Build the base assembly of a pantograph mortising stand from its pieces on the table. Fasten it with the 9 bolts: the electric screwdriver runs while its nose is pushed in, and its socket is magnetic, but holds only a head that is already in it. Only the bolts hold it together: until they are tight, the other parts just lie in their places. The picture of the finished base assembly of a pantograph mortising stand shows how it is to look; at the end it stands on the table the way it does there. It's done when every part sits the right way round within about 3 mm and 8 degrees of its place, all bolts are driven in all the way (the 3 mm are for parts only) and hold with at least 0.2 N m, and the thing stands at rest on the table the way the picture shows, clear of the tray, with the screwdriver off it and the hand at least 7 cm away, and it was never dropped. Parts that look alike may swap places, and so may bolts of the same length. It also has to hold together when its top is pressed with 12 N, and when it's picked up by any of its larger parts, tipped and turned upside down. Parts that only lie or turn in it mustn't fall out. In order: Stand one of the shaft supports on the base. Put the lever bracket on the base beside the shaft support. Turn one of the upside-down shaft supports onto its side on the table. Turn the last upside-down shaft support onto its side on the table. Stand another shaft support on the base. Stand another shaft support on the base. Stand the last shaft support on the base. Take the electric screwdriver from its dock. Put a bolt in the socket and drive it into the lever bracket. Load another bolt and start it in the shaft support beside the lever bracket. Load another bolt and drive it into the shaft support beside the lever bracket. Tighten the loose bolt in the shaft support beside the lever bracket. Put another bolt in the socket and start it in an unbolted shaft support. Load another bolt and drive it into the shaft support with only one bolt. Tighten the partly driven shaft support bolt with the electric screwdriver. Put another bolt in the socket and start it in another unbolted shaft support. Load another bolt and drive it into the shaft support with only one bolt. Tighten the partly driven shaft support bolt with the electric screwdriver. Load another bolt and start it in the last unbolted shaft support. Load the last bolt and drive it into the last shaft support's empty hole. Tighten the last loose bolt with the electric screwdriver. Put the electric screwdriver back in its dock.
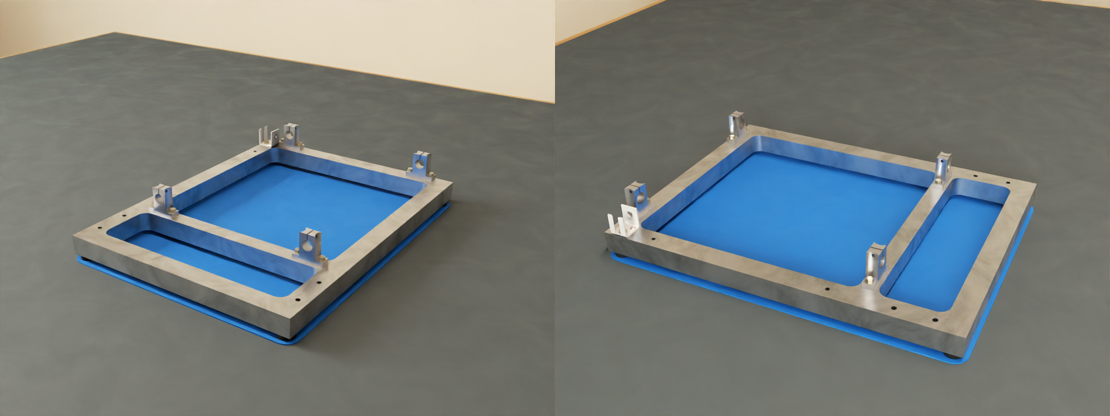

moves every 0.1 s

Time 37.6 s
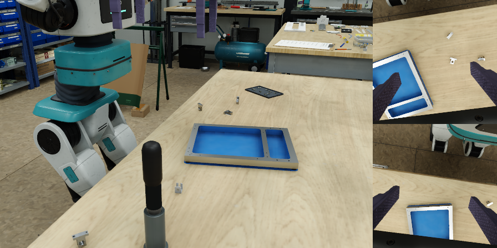C523 R457537513501600500534499594128e403466460 L516549553500600498535502594128e510494626

hold
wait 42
R501499498500501499500
R503498494500503499500
R505496490501505498500
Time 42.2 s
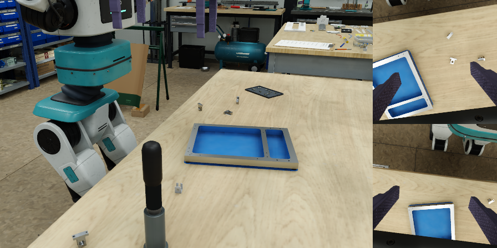C523 R458536511502600501537499593128e402466460 L516549553500600498535502594128e510494626

R507495488501507497500e488501498
R508494485501509496500
R508492481501510496500e484503496
R509491476502511495500e481504495
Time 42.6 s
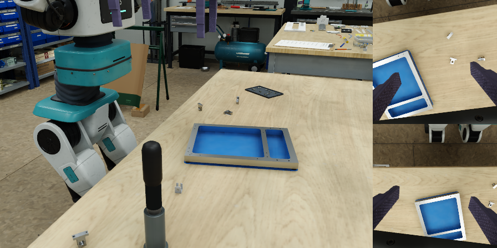C523 R462533504508600502549494587128e397467458 L516549553500600498535502594128e510494626

R509490473502513494500
R508490470503515494500e478508494
R507490466504516494500e475509495
R506490463504517493500e475512494
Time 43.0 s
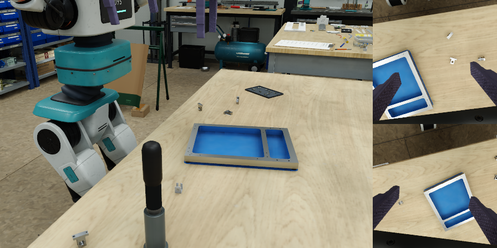C523 R465528490519598505567483572128e387471455 L516549553500600498535502594128e510494626

R504491461505517493500e475514492
R502493459506518494500e476517492
R501496457507518494500e476519492
R499499455507518494500
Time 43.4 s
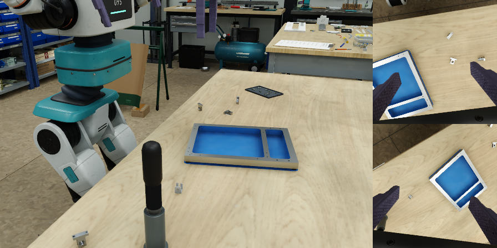C523 R466526472530595509581469550128e376479451 L516549553500600498535502594128e510494626

R497502455508519494500e478524490
R495507457509518495500e480525492
R495512459510517496500
R496518461511517497500e488531489
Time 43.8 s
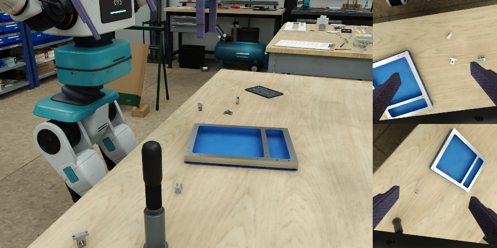C523 R465530453540590514588457521128e367492446 L516549553500600498535502594128e510494626

R498523464511516498500
R499527468511514499500
R501532474512512500500e500532489
R505535479512511502500e505533488
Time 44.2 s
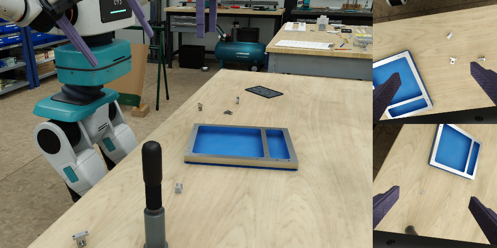C523 R465542440545586523589455494128e365506441 L516549553500600498535502594128e510494626

R508538484511509503500e510532488
R510540490510507504500e513531489
R513540495508505505500e517528490
R516540500507504506500
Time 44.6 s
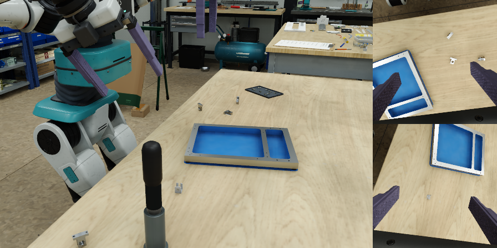C523 R470560436543585531590462479128e370520437 L516549553500600498535502594128e510494626

R518539503506503506500
R519537506504502507500e525518492
R519535508503501508500e526512493 Le501499500
R519532509501500508500
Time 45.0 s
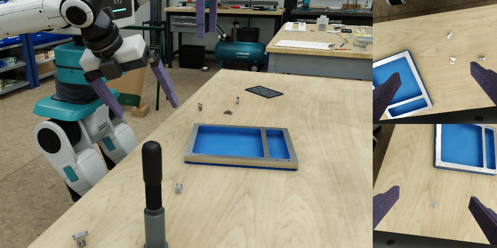C523 R477575439535587536593473475128e381528433 L516549553500600498535502594128e510493626

R520531509499499509500e532506495
R518527508497499508500e530499496 Le499499500
R514525506496499508500e526497498
R513520504494499508500e527497499
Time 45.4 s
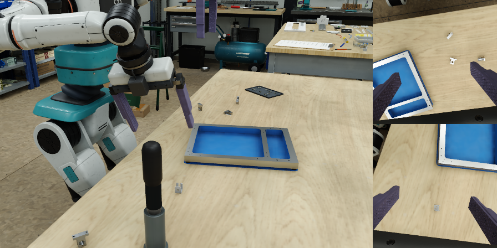C523 R485586442522592533596485478128e395530431 L516548552500600498535502594128e510494626

R512518502493498508500e526493500 Le500501500
R510515498492499507500e524493500
R509511495492499506500e521492501
R507509494491499505500e520489502
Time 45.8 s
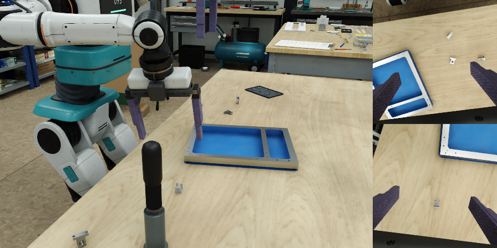C523 R490593441511597522598493481128e406527432 L516548553500600498535502594128e510494626

R506507492491499505500e518488502 Le499501500
R506505491491500505500
R505501489491500504500e514490503
R504499489492500503500
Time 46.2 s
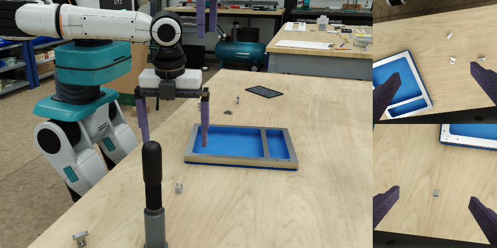C523 R492594437505599509598497482128e413522433 L516548552500600498535502594128e510494626

R502499490493500503500e510489503
R502500491494500503500
R503498492495500501500e506492503
R501498494496501501500
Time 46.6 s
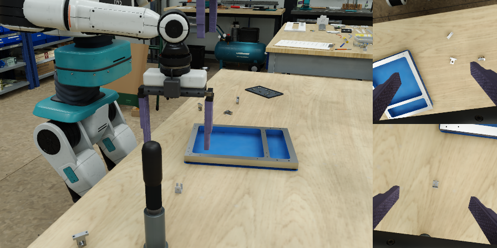C523 R493594433502600501598499482128e417518434 L516549553500600498535502594128e510494626

R500498496497501501500
R500499497
hold
hold
hold
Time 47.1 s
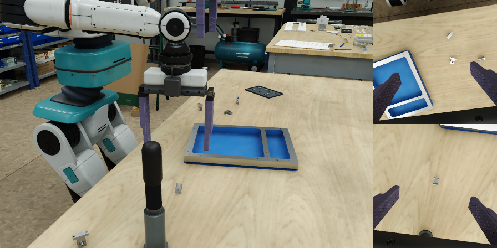C523 R493594432501600499598499482128e417517434 L516549553500600498535502594128e509495626

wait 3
R500500500500500500487 L500500500500500500497
R500503500 L502503501500498499500
R500507500500500500460 L504507502499495498488
R500513500500500500460 L508514505498490495500
R500519499500500500460 L513522508498484492480
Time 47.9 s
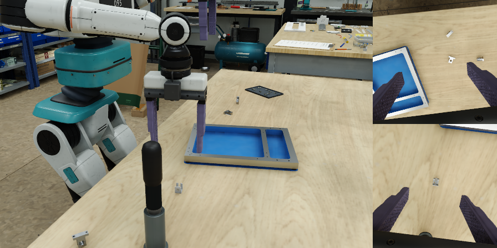C523 R493597432501600499598499482087e418519434 L518552554504600497527502596116e510496629

R501523499500500500464 L517528511499478490500
R501525499500500500473 L520533514499475488488
R500521500 L521535517500473487500
R500514501 L521535518501472487488
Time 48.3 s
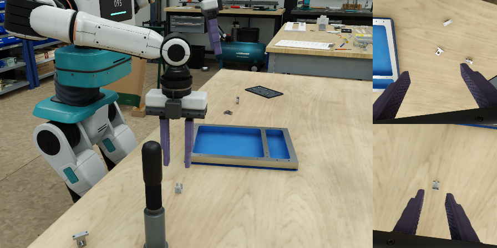C523 R493607432501600499598499482039e419522434 L526566560522598500491502600093e510498633

R500507501 L521535517503472487500e503503489
R500503500 L521536516505473487489
L520535517506473487500
L519536518507472488488
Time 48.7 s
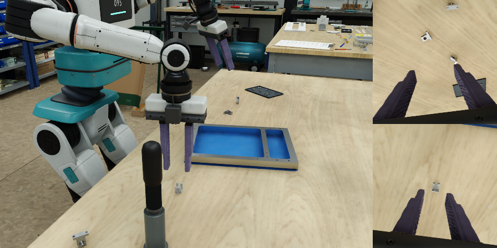C523 R493609432501600499598499482039e419523434 L535581567536591518452502587069e512501626

L518536519508472489500
L518536520509472490488
L517535519510473491500
L517534518511473492492
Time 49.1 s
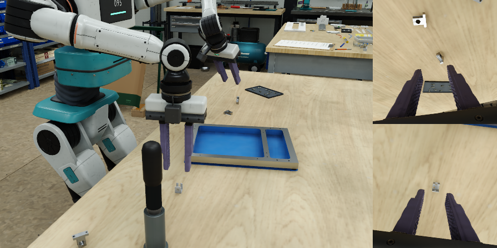C523 R493609432501600499598499482039e419523434 L543597575536581546420501560045e514512611

L515531516511475493500
L512528515510478495496
L508521511507483497500
L505514507504489498500
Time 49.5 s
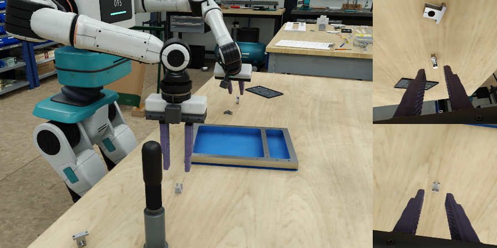C523 R493609432501600499598499482039e419523434 L548609582521571567404501529033e513527598

L503507504503495499500
hold
L500501499500500500500
L500500500
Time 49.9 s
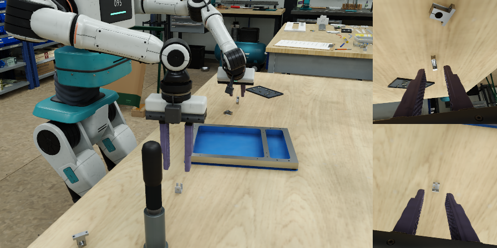C523 R493609432501600499598499482039e419523434 L549611583518569570403501524033e512530595

L500500500
hold
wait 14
R500502501 L501501501
R501506501 L501504504
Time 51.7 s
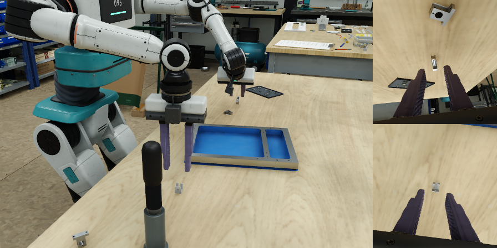C523 R493609432501600499598499481039e419523434 L549611583519569570403501524033e512530596

R501511501500499500500 L502508507
R500516501 L503512511
R501520501 L504514513
R501522501 L504515514500501499500
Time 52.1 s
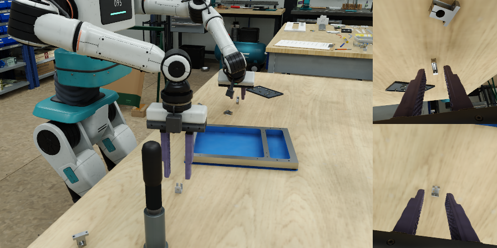C523 R493615432501600499598499482039e421525435 L550616587519569570403501524033e513532598

R501519500 L503514512
R501514500 L501512509
R501509500 L501508506
R500506501 L501505504
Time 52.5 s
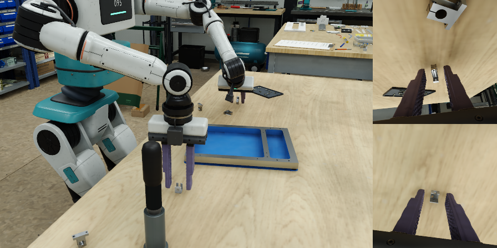C523 R494622433501600499598499482039e423528435 L551621591520569570403502525033e513534601

R500503501 L500502502
L500501501
hold
R500500500500500500461 L500500500500500500467
hold
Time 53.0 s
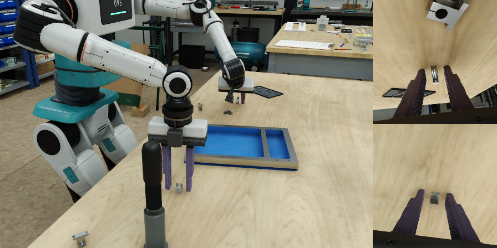C523 R494623433501600499598499482039e423528435 L551622592520569570403502525033e514535601

hold
hold
hold
hold
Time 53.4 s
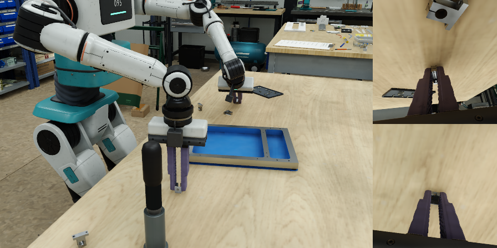C523 R494623433501600499598499482015e423528435 L551622592520569570403502525009e514535601

hold
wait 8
R500499500 L500498500
R500496499 L500495500
R500491499 L501490501
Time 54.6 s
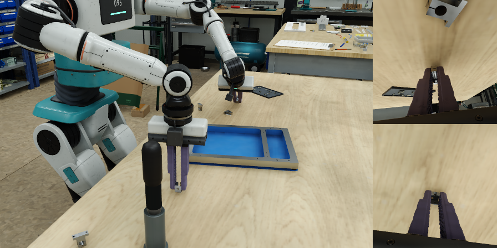C523 R494622432501600499598499482015e423528435 L551620592520569570403502525009e514534601

R501485500 L500484500
R500479500 L500477500
R499473500e496487499 L500470499
R499469500 L500466499
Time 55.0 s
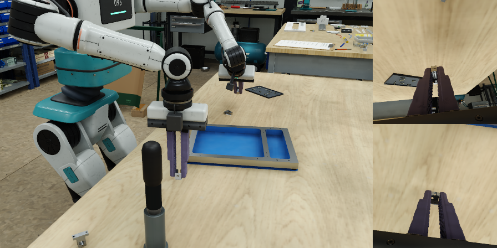C523 R494611433501600499598499482015e421524435 L552609592520569570403503525009e515527604

R500470499 L500466500
R500475498 L500471501
R500482499 L500480500
R500489500 L500489500
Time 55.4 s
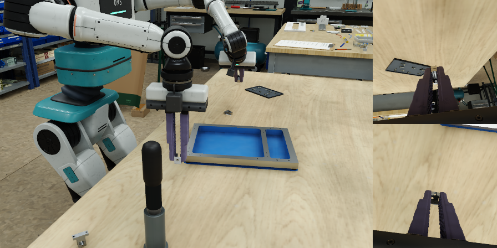C523 R494602432501600499598499482015e419521434 L552598592520569570403502525009e515519606

L500496500
L500499500
hold
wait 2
B503500500
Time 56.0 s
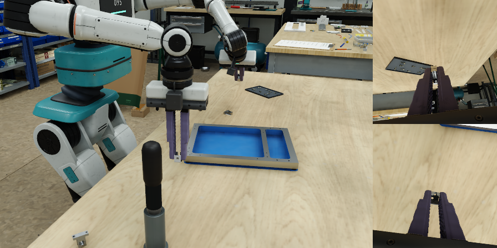C523 R494601432501600499598499482015e419520434 L552598592520569570403502525009e515519606

B513500500
B529500500
L502501500500500501500 B543500500
L502502500 B551500501
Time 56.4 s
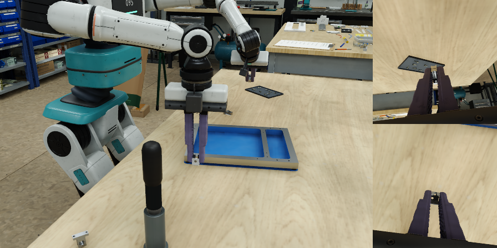C523 R507601427501600499598499482015e429520431 L565598587520569570403502525009e525519603

R501500501 B551500501
B544500500
R499499500 B531500500
B514500500
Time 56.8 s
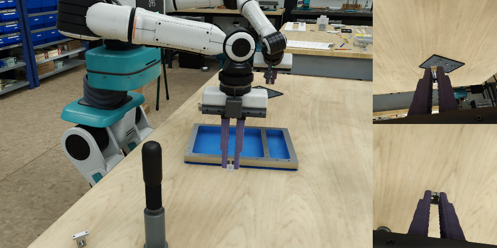C523 R524601422500600499598500483015e448520424 L581598581519569570403501525009e543519596

hold
hold
R500500500
hold
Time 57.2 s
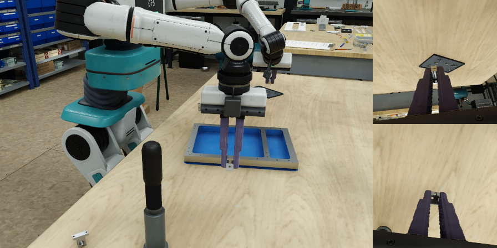C523 R523601422501600499598499482015e448520424 L580598582520569570403502525009e544519596

hold
hold
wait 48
L499500500
L494500500498500500500
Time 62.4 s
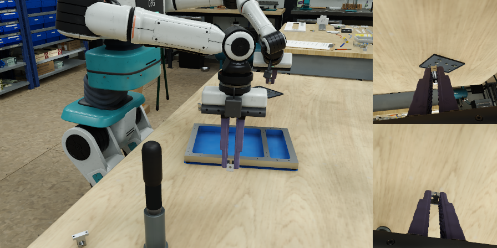C523 R523601422501600499598499483015e448520424 L580598582519569570403502525009e544519596

L488500499496500501500
L478499499493499502500
L468500498490499503500
L461501493487499503500
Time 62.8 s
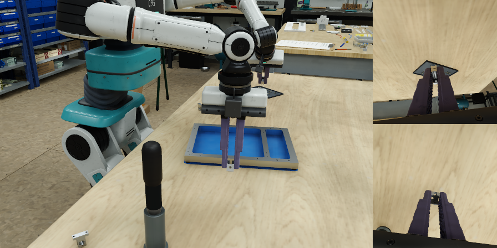C523 R523601422501600499598499483015e448520424 L571598581518576562403502525009e544515604

L457501487484499504500
L457502478481498505500
L459503469479498505500
L462502462478499506500
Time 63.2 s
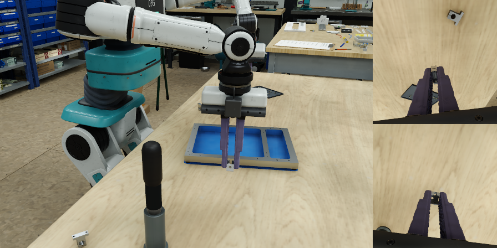C523 R523601422501600499598499483015e448520424 L553599572513591539403504523009e544513616

L464501458477499506500
L465501456477498506500e500504512
L465501454477498505500
L465501454476499505500
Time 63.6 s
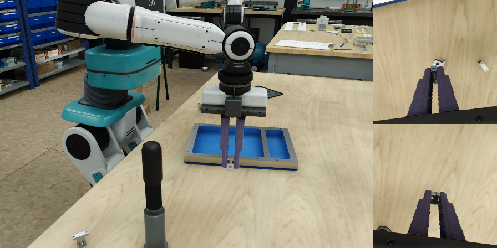C523 R523601422501600499598499483015e448520424 L537599553505600507402504520009e544514620

L466501455476499505500
L466499455476499505500
L465498455476499505500e500515506
L466498456476499505500
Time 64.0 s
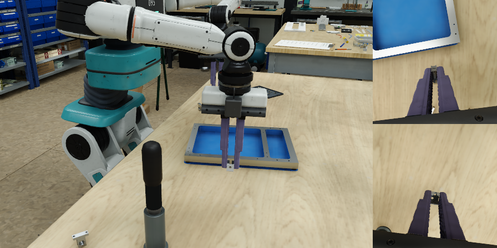C523 R523601422501600499598499483015e448520424 L522598534498596472402503518009e545521623

L467498455476499504500
L467497455476499504500
L466498455476499504500
L470500455477499504500
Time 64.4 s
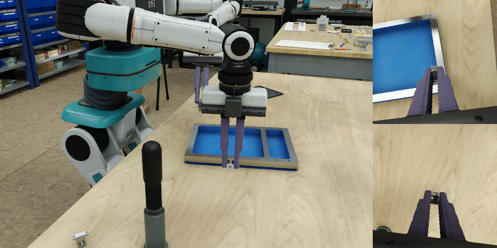C523 R523601422501600499598499483015e448521424 L507597515493580441401503515009e545532622

L476502456478499504500
L484508456480499503500e490548489
L490513455482499502500
L496517459485499502500
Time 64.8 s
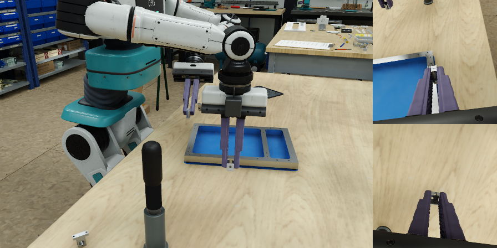C523 R523601422501600499598499483015e448520424 L499600496490560420401502514009e541552616

L501517465488499501500
L504513474491500500500
L503509482495500500500
L502505491
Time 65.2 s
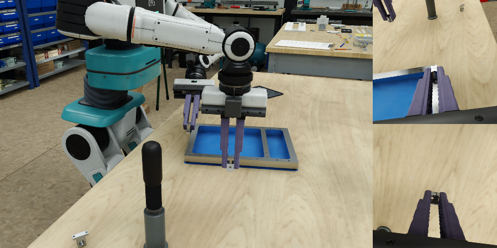C523 R523601422501600499598499483015e448520424 L500605484489548413401503514009e536564612

L501502497499499500500
hold
hold
hold
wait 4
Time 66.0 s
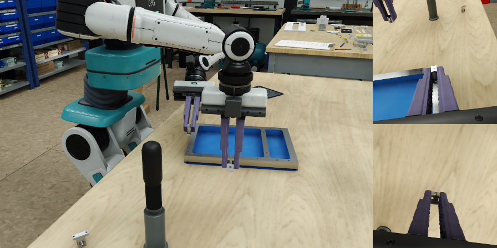C523 R523601422501600499598499483015e448520424 L500606483490548413401503513009e535565612

L500502498
L500504495
L499507492501500500500
L499510490
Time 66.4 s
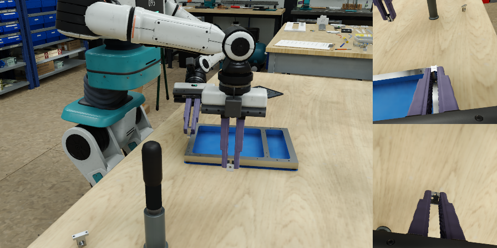C523 R523601422501600499598499483015e448520424 L500607481490548413401503513009e535566609

L499512489501499500500
L500512490501499500500
L500511493
L500509496
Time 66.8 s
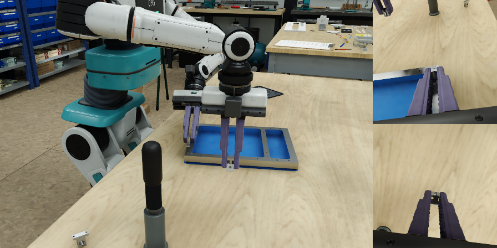C523 R523601422501600499598499483015e448520424 L499612477491549414401502512009e533569605

L500507498
L500504499e496507500
L500502499
L500502500e496507501
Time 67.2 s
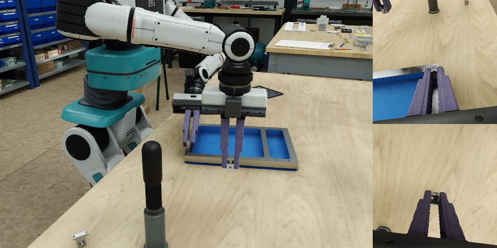C523 R523601422501600499598499483015e448520424 L500615476491549414401502512009e532571605

L500501500
hold
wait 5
L500500500500500500514
L500500500500500500512
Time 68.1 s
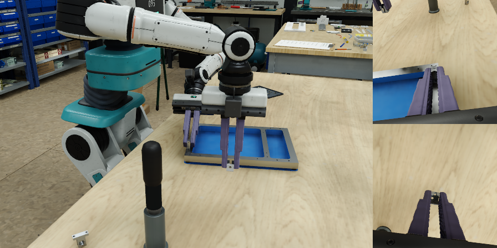C523 R523601422501600499598499483015e448520424 L500615476491549414401502512009e531572605

hold
hold
hold
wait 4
L500499501
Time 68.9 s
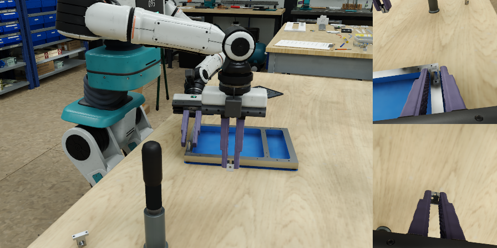C523 R523601422501600499598499483015e448520424 L499615477491549414401502512021e531572605

L500498502
L501495504
L501493506
L501489509
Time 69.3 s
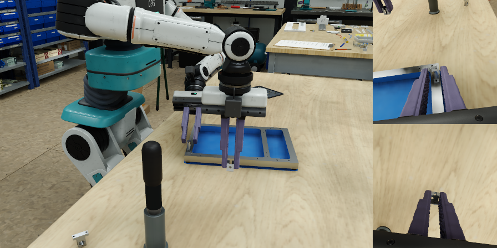C523 R523601422501600499598499483015e448520424 L500612479491549414401502512021e532571607

L502485512
L502484514
L501484514
L501486511
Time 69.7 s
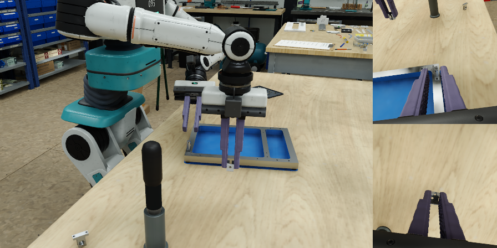C523 R523601422501600499598499483015e448520424 L501605485491549414401503512021e534568613

L501490507
L500495504
hold
L500500500
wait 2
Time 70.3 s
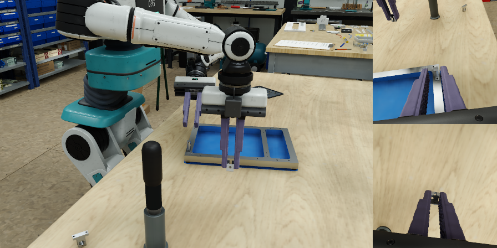C523 R523601422501600499598499483015e448520424 L501603486491549414401502512021e535567615

hold
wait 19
R499500502500504500500 L502499505504499500500
R498500504500508500500 L503498512508498499505
R496499508500515500500 L505497521514496499500e512477497
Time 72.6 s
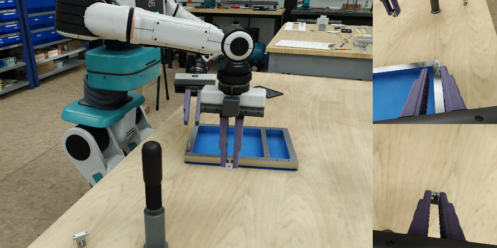C523 R522601423501600499597499474015e448520424 L502603490493556418400502510022e536564614

R495498512500521500500 L506497531520494499504
R494498516500527500500 L508497542526493499500
R493498518500532500500 L510499550531492499500e515457485
R493498518501534500500 L510502554533492499500
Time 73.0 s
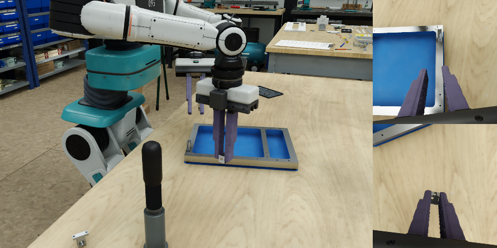C523 R519600430500600498577499436015e445520423 L506602508503584446400502499025e542549611

R493498518501534500500 L510504555533492501500
R493499519500534500500 L509503555534492502503
R492500519500534500500e497496500 L510502555534492503505
R492500518501534500500 L509501554533492504500
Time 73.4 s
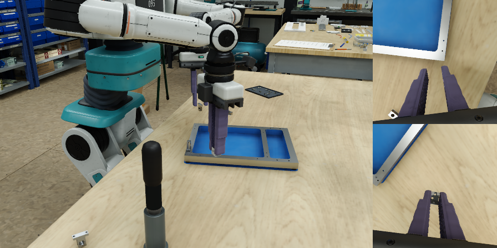C523 R516600438500600499535499406015e443519423 L510604532503600492401502487025e545537605

R492500518501534500500 L508502554533492505507
R491500518500534501500 L506504552532492506500e499492487
R491500518500534501500 L504507551531492507500e499487488
R492501518500533500500 L503511545527493506500e499484487
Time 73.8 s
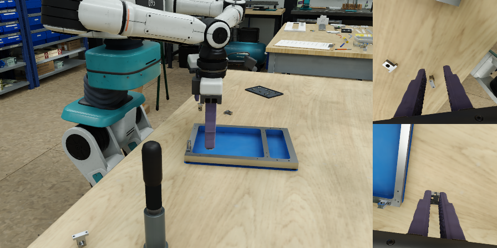C523 R512600446499600499485499401015e442517423 L513606555493593537403502476032e545533600

R491501518501533500500 L504513537522494505500e499492488
R491500518501534500500e497501500 L503511526516496504500
R491498518500534500500 L501506516510497503504
R492499519500534500500 L500503508505499502500e499499496
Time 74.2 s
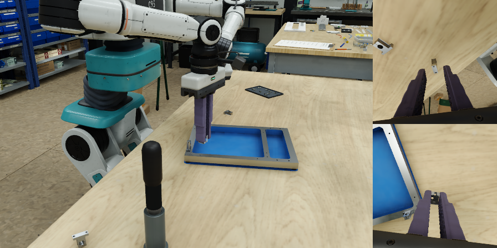C523 R508600454500600500438499421015e441517423 L514611565485582555404502471032e544531597

R491503519500534501500
R492503519500534501500
R493503519500534500500 L500500500500500499497
R493503519500534500500
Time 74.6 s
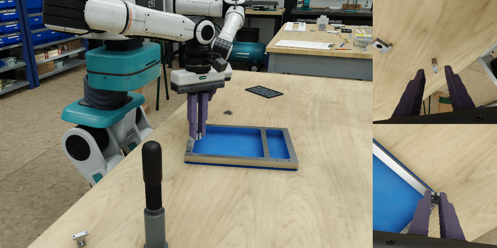C523 R504601462499600500407499462015e443517423 L514611565485582556404502471036e544531596

R492504518501534500500 L500500500500500500500
R493504516501531500500
R494504513500526500500
R495502509500519500500
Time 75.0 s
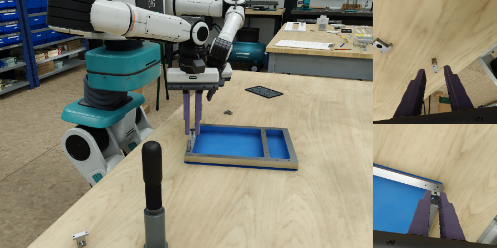C523 R501603469499600501400499504015e444518423 L514611565485582556404502471033e544531596

R497501506500512500500e502497501
R498501503500506500500
R499500501500502500500
hold
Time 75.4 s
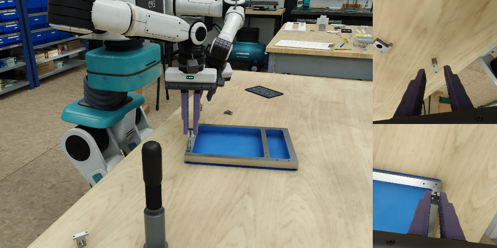C523 R500603470500600501401500513015e445517423 L514611565485582555404502471033e544531596

hold
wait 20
R500502499 L500502502500499500500
R500506499500501500500 L499505504
R500511499 L497510506500498500500
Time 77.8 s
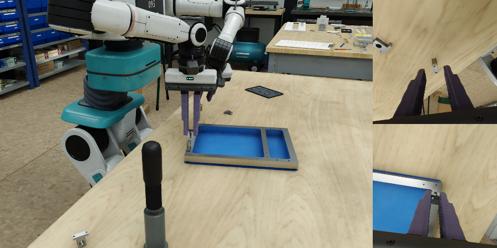C523 R500604470500600501401500513015e445518423 L514612566485582555404502470033e544532597

R499516499 L496514508500497500500
R499519499499501500500 L496517510500496500500
R499520499 L497518511500497501500
R500517499 L498516510500498501500
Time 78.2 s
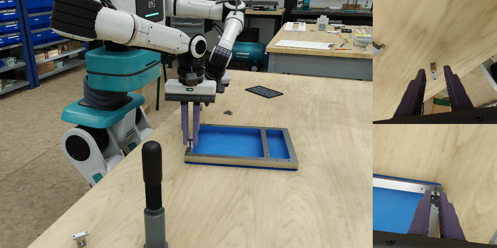C523 R500612469499600500401499514015e446521423 L512619570481582555406501466033e544536601

R499513499 L498512507500499500500
R499509499 L498507504
R500505499 L499504503500500500467
R500502500
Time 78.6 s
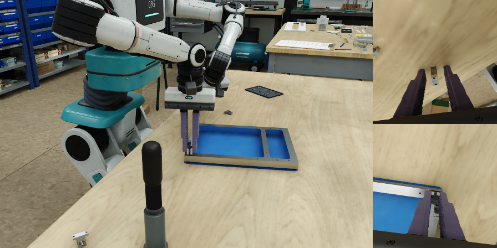C523 R500616469500600500401500514015e447523423 L512623572481582555406501465033e544538602

R500502500 L500501500
hold
R499501500
R499501500
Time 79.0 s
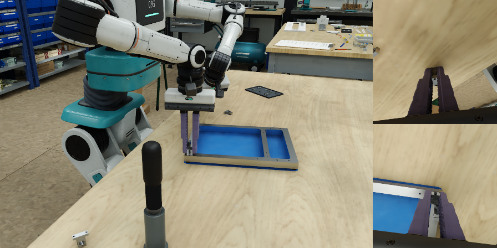C523 R500617469500600500401500514015e447523423 L512623572481582555406501465009e544538602

R500501500
R501501501
R501502502
R500502502
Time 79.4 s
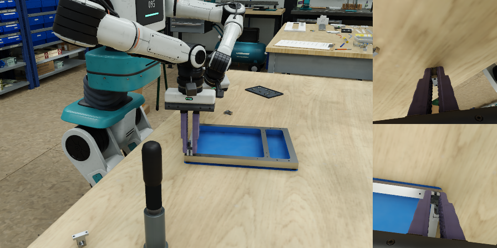C523 R500617469499600500401499514015e447523424 L511623572481582555406501465010e544538602

R499502501
R499503500
R500503499
R501503500
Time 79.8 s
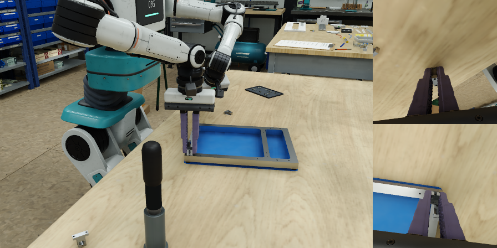C523 R500617469500600500401500514015e447523423 L511623572481582555406501465010e544538602

R501503501 L501500500
hold
R500503501
L500500500
R500503500
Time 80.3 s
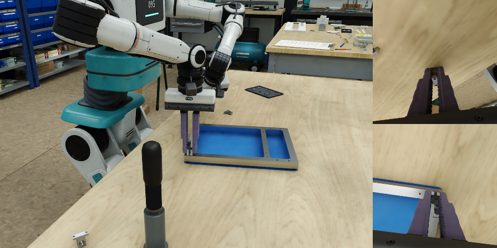C523 R500617469499600500401499514015e447523424 L512623572481582555406501465010e544538602

hold
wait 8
R500503500500500500514 L500499500
R500503500500500500510 L500496500
L502490500499500499500
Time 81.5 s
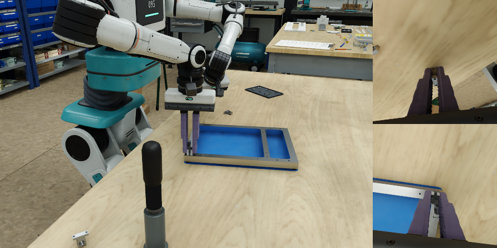C523 R500617469499600500401499514015e447523424 L512622573481582554406501465010e544537602

L505484500498501499500
L509477500497503499500
L514471499494505498500
L520468499490507497500
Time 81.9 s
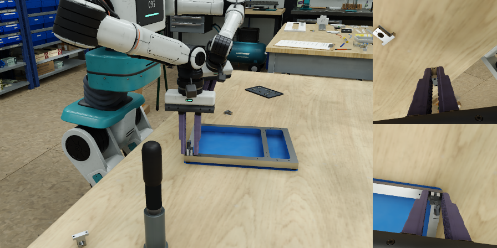C523 R500618469499600500401499514025e447523424 L517611572487586548404502471010e546530607

R500497500 L527470500487510496500
R500494500 L534476500484512496500
R500490501e499493500 L539483501482514497500e494483547
R500485501 L543490500479515497500
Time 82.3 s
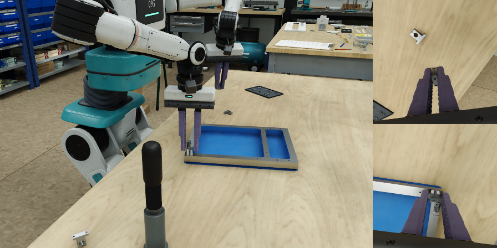C523 R500614469500600500401500514025e447522423 L532601572499597526401502489010e544521624

R500480500 L545496498477516498500
R500477500 L546499497476517499500
R500476500 L546499497475518501500
R500479501 L545500498475518502500
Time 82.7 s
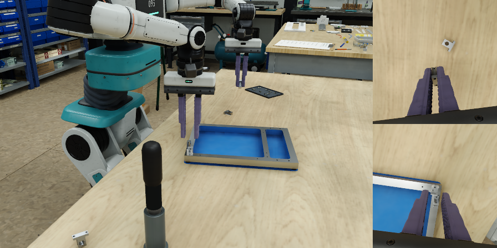C523 R500604469500600500401500514025e444519423 L552600571500600490401502515010e537523648

R500485501 L545503500475517504500
R500491500 L544506500476517505500
L541511499478516505500
L535516499481514505500
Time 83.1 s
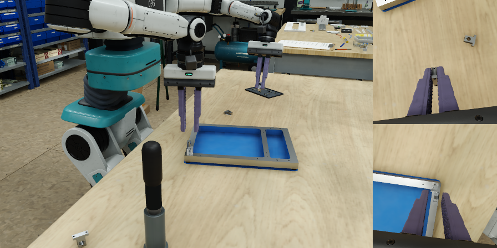C523 R500601469500600500401500514025e444517423 L570603572485590459407502538010e532531655

L528519499484512506500
L521518500488510505500
L514513500493506503500
L508507500496503501500e505504489
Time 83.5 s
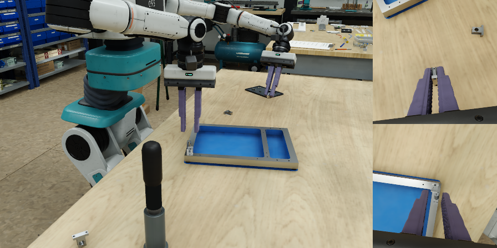C523 R500601469499600500401499514025e444517423 L578610572473581448413502549010e536539647

L503503500
hold
hold
hold
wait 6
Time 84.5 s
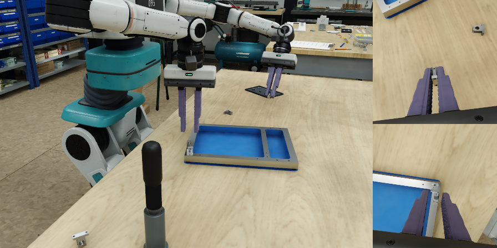C523 R500601469499600500401499514025e444517423 L579611572473581448413502549010e537539646

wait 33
R500500499501501500500
R497501495501502500500 L499503499500501500500
R492502490502503500500 L498506497
R486502482504505500500 L497510495
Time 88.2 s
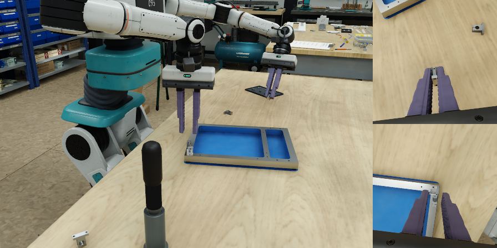C523 R498601467499600502401499517025e440518422 L578612571472581448413502550010e537540645

R482502475505507499504 L497513494
R478502469506509498500 L496516494
R475502467507510498500 L496516494
R474501467507511498500 L496515495501500499500
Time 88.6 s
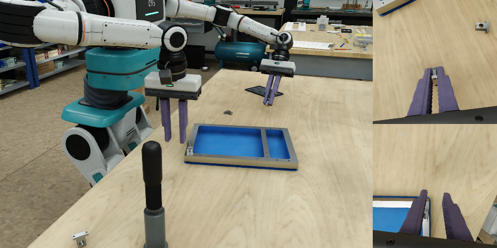C523 R489602455503599511404499529029e418524421 L577618569472581448413502550010e537543643

R474500466507511498500 L498512496
R474500464507511497500 L499509498
R473501463507511497500 L500506499
R473502463506511497500e463515517 L501504500
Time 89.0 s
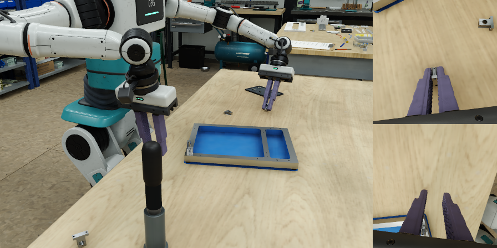C523 R477602439510597521411500545029e396530427 L576622567473581449413502550010e537544642

R474501463506511497504 L501502500
R475500463506511496500
R476500464506510496500e480511514
R476500464506510496500
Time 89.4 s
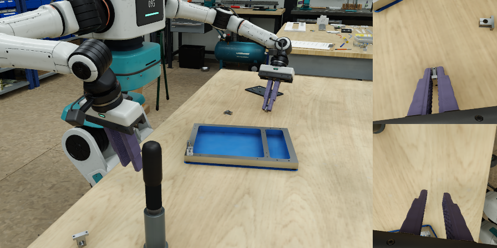C523 R466602423520594528419500559029e384535434 L576623567473581449413502550010e537545642

R477500464506511496503
R476500463505511496500
R475500463505511495500e494507505
R475502463505511495500
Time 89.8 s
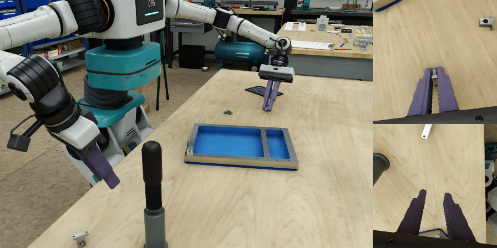C523 R456602407532589533430499571032e380538437 L576623567473581449413502550010e537545642

R476504463505511495500
R477508463504510495505e505503497
R478512465503510495500
R481514469503509495500
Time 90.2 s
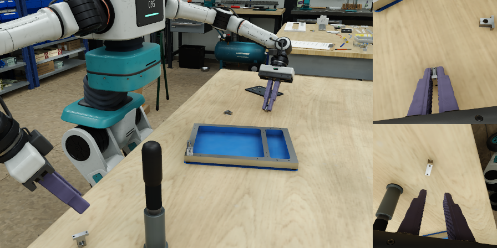C523 R445605391545583533442499582037e382539436 L576623567473581449413502550010e537545642

R485515475502507496497
R490512483501505498500
R494508489500503499500
R497504494
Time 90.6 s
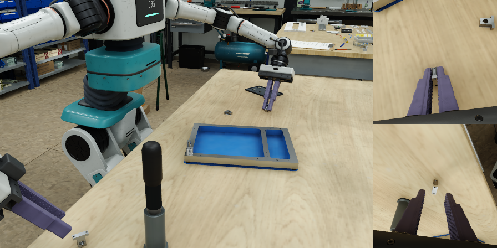C523 R440610383551580532448499586037e387539433 L576623567473581449413502550010e537545642

hold
hold
hold
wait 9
R501501501 L500501500500500500514
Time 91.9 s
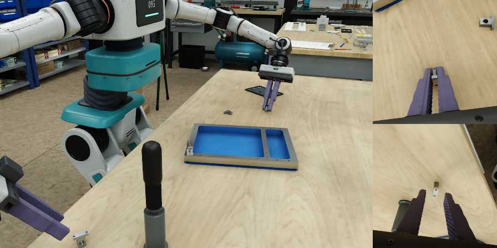C523 R440611383551580531449500586034e387539433 L576623567473581449413502550010e537545642

R502504502 L500501500500500500512
R504508503
R508513504e501506501
R510516505
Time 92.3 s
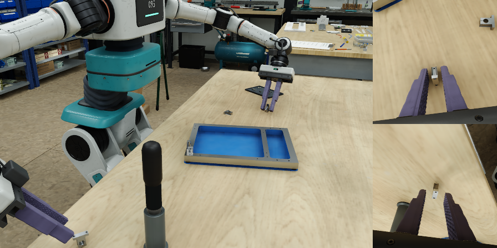C523 R442614384551580531449499586034e387540433 L576623568473581449413502550022e537545642

R510518506500501500500
R509517505
R507513504 L500498500
R506509503 L501495501
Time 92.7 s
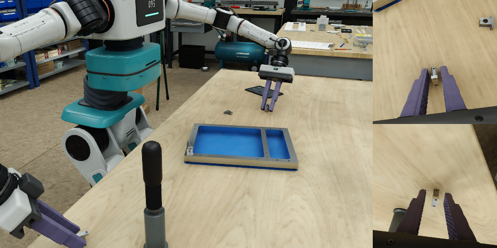C523 R446621386551580531449499586034e388541433 L576623567473581449413502550022e537545642

R503506502 L502491503
R501503501500500500466 L503487505
L504482507
L504479508
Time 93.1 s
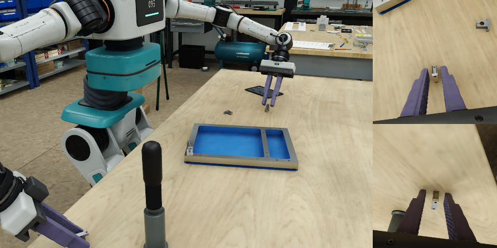C523 R447623387551580531449499586028e388542432 L577617570473581449413503550022e537542644

R500500500 L504479508e500488504
Re501502501 L504481507
L503486505
L501492503
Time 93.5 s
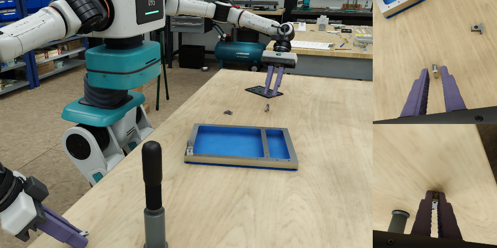C523 R447623387551580531449499586010e389542433 L579609573473582449413502550022e537538646

L501496501
hold
L500500500
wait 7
R500499500 L499499499501500500500
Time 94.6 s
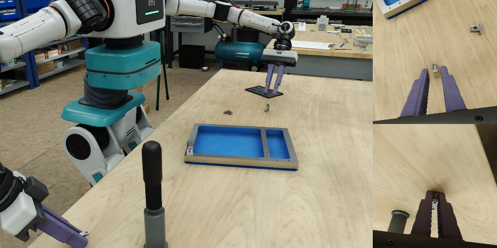C523 R447623387551580531449499586010e388542433 L579608573473581449413502550022e537538646

R500495499 L499498498504500498500
R500491500500499500500 L498496497509500494505
R500486502499496501500 L497495495515500491500
R500482505498492503500 L495493493520500489500
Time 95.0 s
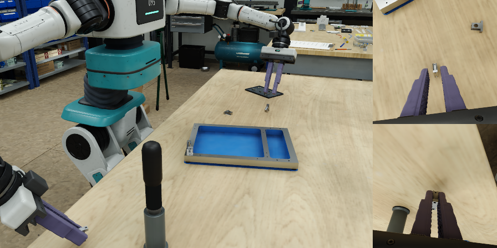C523 R447619387550581531447500585010e388541433 L578607572480589460414503550022e537533646

R501479508497486505500 L495493492525500487500
R503478510495480506500 L496493491527500485506
R504480512493475508500e507492494 L496495491527500484500
R504482514491471508500 L496497491527500484508e513480452
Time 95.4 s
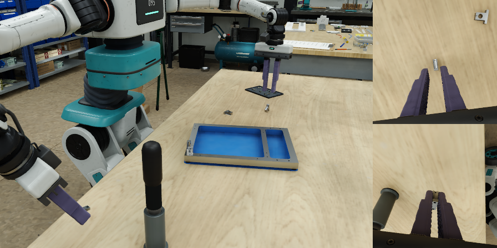C523 R447610391532587536426500567010e389536431 L576604567501600497414503551022e542524634

R504482513490470507500e507494496 L496500492528500484500
R505482511489470506500 L496503492528500484509
R505485511489470505500 L495510492528499485500
R507487511488470504500 L495512491525500485500
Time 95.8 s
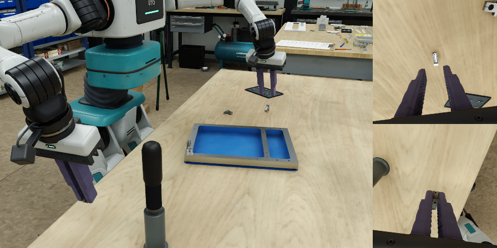C523 R449603396508595529404500527010e391534430 L575605564524590537414502551032e545521607

R507492510488470502500e499502501 L496515492522500487500
R507496510488470500500 L497513494518500489500
R508499509488470498500 L497509495513501492500
R508500510488470497500 L497505497507501496505
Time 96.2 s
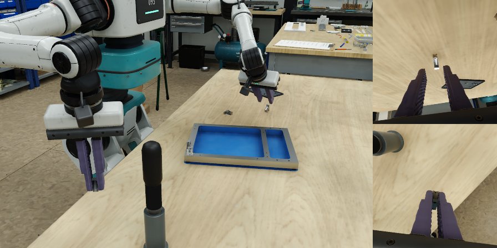C523 R452600400497599511402499481010e389535431 L573611560538571560415502552032e541528585

R510499510488470495500
R511500511489470494500e486509509 L500501500500500500500
R512500511490470493500 L500501500500500500500e500499499
R512501511490471492500 L500500500500500500505
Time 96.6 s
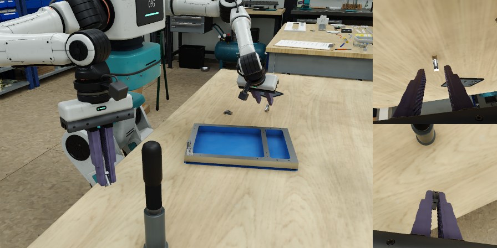C523 R457600405504600493421499439010e383538435 L573612560539569561415502552037e540530583

R513501511491471490500 L500498500500500500497
R513503513493470489500 L500500500
R513506513494470489500
R514509514495470488500e483512520
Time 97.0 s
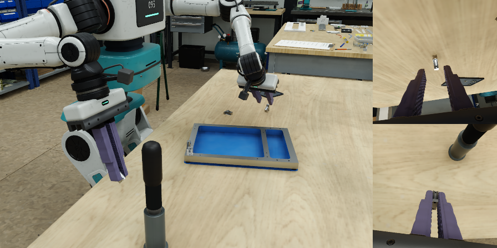C523 R463602410524596487456500410010e375542442 L573611560539569562415502552034e540529583

R514512514496470487500
R514513515497469487500e489513517
R512514516499469487500
R512512516500471487500e498512507
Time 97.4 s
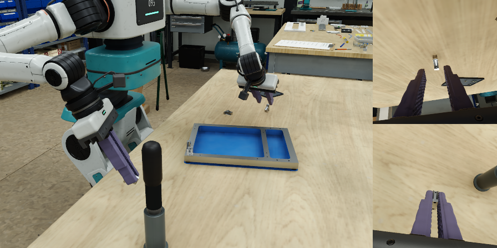C523 R470607416546589500500500400010e370547449 L573611560539569561415502552034e540528583

R510511515501475489500
R508508512502480491500
R505505508501486494500
R503502505500491496500
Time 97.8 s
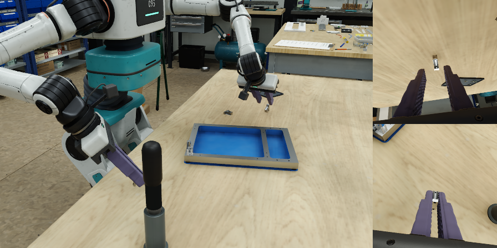C523 R474611422555582517530499405010e371550449 L573611560539569561415502552034e540529583

R501501503
hold
hold
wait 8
R500501500 L500501501
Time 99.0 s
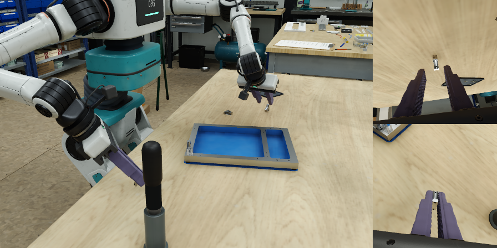C523 R474611422556581519534499406010e372550449 L573611560539569561415502552034e540529583

R502503501500500501500 L501504503
R504507502e504502497 L503508506
R505511502 L505512510500501500500
R506513503500500501500 L506514512
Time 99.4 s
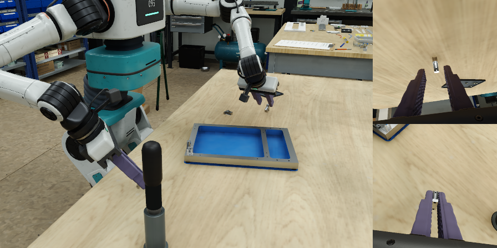C523 R475614423555581519534499406010e373551448 L574614563539569561415502552034e541530585

R506515503 L506515512
R506515503 L506515511
R505513502 L504512509
R504510501500500500500e505503497 L503508506
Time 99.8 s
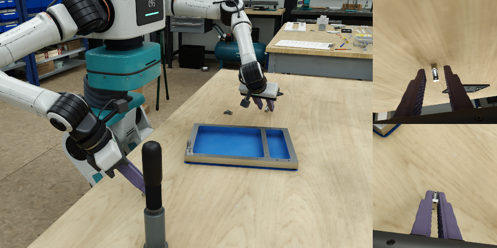C523 R478620424554582519534500406010e375550445 L576621568539569561415501553034e541533587

R502507500 L502505503
R501505500 L501503502500500500466
R500504500
R500502500
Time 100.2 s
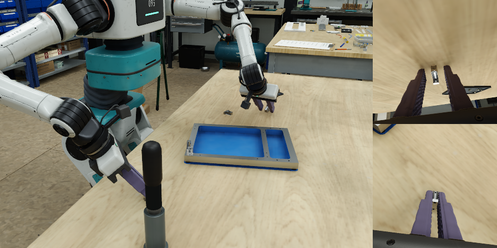C523 R478623424554582519534500406010e376551445 L577622569539569561415502553034e542534588

hold
hold
hold
hold
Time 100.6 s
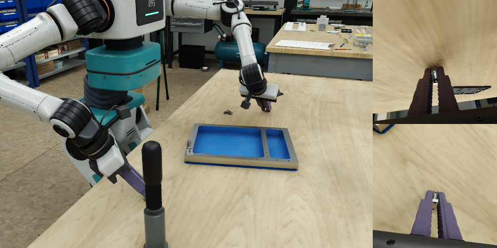C523 R478623424554582519534500406010e376551445 L577622569539569561415502553009e542534588

hold
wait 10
R500500500500500500514 L500499500
R500500500500500500512 L500496500
L500492500499500500500
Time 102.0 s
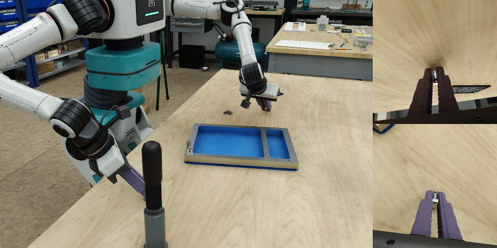C523 R478623424554582519534500406020e376551445 L577621569539569561415502553009e542533588

L499485497498500501500
L498479492496499502500
L497473485493498504500
L495469479490497507500
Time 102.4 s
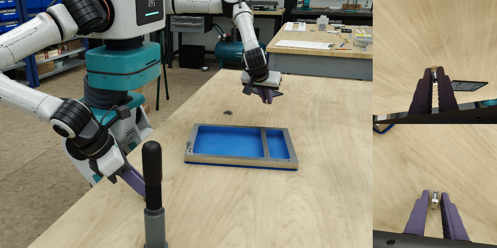C523 R478623424554582519534500406022e376551445 L576611564535575555414502551009e543527591

R499498500 L492470472486496509500
R498496500 L490474465482496510500
R496493500 L489480458478495511500
R495489499 L488487453476494511500
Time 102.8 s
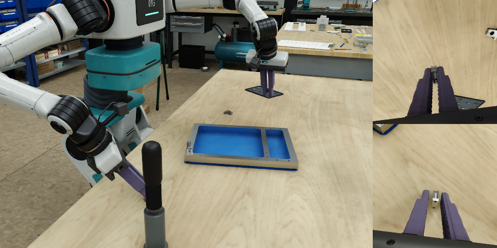C523 R477620424554582519534500406022e375551446 L571600548519593533410502544009e544520595

R493483497e496500504 L487495449473494512500
R492480496 L487500446471494512500
R491479497 L488501444470493512500
R491480498 L487500443469493511500
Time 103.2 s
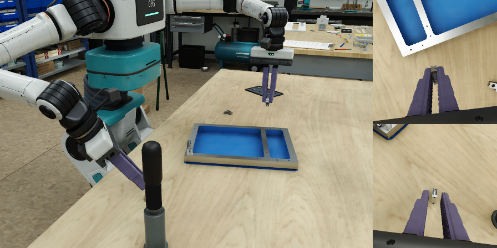C523 R474612423554582519534500406022e372550448 L565600524499600492406502534009e545525599

R493485498 L487499444469493510500
R496491499e499502502 L487498444468494509500
L487498443468494509500
L488500445469493508500
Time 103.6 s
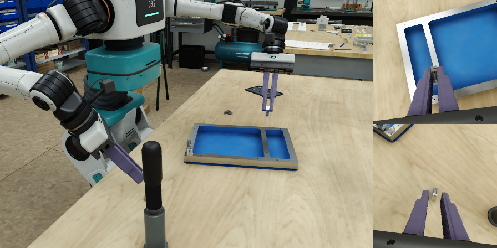C523 R472608422554582519534500406022e371550449 L560598499489584447403502524009e545536605

L489505447470493507500
L490511452472494505500
L493515460476495504500
L495516469481496503500
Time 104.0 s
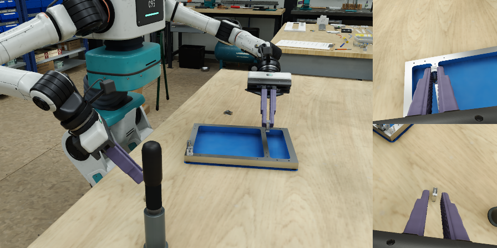C523 R472608422554582519534500406022e371550449 L556603480488558419401502516009e540554605

L495514479486497502500
L495509487491498501500
L498505494
hold
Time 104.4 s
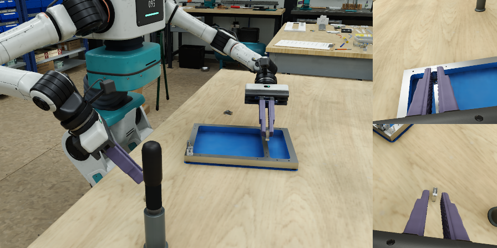C523 R472608422554582519534500406022e371550449 L555606475489548413401502513009e536564603

hold
hold
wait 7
R501499500500500502500 L500500499
R502498500498500506500 L500502497
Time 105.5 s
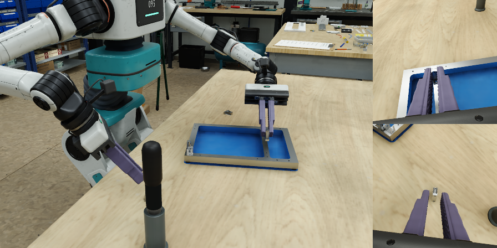C523 R472608422553583519534500406022e372550449 L555606475489549413401502513009e536564603

R504496501496500511505 L499505494501500499500
R507493502494500516500 L498509491
R508493503492499522504 L499511489501499500500
R509493504490499527500 L499512488502499500500
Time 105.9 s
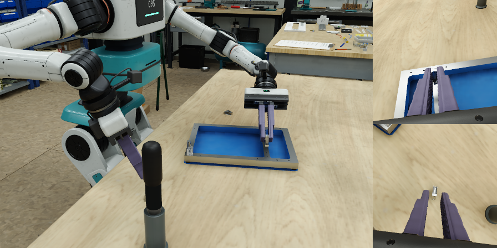C523 R475606423532594512534500406022e381540437 L554609472490550414401503513009e535565598

R510494504489500529506 L500512490
R510495503489501529500 L500511492
R509497503489500529504e582465475 L499509495
R509500503489500530500 L500506498
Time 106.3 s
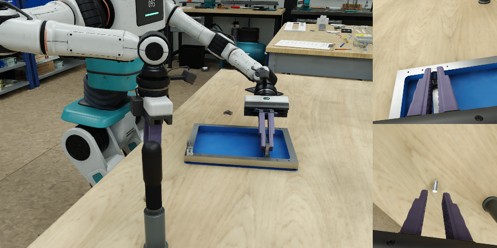C523 R479604425488599496534500406030e412525422 L554614468490551415401503513009e533566593

R510504503489500530500e593475498 L500503499
R510510504489499529500 L501503500
R510511503489499527503
R509514504491499524500
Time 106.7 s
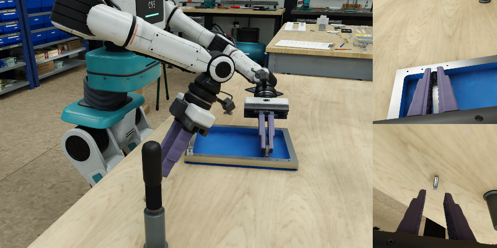C523 R482607426447582480534500406033e451519425 L554615468490551414401503513009e533567593

R508513503493500518500
R505509502495500512500
R502505501497499507500
hold
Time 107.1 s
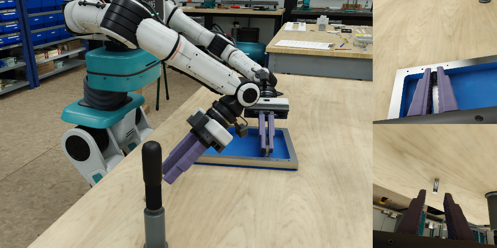C523 R484611427431567474534500406033e469525433 L554615468490551414401503513009e533567593

R501501500
hold
hold
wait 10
L500501500501500500514
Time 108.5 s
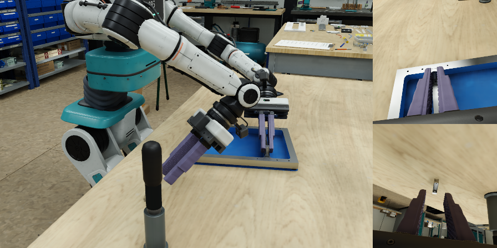C523 R485612427431567474535499406033e469525433 L554615468490551414401503513009e533567593

R498502500 L500501500501500500512
R496504499
R493509497
R491514496
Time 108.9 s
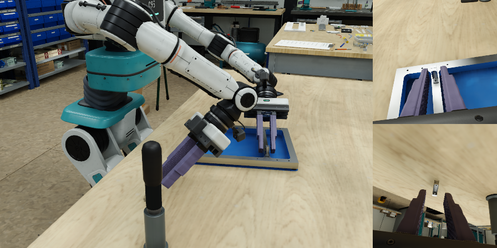C523 R482615426431567474535499406033e468526432 L554615468490551415401503513021e533566593

R488516495
R487516495
R489514495 L500498501
R492510496 L500497502
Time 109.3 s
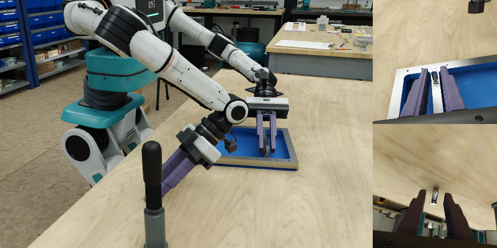C523 R477621424431567474535500406033e465529431 L554615468490551415401503513021e533566593

R495507498 L501496504
R496504499500501500467 L501493506
R498502499 L502489509
L502485512
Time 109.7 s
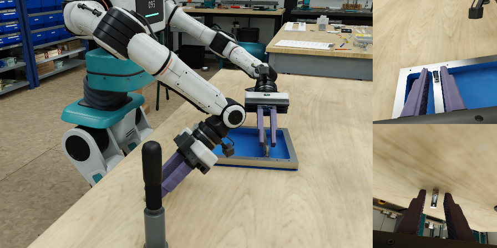C523 R476623423431567475534500406027e465530430 L555611471491551415401503513021e535565596

L502484513
L502484513
L501487511
L501490508
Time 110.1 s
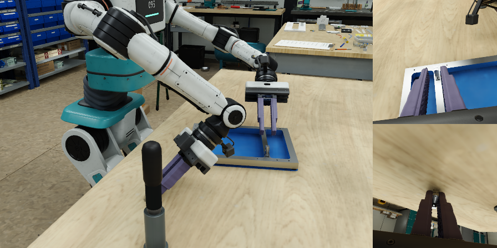C523 R476623423431567475534500406010e465530430 L555605476491551415401503513021e537562603

L500494504
hold
hold
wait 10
L500500501
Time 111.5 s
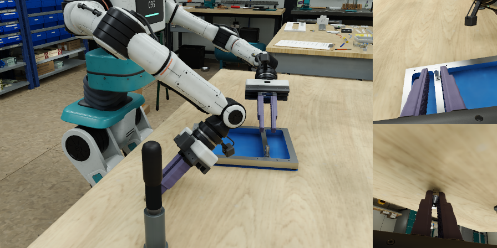C523 R476623423431567475534500406010e465530430 L555604477490551415401503513021e538561604

R500498500 L503499504501499499500
R500494500 L507499508503498499505
R501488501501499499500 L513498515507495499500
R501482504501498498500 L518497522512493499504
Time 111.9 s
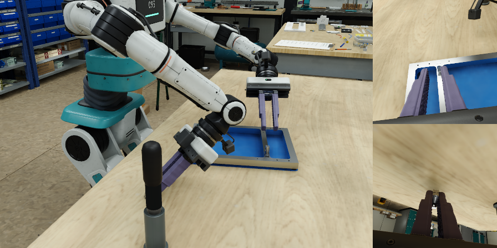C523 R476620424431568474535500406010e463528430 L558603481494556417400503509027e540557607

R503476509502497495500 L521496529516491499500
R506471513504495492500 L522495535519489500500
R509469519506492488500 L517496541521487501500
R511469525508490485500 L511499545523485502504
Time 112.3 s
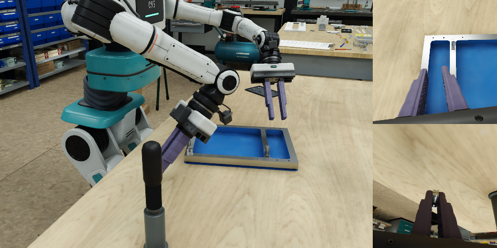C523 R479608429443578473543500410010e454520426 L567601495507576435400503494025e544542611

R513475530510489483500 L505502547525484503500
R514482534512488481500e468490493 L499503548526484505507
R515491537514486480500 L494503549526484507500
R516498541516485480500 L491502549526484509500
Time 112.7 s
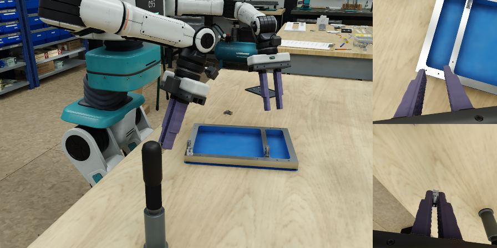C523 R485600444473594479559499420010e440515423 L568602516513594469405504470032e546530610

R516501542518485480500 L491502549526484511500
R516501542520485480500 L490501548525484512504
R515501543521484481500 L486503545523484513500
R515500544522484483500 L480505541521485514500
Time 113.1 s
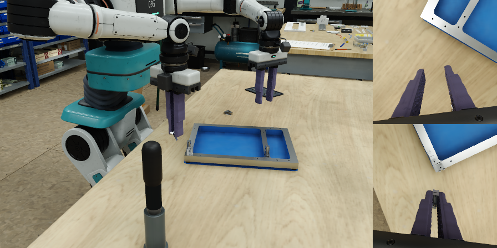C523 R492600463505600504577499436010e425521421 L564603537500600507414503448036e545526605

R516499545523484484500 L473508537519487514500
R515498546525484485500 L468510534517488514503
R513499546525484487500 L467511529514489512500
R513500545526485488500 L470511523512491511500
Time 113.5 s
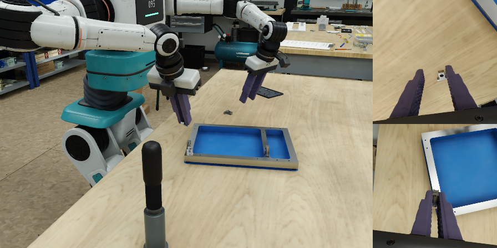C523 R499599483520589541590500456010e419525421 L551607552477593529425503433039e545530604

R512504545526485490500e514505499 L476509516508493508500
R511509544526485491500 L484506509505495505500
R510513539523487493500 L492503505503498503500
R509516532520489495500 L497501502
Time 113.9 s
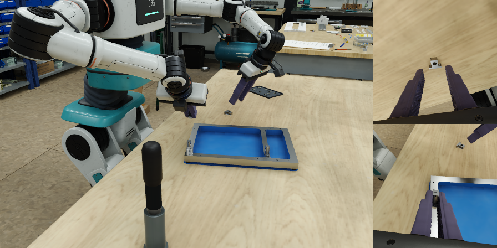C523 R503601502517565574597500477010e429530421 L544610557467588535430502428039e545533604

R506514523516492497500
R503510516511495498500
R501506509505498499500e511507502 L500500500
R501503503
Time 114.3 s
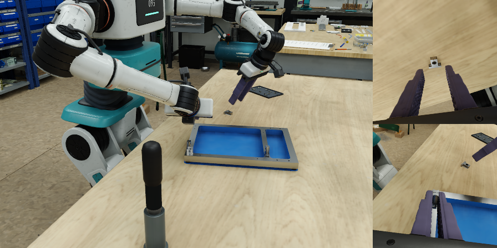C523 R505606510512551585599500486010e437537422 L544610558467588535430502428039e545533604

R501500500500500500500
hold
hold
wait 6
R500501501 L500501500
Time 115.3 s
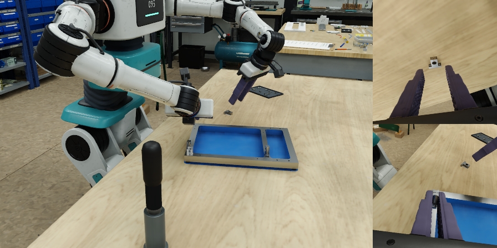C523 R505606510512551585599500486010e438536422 L544610558467588535430502428039e545533604

R500503503 L498504501
R500505505 L497509503
R501508508499500499500 L496514505
R502511511 L495517506
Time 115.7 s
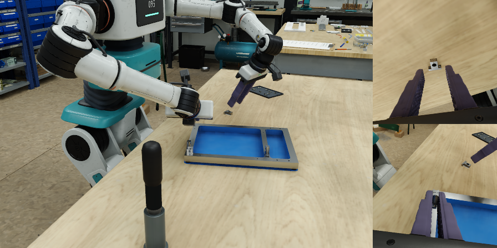C523 R505608512512551585599499486010e439538422 L543614559467588535430502428039e545535605

R501513513499501500500 L493520507
R501513512 L493519507500500501500
R501511509 L495515505e500504502
R501509506 L497511503
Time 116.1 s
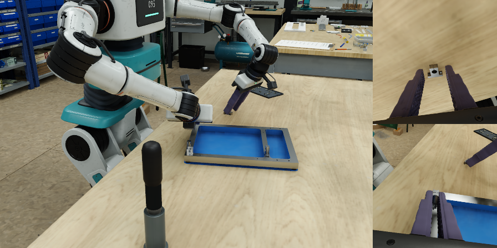C523 R506613517513552585599499486010e443541423 L540622562466587535430502428039e545538607

R500507503 L498506501
R500505501 L499503501500500500461
R501504500
hold
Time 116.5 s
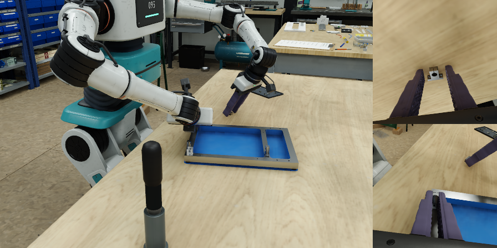C523 R506616518513552585599499485010e444542424 L539623562466587535430502429031e545539607

R500501500
L500501501
hold
R500500500499500500500
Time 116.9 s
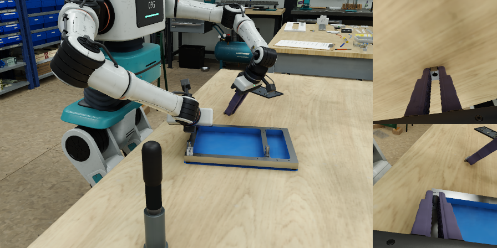C523 R506616518513552585599499485010e444543424 L539623562466587535430502428015e545539607

hold
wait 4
R500501500500500500514
R500501500500500500512
hold
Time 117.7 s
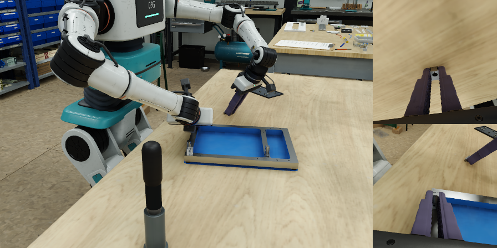C523 R506616518513552584599499485010e444542424 L539623562466587535430502428015e545539607

hold
hold
hold
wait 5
R500498499
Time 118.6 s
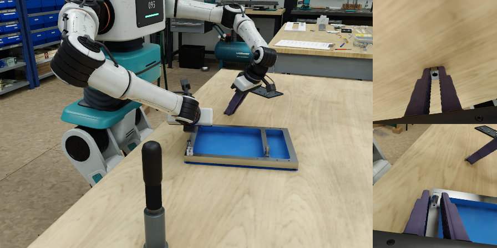C523 R506616518513552584599499485022e444542424 L539623562466587535430502428015e545539607

R500497498
R500495496
R499492494e496493498
R499488490
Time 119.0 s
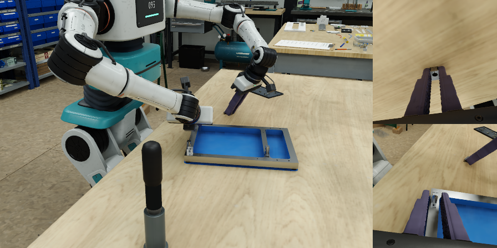C523 R506614516513552584599499485022e443540423 L539623562466587535430502428015e545539607

R499485487
R499484486
R498484486
R498487489
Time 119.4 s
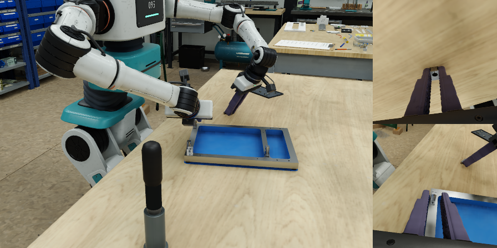C523 R505607510514552584599499485022e437537422 L539623562466587535430502428015e545539607

R498491493
hold
hold
R501500500
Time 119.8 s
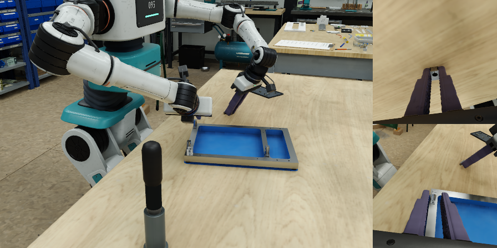C523 R505605508513552584599499485022e435536422 L539623562466587535430502428015e545539607

hold
hold
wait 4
R498499500
R496496498
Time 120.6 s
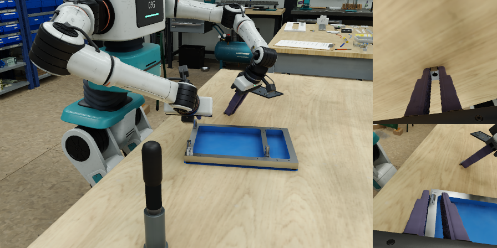C523 R505604508513552584599499485022e435536422 L539623562466587535430502428015e545539607

R492493494
R487490490
R480489487
R474489484500499500500
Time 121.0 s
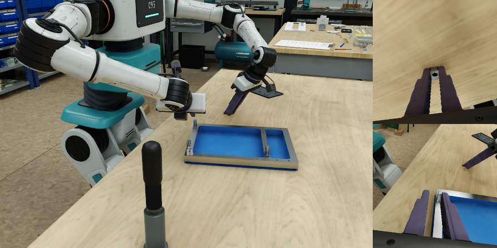C523 R499601504514552584599499485022e427533421 L539623562466587535430502428015e545539607

R472492483
R475496484501499501500
R480499487
R486499491
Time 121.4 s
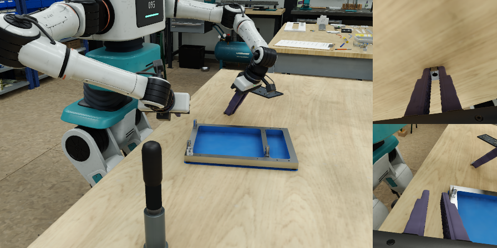C523 R488598497513552585599499486022e414532422 L539623562466587535430502428015e545539607

R491499495
hold
hold
hold
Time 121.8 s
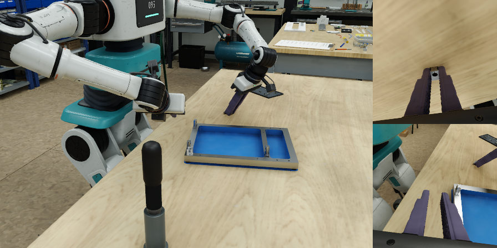C523 R486598496512552585599499486022e411531422 L539623562466587535430502428015e545539607

hold
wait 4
L500499500
L500496500
L500491499499500499500
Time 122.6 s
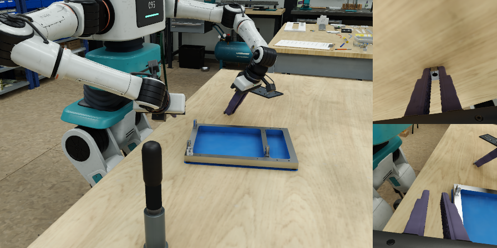C523 R486598496512552585599500486022e412531422 L539623562466587535430502429015e545538607

L500484495498499498500
L501478490496497495500
L503472484492495491500
L504469476488493486500
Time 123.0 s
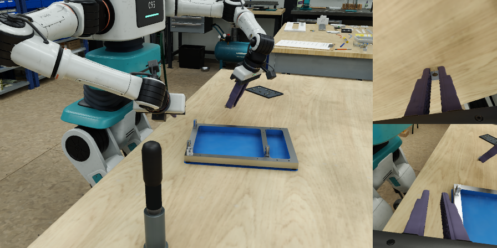C523 R486598496512552585599499486022e412531422 L540613558473592527433502426015e546532611

L506469469485490482500
L508473465484489478500
L509480464484489476500
L510487464485489475500
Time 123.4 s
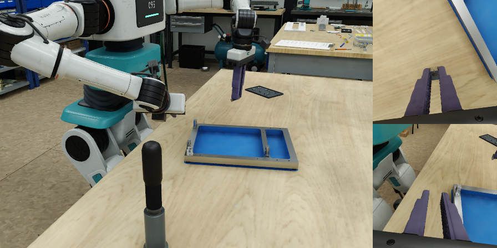C523 R486598496512552585599499486022e412531422 L543602543502600502446503416015e545523617

L511492465485488474500
L510496465486488472500
L510499465487488471500
L510503466489488471500
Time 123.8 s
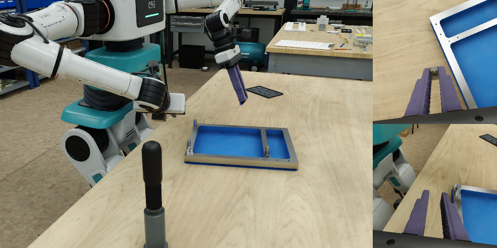C523 R486598496512552585599500486022e412531422 L547599527543589486463503407015e545520607

L510506467490488471500
L510508469491489471500
L509510473493490473500
L507509478495492478500
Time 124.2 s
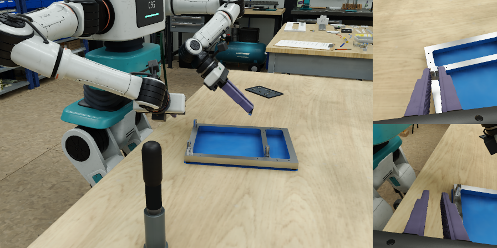C523 R486598496512552585599500486022e412531422 L551602514577562485480501402015e539529581

L504506485497494485500
L502504492498496491500
hold
L500501500500500499500
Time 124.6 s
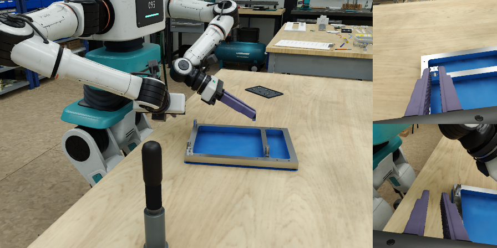C523 R486598496512552585599499486022e412531422 L552604509586549488486500401015e534535572

hold
hold
hold
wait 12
L502501500
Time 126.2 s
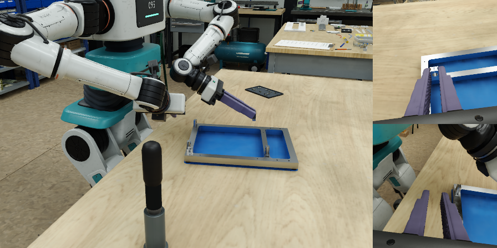C523 R486598496512552585599499486022e412531422 L552604509586549488486500401015e534535572

L504503500
L508507500501499500500
L511510500
L512512499
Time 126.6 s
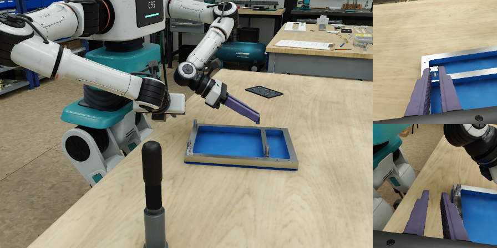C523 R486598496512552585599499486022e412531422 L556608509587549489487501401015e534536572

L511513500
L509512500501500501500
L507511499
L504508500500500500500
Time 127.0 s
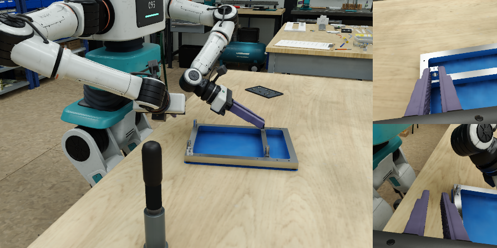C523 R486598496512552585599499486022e412531422 L560613509586549490487502401015e534539572

L501506500
L500504500
L500503500
hold
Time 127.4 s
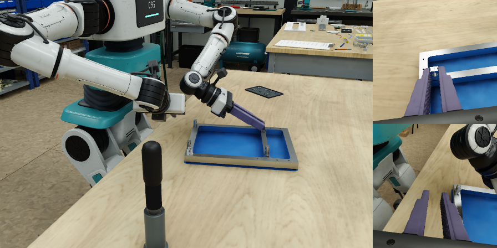C523 R486598496512552585599499486022e412531422 L560614509587549490487502401015e534540572

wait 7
L500500500500500500514
L500500500500500500513
hold
hold
hold
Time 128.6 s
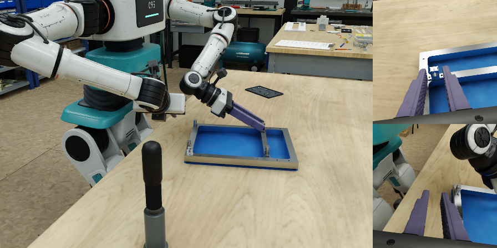C523 R486598496512552585599499486022e412531422 L560614509587549490487502401028e534540572

hold
hold
L500500500
Le499497498
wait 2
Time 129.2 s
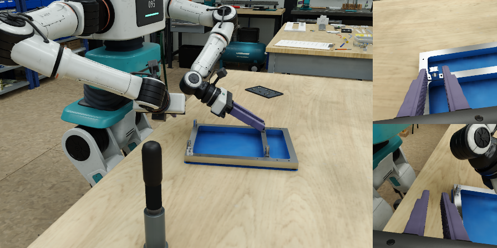C523 R486598496512552585599499486022e412531422 L560614509587549490487502401028e534539572

L498499501
L497497501
L495494501
L492491501
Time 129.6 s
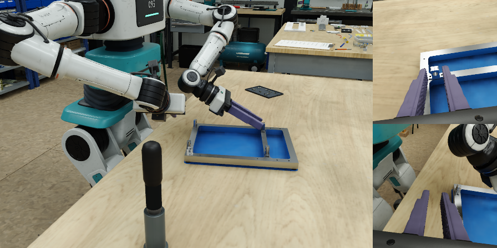C523 R486598496512552585599500486022e412531422 L558612509587549490487502401028e534539572

L488487501
L486483501
L486483502
L488485502
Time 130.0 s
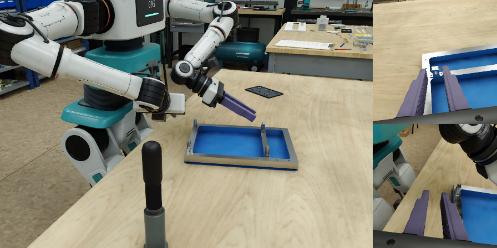C523 R486598496512552585599499486022e412531422 L552606510586549489487502401028e534536571

L491489501
L495493500
hold
hold
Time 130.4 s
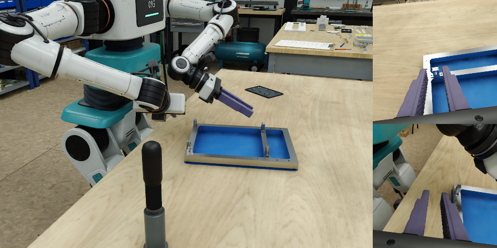C523 R486598496512552585599499486022e412531422 L550603510587549490487502401028e534534571

hold
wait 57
R500499498499500500505 L500500501500500501505
R501499494498501500500 L502499505501501502500e504490505
R502498488496503501500 L505497511501503504508
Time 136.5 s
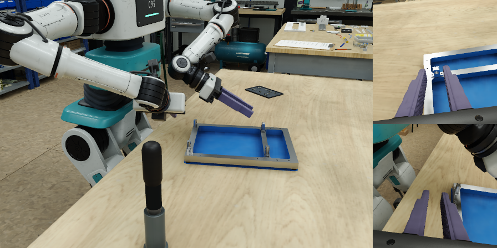C523 R486598495513553584599499486022e411531422 L550603511586550489486502401033e534533572

R504496477493505501500 L509495520501505507500e516479529
R506494467490507502506e483495504 L512494528502507509508
R507494459487509503500 L514495535503509511500
R507495454486510504505 L515495539504510514508e516472569
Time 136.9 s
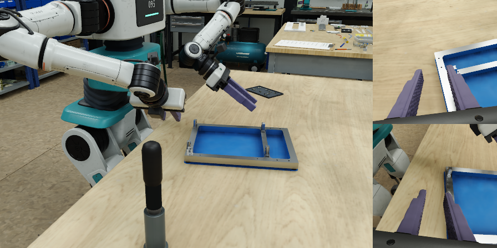C523 R488596481519565574597500475033e404529424 L555601523577561483476503403044e542523590

R509493452486510504500 L517494542504510514500
R509494452486511505506 L517498545505510514508e500475576
R508494451486511506500 L516499546506511514500
R507495450486511506505 L516499546506511514508e486482568
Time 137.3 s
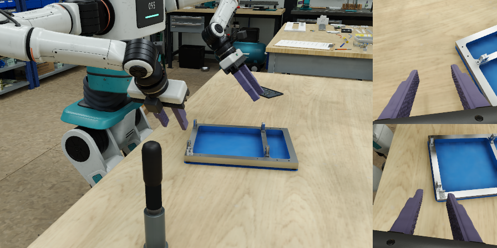C523 R492593460524580555592500460044e401530425 L563599542559577477460504409060e543512623

R507496450486510506500 L517499546506510513500e482492563
R507496450486510507505 L518499546507510513508e480500555
R508496449486511508500 L517499546508511513500
R507494449487511509506 L517497546508511512508e482506536
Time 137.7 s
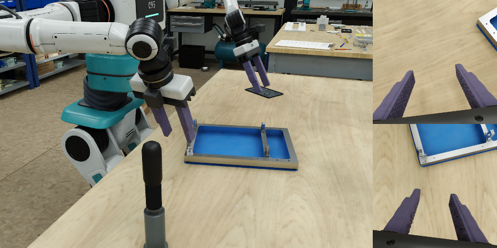C523 R495591437522592533584499446054e405528424 L571599563540589478445504416076e535510647

R505494450487511509500 L516498546509511512500
R504494451487511509505 L515499545509511512508
R504494450488510510500e525492495 L516497544510512511500
R503494451489510510504 L517497545511512511508
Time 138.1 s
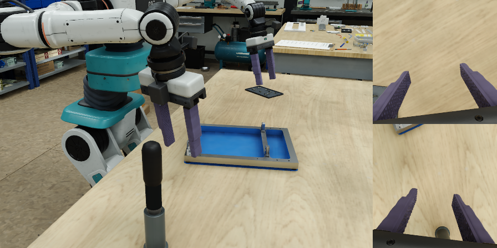C523 R497588415513598513574500433065e414526422 L578598583520597486432504427091e530512656

R503494457490509509500 L517497546511511510500
R503494464491508508500 L516496547511511510508
R502495475493505506500e519493499 L517495548512511509500
R501497485496503504500 L518496547512510509506e507501488
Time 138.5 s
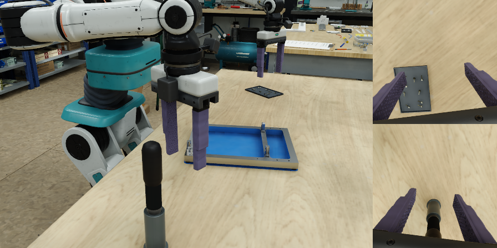C523 R498585399502600501565500424069e424524421 L585596604504600500420503440107e531512654

R501499493e506497500 L516496542511509507500
R500500498499500501504 L513497536510508506500e506502488
R500499500499500500500e500497500 L510496525507506503500
L505499515505503502500e503503494
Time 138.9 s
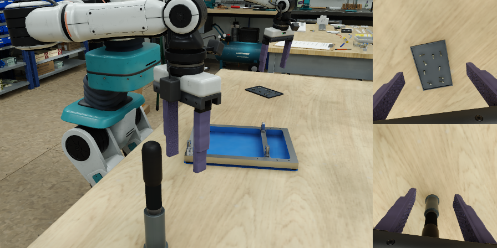C523 R497585397499600499564499424069e426524421 L591595619495599513414502450113e534512650

Re500496500 L503498506
R500501500500500500504 L501501502501501500505e501502499
hold
hold
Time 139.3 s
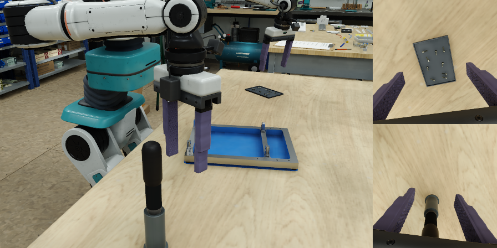C523 R498585397500600499564499423073e426524421 L592595621494599516413503451117e535513649

L500499500
hold
R500500500500500500503
hold
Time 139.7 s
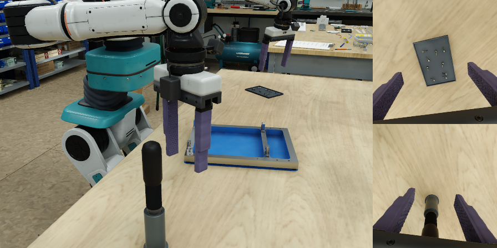C523 R498585397500600499564499423073e426524421 L592594621495599516413503451118e534512649

hold
R500500500500500500494 L500500500500500500503
hold
hold
R500501500500500500504
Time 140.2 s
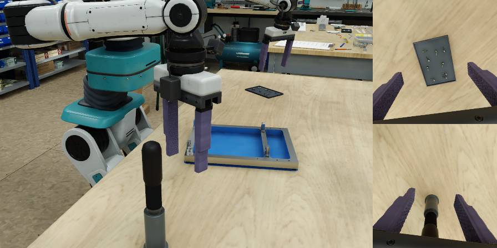C523 R498585397500600499564499423070e426524421 L592594621495599516413503451118e534512649

L500500500500500500503
L500500500500500500494
hold
hold
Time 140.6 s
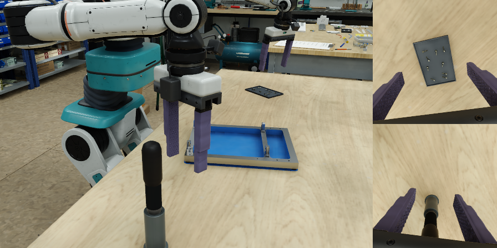C523 R498585397500600498564499423070e426524421 L592594621495599516413503451115e534512649

hold
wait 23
R498500499 L499502501500500500492
R496501497 L497505502499502500500
R493503494 L494509505498504499500
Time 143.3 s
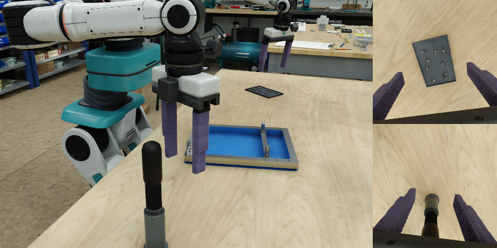C523 R497585396500600499564499424070e425524421 L591596622495599515412503453115e534513650

R488506490 L491514509497506498500
R484508486 L487519511496508498500
R482509484 L485524513495510498500
R481509483 L485526513494510498492
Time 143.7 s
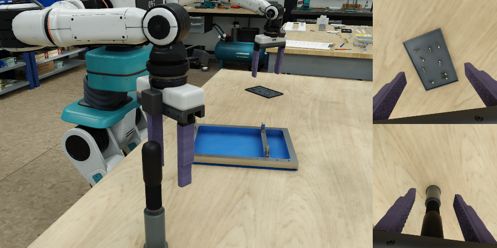C523 R490589390500600499564499424070e421525421 L585605627500600509406503465100e528516660

R482508485 L486524512495509499500
R486506487 L489519510496507499492
R490504490 L493514506498505499500e491511511
R493502493 L496509504499502500492
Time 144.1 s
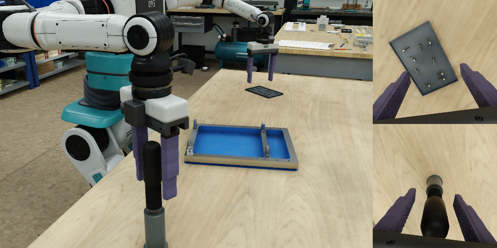C523 R484591385500600499564499423070e417526421 L581613630502600504403503474084e522521667

R495501495 L498504502499501500500
L500501500499500500492
R499500499 L500500499500500500500
L500500500500500500492
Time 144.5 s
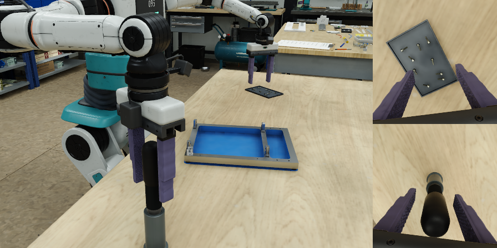C523 R483592384500600499564499423070e417526421 L581613631502600504403503475068e522522668

hold
R500500500500500500460 L500500500500500500492
R500500500500500500460
R500500500500500500460 L500500500500500500492
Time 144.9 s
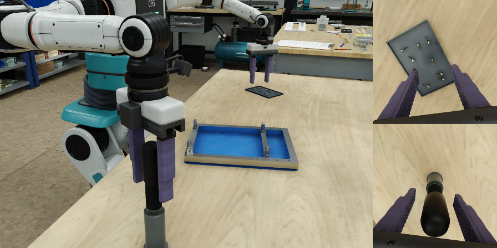C523 R483592384500600498564499423070e417526421 L581613631502600503403503475052e522522668

hold
L500500500500500500492
R500500500500500500460
R500500500500500500490 L500500500500500500492
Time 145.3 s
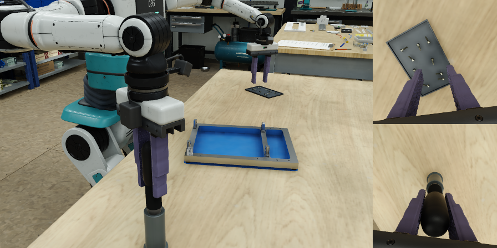C523 R483592384500600499564499423035e417526421 L581613631502600503403503475036e522522668

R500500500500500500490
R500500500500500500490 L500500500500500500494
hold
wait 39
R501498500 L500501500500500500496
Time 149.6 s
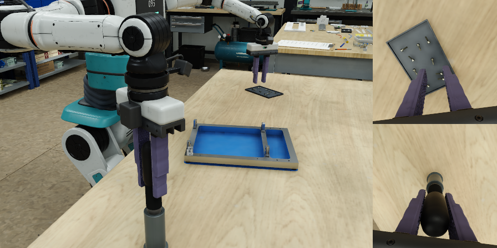C523 R483592384500600499564499423035e417526421 L581613631502600503403503475030e522522668

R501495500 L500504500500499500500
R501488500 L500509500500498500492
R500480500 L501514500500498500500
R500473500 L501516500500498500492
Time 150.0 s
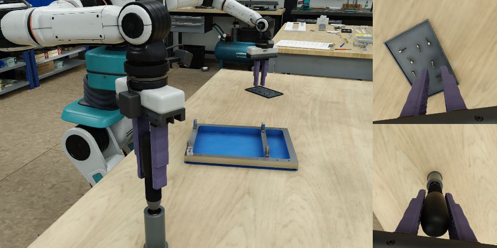C523 R483586384500600499564499423035e417525421 L581618630502600504404503472014e523523667

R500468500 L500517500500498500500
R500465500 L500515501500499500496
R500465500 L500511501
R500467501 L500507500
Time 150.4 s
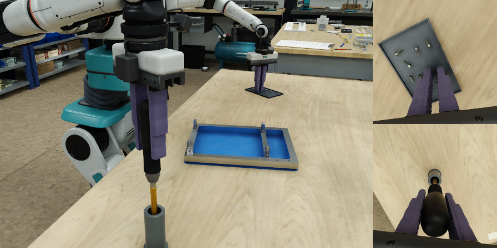C523 R483571384500600499564499423035e419523421 L581624631502600504404503471010e524525665

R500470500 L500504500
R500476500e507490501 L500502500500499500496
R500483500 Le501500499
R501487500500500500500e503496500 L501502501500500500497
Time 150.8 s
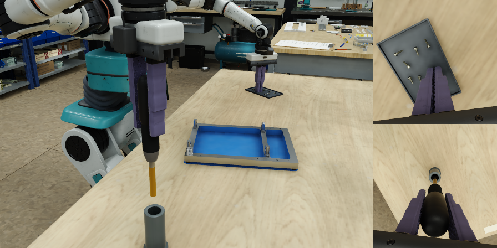C523 R483561384500600499564499424035e421519421 L581624630502600503405503470000e524526665

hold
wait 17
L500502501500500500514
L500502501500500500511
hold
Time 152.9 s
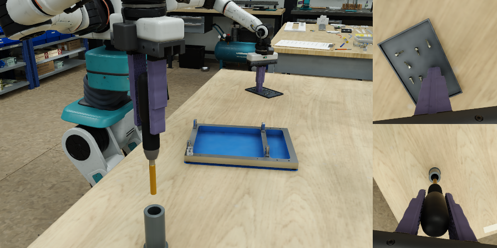C523 R483561384500600499564499424035e422519421 L581624630502600503404503471000e524525665

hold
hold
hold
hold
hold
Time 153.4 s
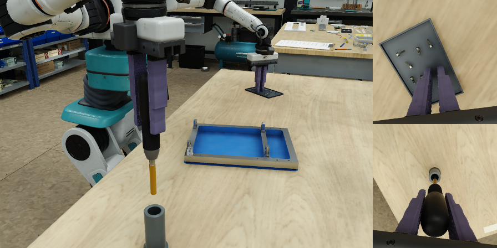C523 R483561384500600499564499424035e422519421 L582624631502600503405503470011e524525665

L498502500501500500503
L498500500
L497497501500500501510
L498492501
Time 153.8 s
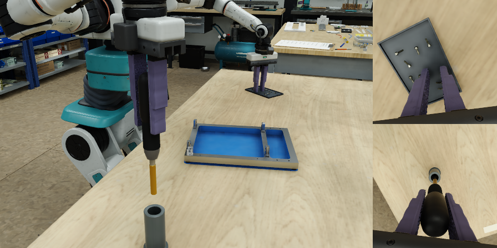C523 R483561384500600499564499424035e422519421 L581623631502600504405503470021e524525665

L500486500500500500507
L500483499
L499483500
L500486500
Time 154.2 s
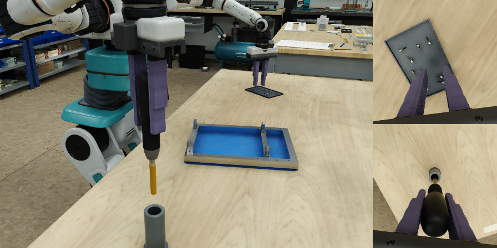C523 R483561384500600499564499424035e422519421 L581616631502600504405503470027e522523667

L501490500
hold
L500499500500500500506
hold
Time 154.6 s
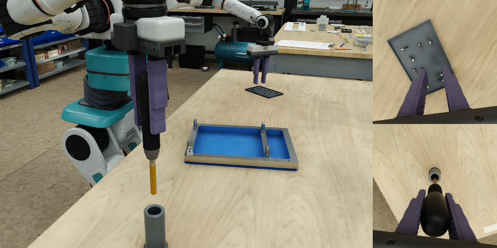C523 R483561384500600499564499424035e422519421 L581614631502600504405503470029e522523667

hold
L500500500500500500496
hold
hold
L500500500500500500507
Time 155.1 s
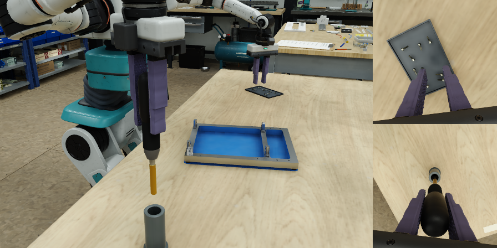C523 R483561384500600499564499424035e422519421 L581614631502600504405503470029e522523667

hold
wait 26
L502499499500499500500
L505497496500497500500
L509496492499494500500
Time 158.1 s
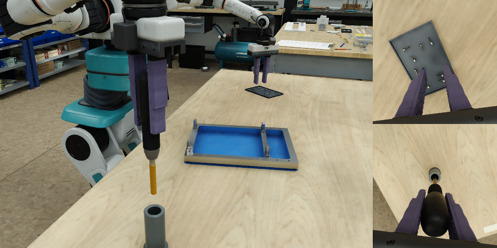C523 R483561384500600499564499424035e422519421 L582613630502600504405503468030e523523666

L512498489500492500500
L513500488500491500500
L512501489500492500500
L509502492500494500500
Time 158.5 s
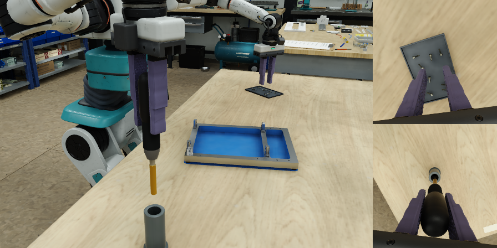C523 R483561384500600499564499424035e422519421 L587613625501600504410503457030e528522661

hold
hold
hold
hold
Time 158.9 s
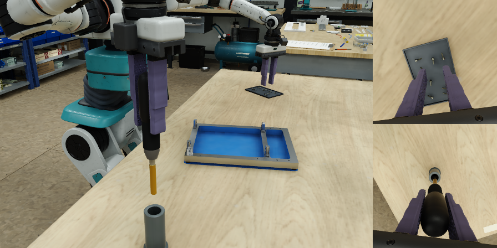C523 R483561384500600499564499424035e422519421 L588613624501600504411503455030e529522659

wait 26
L500500500500500500496
L500502500
L501505500500500500492
L501510500
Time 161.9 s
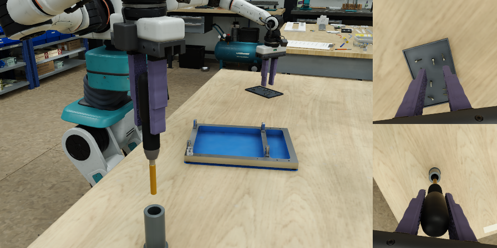C523 R483561384500600499564499424035e422519421 L589615624501600504411503455023e529523659

L500514500
L500516501500500500492
L501516501e503502496
L501513500500500500496
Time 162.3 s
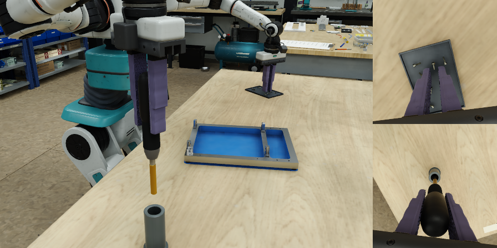C523 R483561384500600499564499424035e422518421 L589622624501600504411503455010e531525658

L500510500
L499507501
L500503500
hold
L500502500
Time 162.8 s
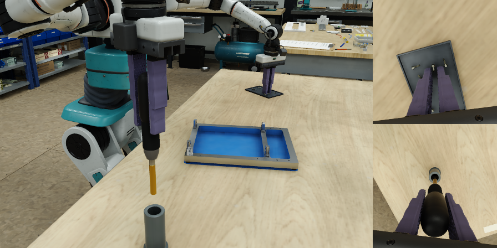C523 R483561384500600499564499424035e422518421 L589624624501600504411503455010e531526657

L500502500500500500496
hold
L500502500500500500496
hold
L500502501500500500497
hold
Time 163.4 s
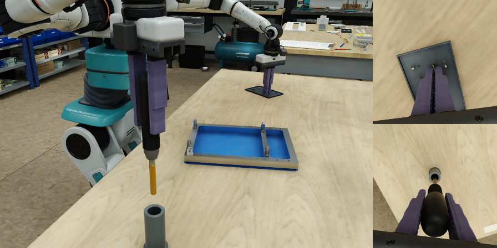C523 R483561384500600499564499424035e422518421 L589624624501600504411503455003e531526657

hold
hold
hold
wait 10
R501498503 L500500501
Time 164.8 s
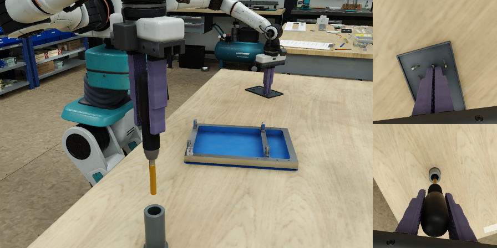C523 R483561384500600499564499424035e422518421 L589624624501600504411503455002e531526657

R502498509 L500497501
R504497517 L499492498499501499500
R507497527500501500500 L496485493497502498500
R510496536 L492480487495504498500
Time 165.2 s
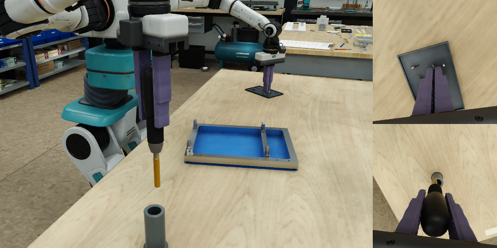C523 R485561391500600498564499423035e420519421 L588620622503600502410503456002e530524659

R512496543 L488476481492506497500
R512497547501501500500 L484476474489508496500
R512497549501502500500 L479479468486511495500
R513497549 L476485463484512495500
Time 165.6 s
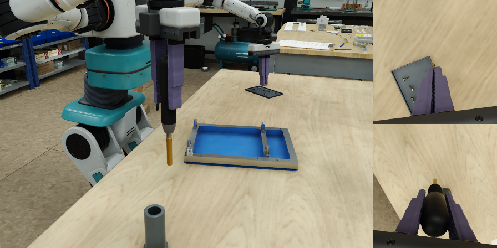C523 R490560411500600498562499422035e420519421 L581610611509599486406504467002e522523667

R513498550501501500500 L474490460483512496500
R514499550501501500500e512493500 L472494458482513496500
R515500550501501500500 L470497457481514497500
R514499551501501500500 L469498456480514498500
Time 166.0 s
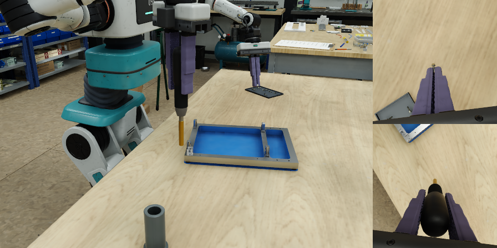C523 R496560432500600498561499421035e426517421 L569607593509591459401504486002e515525673

R513499551501501500500 L468497457480514499500
R513498550 L469496458480513500500
R514498549500502500500 L470497458480513501500e504505497
R514498548 L469498458481514501500
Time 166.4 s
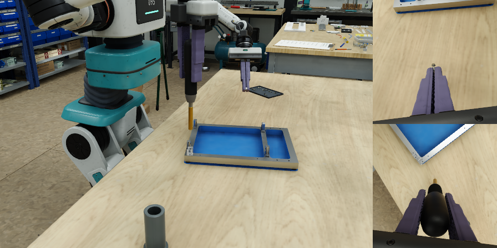C523 R501560454499600498560499420035e437513422 L555606575498575434400503506002e514528674

R513499547501501500500 L468497458481514502500
R512499548501501499500e531488511 L467497458481514504500
R512499549 L467496459481513504500e516520484
R513499550501501500500 L467496461481513505500
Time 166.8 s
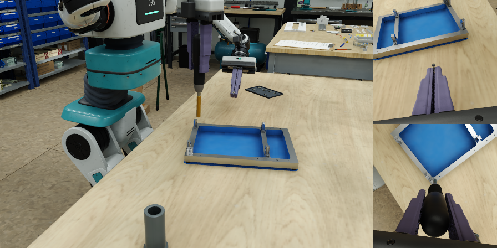C523 R507560475500600498558499419035e452508427 L540605556479554418403502526002e520535668

R514498549501501500500 L467496461482513506500
R513498548501501500500 L469498463483513507500
R512499548500502499500 L473499469485511506500
R512499549e534487528 L478499477488508505500
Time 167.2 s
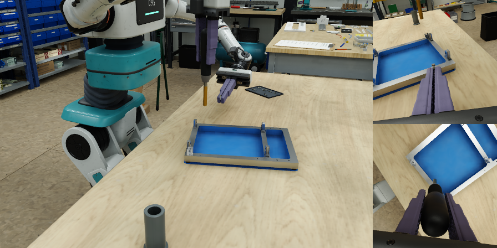C523 R513560497499600499556499417035e469503437 L527604541459529414410502544002e527548658

R512499549501501500500 L485500484492506504500
R513499549501501500500 L491500491496504502500
R513499549
R512498547500501499500
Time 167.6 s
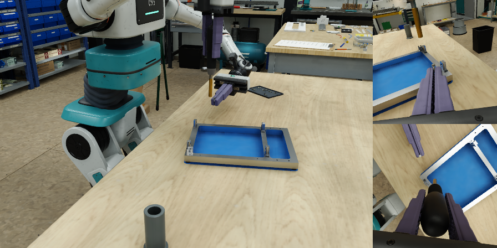C523 R518560518499600499555500417035e484499453 L522604536452521415413502549002e528553653

R510498542
R508499533501501499500 L500500500
R505500523
R503500513
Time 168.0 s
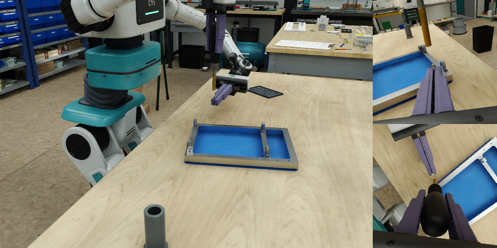C523 R522560533500600499554499416035e491498465 L522604536452521415413502549002e528553653

R501499505
hold
hold
hold
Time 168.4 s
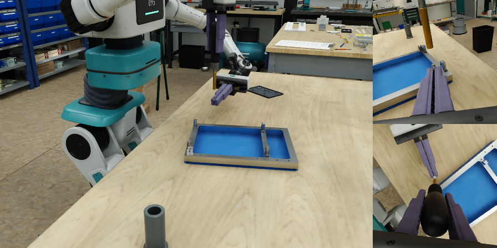C523 R522560534500600499554500416035e492498466 L522604536452521415413502549002e528553653

hold
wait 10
R500501501
R500505501
R500509501
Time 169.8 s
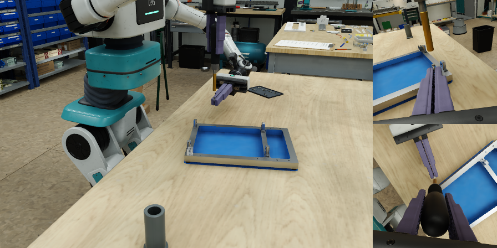C523 R522561535500600499554499416035e492498466 L522604536452521415413502549002e528553653

R500512502
R500512502
R500508501
R500504500e500499501
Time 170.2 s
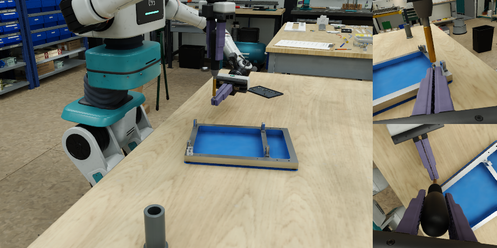C523 R522566535500600499554500416035e493501466 L522604536452521415413502549002e528553653

R500502500
R500501500
R500501500
R500501500
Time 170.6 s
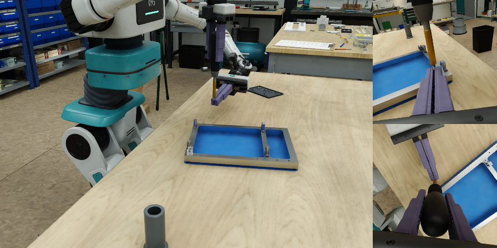C523 R522567535500600499554500416035e493500466 L522604536452521415413502549002e528553653

R501500501
R501499502
R498499501 L500499500
R497499499
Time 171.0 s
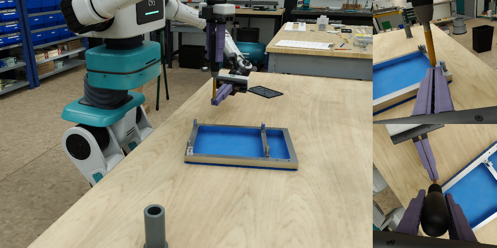C523 R522567536500600499554499416035e493500467 L522604536452521415413502549002e528553653

R499499497
R501500497
R503500499
R502499501499502501500
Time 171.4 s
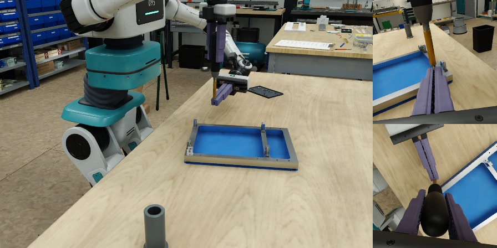C523 R523567535499600500554500416035e492501465 L522604536453521415413502549002e528553653

R500499502499506500500
R499499502500512499500
R499499500500519500500
R499499500500523500500
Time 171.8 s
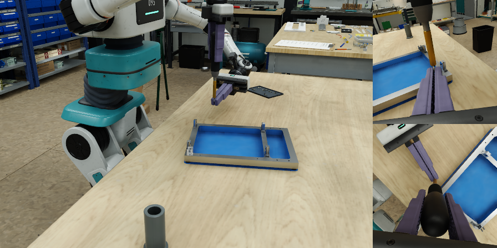C523 R522567535499600499534500406035e493500466 L522603536452521415413502549002e528553653

R499499500500524500500
R500499500500524500500
R500499500500525500500
R500499500500525500500
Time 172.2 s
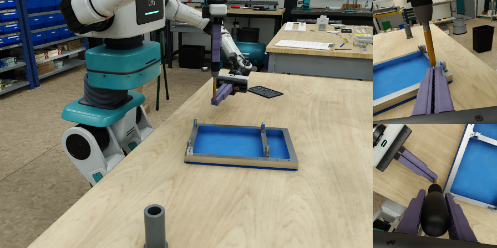C523 R522567535499600500497500400035e492497466 L522603536453521415413502549002e528553653

R499499501499524500500
R500499501499524500500 L500500500
R500499500500525500500
R500499499500525500500
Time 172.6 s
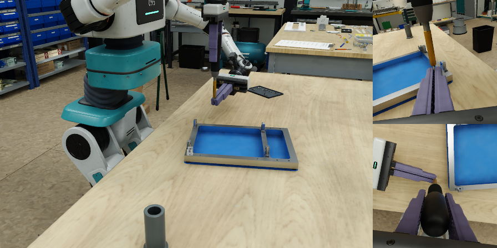C523 R522567535499600500460500408035e491495467 L522603536452521415413502549002e528553653

R500499500500524500500
R501499500500524500500
R501499500500524500500e497491503
R500499500499519500500
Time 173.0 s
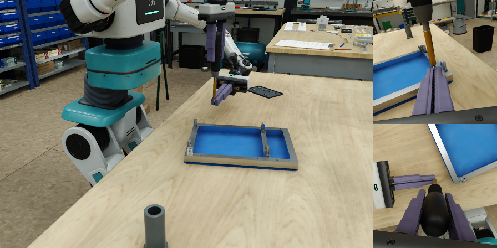C523 R522567535499600501430500428035e490492468 L522603536453521415413502549002e528553653

R499499500499507500500
R500500500500498500500
R500500500500495500500
R500499500499494500500
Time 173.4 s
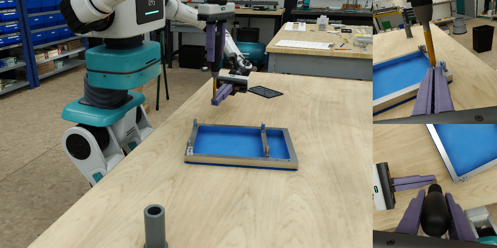C523 R522567536499600500431500427035e490491468 L522604536452521415413502549002e528553653

R500499500499492500500
R500499500500494500500
R500499500500500500500
R499499500500503500500
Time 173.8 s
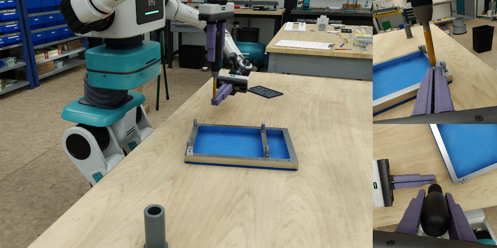C523 R522567536499600500435499424035e490492468 L522603536452521415413502549002e528553653

hold
R500499500500501500500
hold
hold
hold
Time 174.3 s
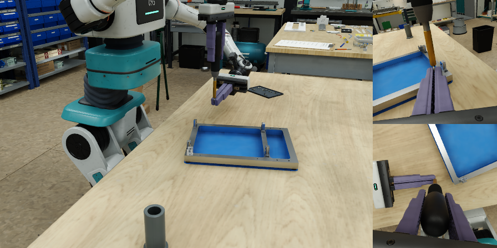C523 R522567536499600500434499425035e490492469 L522603536452521415413502549002e528553653

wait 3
R499499500
R498500499
hold
R501500497
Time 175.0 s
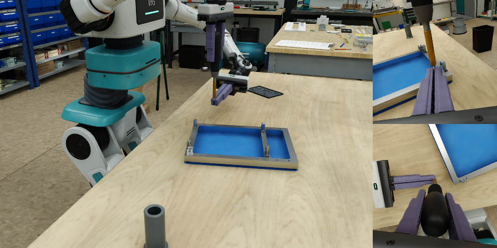C523 R521567535499600501434500425035e490492468 L522604536452521415413502549002e528553653

R502500499
R502499502
R501499503
R498499502
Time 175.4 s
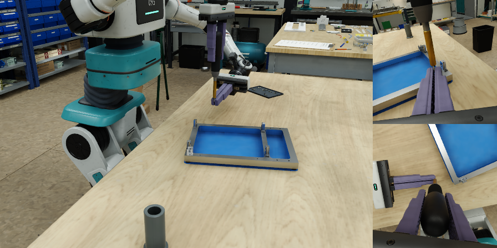C523 R522567536498600500434499425035e490492469 L522604536453521415413502549002e528552653

R498499500501498499500
R499499498501494500500
R500499499500488501500
R501499500500481500500
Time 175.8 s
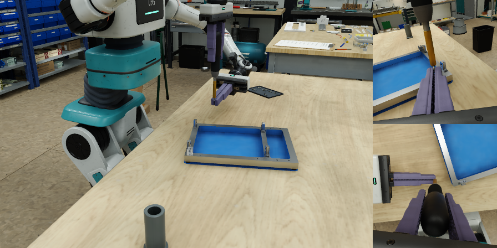C523 R522567535499600500445500417035e490493468 L522603536452521415413502549002e528552653

R500499500500476500500
R500499500500476500500
R500499501500476500500
R500499501500475500500
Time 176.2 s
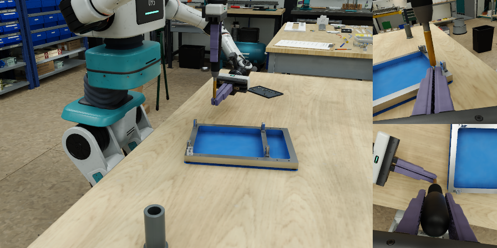C523 R522567536499600499479499402035e491495468 L522603536452521415413502549002e528553653

R500499500500475500500
R500500499501476500500
R500500499501476500500
R500499500500475500500
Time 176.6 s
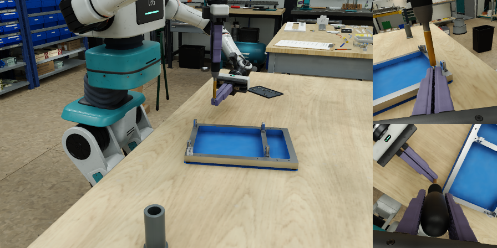C523 R522567535499600500516500401035e492498467 L522604536452521415413502549002e528553653

R500499501500475500500
R499499501500476500500
R499499501500476500500
R499499500501475500500
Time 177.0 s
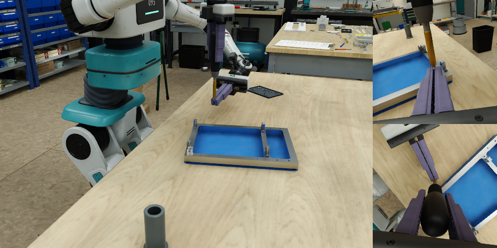C523 R522567536500600498551499414035e493501467 L522603536452521415413502549002e528553653

R500499499501481500500
R500499500501494501500
R500499500500503501500
R500499500500506500500
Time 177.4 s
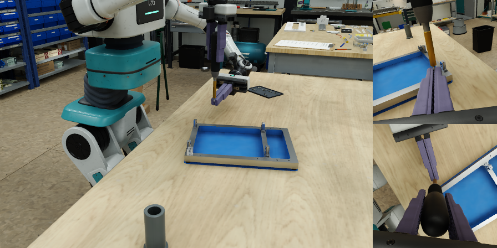C523 R522567535499600499558499419035e493502466 L522603536452521415413502549001e528553653

R499499500500506500500
R499499500500507500500
R500499501500505500500
R500498501500500501500
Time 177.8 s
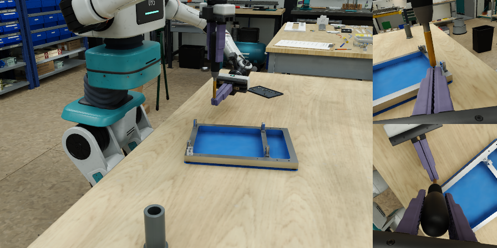C523 R522567535499600499552499414035e493501466 L522603536452521415413502549001e528553653

R500498500500497500500
hold
hold
hold
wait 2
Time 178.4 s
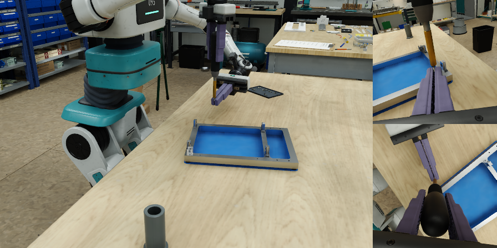C523 R522567535500600499554499416035e493501466 L522603536452521415413502549002e528553653

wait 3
R500498500
R499496500
R499492500
R498489499
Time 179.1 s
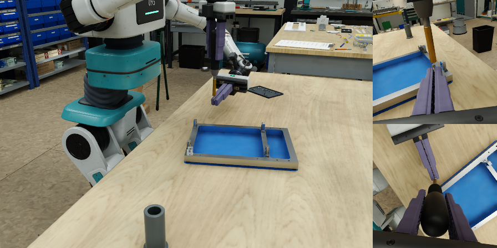C523 R522565535500600499554499416035e493501466 L522603536452521415413502549002e528553653

R498488499e496491499
R497488498
R498490498
R498492499
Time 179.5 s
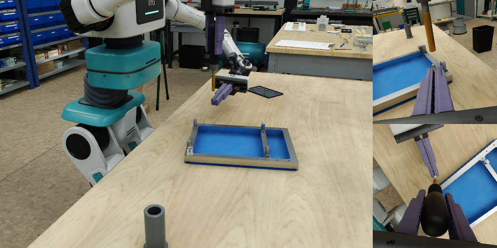C523 R521561535500600499554499416035e492498466 L522603536452521415413502549002e528552653

hold
R500498500
hold
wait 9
R500500500
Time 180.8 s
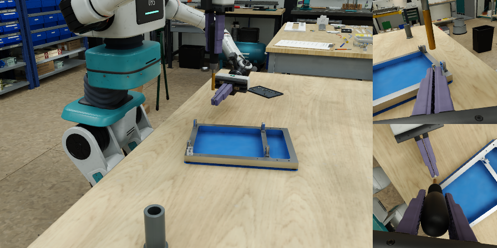C523 R521560535500600499554499416035e491497466 L522603536452521415413502549002e528553653

R501504500
R502508501
R503511502
R504511502
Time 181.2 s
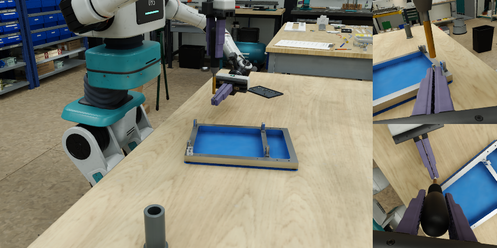C523 R522565535500600499554499416035e492499466 L522603536452521415413502549002e528552653

R503508501
R501504501
R499502500
R499501500
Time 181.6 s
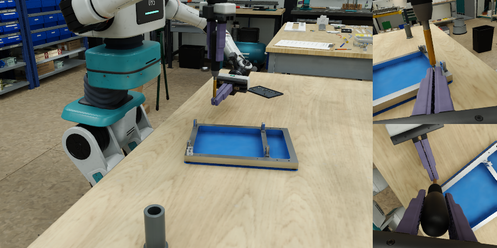C523 R522567535500600499554499416035e493500466 L522603536452521415413502549002e528552653

R500501500
R500501500
R498500500
hold
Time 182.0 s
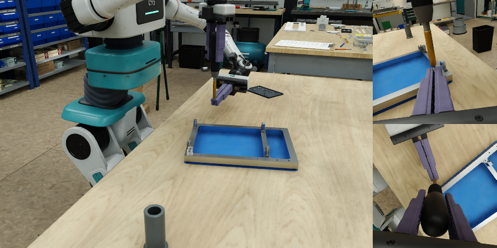C523 R522567535500600499554499416035e493501466 L522604536452521415413502549002e528553653

R499499498
R502499498500500501500
R503499500
R502499502
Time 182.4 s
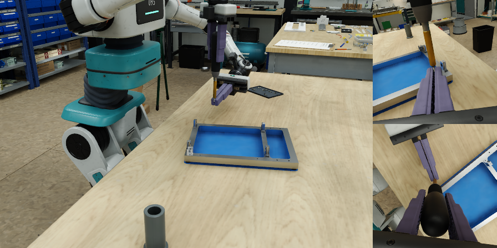C523 R523567535499600499554500416035e493501466 L522604536453521415413502549002e528552653

R499499503
R497499502500501499500
R498499500500504499500
R500499499501510500500
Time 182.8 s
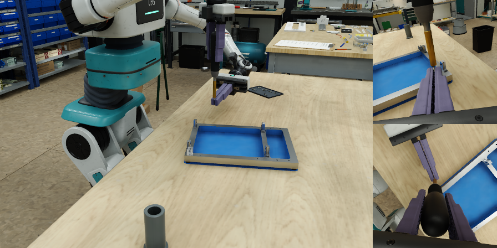C523 R522567536500600499550499413035e493500467 L522603536452521415413502549002e528552653

R501499499501518501500
R501499500500523501500
R500499501500524500500
R500499502500524499500
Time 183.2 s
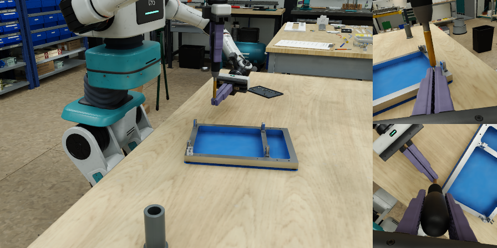C523 R522567535499600499518500402035e492499467 L522604536452521415413502549002e528553653

R500498501500525500500
R500498501500525500500
R499499500500524500500
R499499499500524500500
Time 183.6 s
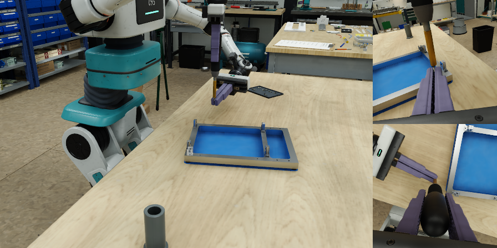C523 R522567536499600500481500402035e492496467 L522603536452521415413502549002e528553653

R501499499500525500500
R501499500500525500500
R500500501500524500500
R499500501500524500500
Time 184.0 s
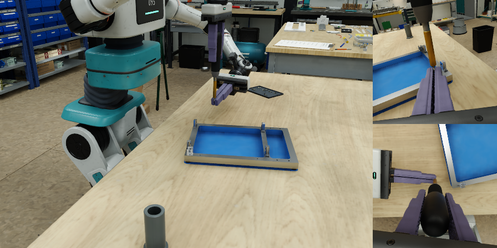C523 R522567536499600500446499416035e491494468 L522603536452521415413502549002e528553653

R500499500500524500500e496490503
R500499500500521500500
hold
R500499500500499500500
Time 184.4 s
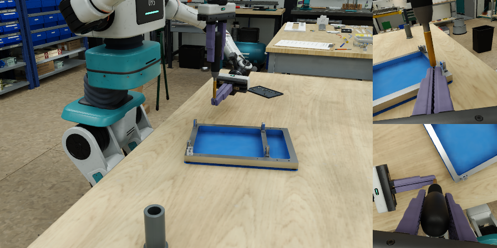C523 R522567536499600501428500431035e490491469 L522603536452521415413502549001e528553653

R500498500500494500500
R500498500500494500500
R500499500500493500500
R500499499500494500500
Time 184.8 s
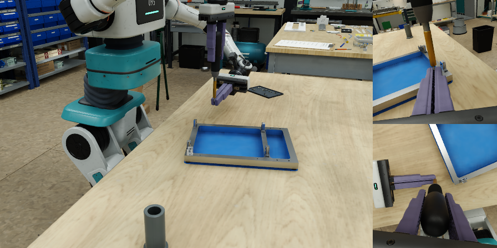C523 R522567536499600501435499424035e490492469 L522603536452521415413502549002e528553653

R500499500500499500500
R500499500500503500500
hold
hold
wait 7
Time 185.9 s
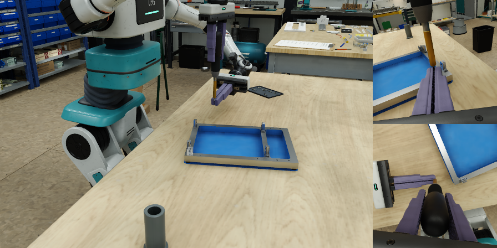C523 R522567536498600501434499425035e490492468 L522603536452521415413502549002e528553653

R501500498
R501500499
R500500501
R498499502499500499500
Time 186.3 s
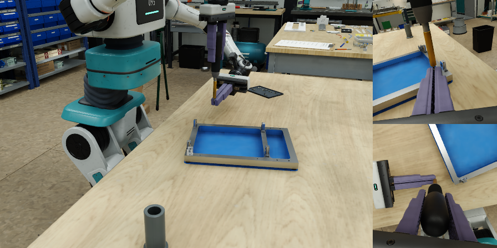C523 R522568536498600501434499425035e490492468 L522603536452521415413502549002e528553653

R496499501
R497499499
R500498497
R501498498500498501500
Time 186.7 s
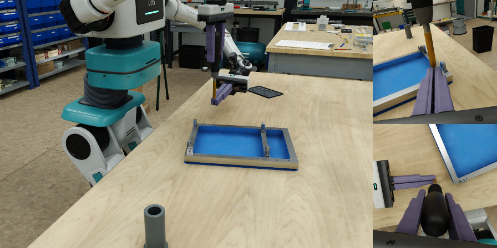C523 R522568535499600501434501425035e489492468 L522603536452521415413502549002e528553653

R502498500499494501500
R501498501499487500500
R500498501499480500500
R499498500499476500500
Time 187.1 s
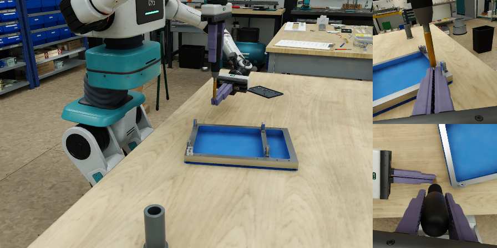C523 R522568536499600500453499412035e490493468 L522603536452521414413502549002e528553653

R499498500500475500500
R499498500500475500500
R500499499500475500500
R500499500500476500500
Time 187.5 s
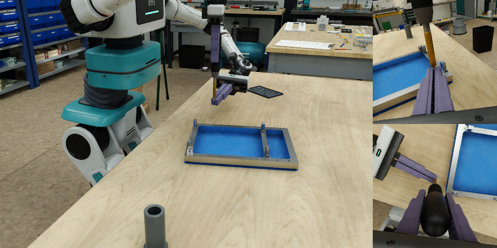C523 R522568535499600500490500401035e491496467 L522603536452521415413502549002e528553653

R500498500500476500500
R500498500500476500500
R500498500500475500500
R500498500500475500500
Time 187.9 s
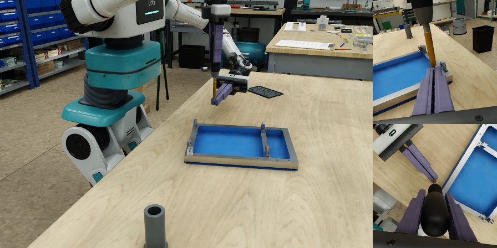C523 R522568535499600499527499404035e492499467 L522603536452521415413502549002e528553653

R500498499500476500500
R500498499500476500500
R500499500500475500500
R500499500500483500500
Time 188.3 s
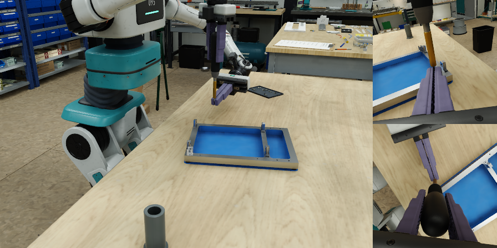C523 R522568535500600499559499419035e493501466 L522603536452521415413502549002e528553653

R500499500500495500500
R499498500500503500500
R499499501500506500500
R500499501500507500500
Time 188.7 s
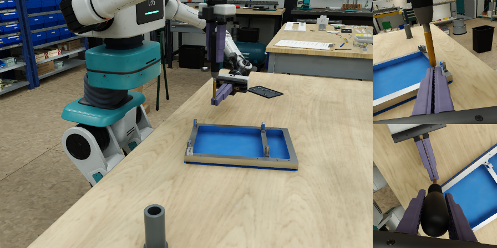C523 R522568535500600499556499417035e493501466 L522604536452521415413502549002e528553653

R500499501500507500500
hold
R500498500500499500500
hold
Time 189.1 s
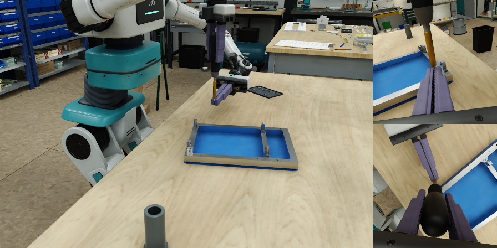C523 R522568535500600499553499415035e493501467 L522603536452521415413502549002e528553653

hold
R500499500501499500500
hold
hold
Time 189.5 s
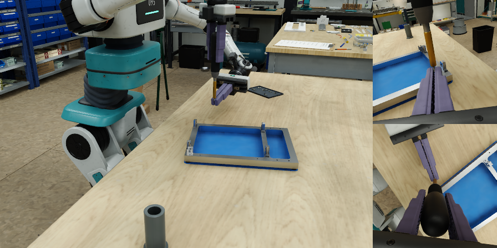C523 R522568535500600499554499416035e493501466 L522603536452521415413502549002e528553653

R500499501500500500500
hold
hold
L500500500500500500515
L500500500500500500505
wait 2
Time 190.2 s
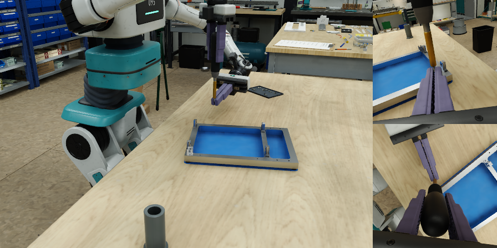C523 R522568535500600499554499416035e493501466 L522603536452521415413502549002e528553653

hold
hold
hold
R499497499
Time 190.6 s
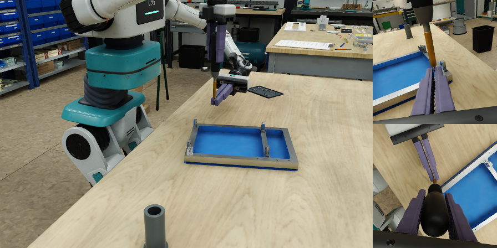C523 R522568536500600499554499416035e493501466 L522604536452521415413502549003e528553653

R499496499
R500494500
R500492501
R500492501
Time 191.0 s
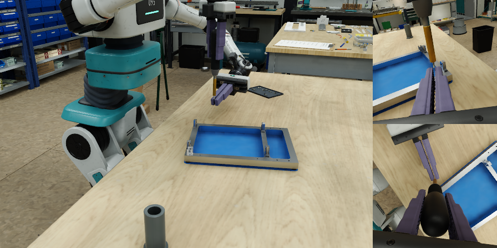C523 R522565536500600499554499416035e493500466 L522603536452521415413502549003e528553653

R500493500
R500494499
R500495499
hold
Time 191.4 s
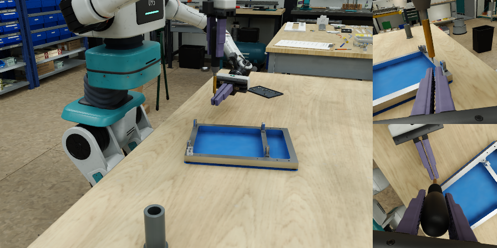C523 R522563535500600499554499416035e493499466 L522603536452521415413502549003e528553653

hold
hold
hold
hold
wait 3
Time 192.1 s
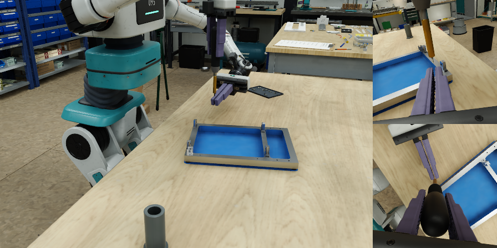C523 R522563535500600499554499416035e493499466 L522603536452521415413502549003e528553653

hold
hold
hold
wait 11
R499499500
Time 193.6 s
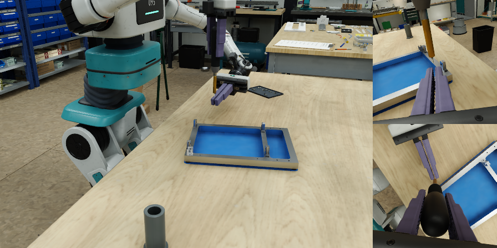C523 R522563535500600499554499416035e493499466 L522604536452521415413502549003e528553653

R498500495500502500500 L502496502501498499500
R496501489500504500500 L506491506503497498504
R494502480500506500500 L511484510505494497500
R491504471500508500500e485499475 L515478514507492497505
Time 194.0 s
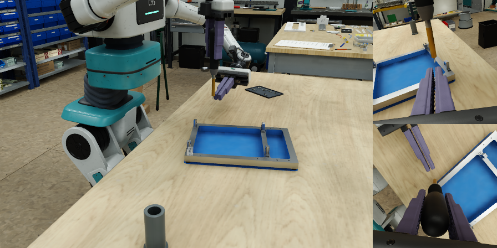C523 R520564529500600499548499412035e490500462 L526598539459527413410502543007e527548657

R489505463500511500500 L520476520509489496500
R488505459500513501500 L524477524511487496503
R486504457500513501500 L528483528513485496500
R485503457499513501500 L531489531515484496500
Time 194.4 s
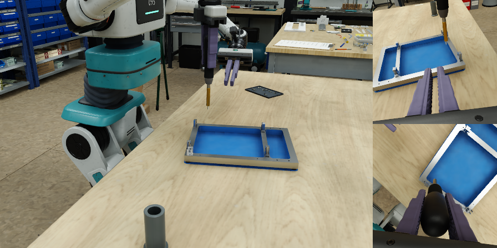C523 R515567511499600500530500405035e480501447 L537590551481545413403503523010e519534669

R486503457499513500500 L534497534516482497500
R487503456499513500500 L535503536517479499504
R487504455500513500500 L533505534516477500500
R486505454500513501500e461508475 L530504531515475501500
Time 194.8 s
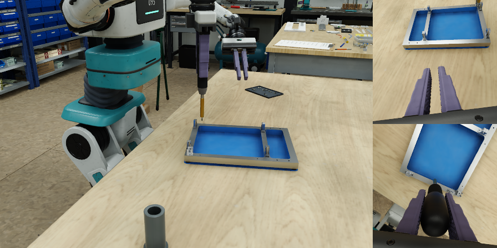C523 R509569491500600500511500401035e464505433 L552590565508565424400503491014e510527677

R486506455499513501500 L528503528514472502500
R487507458499513500500 L527502527512470503504
R488508463500511500500 L526502527511469505500
R489507469500509500500 L524501527510468506500
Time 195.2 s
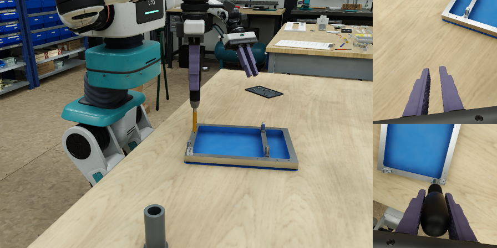C523 R503573474499600500493500400035e447510425 L564591577534578447414502449018e507526679

R492505477499507500500 L522501527509468506500e512493493
R495503486499504501500 L521501527509468507503
R498501493 L521503529508468509500
R500500498500501500500 L520503529507469509500e518492486
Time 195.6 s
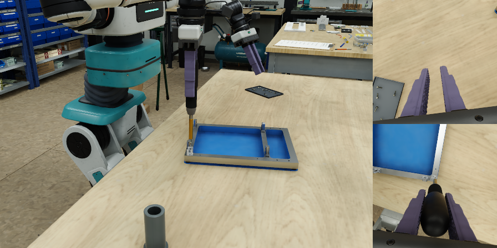C523 R501574468498600500487499401035e441512423 L573591589543587475447502415021e513523675

R500499500 L519501528505469510500
L518500527504469511503
L517501526503469511500
L516500525502469511500
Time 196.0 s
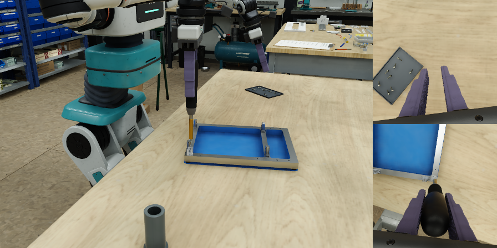C523 R501574468499600500487500401035e441512423 L581592601534594498491501400024e521520669

L515501525501469511500e514493485
L515503524500470511503
L516509523498470511500
L515516522497471510500
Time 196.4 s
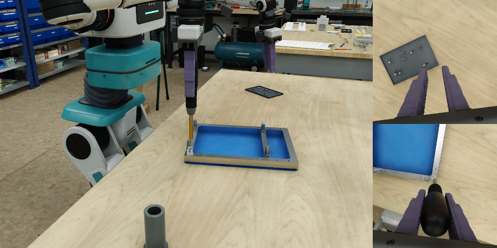C523 R501574468499600500487500401035e441513423 L588595611515599508536502407027e526518663

L515526521496472509500
L515532519495473508503
L514533517495476507500
L512529514495480505500
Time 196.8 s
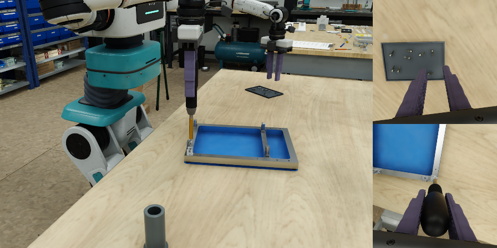C523 R501574468499600500487500401035e441513423 L594608619500600503569502427030e531523657

L508521510496485502500
L505513506498491501500
L502505503499496500500
L501501501500499500500
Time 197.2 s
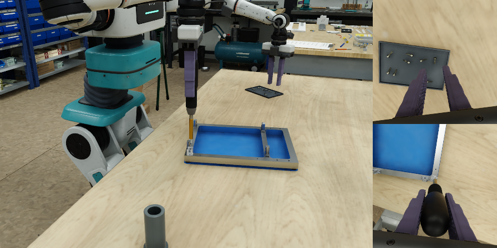C523 R501574468499600500487500401035e441513423 L596613622498600500577502436030e532526656

hold
hold
hold
hold
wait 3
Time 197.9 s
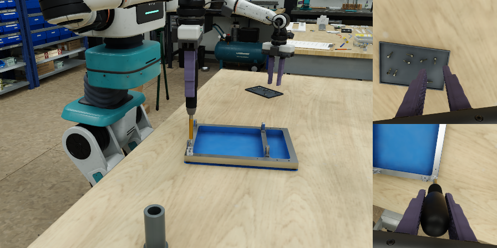C523 R501574468499600500487500401035e441513423 L596613622498600500577502436030e532526656

hold
hold
hold
hold
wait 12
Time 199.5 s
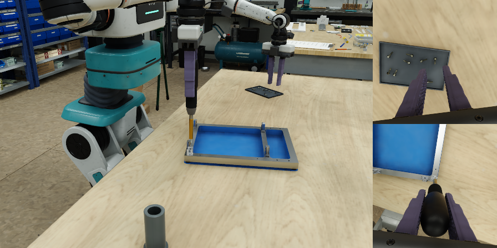C523 R501574468499600500487500401035e441513423 L596613622498600500577502436030e532526656

hold
hold
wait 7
L500500500500500500496
R498501500 L500503500500502500500
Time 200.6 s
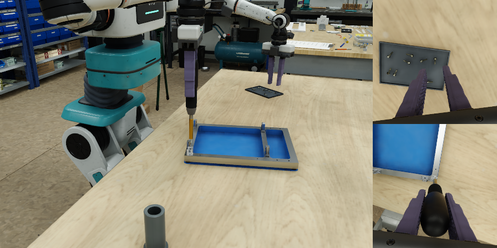C523 R501574468499600500487500401035e441513423 L596613622498600500577502436030e532526656

R497505500500501500500 L500507500500505500492
R497508501 L500511500500509500500
R499509501 L501515500500512500492
R500509501 L501517500500512500500
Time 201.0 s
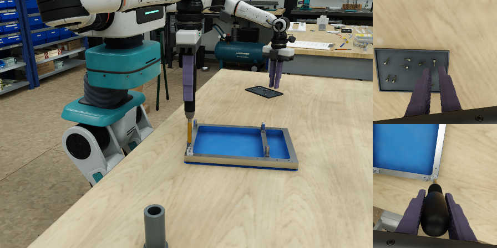C523 R500578468499600500486500401035e440514423 L596618622498600501568502427014e533528654

R500508500 L500517500500510500496e503503496
R500506500e500500500 L500513500500507499500
R500504500 L500508501e500503499
R500503501 L500505501500501500500
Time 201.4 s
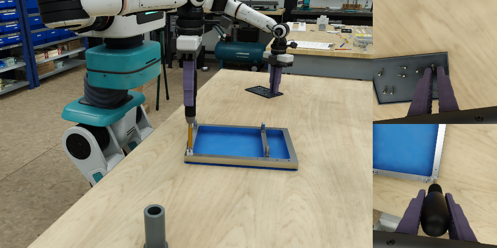C523 R500581468499600500486500401035e441514423 L596623621498600501560502420010e534529653

R499505501 L499505502500500500496
R500503500
R500502500 L500502500500500500497
R500501500
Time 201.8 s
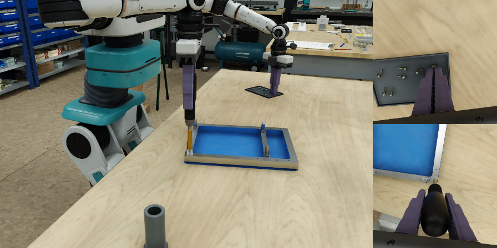C523 R500583468499600500486500401035e441515423 L596624622498600501560502420002e534530653

R500501499
R501501500
hold
hold
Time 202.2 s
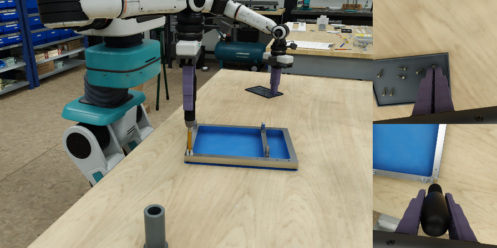C523 R500583468499600500486499401035e441515423 L596624622498600501560502420002e534530653

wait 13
L499500500
R501498500 L499496500
L498488498500502500500
R500498499 L497479496501505499500
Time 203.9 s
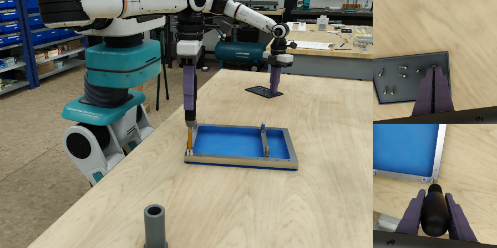C523 R500583468499600500486500401035e441515423 L596622621498600501559502419002e533529653

R499499498 L495471493502510497500
L492464489503515495500
R500500500 L489459485503519494500
R500500501 L487457483503521493500
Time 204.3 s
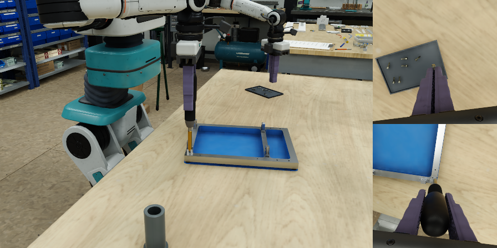C523 R500583468499600500486500401035e440515422 L593607616506600505540502408002e530523659

L487462482503524492500
R499499500 L486471480503526491500
R499499499 L485481477501528489500
R501499499 L485490474500530488500
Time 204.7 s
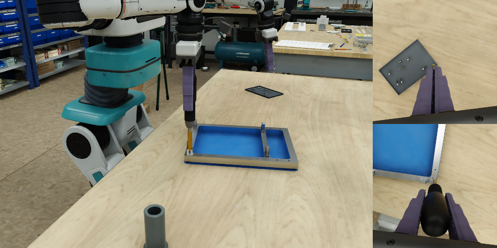C523 R500583468499600500486500401035e440515422 L586593607523597503502503400002e524520665

R502499500 L484496472498531489500e486500514
R500500502 L481498472497531489500
L479499471495532489500
R499499499 L478499471494532489500
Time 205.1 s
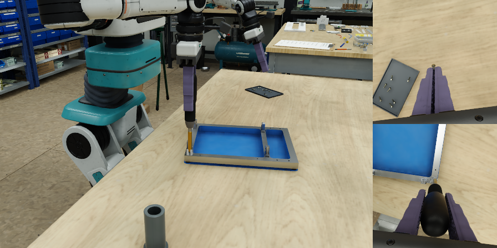C523 R500584468499600500486499401035e441515423 L578591595538591485456503410002e518521671

L478499471492532490500
L478499470491532491500
R500500501 L477499470490532492500
L475499470489532493500
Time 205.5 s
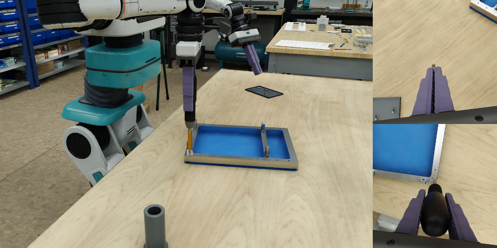C523 R500584468499600500486500401035e440515422 L568591582536582456419503441002e510524677

R500500501 L474498471488533495500
L474498471488533496500
L474497470487531497500
L471497469486530498500
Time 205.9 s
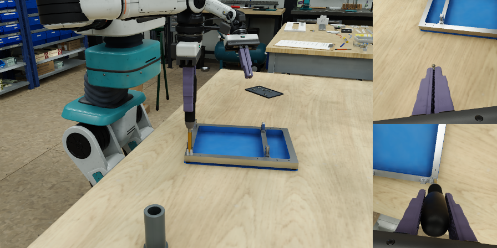C523 R500584468499600500486499401035e440515422 L556590569512571430401502485002e510526677

L468496468484527499500e517504489
L465496466482524501500
L465497464482521502500
L463501464482518504500
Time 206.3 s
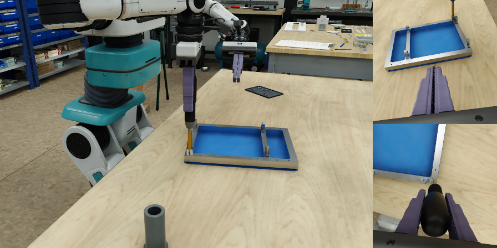C523 R500584468499600500486500401035e440515422 L541590554483551416402502521002e518530671

L465508467483515505500
R499499500 L469516470485514505500
L475522474487512504500
L480525478490509504500
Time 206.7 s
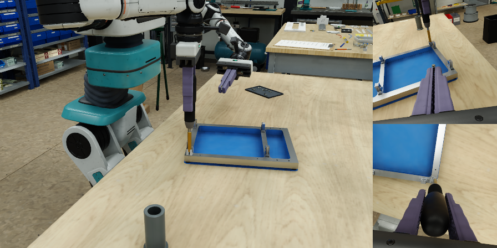C523 R500584468499600500486500401035e440516422 L528596541460529413409502542002e526543660

L484522484493507503500
L489515490495505502500
L494508495497502501500
L497504498
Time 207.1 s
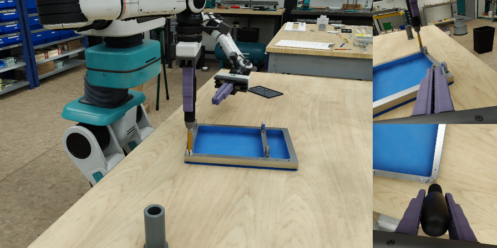C523 R500584468499600500486500401035e440516422 L522603536453520414413502549002e528553653

hold
hold
hold
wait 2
R500501500
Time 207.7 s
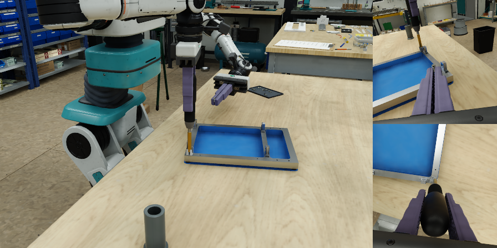C523 R500584468499600500486500401035e440516422 L522603536453520414413502548002e528553653

R500502500
R500502500
hold
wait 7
R501499500
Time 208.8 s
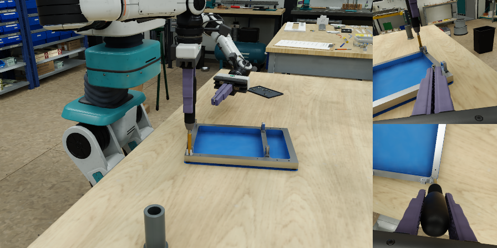C523 R500585468499600500486500401035e440516422 L522603536453520414413502548002e528553653

R502499499
R502499499
R500500499
R498500500
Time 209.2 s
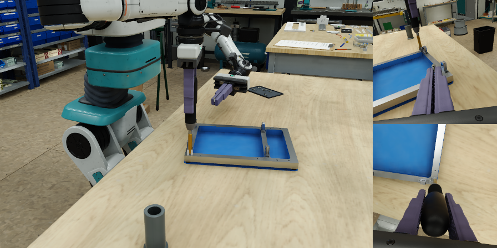C523 R500585467498600500486500401035e441516422 L522603536453520414413502548002e528553653

R498500501
R500499502
R502499501
R503500499
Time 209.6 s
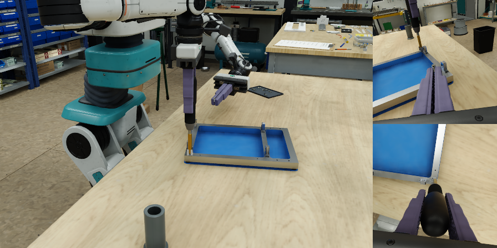C523 R500585468499600499486499401035e441516422 L522603536453520414413502548002e528553653

R501500499
R499499500
hold
hold
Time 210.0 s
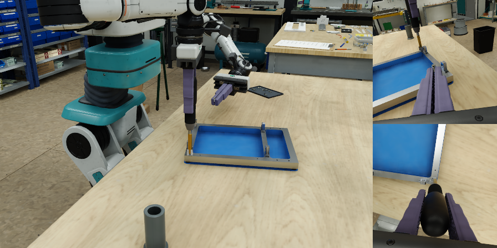C523 R500585468499600500486500401035e440516422 L522603536453520414413502548002e528553653

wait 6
R500501500
R500502500
R500504500
R500505500
R500505500
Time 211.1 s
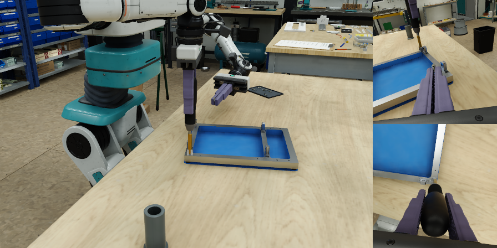C523 R500586468499600500486499401035e441516422 L522603536453520414413502548002e528553653

hold
R500504500
hold
hold
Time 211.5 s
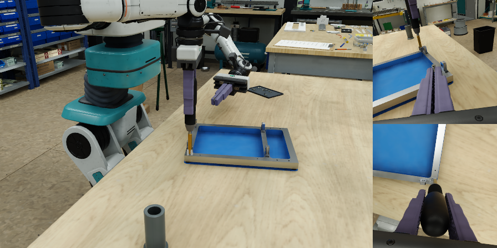C523 R500586468499600499486499401035e441516422 L522603536453520414413502548002e528553653

hold
hold
R500504500
hold
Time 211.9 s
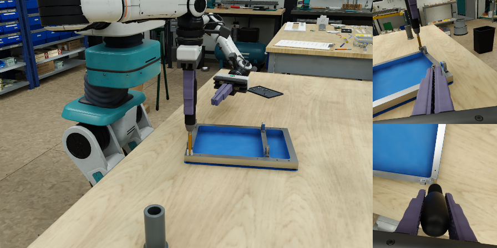C523 R500586468499600499486499401035e441516422 L522603536453520414413502548002e528553653

hold
R500502500
R500499500
R500498500
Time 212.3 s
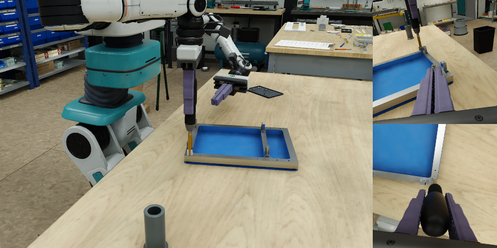C523 R500586468499600499486499401035e441516422 L522603536453520414413502548002e528553653

R500499500
R500499500
hold
hold
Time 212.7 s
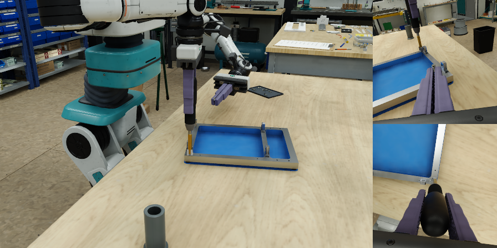C523 R500585468499600500486499401035e441516422 L522603536453520414413502548002e528553653

hold
hold
hold
hold
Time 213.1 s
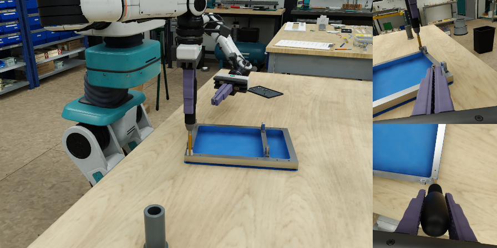C523 R500585468499600500486499401035e441516422 L522603536453520414413502548002e528553653

R500501500
R499502500
R499504501
R500506501
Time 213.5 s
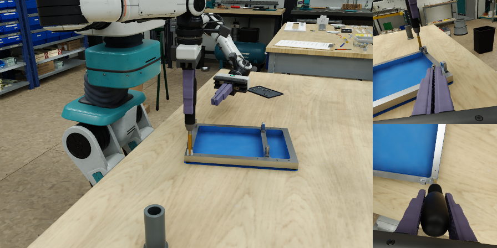C523 R500586468499600499486499401035e440516422 L522603536453520414413502548002e528553653

R500505500
hold
R499504500
hold
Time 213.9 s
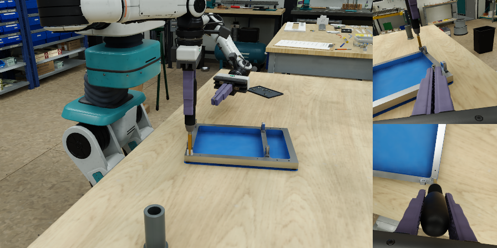C523 R500586468499600499486499401035e441517422 L522603536453520414413502548002e528553653

hold
R500504499
hold
R499505499
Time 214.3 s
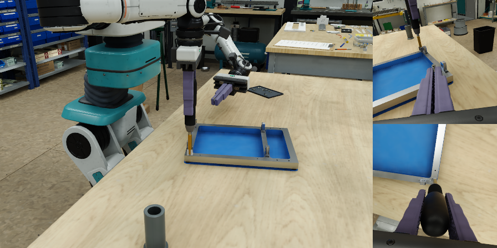C523 R500587468499600500486500401035e440517422 L522603536453520414413502548002e528553653

R499505500
hold
hold
hold
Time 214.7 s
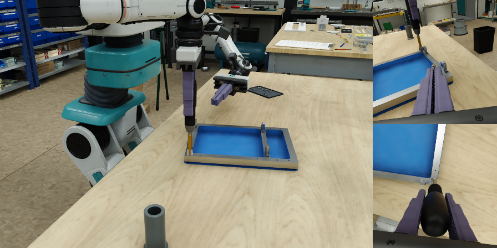C523 R500587468499600500486499401035e440517422 L522603536453520414413502548002e528553653

hold
hold
R500504500
hold
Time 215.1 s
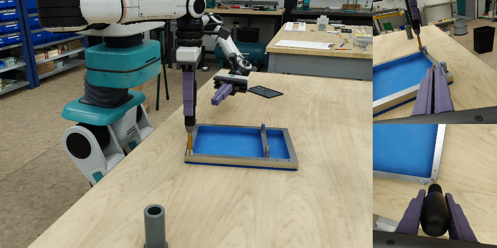C523 R500587468499600500486499401035e441517422 L522603536453520414413502548002e528553653

hold
R499504500
hold
hold
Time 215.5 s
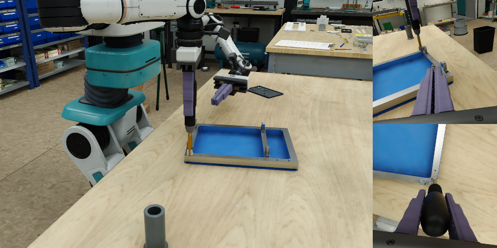C523 R500587468499600499486499401035e441517422 L522603536453520414413502548002e528553653

hold
hold
hold
hold
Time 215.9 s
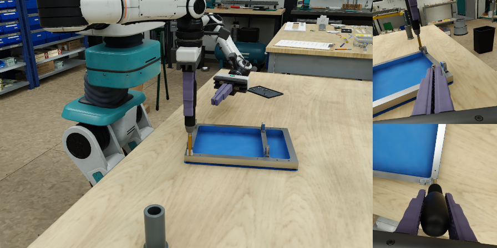C523 R500587468499600499486499401035e441517422 L522603536453520414413502548002e528553653

R500501500
R500499500
R500499500
R500499500
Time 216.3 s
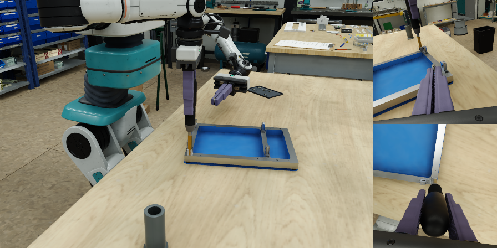C523 R500586468499600500486499401035e441517422 L522603536453520414413502548002e528553653

hold
hold
hold
hold
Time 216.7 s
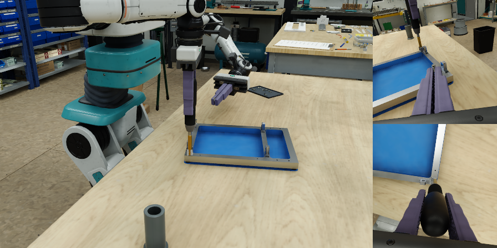C523 R500586468499600500486499401035e440517422 L522603536453520414413502548002e528553653

hold
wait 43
R499498500
R499496501
R500492501
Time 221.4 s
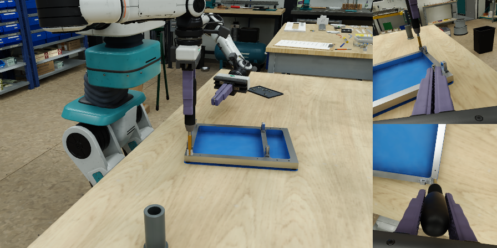C523 R500586468499600500486499401035e440517422 L522603536453520414413502548002e528553653

R500487502
R500481502
R501475502
R502470506500499500500e505485503
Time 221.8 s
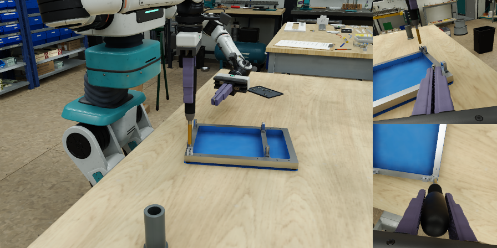C523 R500577469499600500486500401035e441514423 L522603536453520414413502548002e528553653

R503468511500497500500
R505468518500494500500
R507470524500492500500
R510476532500490500500
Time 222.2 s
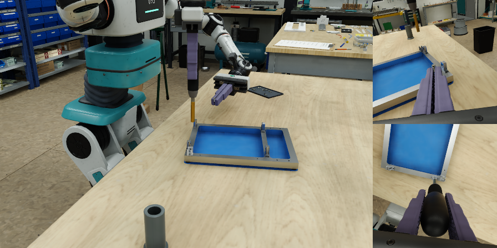C523 R503564478499600500496499400035e448507426 L522603536453520414413502548002e528553653

R512484539500489500500
R512491542500487500500e536485520
R513496543500486499500
R514498544501486499500
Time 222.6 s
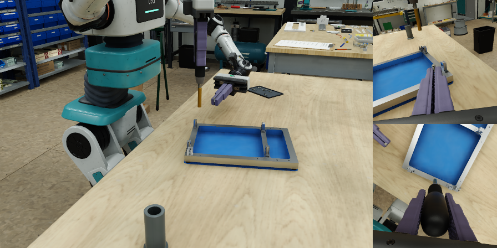C523 R508560496499600499516499401035e463501434 L522603536453520414413502548002e528553653

R516499544501487500500
R516500544501487500500
R515500545500486500500e532493533
R514499544500486499500
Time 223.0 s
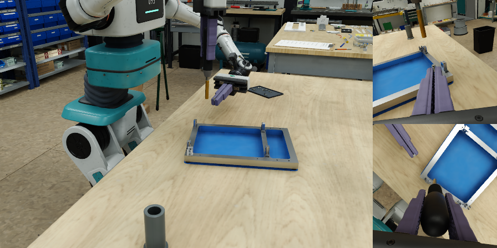C523 R515561516499600498536499407035e479498448 L522603536453520414413502548002e528553653

R513498543501487499500
R512499539501488499500
R510500533500490500500
R507499524500493500500
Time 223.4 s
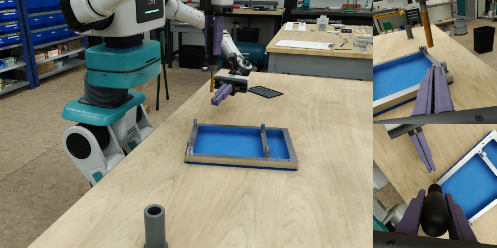C523 R520561532499600498551499414035e490497462 L522603536453520414413502548002e528553653

R503499515501495499500
R501499506
hold
hold
R500499500
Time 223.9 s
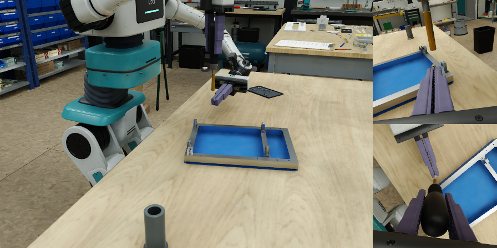C523 R521561534500600499554499416035e491497465 L522603536453520414413502548002e528553653

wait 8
R500500500
R502504501
R503508502
R503512502
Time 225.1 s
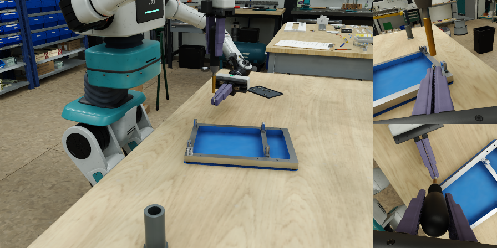C523 R522563535500600499554499416035e492498466 L522603536453520414413502548002e528553653

R503511501
R502508501
R501504500500500500500 L500499500
R500502500
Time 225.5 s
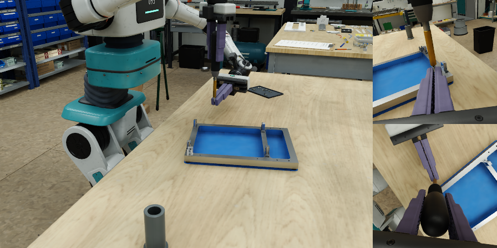C523 R522567535500600499554499416035e493500466 L522603536453520414413502548002e528553653

R500501500
hold
R501500500
R501500501
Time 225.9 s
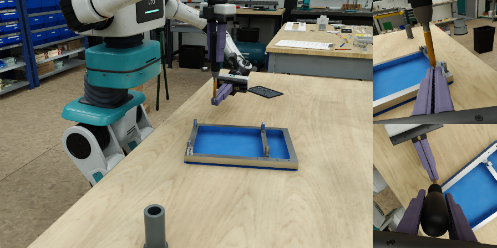C523 R523567535500600499554499416035e493501466 L522603536453520414413502548002e528553653

hold
R498500501
R497500499
R499500497
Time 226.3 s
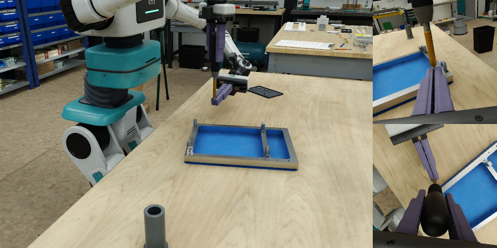C523 R522567535500600499554499416035e493500466 L522603536453520414413502548002e528553653

R501500497
R503500499
R502500501499502500500
R500500502499505500500
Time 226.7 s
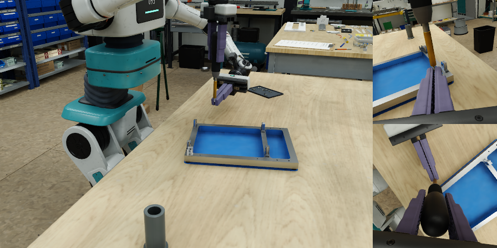C523 R523567535499600499552500414035e493501466 L522603536453521414412502548002e528553653

R499499502500511499500
R499499500500519499500
R499499500500524500500
R500500500500524500500
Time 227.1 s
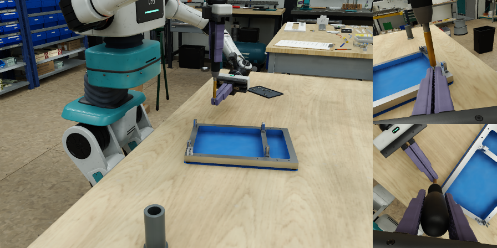C523 R522567535499600499525499403035e493499466 L522603536453520414413502548002e528553653

R501500500500524500500
R501499501500525500500
R500498501500525499500
R500499501500524499500e497490501
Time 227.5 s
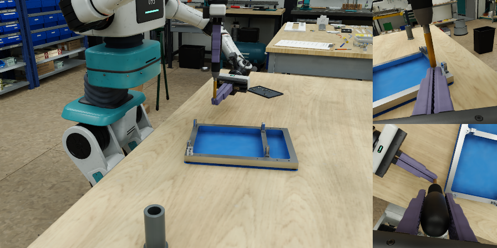C523 R522567535499600500487499401035e492497467 L522603536453520414413502548001e528553653

R500499500500524499500
R500499500500525500500
R500499500500525500500
R500498500500524500500
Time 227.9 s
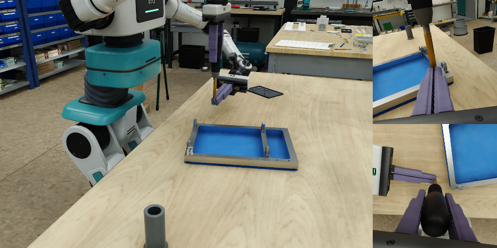C523 R522568535499600500452500412035e491494467 L522603536453520414413502548001e528553653

R500498500500524499500
R500499500499525499500
R500499500499519500500
R500499500500507500500
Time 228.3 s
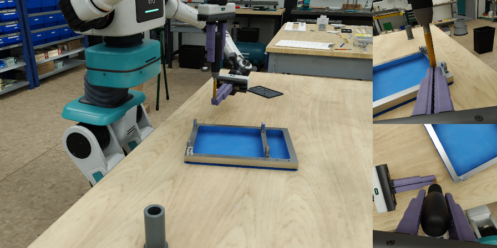C523 R522568535499600501428500431035e490491468 L522603536453520414413502548001e528553653

R500499499500498500500
R500499500500495500500
R500499500499493500500
R500499500499492500500
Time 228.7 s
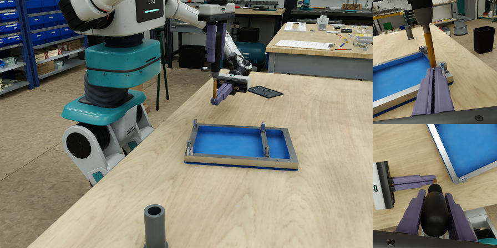C523 R522568535499600500434499425035e490492468 L522603536453520414413502548002e528553653

R500499499500495500500
R500499499500500500500
R500499500499503500500
hold
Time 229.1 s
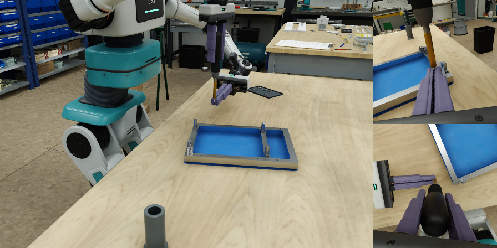C523 R522568535499600500434499425035e491492468 L522603536453520414413502548002e528553653

hold
hold
hold
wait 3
L500500500500501500514
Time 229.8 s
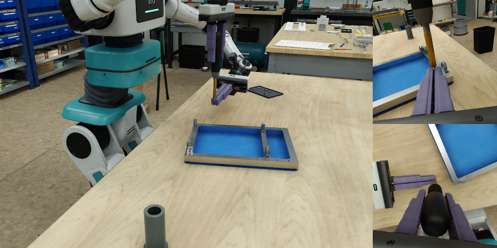C523 R522568535499600500434499425035e491492468 L522603536453520414413502548002e528553653

L500500500500501500505
L500501500500500500500
hold
hold
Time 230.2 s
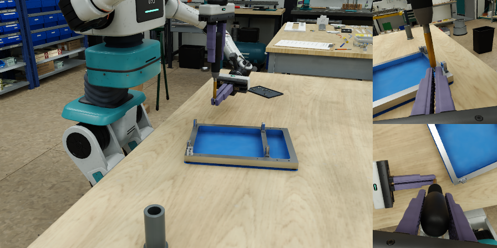C523 R522568535499600500434499425035e491492468 L522603536453520414413502549003e528553652

R500498500
hold
R500498500
R500497500
R500495500
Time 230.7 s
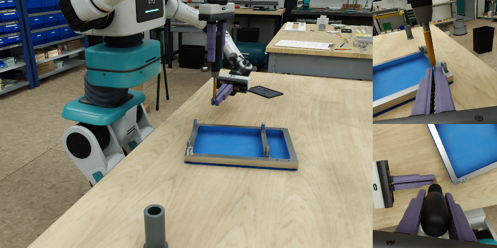C523 R522567535499600500434499425035e491492468 L522603536453520414413502549003e528553652

R500493500
R500492500
R499492500
R499493500
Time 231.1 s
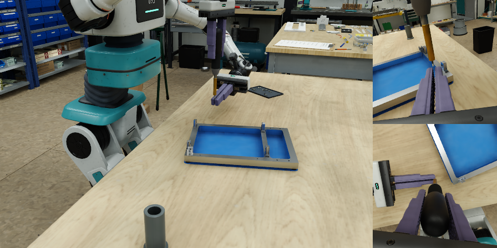C523 R522564535499600500434499425035e490491468 L522603536453520414413502549003e528553652

R500495500
hold
hold
R500499500501500500500
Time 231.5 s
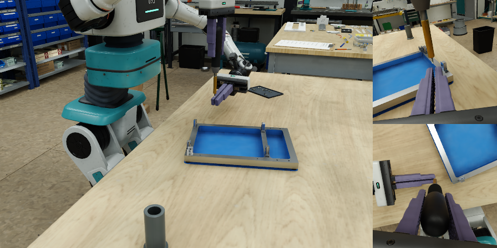C523 R522563535499600500434499425035e490490468 L522603536453520414413502549003e528553652

hold
hold
hold
hold
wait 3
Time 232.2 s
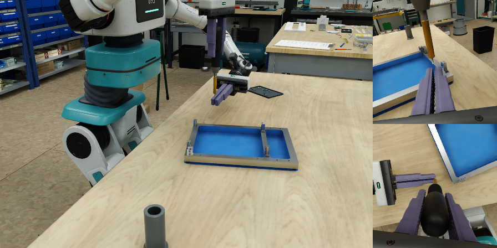C523 R522563535499600501434500425035e490490468 L522603536453520414413502549003e528553652

hold
hold
hold
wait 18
L500499501
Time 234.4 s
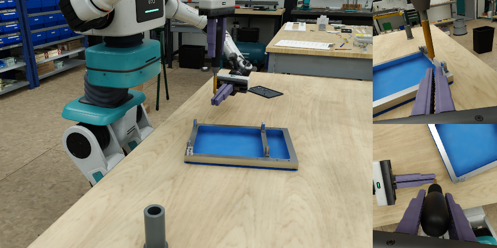C523 R522563535499600501434500425035e490490468 L522603536453520414413502549003e528553652

R498500496500499500500 L502496503501499500500
R496501490500497500500 L505491505503497499504
R492502481500494500500 L510484510505495497500
R489503472500492500500 L515478516507493496505
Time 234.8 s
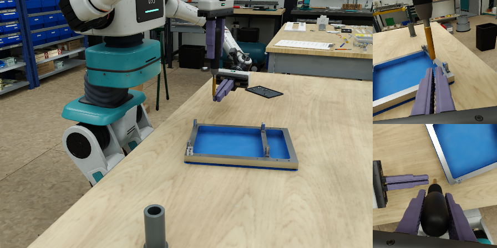C523 R520564531499600501437500422035e488491463 L525599538457525413411502545005e527548657

R486504464500490500500 L520475523509491496500e490465527
R485506458499488500500e477507464 L525476528512489495503
R484506456499487500500 L529482531514487495500
R482506456500487501500 L532490534515486496500
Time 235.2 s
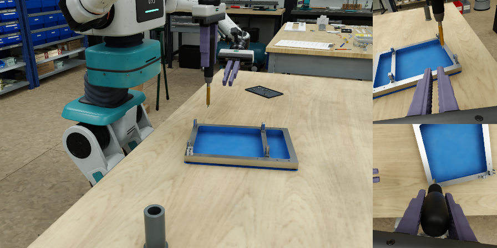C523 R514567513500600500452500412035e478495448 L536589550474543413404503530010e520532668

R482506456500487501500 L533498536516483497500
R482505457499488501500 L533501535516481497504
R482507457499488500500 L530503531515477499500
R483509459500488500500e462513475 L527505527513474501500
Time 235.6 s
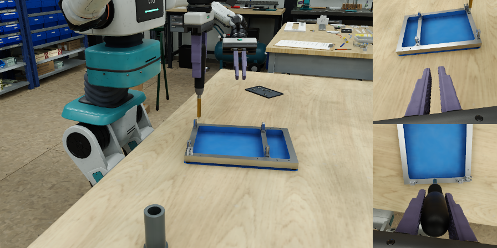C523 R506570494499600500470500405035e462502433 L550589565501562422400503501014e510526677

R485508464499489501500 L523504522510472501500
R488505471499491500500 L519502519508472501500
R491504479499493500500 L516502517506472502500
R494503486500496500500 L516501517506471503505
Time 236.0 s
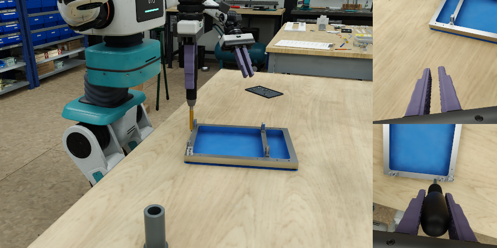C523 R501573481499600500483500401035e449506426 L558590573530571436408503461014e505525680

R496502491500497501500 L516501518506469504503
R498501495 L517501520506467504500
L517502521505466505504
L517501522504466506500
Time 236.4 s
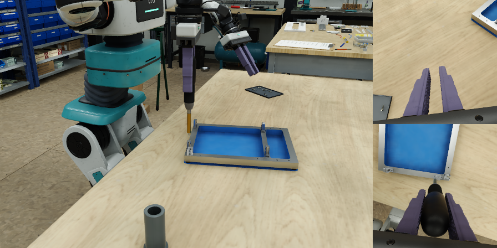C523 R500574478498600500486499401035e447508425 L566590581550578462437503423017e509524678

L514500522504466506500
L513500522503466507500
L512501521502466507504e527492478
Re499499500 L511502520502466508500
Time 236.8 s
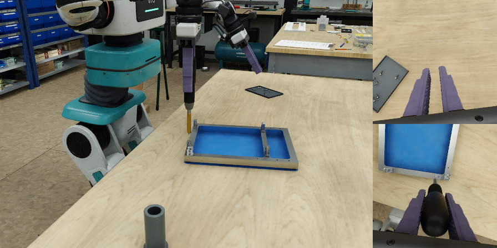C523 R500574478498600500486499401035e447507425 L572590590553584492483501402017e520522670

L511502520501466508500e522494478
L510501520500466508500
R501497500500500499500 L511499519498466507500
L508502519497466507500
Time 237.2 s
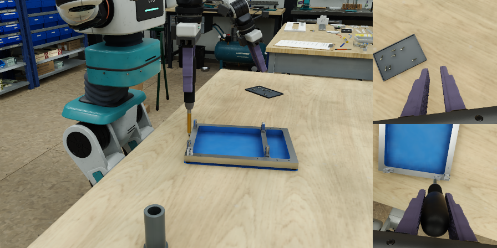C523 R500574478499600500486499401035e447507425 L577591599540590515533501406021e527521662

L508501518497466506503
L509501518496467506500e507497490
L510501517495467505500
L510501517495467505500
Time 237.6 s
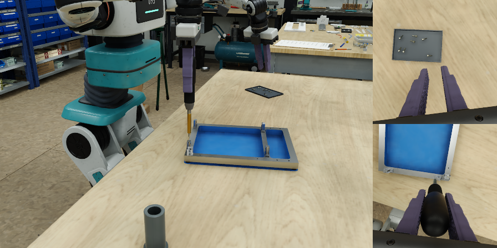C523 R500574478499600500486500401035e447508425 L581592607521595525576501434024e530520658

L510501515494467504500
L510501515493467503500
L510502515493466502503
L511506514493466501500
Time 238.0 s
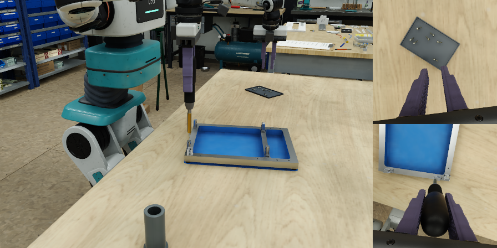C523 R500574478499600500486500401035e447508425 L585593614503598521598501480024e531522656

L512510513493467500504
L512517514493467499500e497504504
L512523515493467498505
L513527514493467497500
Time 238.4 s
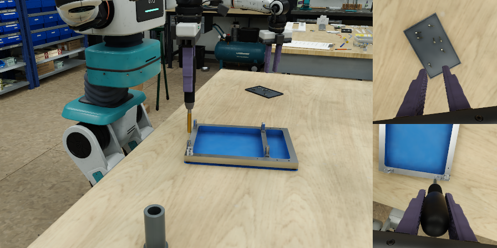C523 R500574478499600500486500401035e447507425 L590600621496599509595501531029e531524657

L513528513494468496500
L511525512495472496500
L509520510496477496500
L507515507497483497500
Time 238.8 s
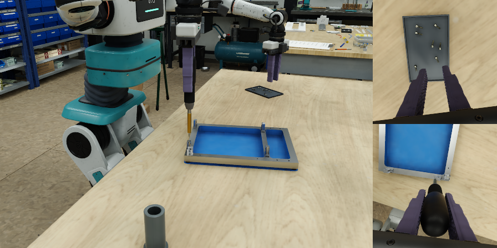C523 R500574478499600500486500401035e447507425 L595611626499600500574501567029e529529660

L504510504498490498504
L502504502499496498500
L500501501500499499500
hold
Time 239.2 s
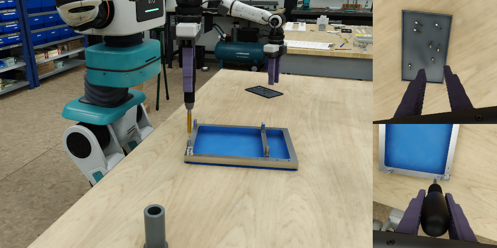C523 R500574478499600500486500401035e447507425 L596613627502600498567501574033e528530660

L500500500500500500497
hold
hold
hold
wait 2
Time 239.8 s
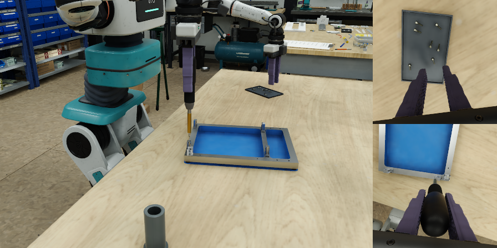C523 R500574478499600500486500401035e447507425 L596613627502600498567501574030e528530660

hold
hold
hold
hold
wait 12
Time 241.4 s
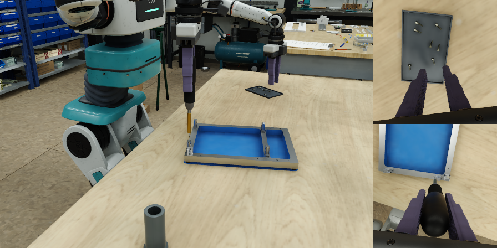C523 R500574478499600500486500401035e447507425 L596613627502600498567501574030e528530660

hold
hold
hold
hold
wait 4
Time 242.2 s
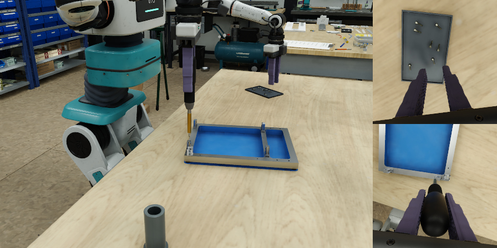C523 R500574478499600500486500401035e447507425 L596613627502600498567501574030e528530660

hold
hold
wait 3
L500500500500500500497
R500501501 L500503500500501500500
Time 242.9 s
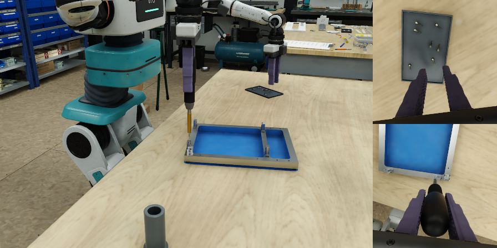C523 R500574478499600500486500401035e447507425 L596613627502600498567501574030e528530660

R501504502 L500506500500501500492
R500507502 L500511500500501500500
R500508502 L500515499500502500500
R500508501 L500516499500502500500
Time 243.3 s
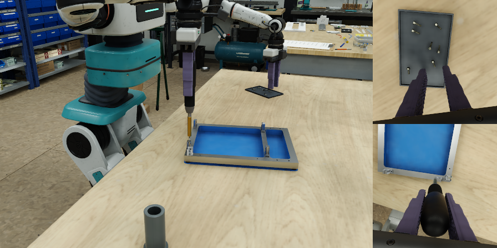C523 R500578479499600500486500401035e448508425 L596619627501600498569501572030e529531659

R500507500 L501515500500502500500
R500506500 L501512501500502500492
R500505500 L500509501
R500503500 L500505500500500499496
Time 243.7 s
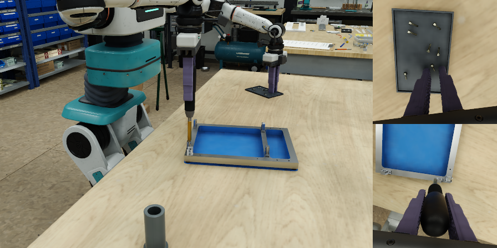C523 R500581479499600500486500401035e448510425 L596624627501600498570501571012e530533658

R500502500 L500503500500500499493
R499502499 L499502500500500500495
R500502499 L500502501500500500497
R501501500 L500501501500500500497
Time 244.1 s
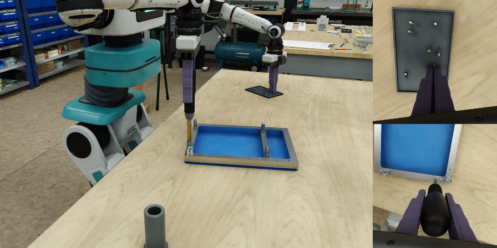C523 R500582479499600500486500401035e448510425 L596624627502600497570501571002e529534658

R501501501
hold
R500500500
hold
R500500501
R499500500
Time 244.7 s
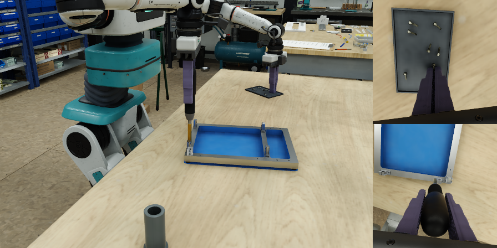C523 R500582479499600500486500401035e448510425 L596624627502600498570501571002e529534658

R498500499
R500500498
R502499499
R502499501
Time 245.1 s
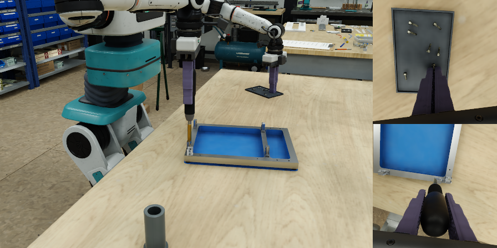C523 R500583478499600500486500401035e448511425 L596624627502600498570501571002e529534658

R500499503
R499499501
R498499499
R499499499
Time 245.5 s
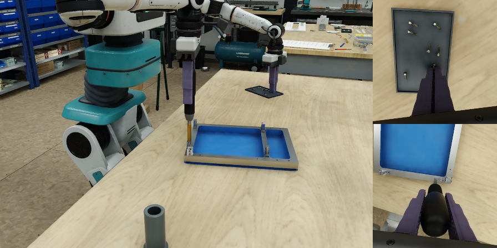C523 R500583479499600500486500401035e448511425 L596624627502600498570501571002e529534658

R501499500
R502500500
hold
hold
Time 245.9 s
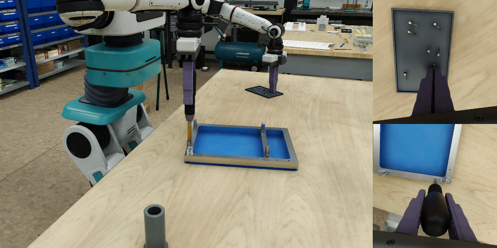C523 R500583479499600500486500401035e448511425 L596624627502600498570501571002e529534658

R501499499
hold
hold
hold
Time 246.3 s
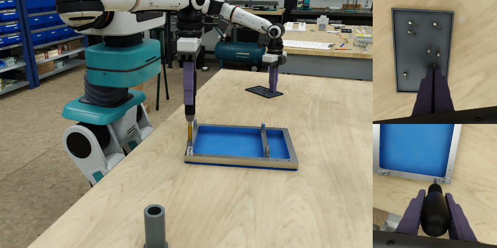C523 R500583478499600500486500401035e448511425 L596624627502600498570501571002e529534658

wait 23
R500500500 L500500500
R500501501 L499496500
R500502501 L498489498501503501500
R500502500 L497481495501507501500
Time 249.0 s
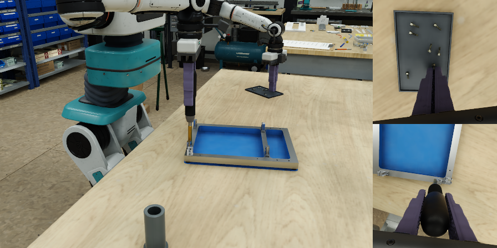C523 R500584478499600500486499401035e448511425 L596621626501600498573500569002e529533659

L494474493502514502500
L491468492504521503500
L489464489505526504500
L487463487506530504500e504483496
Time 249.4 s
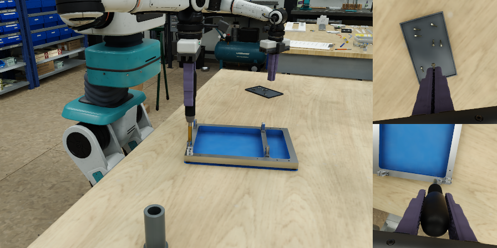C523 R500584478499600500486500401035e448511425 L592606622497600505591500541002e529528659

L487465486507533503500
L487469486508533502500
L488476487508533501500
L489484486507533501500
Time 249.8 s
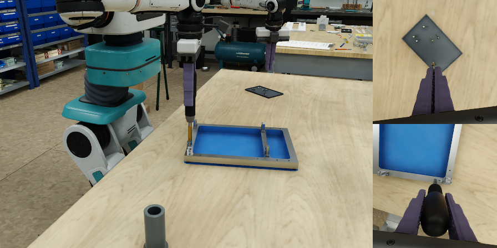C523 R500584478499600500486500401035e448511425 L586594616501598518600500491002e531522657

L490491486507533500500
L491496486507533498500
L491499486507532497500
L491500485506532496500e498496502
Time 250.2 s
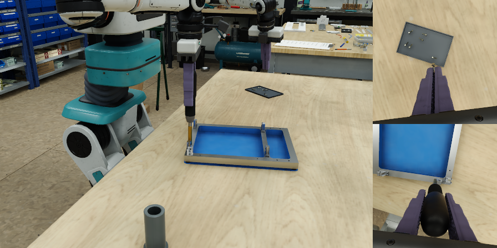C523 R500584478499600500486500401035e448511425 L582592610516596525583501445002e531521657

L491499485505533496500
L492499485505533495500
L492500484504533495500
L491500482503533494500
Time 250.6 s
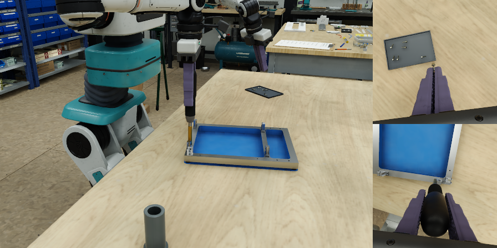C523 R500584478499600500486500401035e448511425 L579592602535592519546501411002e529521660

L491500481502533493500
L491500481502532493500
L490501481501532493500
L490501480500533493500e482501518
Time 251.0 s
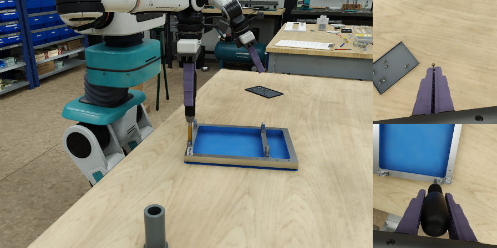C523 R500584478499600500486500401035e448511425 L574592594550587501498502400002e524522666

L489499480499533493500
L488498480498533493500
L487498480497533493500
L485498479496534494500
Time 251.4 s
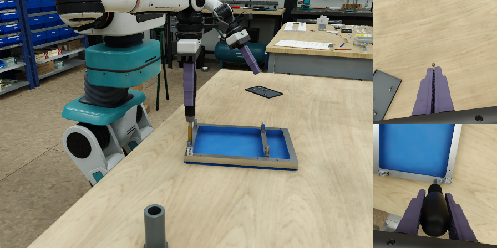C523 R500584478499600500486500401035e448512425 L568591585552580472450503414002e514524674

L484499478495534495500
L484500478494533495500
L484499480494532495500
L484498482494531496500
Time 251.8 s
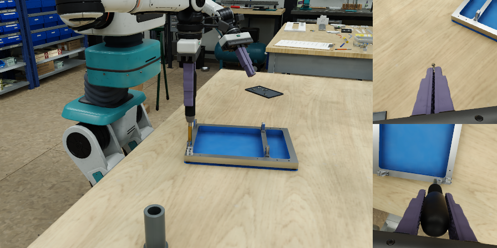C523 R500584478499600500486500401035e448511425 L561591576537574444415502447002e505525680

L485498483494530497500
L484498483494529497500
L483498482493529498500
L479498478491529499500
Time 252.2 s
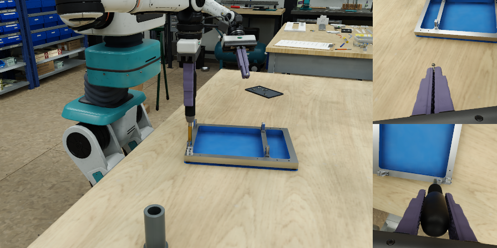C523 R500584478499600500486500401035e448512425 L554590569510567427401502488002e507526679

L475497474489528499500
L471495469486524500500e522504485
L469495465484521502500
L468499463484518503500
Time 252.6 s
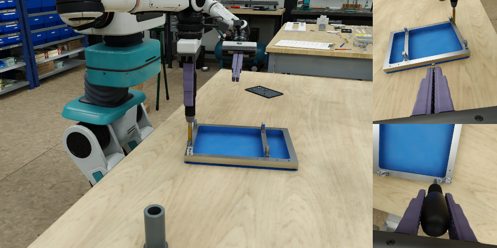C523 R500584478499600500486500401035e448511425 L541589555481550416403502523002e517528672

L468505463484516504500
L470513466485513504500
L472519471486512505500
L475523476489510505500
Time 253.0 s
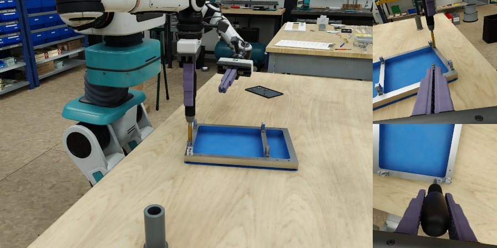C523 R500584478499600500486500401035e448511425 L528595541460529413409501542002e526541661

L480524481492508504500e511528475
L487519487494505502500
L492513492496503501500
L496506496
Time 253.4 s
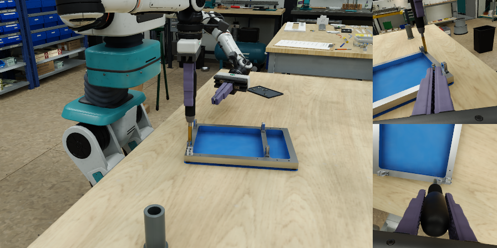C523 R500584478499600500486500401035e448512425 L522603535453521414413502549002e529551652

hold
L500500500
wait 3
R499500500
hold
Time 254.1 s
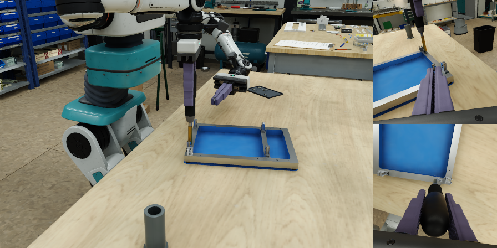C523 R500584478499600500486500401035e448512425 L522603535453521414413502548002e529551652

R498500500
R497500501
hold
R501499502
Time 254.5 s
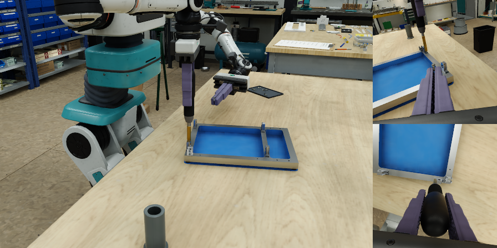C523 R499584479499600500486499401035e447512425 L522603535453521414413502548002e529551652

R502499501
R502499498
R500499497
R498500499
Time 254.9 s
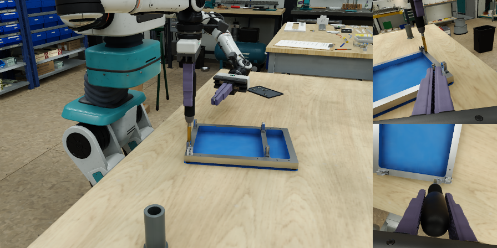C523 R500584478499600500486500401035e448512425 L522603535453521414413502548002e529551652

R498500501
hold
R501500500
hold
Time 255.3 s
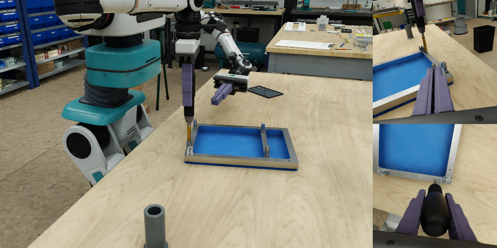C523 R500584478499600500486500401035e447512425 L522603535453521414413502548002e529551652

hold
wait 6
R500501500
R500503500
R500505500
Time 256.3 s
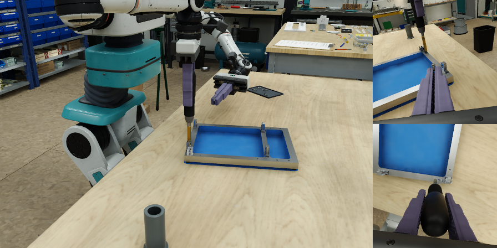C523 R500584478499600500486500401035e448512425 L522603535453521414413502548002e529551652

R500505500
R500505500
hold
hold
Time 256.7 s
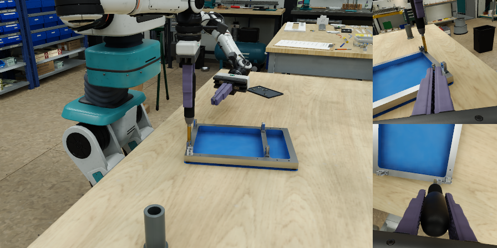C523 R500585478499600500486500401035e448512425 L522603535453521414413502548002e529551652

hold
hold
hold
hold
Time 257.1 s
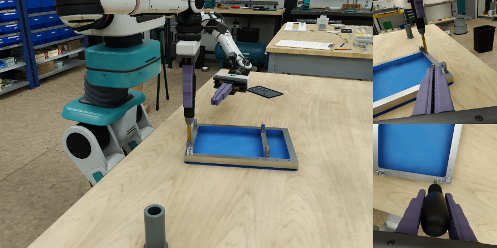C523 R500585478499600500486500401035e448512425 L522603535453521414413502548002e529551652

hold
R500503500
hold
R500501500
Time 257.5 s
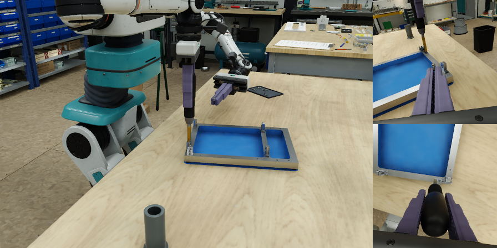C523 R500585478499600500486499401035e448512425 L522603535453521414413502548002e529551652

R500499500
R500498500
hold
hold
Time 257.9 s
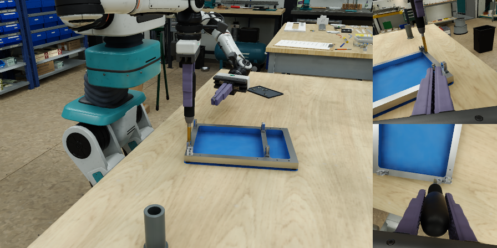C523 R500585478499600500486500401035e448512425 L522603535453521414413502548002e529551652

hold
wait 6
R500498500
R500497501
R500492501
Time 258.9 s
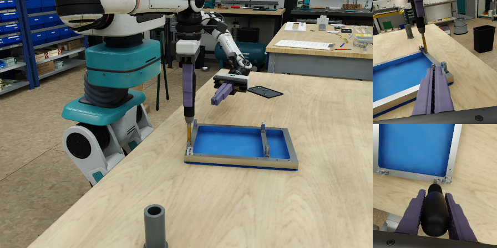C523 R500585478499600500486500401035e448512425 L522603535453521414413502548002e529551652

R501485502e501490502
R501478504
R502472507500499500500
R504468512500497500500
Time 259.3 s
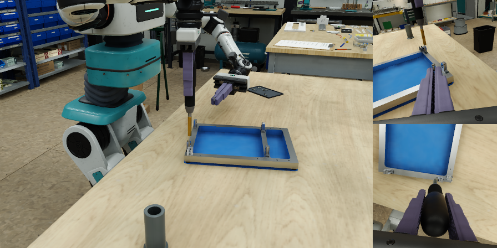C523 R500576480499600500487500401035e449508426 L522603535453521414413502548002e529551652

R507468519500494500500
R509471526500491500500
R513477533500488500500
R515484538500485500500e534483524
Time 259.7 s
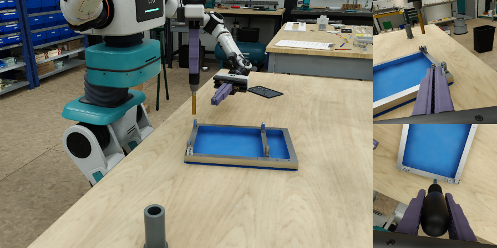C523 R504564491499600499500499400035e459500432 L522603535453521414413502548002e529551652

R517490542500484500500
R517494544500484499500
R517497545501484499500
R517499544501483500500
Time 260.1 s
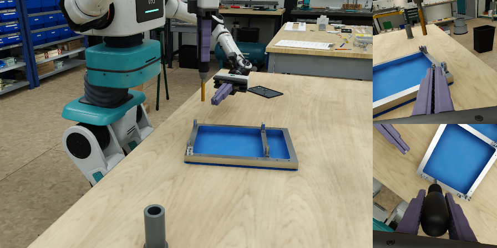C523 R512561510499600499524499403035e475496445 L522603535453521414413502548002e529551652

R517500543501483500500
R516500542501484499500e526497535
R514499538500486499500
R512498530500489499500
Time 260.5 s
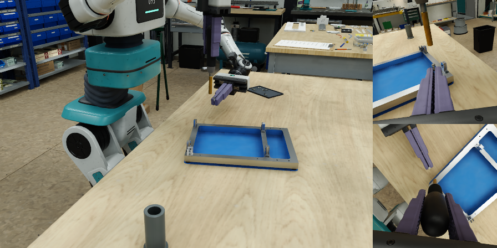C523 R519561528499600498547499412035e488495461 L522603535453521414413502548002e529551652

R508498520501492500500
R504499511501496500500
hold
R500499501
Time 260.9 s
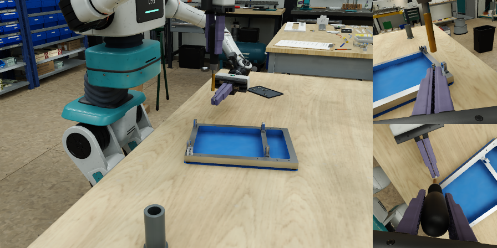C523 R521561534499600499553500415035e491495466 L522603535453521414413502548002e529551652

hold
hold
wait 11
R500501500
R501504500
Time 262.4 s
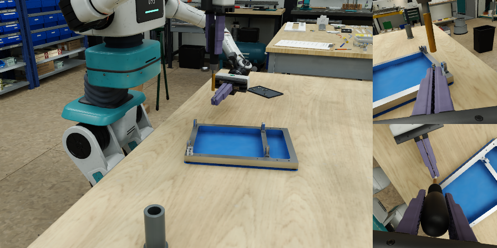C523 R521561534499600499553500415035e491495466 L522603535453521414413502548002e529551652

R502508500500499500500
R503511500
R502510500
R501505500
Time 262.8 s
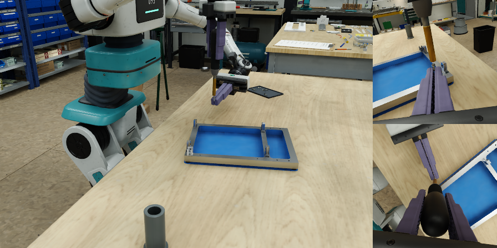C523 R522566534499600499554500416035e492498466 L522603535453521414413502548002e529551652

R500502500
R500501500
R500501500
hold
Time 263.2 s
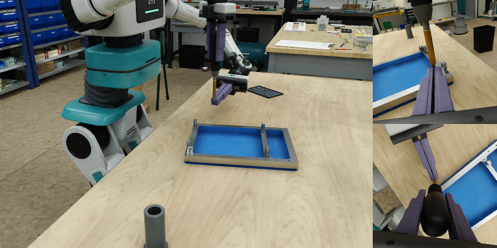C523 R522567534499600499554500416035e492498466 L522603535453521414413502548002e529551652

R500500501 L500499500
R501500502
R500500502
R497500501
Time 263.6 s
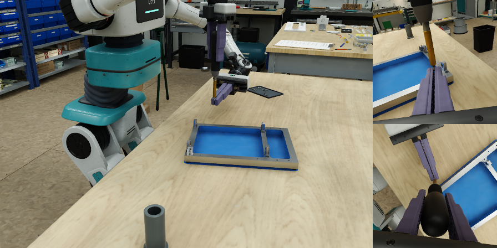C523 R522567535499600498554499416035e492498466 L522603535453521414413502548002e529551652

R497500500
R498500497
R501500498
R502500500
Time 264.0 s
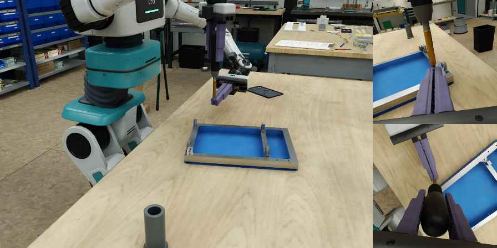C523 R522567534499600499554500416035e492498465 L522603535453521414413502548002e529551652

R502500502499503500500
R500500502500507500500
R499499501500513500500
R499499500500520500500
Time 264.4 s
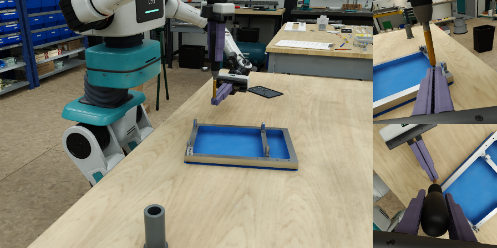C523 R522567535499600498541499409035e492497466 L522603535453521414413502549002e529551652

R499500500501524500500
R500500500501524500500
R500499500500524500500
R500500501500525500500
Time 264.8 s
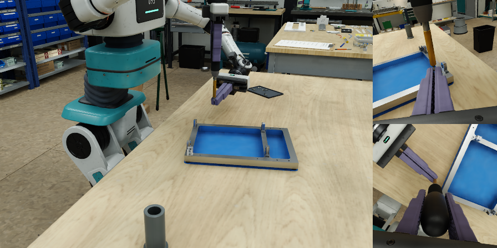C523 R522567534499600499504499400035e491495466 L522603535453521414413502548002e529551652

R500500501500525500500
R500499501500524500500e497491502
R500499501500524500500
R499499500500525500500
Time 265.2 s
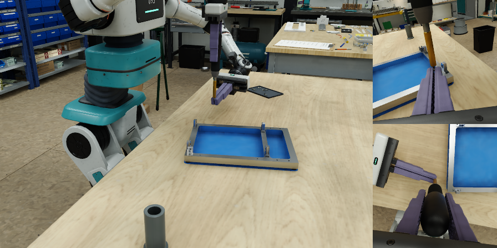C523 R522567535499600500467499405035e490492467 L522603535453521414413502548002e529551652

R500499500500525500500
R500499500500524500500
R500499500500524500500
R500499500500524500500
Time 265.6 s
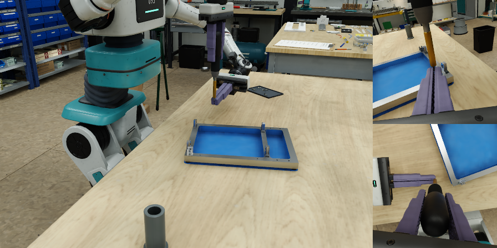C523 R522567535499600501435500424035e489489468 L522603535453521414413502548002e529551652

R500499500500517500500
R500499500500505500500
R500499500500497500500
R500499500500494500500
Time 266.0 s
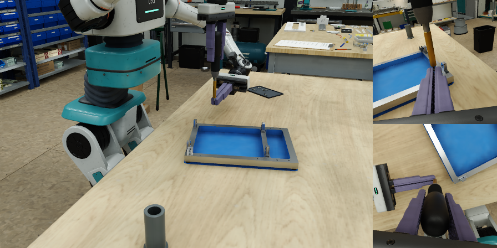C523 R522567535499600501430500429035e489489468 L522603535453521414413502548002e529551652

R500499500500493500500
R500499500500493500500
hold
R500498500500501500500
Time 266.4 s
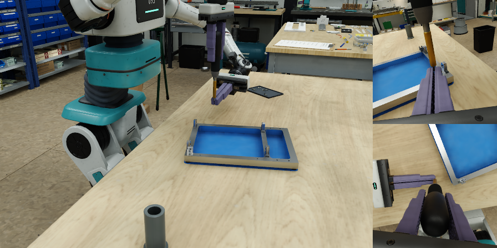C523 R522567535499600500435500424035e489489468 L522603535453521414413502548002e529551652

R500498500500503500500
hold
hold
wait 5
L500501500500501500514
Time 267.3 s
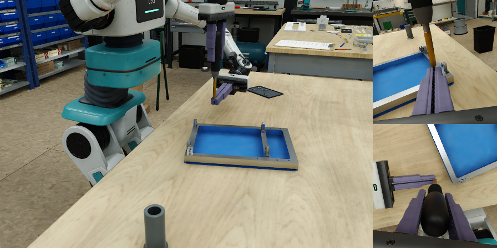C523 R522567535499600501434500425035e489489468 L522603535453521414413502549002e529551652

L500501500500501500505
hold
hold
hold
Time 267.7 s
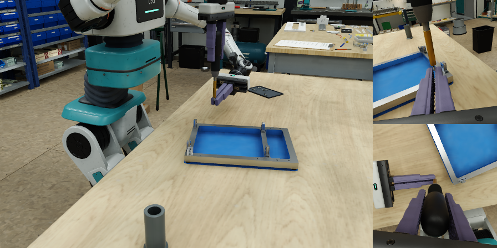C523 R522567535499600501434500425035e489489468 L522603535452521415413502549003e529551652

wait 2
R500498500
R500496500
R500494500
R500493500
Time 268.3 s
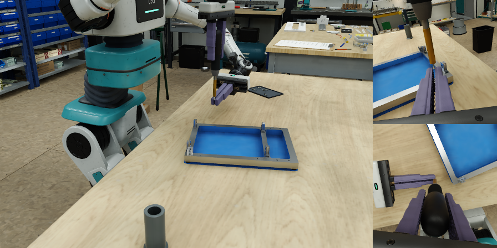C523 R522566535499600500434500425035e489489468 L522603535452521415413502549003e529551652

R500492500
R500492500
R500494500
R500496500
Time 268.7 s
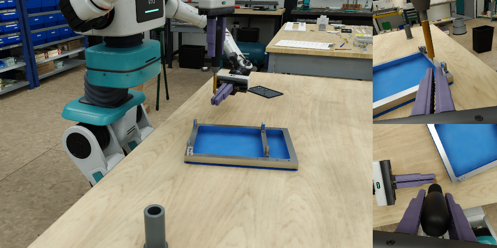C523 R522563535499600501434500425035e488488468 L522603535452521415413502549003e529551652

hold
hold
hold
hold
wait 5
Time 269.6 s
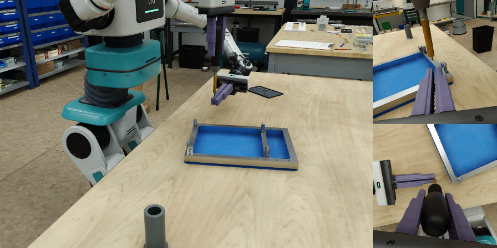C523 R522563535499600501434500425035e488488468 L522603535452521415413502549003e529551652

hold
hold
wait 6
R498499497500499500500 L501500503501500499500
R496500492500498500500 L503501508504502498500
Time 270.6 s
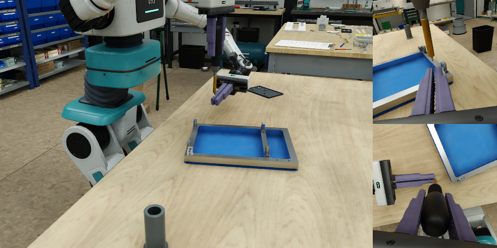C523 R521563534499600500434499425035e488488468 L522603536452522415413502549003e529551652

R493502483500496500500 L508501516507505496505
R491504473500493500500 L513501526510507494500
R488506464500490500500 L517501535512510492506
R484507458500488500500 L520502542514512489500e506471503
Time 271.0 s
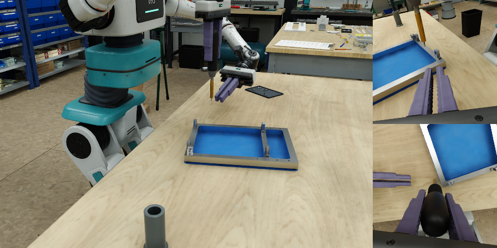C523 R518565523499600501442500418035e483490457 L528603546447537424419502558009e530543654

R482507454499488500500 L521503546516513487500
R481507453499488501500e468510463 L522504547516514486500
R481507453499487501500 L523505547515514486504
R482505453500487501500 L526504546515514485500
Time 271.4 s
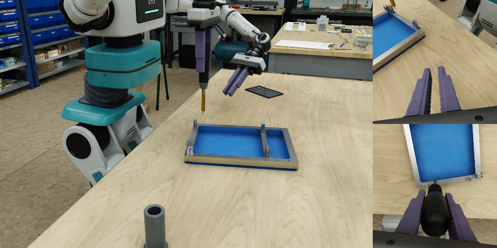C523 R510568503499600500459500409035e469495440 L538605567445563446432503573013e532533655

R482506453500487500500 L527503546514514484503e502480500
R481508454499487500500e459516473 L527504545513514483500
R482509456499488501500 L526503546512514483500
R486508462500490501500 L525503547511514482500
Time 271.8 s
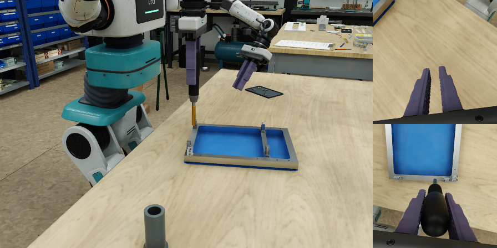C523 R502572483499600500477500403035e451503428 L550606587455584470448502585016e532525656

R489508470499492500500 L526504548510514481505
R493504480499495500500 L528503547509514481500
R496502489 L529503546508513481500
R499500495500499500500 L529502546507513481500
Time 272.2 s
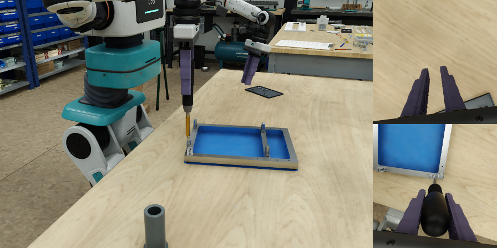C523 R498575473499600500485500401035e442508424 L562607607477597489467503594021e526522663

L529501546507513480504
L529501545506513480500
L529503543504513480503
L530506542503513480500
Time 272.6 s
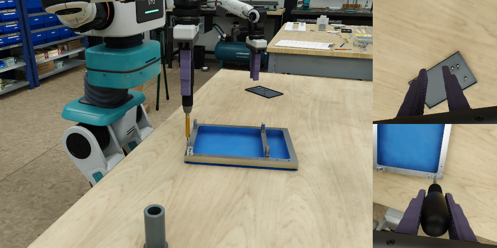C523 R498575473499600500486500401035e441508424 L575608627506600499487502599028e515523673

L528509538502512481500
L524510532501510483500
L518509524501508487500
L512506516500505491500
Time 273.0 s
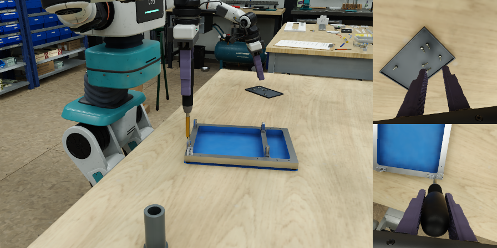C523 R498575473499600500486500401035e441508424 L586612641530595498504501600028e505526680

L506503509500503495505
L502501504
hold
hold
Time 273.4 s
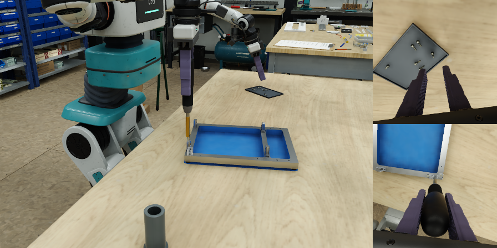C523 R498575473499600500486500401035e441508424 L587612643534594497507500600033e503526681

L500500500500500500497
hold
hold
hold
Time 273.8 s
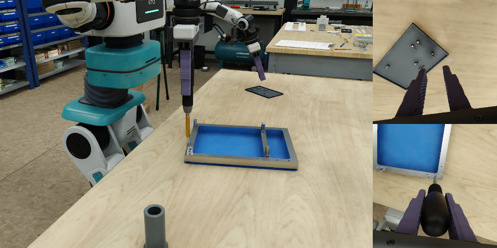C523 R498575473499600500486500401035e441508424 L587612643534594497507500600030e503526681

hold
hold
hold
hold
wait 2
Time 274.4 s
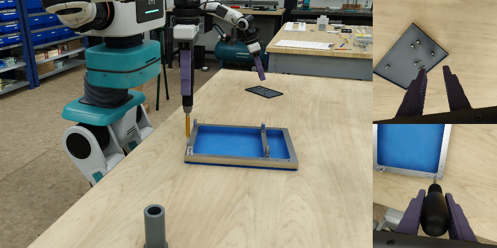C523 R498575473499600500486500401035e441508424 L587612643534594497507500600030e503526681

hold
hold
hold
hold
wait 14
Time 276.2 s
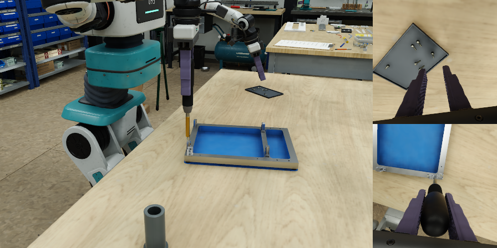C523 R498575473499600500486500401035e441508424 L587612643534594497507500600030e503526681

hold
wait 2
L500500500500500500496
R500501500 L500502500500498500500
R500503500 L500505500500495500492
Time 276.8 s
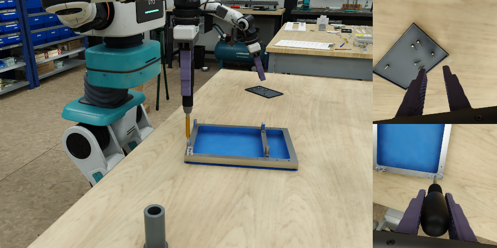C523 R498575473499600500486500401035e441508424 L587613643534594498504500600029e503526681

R500506499 L500510501500492500500
R500507500 L500514502500489500492
R501507500 L500517502500488500500e510498494
R501507500 L500517500500489500500
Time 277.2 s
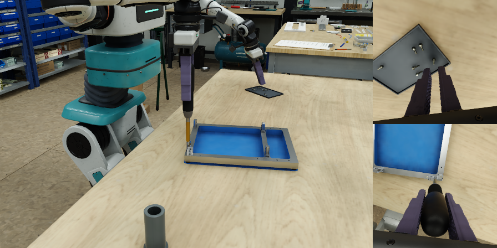C523 R499578472499600500486500401035e442509424 L588619644534594503489501599014e507526679

R500507500 L500513501500492500500
R500505501 L499509501
R500503501 L499505500
R500503501 L500503500500500500494
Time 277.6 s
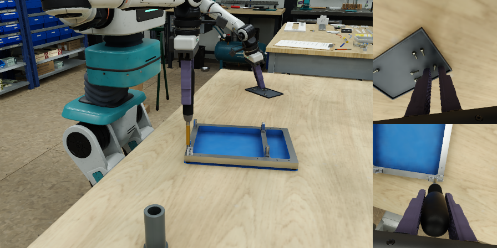C523 R499581473499600500486500401035e442510424 L587623644534594505484501599014e509526678

R500502500
R500501500
R500501500
L500501500500500500497
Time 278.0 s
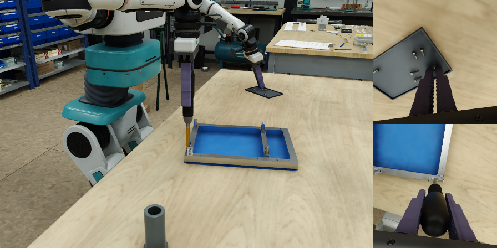C523 R499582473499600500486500401035e442510423 L587623644534594505484501599002e509527677

R500500500
hold
R501499501
R501499502 L500501500500500500497
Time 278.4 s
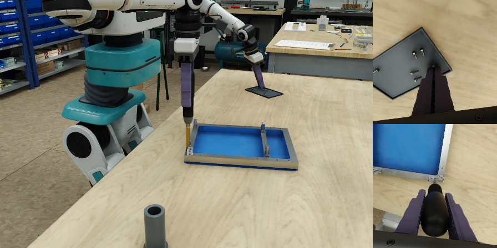C523 R499583473499600500486500401035e442510423 L588623644534594505483501599002e509527677

R500499500
R498499499
R500499499
R502499500
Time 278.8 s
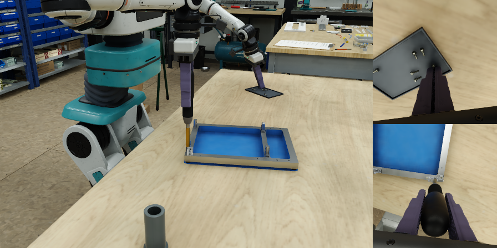C523 R499583473499600500486500401035e442510423 L588623644534594505483501599002e509527677

R502500501
R499500502
R498499501
R499499498
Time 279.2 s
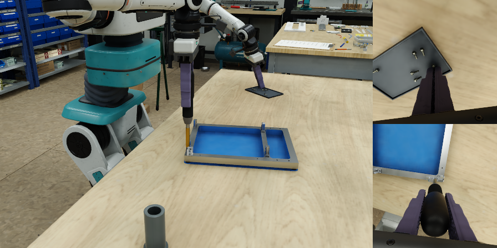C523 R498583473499600500486499401035e442510423 L588623644534594505483501599002e509527677

R500499498
R501500500
hold
R501500501
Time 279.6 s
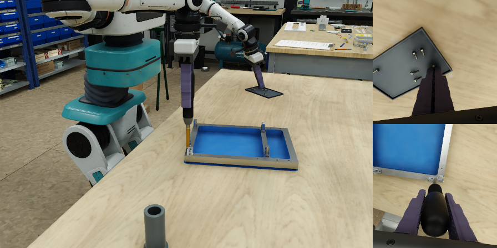C523 R499583473499600500486500401035e442511423 L588623644534594505483501599002e509527677

hold
R501499500
hold
hold
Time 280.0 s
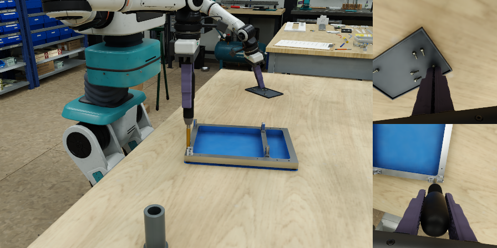C523 R499583473499600500486500401035e442511423 L588623644534594505483501599002e509527677

hold
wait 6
R501500500 L500499500
R501501500 L500495500
R500502500 L498489497499499501500
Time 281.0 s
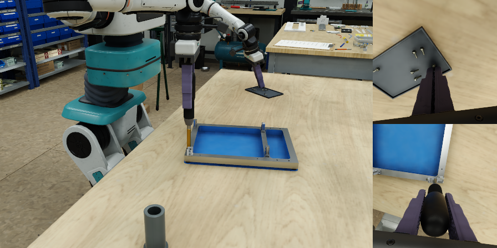C523 R499584472499600500486500401035e443511423 L587622644533594505483501599002e509526678

L495483492499498503500
R500501500 L490478485499496506500
L486475478498494509500
L482476471497493511500
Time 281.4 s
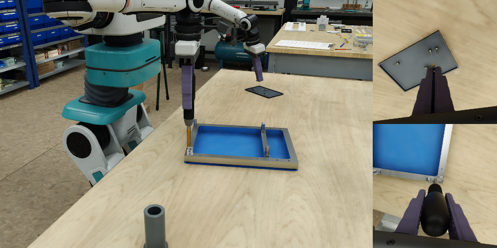C523 R499584473499600500486500401035e443511423 L582612636524597504476502597002e510525677

L477482465496492513500e517491488
L473489461495491515500
L472495457494490516500
L471499456494490516500e521497482
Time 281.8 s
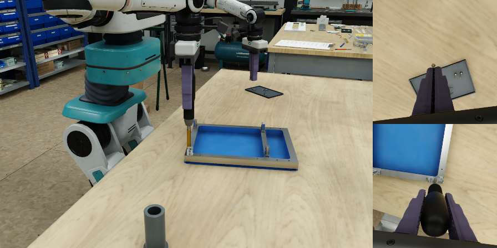C523 R499584473499600500486500401035e443510423 L571608619502600499462502593002e518522671

R500500500e499502501 L471499456493490516500
L472499456492489515500e516499484
Re499502501 L472498455491489515500
L473498454490490515500e513499486
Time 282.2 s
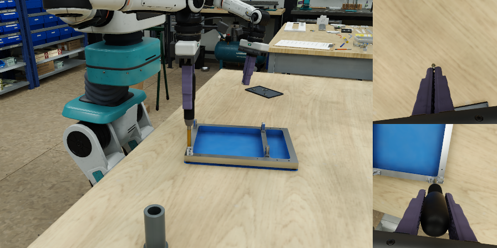C523 R499585473499600500486500401035e443510424 L558608599480597485447502585002e525523664

Re500503501 L472500455490490515500
L474498453489490513500e509502489
Re500503501 L472499454489490513500
L474496454489489513500e506506492
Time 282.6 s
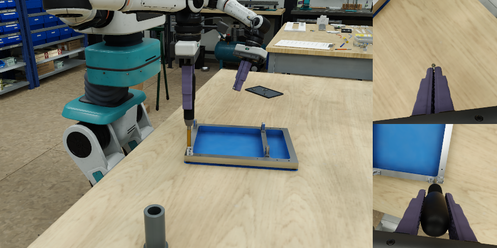C523 R499585473499600500486500401035e443510424 L546607579465587467434502575002e529525659

L474497454488489513500
L475495454487489512500
L474497454487490511500
L476496453486490510500e502514496
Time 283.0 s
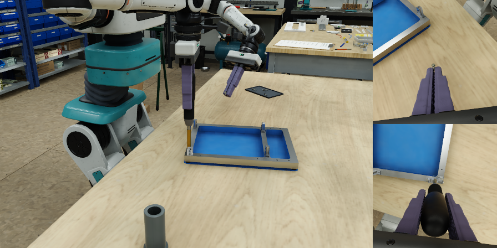C523 R499584473499600500486500401035e443509424 L534605558457572446423502564002e531530656

L477497453486489510500
L479497456486490509500
L481496462487491507500
L486497471490493505500
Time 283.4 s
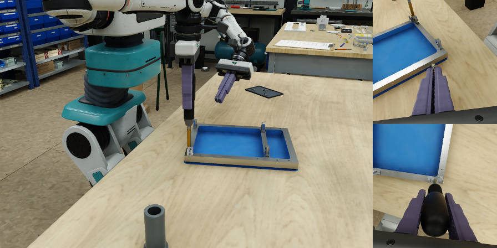C523 R499584473499600500486500401035e443510424 L525604540457554428415502552002e532538654

L490499481494495503500
L495499490496497502500
hold
hold
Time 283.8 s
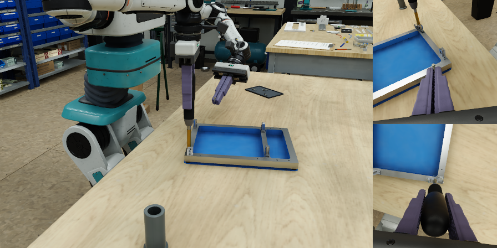C523 R499584473499600500486500401035e443510424 L523603536459550424413502549002e531541653

hold
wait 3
R499500500
R498500501
R497500501
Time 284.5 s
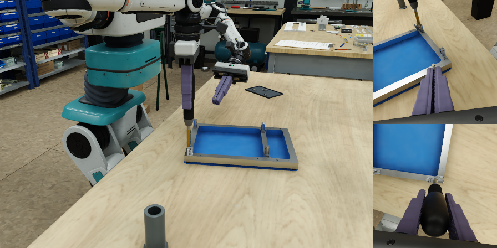C523 R499584473499600500486500401035e442510424 L523604536459550424413503549002e531541653

hold
R500500501
R501500501
R501499499
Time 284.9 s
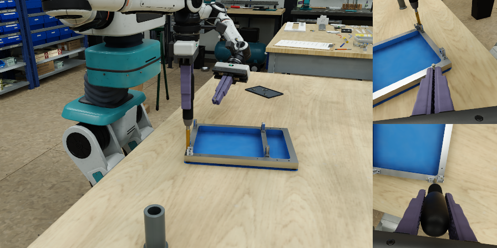C523 R499584473499600499486499401035e443510424 L523603536459550424413503549002e531541653

R500499498
R499500499
R498500500
R499500501
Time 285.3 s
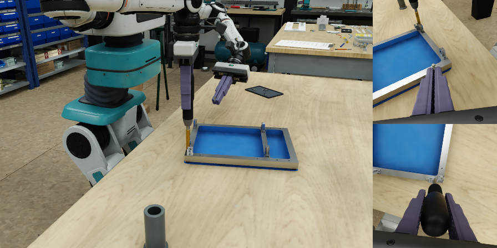C523 R499584472500600500486500401035e441511423 L523603537459550424413503549002e531541653

R501500501
hold
hold
hold
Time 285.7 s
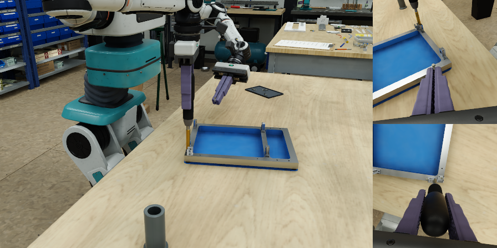C523 R499584473499600499486499401035e442510424 L523604537459550424413503549002e531541653

hold
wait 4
R500502500
R500503500
R500505500
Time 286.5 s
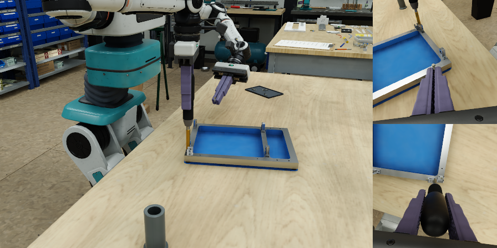C523 R499585473499600499486499401035e442510424 L523603537459550424413503549002e531541653

R500505500
R500505500
hold
hold
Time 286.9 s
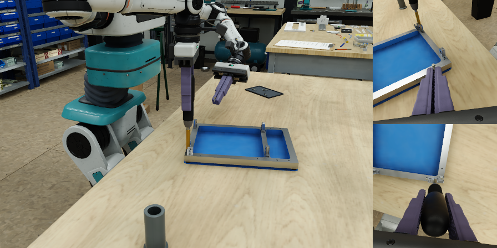C523 R499585473499600499486499401035e443511424 L523603537459550424413503549002e531541653

hold
hold
hold
hold
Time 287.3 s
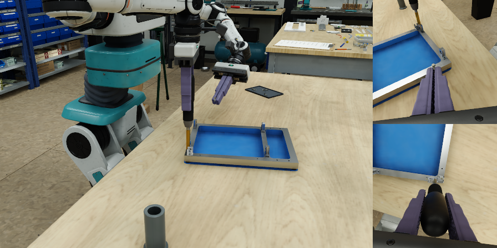C523 R499585473499600499486499401035e443511424 L523604537459550424413503549002e531541653

hold
hold
hold
R500502500
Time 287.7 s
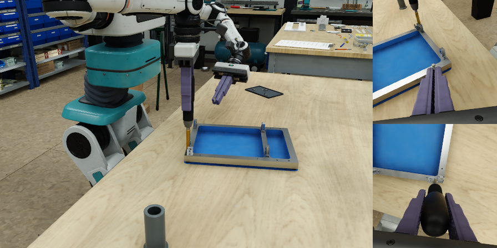C523 R499585473499600499486499401035e443511424 L523603537459550424413503549002e531541653

R500499500
R500498500
R500499500
hold
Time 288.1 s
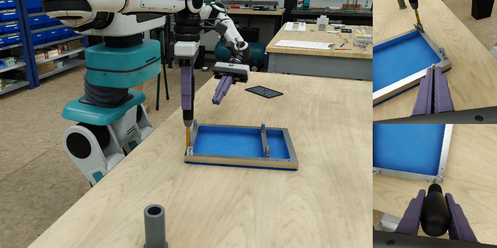C523 R499585473499600500486499401035e442511424 L523603536459550424413503549002e531541653

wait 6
R500502500
R499504500
R499505500
R500505500
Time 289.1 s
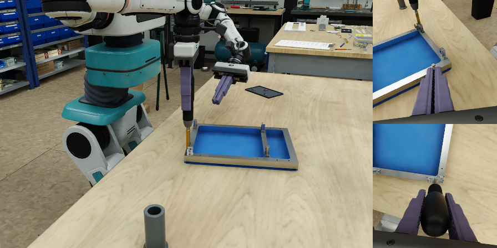C523 R499585473499600500486499401035e442511423 L523603537459550424413503549002e531541653

R500505500
hold
R500504500
R500504500
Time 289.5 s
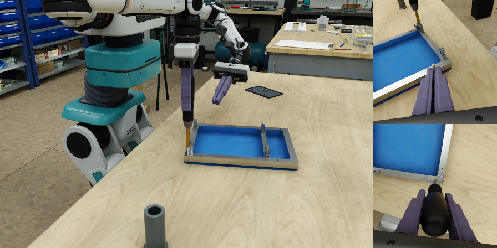C523 R499586473499600499486499401035e443511423 L523603537459550424413503549002e531541653

hold
R500504500
hold
hold
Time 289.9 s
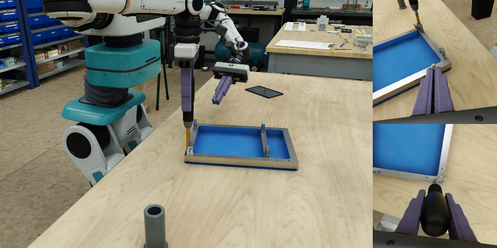C523 R499586473499600499486499401035e443511424 L523603537459550424413503549002e531541653

R500504500
hold
hold
hold
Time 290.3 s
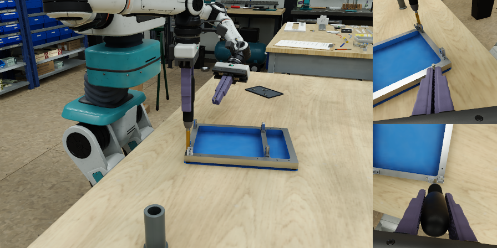C523 R499586473499600499486499401035e443511424 L523603537459550424413503549002e531541653

hold
hold
R500504500
hold
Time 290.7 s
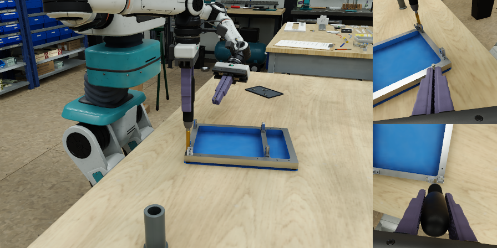C523 R499586473499600499486499401035e443511424 L523603537459550424413503549002e531541653

hold
R500504500
hold
hold
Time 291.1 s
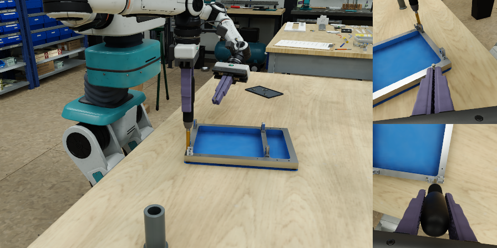C523 R499586473499600499486499401035e443511423 L523603537459550424413503549002e531541653

hold
hold
hold
R500502500
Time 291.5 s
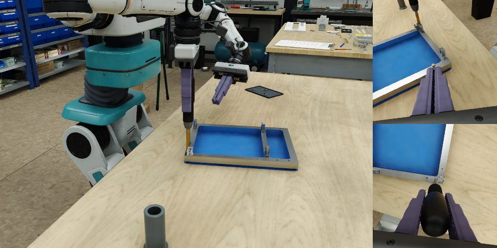C523 R499586473499600499486499401035e443511423 L523603537459550424413503549002e531541653

R500500500
R499499500
R500499499
hold
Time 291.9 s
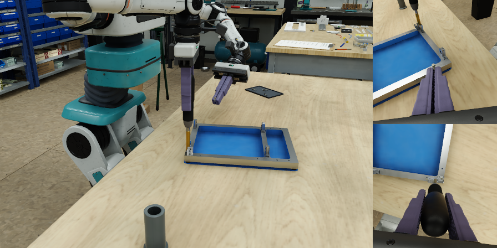C523 R499585473499600500486500401035e442511423 L523604537459550424413503549002e531541653

R500500500
hold
hold
hold
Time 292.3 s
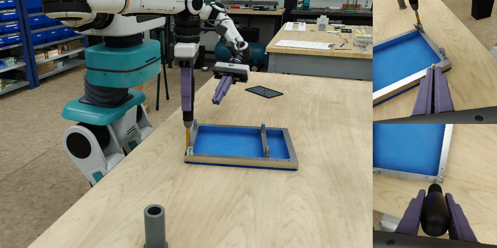C523 R499585473499600500486500401035e442511423 L523603536459550424413503549002e531541653

hold
hold
R500499500
R500496500
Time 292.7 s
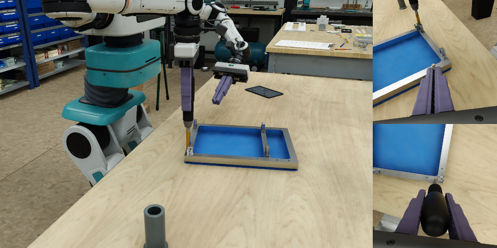C523 R499585473499600500486500401035e442511423 L523603536459550424413503549002e531541653

R500490500
R500484500
R500481500
R500480500
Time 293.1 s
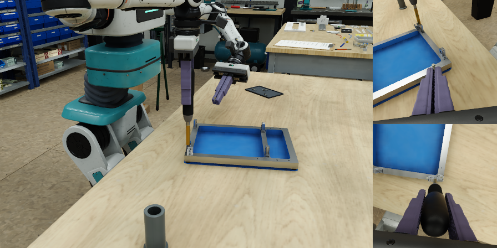C523 R499580473499600500486500401035e442510424 L523603536459550424413503549002e531541653

R501483501
R501488503
R501493507
R501496511
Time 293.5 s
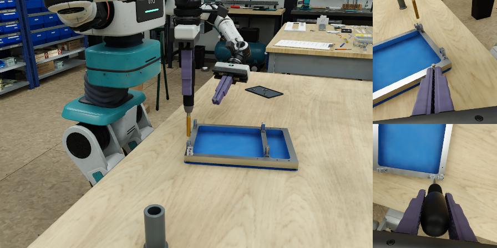C523 R499575474499600500486500401035e443507424 L523604536459550424413503549002e531541653

R501498512
R501500510e508494504
R501500506
R500499503
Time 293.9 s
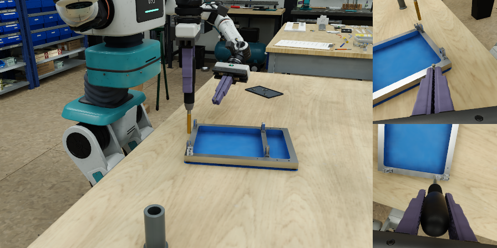C523 R500575478499600500486499401035e446505426 L523604536459550424413503549002e531541653

hold
hold
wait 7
R500500500
R500503501
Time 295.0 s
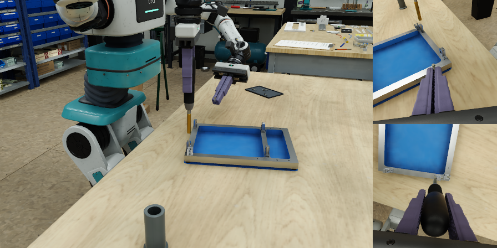C523 R499575478499600500486500401035e446505426 L523603536459550424413503549002e531541653

R500505501
R501507501
R501508501
R500508501
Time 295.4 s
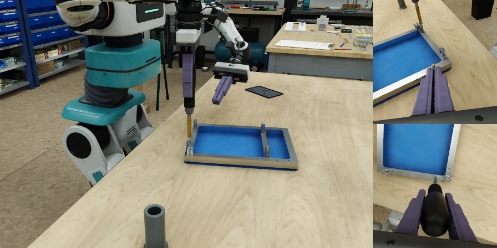C523 R500579479499600500486500401035e447507425 L523604536459550424413503549002e531541653

R500507500
R500505500
R500504500
R500505499
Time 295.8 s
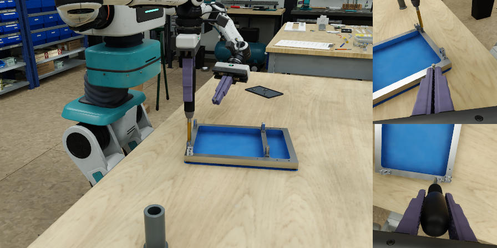C523 R500581479499600500486500401035e447508425 L523603536459550424413503549002e531541653

R500506499
R500505500
R500504500
R500502500
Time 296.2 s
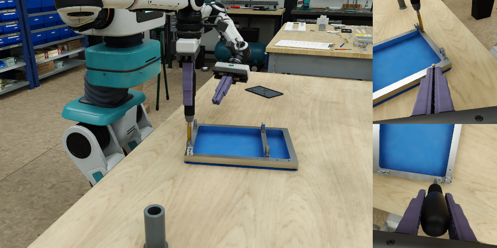C523 R500584478499600500486500401035e447509425 L523604536459550424413503549002e531541653

R499501500
R499500499
hold
R501500500
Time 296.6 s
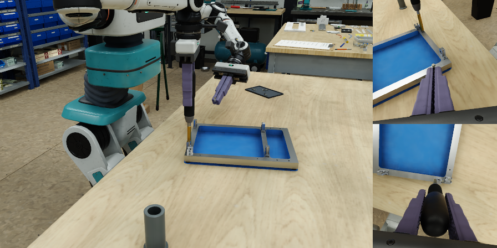C523 R500584478499600500486500401035e447509425 L523603536459550424413503549002e531541653

R501500501
R500499502
R499499502
R499500501
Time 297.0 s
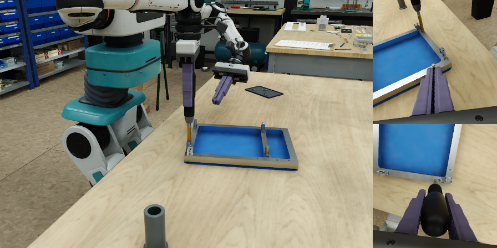C523 R500585479499600499486499401035e448509425 L523604536459550424413503549002e531541653

R500501500 L500500500
R500502499
R500503499
R499503500
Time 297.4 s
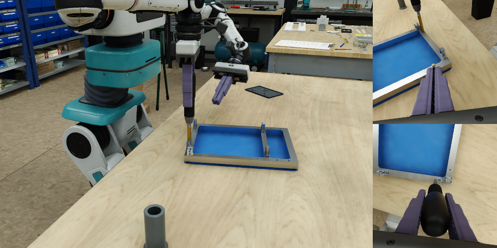C523 R500585478499600500486500401035e448510425 L523604536459550424413503549002e531541653

R499503500
R500503499
hold
R500502499
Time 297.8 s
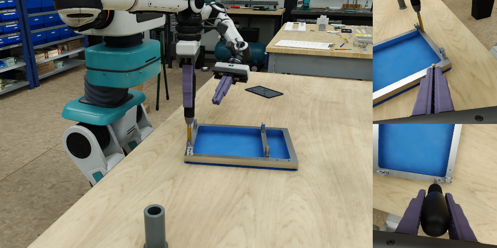C523 R500585478499600500486500401035e447510425 L523604536459550424413503549002e531541653

R500501500
R499500500
R499500500
R500500500
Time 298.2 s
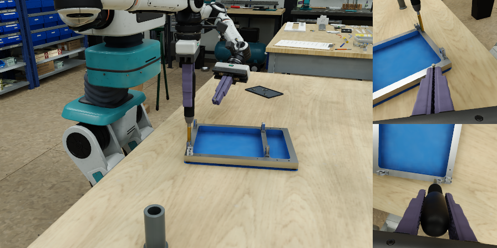C523 R500585478499600500486500401035e447510425 L523604536459550424413503549002e531541653

R500500500
hold
hold
hold
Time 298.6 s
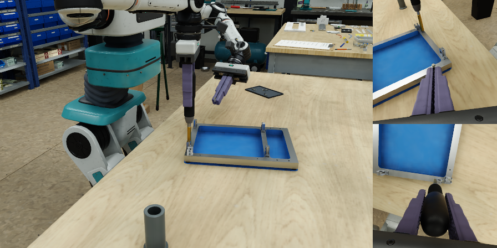C523 R500585478499600500486500401035e447510425 L523604536459550424413503549002e531541653

hold
hold
hold
R500501500
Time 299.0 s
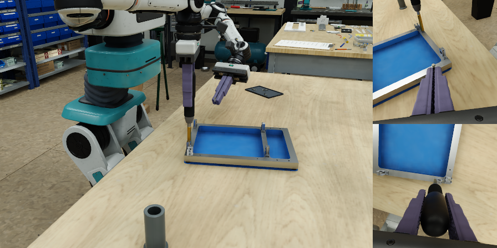C523 R500585478499600500486500401035e447510425 L523604536459550424413503549002e531541653

R500503500
R500505500
R500506500
hold
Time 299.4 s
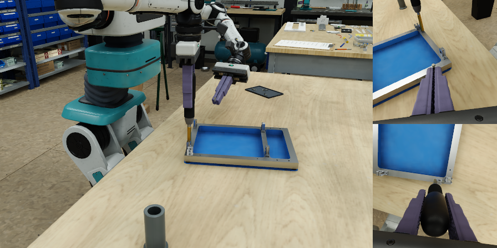C523 R500586478499600500486500401035e448510425 L523604536459550424413503549002e531541653

R500504500
hold
R499504500
hold
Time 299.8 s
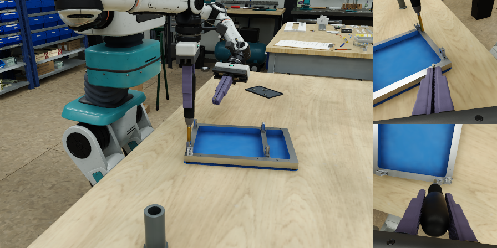C523 R500586478499600500486499401035e448510425 L523604537459550424413503549002e531541653

R500504500
hold
hold
R500504500
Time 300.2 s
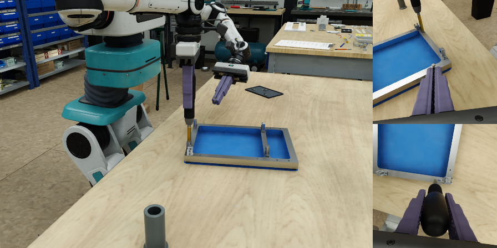C523 R500586479499600499486499401035e448510425 L523604536459550424413503549002e531541653

hold
hold
R500504500
hold
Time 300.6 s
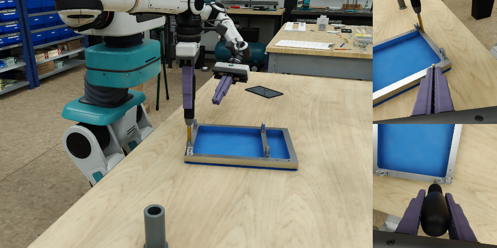C523 R500586478499600500486499401035e448510425 L523604536459550424413503549002e531541653

hold
hold
R500504500
hold
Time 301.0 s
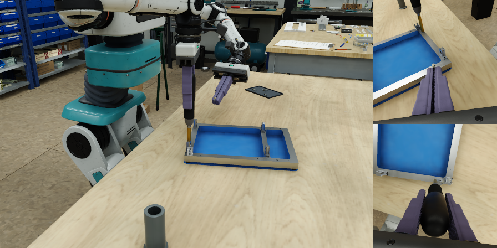C523 R500586478499600500486499401035e448510425 L523604536459550424413503549002e531541653

hold
hold
hold
hold
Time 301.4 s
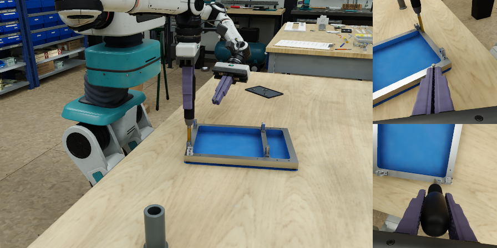C523 R500586478499600500486499401035e448510425 L523604536459550424413503549002e531541653

hold
hold
R500503500
R500502500
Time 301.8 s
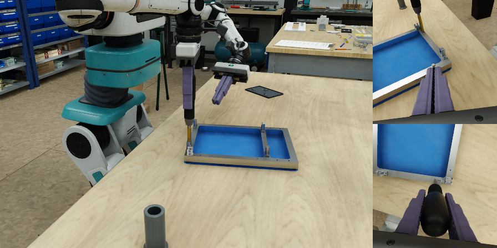C523 R500586479499600499486499401035e448510425 L523604536459550424413503549002e531541653

R500500500
R500499500
R500499500
R500499500
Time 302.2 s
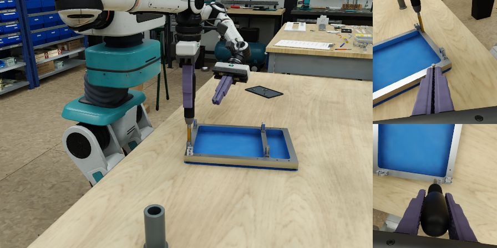C523 R500585478499600500486500401035e448510425 L523604536459550424413503549002e531541653

hold
hold
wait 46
R499498501
R500493502
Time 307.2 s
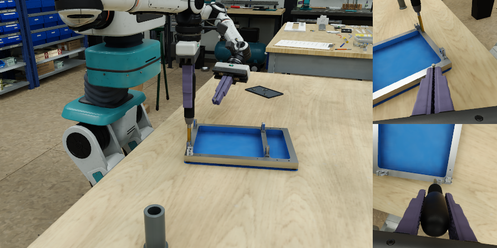C523 R500585479499600500486499401035e448510425 L523604536459550424413503549002e531541653

R500486503e501491502
R501478504
R502474505500499500500
R504469510500497500500
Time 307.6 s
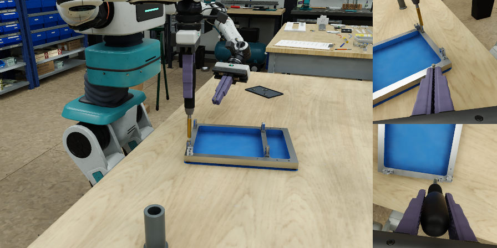C523 R500577480499600500486500401035e448506426 L523604536459550424413503549002e531541653

R506466517500495500500
R510468525500492500500
R513474533500488500500e529478521
R515481538500486500500
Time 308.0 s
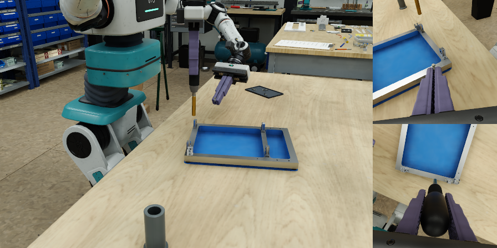C523 R504564491499600500499500400035e458498432 L523604536459550424413503549002e531541653

R517487542500484500500
R517493544500483500500
R517498546500483499500
R517500547501483499500
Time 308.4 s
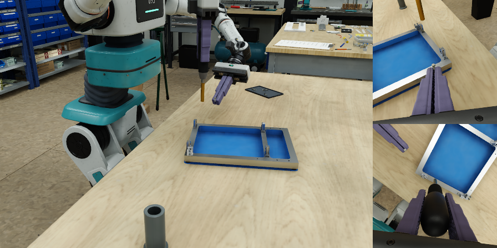C523 R512561510499600498524499403035e474493445 L523604536459550424413503549002e531541653

R517499547501482500500
R517499543501483500500e527497535
R515499537501486499500
R511499528501489499500
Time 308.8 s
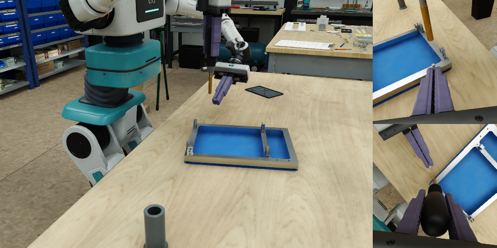C523 R519561529499600499547499412035e487492461 L523604536459550424413503549002e531541653

R507499519501492499500
R504499511500496499500
hold
hold
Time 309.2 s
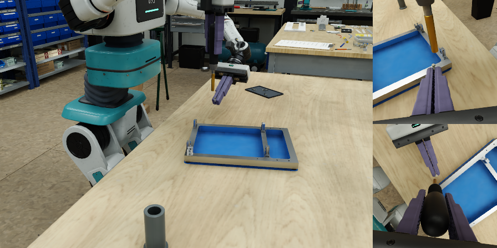C523 R521561534500600499554499416035e490493466 L523604536459550424413503549002e531541653

hold
hold
hold
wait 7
R501501500
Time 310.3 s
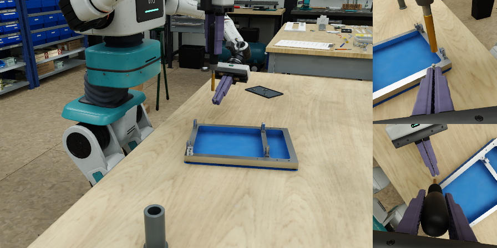C523 R521561534500600499553499415035e490493466 L523604536459550424413503549002e531541653

R502504501
R504509502
R505512502
R503510501
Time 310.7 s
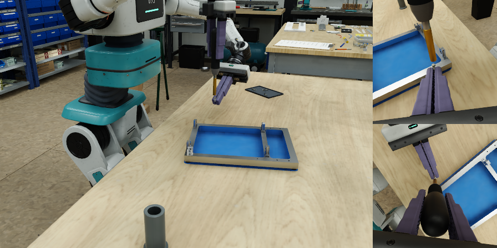C523 R523565535499600499553499415035e491495467 L523604536459550424413503549002e531541653

R502506501
R500503501
hold
R500500500
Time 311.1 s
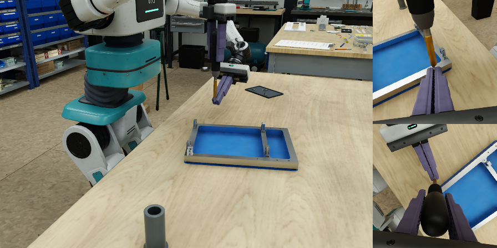C523 R523567535500600499553499415035e492496467 L523604536459550424413503549002e531541653

R501500500
R501501500
R501501501
R500500501
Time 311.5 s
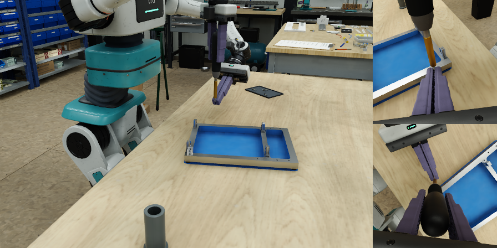C523 R523567535499600498553499415035e492496467 L523604537459550424413503549002e531541653

R497499501
R497499499
R499499497
R502500497
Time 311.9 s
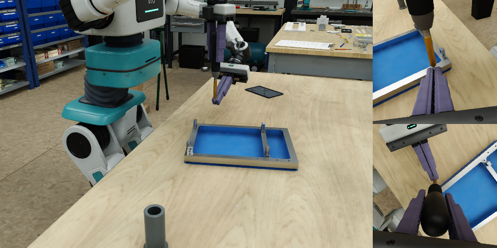C523 R523567535500600499553499416035e491496466 L523604536459550424413503549002e531541653

R503500500
R502500502499502500500
R499500502500506500500
R498499501500513499500
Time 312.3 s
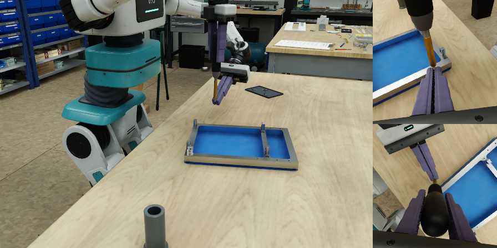C523 R523567535499600499548499412035e492496467 L523604537459550424413503549002e531541653

R498499500500520499500
R499499501500524500500 L500499500
R500498501501524501500
R501499501501524500500
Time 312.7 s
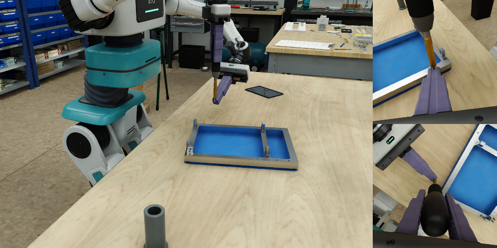C523 R523567535499600499514499401035e491493468 L523603536458549424413503549000e531541653

R500499501501525500500
R500499501500525500500
R500499501500524500500e497491504
R500499501501524500500
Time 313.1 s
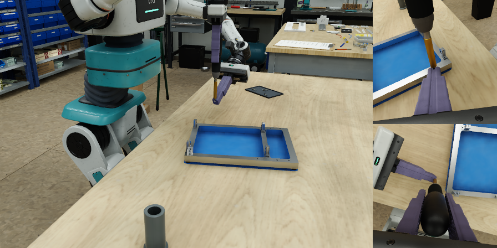C523 R523568535499600499477499403035e490491469 L523604536459550424413503549000e531541653

R500498500501525500500
R500499499501525500500
R501499500500524500500
R500499501500524500500
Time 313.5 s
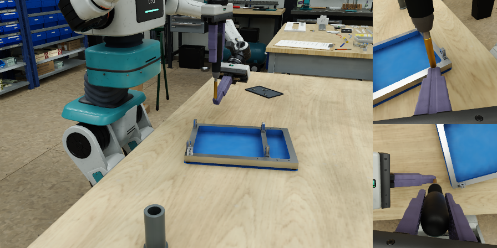C523 R522568535499600500443500418035e489488469 L523603536459550424413503549000e531541653

R500499501500525501500
R500499500500517500500
R500499500500504500500
R500499500500497500500
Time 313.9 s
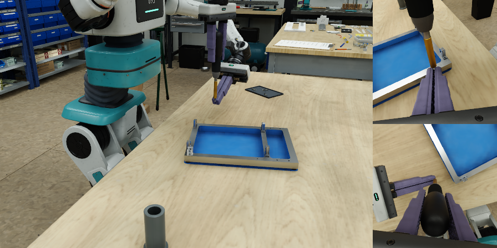C523 R522568535499600500429499430035e488486470 L523603536459550424413503549002e531541653

R500499500500495500500
R500499500500493500500
R500499500500492500500
hold
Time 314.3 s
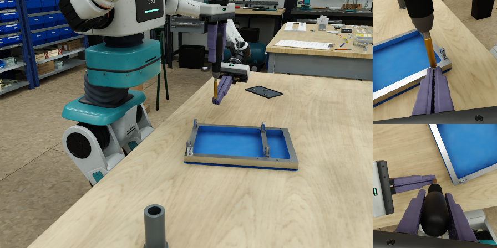C523 R523568535499600500436499423035e489487470 L523603536459550424413503549002e531541653

R500499500500501500500
R500499500500503500500
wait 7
L500501500500500500515
L500501500500500500505
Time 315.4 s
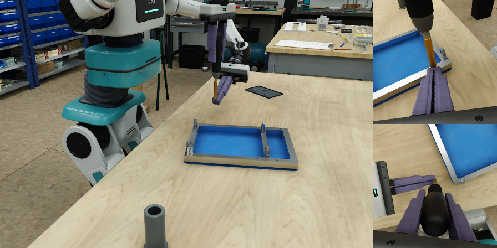C523 R523568535499600500434499425035e489487470 L523604536459550424413503549002e531541653

hold
hold
hold
L500500500500500500493
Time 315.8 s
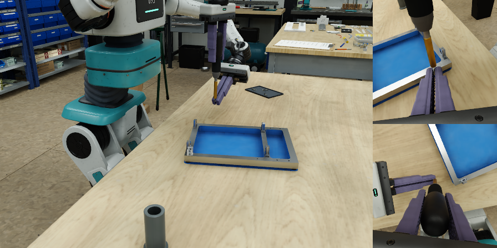C523 R523568535498600500434499425035e489487470 L523604536459550424413503549003e531541653

L500499500500500500503
R500498499
R499497499
R499495500
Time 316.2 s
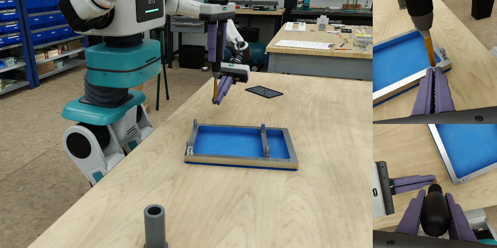C523 R522567535499600500434499425035e489487470 L523603536459550424413502549003e531541653

R499493501
R500491501
R500491500 L500501500
R500494499
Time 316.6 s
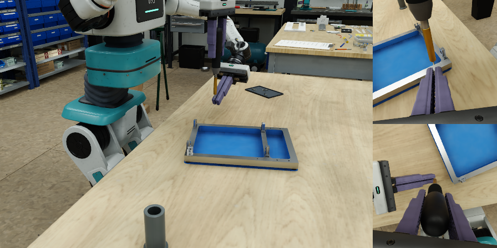C523 R522564535499600500434499425035e488486470 L523604536459550424413503549003e531541653

R500496499
hold
hold
hold
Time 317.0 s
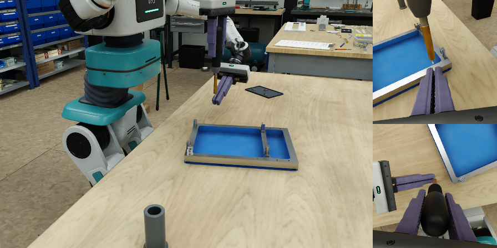C523 R522563535499600500434499425035e488485470 L523604536459550424413503549003e531541653

hold
hold
hold
hold
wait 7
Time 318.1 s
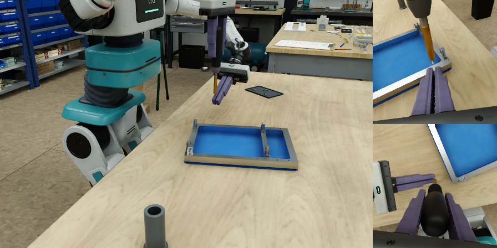C523 R522563535499600500434499425035e488485470 L523604536459550424413503549003e531541653

hold
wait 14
R501499499 L500499501
R503500495500499500500 L502495503501499499500e501491503
R506501489500497500500e497501493 L506490507503497498505
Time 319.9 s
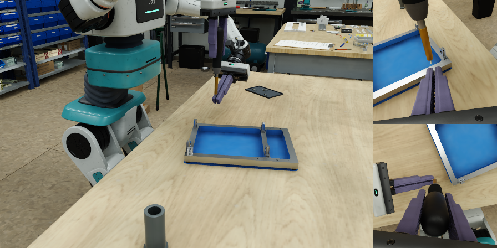C523 R523564534498600500435499424035e487486469 L524602537460551424412503548003e532540654

R510502480500495500500 L511482512505495498500
R514502472500493499500 L515475518506493497506
R518504464500491499500 L520475524509491496500
R520504459500490500500 L525477528511490496503
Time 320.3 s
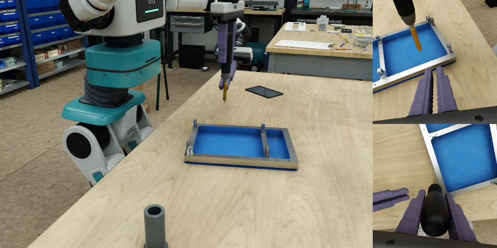C523 R530565520499600500444500417035e485489462 L532592546473561426407503537010e528529661

R521505457500489500500 L528484532513488496500
R521504457499489500500 L531491534513485496500
R521504458499489500500 L531498533513482497500
R521504459500489499500 L530503530513478498504
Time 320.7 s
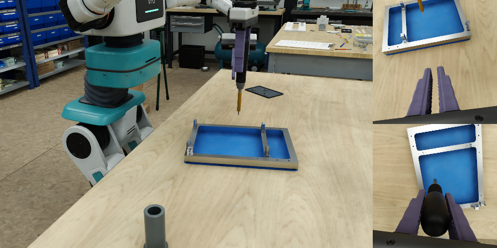C523 R539568502498600500459499409035e483495454 L545589561494576435401503513014e520522669

R521504459500489499500 L526503525511474500500
R521504458499489499500 L521502522508470501500
R520506458499489500500 L518501519507468501500
R518508460500490500500 L517501517507467502500
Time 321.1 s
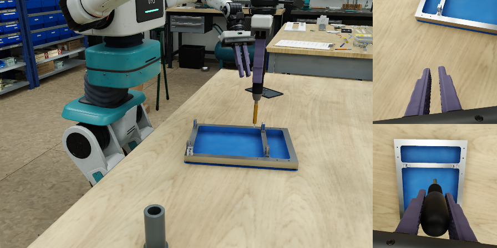C523 R548571483499600500475499403035e482500449 L555589570520583448405503469014e515521673

R516509464500491499500 L516501517506466502500
R514508470499492499500 L515501518505466503503e507493494
R511505480499494500500 L514501518505466504500
R508503488500497500500 L514501518504465504504
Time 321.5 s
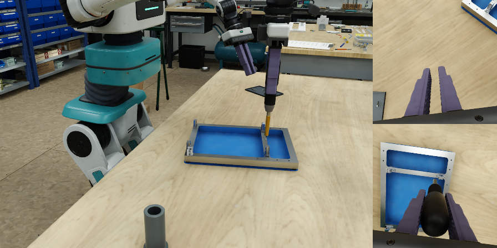C523 R554574472499600500485499401035e483503448 L561590577537587469432503426014e518518671

L513501518504465505500e515492485
R501499499500499499500e499502501 L512500518503466505500
L512500519503466505500
L511500519502466506500
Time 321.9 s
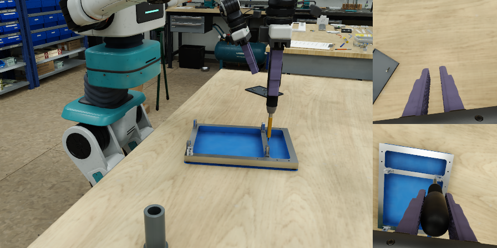C523 R554574471499600500486500401035e483505448 L567590585541591493478502403018e524515664

L510502518501466507500
L510501517500466506504
L510500517499466506500
L509500517499466506505e507496490
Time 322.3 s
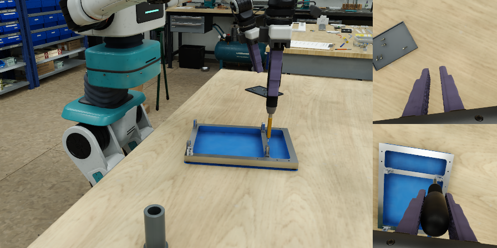C523 R554575471499600500486500401035e483505448 L572590593530595510529501404018e529514659

L509500517498467505500
L509499516498467505506
L508500516497466505500
L509501514496467504500
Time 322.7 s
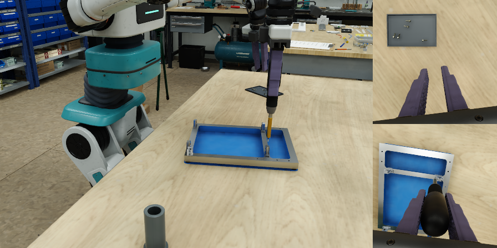C523 R554575471499600500486500401035e483505448 L576590600515597517572501431024e531513656

L509502514495467503500e501500499
L509503514495467503500
L510508513495467502500
L511514513494466502503
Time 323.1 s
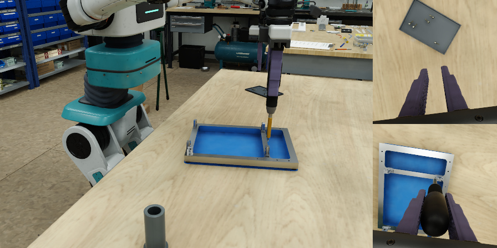C523 R554575471499600500486500401035e483505448 L580593606503599514597501475024e531515656

L512520512494466501500
L512525512494467500504
L511528512494467499500
L511529512495468498500e497509506
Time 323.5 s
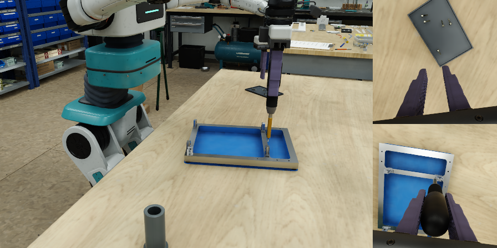C523 R554575471499600500486500401035e483505448 L585605612498600504597501525028e530520658

Re500499500 L511526511495471497500
L509522510496476497500e497506504
L506516508497483498504
L505507504498489498500
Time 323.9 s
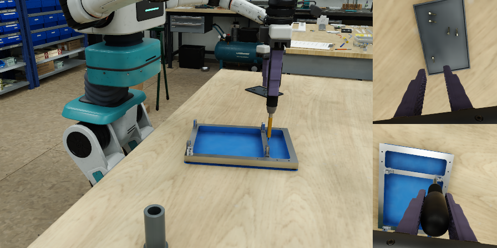C523 R554574471499600500486500401035e483504448 L588613615501600498584501555032e529522659

L501505503499495500497
L501501501500499500500
hold
L500499499500500500507
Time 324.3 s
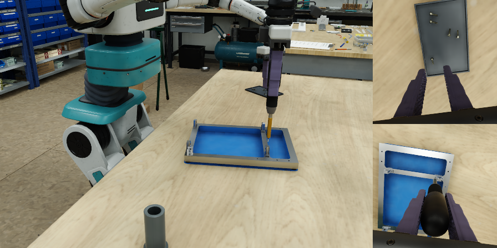C523 R554575471499600500486500401035e483504448 L589614616501600497582501557029e529523659

L500499500500500500500
hold
hold
hold
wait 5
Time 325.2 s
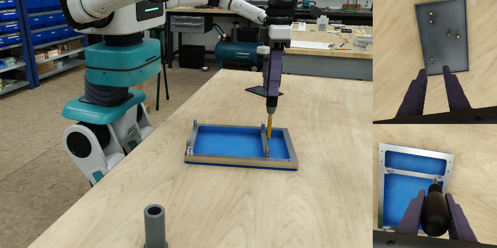C523 R554575471499600500486500401035e483504448 L589613616501600497582501557029e529523659

hold
hold
hold
hold
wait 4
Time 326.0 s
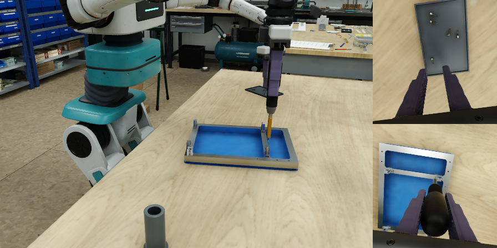C523 R554575471499600500486500401035e483504448 L589613616501600498582501557029e529523659

hold
hold
hold
hold
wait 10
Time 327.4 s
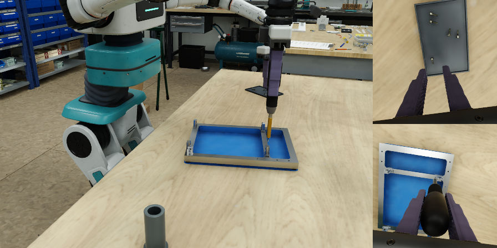C523 R554575471499600500486500401035e483504448 L589613616501600498582501557029e529523659

hold
hold
hold
hold
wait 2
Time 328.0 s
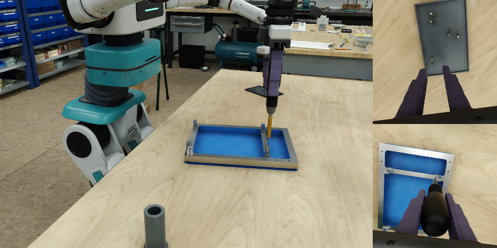C523 R554575471499600500486500401035e483504448 L589613616501600498582501557029e529523659

R499500500 L500501500500500499497
R499502500 L499504500498499499500
R499504500 L499508501497499498492
R499506500 L499511500495498496500
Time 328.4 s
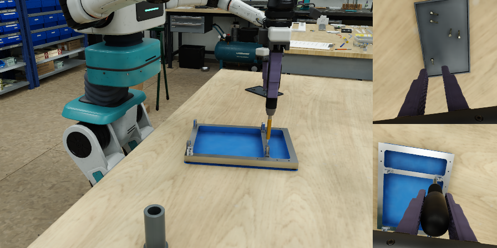C523 R554576471499600500486500401035e483504448 L589616616503600494581500558021e528524661

R499507500 L499514500494497496492
R500507500 L500515499494497496492
R500506500 L500514499496498496492
R500505500 L500511500498499498500
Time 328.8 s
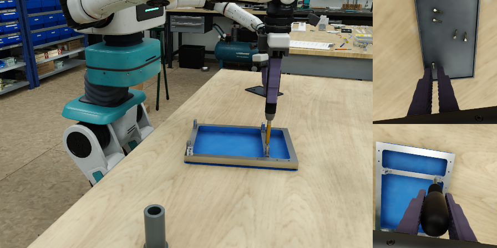C523 R554580471499600500486500401035e483506447 L588622615509599488579500561010e525526664

R500504500 L500507501499499499500
R500503500 L501505500
R500503500 L500503500500500500496
R500502499
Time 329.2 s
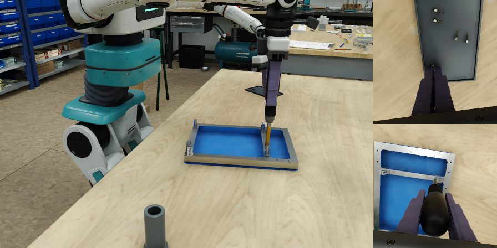C523 R554582471499600500486500401035e483507447 L589623615510599487579500561002e525527664

R500501499 L500502501500500500497
R500501500
hold
R500500500
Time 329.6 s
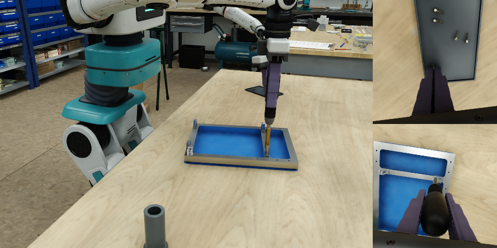C523 R554582470499600500486500401035e483507447 L589623615510599487579500561002e525527664

R500500500
R501500501
hold
R499499500
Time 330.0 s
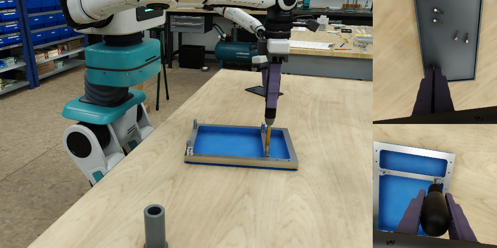C523 R554583470499600500486500401035e483508447 L589623615510599487579500561002e525527664

hold
R501499499
R503499500
R501499502
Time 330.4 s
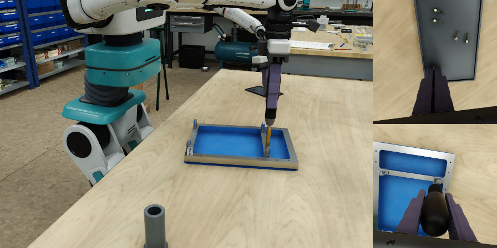C523 R554583470499600500486500401035e483508447 L589623615510599487579500561002e525527664

R499499502
R498499500
R499499498
R500500499
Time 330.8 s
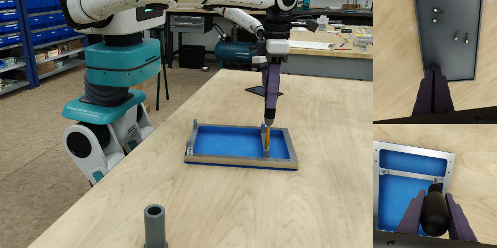C523 R554583470499600500486500401035e483508447 L589623615510599487579500561002e525527664

hold
R501500501
R500499501
R500499501
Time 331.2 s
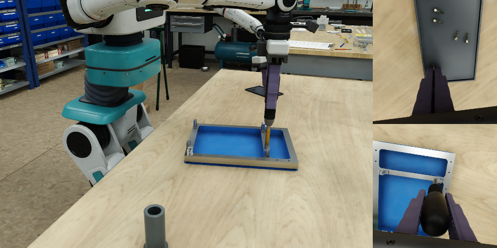C523 R554583470499600500486500401035e483508447 L589623615510599487579500561002e525527664

R500499501
hold
hold
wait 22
R500500500 L500499500
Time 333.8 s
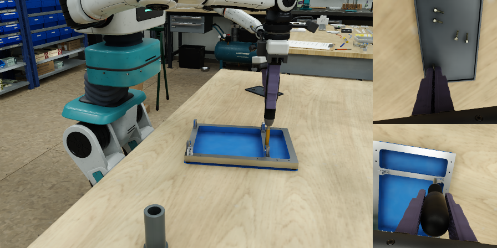C523 R554583471499600500486500401035e483508447 L589623615510599487579500561002e525527664

R500502500 L500495500500501500500
R500503500 L499487498500505501500
L497479496502509501500
L494473494504516502500
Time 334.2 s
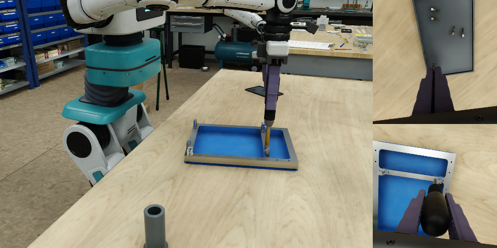C523 R554584471499600500486500401035e483508447 L588617614508599488585500553002e525526665

L491469491505523503500
L489467489506528503500
L487467488507532503500
L487469488508533502500e508486490
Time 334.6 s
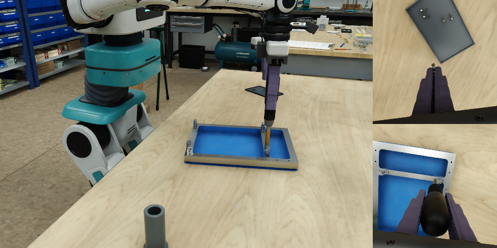C523 R554584471499600500486500401035e483508447 L583602610500600496599500512002e526521663

R500501500 L488471487508533501500
L489477487508533500500
L489483487507533499500
L490490487507534498500
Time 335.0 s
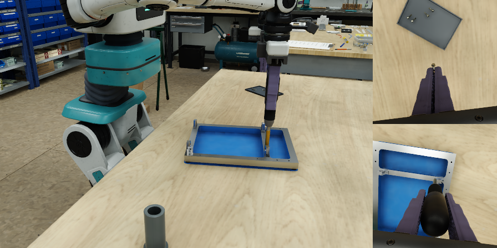C523 R554584471499600500486500401035e483508447 L578593604503600508593500462002e529516659

L490497487507534497500e504493493
L491500487506533496500
L492499487505533495500
L491500486505533494500
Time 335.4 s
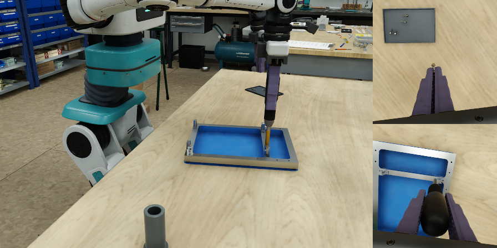C523 R554584471499600500486500401035e483508447 L574592598516598514562501421002e531515657

L491500486504533494500
L491500485503533494500
L491499485502533493500
L491499484501533493500e493499509
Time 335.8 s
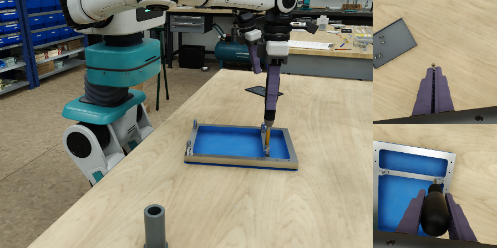C523 R554584471499600500486500401035e483508447 L570592591531595507516502401002e529515659

L491500484500533493500
L491500483499533492500
L490500482498533492500
L490499482498533493500
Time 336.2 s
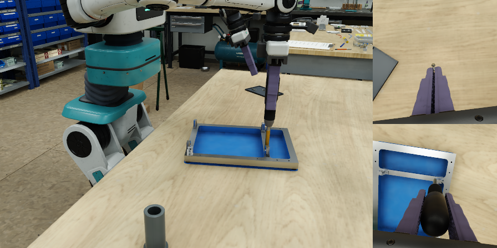C523 R554584471499600500486500401035e483508447 L565592583541590487466502406002e525517665

L490499482497533494500
L488499482495533494500
L487499481494534494500
L486499481494534495500
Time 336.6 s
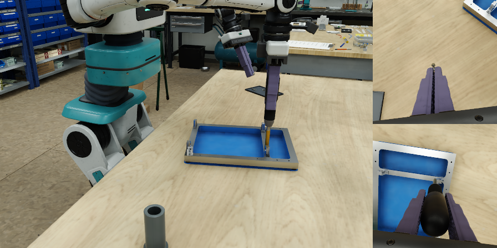C523 R554584471499600500486499401035e483508447 L560591575536585462425503434002e517520672

L485499481494534495500e489501509
Re500501501 L484499481493534496500
L484499482493533497500e499501501
Re500503501 L483499481492533498500
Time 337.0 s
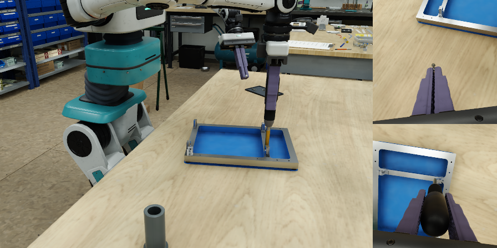C523 R554584471499600499486499401035e483507447 L553591567516579440402503478002e513522675

L482497480491532499500e510499492
Re500503500 L477498476488529500500
L474496471485526500500e515504487
Re500503501 L469501468483522502500
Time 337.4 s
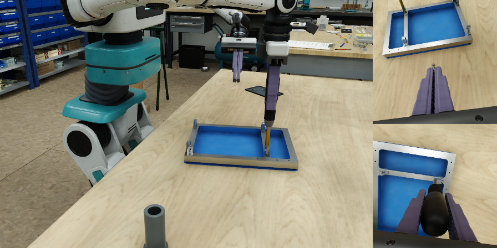C523 R554584471500600499486499401035e483507447 L542590556487566426402503520002e519524670

L468503465482518504500e518516483
L467511466482516506500
L470516467484514506500
L474522472486511505500
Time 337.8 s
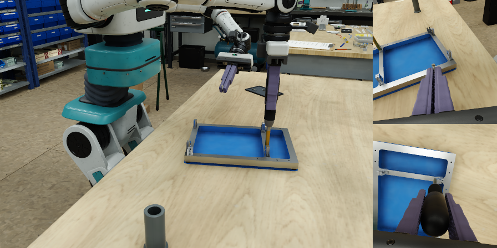C523 R554584471500600500486499401035e483508447 L528596542463544418409502542002e527534661

L479523478489508504500
L485519485493506503500
L491513491495504502500
L496507496
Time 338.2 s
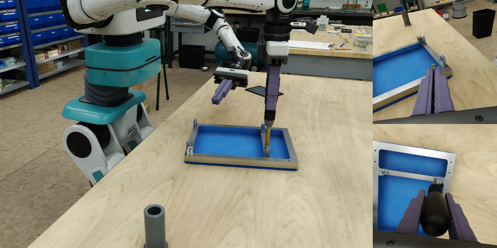C523 R554584471500600500486499401035e483508447 L522603536455534417413502549002e529546654

hold
hold
L500500500
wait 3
R501500500
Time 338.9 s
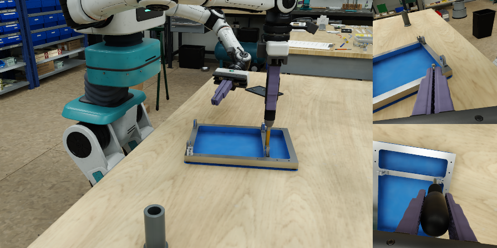C523 R554584471500600499486499401035e483508447 L522604536455534417413503549002e529546653

R502500500
R503500500
R502500500
R499499499
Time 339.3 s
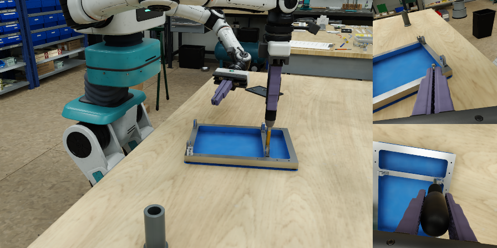C523 R554584471499600500486500401035e484509448 L522604536455534417413503549002e529546653

R498500499
R498500501
R500500502
R502500501
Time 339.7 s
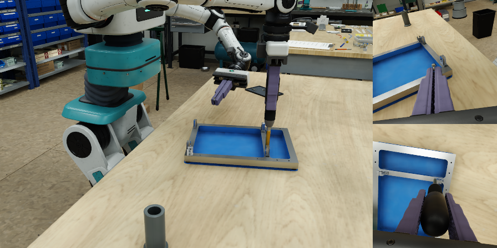C523 R554584471500600499486499401035e483508447 L522603536455534417413503549002e529546653

R502500500
R500500500
R499500500
hold
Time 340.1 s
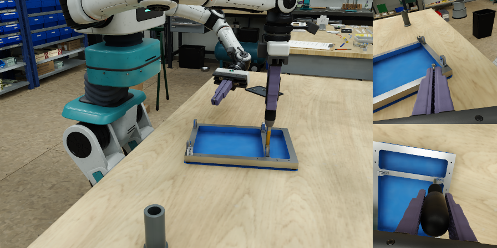C523 R554584471499600499486499401035e483508447 L522603536455534417413503549002e529546653

hold
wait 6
R500498500
R500495499
R501495499
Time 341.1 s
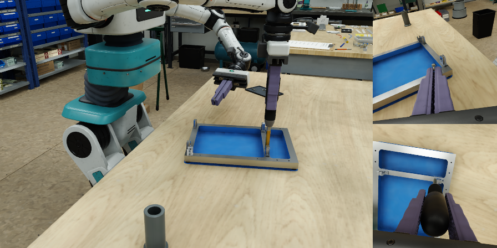C523 R554584470499600500486500401035e483508447 L522604536455534417413502549002e529546653

hold
R501500501
R501502501
R500502500
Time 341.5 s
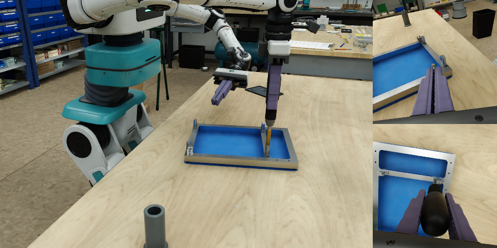C523 R555584470499600500486500401035e483508447 L522604536455534417413503549002e529546653

R500501500
hold
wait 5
R499500500
hold
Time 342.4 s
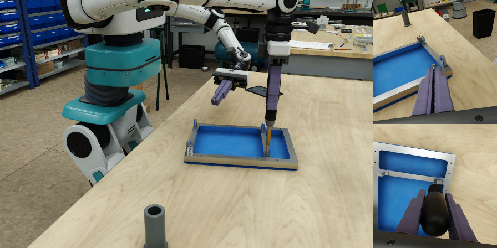C523 R555584470500600500486500401035e483508447 L522604536455534417413503549002e529546653

R498500500
R497500500
hold
R501500499
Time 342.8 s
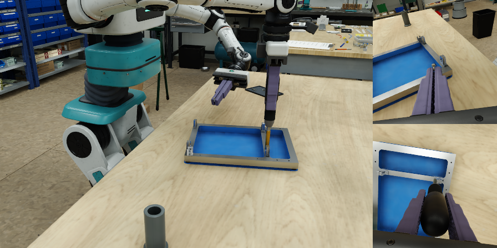C523 R554584471500600500486500401035e482508446 L522604536455534417413503549002e529546653

R502500500
R502500502
R500500502
R498500501
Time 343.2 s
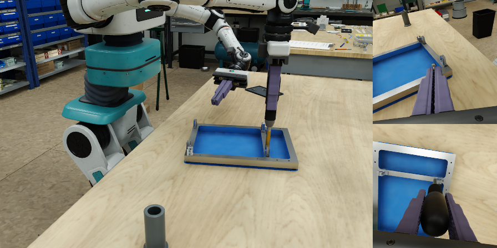C523 R554584471499600499486499401035e483508447 L522604536455534417413503549002e529546653

R498500500
hold
R500500500
hold
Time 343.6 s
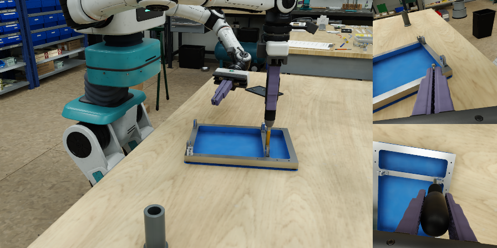C523 R554584471500600499486499401035e483508447 L522604536455534417413503549002e529546653

R500500500
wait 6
R500502500
R500504500
R500506500
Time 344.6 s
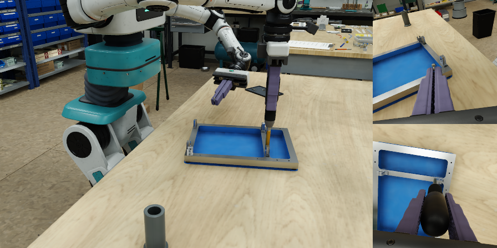C523 R554585471500600500486499401035e483509447 L522603536455534417413503549002e529546653

R499506500
hold
R500505500
hold
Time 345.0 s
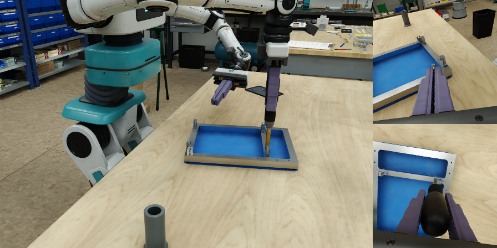C523 R554585471500600500486499401035e483509447 L522603536455534417413503549002e529546653

hold
hold
hold
hold
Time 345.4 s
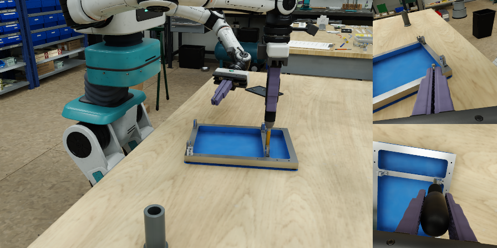C523 R554585471500600499486499401035e483509447 L522604536455534417413503549002e529546653

hold
R500504499
hold
R500502499
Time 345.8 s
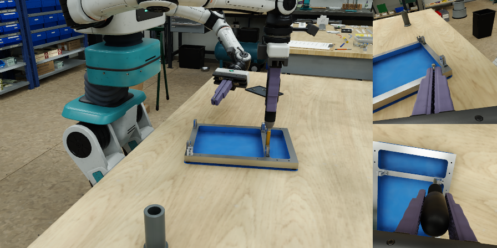C523 R554585471499600500486500401035e483509447 L522603536455534417413503549002e529546653

R500500500
R500499500
R500499500
hold
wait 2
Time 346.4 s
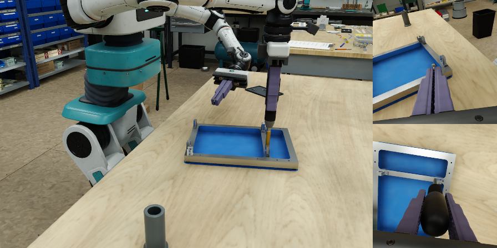C523 R554585470499600500486500401035e483509447 L522603536455534417413503549002e529546653

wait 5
R500499500
R500497501
R500494502
R500487503
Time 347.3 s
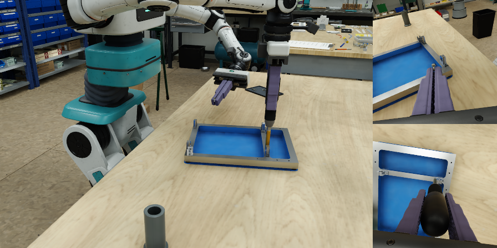C523 R554583471499600500486500401035e483508447 L522604536455534417413502549002e529546653

R500479504
R500473506500499500500
R498469511500498500500
R494466517500495500500
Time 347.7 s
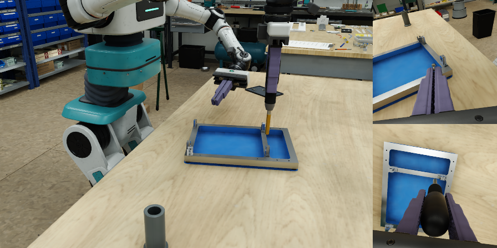C523 R554572475500600500488500401035e483504448 L522604536455534417413503549002e529546653

R489468524500493500500
R484474532500490500500
R481481538500488500500e498484506
R478488542500487501500
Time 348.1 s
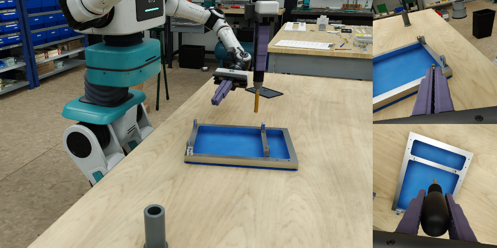C523 R547561489500600499504499400035e482497450 L522604536455534417413503549002e529546653

R477493543500487501500
R476496543500486500500
R476498542501486500500
R476500542501486501500
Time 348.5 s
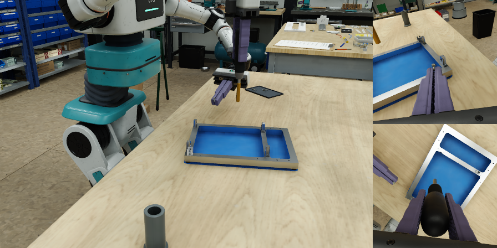C523 R536560508500600499525499403035e483494454 L522604536455534417413503549002e529546653

R477500542500486501500
R477499543500485500500
R478498542501486500500 L500500500
R479499536501488500500
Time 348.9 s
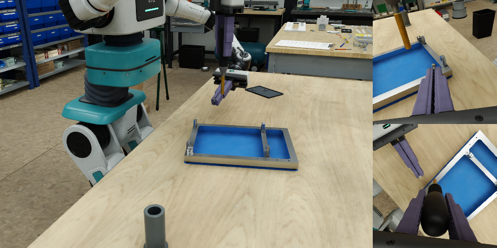C523 R527560526500600499545499411035e487492461 L522604536455534417413503549002e529546653

R482499529500490500500
R487499521500493500500
R492499513501496501500
R496499506501498501500
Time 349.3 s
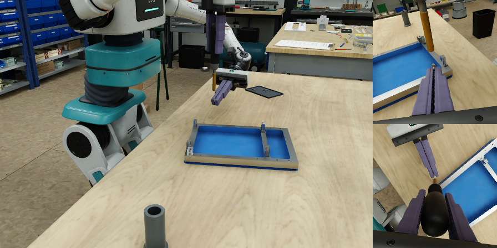C523 R521560534500600499554500416035e490491466 L522604536455534417413503549002e529546653

hold
hold
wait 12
R500501500e499497501
R501504500
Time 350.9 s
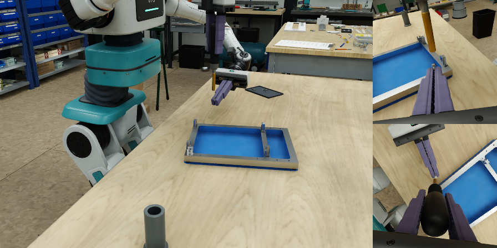C523 R521561535499600499554500416035e489490467 L522604536455534417413503549002e529546653

R501508501
R501511501
R501511501
R501507501
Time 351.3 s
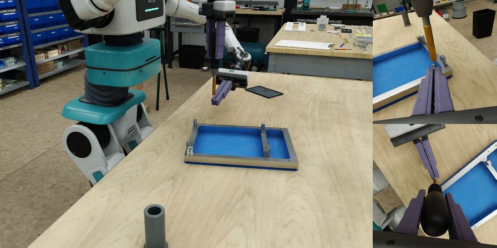C523 R522565535499600499554500416035e491492467 L522604536455534417413503548002e529546653

R500503500 L500499500
R500502499
hold
R500501500
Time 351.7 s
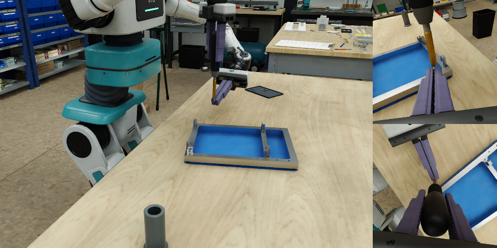C523 R522567535499600499554500416035e491493467 L522603536455534417413503549002e530546653

hold
R501501502
R500501502
R497500501
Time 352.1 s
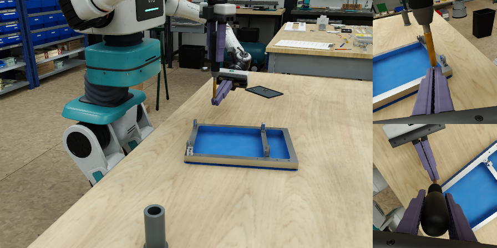C523 R522567535499600499554500416035e491493467 L522604536455534417413502548002e530546653

R497500499
R499500496500500500500
R501501496
R503501499
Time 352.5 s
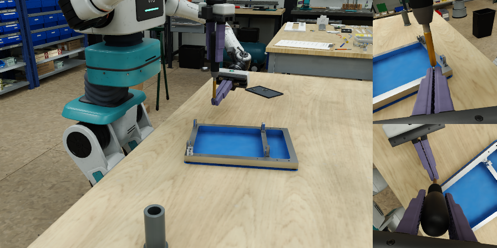C523 R522567534500600500554500416035e490493466 L522604536455534417413503549002e530546653

R502500502499502501500
R500500503499506500500
R499500502500511499500
R499500500501518500500
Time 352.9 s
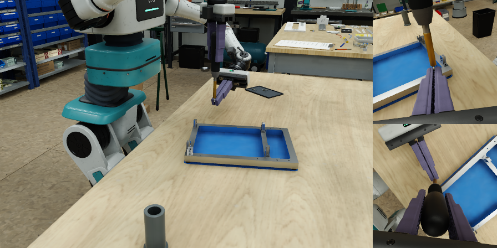C523 R522567535500600498546499411035e491492468 L523604536455534418413503549002e530546653

R499500500501523500500
R500500500500525500500
R500499500500525500500
R500499501500525500500
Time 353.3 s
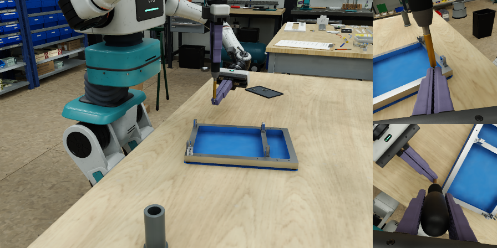C523 R522567535499600499511499401035e490490468 L522603536455534417413503549001e530546653

R500499501500524500500
R500499501500524500500
R500499500500524500500
R500499500500525500500e496490503
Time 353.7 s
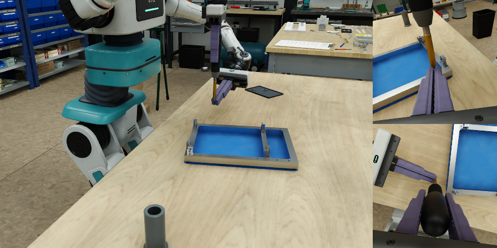C523 R522568535499600500474499403035e489488469 L522603536455534417413503549001e530546653

R500499500500525500500
R500499500500524500500
R500499500500524500500
R500498500500525500500
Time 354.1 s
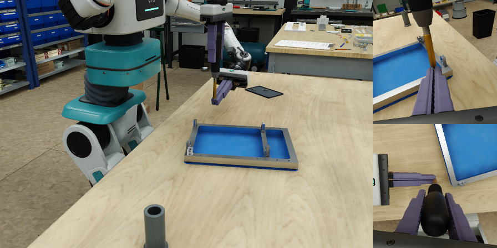C523 R522568535499600501440500420035e488484470 L522603536455534417413502549001e529546653

R499498501499519500500
R499499500499507500500
R499499500500498500500
R499499499500495500500
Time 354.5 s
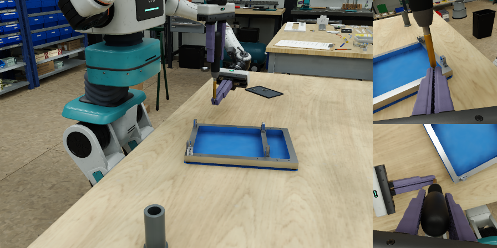C523 R522568535499600500429500430035e487483471 L522603536455534417413503549002e529546653

R499499499500493500500
R500499499500492501500
R500499500499495501500
R500499500499500501500
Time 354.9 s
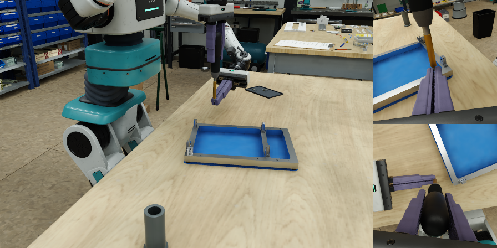C523 R522568535499600500436500423035e487484470 L522603536455534417413502549002e529546653

R500499500500503500500
hold
hold
hold
hold
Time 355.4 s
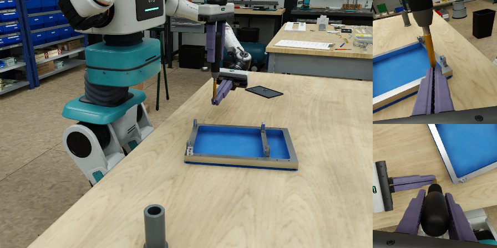C523 R522568535499600501434500425035e487483470 L522603536455534417413503549002e530546653

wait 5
L500501500500500500514
L500501500500500500505
hold
hold
hold
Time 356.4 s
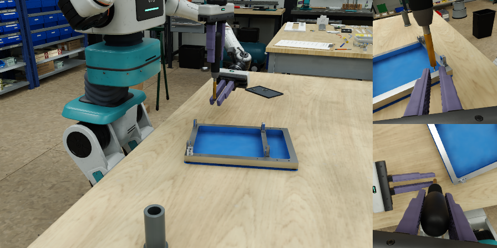C523 R522568535499600500434500425035e487483470 L523604536455534417413502548016e529546653

L500500500500500500493
R500498500 L500499500500500500503
R499497500
R499496500
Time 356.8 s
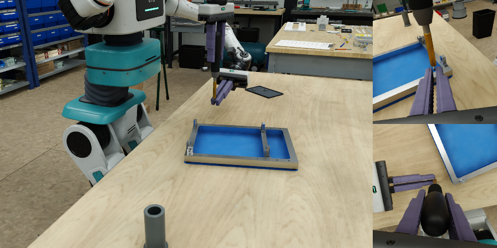C523 R522567535499600500434500425035e487483470 L523603536455534417413502549007e530546653

R500494500
R500493500
R500492500
R500493500
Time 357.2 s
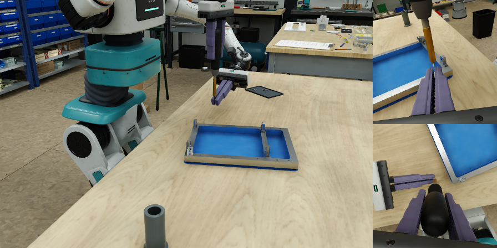C523 R521565535499600500434500425035e487482470 L523603536455534417413502549003e530546653

R500494500
R500496500
hold
hold
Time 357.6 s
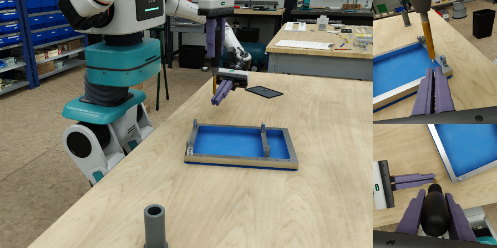C523 R521563535499600500434500425035e486482470 L523603536455534417413502548003e529546653

hold
hold
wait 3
R500498501
hold
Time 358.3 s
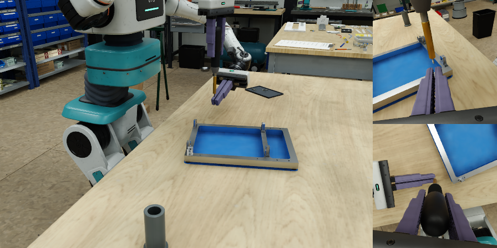C523 R522563535499600500434500425035e486482470 L523603536455534417413502548003e530546653

R500499500
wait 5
L499500500500500500504
R502499497500499500500 L502500503501500500500
R504500491500498500500 L505499509503500499505
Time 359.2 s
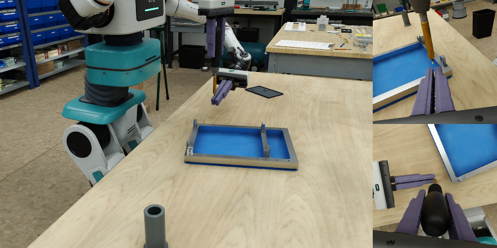C523 R522563535499600500434500425035e486482470 L523603536455534418413502549003e529546653

R508502482500496500500 L511499517506500497500
R511504473500494500500 L517499524508499495507
R516504464500492500500 L522500532511498494500
R519504457500490500500 L526501538513498493500e494474516
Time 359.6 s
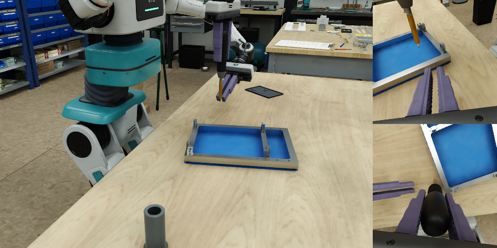C523 R527565523499600500441500419035e485486463 L530603547459547422412502547010e528539659

R520504454499489500500 L529501541514498493500
R522504453499489499500 L529502543515498493505
R521504454500489500500e493510482 L529504543515499493500
R520505455500489500500 L529504542515499493500
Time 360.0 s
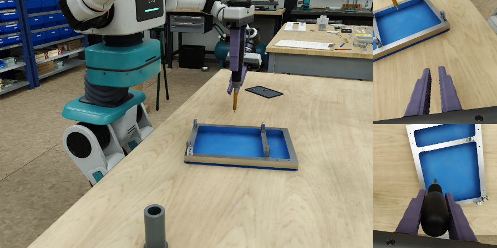C523 R536567503499600500455500410035e481492453 L543604565468567433411502545015e524530665

R520504455499489500500 L529504543515498492500
R520504454499489499500 L530503544515498492505
R520505455500489499500 L531502544515498493500
R520507455500490500500 L532502544515498494503e498490502
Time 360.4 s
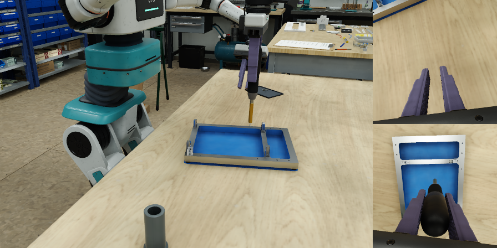C523 R545570483499600500471500404035e479497447 L556605584479583449409503542020e521525668

R519507459499490500500 L530502545515498493500
R517507465499491499500 L529502546515498493500
R512506474500493499500 L529503546516498494500
R508504482500496499500 L531504545516498494505
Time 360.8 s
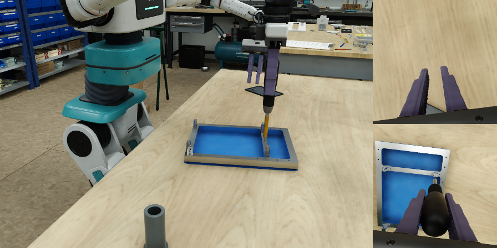C523 R552573467499600500484500401035e480502446 L570606605489594468408502539023e521523669

R505502490499498500500 L530507544515498494500e505495495
R502500497499499500500 L529509542515498494500
L526511538514499494500
L522513533512499495500
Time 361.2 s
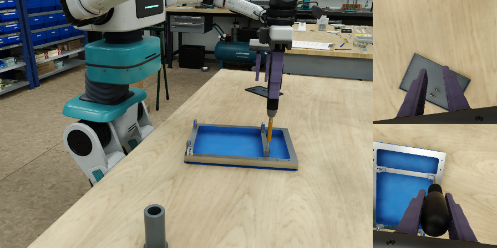C523 R553574465499600499486499401035e481502446 L582610623498599489407502537028e523521666

R500498500 L516512525509499496500
L510509517506499497505
L505505510
L502501503501500499500
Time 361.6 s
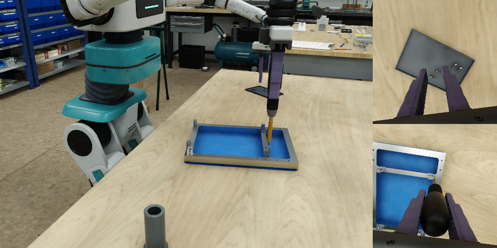C523 R553574465499600499486499401035e481502446 L587614631502600498407502536032e525522665

hold
L500500499501500500497
L500500500
hold
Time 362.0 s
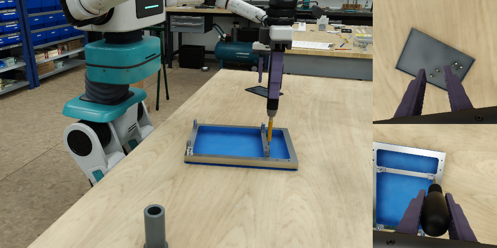C523 R553574465499600499486499401035e481502446 L587614631502600500407502536033e525522664

hold
hold
hold
hold
hold
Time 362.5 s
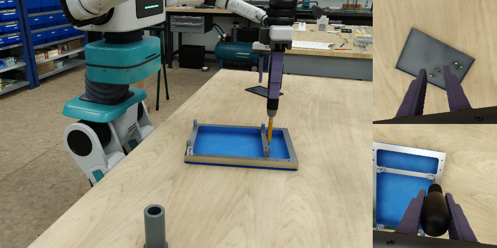C523 R553574465499600499486499401035e481502446 L587614631502600500407502536030e525522665

hold
hold
hold
hold
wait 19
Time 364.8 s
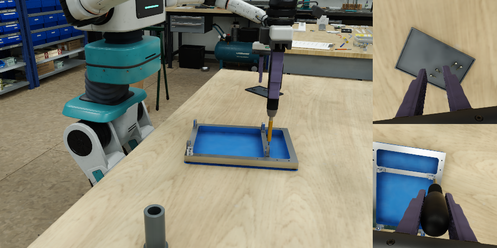C523 R553574465499600499486499401035e481502446 L587614631502600500407502536030e525522665

hold
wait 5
L500500500500500500503
R500501500 L500502500
R500503500 L499505500500500500492
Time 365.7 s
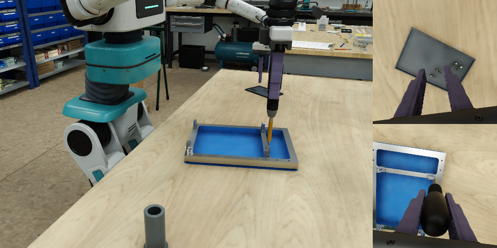C523 R553575465499600499486499401035e481502446 L587614631502600500407502536033e525522664

R500506501 L499509500500501500492
R500507501 L499513501
R500508500 L499516501500501500492
R500507500 L500516501499501499492
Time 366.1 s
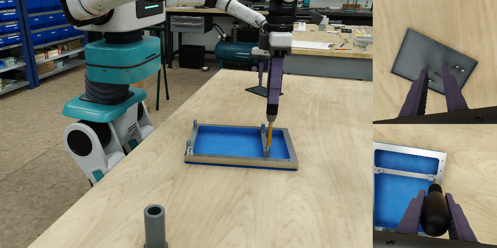C523 R554578465499600499486499401035e481503446 L587620631502600499407502538025e526524664

R500506500 L500513500
R500505500 L500509500500500500500
R501504500 L499506500
R501503500 L499504500500500500493
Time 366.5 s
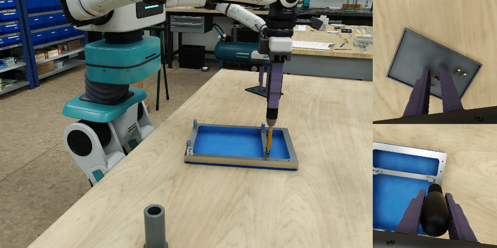C523 R554581465499600499486499401035e482505446 L587624631502600499408502538010e526526663

R500502501
R499502501 L500501500500500500496
hold
R500501500 L500501500500500500497
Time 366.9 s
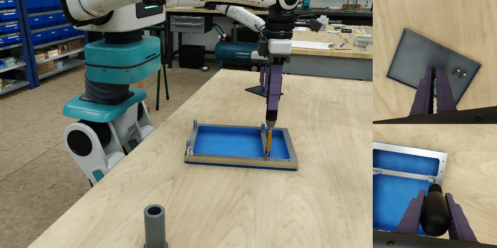C523 R554582465499600499486499401035e482505446 L587624631502600499408502538006e526526663

hold
hold
R500499501
hold
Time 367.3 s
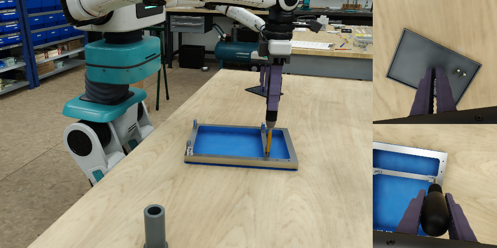C523 R554582465499600499486499401035e482506446 L587624631502600499408502538006e526526663

hold
R499499499
R500499499
R502499499
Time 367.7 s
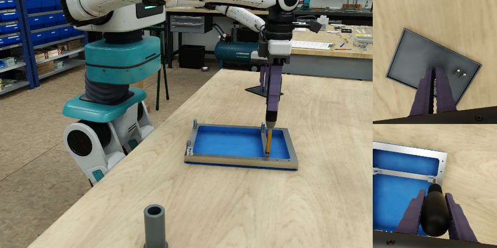C523 R554582465499600499486499401035e481506445 L587624631502600499408502538006e526526663

R501499501
R499499502
R498499501
R499499499
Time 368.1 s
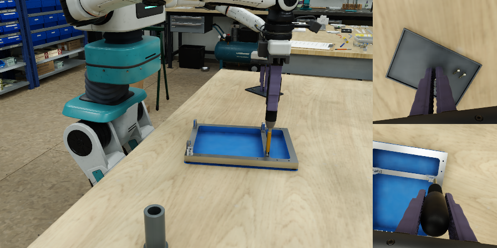C523 R553583465499600499486499401035e482506445 L587624631502600499408502538006e526526663

hold
R501500500
hold
hold
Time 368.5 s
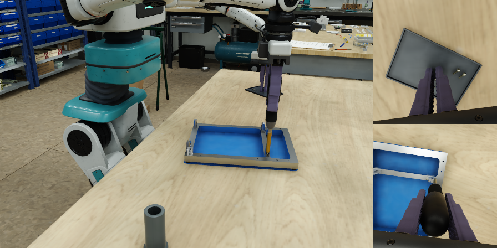C523 R554583465499600499486499401035e482506445 L587624631502600499408502538006e526526663

R501499500
hold
R501499501
hold
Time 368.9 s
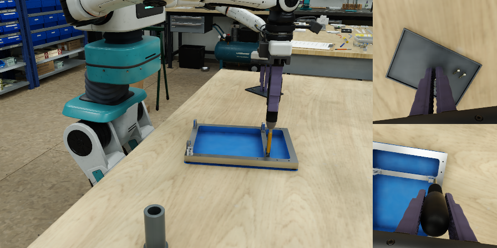C523 R554583465499600499486499401035e482506446 L587624631502600499408502538006e526526663

hold
hold
hold
hold
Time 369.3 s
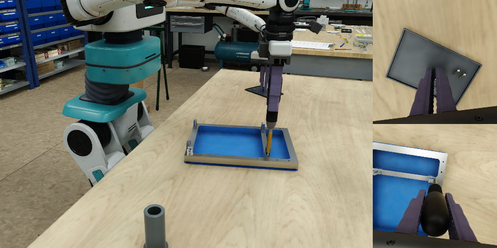C523 R554583465499600499486499401035e482506446 L587624631502600499408502538006e526526663

R500499500 L500500500
R500501499 L500498499500501500500
R500503499 L500497497500504500500
R500502500 L499495493500509500500
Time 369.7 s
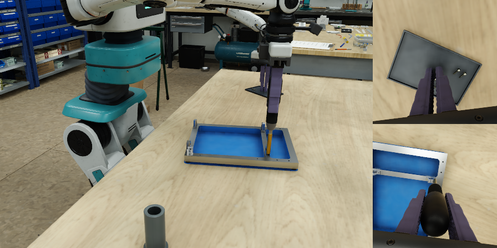C523 R554584465499600499486499401035e482506446 L587623630502600499409502542006e526526663

R500501501 L498495489500514500500
L498498487500518500500
R500500500 L499501487500518500500
L499503489500514500500
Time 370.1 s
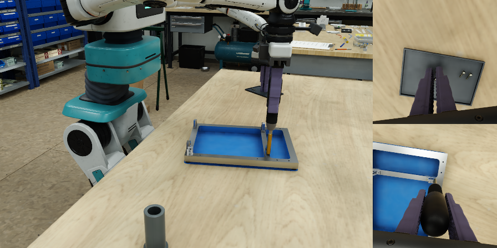C523 R554584465499600499486499401035e482506446 L586622625502600499423502563006e527526662

L499504493500509500500
L500504497
L501503499500501500515
L500502500500500500505
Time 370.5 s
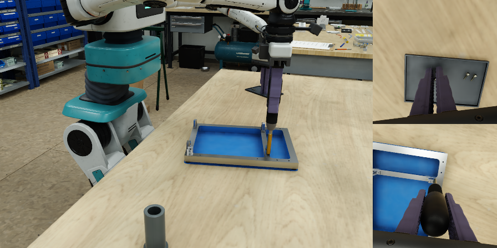C523 R554584465499600499486499401035e482506446 L586624623502600499426502568006e528526660

hold
hold
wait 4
L500500500
L500498500
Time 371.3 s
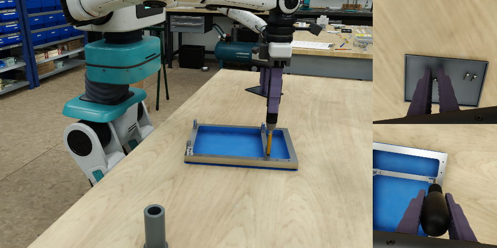C523 R554584465499600499486499401035e482506446 L586624624502600499426502567011e528526661

L500496501500497500505
L501494502500492500500
L501492503500487499500
L502492504501480499500
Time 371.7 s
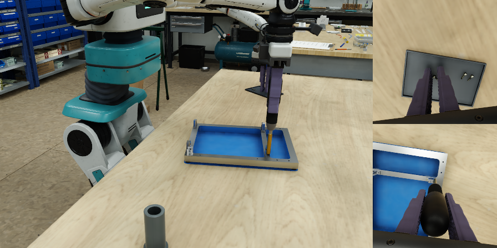C523 R554584465499600499486499401035e482506446 L586621624502600499419502559012e527525662

L502493505501475500507e500494501
L502495507501471500500
L502495507501470499500
L501496507501473500500
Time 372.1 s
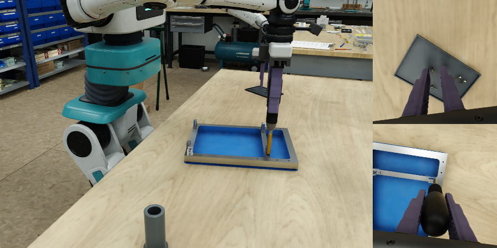C523 R554584465499600499486499401035e482507446 L587619627503600501402503521019e527524662

L501497506501479500503
L501498504501485500500
L501499502501491500500
hold
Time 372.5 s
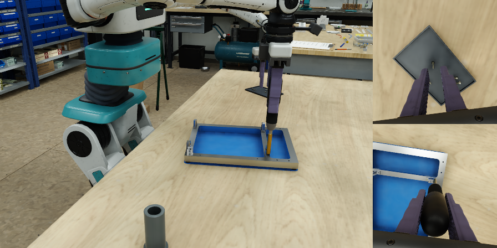C523 R554584465499600499486499401035e482507446 L587618629503600503400503496022e527524662

L500500500500499500500
hold
hold
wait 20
L500500500500500500496
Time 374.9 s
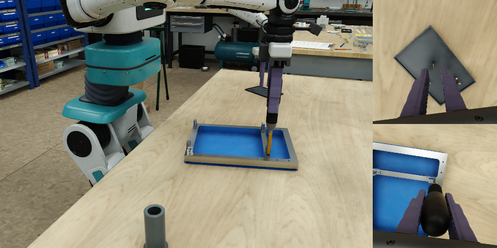C523 R554584465499600499486499401035e482507446 L587618629503600503400503495022e527524662

R499500500 L500502500500501500500
L500506501500503500492
R498500500 L501509502500504500494
R498500500 L501510502500504500496
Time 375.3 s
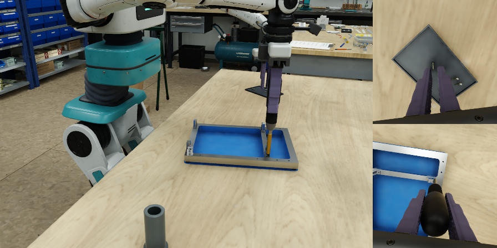C523 R554584465499600499486499401035e481507445 L587620629503600503400503499012e527525662

R500500501 L501510501500504500500
R502499501 L501508500
R502499500 L500506500500501500500
R501499498 L500504500500501500496
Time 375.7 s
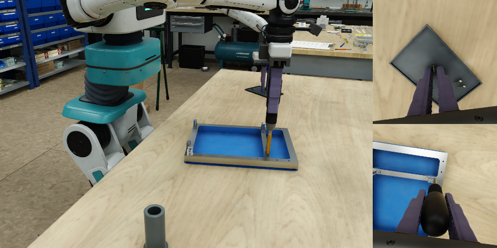C523 R554584465498600499486499401035e482507446 L588624629503600503400502503010e528526661

R499499499
R497499500 L501501500500500500497
R498499501
R500499500
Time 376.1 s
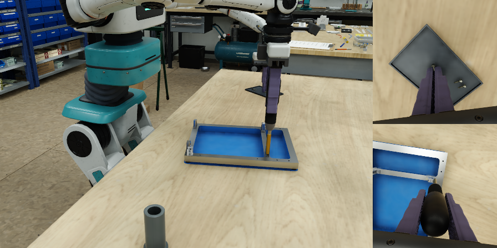C523 R553584465500600499486499401035e481507445 L588624629502600503400502503002e528526661

R501500500
hold
hold
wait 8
R500500500 L500500500
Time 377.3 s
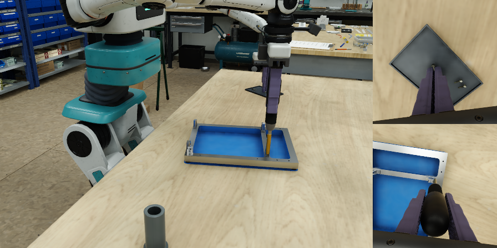C523 R553584465499600499486499401035e481507445 L588624629503600503400502503002e528526661

R501502500 L499497500
R501504500 L498491498499500500500
R500506500 L496484493497501500500
R500506500 L491478485494502500500
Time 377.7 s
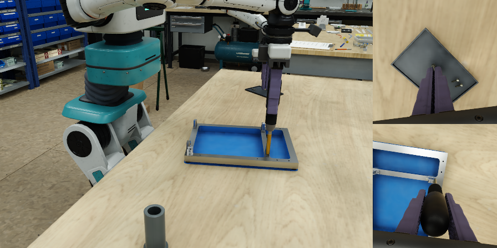C523 R554585465499600499486499401035e482508446 L586619627503600500400503504002e527525662

L486473477491503500500
L481474470488504501500
L479479464485505502500
L476486459483506503500
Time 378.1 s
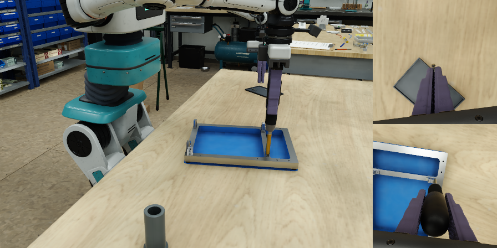C523 R553585465499600499486499401035e482508445 L578609614501598481401503510002e521523668

L473492457482507503500
L470495456482507503500
L469497454481507503500e494502505
R500504500 L469499454481507504500
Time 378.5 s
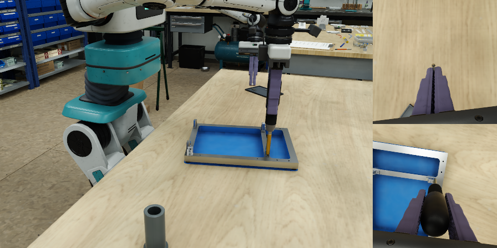C523 R554585465499600499486499401035e482507446 L565606594494589455402503520002e518524671

L470499455481506505500
R500504500 L470498455481506505500
R500501500 L469497456481507505500
R500499500 L468497456482507506500
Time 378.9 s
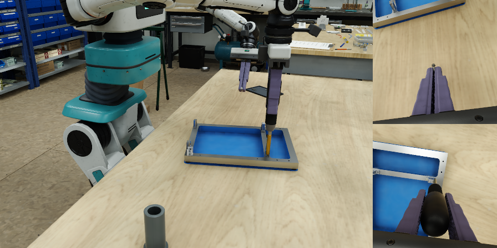C523 R553585465499600499486499401035e482507445 L551606575481573434405502530002e518528671

R500499500 L469497457482507506500
L470497457482507506500e511514488
R500499500 L470495458482506507500
L470494459482506507500
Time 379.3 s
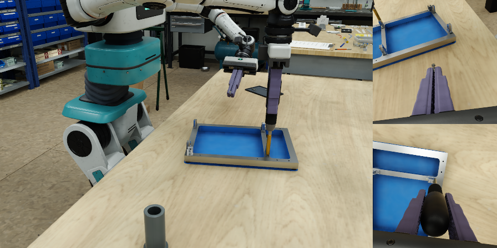C523 R553585465499600499486499401035e482507445 L537604556467550420408502539002e523535666

L469496460482507508500
L471497462484506508500
L475498466486505507500
L480499474489504505500e506522481
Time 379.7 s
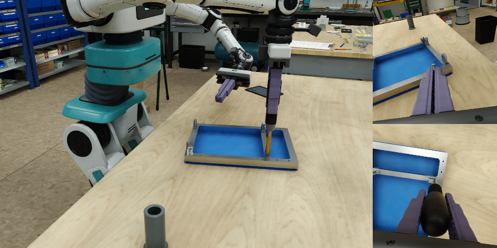C523 R553585465499600499486499401035e482507445 L525603540455527415412502547002e526547657

L486500482492503504500
L492501490496502502500
L496501496
hold
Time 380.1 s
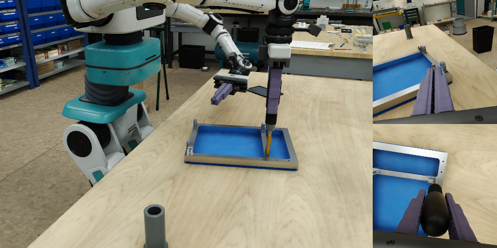C523 R553585465499600499486499401035e482507445 L522603536452521415413502549002e527552652

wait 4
R500501500
R500503500
R500505500
R500506500
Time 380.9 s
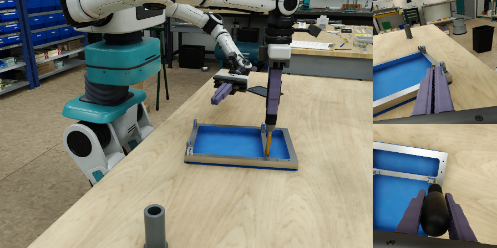C523 R553585465499600499486499401035e482508445 L522603536452521415413502549002e527552652

R500506500
hold
hold
R500505500
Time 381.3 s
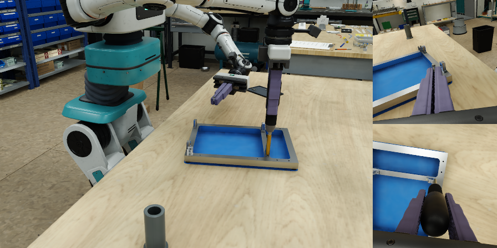C523 R554585465499600499486499401035e482508446 L522603536452521415413502549002e527552652

hold
R501505500
hold
hold
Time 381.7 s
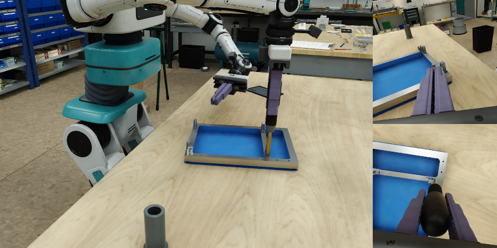C523 R554586465499600499486499401035e482508446 L522603536452521415413502549002e527552652

R500505500
hold
hold
hold
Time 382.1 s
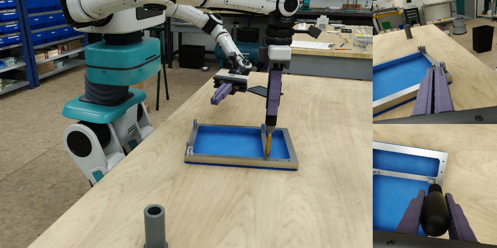C523 R554586465499600499486499401035e482508446 L522603536452521415413502549002e527552652

R500505499
hold
hold
R500505500
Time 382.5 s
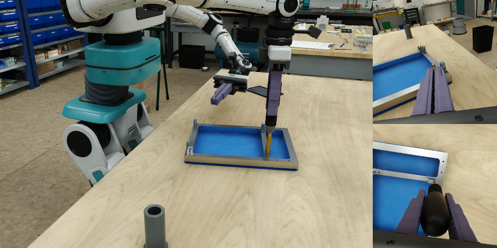C523 R554586465499600499486499401035e482508446 L522603536452521415413502549002e527552652

hold
R500505500
hold
hold
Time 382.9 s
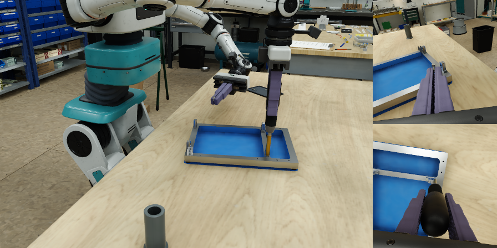C523 R554586465499600499486499401035e482508446 L522603536452521415413502549002e527552652

hold
hold
hold
hold
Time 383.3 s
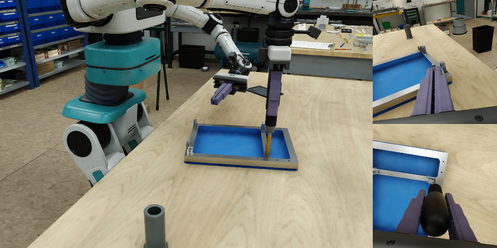C523 R554586465499600499487499401035e482508446 L522603536452521415413502549002e527552652

R500503500
R500501500
R500500500
R500499499
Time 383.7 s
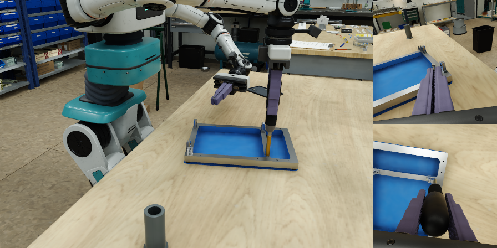C523 R554585465499600499486499401035e482508446 L522603536452521415413502549002e527552652

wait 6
R500499500
R500498500
R500495500
R500489500
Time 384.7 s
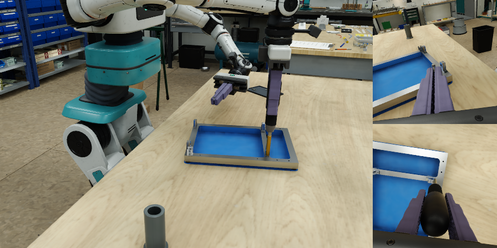C523 R554585465499600499486499401035e482508445 L522603536452521415413502549002e527552652

R500481500
R499478500
R500481501
R500485501
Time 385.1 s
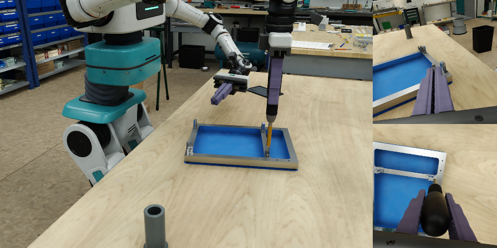C523 R553577465499600499486499401035e481504446 L522603536452521415413502549002e527552652

R500490504
R501494509
R502497512
R501499511
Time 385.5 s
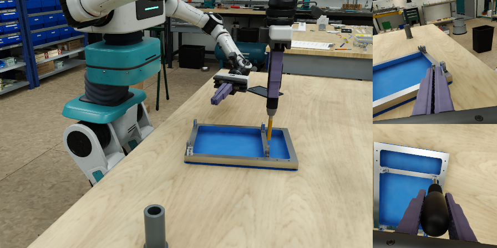C523 R554575468499600499486499401035e482503447 L522603536452521415413502549002e527552652

R500500509
R501499506
R501499504
hold
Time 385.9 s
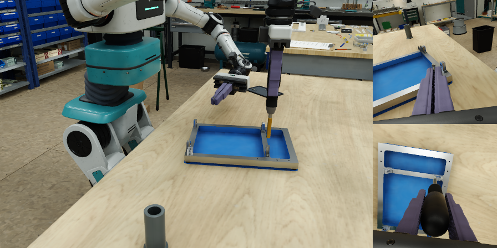C523 R554575471499600499486499401035e483503448 L522603536452521415413502549002e527552652

hold
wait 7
R500500500
R500502501
R500504501
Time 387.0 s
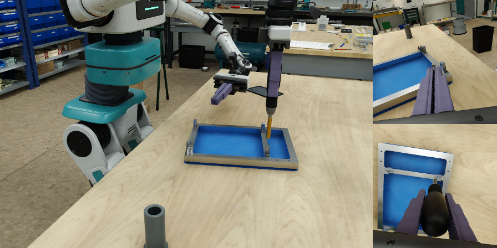C523 R554575471499600499486499401035e483503448 L522603536452521415413502549002e527552652

R500506500
R499507500
R499507500
R500506500
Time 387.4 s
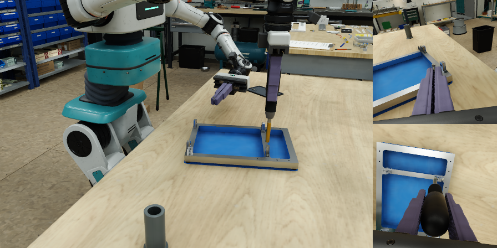C523 R554579471499600499486499401035e483505448 L522603536452521415413502549002e527552652

R500505500
R500505500
R500507500
R500507499
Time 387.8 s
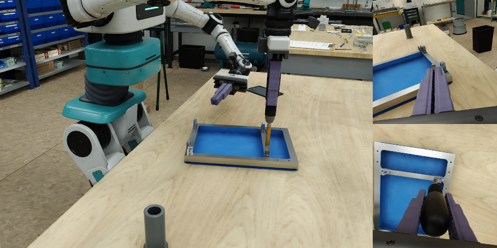C523 R554582471499600499486499401035e483506448 L522603536452521415413502549002e527552652

R500505500
R500503500
R500502500
hold
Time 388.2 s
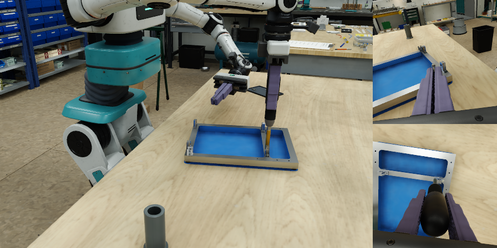C523 R554584471499600499486499401035e483507447 L522603536452521415413502549002e527552652

R499500499
hold
R501499500
R501499501
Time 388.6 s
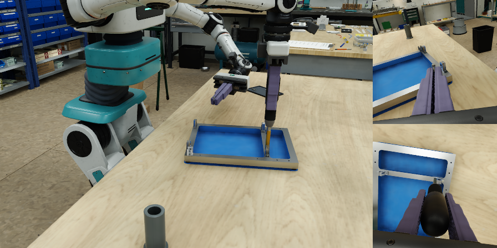C523 R554584471499600499486499401035e483507447 L522603536452521415413502549002e527552652

R500499502
R499500501
R499501500
R500502499
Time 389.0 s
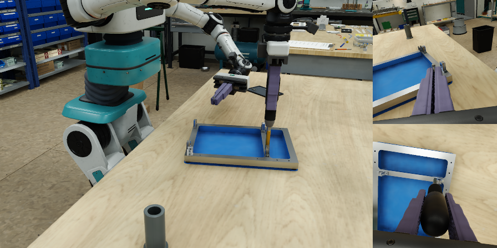C523 R554585471499600499486499401035e483507447 L522603536452521415413502549002e527552652

R501501500
R501502501
R499503501
hold
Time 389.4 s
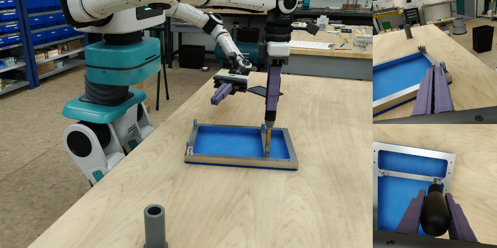C523 R554585471499600499486498401035e484508448 L522603536452521415413502549002e527552652

R500503499
hold
R500503500
R500502501
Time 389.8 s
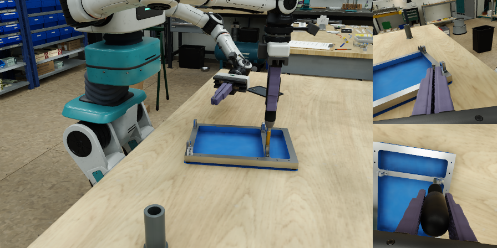C523 R554585471499600499486499401035e484508448 L522603536452521415413502549002e527552652

R500501500
R500500500
R500499500
hold
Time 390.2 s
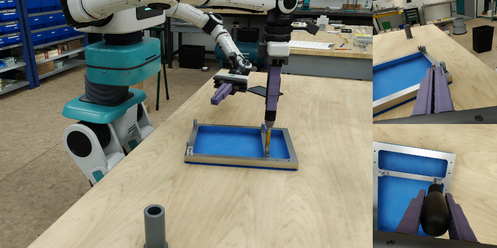C523 R554585471499600499486499401035e484508448 L522603536452521415413502549002e527552652

hold
hold
hold
hold
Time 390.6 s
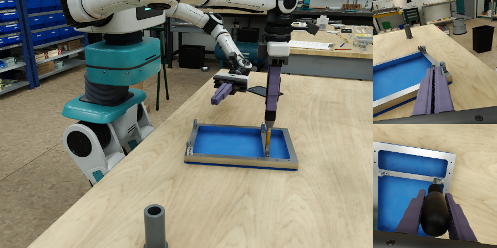C523 R554585471499600499486499401035e484508448 L522603536452521415413502549002e527552652

hold
hold
R500501500
R500503500
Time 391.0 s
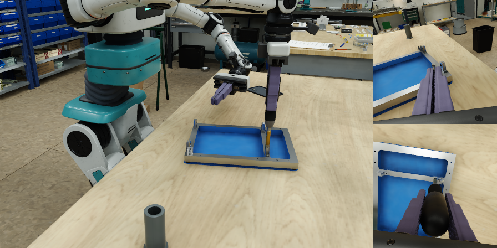C523 R554585471499600499486499401035e484508448 L522603536452521415413502549002e527552652

R500505500
R500506500
hold
hold
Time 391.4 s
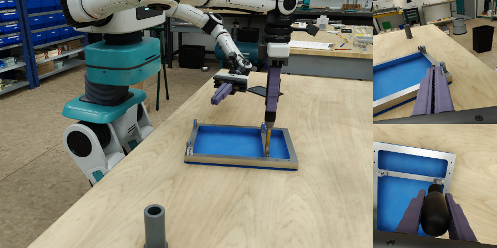C523 R554585471499600499486499401035e484508448 L522603536452521415413502549002e527552652

R500505500
hold
hold
hold
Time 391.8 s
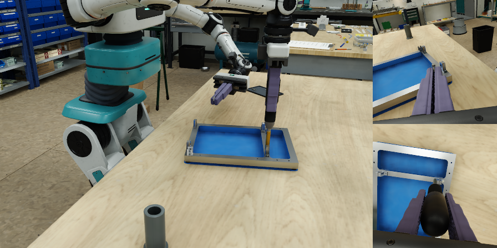C523 R554585471499600499486499401035e484508448 L522603536452521415413502549002e527552652

R500505500
hold
hold
hold
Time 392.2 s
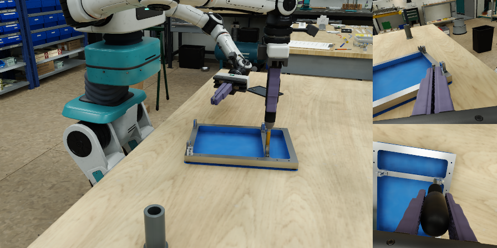C523 R554586471499600499486499401035e484508448 L522603536452521415413502549002e527552652

R500505500501500500500
hold
hold
hold
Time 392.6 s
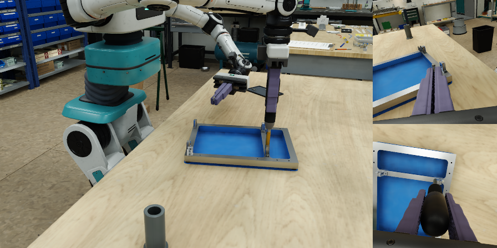C523 R554586471499600499486499401035e484508447 L522603536452521415413502549002e527552652

hold
hold
hold
hold
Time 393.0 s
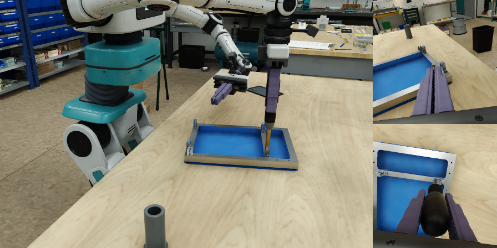C523 R554586471499600499486499401035e484508447 L522603536452521415413502549002e527552652

hold
hold
R500502500
R500500500
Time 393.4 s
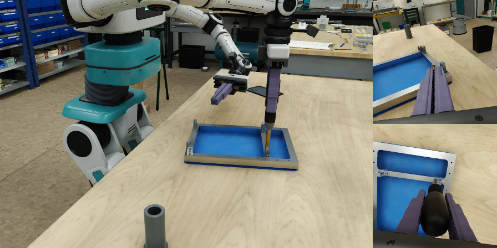C523 R554586471499600499486499401035e484508447 L522603536452521415413502549002e527552652

R501499500
R501499501
hold
hold
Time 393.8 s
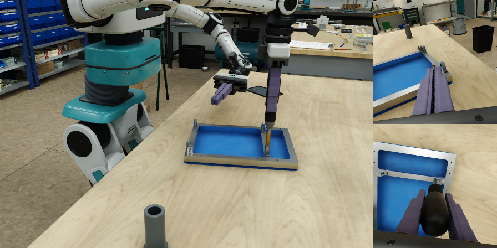C523 R554585471499600499486499401035e484508448 L522603536452521415413502549002e527552652

hold
hold
hold
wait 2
R500498500
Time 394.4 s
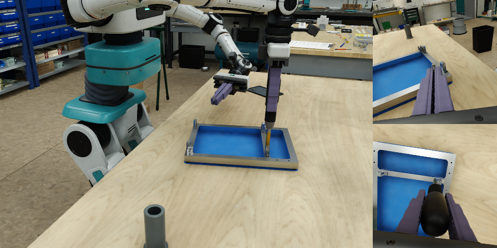C523 R554585471499600499486499401035e484508448 L522603536452521415413502549002e527552652

hold
hold
hold
hold
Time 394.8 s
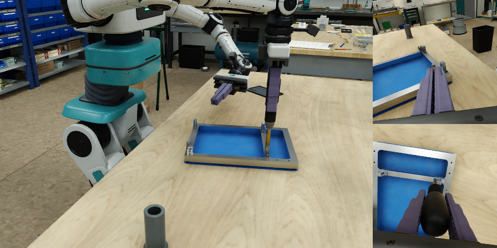C523 R554585471499600499486499401035e484508447 L522603536452521415413502549002e527552652

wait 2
R500500501
R500502501
R500504501
R500506501
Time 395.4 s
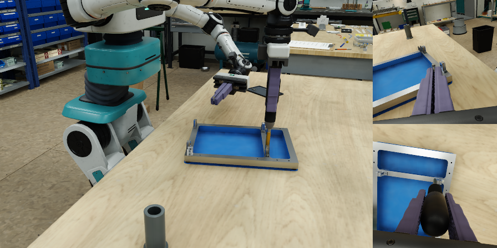C523 R554586471499600499486499401035e484508448 L522603536452521415413502549002e527552652

hold
hold
hold
hold
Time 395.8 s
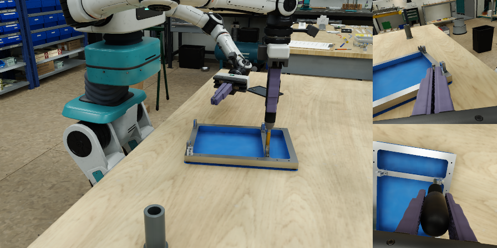C523 R554586471499600499486499401035e484508448 L522603536452521415413502549002e527552652

hold
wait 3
R500502500
R500500500
R500499500
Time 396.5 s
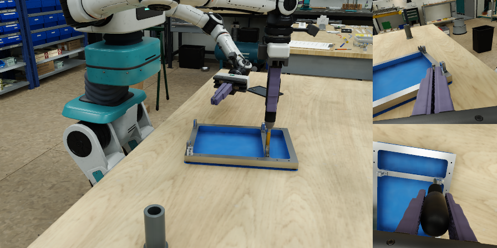C523 R554585471499600499486499401035e484508448 L522603536452521415413502549002e527552652

R500499500
hold
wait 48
R500497501
R500493501
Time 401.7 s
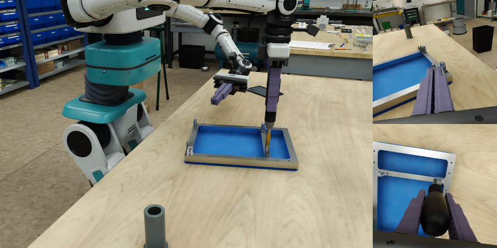C523 R554585471499600499486499401035e484508447 L522603536452521415413502549002e527552652

R500486502
R500478504e499487503
R500472505500499500500
R498467510500498500500
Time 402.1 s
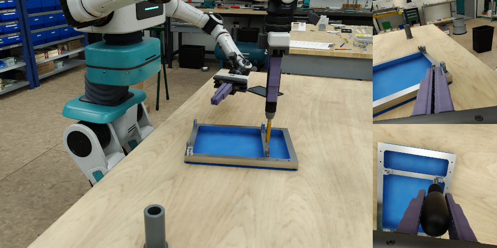C523 R555577472499600500486500401035e483504448 L522603536452521415413502549002e527552652

R493465517500496500500
R488468524500493500500
R484474532500490500500
R481481537500488501500
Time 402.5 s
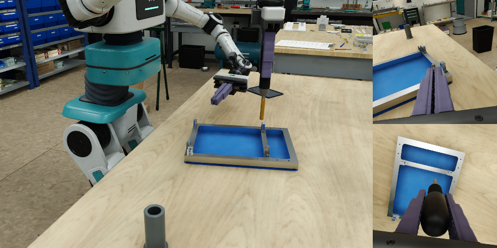C523 R550564482500600499496499400035e482497450 L522603536452521415413502549002e527552652

R479487540500487500500
R476493542500486500500
R475497542500485500500
R474499543501485501500
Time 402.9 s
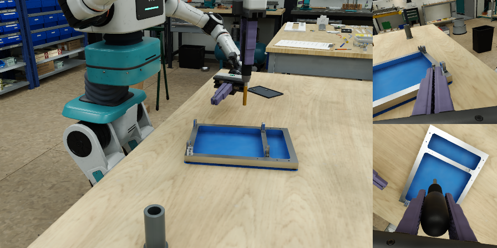C523 R540561500500600498518498402035e482493452 L522603536452521415413502549002e527552652

R474499543501486501500e505492512
R474499543500486500500
R474499544500485500500
R476499542501486501500
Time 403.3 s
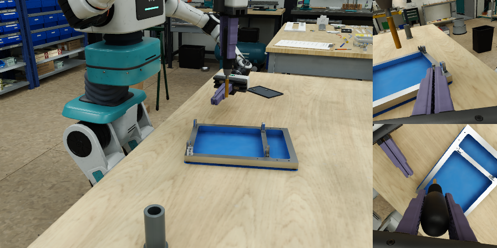C523 R529561520500600498539499408035e485490459 L522603536452521415413502549002e527552652

R480499537501488501500
R484499529500491500500
R489499520500493500500
R493499512501496500500
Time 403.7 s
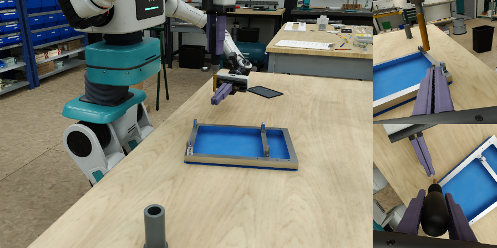C523 R522561533500600498552499415035e489489466 L522603536452521415413502549002e527552652

R497499505
hold
hold
hold
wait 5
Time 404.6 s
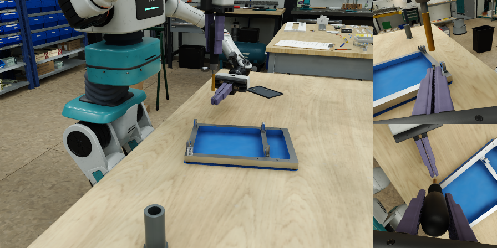C523 R521561534500600499553500415035e489489466 L522603536452521415413502549002e527552652

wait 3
R500501501
R501504502
R501508503
R502511503
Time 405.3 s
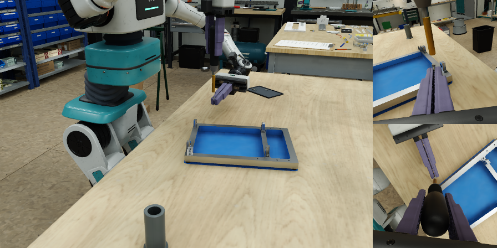C523 R521563535500600499553500415035e490490467 L522603536452521415413502549002e527552652

R502511502
R502507501 L500499500
R501502501
R500501500
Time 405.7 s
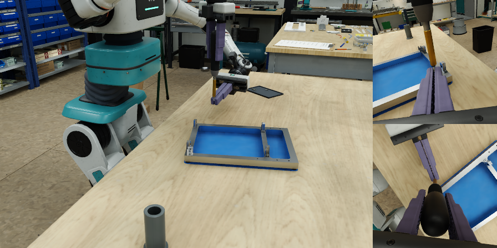C523 R522566535500600499553500415035e491491467 L522603536452521415413502549002e527552652

R500501500
hold
hold
R501500501
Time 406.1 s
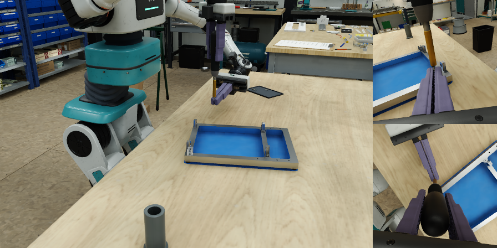C523 R522567535500600499553500415035e491492467 L522603536453521415413502549002e527552652

R500500501 L500499500499500501500
R497500501
R497500499
R499500496
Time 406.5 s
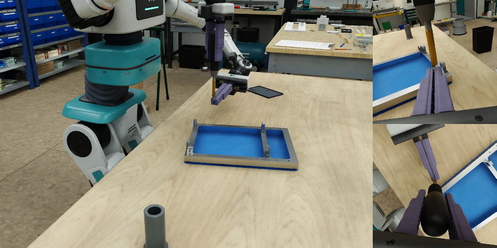C523 R522567535500600500553499415035e491491467 L522603536452521414413502549002e527552652

R502500497
R503500500
R502500502499502500500
R500500502500506500500
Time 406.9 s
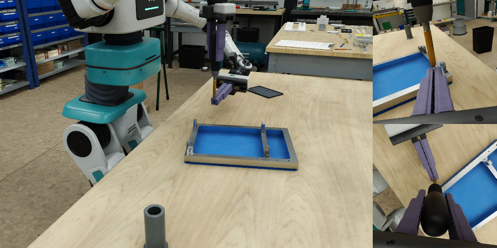C523 R522567535499600499551499414035e491492467 L522603536452520414413502549002e527552652

R499500501500513500500
R499500500500520500500
R499500500500524500500e496491502
R500500500500524500500
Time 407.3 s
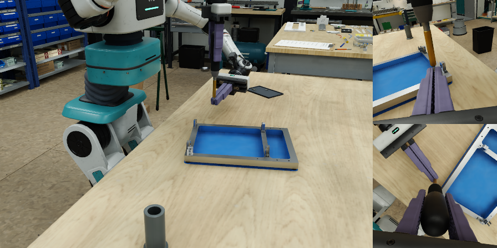C523 R522567535499600499523500403035e490489468 L522603536452520414413501549002e527552652

R500499501500524500500
R501499501500525500500
R500500501500525500500
R500499501500524499500
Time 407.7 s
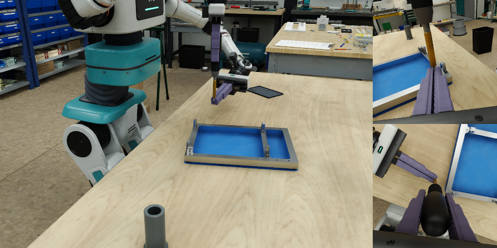C523 R522567536499600500486499401035e489486470 L522603536452520414413501549001e527552652

R500499500500524499500
R500499500500525500500
R500499500500525500500
R501499500500524500500
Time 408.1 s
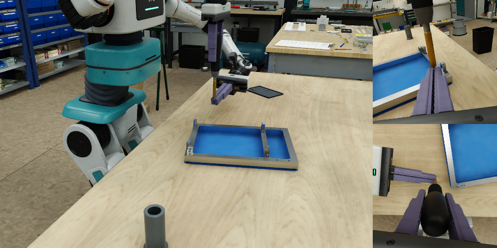C523 R522567536499600500450500413035e488484471 L522603536452520414413501549001e527552652

R501499500499524500500
R500499500499525500500
R500499500499517499500
R500499500499504499500
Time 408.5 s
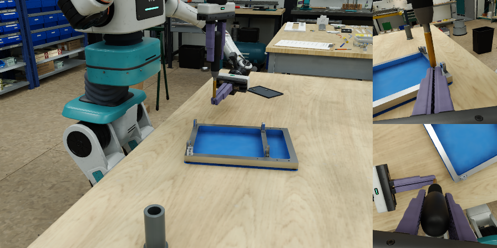C523 R522567536499600500428499431035e487481472 L522603536452520414413501549001e527552652

R500499499500497500500
R500499499500495500500
R499499499500493500500
R499499500499492500500
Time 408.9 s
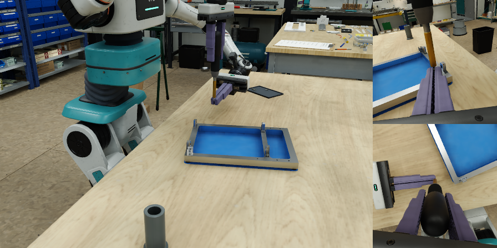C523 R521567536499600501434500425035e487482471 L522603536452520414413501549002e527552652

hold
R500498500499501500500
R500498499500503500500
hold
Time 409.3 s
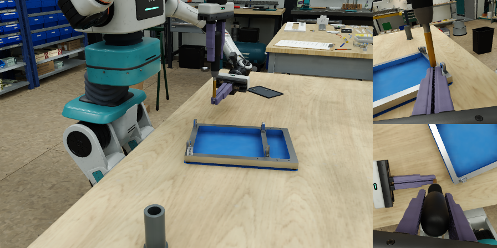C523 R522567536499600501434500425035e487482471 L522603536452520414413502549002e527552652

hold
R500499500499500500500
hold
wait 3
L500501500500500499514
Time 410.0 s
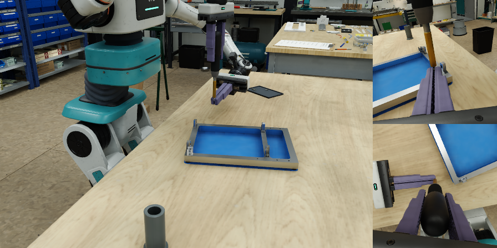C523 R522567536499600501434500425035e487482471 L522603536452520414413501549002e527552652

L500501500500500499505
R500498500
hold
hold
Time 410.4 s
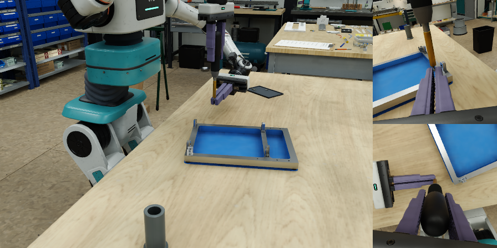C523 R522567536499600500434499425035e487482472 L522603536453520414413502549003e527552652

hold
hold
R500498500
R500497500
R500495500
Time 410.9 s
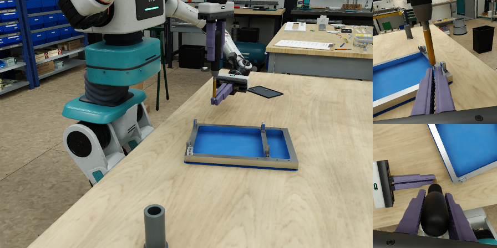C523 R522566536499600500434499425035e487482472 L522603536453520414413502549003e527552652

R500493500
R499492501
R499492501
R500494500
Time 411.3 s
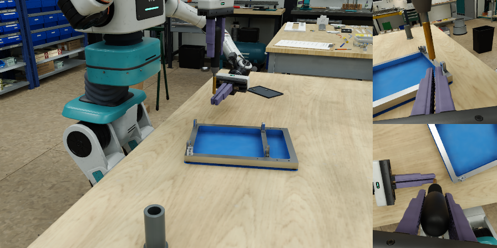C523 R521563536499600500434499425035e486481472 L522603536453520414413502549003e527552652

R501496500
hold
hold
R499499500
hold
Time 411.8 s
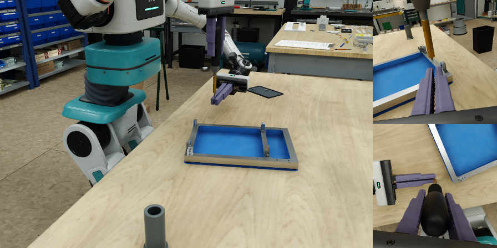C523 R522563536499600500434499425035e486480472 L522603536453520414413502549003e527552652

hold
hold
hold
hold
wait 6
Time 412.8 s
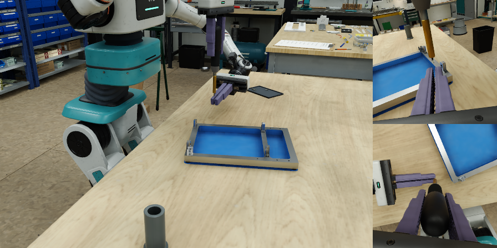C523 R521563536499600500434499425035e486480472 L522603536453520414413502549003e527552652

hold
R497501496500498500500 L503499504502498499500
R493503491500494500500e495499491 L507499509504497498505
R488506485500489500500 L513500517507494497500
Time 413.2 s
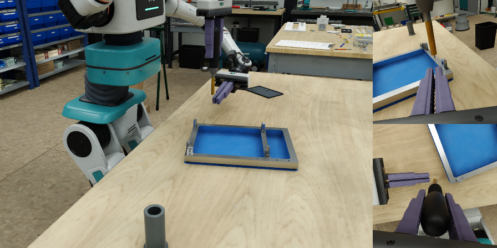C523 R519564533499600500439499421035e485480470 L524603539456525414411502546005e527550655

R484509479500484500500 L518501525509492496506
R479513472500479500500 L525501533512490494500
R476515468500476501500 L529502538515488494500
R477514469500478501500 L530502540516487495500e484468525
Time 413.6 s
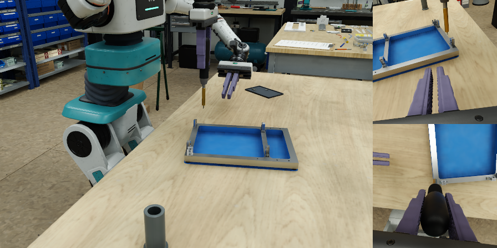C523 R510570521499600500467500406035e480484457 L536603554474545415405502530009e521539666

R480512474500481501500 L530503542516487495504
R485509481499486500500 L531504542516487496500
R490506488499491500500 L531506542517487497503
R495502495500495501500 L530505542517487498500
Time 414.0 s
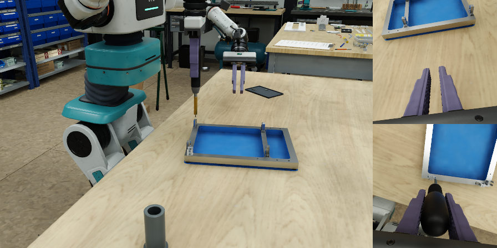C523 R505574513499600499485499401035e474488448 L549605572493566425401503511016e513529674

L529504543517487499500
L528503542517487500500
L528502542517487500505
L529502543517487501500
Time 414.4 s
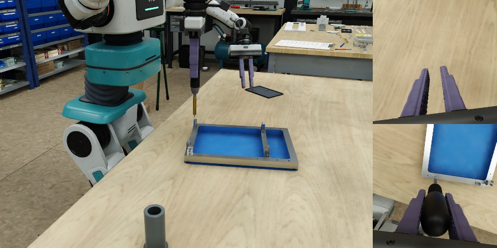C523 R505574513498600500486500401035e474488447 L562606591507583444400503492021e509526678

L529503544517487502500
L528503545517487503500
L526502544517487504504e509494494
L525502544517487504500
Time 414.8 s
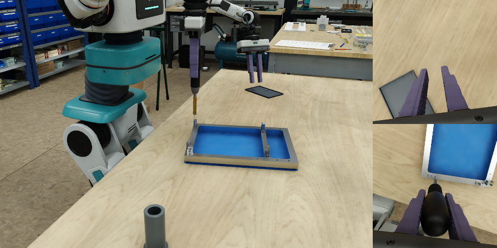C523 R505574513499600500486499401035e475488447 L574607610512594468404503473025e510524677

L525504544517487505503
L525506543516487506500
L524507540515488506500e522497483
L520509536514489506500
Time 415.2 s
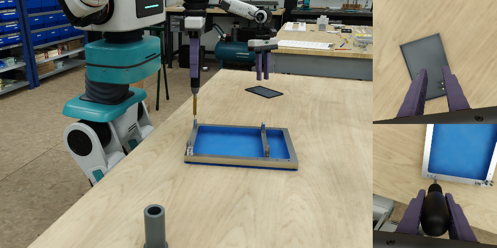C523 R505574513499600500486499401035e475487448 L585609629507599492411503455028e518523671

L517510531512491505500
L512510523508493504500
L507507514505496503505
R500499500500500499500 L503503507503498501500
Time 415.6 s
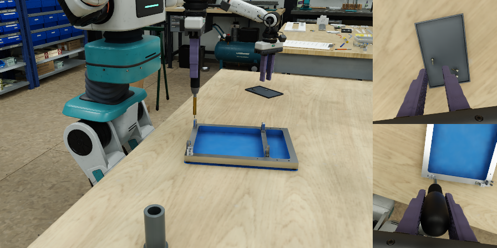C523 R505574513499600500486499401035e475487448 L589613637501600503415502447028e525524665

L501501502
hold
L500500500500500500505
L500500500500500500497
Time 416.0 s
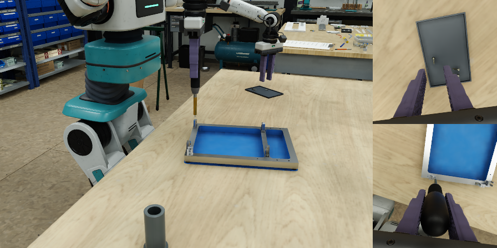C523 R505574513499600500486500401035e475487447 L589613638501600504415503447033e525524665

hold
hold
hold
hold
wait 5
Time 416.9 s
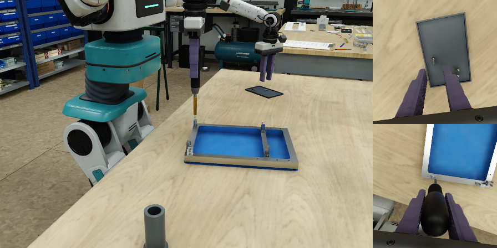C523 R505574513499600500486500401035e475487447 L589613638501600504415503447030e525524665

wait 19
L500500500500500500496
R500500499 L500502500500501500500
R500503498 L500506500500502500492
R500506498 L500511500500503500500
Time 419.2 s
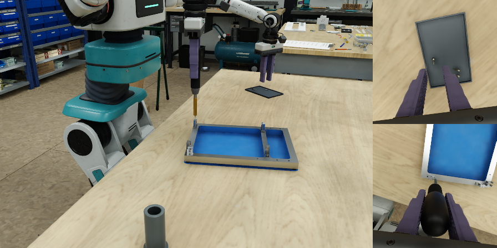C523 R505575513499600500486500401035e475487447 L590614638501600504415503448022e525524664

R500507499 L500515500500504500492
R500508500 L500516500500504500500
R500508501 L500516500500504500496
R499506501 L500513500
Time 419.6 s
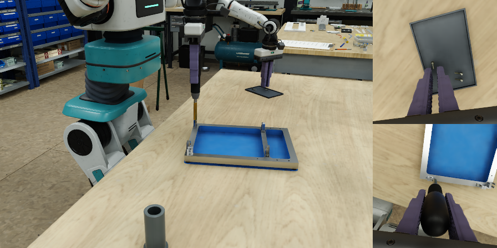C523 R505579513499600500486500401035e476489447 L589621638501600504412503453010e526527663

R499505501 L499510500
R500504501 L499506501
R500503501 L500504501500500500496
R500502501
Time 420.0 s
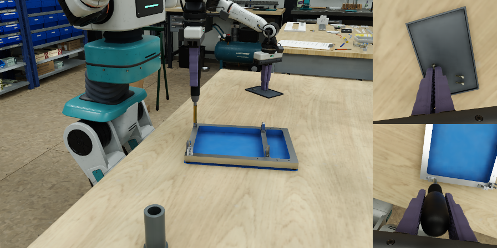C523 R505581513499600500486500401035e477490447 L589624638501600504411503454002e526528662

R500502501 L500502501500500500497
R501501501
R501501501
hold
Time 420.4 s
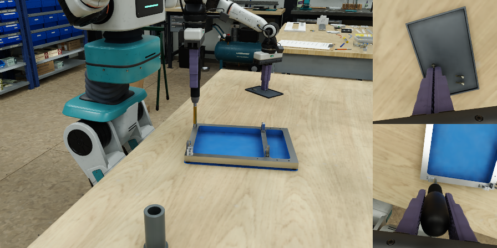C523 R505582513499600500486500401035e478491448 L589624638501600503411503454001e526528662

R500499500
R500499500
R500499501
R500500500
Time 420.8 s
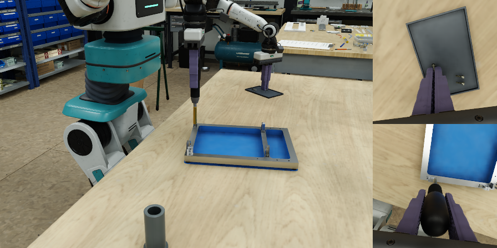C523 R505582514499600500486500401035e478491448 L589624638501600504411503454002e526528662

R499500499
R500499499
R502499500
R502499501
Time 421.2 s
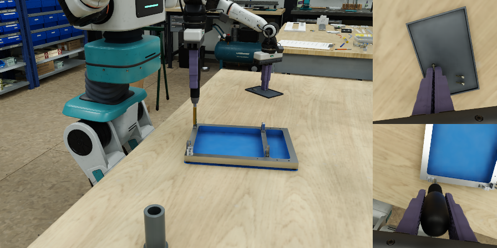C523 R505582513499600500486500401035e477491448 L589624638501600504411503454002e526528662

R500499502
R499499501
R499499499
R500500498
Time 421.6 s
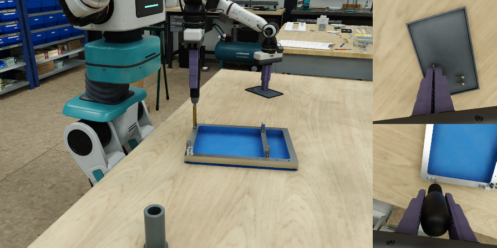C523 R504582513499600500486500401035e478491448 L589624638501600503411503454002e526528662

R501500500
hold
R501500501
R502500500
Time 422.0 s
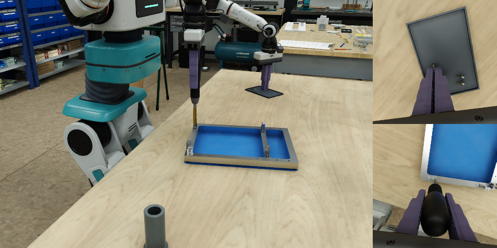C523 R505583513499600500486500401035e478491448 L589624638501600503411503454002e526528662

hold
hold
hold
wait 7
R500500500 L500500501
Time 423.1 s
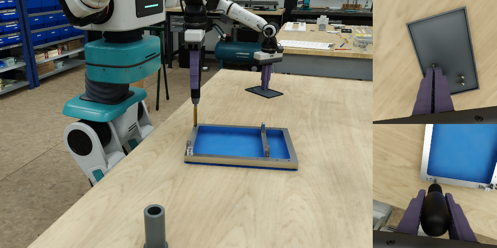C523 R505583513499600500486500401035e478491448 L589624638501600504411503454002e526528662

R500501500 L500497500
R500502500 L499492498499501499500
R500502500 L497485493498502498500
R500501500 L493479486495504498500
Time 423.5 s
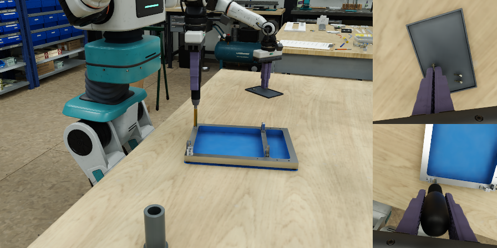C523 R505584513499600500486500401035e478492448 L589620636503600502411504455002e525526664

L489475478493506497500
L484475471490508496500
L480479464487509496500
L478486460485511496500
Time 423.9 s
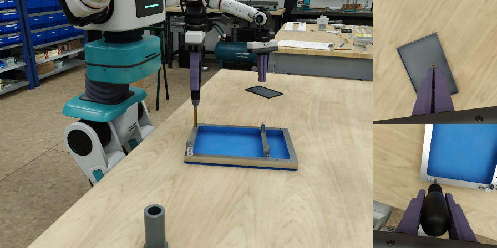C523 R505584513499600500486500401035e478492448 L582610624509599488406504465002e517524672

L476491458485512496500
L475495457484512496500
L474497456483512497500
L473499455482512498500
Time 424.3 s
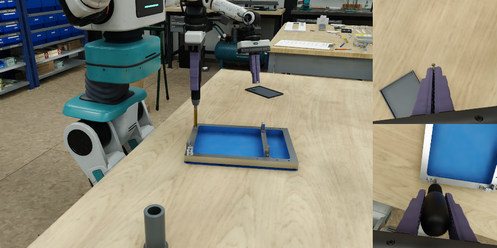C523 R505584513499600500486500401035e478492448 L571607605510593464402503482002e511524676

L473499455482512498500
L473499456482512499500
L472498456482513500500e504502498
L471497455482513500500
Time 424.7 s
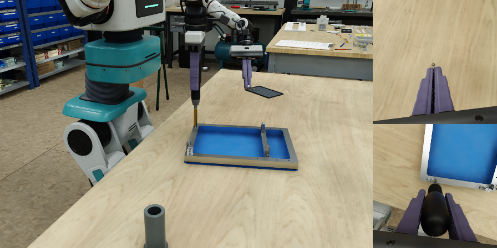C523 R505584513499600500486500401035e478492448 L559607586501579439400503501002e511526676

L472496455483512501500
L470497456483512502500
L470496458483512503500
L470494458483512504500
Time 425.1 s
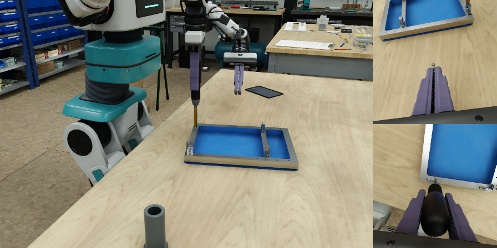C523 R505584513499600500486500401035e478492448 L546605567487561422402502519002e515531672

L470495458483513504500
L470496458483512505500
L469497460484512506500
L470498463485511506500e514527473
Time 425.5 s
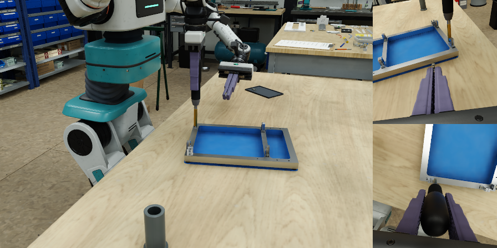C523 R505584513499600500486500401035e478492448 L532604548467539414407501537002e522542663

L474499467487510505500
L480500474490508504500
L486501482493505503500
L492501490496503502500
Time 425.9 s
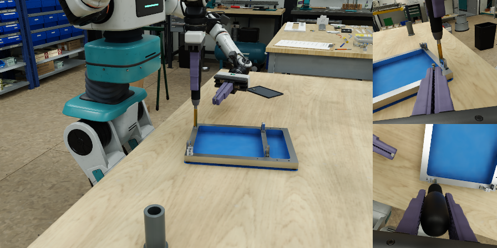C523 R505584513499600500486500401035e478492448 L523604537454522414412502548002e526552653

hold
L500500499
hold
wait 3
R499500500
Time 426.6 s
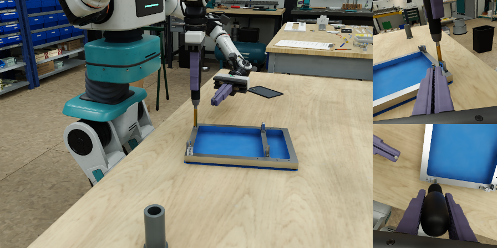C523 R505584513499600500486500401035e478492448 L522604536453521414413502549002e526553652

R498500500
R497500500
R498500501
R500500501
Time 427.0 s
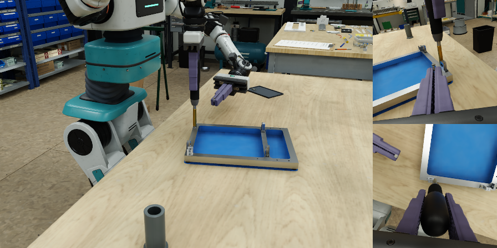C523 R504584513500600500486500401035e478492448 L522604536453521414413502549002e526553652

R502500501
R502500499
R501500498
R498500498
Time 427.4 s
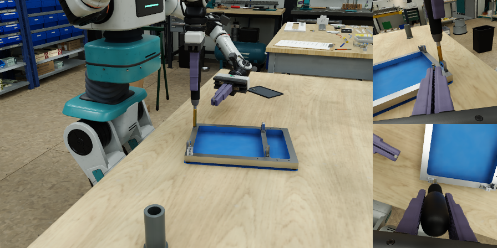C523 R505584513499600500486500401035e478492447 L522604536453521414413502549002e526553652

R497500500
R499500501
R501500501
R501500500
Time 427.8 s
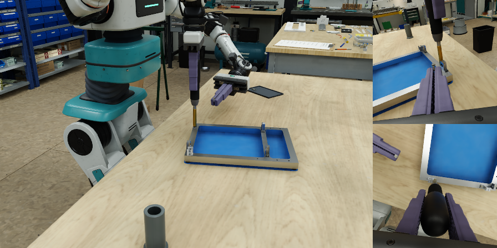C523 R504584513500600500486500401035e478492448 L522604536453521414413502549002e526553652

hold
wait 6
R500501500
R500502500
R500504500
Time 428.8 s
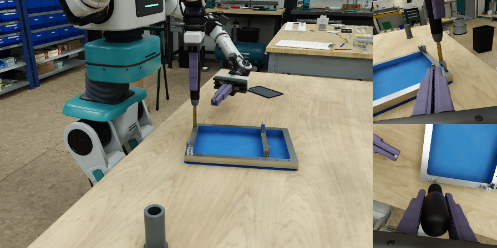C523 R505584513499600500486500401035e478492448 L522604536453521414413502549002e526553652

R500506500
R500505500
R500504500
hold
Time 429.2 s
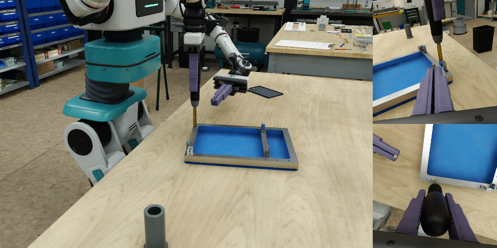C523 R505585513499600500486500401035e479492448 L522604536453521414413502549002e526553652

hold
hold
hold
hold
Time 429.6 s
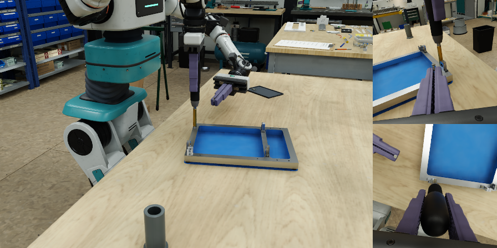C523 R505585513499600500486499401035e479492448 L522604536453521414413502549002e526553652

R500504499
hold
hold
R500502500
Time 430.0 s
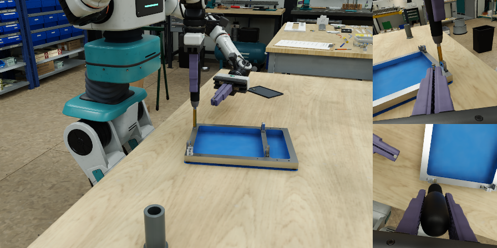C523 R505585513499600500486500401035e479492448 L522604536453521414413502549002e526553652

R500500500
R500499500
R500499499
R500499499
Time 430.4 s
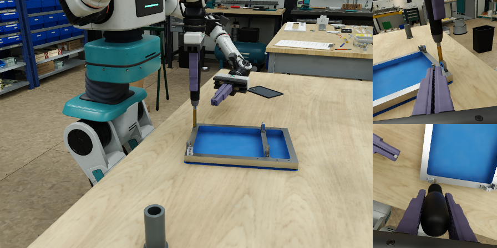C523 R505585513499600500486500401035e478492448 L522604536453521414413502549002e526553652

hold
hold
hold
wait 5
R500498500
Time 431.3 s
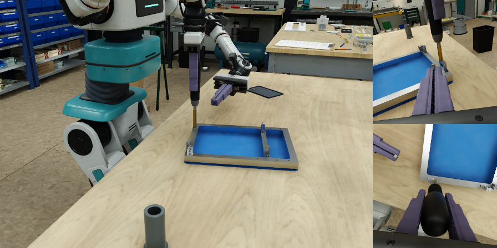C523 R505585513499600500486500401035e478492447 L522604536453521414413502549002e526553652

R500496500
R500491499
R500485498
R500478498
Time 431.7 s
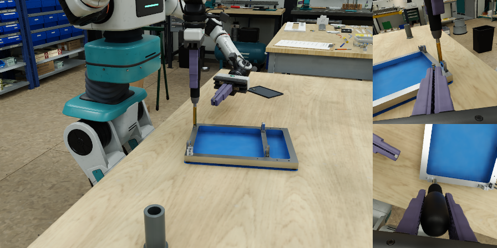C523 R504581513499600500486500401035e477491447 L522604536453521414413502549002e526553652

R501472498500498500500
R503467503500495500500e492486503
R507466508500491500500
R512470515499485500500
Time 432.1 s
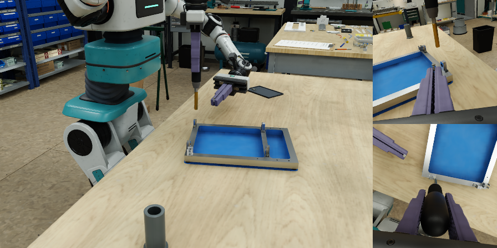C523 R506568514499600500493500400035e474485448 L522604535453521414413502549002e526553652

R516477522500480500500
R519485527500476500500
R521491530500473500500
R521497529500474500500
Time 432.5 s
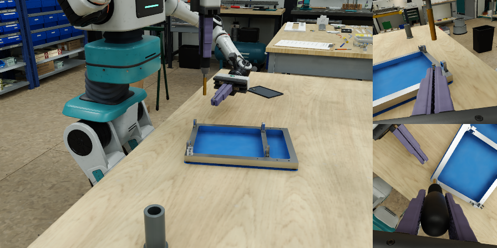C523 R514561525499600499529499404035e483485458 L522604536453521414413502549002e526553652

R519500525501478500500
R514500519501484499500
R509499512500489499500
R504499506
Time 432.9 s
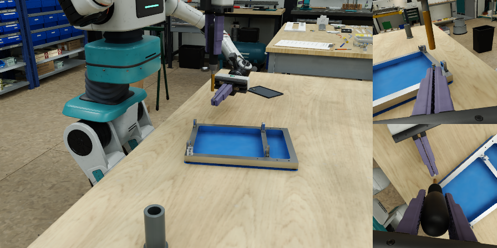C523 R521561534499600499553499415035e489488466 L522604536453521414413502549002e526553652

hold
R500499500501500500500
hold
hold
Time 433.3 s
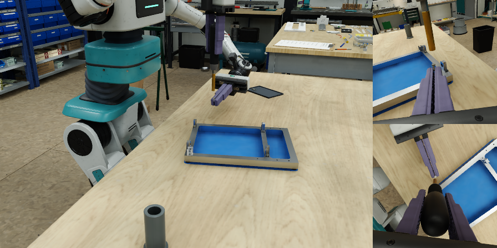C523 R521561534499600499554500416035e489488466 L522604536453521414413502549002e526553652

hold
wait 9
R500500500
R501503500
R501507500e501499501
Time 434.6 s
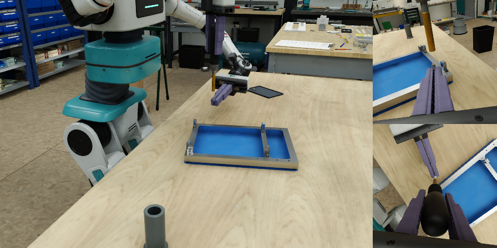C523 R521562534499600499553500415035e490488466 L522604536453521414413502549002e526553652

R502510500
R503511501
R502509500
R501505500
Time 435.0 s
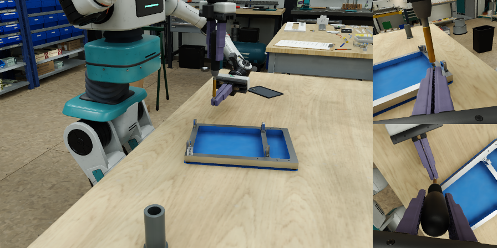C523 R522566534499600499553500415035e491489467 L522604536453521414413502549002e526553652

R500502500
R500501500
hold
R500501501 L500499500
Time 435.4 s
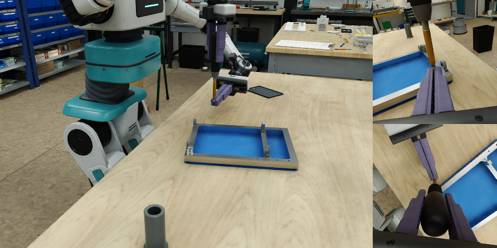C523 R522567534499600499553500415035e491490467 L522604536453521414413502549002e526553652

hold
R501500502
R499500502
R497500501
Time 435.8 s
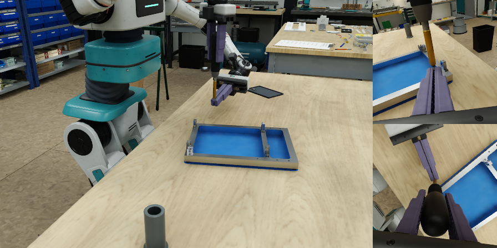C523 R522567535499600499553500415035e491490467 L522604536453521415413502549002e526553652

R498500498
R500500496
R502501497
R503501500
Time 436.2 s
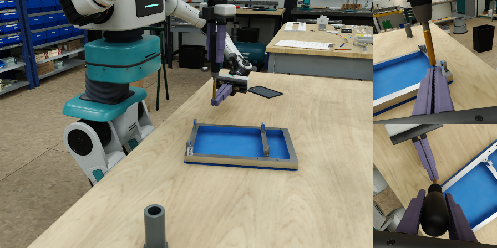C523 R522567534499600500553501415035e491490466 L522604535453521414413502549002e526553652

R501500502499504500500
R499500502499509499500
R499500500499516499500
R499500499500522499500
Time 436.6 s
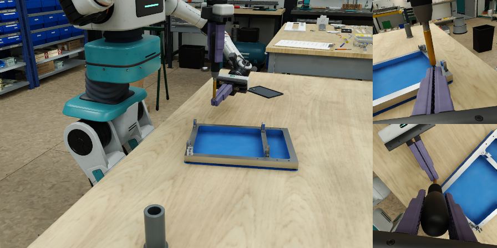C523 R522567535499600500537500407035e491489467 L522604536453521414413502549002e526553652

R500500499500524500500
R500499500499524500500
R501500501499525500500
R501500501499525499500
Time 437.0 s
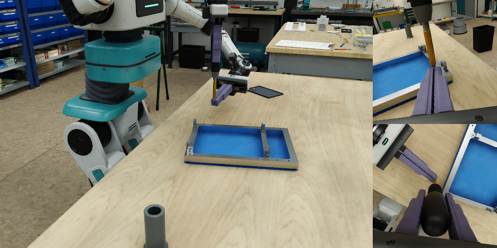C523 R522567535498600500500500400035e490487468 L522604536453521414413502549001e526553652

R500500500500524499500
R499500500500524499500
R500500500499525500500
R500500500499525500500e496490506
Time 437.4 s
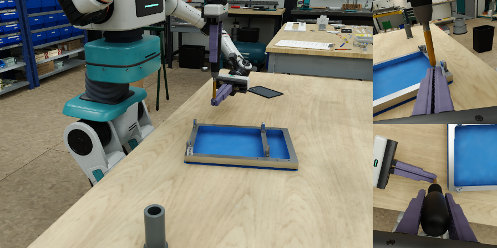C523 R522567535498600500464500407035e489484469 L522604535453521414413502549002e526553652

R501500500499525500500
R501499500500524499500
R501499500500524499500
R500499500499523500500
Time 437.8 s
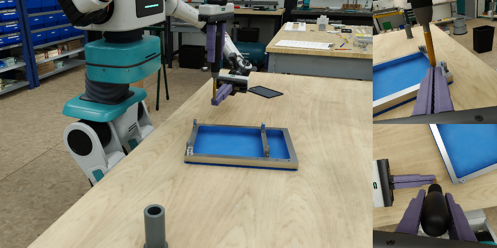C523 R522568535499600501432500426035e487481471 L522603535453521414413502549001e526553652

hold
R500499500499500500500
R500499499500495499500
R500499499500494499500
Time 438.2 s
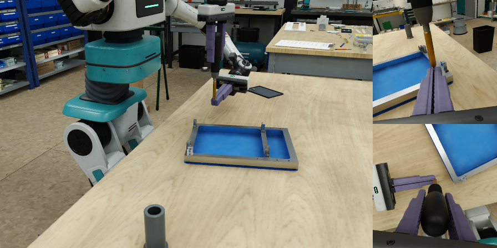C523 R522568535499600501431500428035e487480471 L522603535453521414413502549001e526553652

R500499500499493500500
R501499500499493500500
R501499500499498500500
R500498499500502499500
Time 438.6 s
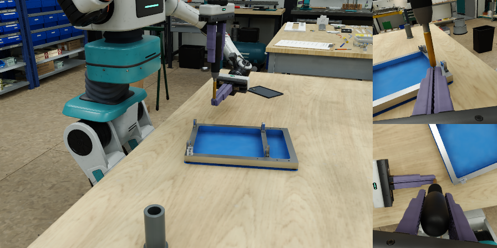C523 R522568535498600501435499424035e488481471 L522604536453521414413502549001e526553652

R500498499500503499500
hold
hold
R500499500
R500499500
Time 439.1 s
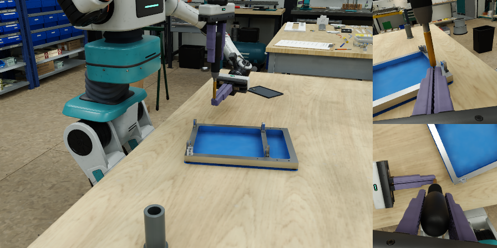C523 R522568535499600501433500425035e487481471 L522603536453521414413502549001e526553652

hold
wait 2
L500500500500500500514
L500500500500500500506
hold
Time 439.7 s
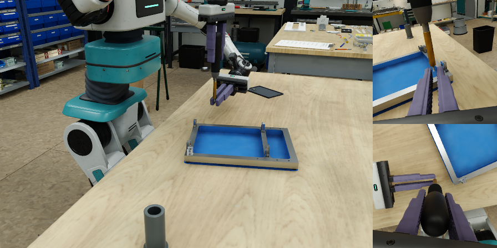C523 R522568535499600501433500425035e487481471 L522604536453521414413502549015e526553652

hold
L500500500500500500493
hold
hold
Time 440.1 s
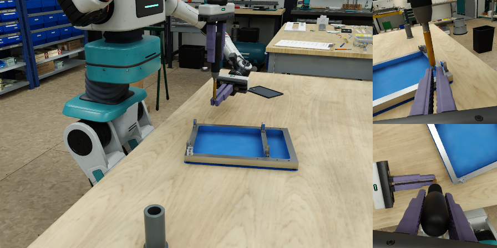C523 R522568535499600501433500425035e487481471 L522604536453521414413502549006e526553652

R500498500
R499496501
R499494501
R500492500
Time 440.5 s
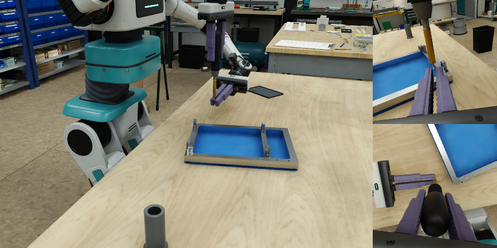C523 R522566535499600501433500425035e487480471 L522604536453521414413502549006e526553652

R500492500 L500500500500500500504
R500493500 L500500500500500500504
R500494500 L500500500500500500504
R500495500
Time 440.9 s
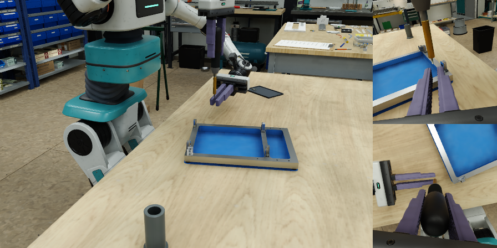C523 R522564535499600501433500425035e486479471 L522604536453521414413502549010e526553652

L500500500500500500497
hold
hold
hold
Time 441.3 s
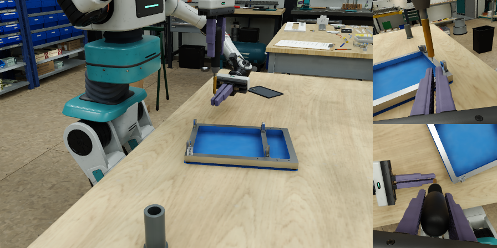C523 R522563535499600501433500425035e486479471 L522604536453521414413502549004e526553652

hold
hold
hold
hold
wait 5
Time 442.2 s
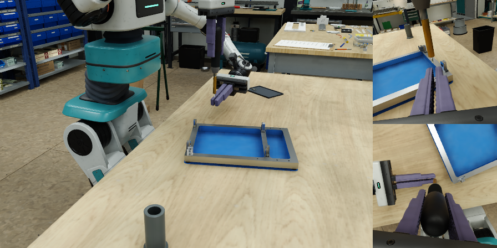C523 R522563535499600501433500425035e486479471 L522604536453521414413502549004e526553652

hold
R500499499499499500500
R497501497499497500500
R494503494500494500500
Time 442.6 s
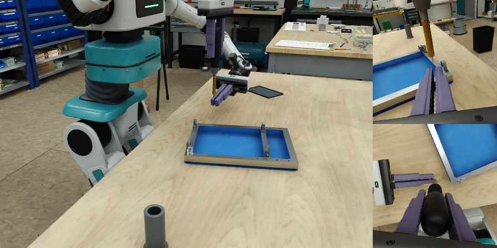C523 R521564534499600500436499423035e486479471 L522604536453521414413502549004e526553652

R489507489500489500500
R484509484500484500500
R479512481500479500500
R476514478500476501500
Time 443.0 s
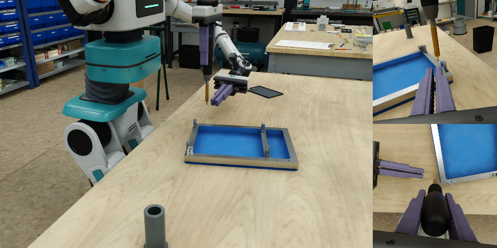C523 R513569527500600500459500409035e483481463 L522604536453521414413502549004e526553652

R478514479500478501500
R481512483500481500500
R486509488500486500500
R491506492500491501500e495501493
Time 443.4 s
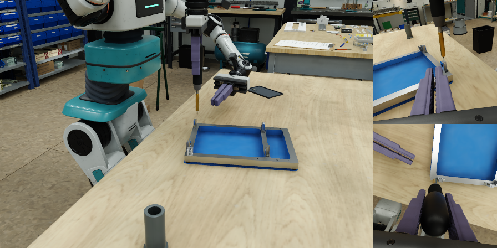C523 R506574520500600500483500401035e479485453 L522604536453521414413502549004e526553652

R496502495499495501500
hold
R500499500
hold
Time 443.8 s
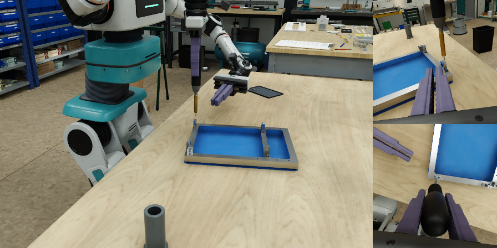C523 R506575519499600499486499401035e479485453 L522604536453521414413502549004e526553652

hold
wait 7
R500500500
R500503501
R499506501
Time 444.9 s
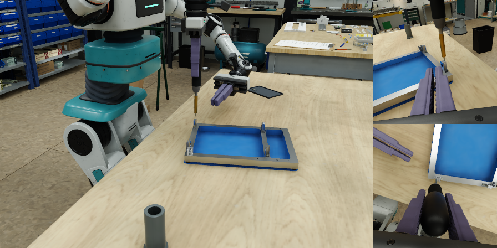C523 R506575519499600499486499401035e479485453 L522604536453521414413502549004e526553652

R499507501
R499507501
R500507501
R500507500
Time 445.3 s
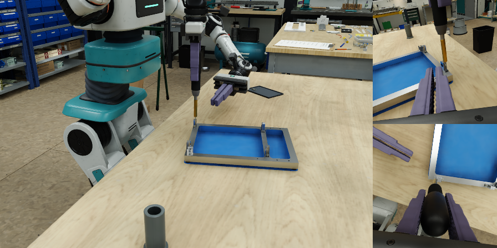C523 R505579520499600499486499401035e481487454 L522604536453521414413502549004e526553652

R500505500
R499504499
R500503499
R500502499
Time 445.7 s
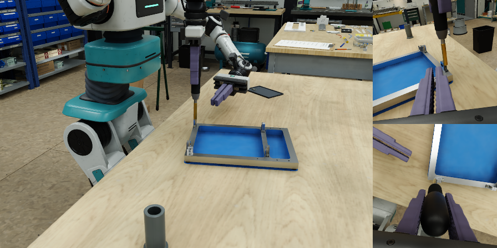C523 R505581519499600499486499401035e481488454 L522604536453521414413502549004e526553652

R500502499
hold
R500501500
hold
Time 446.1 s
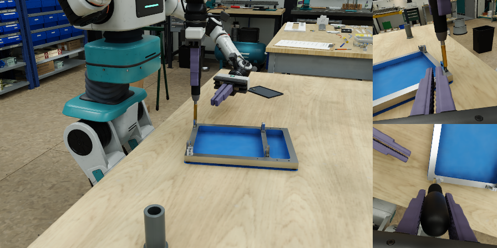C523 R505582519499600499486499401035e481488454 L522604536453521414413502549004e526553652

hold
R500499501
hold
R499499501
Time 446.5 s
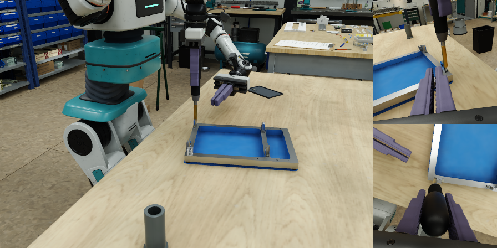C523 R505583519499600499486499401035e482488454 L522604536453521414413502549004e526553652

R498499500
R500499499
R503500498
R502500500
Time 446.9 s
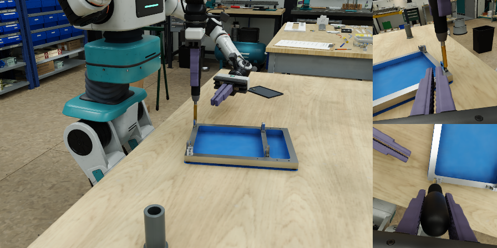C523 R506583519499600499486499401035e482489454 L522604536453521414413502549004e526553652

R499500502
hold
R499499499
hold
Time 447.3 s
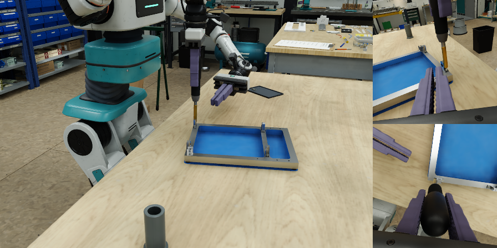C523 R505583519499600499486499401035e482489454 L522604536453521414413502549004e526553652

hold
hold
R500500501
hold
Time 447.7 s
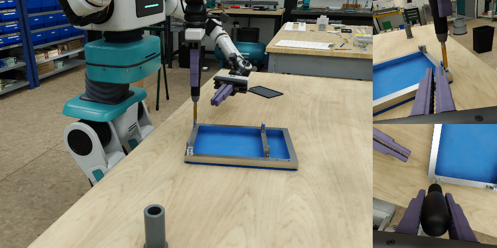C523 R505583519499600499486499401035e482489454 L522604536453521414413502549004e526553652

hold
hold
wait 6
R500501500
R500502500
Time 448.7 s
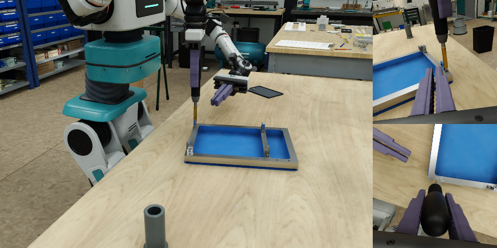C523 R505584519499600499486499401035e482489454 L522604536453521414413502549004e526553652

R499502500
R499501500
hold
hold
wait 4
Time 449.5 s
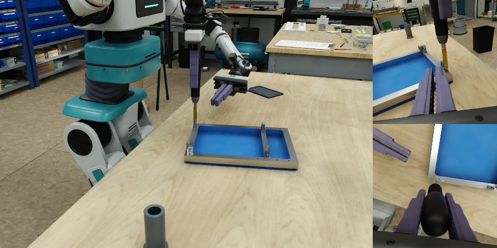C523 R505584519499600499486499401035e482489454 L522604536453521414413502549004e526553652

R501500500
R502500500
R502500500
R502500499
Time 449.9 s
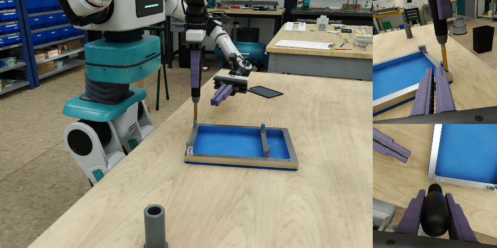C523 R506584519498600499486499401035e482489454 L522604536453521414413502549004e526553652

R501500499
R499500498
R498500500500500499500
R499500502
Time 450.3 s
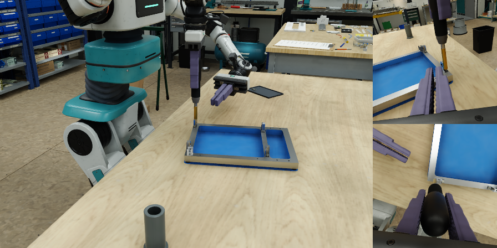C523 R505584519500600500486500401035e482490453 L522604536453521414413502549004e526553652

R501500502
R503500500
hold
R500500500
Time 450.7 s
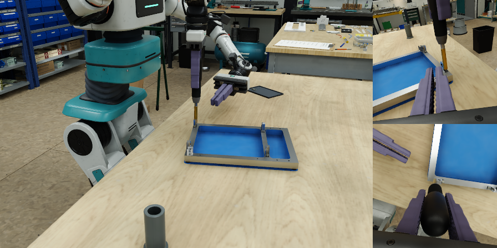C523 R506584519498600499486499401035e482490454 L522604536453521414413502549004e526553652

R499500500
hold
hold
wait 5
R500502500
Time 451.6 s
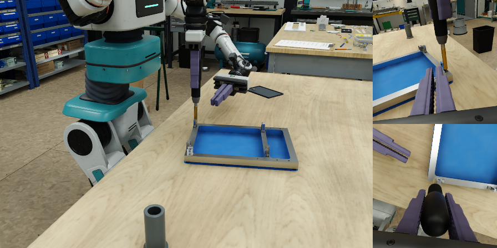C523 R505584519499600499486499401035e482489454 L522604536453521414413502549004e526553652

R500504500
R500505500
R500505500
R500505500 L500500500
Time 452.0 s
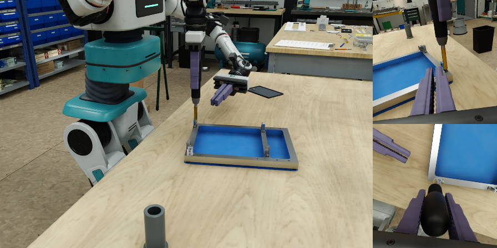C523 R505585519499600499486499401035e482490454 L522604536453521414413502549004e526553652

hold
R500504500
hold
hold
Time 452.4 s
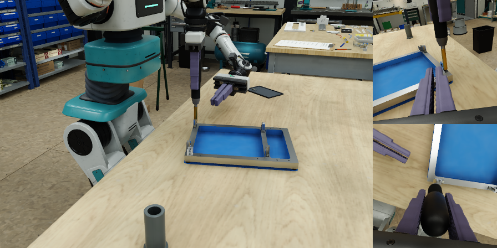C523 R505585519499600499486499401035e483490454 L522604536453521414413502549004e526553652

hold
hold
hold
hold
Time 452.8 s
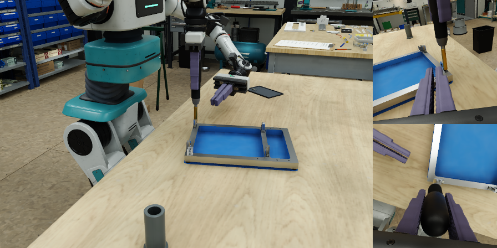C523 R505585519499600499486499401035e483490454 L522604536453521414413502549004e526553652

R500504500
R500502500
R500500500
R500499500
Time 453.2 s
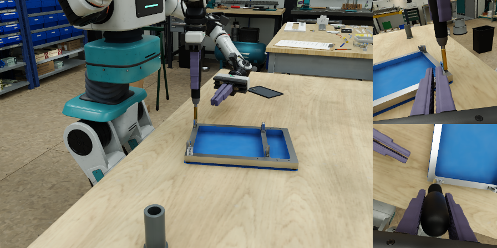C523 R505585519499600499486499401035e483490454 L522604536453521414413502549004e526553652

R500499500
hold
R500500501
hold
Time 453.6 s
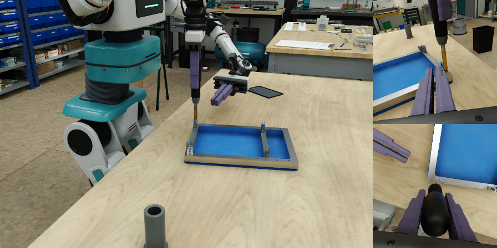C523 R505585519499600499486499401035e482490454 L522604536453521414413502549004e526553652

hold
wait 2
R500501500
R500503500
R500504500
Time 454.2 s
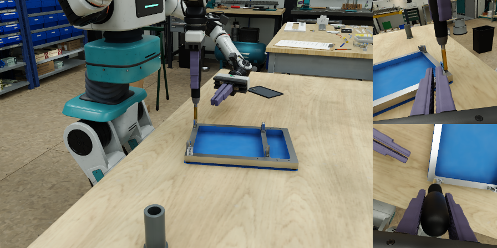C523 R505585519499600499486499401035e483490454 L522604536453521414413502549004e526553652

R500505500
R500506500
hold
R501504500
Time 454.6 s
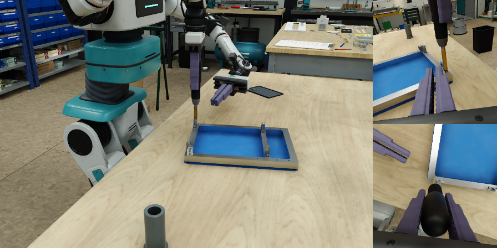C523 R505586519499600499486499401035e483490454 L522604536453521414413502549004e526553652

hold
R500504500
hold
hold
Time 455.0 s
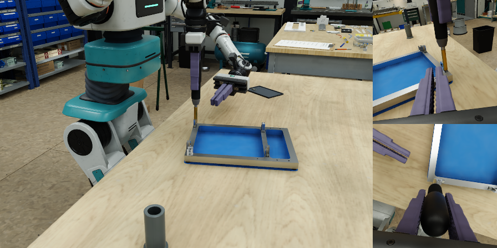C523 R505586519499600499486499401035e483490454 L522604536453521414413502549004e526553652

hold
R500504500
hold
R500504500
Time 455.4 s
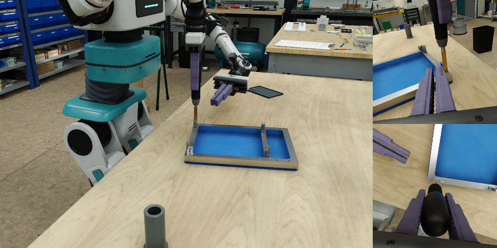C523 R505586519499600499486499401035e483490454 L522604536453521414413502549004e526553652

hold
R500505500
hold
hold
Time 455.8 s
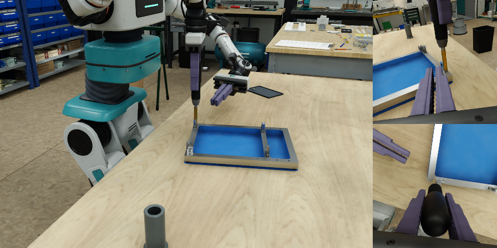C523 R505586519499600499486499401035e483491454 L522604536453521414413502549004e526553652

hold
hold
hold
hold
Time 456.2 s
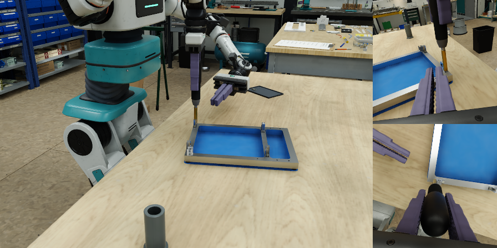C523 R505586519499600499486499401035e483491454 L522604536453521414413502549004e526553652

hold
hold
hold
R500503500
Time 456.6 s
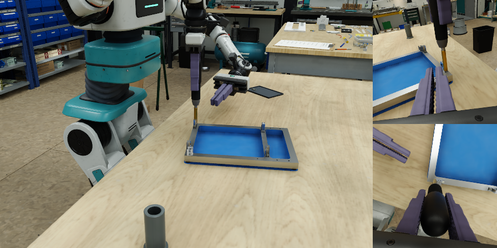C523 R505586519499600499487499401035e483491454 L522604536453521414413502549004e526553652

R500501500
R500499500
R500499500
R500499500
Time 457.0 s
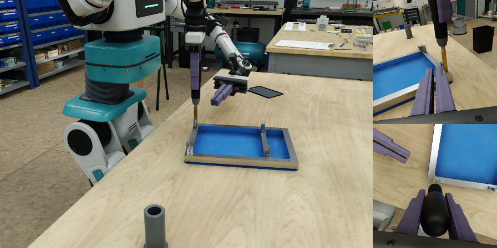C523 R505585519499600499486499401035e483490454 L522604536453521414413502549004e526553652

hold
hold
hold
hold
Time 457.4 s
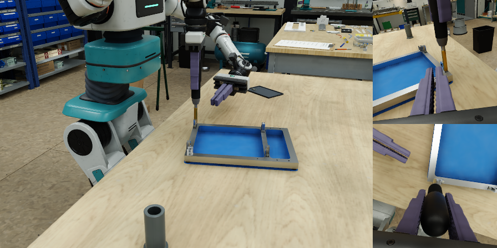C523 R505585519499600499486499401035e483490454 L522604536453521414413502549004e526553652

hold
hold
R500499500
R500497500
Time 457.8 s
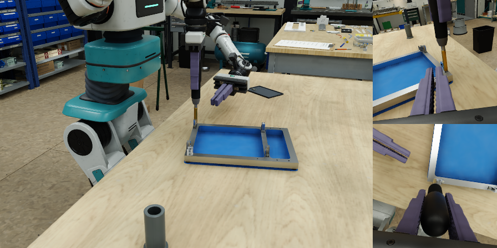C523 R505585519499600499486499401035e483490454 L522604536453521414413502549004e526553652

R500491500
R501484501
R501480501
R500480500
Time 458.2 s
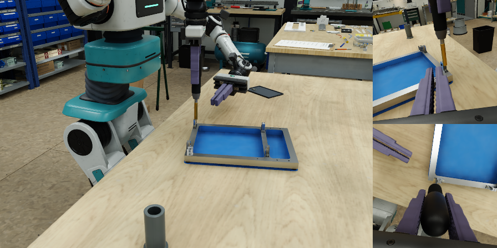C523 R506580520499600500486499401035e481488453 L522604536453521414413502549004e526553652

R499483498
R500488497
R499493493
R499496490
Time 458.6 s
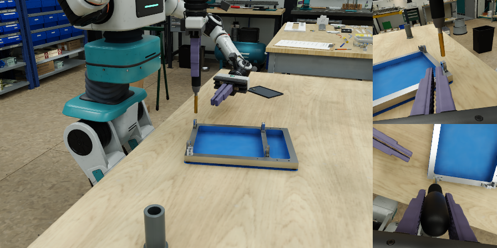C523 R505575518499600500486499401035e478486451 L522604536453521414413502549004e526553652

R498499489e491498492
R498500490
R499499493
R500499496
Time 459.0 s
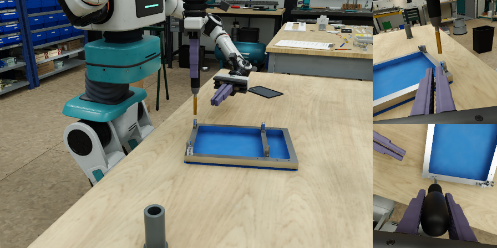C523 R505574514499600500486500401035e475486448 L522604536453521414413502549004e526553652

hold
hold
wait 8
R499501499
R499503499
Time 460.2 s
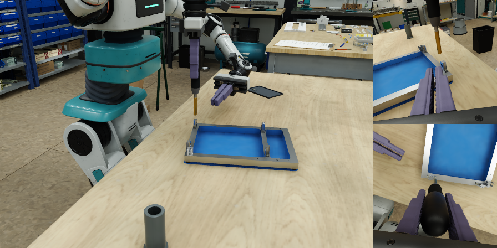C523 R505575513499600499486499401035e475486448 L522604536453521414413502549004e526553652

R499506499
R500507500
R500508501
R500507500
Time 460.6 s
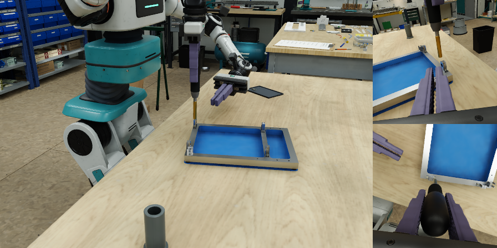C523 R505578513499600499486499401035e476488448 L522604536453521414413502549004e526553652

R500506500
R500505500
R500505501
R500506501
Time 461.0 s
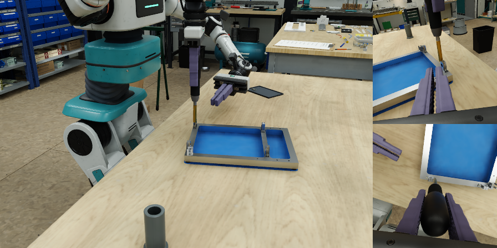C523 R505581513499600500486499401035e477489448 L522604536453521414413502549004e526553652

R500506501
R500505500
R500503499
R500502499
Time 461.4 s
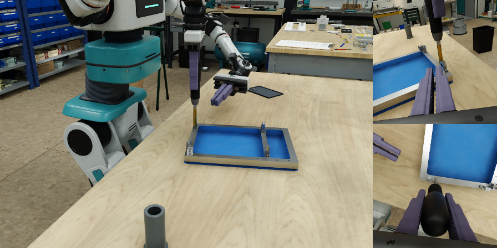C523 R505584513499600499486499401035e478490448 L522604536453521414413502549004e526553652

R499501499
hold
hold
R501501500
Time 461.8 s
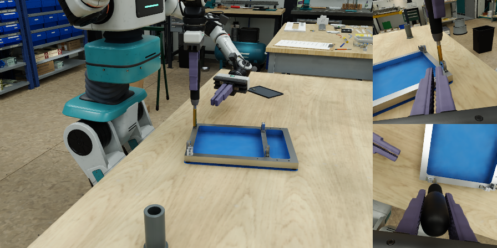C523 R504584513500600500486500401035e478490448 L522604536453521414413502549004e526553652

R501501501
R500501502
R499502501
R500503500
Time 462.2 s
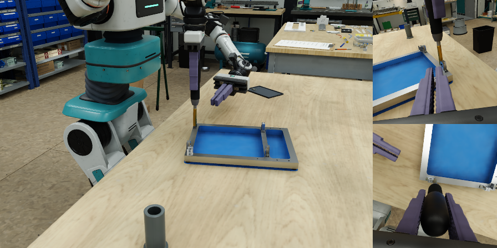C523 R505584513499600499486499401035e478490449 L522604536453521414413502549004e526553652

R501504500
R501505500
hold
R499503501
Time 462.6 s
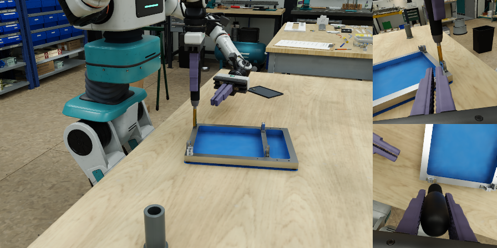C523 R505585513499600500486499401035e478491449 L522604536453521414413502549004e526553652

R499503500
R500502499
hold
R500502500
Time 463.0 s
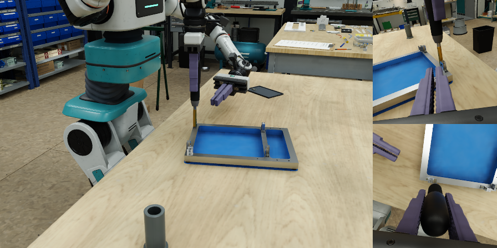C523 R505585513499600500486500401035e478491448 L522604536453521414413502549004e526553652

hold
R500500500
hold
R500499499
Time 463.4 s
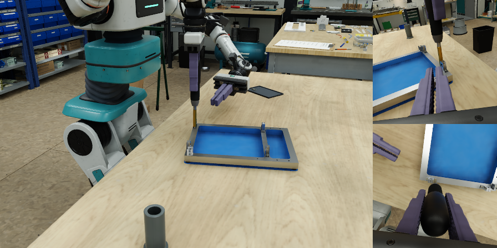C523 R505585513499600500486499401035e478491448 L522604536453521414413502549004e526553652

hold
hold
hold
hold
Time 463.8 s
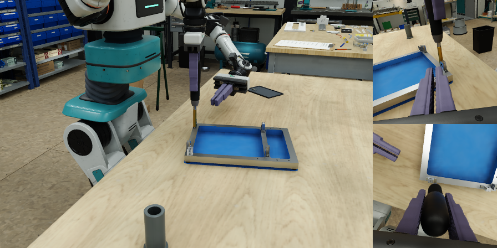C523 R505585513499600500486500401035e478491448 L522604536453521414413502549004e526553652

hold
hold
R500500500
R500502500
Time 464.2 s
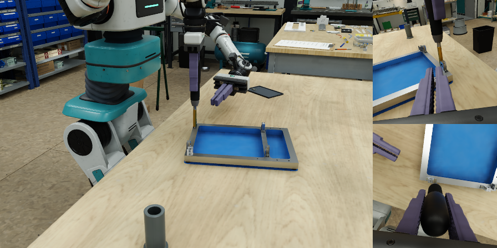C523 R505585513499600500486500401035e478491448 L522604536453521414413502549004e526553652

R500504500
R500505500
R500505500
hold
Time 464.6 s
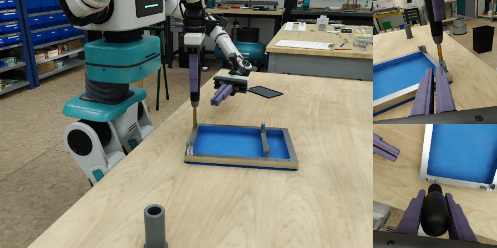C523 R505586513499600500486499401035e479491448 L522604536453521414413502549004e526553652

R499504500
hold
R500504500 L500500500
hold
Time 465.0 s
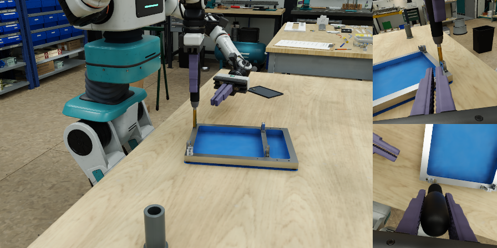C523 R505586514499600499486499401035e479491449 L522604536453521414413502549004e526553652

R500504500
hold
R500504500
hold
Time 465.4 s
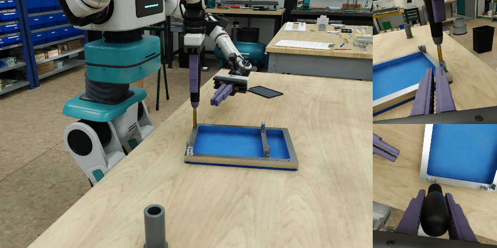C523 R505586514499600499486499401035e479492449 L522604536453521414413502549004e526553652

R500504500
hold
R500504500
hold
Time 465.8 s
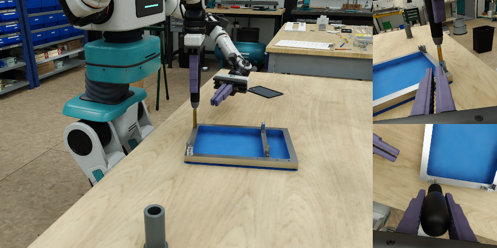C523 R505586514499600499486499401035e479492449 L522604536453521414413502549004e526553652

hold
hold
hold
hold
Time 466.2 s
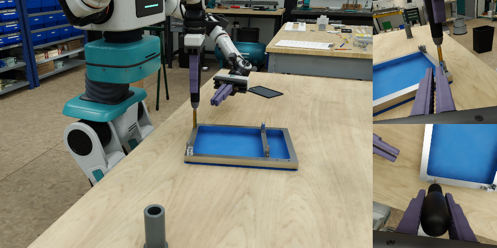C523 R505586514499600499486499401035e479492449 L522604536453521414413502549004e526553652

hold
hold
R500503500
R500500500
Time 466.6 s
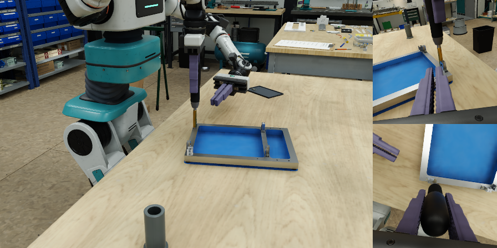C523 R505586514499600499486499401035e479492449 L522604536453521414413502549004e526553652

R500499500
R500499500
R500499500
hold
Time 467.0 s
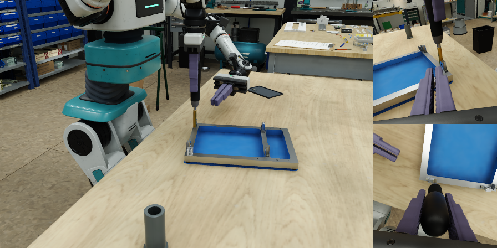C523 R505585514499600499486499401035e479491448 L522604536453521414413502549004e526553652

hold
hold
hold
hold
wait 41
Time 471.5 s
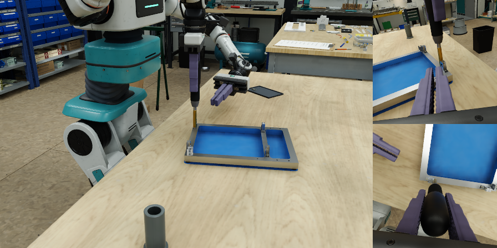C523 R505585514499600499486499401035e479491448 L522604536453521414413502549004e526553652

hold
hold
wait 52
R500499500 L502500503501499499500
R500498500 L504499507502498498500
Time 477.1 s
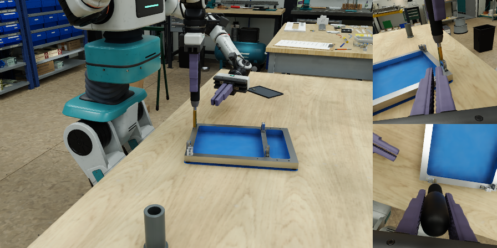C523 R505585513499600500486499401035e479491448 L523604537454522414412502548004e526553652

R500495499 L509499515505497497504
R499490499 L514499523509495496500
R499484498 L520500531512493494507
R500479498e491488499 L524501538515492493500
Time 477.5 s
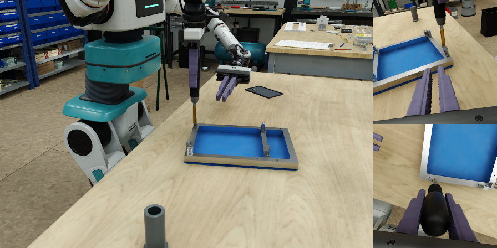C523 R504581513499600500486499401035e477490448 L530603548464538415408502540011e523544661

R500475498 L526501542517491493504
R500475498 L527502544517491494500e485469523
R500479497 L527503545517491495504
R500484497 L526504545517491495500
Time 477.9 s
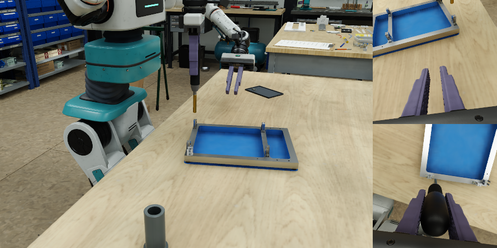C523 R504571512499600500486499401035e473485447 L542604567480561424404502527019e517531671

R499490498 L525505545518491495505
R500495500 L526504545518490496500
L526504545518490497504
L527504545518491498500
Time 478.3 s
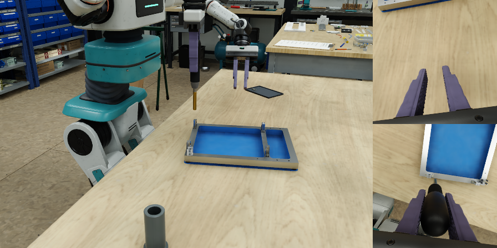C523 R504569512499600500486499401035e472484446 L553606587495581441401503513028e510526677

L527503545518491498504
L526503545518491499500
L525504545519490499504
L524504546519490500500
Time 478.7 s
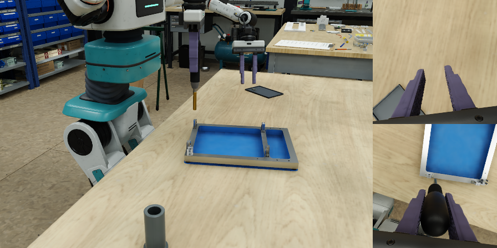C523 R504569511499600499486499401035e472484446 L565607607503594465400503499036e509524677

L524505546518491501504
L524508544518491501500e513497492
L521510541517492501500
L518511536514493502500
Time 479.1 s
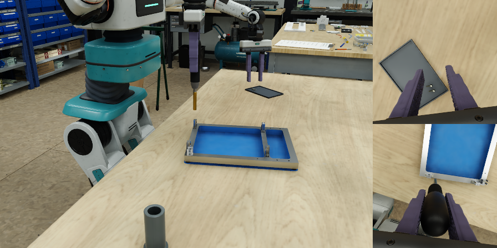C523 R504569511499600499486499401035e472484446 L575611626505599490401503486040e514523674

L513511529511494502504
L509508520508496501500
L504504512505498500500
hold
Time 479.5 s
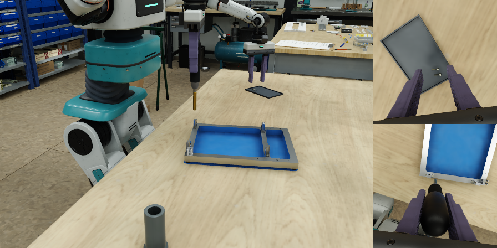C523 R504569511499600499486499401035e472484446 L578613634503600500402503481044e517524672

hold
hold
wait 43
L500501500500500500495
L500504501
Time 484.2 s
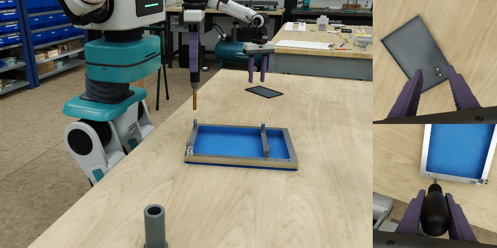C523 R504569511499600499486499401035e472484446 L578614634503600500402503481044e517524672

L500509501500500500492
L500514501
L499516501500500500492
L499517500
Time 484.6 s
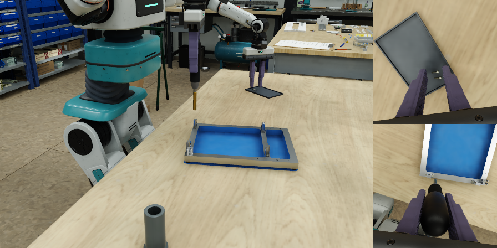C523 R504569511499600499486499401035e472484446 L578620634503600500402503481029e518526671

L500515500500499500493
L501510500
L500506500
L500503500
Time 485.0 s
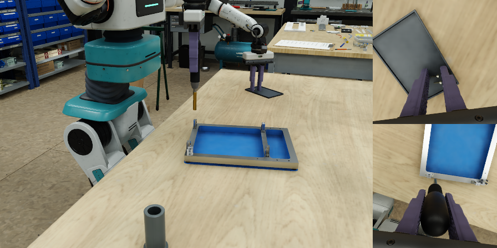C523 R504569511499600499486499401035e472484446 L578624634503600500402503480022e519527670

L500502500
R500499500
hold
hold
hold
hold
L500502500500500500492
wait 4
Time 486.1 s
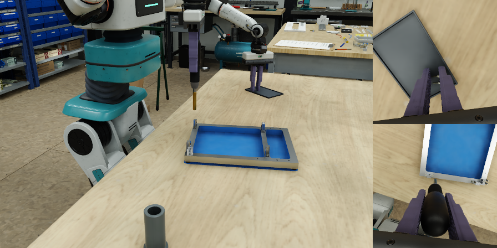C523 R504569511499600500486499401035e472484446 L578624634503600500402503480015e519527670

L502502501500500500496
hold
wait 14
L501501501
L501499500
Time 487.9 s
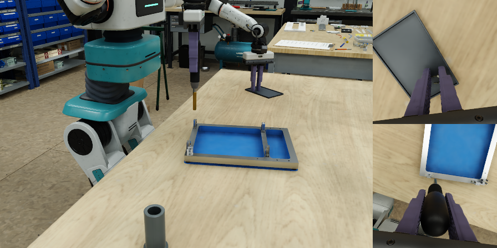C523 R504569511499600500486499401035e472484446 L578624634502600500402502481015e519527670

L503498499
L505496497e504496497
L507496494
L509497492
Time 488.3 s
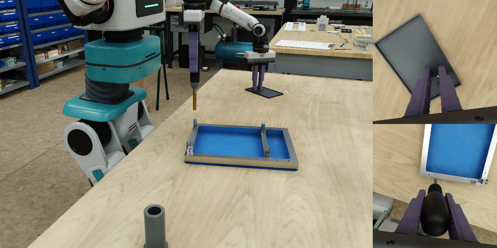C523 R504569511499600499486499401035e472484446 L580623632503600500402503480014e521526668

L510500493
L510502494
L507503495
L505503496500500499500
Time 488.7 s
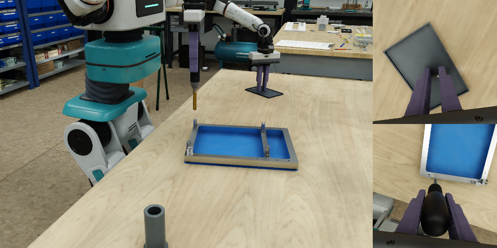C523 R504569511499600499486499401035e472484446 L584623630502600500402502480014e524527665

L503503498
L501503500500500500515
L500502501500500500509
hold
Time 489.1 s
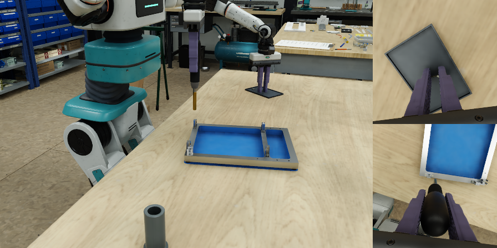C523 R504569511499600500486499401035e472484446 L585624629503600500402503480014e525528664

hold
hold
hold
hold
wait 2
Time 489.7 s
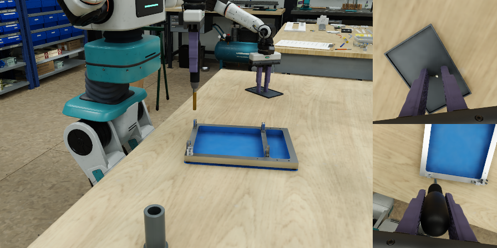C523 R504569511499600500486499401035e472484446 L585624629503600500402503480024e525528664

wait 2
L501500501
L501497501
L501494501501504500500
L500491500500509500500
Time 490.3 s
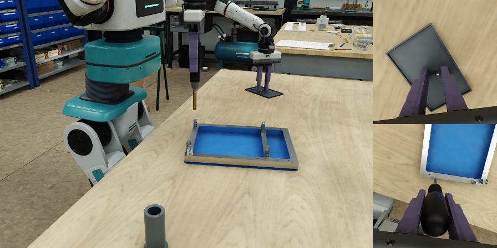C523 R504569511499600499486499401035e472484446 L585622629503600500401503485023e525527664

L500491500500516500500
L500491501501522500505
L501492501501528500500
L502494501501532500503
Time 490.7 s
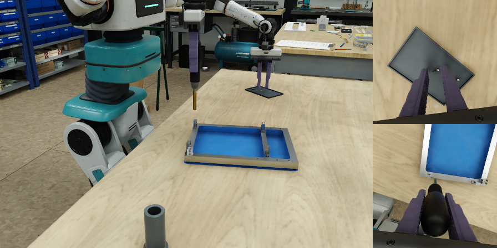C523 R504569511499600499486499401035e472484446 L585619630503600500402503521029e524526665

L502495501501533500500
L502495501500534500500
L502495502500534500500
L502495502501534499500e499495501
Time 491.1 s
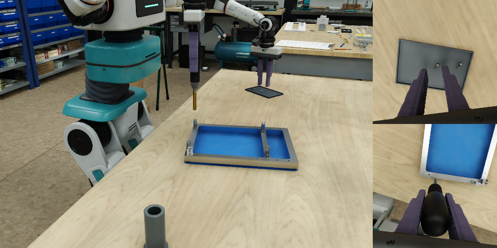C523 R504569511499600499486499401035e472484446 L586616631503600500425502566026e524526665

L502495502501534499500
L501495501500533500503
L501496502500530500500
L502495501500526499500
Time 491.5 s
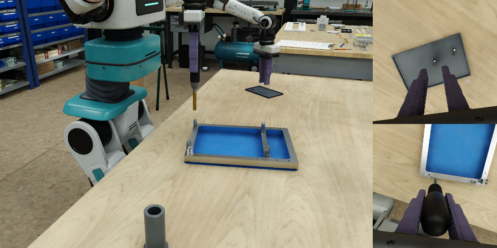C523 R504570511499600499486499401035e472484446 L587614631503600499464502593029e523525666

L501496501501520499500
L500498500501513500500
L500499500500506500500
hold
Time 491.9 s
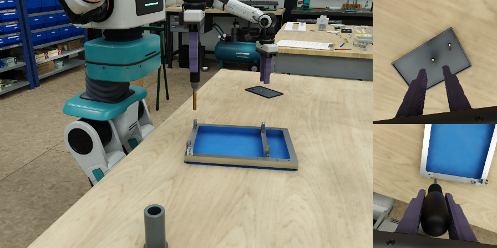C523 R504569511499600499486499401035e472484446 L587613632504600499480501598029e523524667

hold
L500500500500500500500
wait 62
L500501500500500500497
L500503499
L500507499500500500492
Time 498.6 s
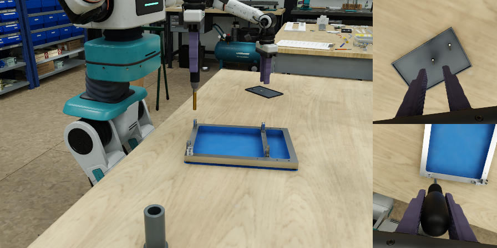C523 R504569511499600499486499401035e472484446 L587614631504600499480501598029e523524667

L501512499
L501515499500500500492
L500516500
L500515500500500500496
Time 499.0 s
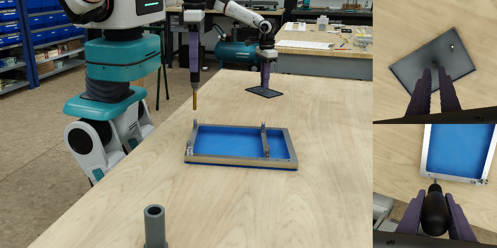C523 R504569511499600499486499401035e472484446 L587620631503600499480501598013e524526665

L500511500
L500508500
L501505500
L500503500
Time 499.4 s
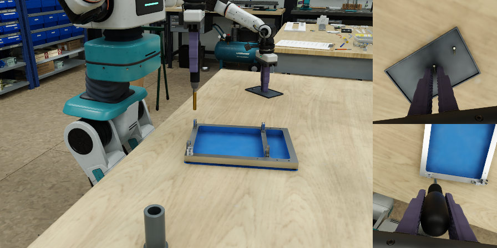C523 R504569511499600499486499401035e472484446 L588624631503600499480501598009e525528664

hold
L500501500500500500497
hold
L500501500500500500496
L500501501500500500497
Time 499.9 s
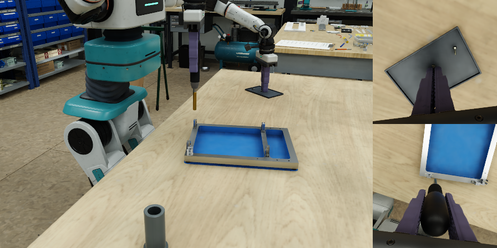C523 R504569511499600500486499401035e472484446 L588624631503600499480501598002e525528664

hold
hold
hold
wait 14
R501497502500499500500 L499499500
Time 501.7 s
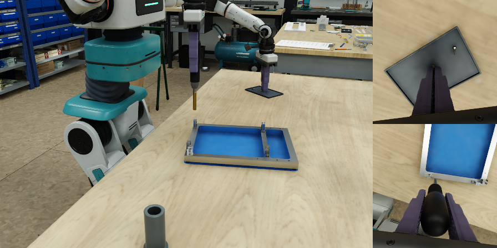C523 R504569511499600499486499401035e472484446 L588624631503600499480501598002e525528664

R504493505500496500500 L500496500
R508488510500491500500 L498490497500499501500
R512484516500485500500 L494483493499498503500
R517484524500478500500 L489477486498497506500
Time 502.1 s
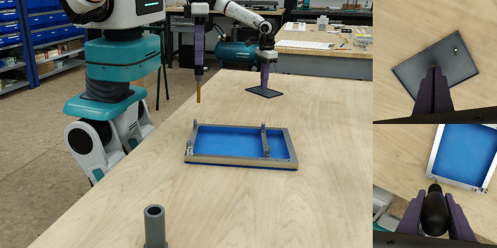C523 R509564517499600499504499400035e475483450 L586618629501600499478502598002e524527665

R522485530500472500500 L484474479498495509500
R524489532500471500500 L479476472497493512500
R522494531501473499500 L474480465495491515500
R517497525501478499500 L471486460494490517500
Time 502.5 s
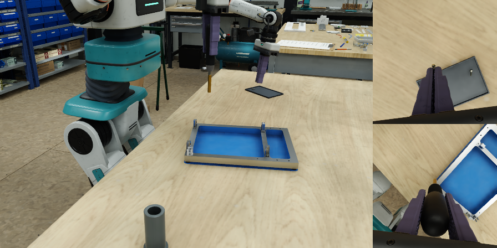C523 R518560531499600499544500410035e486484462 L576609616483598492466502594002e527525662

R512498517500485499500 L468493457493489517500e511502486
R507499509500492499500 L467498456492489517500
R502499504 L467498456491489517500
L468497456491489517500
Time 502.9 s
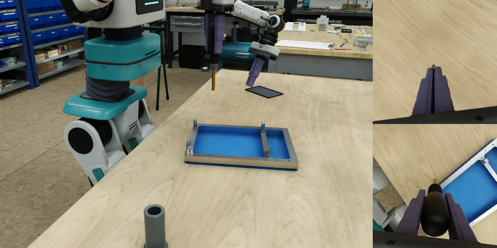C523 R521560534500600499554499416035e489485467 L561608596461589476451502587002e531527656

L469497455490489516500
L470497455489489516500
R500499500 L470497456488488515500e500511498
L471497456487488514500
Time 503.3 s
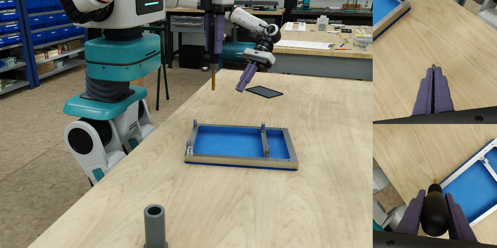C523 R521560534500600499553499415035e489485466 L548606577448573455436502577002e532532654

L471496456487488514500
L471495456486489514500
L471495454486489513500
L472496454486488512500
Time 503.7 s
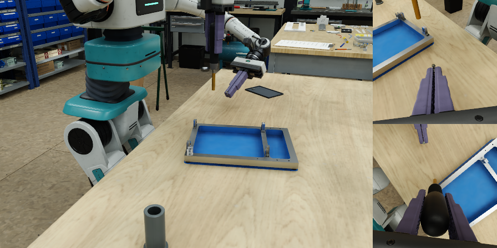C523 R521560534500600499553499415035e489485466 L535604557444550434424501565002e530540654

L474496456485488511500e493520500
L476497460485489510500
L479500464487490509500
L484501471490492506500
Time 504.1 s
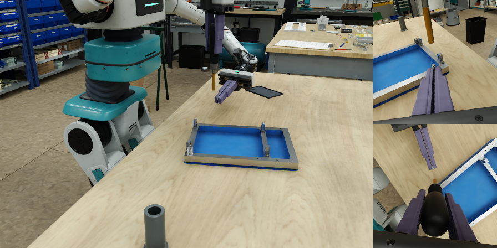C523 R521560534500600499553499415035e489486466 L525604540450527418415501552002e527550653

L489501481493495504500
L493500490496497502500
L498500496
hold
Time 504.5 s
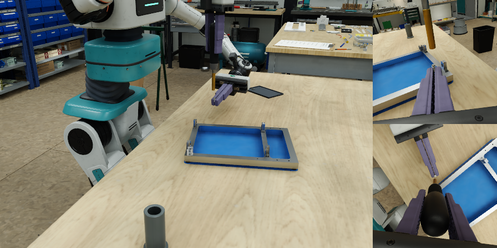C523 R521560534500600499553499415035e489486466 L522604536453521414413501549002e525554652

hold
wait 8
R500500500
R501503501
R502508501
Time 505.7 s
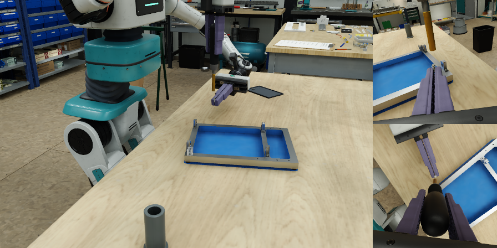C523 R521562534500600499553499415035e489486467 L522604536453521414413502549002e525554652

R503511501 L500500500499500500500
R503512501
R502510502
R501505501
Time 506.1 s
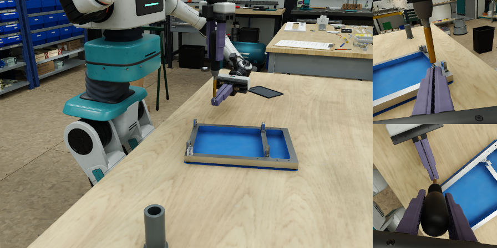C523 R522567535500600499553499415035e491488467 L522604536453520414413502549002e525555652

R501502500
R500502500
R500501500
R500501500
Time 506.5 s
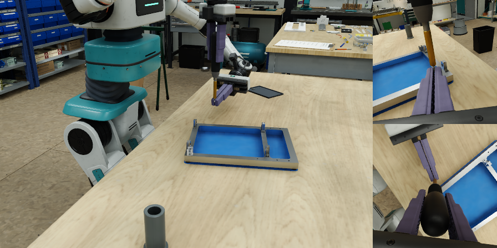C523 R523567535500600499553499415035e491489467 L522604536453520414413502549002e525555652

R501500501
R501500502e501498503 L500499500
R499500501
R497500500
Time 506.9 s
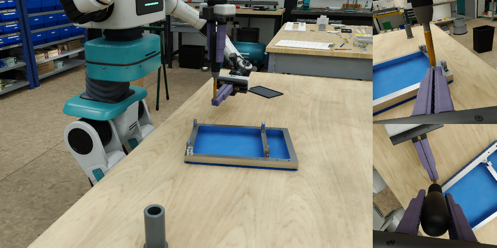C523 R522568535500600499553499415035e492489468 L522604536453521414413502549002e525554652

R498500497
R500499496
R502500498
R503500500
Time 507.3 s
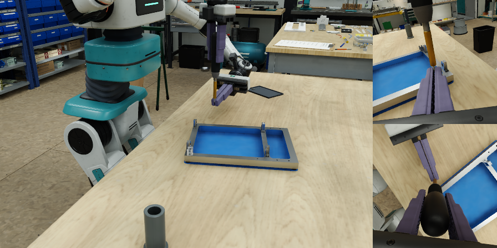C523 R523568535500600500553500415035e491489467 L522604535453521414413502549002e525554652

R501500502499503500500
R499500502499508500500
R499500500500516500500
R499499499500523500500
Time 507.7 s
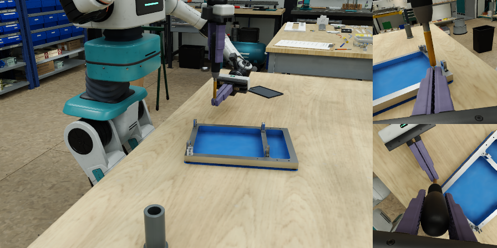C523 R523568535499600500538500407035e491488468 L522604536453521414413502549002e525554652

R500499499500525500500
R500500500499524500500
R501500501499524500500e498491506
R501500501499525500500
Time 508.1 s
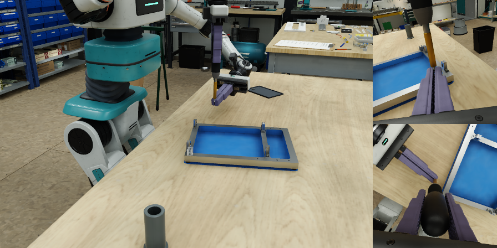C523 R523568535499600500501500400035e490485469 L522603536453520414413502549002e525554652

R500499501499525499500
R499499500500524499500
R500498500500524499500
R500499499500525500500
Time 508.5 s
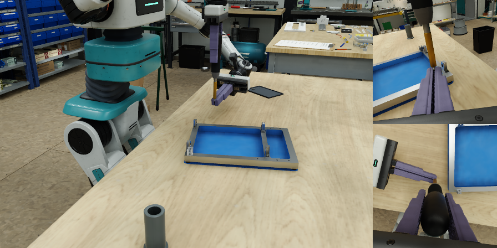C523 R522568535499600500464500407035e489482470 L522603536453520414413502549002e525554652

R501499500499525500500
R501499500499524500500
R500499500499524500500
R500499500499523499500
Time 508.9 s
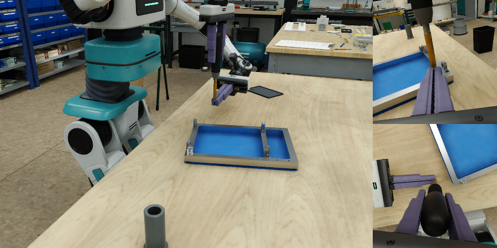C523 R522568535499600500432499426035e488480472 L522604536453520414413502549002e525554652

hold
R500498499500500500500
R500499499500495500500
R500499499499494500500
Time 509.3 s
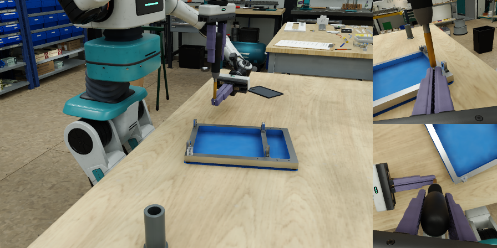C523 R522568535499600501431500428035e488479472 L522604536453520414413502549002e525554652

R500499500499493500500
R500499500499493500500
R500499499499498499500
R500499500499503499500
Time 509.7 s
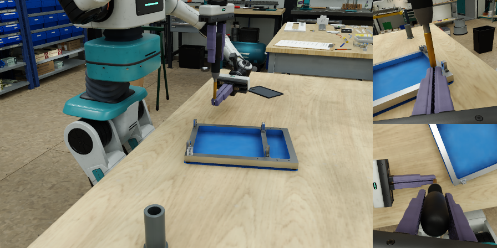C523 R522568535499600500435500424035e488480472 L522604536453520414413502549002e525554652

hold
hold
R500499499500500500500
hold
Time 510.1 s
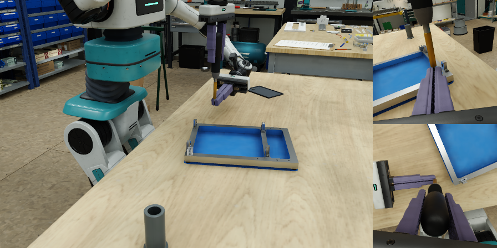C523 R522568535499600501434500425035e488480472 L522604536453520414413502549002e525554652

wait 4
L500500500500500500514
L500500500500500500505
hold
hold
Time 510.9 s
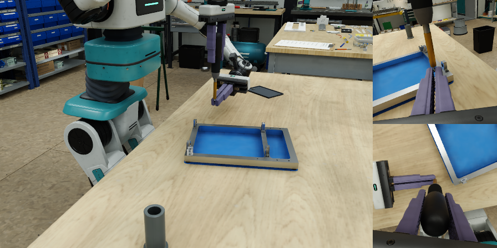C523 R522568535499600500434499425035e488480472 L522604536453520414413502549004e525554652

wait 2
R500498500
R500497500
R500495500
R500493500
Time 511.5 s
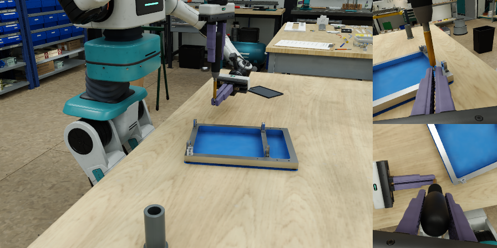C523 R522567535499600500434499425035e488479472 L522604536453520414413502549003e525554652

R501492501
R501492501
R500493500
R500495499
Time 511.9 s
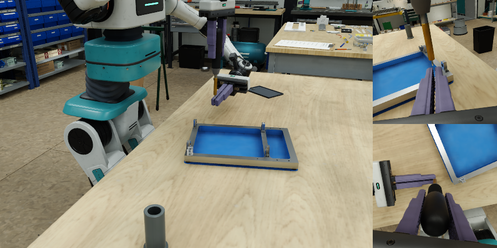C523 R522564535499600500434499425035e487478472 L522604536453520414413502549003e525554652

R500496499
hold
hold
hold
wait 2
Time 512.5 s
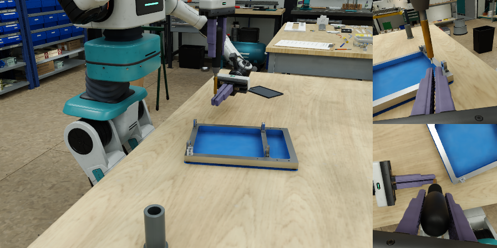C523 R522564535499600500434499425035e487478472 L522604536453520414413502549003e525554652

hold
hold
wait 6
R501499499 L500500502501501500500
R504501496500498500500 L502500507503502499500
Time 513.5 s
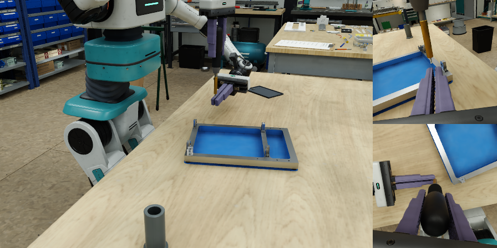C523 R523564535499600500434499425035e487478472 L522604536452522415413501550003e525554652

R510502491500495500500 L507500514505503497505
R518504486500492500500 L512500524508505495500
R524505481500489500500 L517500534511508492506
R529507476500487500500e504513492 L520501541513510490500
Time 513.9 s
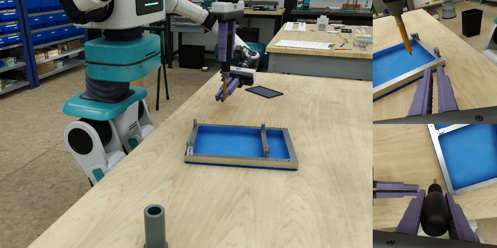C523 R531566528499600500445499416035e488482469 L529604548448537423418502557009e527547655

R533508473500485500500 L522502545514511489503
R534508473500485499500 L523503548514511489500e506475504
R534508474500485499500 L523504550514512488500
R533508474500485499500 L522504549514512487500
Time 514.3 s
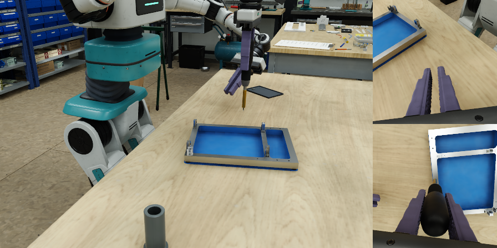C523 R546570516498600500466499406035e491489466 L539605569446561443429503570012e529537657

R532508474500485499500 L522505549514511487505
R529508478500487499500 L523504548513511486500
R524507483499489499500 L524504547512512485503
R516505488499492499500 L526504547511512485500
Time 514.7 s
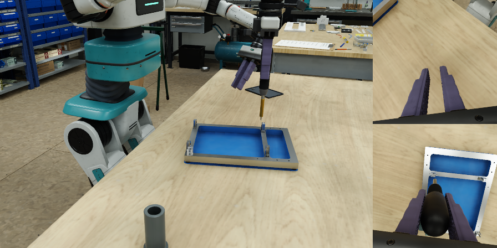C523 R558574507499600499483499401035e494497467 L550607590453581465442502581020e528531660

R509503493500496500500 L527503547511512485500e497487507
R504501497e501501502 L528502549510511484500
L528502549509511484505
L528502549509511483500
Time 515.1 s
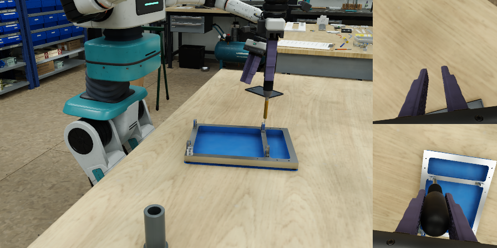C523 R559575505499600500485499401035e495498468 L562607612470594483457502590025e525524664

L528505548508511483503
L529507546507511483500
L527509543506510484500
L523511537505509485500
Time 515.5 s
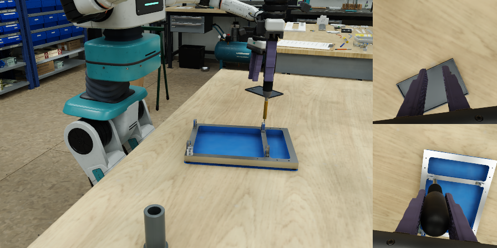C523 R559575506499600500485499401035e495498468 L574611631492600496472502596028e519523670

L518511529504507488500
L512508520503505492500
L508504513502503495505
L503502506
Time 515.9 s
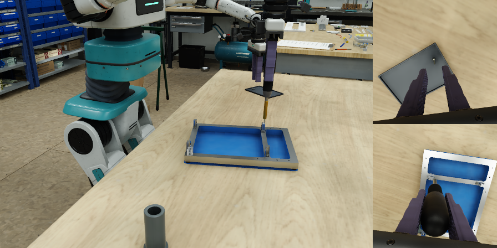C523 R559575505499600500485499401035e495498468 L579613639503600500479501598028e515524673

L500501501500500499500
hold
L500500500500500500497
hold
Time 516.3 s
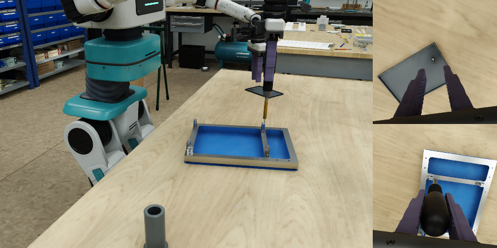C523 R559575505499600500485499401035e495498468 L579614639503600500479501598033e515524674

hold
L500499500500500500507
hold
hold
hold
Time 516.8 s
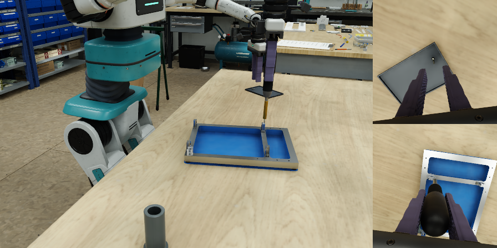C523 R559575505499600500485499401035e495498468 L579613639503600500479501598030e515524674

hold
hold
hold
hold
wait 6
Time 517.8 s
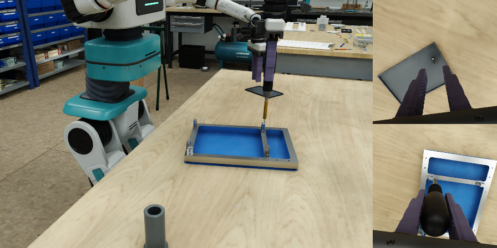C523 R559575505499600500485499401035e495498468 L579613639503600500479501598030e515524674

hold
hold
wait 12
R500500500 L499501500500500500496
R499502499 L499503500
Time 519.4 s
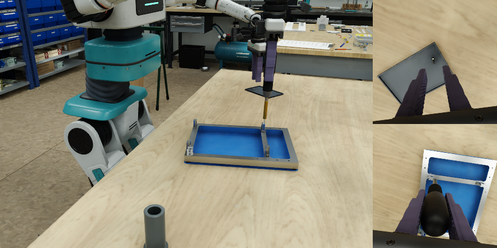C523 R560575505499600500485499401035e495498468 L579614639503600500479501598030e515524674

R499504499 L499507500500499500492
R500506499 L500511499
R500507499 L500515500500499500492
R500507500 L500517500500498500500
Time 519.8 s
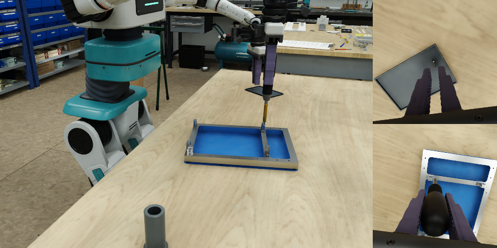C523 R559578505499600500485500401035e495499468 L579618639503600500478501598014e516525673

R500506500 L500516500500499499496
R500505501 L500511500
R500504501 L500507500500500500500
R500503502 L501504500
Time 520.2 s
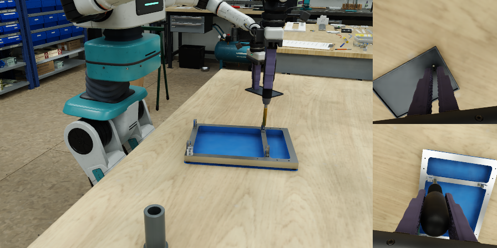C523 R559581505499600500485499401035e496501468 L579624639504600500477501597010e517526672

R500503502 L500502500500500500496
R500502501
R500502500 L499502501500500500497
hold
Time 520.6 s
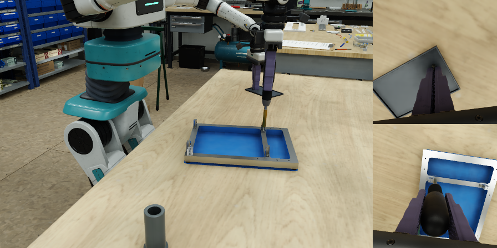C523 R559582506499600500485499401035e496501468 L579624639504600499477501597002e517526672

R500500501
R500500501
hold
R500500501
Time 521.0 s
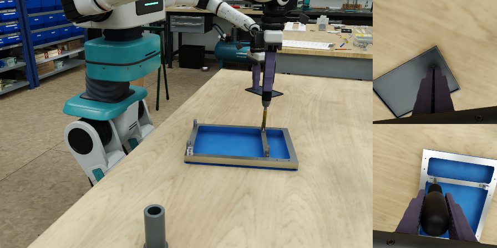C523 R559583506499600500485499401035e496502468 L579624639504600499477502597002e517526672

hold
R499499500
R499499498
R501499498
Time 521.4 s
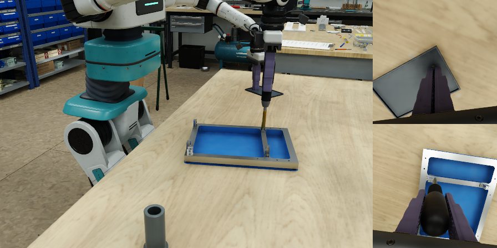C523 R559583506499600500485499401035e496502468 L579624639504600499477502597002e517526672

R502499500
R500499502
R498499502
R499499500
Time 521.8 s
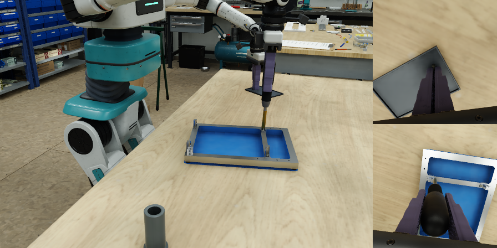C523 R559583506499600500485499401035e496502468 L579624639504600499477502597002e517526672

R500499498
hold
R500500501
hold
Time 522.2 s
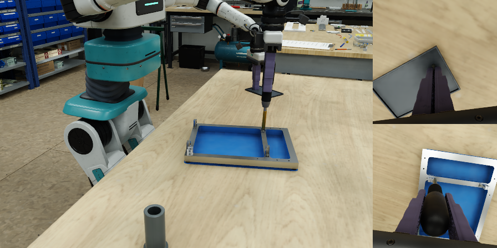C523 R559583505499600500485500401035e496502468 L579624639504600499477502597002e517526672

R500500501
hold
R499500500
hold
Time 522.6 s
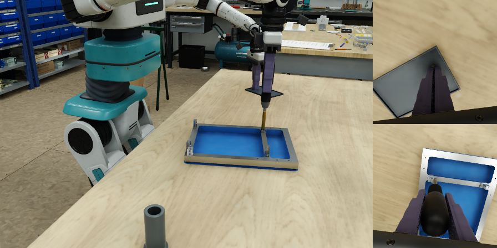C523 R559584506499600500485499401035e496502467 L579624639504600499477502597002e517526672

hold
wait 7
L499499501
R501501500 L499496501
L498489497500499501500
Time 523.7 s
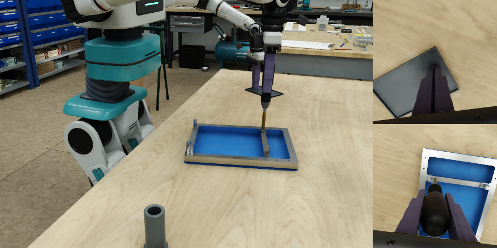C523 R559584506499600500485499401035e496502467 L579623639504600500477501597002e516526672

R500501500 L495482491499497503500
L489477483498496507500
L483474476497495510500
L479475467496493513500
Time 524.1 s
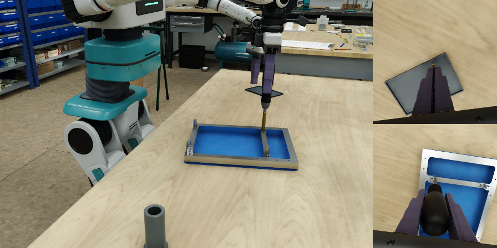C523 R559584506499600500485499401035e496502468 L575614632495600497471502596002e517524671

L476480461495491515500
L475487457493490516500
L473494454492490517500
L471497453492490517500e514504486
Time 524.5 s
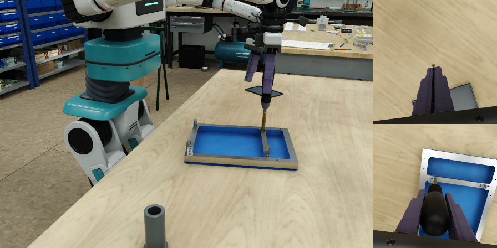C523 R559584506499600500485499401035e496502467 L563608614473595485457502590002e523526666

L472498453491489517500
L473497452490489516500
L474498451489489516500
L474498451488489515500
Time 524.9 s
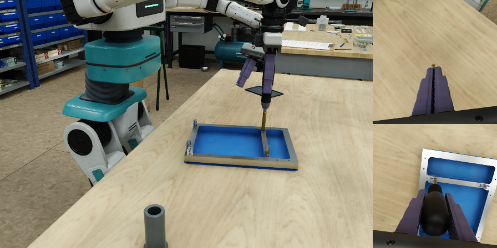C523 R559584506499600500485499401035e496503467 L551607593455583467443501582002e528529661

L475496452488489515500
L475495452488489514500
L476494451487489513500e501512494
L476495450486489513500
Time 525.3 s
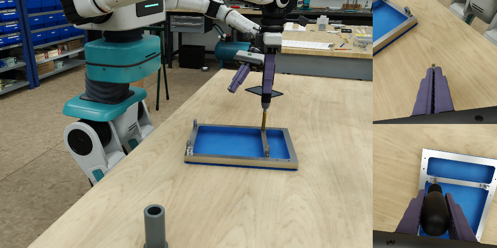C523 R559584506499600500485499401035e496503467 L540605571446564446430501571002e529535658

L476496450485489512500
L476498452485489512500
L477498452485489511500
L479499456486489510500e495524493
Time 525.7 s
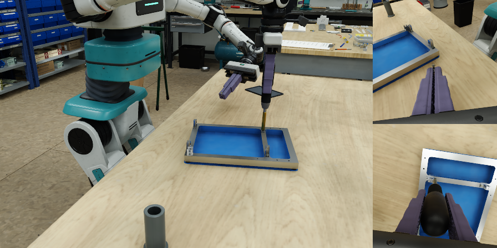C523 R559584506499600500485499401035e496502468 L529604550446540425419502559002e528545655

L482500462487491508500
L486501472490493506500
L491502481493495504500
L495502490496497502500
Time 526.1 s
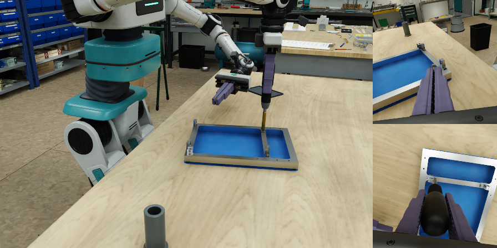C523 R559584506499600500485499401035e496502468 L523604537452522415413501550002e525553652

hold
hold
L500500500
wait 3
R501500500
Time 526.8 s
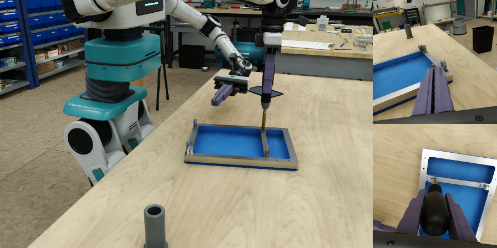C523 R559584506499600500485499401035e496502468 L522604536452521415413501549002e525554651

R502500500
R503500500
hold
R500499499
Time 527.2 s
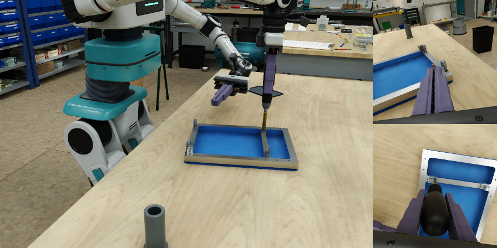C523 R560584506498600500485499401035e497503468 L522604536452521415413501549002e525554651

R498499498
R498499500
R500499502
R502499501
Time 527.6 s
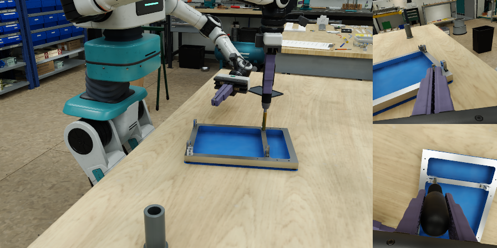C523 R559584506499600500485500401035e496502468 L522604536452521415413501549002e525554651

R502500500
R501500499
R500500499
hold
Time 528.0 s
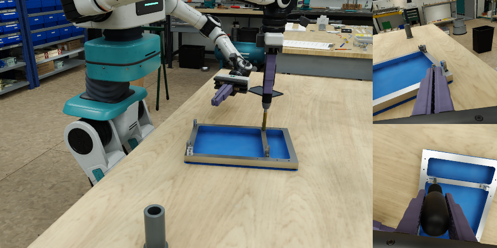C523 R560584505498600500485500401035e496503468 L522604536452521415413501549002e525554651

R500500500
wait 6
R500501500
R500503500
R500504500
R500505500 L500500500
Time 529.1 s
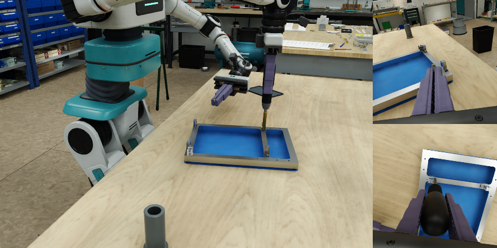C523 R560584506499600500485500401035e496503468 L522604536452521415413502549002e525554651

R501505500
R501505500
hold
hold
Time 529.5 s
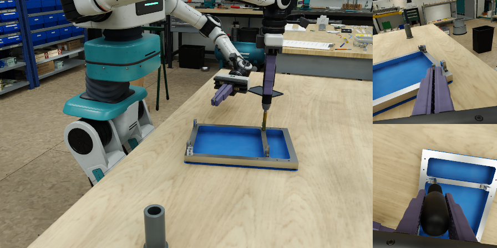C523 R560585506498600499485499401035e497503468 L522604536452521415413502549002e525554651

hold
hold
hold
R500504500
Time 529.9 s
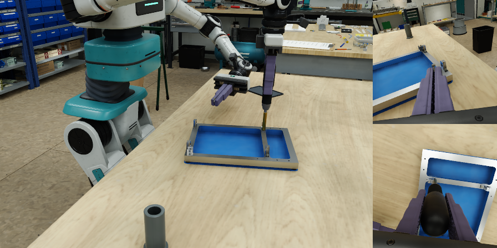C523 R560585506498600499485499401035e497503468 L522604536452521415413502549002e525554651

hold
hold
R500502499
R500500500
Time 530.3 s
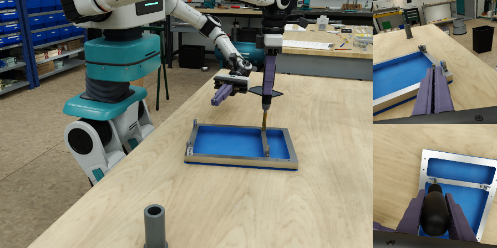C523 R560585506499600499485499401035e497503468 L522604536452521415413502549002e525554651

R500499500
R500499500
R500499500
hold
hold
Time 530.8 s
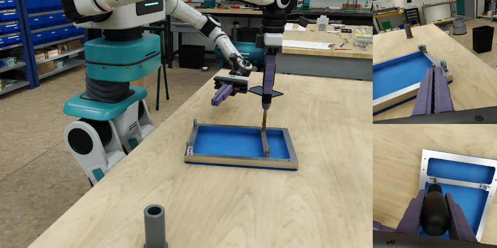C523 R560585506499600500485499401035e496503468 L522604536452521415413501549002e525554651

hold
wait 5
R500498500
R500496499
R500490498
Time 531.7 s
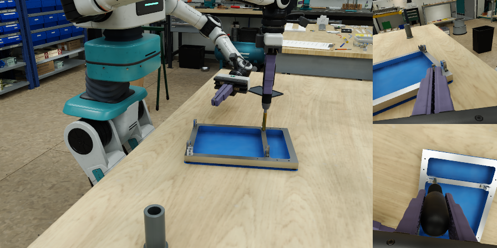C523 R560584505499600500485499401035e496503468 L522604536452521415413501549002e525554651

R499482497
R497475498500499500500
R495470500500497500500
R490467505500495500500
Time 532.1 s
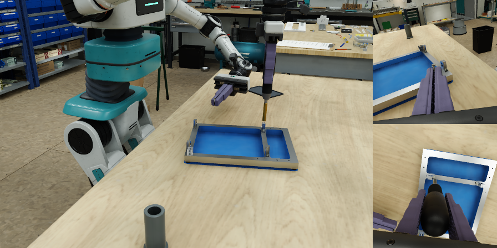C523 R559574505499600500487500401035e494498467 L522604536452521415413501549002e525554651

R483467511500492500500
R476472518500487500500
R470478523500484500500
R465485526500482501500e491484498
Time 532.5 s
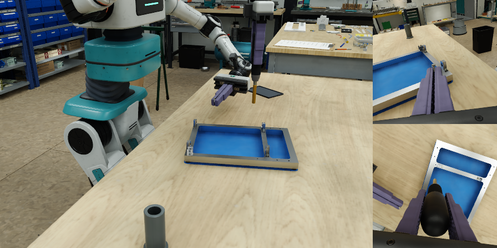C523 R549563512500600499505499400035e490490464 L522604536452521415413501549002e525554651

R462490529500480501500
R460496531500480501500
R461499532500480500500
R464500529500481500500
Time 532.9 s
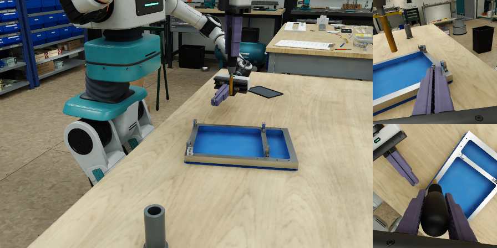C523 R532560525500600499535499406035e488486465 L522604536452521415413501549002e525554652

R469500525501484501500
R476500518501488501500
R484500512500492501500
R492499507500495501500
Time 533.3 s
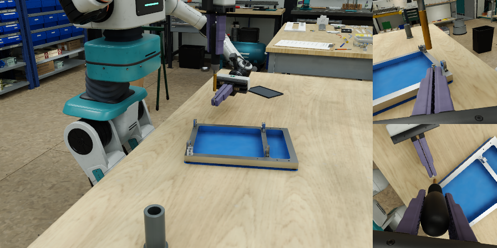C523 R521561534500600499552499415035e488485467 L522604536452521415413501549002e525554652

hold
hold
hold
hold
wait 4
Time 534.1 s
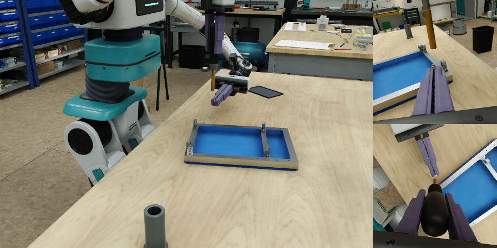C523 R521561534499600499554500416035e489485467 L522604536452521415413501549002e525554652

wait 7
R501502501
R502505501
R503509501
R504512502
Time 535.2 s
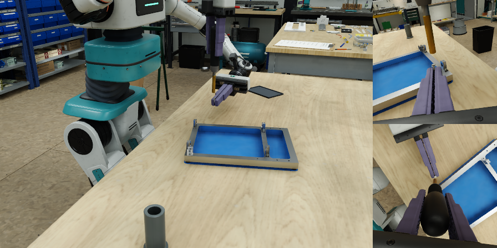C523 R522563534499600499554499416035e490486467 L522604536452521415413501549002e525554652

R503511502
R502507501
R501504500
R500502500
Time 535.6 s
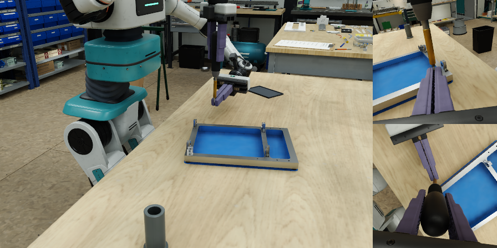C523 R523567535499600499554499416035e491488468 L522604536452521415413501549002e525554652

hold
R500500500
R500500501
R501500502 L500499500
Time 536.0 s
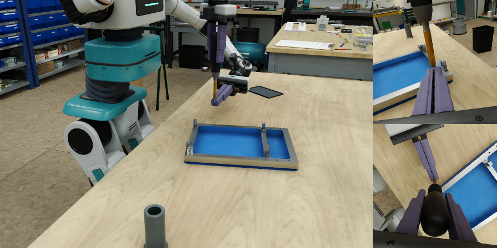C523 R523568535499600499554500416035e491488468 L522604536452521415413501549002e525554652

R500499502
R497499501
R497500499
R500500497
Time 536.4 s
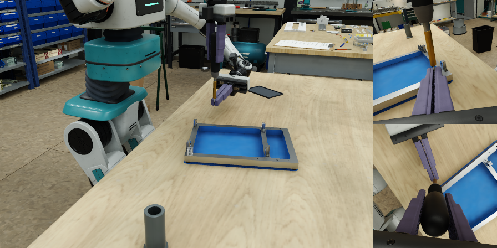C523 R522568535500600499554499416035e491488468 L522604536452521415413501549002e525554652

R502500498
R504500500
R502500502499503499500
R499500502500507499500
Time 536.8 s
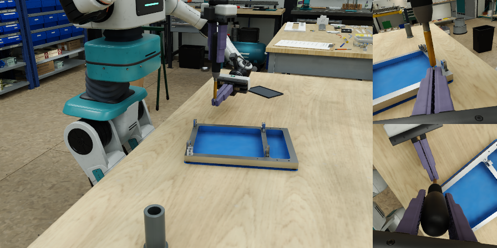C523 R523568535499600499551499414035e491488469 L523604536453521415413501549002e525554652

R498500501500514499500
R499500500500521499500
R499500500500524499500e497491502
R500500500501524500500
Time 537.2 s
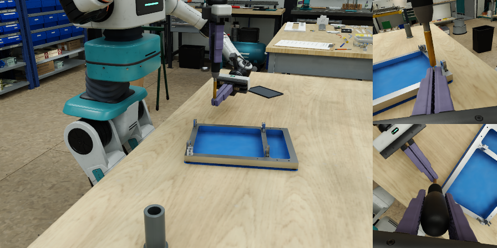C523 R522568535499600499522499402035e490486469 L522604536452521415413501549002e525554652

R501500500500524500500
R501499500500525500500
R500499501500525499500
R499499501500524499500
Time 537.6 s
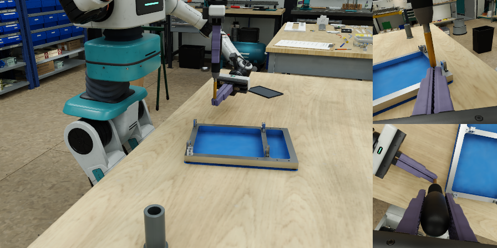C523 R522568535499600500485499401035e490483470 L522604536452521415413501549001e525554651

R499498500500524500500
R500499500500525500500e495490504
R500499500500525500500
R500498500499524500500
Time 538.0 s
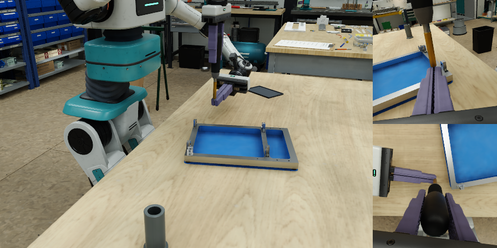C523 R522568535499600500449500414035e488480472 L522604536452521415413501549001e525554652

R501498500499524500500
R500499500500525500500
R500499500500516500500
R500499500499503500500
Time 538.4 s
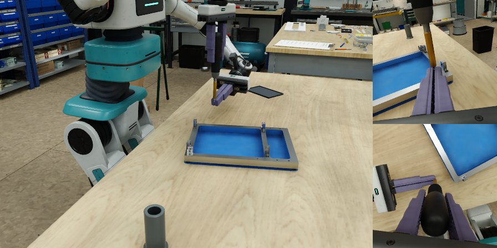C523 R522568536499600500428499431035e487477473 L522604536452521415413501549002e525554652

R500499500499496500500
R500499499500494500500
R499499499500493500500
R499499500500493500500
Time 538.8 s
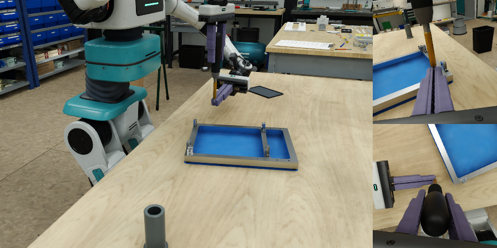C523 R522568535499600500434500425035e487478473 L522604536452521415413501549002e525554652

hold
R500498500499501500500
R500498500499503500500
hold
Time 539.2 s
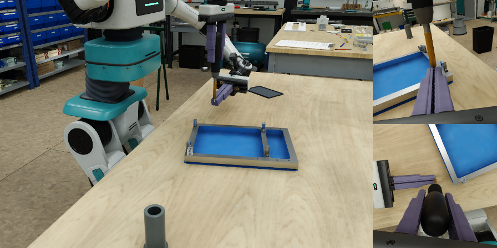C523 R522568536499600500434499425035e487478473 L522604536452521415413501549002e525554652

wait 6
L500501500500500499514
L500501500500500499505
hold
hold
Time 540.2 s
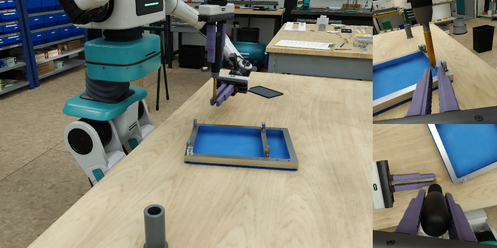C523 R522568535499600500434499425035e487478473 L522604536453521414413502549003e525554652

hold
hold
hold
R500498500
R500497500
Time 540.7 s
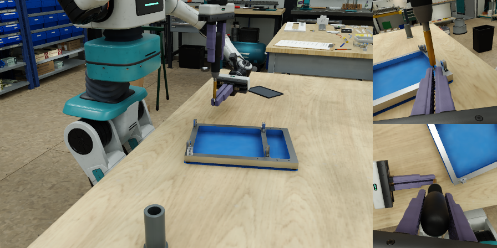C523 R522567535499600500434499425035e487478474 L522604536453521414413502549003e525554652

R500495500501500500500
R500493500
R499492500
R500492500
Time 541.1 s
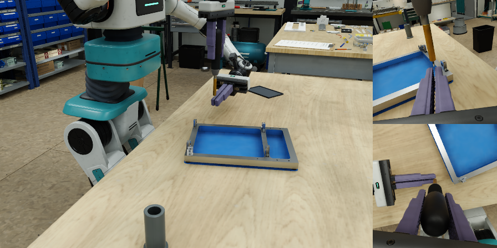C523 R522565536499600500434500425035e487477473 L522604536453521414413502549003e525554652

R500494500
R500495500
hold
hold
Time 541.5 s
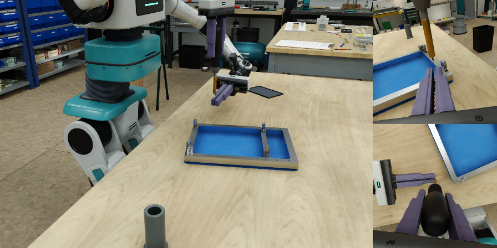C523 R522563536499600500434500425035e486476473 L522604536453521414413502549003e525554652

hold
hold
hold
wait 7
L500500501500500500537
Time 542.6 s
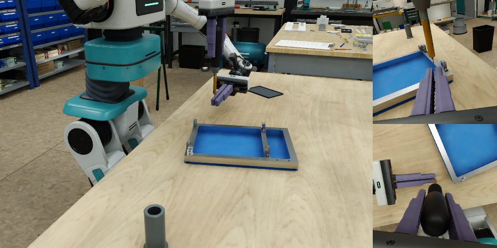C523 R522564536499600500434500425035e486476473 L522604536453521414413502549003e525554652

R504500498500499500500 L502496503
R508501495500496500500 L505491507
R515503490500493500500 L510488515
R521506486500491500500 L515486522
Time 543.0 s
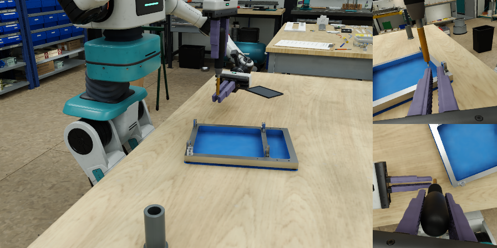C523 R526564533499600500438499421035e487478472 L525601539453521414413502549020e524552654

R528508482500488500500 L519487525
R533508480500485499500 L521490525e500488508
R534508479500485499500 L518493521
R534508479500485499500 L512496515
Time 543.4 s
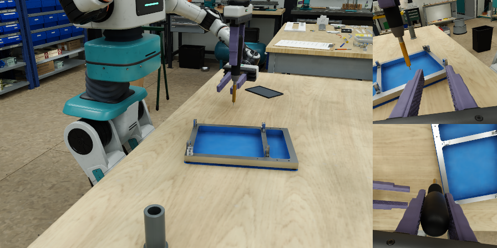C523 R539568525499600500456500410035e491486469 L533596550453521414413502549040e524547658

R534508479499485500500 L506498507
R535509479499485499500 L502500502
R531509480500486499500
R527507482500488499500
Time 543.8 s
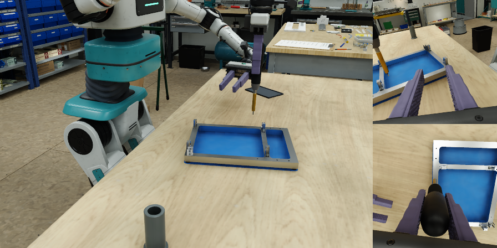C523 R554573515498600500477499403035e495494471 L535596552453521415413502549040e524547659

R519505487500492499500
R512503492500495499500
R506501496500497499500
R502499499
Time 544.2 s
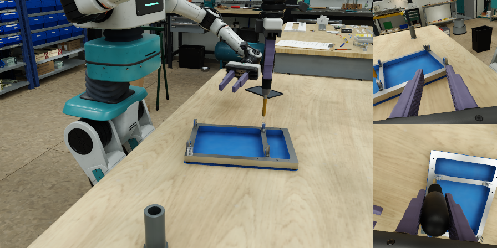C523 R560575511499600500486500401035e497498472 L535596552453521415413502549040e524547659

hold
hold
hold
hold
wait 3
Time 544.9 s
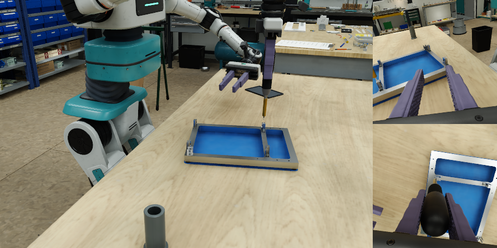C523 R560575511499600500486500401035e497498472 L535596552453521415413502549040e524547658

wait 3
R500500500
R499503500
R499506501
R500507501
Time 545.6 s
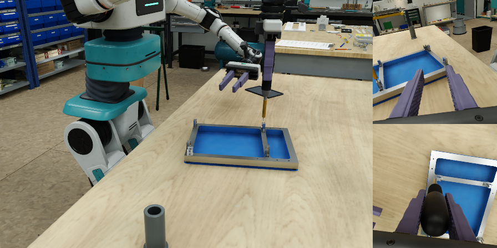C523 R560576511500600500486500401035e497499471 L535596552453521415413502549040e524547658

R500507501
R500507500
R500506500
R501505499
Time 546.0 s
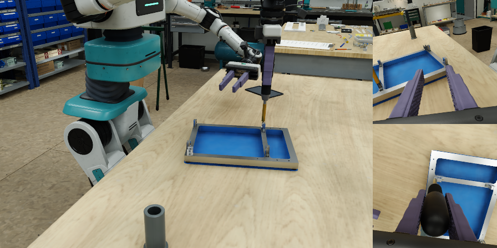C523 R560580512499600500486500401035e497500472 L535596552453521415413502549040e524547658

R501504499
R500503499
R500502499
R500502499
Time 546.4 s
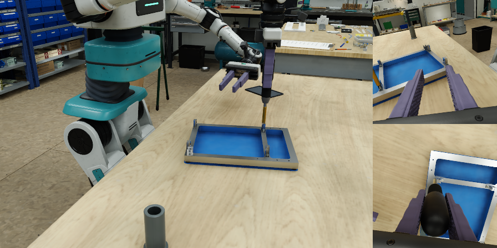C523 R560582511499600500486500401035e497501471 L535596552453521415413502549040e524547658

R500501500
R500501500
hold
hold
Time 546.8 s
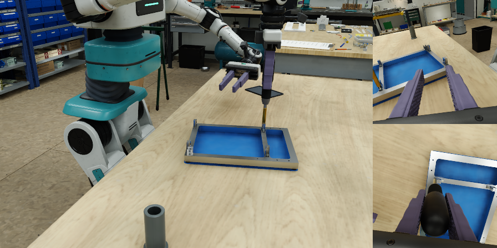C523 R560583511500600500486500401035e497502471 L535596552453521415413502549040e524547659

R500499501
hold
R499499501
R498499500
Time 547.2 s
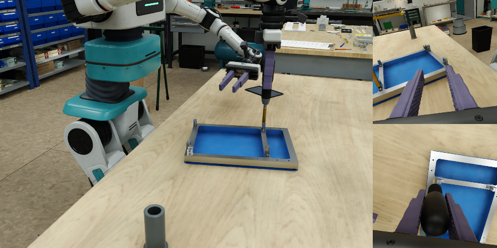C523 R560583511499600500486500401035e498502472 L535596552453521415413502549040e524547658

R499499499
R501499499
hold
R500499502
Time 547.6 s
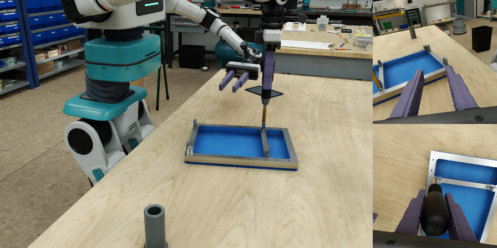C523 R560583511499600500486500401035e497502471 L535596552453521415413502549040e524547658

R499499502
R498499499
hold
R500500499
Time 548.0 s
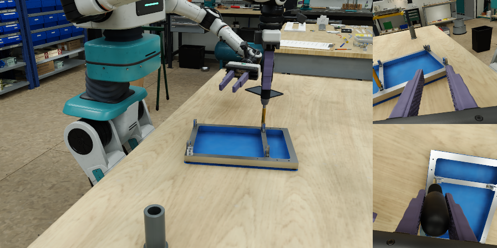C523 R560583511500600500486500401035e497502471 L535596552453521415413502549040e524547658

R501500501
R500500501
hold
R499499500
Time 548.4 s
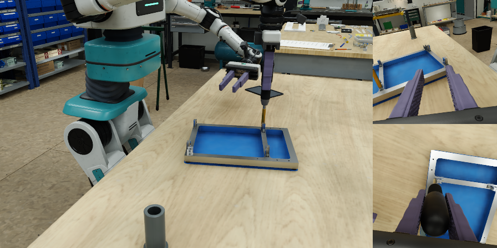C523 R560583511499600500486500401035e497502471 L535596552453521415413502549040e524547658

hold
hold
hold
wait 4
R500501500
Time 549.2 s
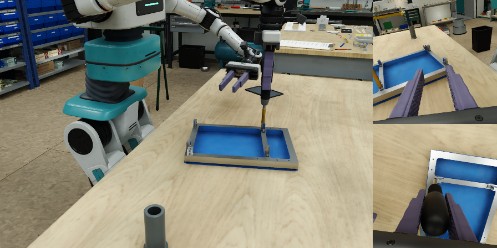C523 R560583511499600500486500401035e497502471 L535596552453521415413502549040e524547658

R500502500
R500502500
hold
R499501500
hold
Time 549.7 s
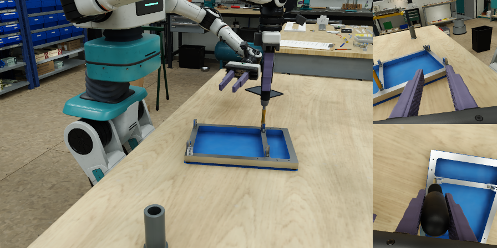C523 R560584511500600500486500401035e498502471 L535596552453521415413502549040e524547658

hold
hold
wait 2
R500500500
R501500500
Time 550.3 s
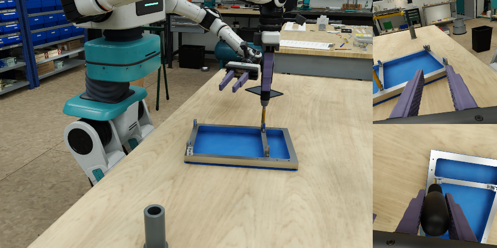C523 R560584511500600500486500401035e497502471 L535596552453521415413502549040e524547658

R502500500
R503500500
hold
R499500499
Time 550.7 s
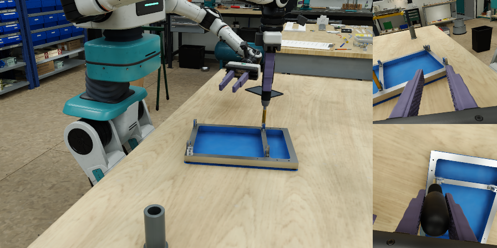C523 R560584511499600500486500401035e498503472 L535596552453521415413502549040e524547658

R498499499
R499499501e500496503
R501499502
R502499501
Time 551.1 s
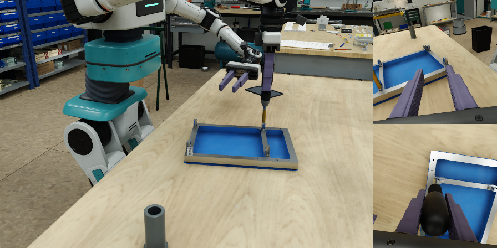C523 R560584512499600499486499401035e498502472 L535596552452521415413502549040e524547659

hold
R500500499
hold
hold
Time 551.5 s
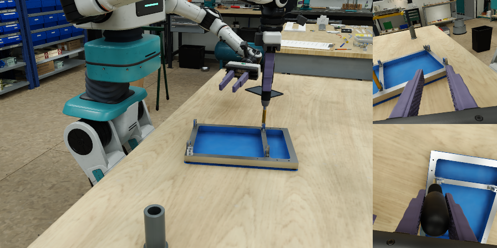C523 R560584511499600500486500401035e498502472 L535596552453521415413502549040e524547659

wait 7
R500502500
R500504500
R500505500
R500506500 L500500500
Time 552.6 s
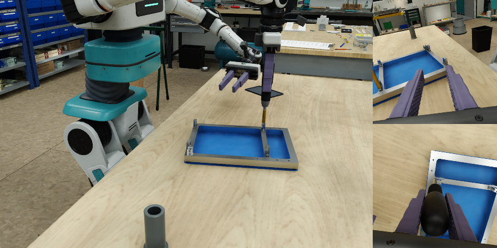C523 R560585511499600500486500401035e498502472 L534596552453521415413502549040e524547659

R500506500
hold
hold
hold
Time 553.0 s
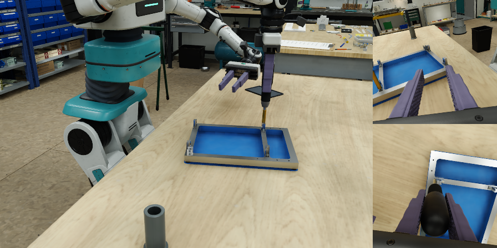C523 R560585511499600500486500401035e498502472 L534596552453521415413502549040e524547659

hold
hold
hold
hold
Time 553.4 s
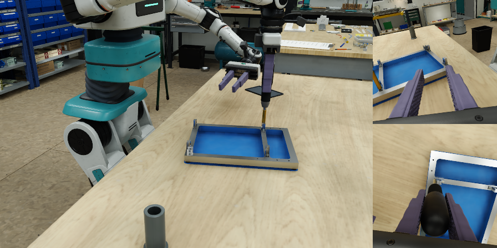C523 R560585511499600500486500401035e498502472 L534596552453521415413502549040e524547659

hold
hold
R501502500
R501500499
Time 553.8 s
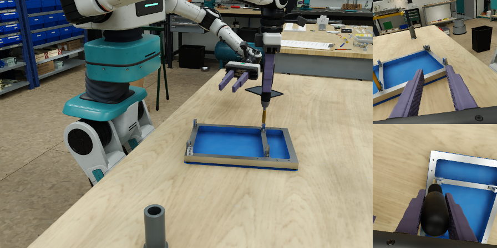C523 R560585511499600500486500401035e498502472 L534596552453521415413502549040e524547659

R500499500
R500499500
hold
hold
hold
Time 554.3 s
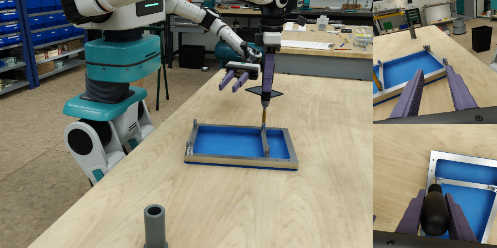C523 R560585511499600500486500401035e498502472 L534596552453521415413502549040e524547659

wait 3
R500501500
R500502500
R501504500
R501506500
R501506500
R500505500
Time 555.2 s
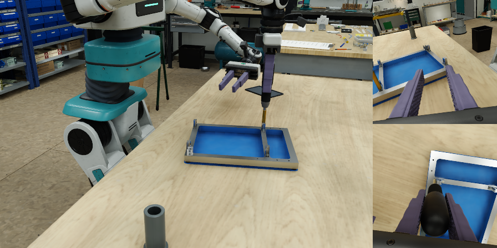C523 R560585511499600500486500401035e498503472 L534596552453521415413502549040e524547659

hold
hold
hold
hold
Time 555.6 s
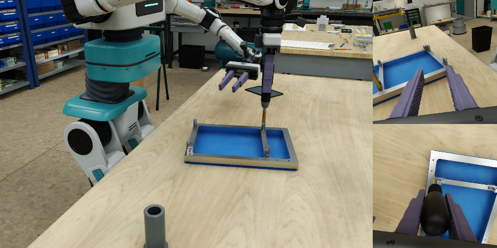C523 R560585511499600500486499401035e498503472 L534596552453521415413502549040e524547659

hold
R500505500
hold
hold
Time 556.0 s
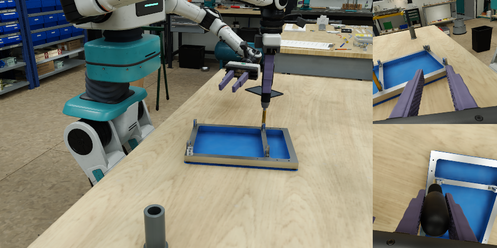C523 R560586511499600500486499401035e498503472 L534596552453521415413502549040e524547659

hold
hold
R500505500
hold
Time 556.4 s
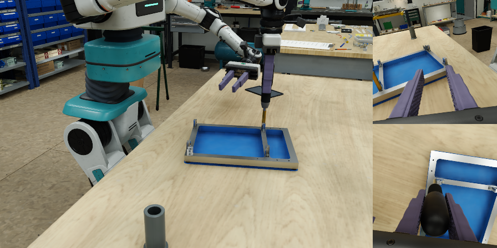C523 R560586511499600500486499401035e498503472 L534596552453521415413502549040e524547659

hold
hold
hold
R500505500
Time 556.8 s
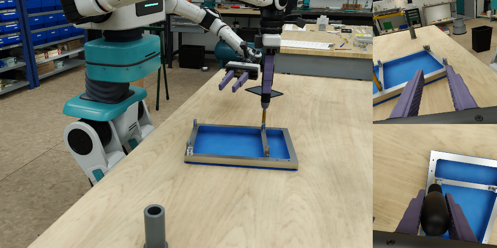C523 R560586511499600500486499401035e498503472 L534596552453521415413502549040e524547659

hold
hold
hold
hold
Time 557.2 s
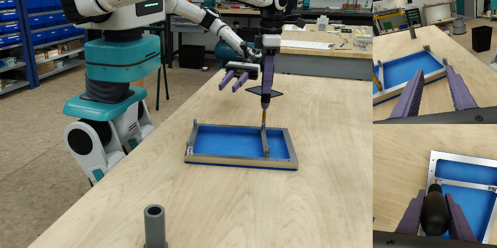C523 R560586511499600500486499401035e498503472 L534596552453521415413502549040e524547659

hold
hold
R500503500
R500501500
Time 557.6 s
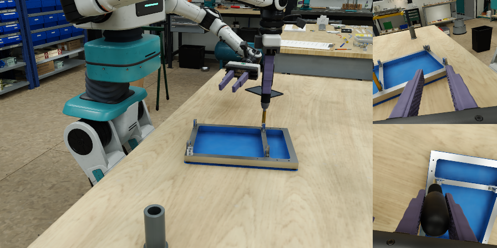C523 R560586511499600500486499401035e498503472 L534596552453521415413502549040e524547659

R500499500
R500499500
R500500500
hold
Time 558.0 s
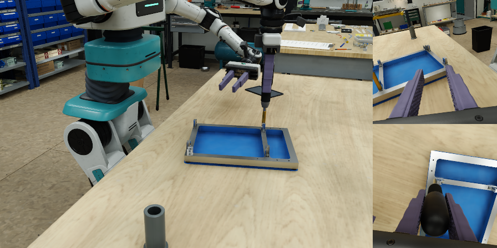C523 R560585511499600500486499401035e498503472 L534596552453521415413502549040e524547659

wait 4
R500500500
R500499500
R501496500
R500490501
R500482501
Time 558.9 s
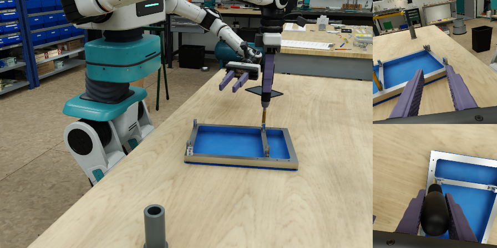C523 R560584511499600500486500401035e498502472 L535596552452521415413502549040e524547659

R500477501
R501479500
R500484499
R499489496
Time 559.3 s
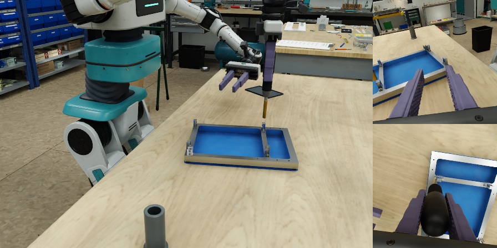C523 R560576512499600500486500401035e497498472 L535596552453521415413502549040e524547659

R498494491
R498497489
R499499489
R499499491
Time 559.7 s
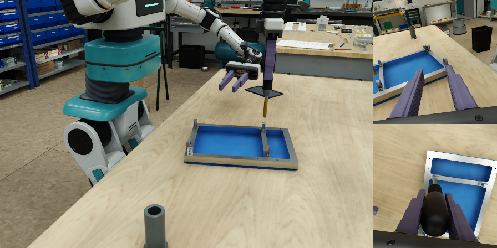C523 R560574507500600500486500401035e495497469 L534596552453521415413502549040e524547659

R499500494
R499499497
R500499499
hold
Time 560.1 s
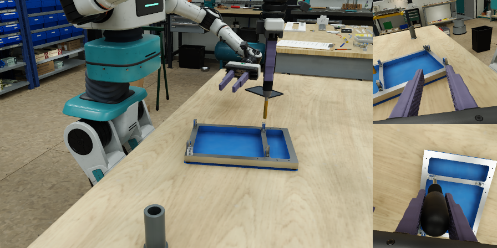C523 R559575506500600500486500401035e495497468 L534596552453521415413502549040e524547659

hold
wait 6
R499500500
R499502499
R499505499
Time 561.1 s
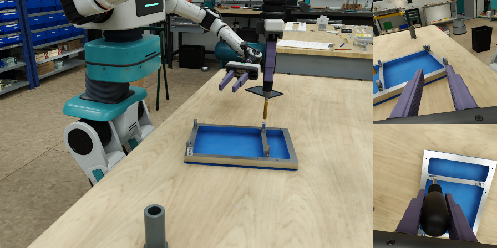C523 R559575505500600500486500401035e495498468 L534596552453521415413502549040e524547659

R500508499
R500508499
R500507500
R500506501
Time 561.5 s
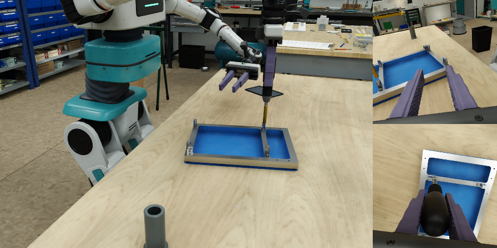C523 R559579505499600500486500401035e495499468 L534596552453521415413502549040e524547659

R500505501
R500505501
R500506501
R500506501
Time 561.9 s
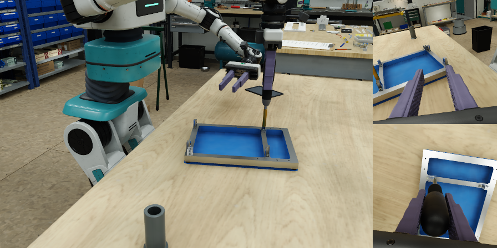C523 R559582506499600500486500401035e496501468 L534596552453521415413502549040e524547659

R500505500
R500503500
R500502500
R500501499
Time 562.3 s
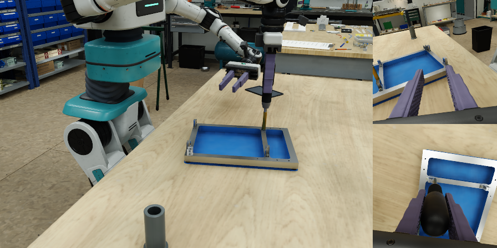C523 R559584506499600500486500401035e496502468 L534596552453521415413502549040e524547659

R499500499
R500500499
R501500500
hold
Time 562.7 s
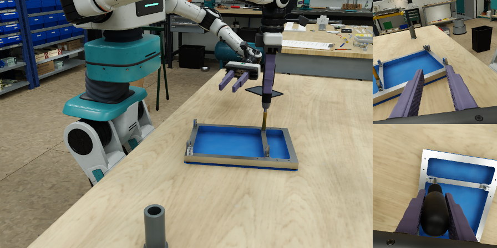C523 R559584505499600500486500401035e496502468 L534596552453521415413502549040e524547659

R500500501
R499501501
R500502500
R500503499
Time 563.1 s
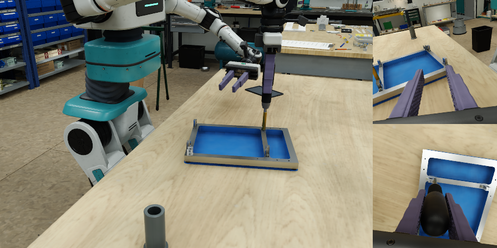C523 R559584506500600499486499401035e496502468 L534596552453521415413502549040e524547659

R501504499
R500505500
hold
hold
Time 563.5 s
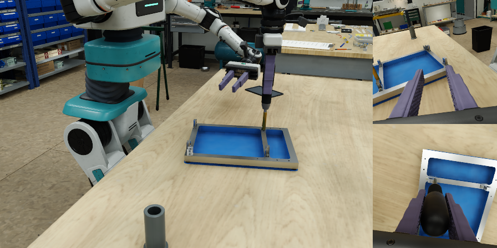C523 R559585506499600500486500401035e496502468 L534596552453521415413502549040e524547659

R500503499
hold
hold
R500502500
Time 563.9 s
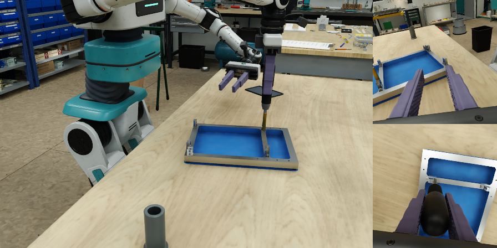C523 R559585505499600500486500401035e496502468 L534596552453521415413502549040e524547659

R500501500
R500500500
R500499500
hold
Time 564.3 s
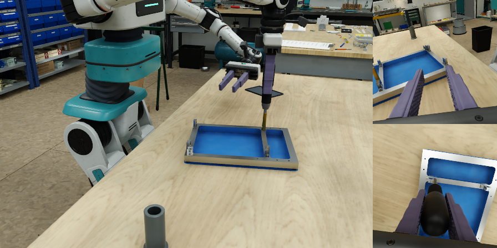C523 R559585506499600500486500401035e496502468 L534596552453521415413502549040e524547659

hold
hold
hold
hold
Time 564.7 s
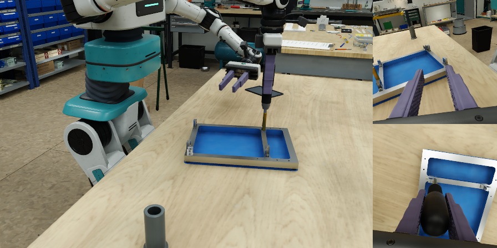C523 R559585506499600500486500401035e496502468 L534596552453521415413502549040e524547659

hold
hold
R500502500
R500503500
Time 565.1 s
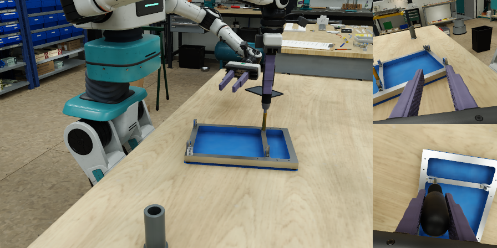C523 R559585505499600500486500401035e496502468 L534596552453521415413502549040e524547659

R500505500
R500506500
hold
R500505500
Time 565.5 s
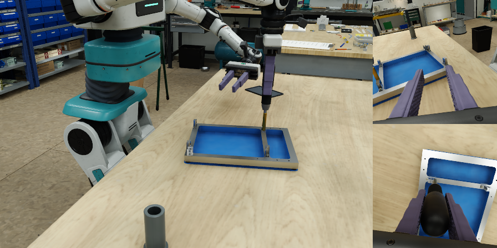C523 R559585506499600500486500401035e496503468 L534596552453521415413502549040e524547659

hold
hold
hold
hold
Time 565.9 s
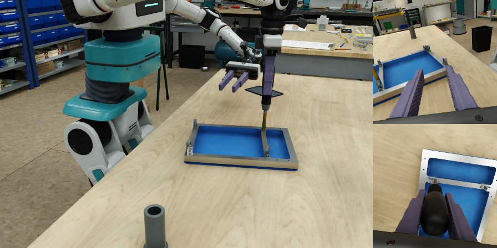C523 R559585506499600500486500401035e496503468 L534596552453521415413502549040e524547659

hold
hold
R500505500
hold
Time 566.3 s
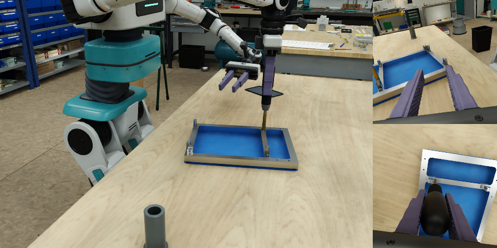C523 R559586506499600500486500401035e496503468 L534596552453521415413502549040e524547659

hold
hold
hold
R500505500
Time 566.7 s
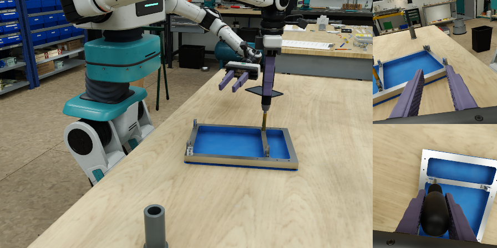C523 R559586506499600500486500401035e496503468 L534596552453521415413502549040e524547659

hold
hold
hold
hold
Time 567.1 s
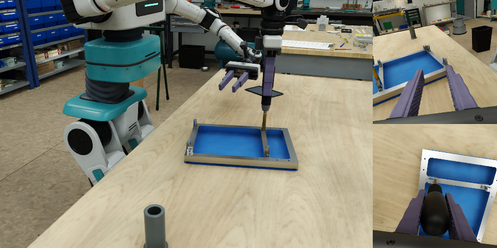C523 R559586506499600500486500401035e496503468 L534596552453521415413502549040e524547659

hold
hold
hold
hold
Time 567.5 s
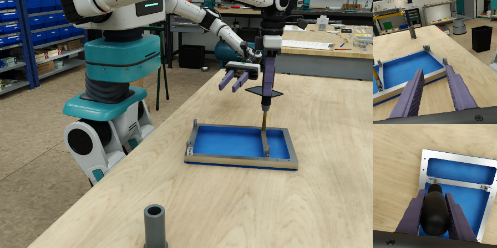C523 R559586506499600500486500401035e496503468 L534596552453521415413502549040e524547659

hold
hold
R500502500
R500500501
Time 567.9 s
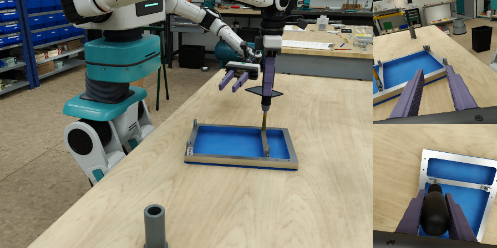C523 R559586506499600500486500401035e496503468 L534596552453521415413502549040e524547659

R500499500
R500500500
hold
hold
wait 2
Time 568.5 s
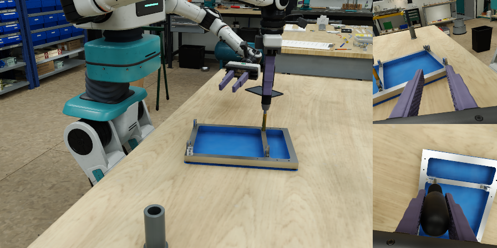C523 R559585506499600500486500401035e496503468 L534596552453521415413502549040e524547659

hold
hold
hold
hold
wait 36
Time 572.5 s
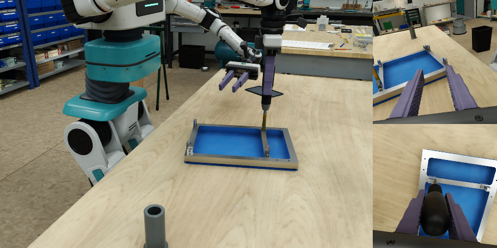C523 R559585506500600500486500401035e496503468 L534596552453521415413502549040e524547659

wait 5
R500500500
R501498500
R501494499
R501488498
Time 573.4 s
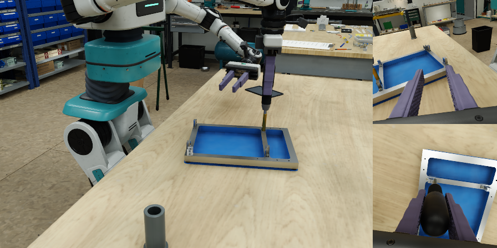C523 R559585505499600500486500401035e496503468 L535596552452521415413502549040e524547659

R501479496
R500474495
R497471491500499500500
R492471485500497500500e489482489
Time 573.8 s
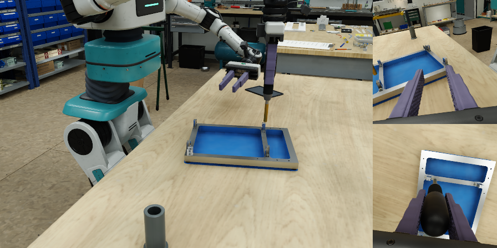C523 R559575503499600500486500401035e494498466 L535596552453521415413502549040e524547659

R485476477500495500500
R480483469500494500500
R476489464500493501500
R475493461500493501500
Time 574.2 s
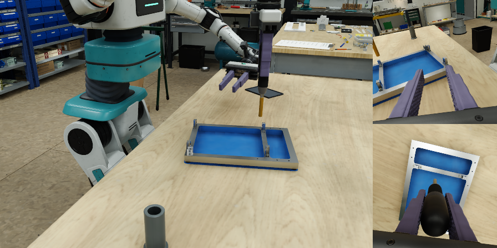C523 R551567490500600500495500400035e485492455 L534596552453521415413502549040e524547659

R474495460500492501500
R474497460500492500500
R474498460500492500500
R474498460499492501500e469501475
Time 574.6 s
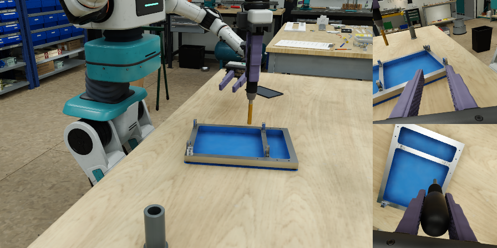C523 R540566473500600500507500400035e471493440 L534596552453521415413502549040e524547659

R473497460499492501500
R472497460500492501500
R472498459500492500500
R473498458500492500500
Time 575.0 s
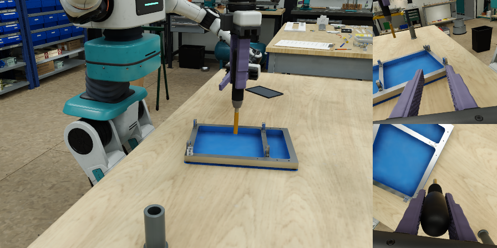C523 R528565455500600499520499402035e456495430 L534596552453521415413502549040e524547658

R473498459500492501500e467506486
R474497460500492501500
R475496461499492500500
R474497460499492500500
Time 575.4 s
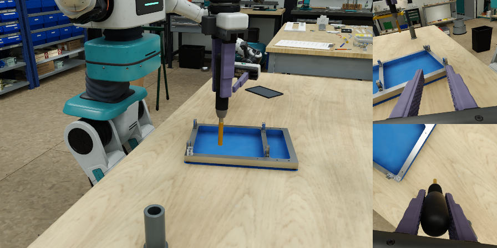C523 R516565437500600499532499405035e442499425 L534596552453521415413502549040e524547658

R474497460500491500500
R473497460500492501500
R474497459499492501500
R475496459499492500500e478506498
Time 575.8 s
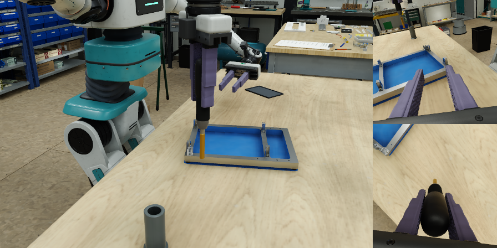C523 R505564419500600499544499410035e430504422 L534596552453521415413502549040e524547658

R474496458500492500500
R473497459500492500500
R473499459499492500500
R474499460499492500500
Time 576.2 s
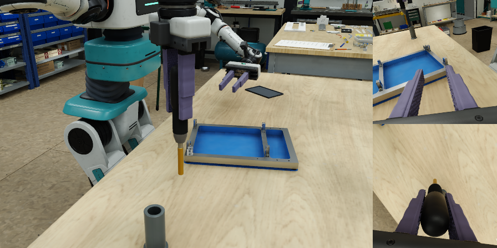C523 R493563401500600499554499416035e421508422 L534596552453521415413502549040e524547658

R476499462500492501500
R479498467499493501500
R483497475499494500500
R489497483499496500500
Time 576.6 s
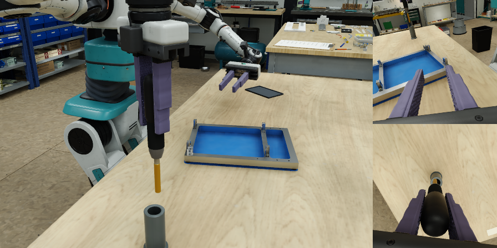C523 R484563386500600499563499422035e418510422 L534596552453521415413502549040e524547658

R495498490
hold
R500498500
hold
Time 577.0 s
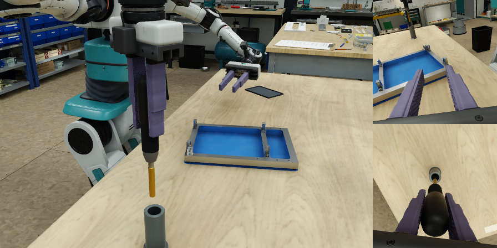C523 R482563384500600499564499423035e418510422 L534596552453521415413502549040e524547658

hold
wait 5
R500501500
R501503501
R501508501
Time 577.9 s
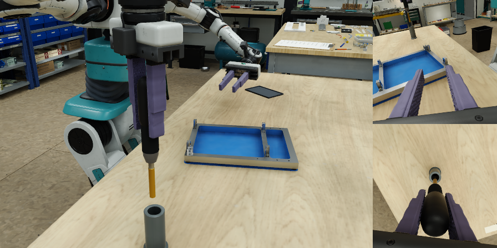C523 R482563384500600499564499423035e418510422 L534596552453521415413502549040e524547658

R501513501
R501518501
R501522501
R501526502
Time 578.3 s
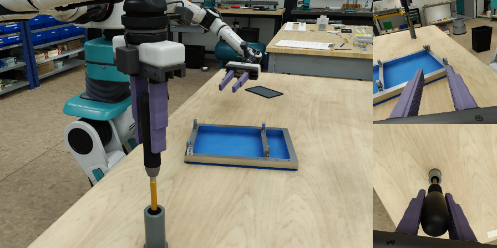C523 R483571384500600499564499423035e417512422 L534596552453521415413502549040e524547658

R501528501
R500527500
R500524500
R500520501e500500500
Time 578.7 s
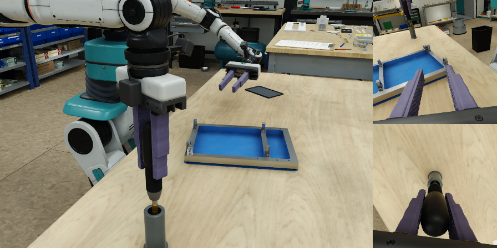C523 R483584384500600499564499423035e417514421 L534596552453521415413502549040e524547658

R500516501
R500511500
R499509500
R500505500
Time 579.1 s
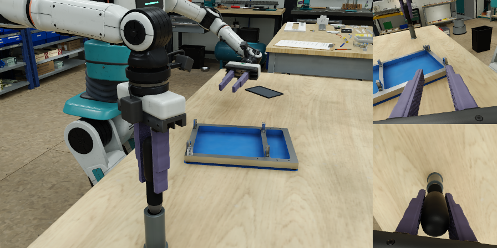C523 R483590384500600498564499423035e417514421 L534596552452521415413502549040e524546658

R500503500
hold
R501500501
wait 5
R501501501501500499535
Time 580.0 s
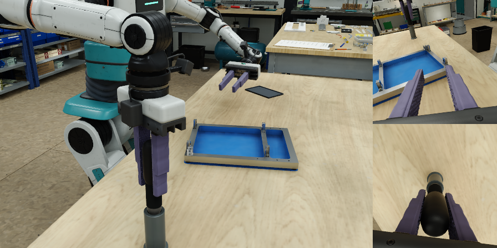C523 R483591384499600498564499423035e417515421 L534596552453521415413502549040e524546658

hold
hold
R501500501
hold
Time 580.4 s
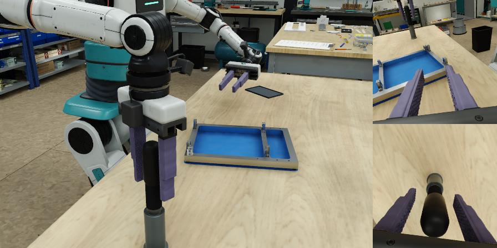C523 R483591385500600499564499423070e417515421 L534596552453521415413502549040e524546658

R502500502
R505499505
R510498509
R514496512
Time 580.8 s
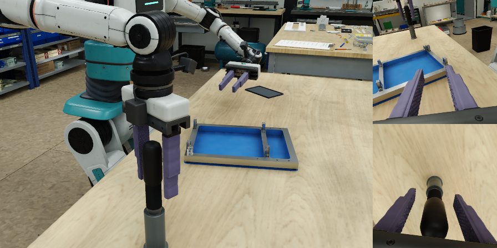C523 R486591387500600499564499423070e419514421 L534596552453521415413502549040e524546658

R520493516
R524490520
R528485523
R530482524e522487501
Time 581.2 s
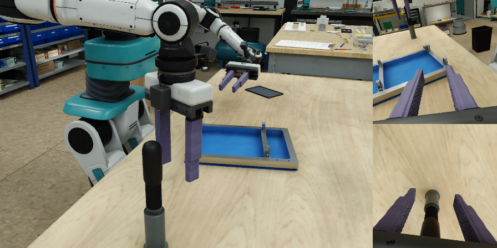C523 R496586395500600499564499423070e425512421 L534596552453521415413502549040e524546658

R529482524
R525485521
R518489515
R512493510
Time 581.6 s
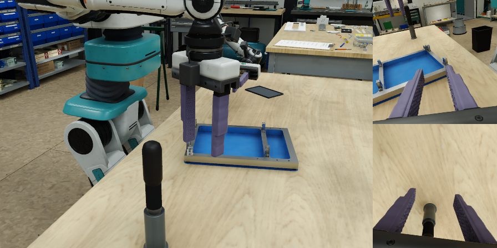C523 R507580404500600499564499423070e433507422 L534596552453521415413502549040e524547658

R506496505
hold
hold
hold
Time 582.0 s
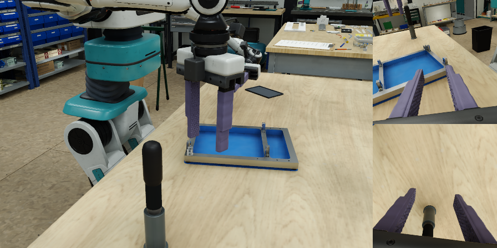C523 R508579405500600499564499423070e434507422 L534596552453521415413502549040e524547658

hold
hold
hold
hold
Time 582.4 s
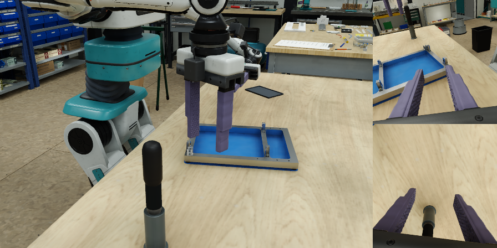C523 R508579405500600499564499423070e434507422 L534596552453521415413502549040e524547658

hold
hold
hold
hold
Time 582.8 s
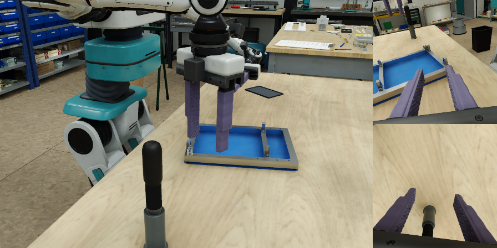C523 R508579405500600499564499423070e434507422 L534596552453521415413502549040e524547658

done
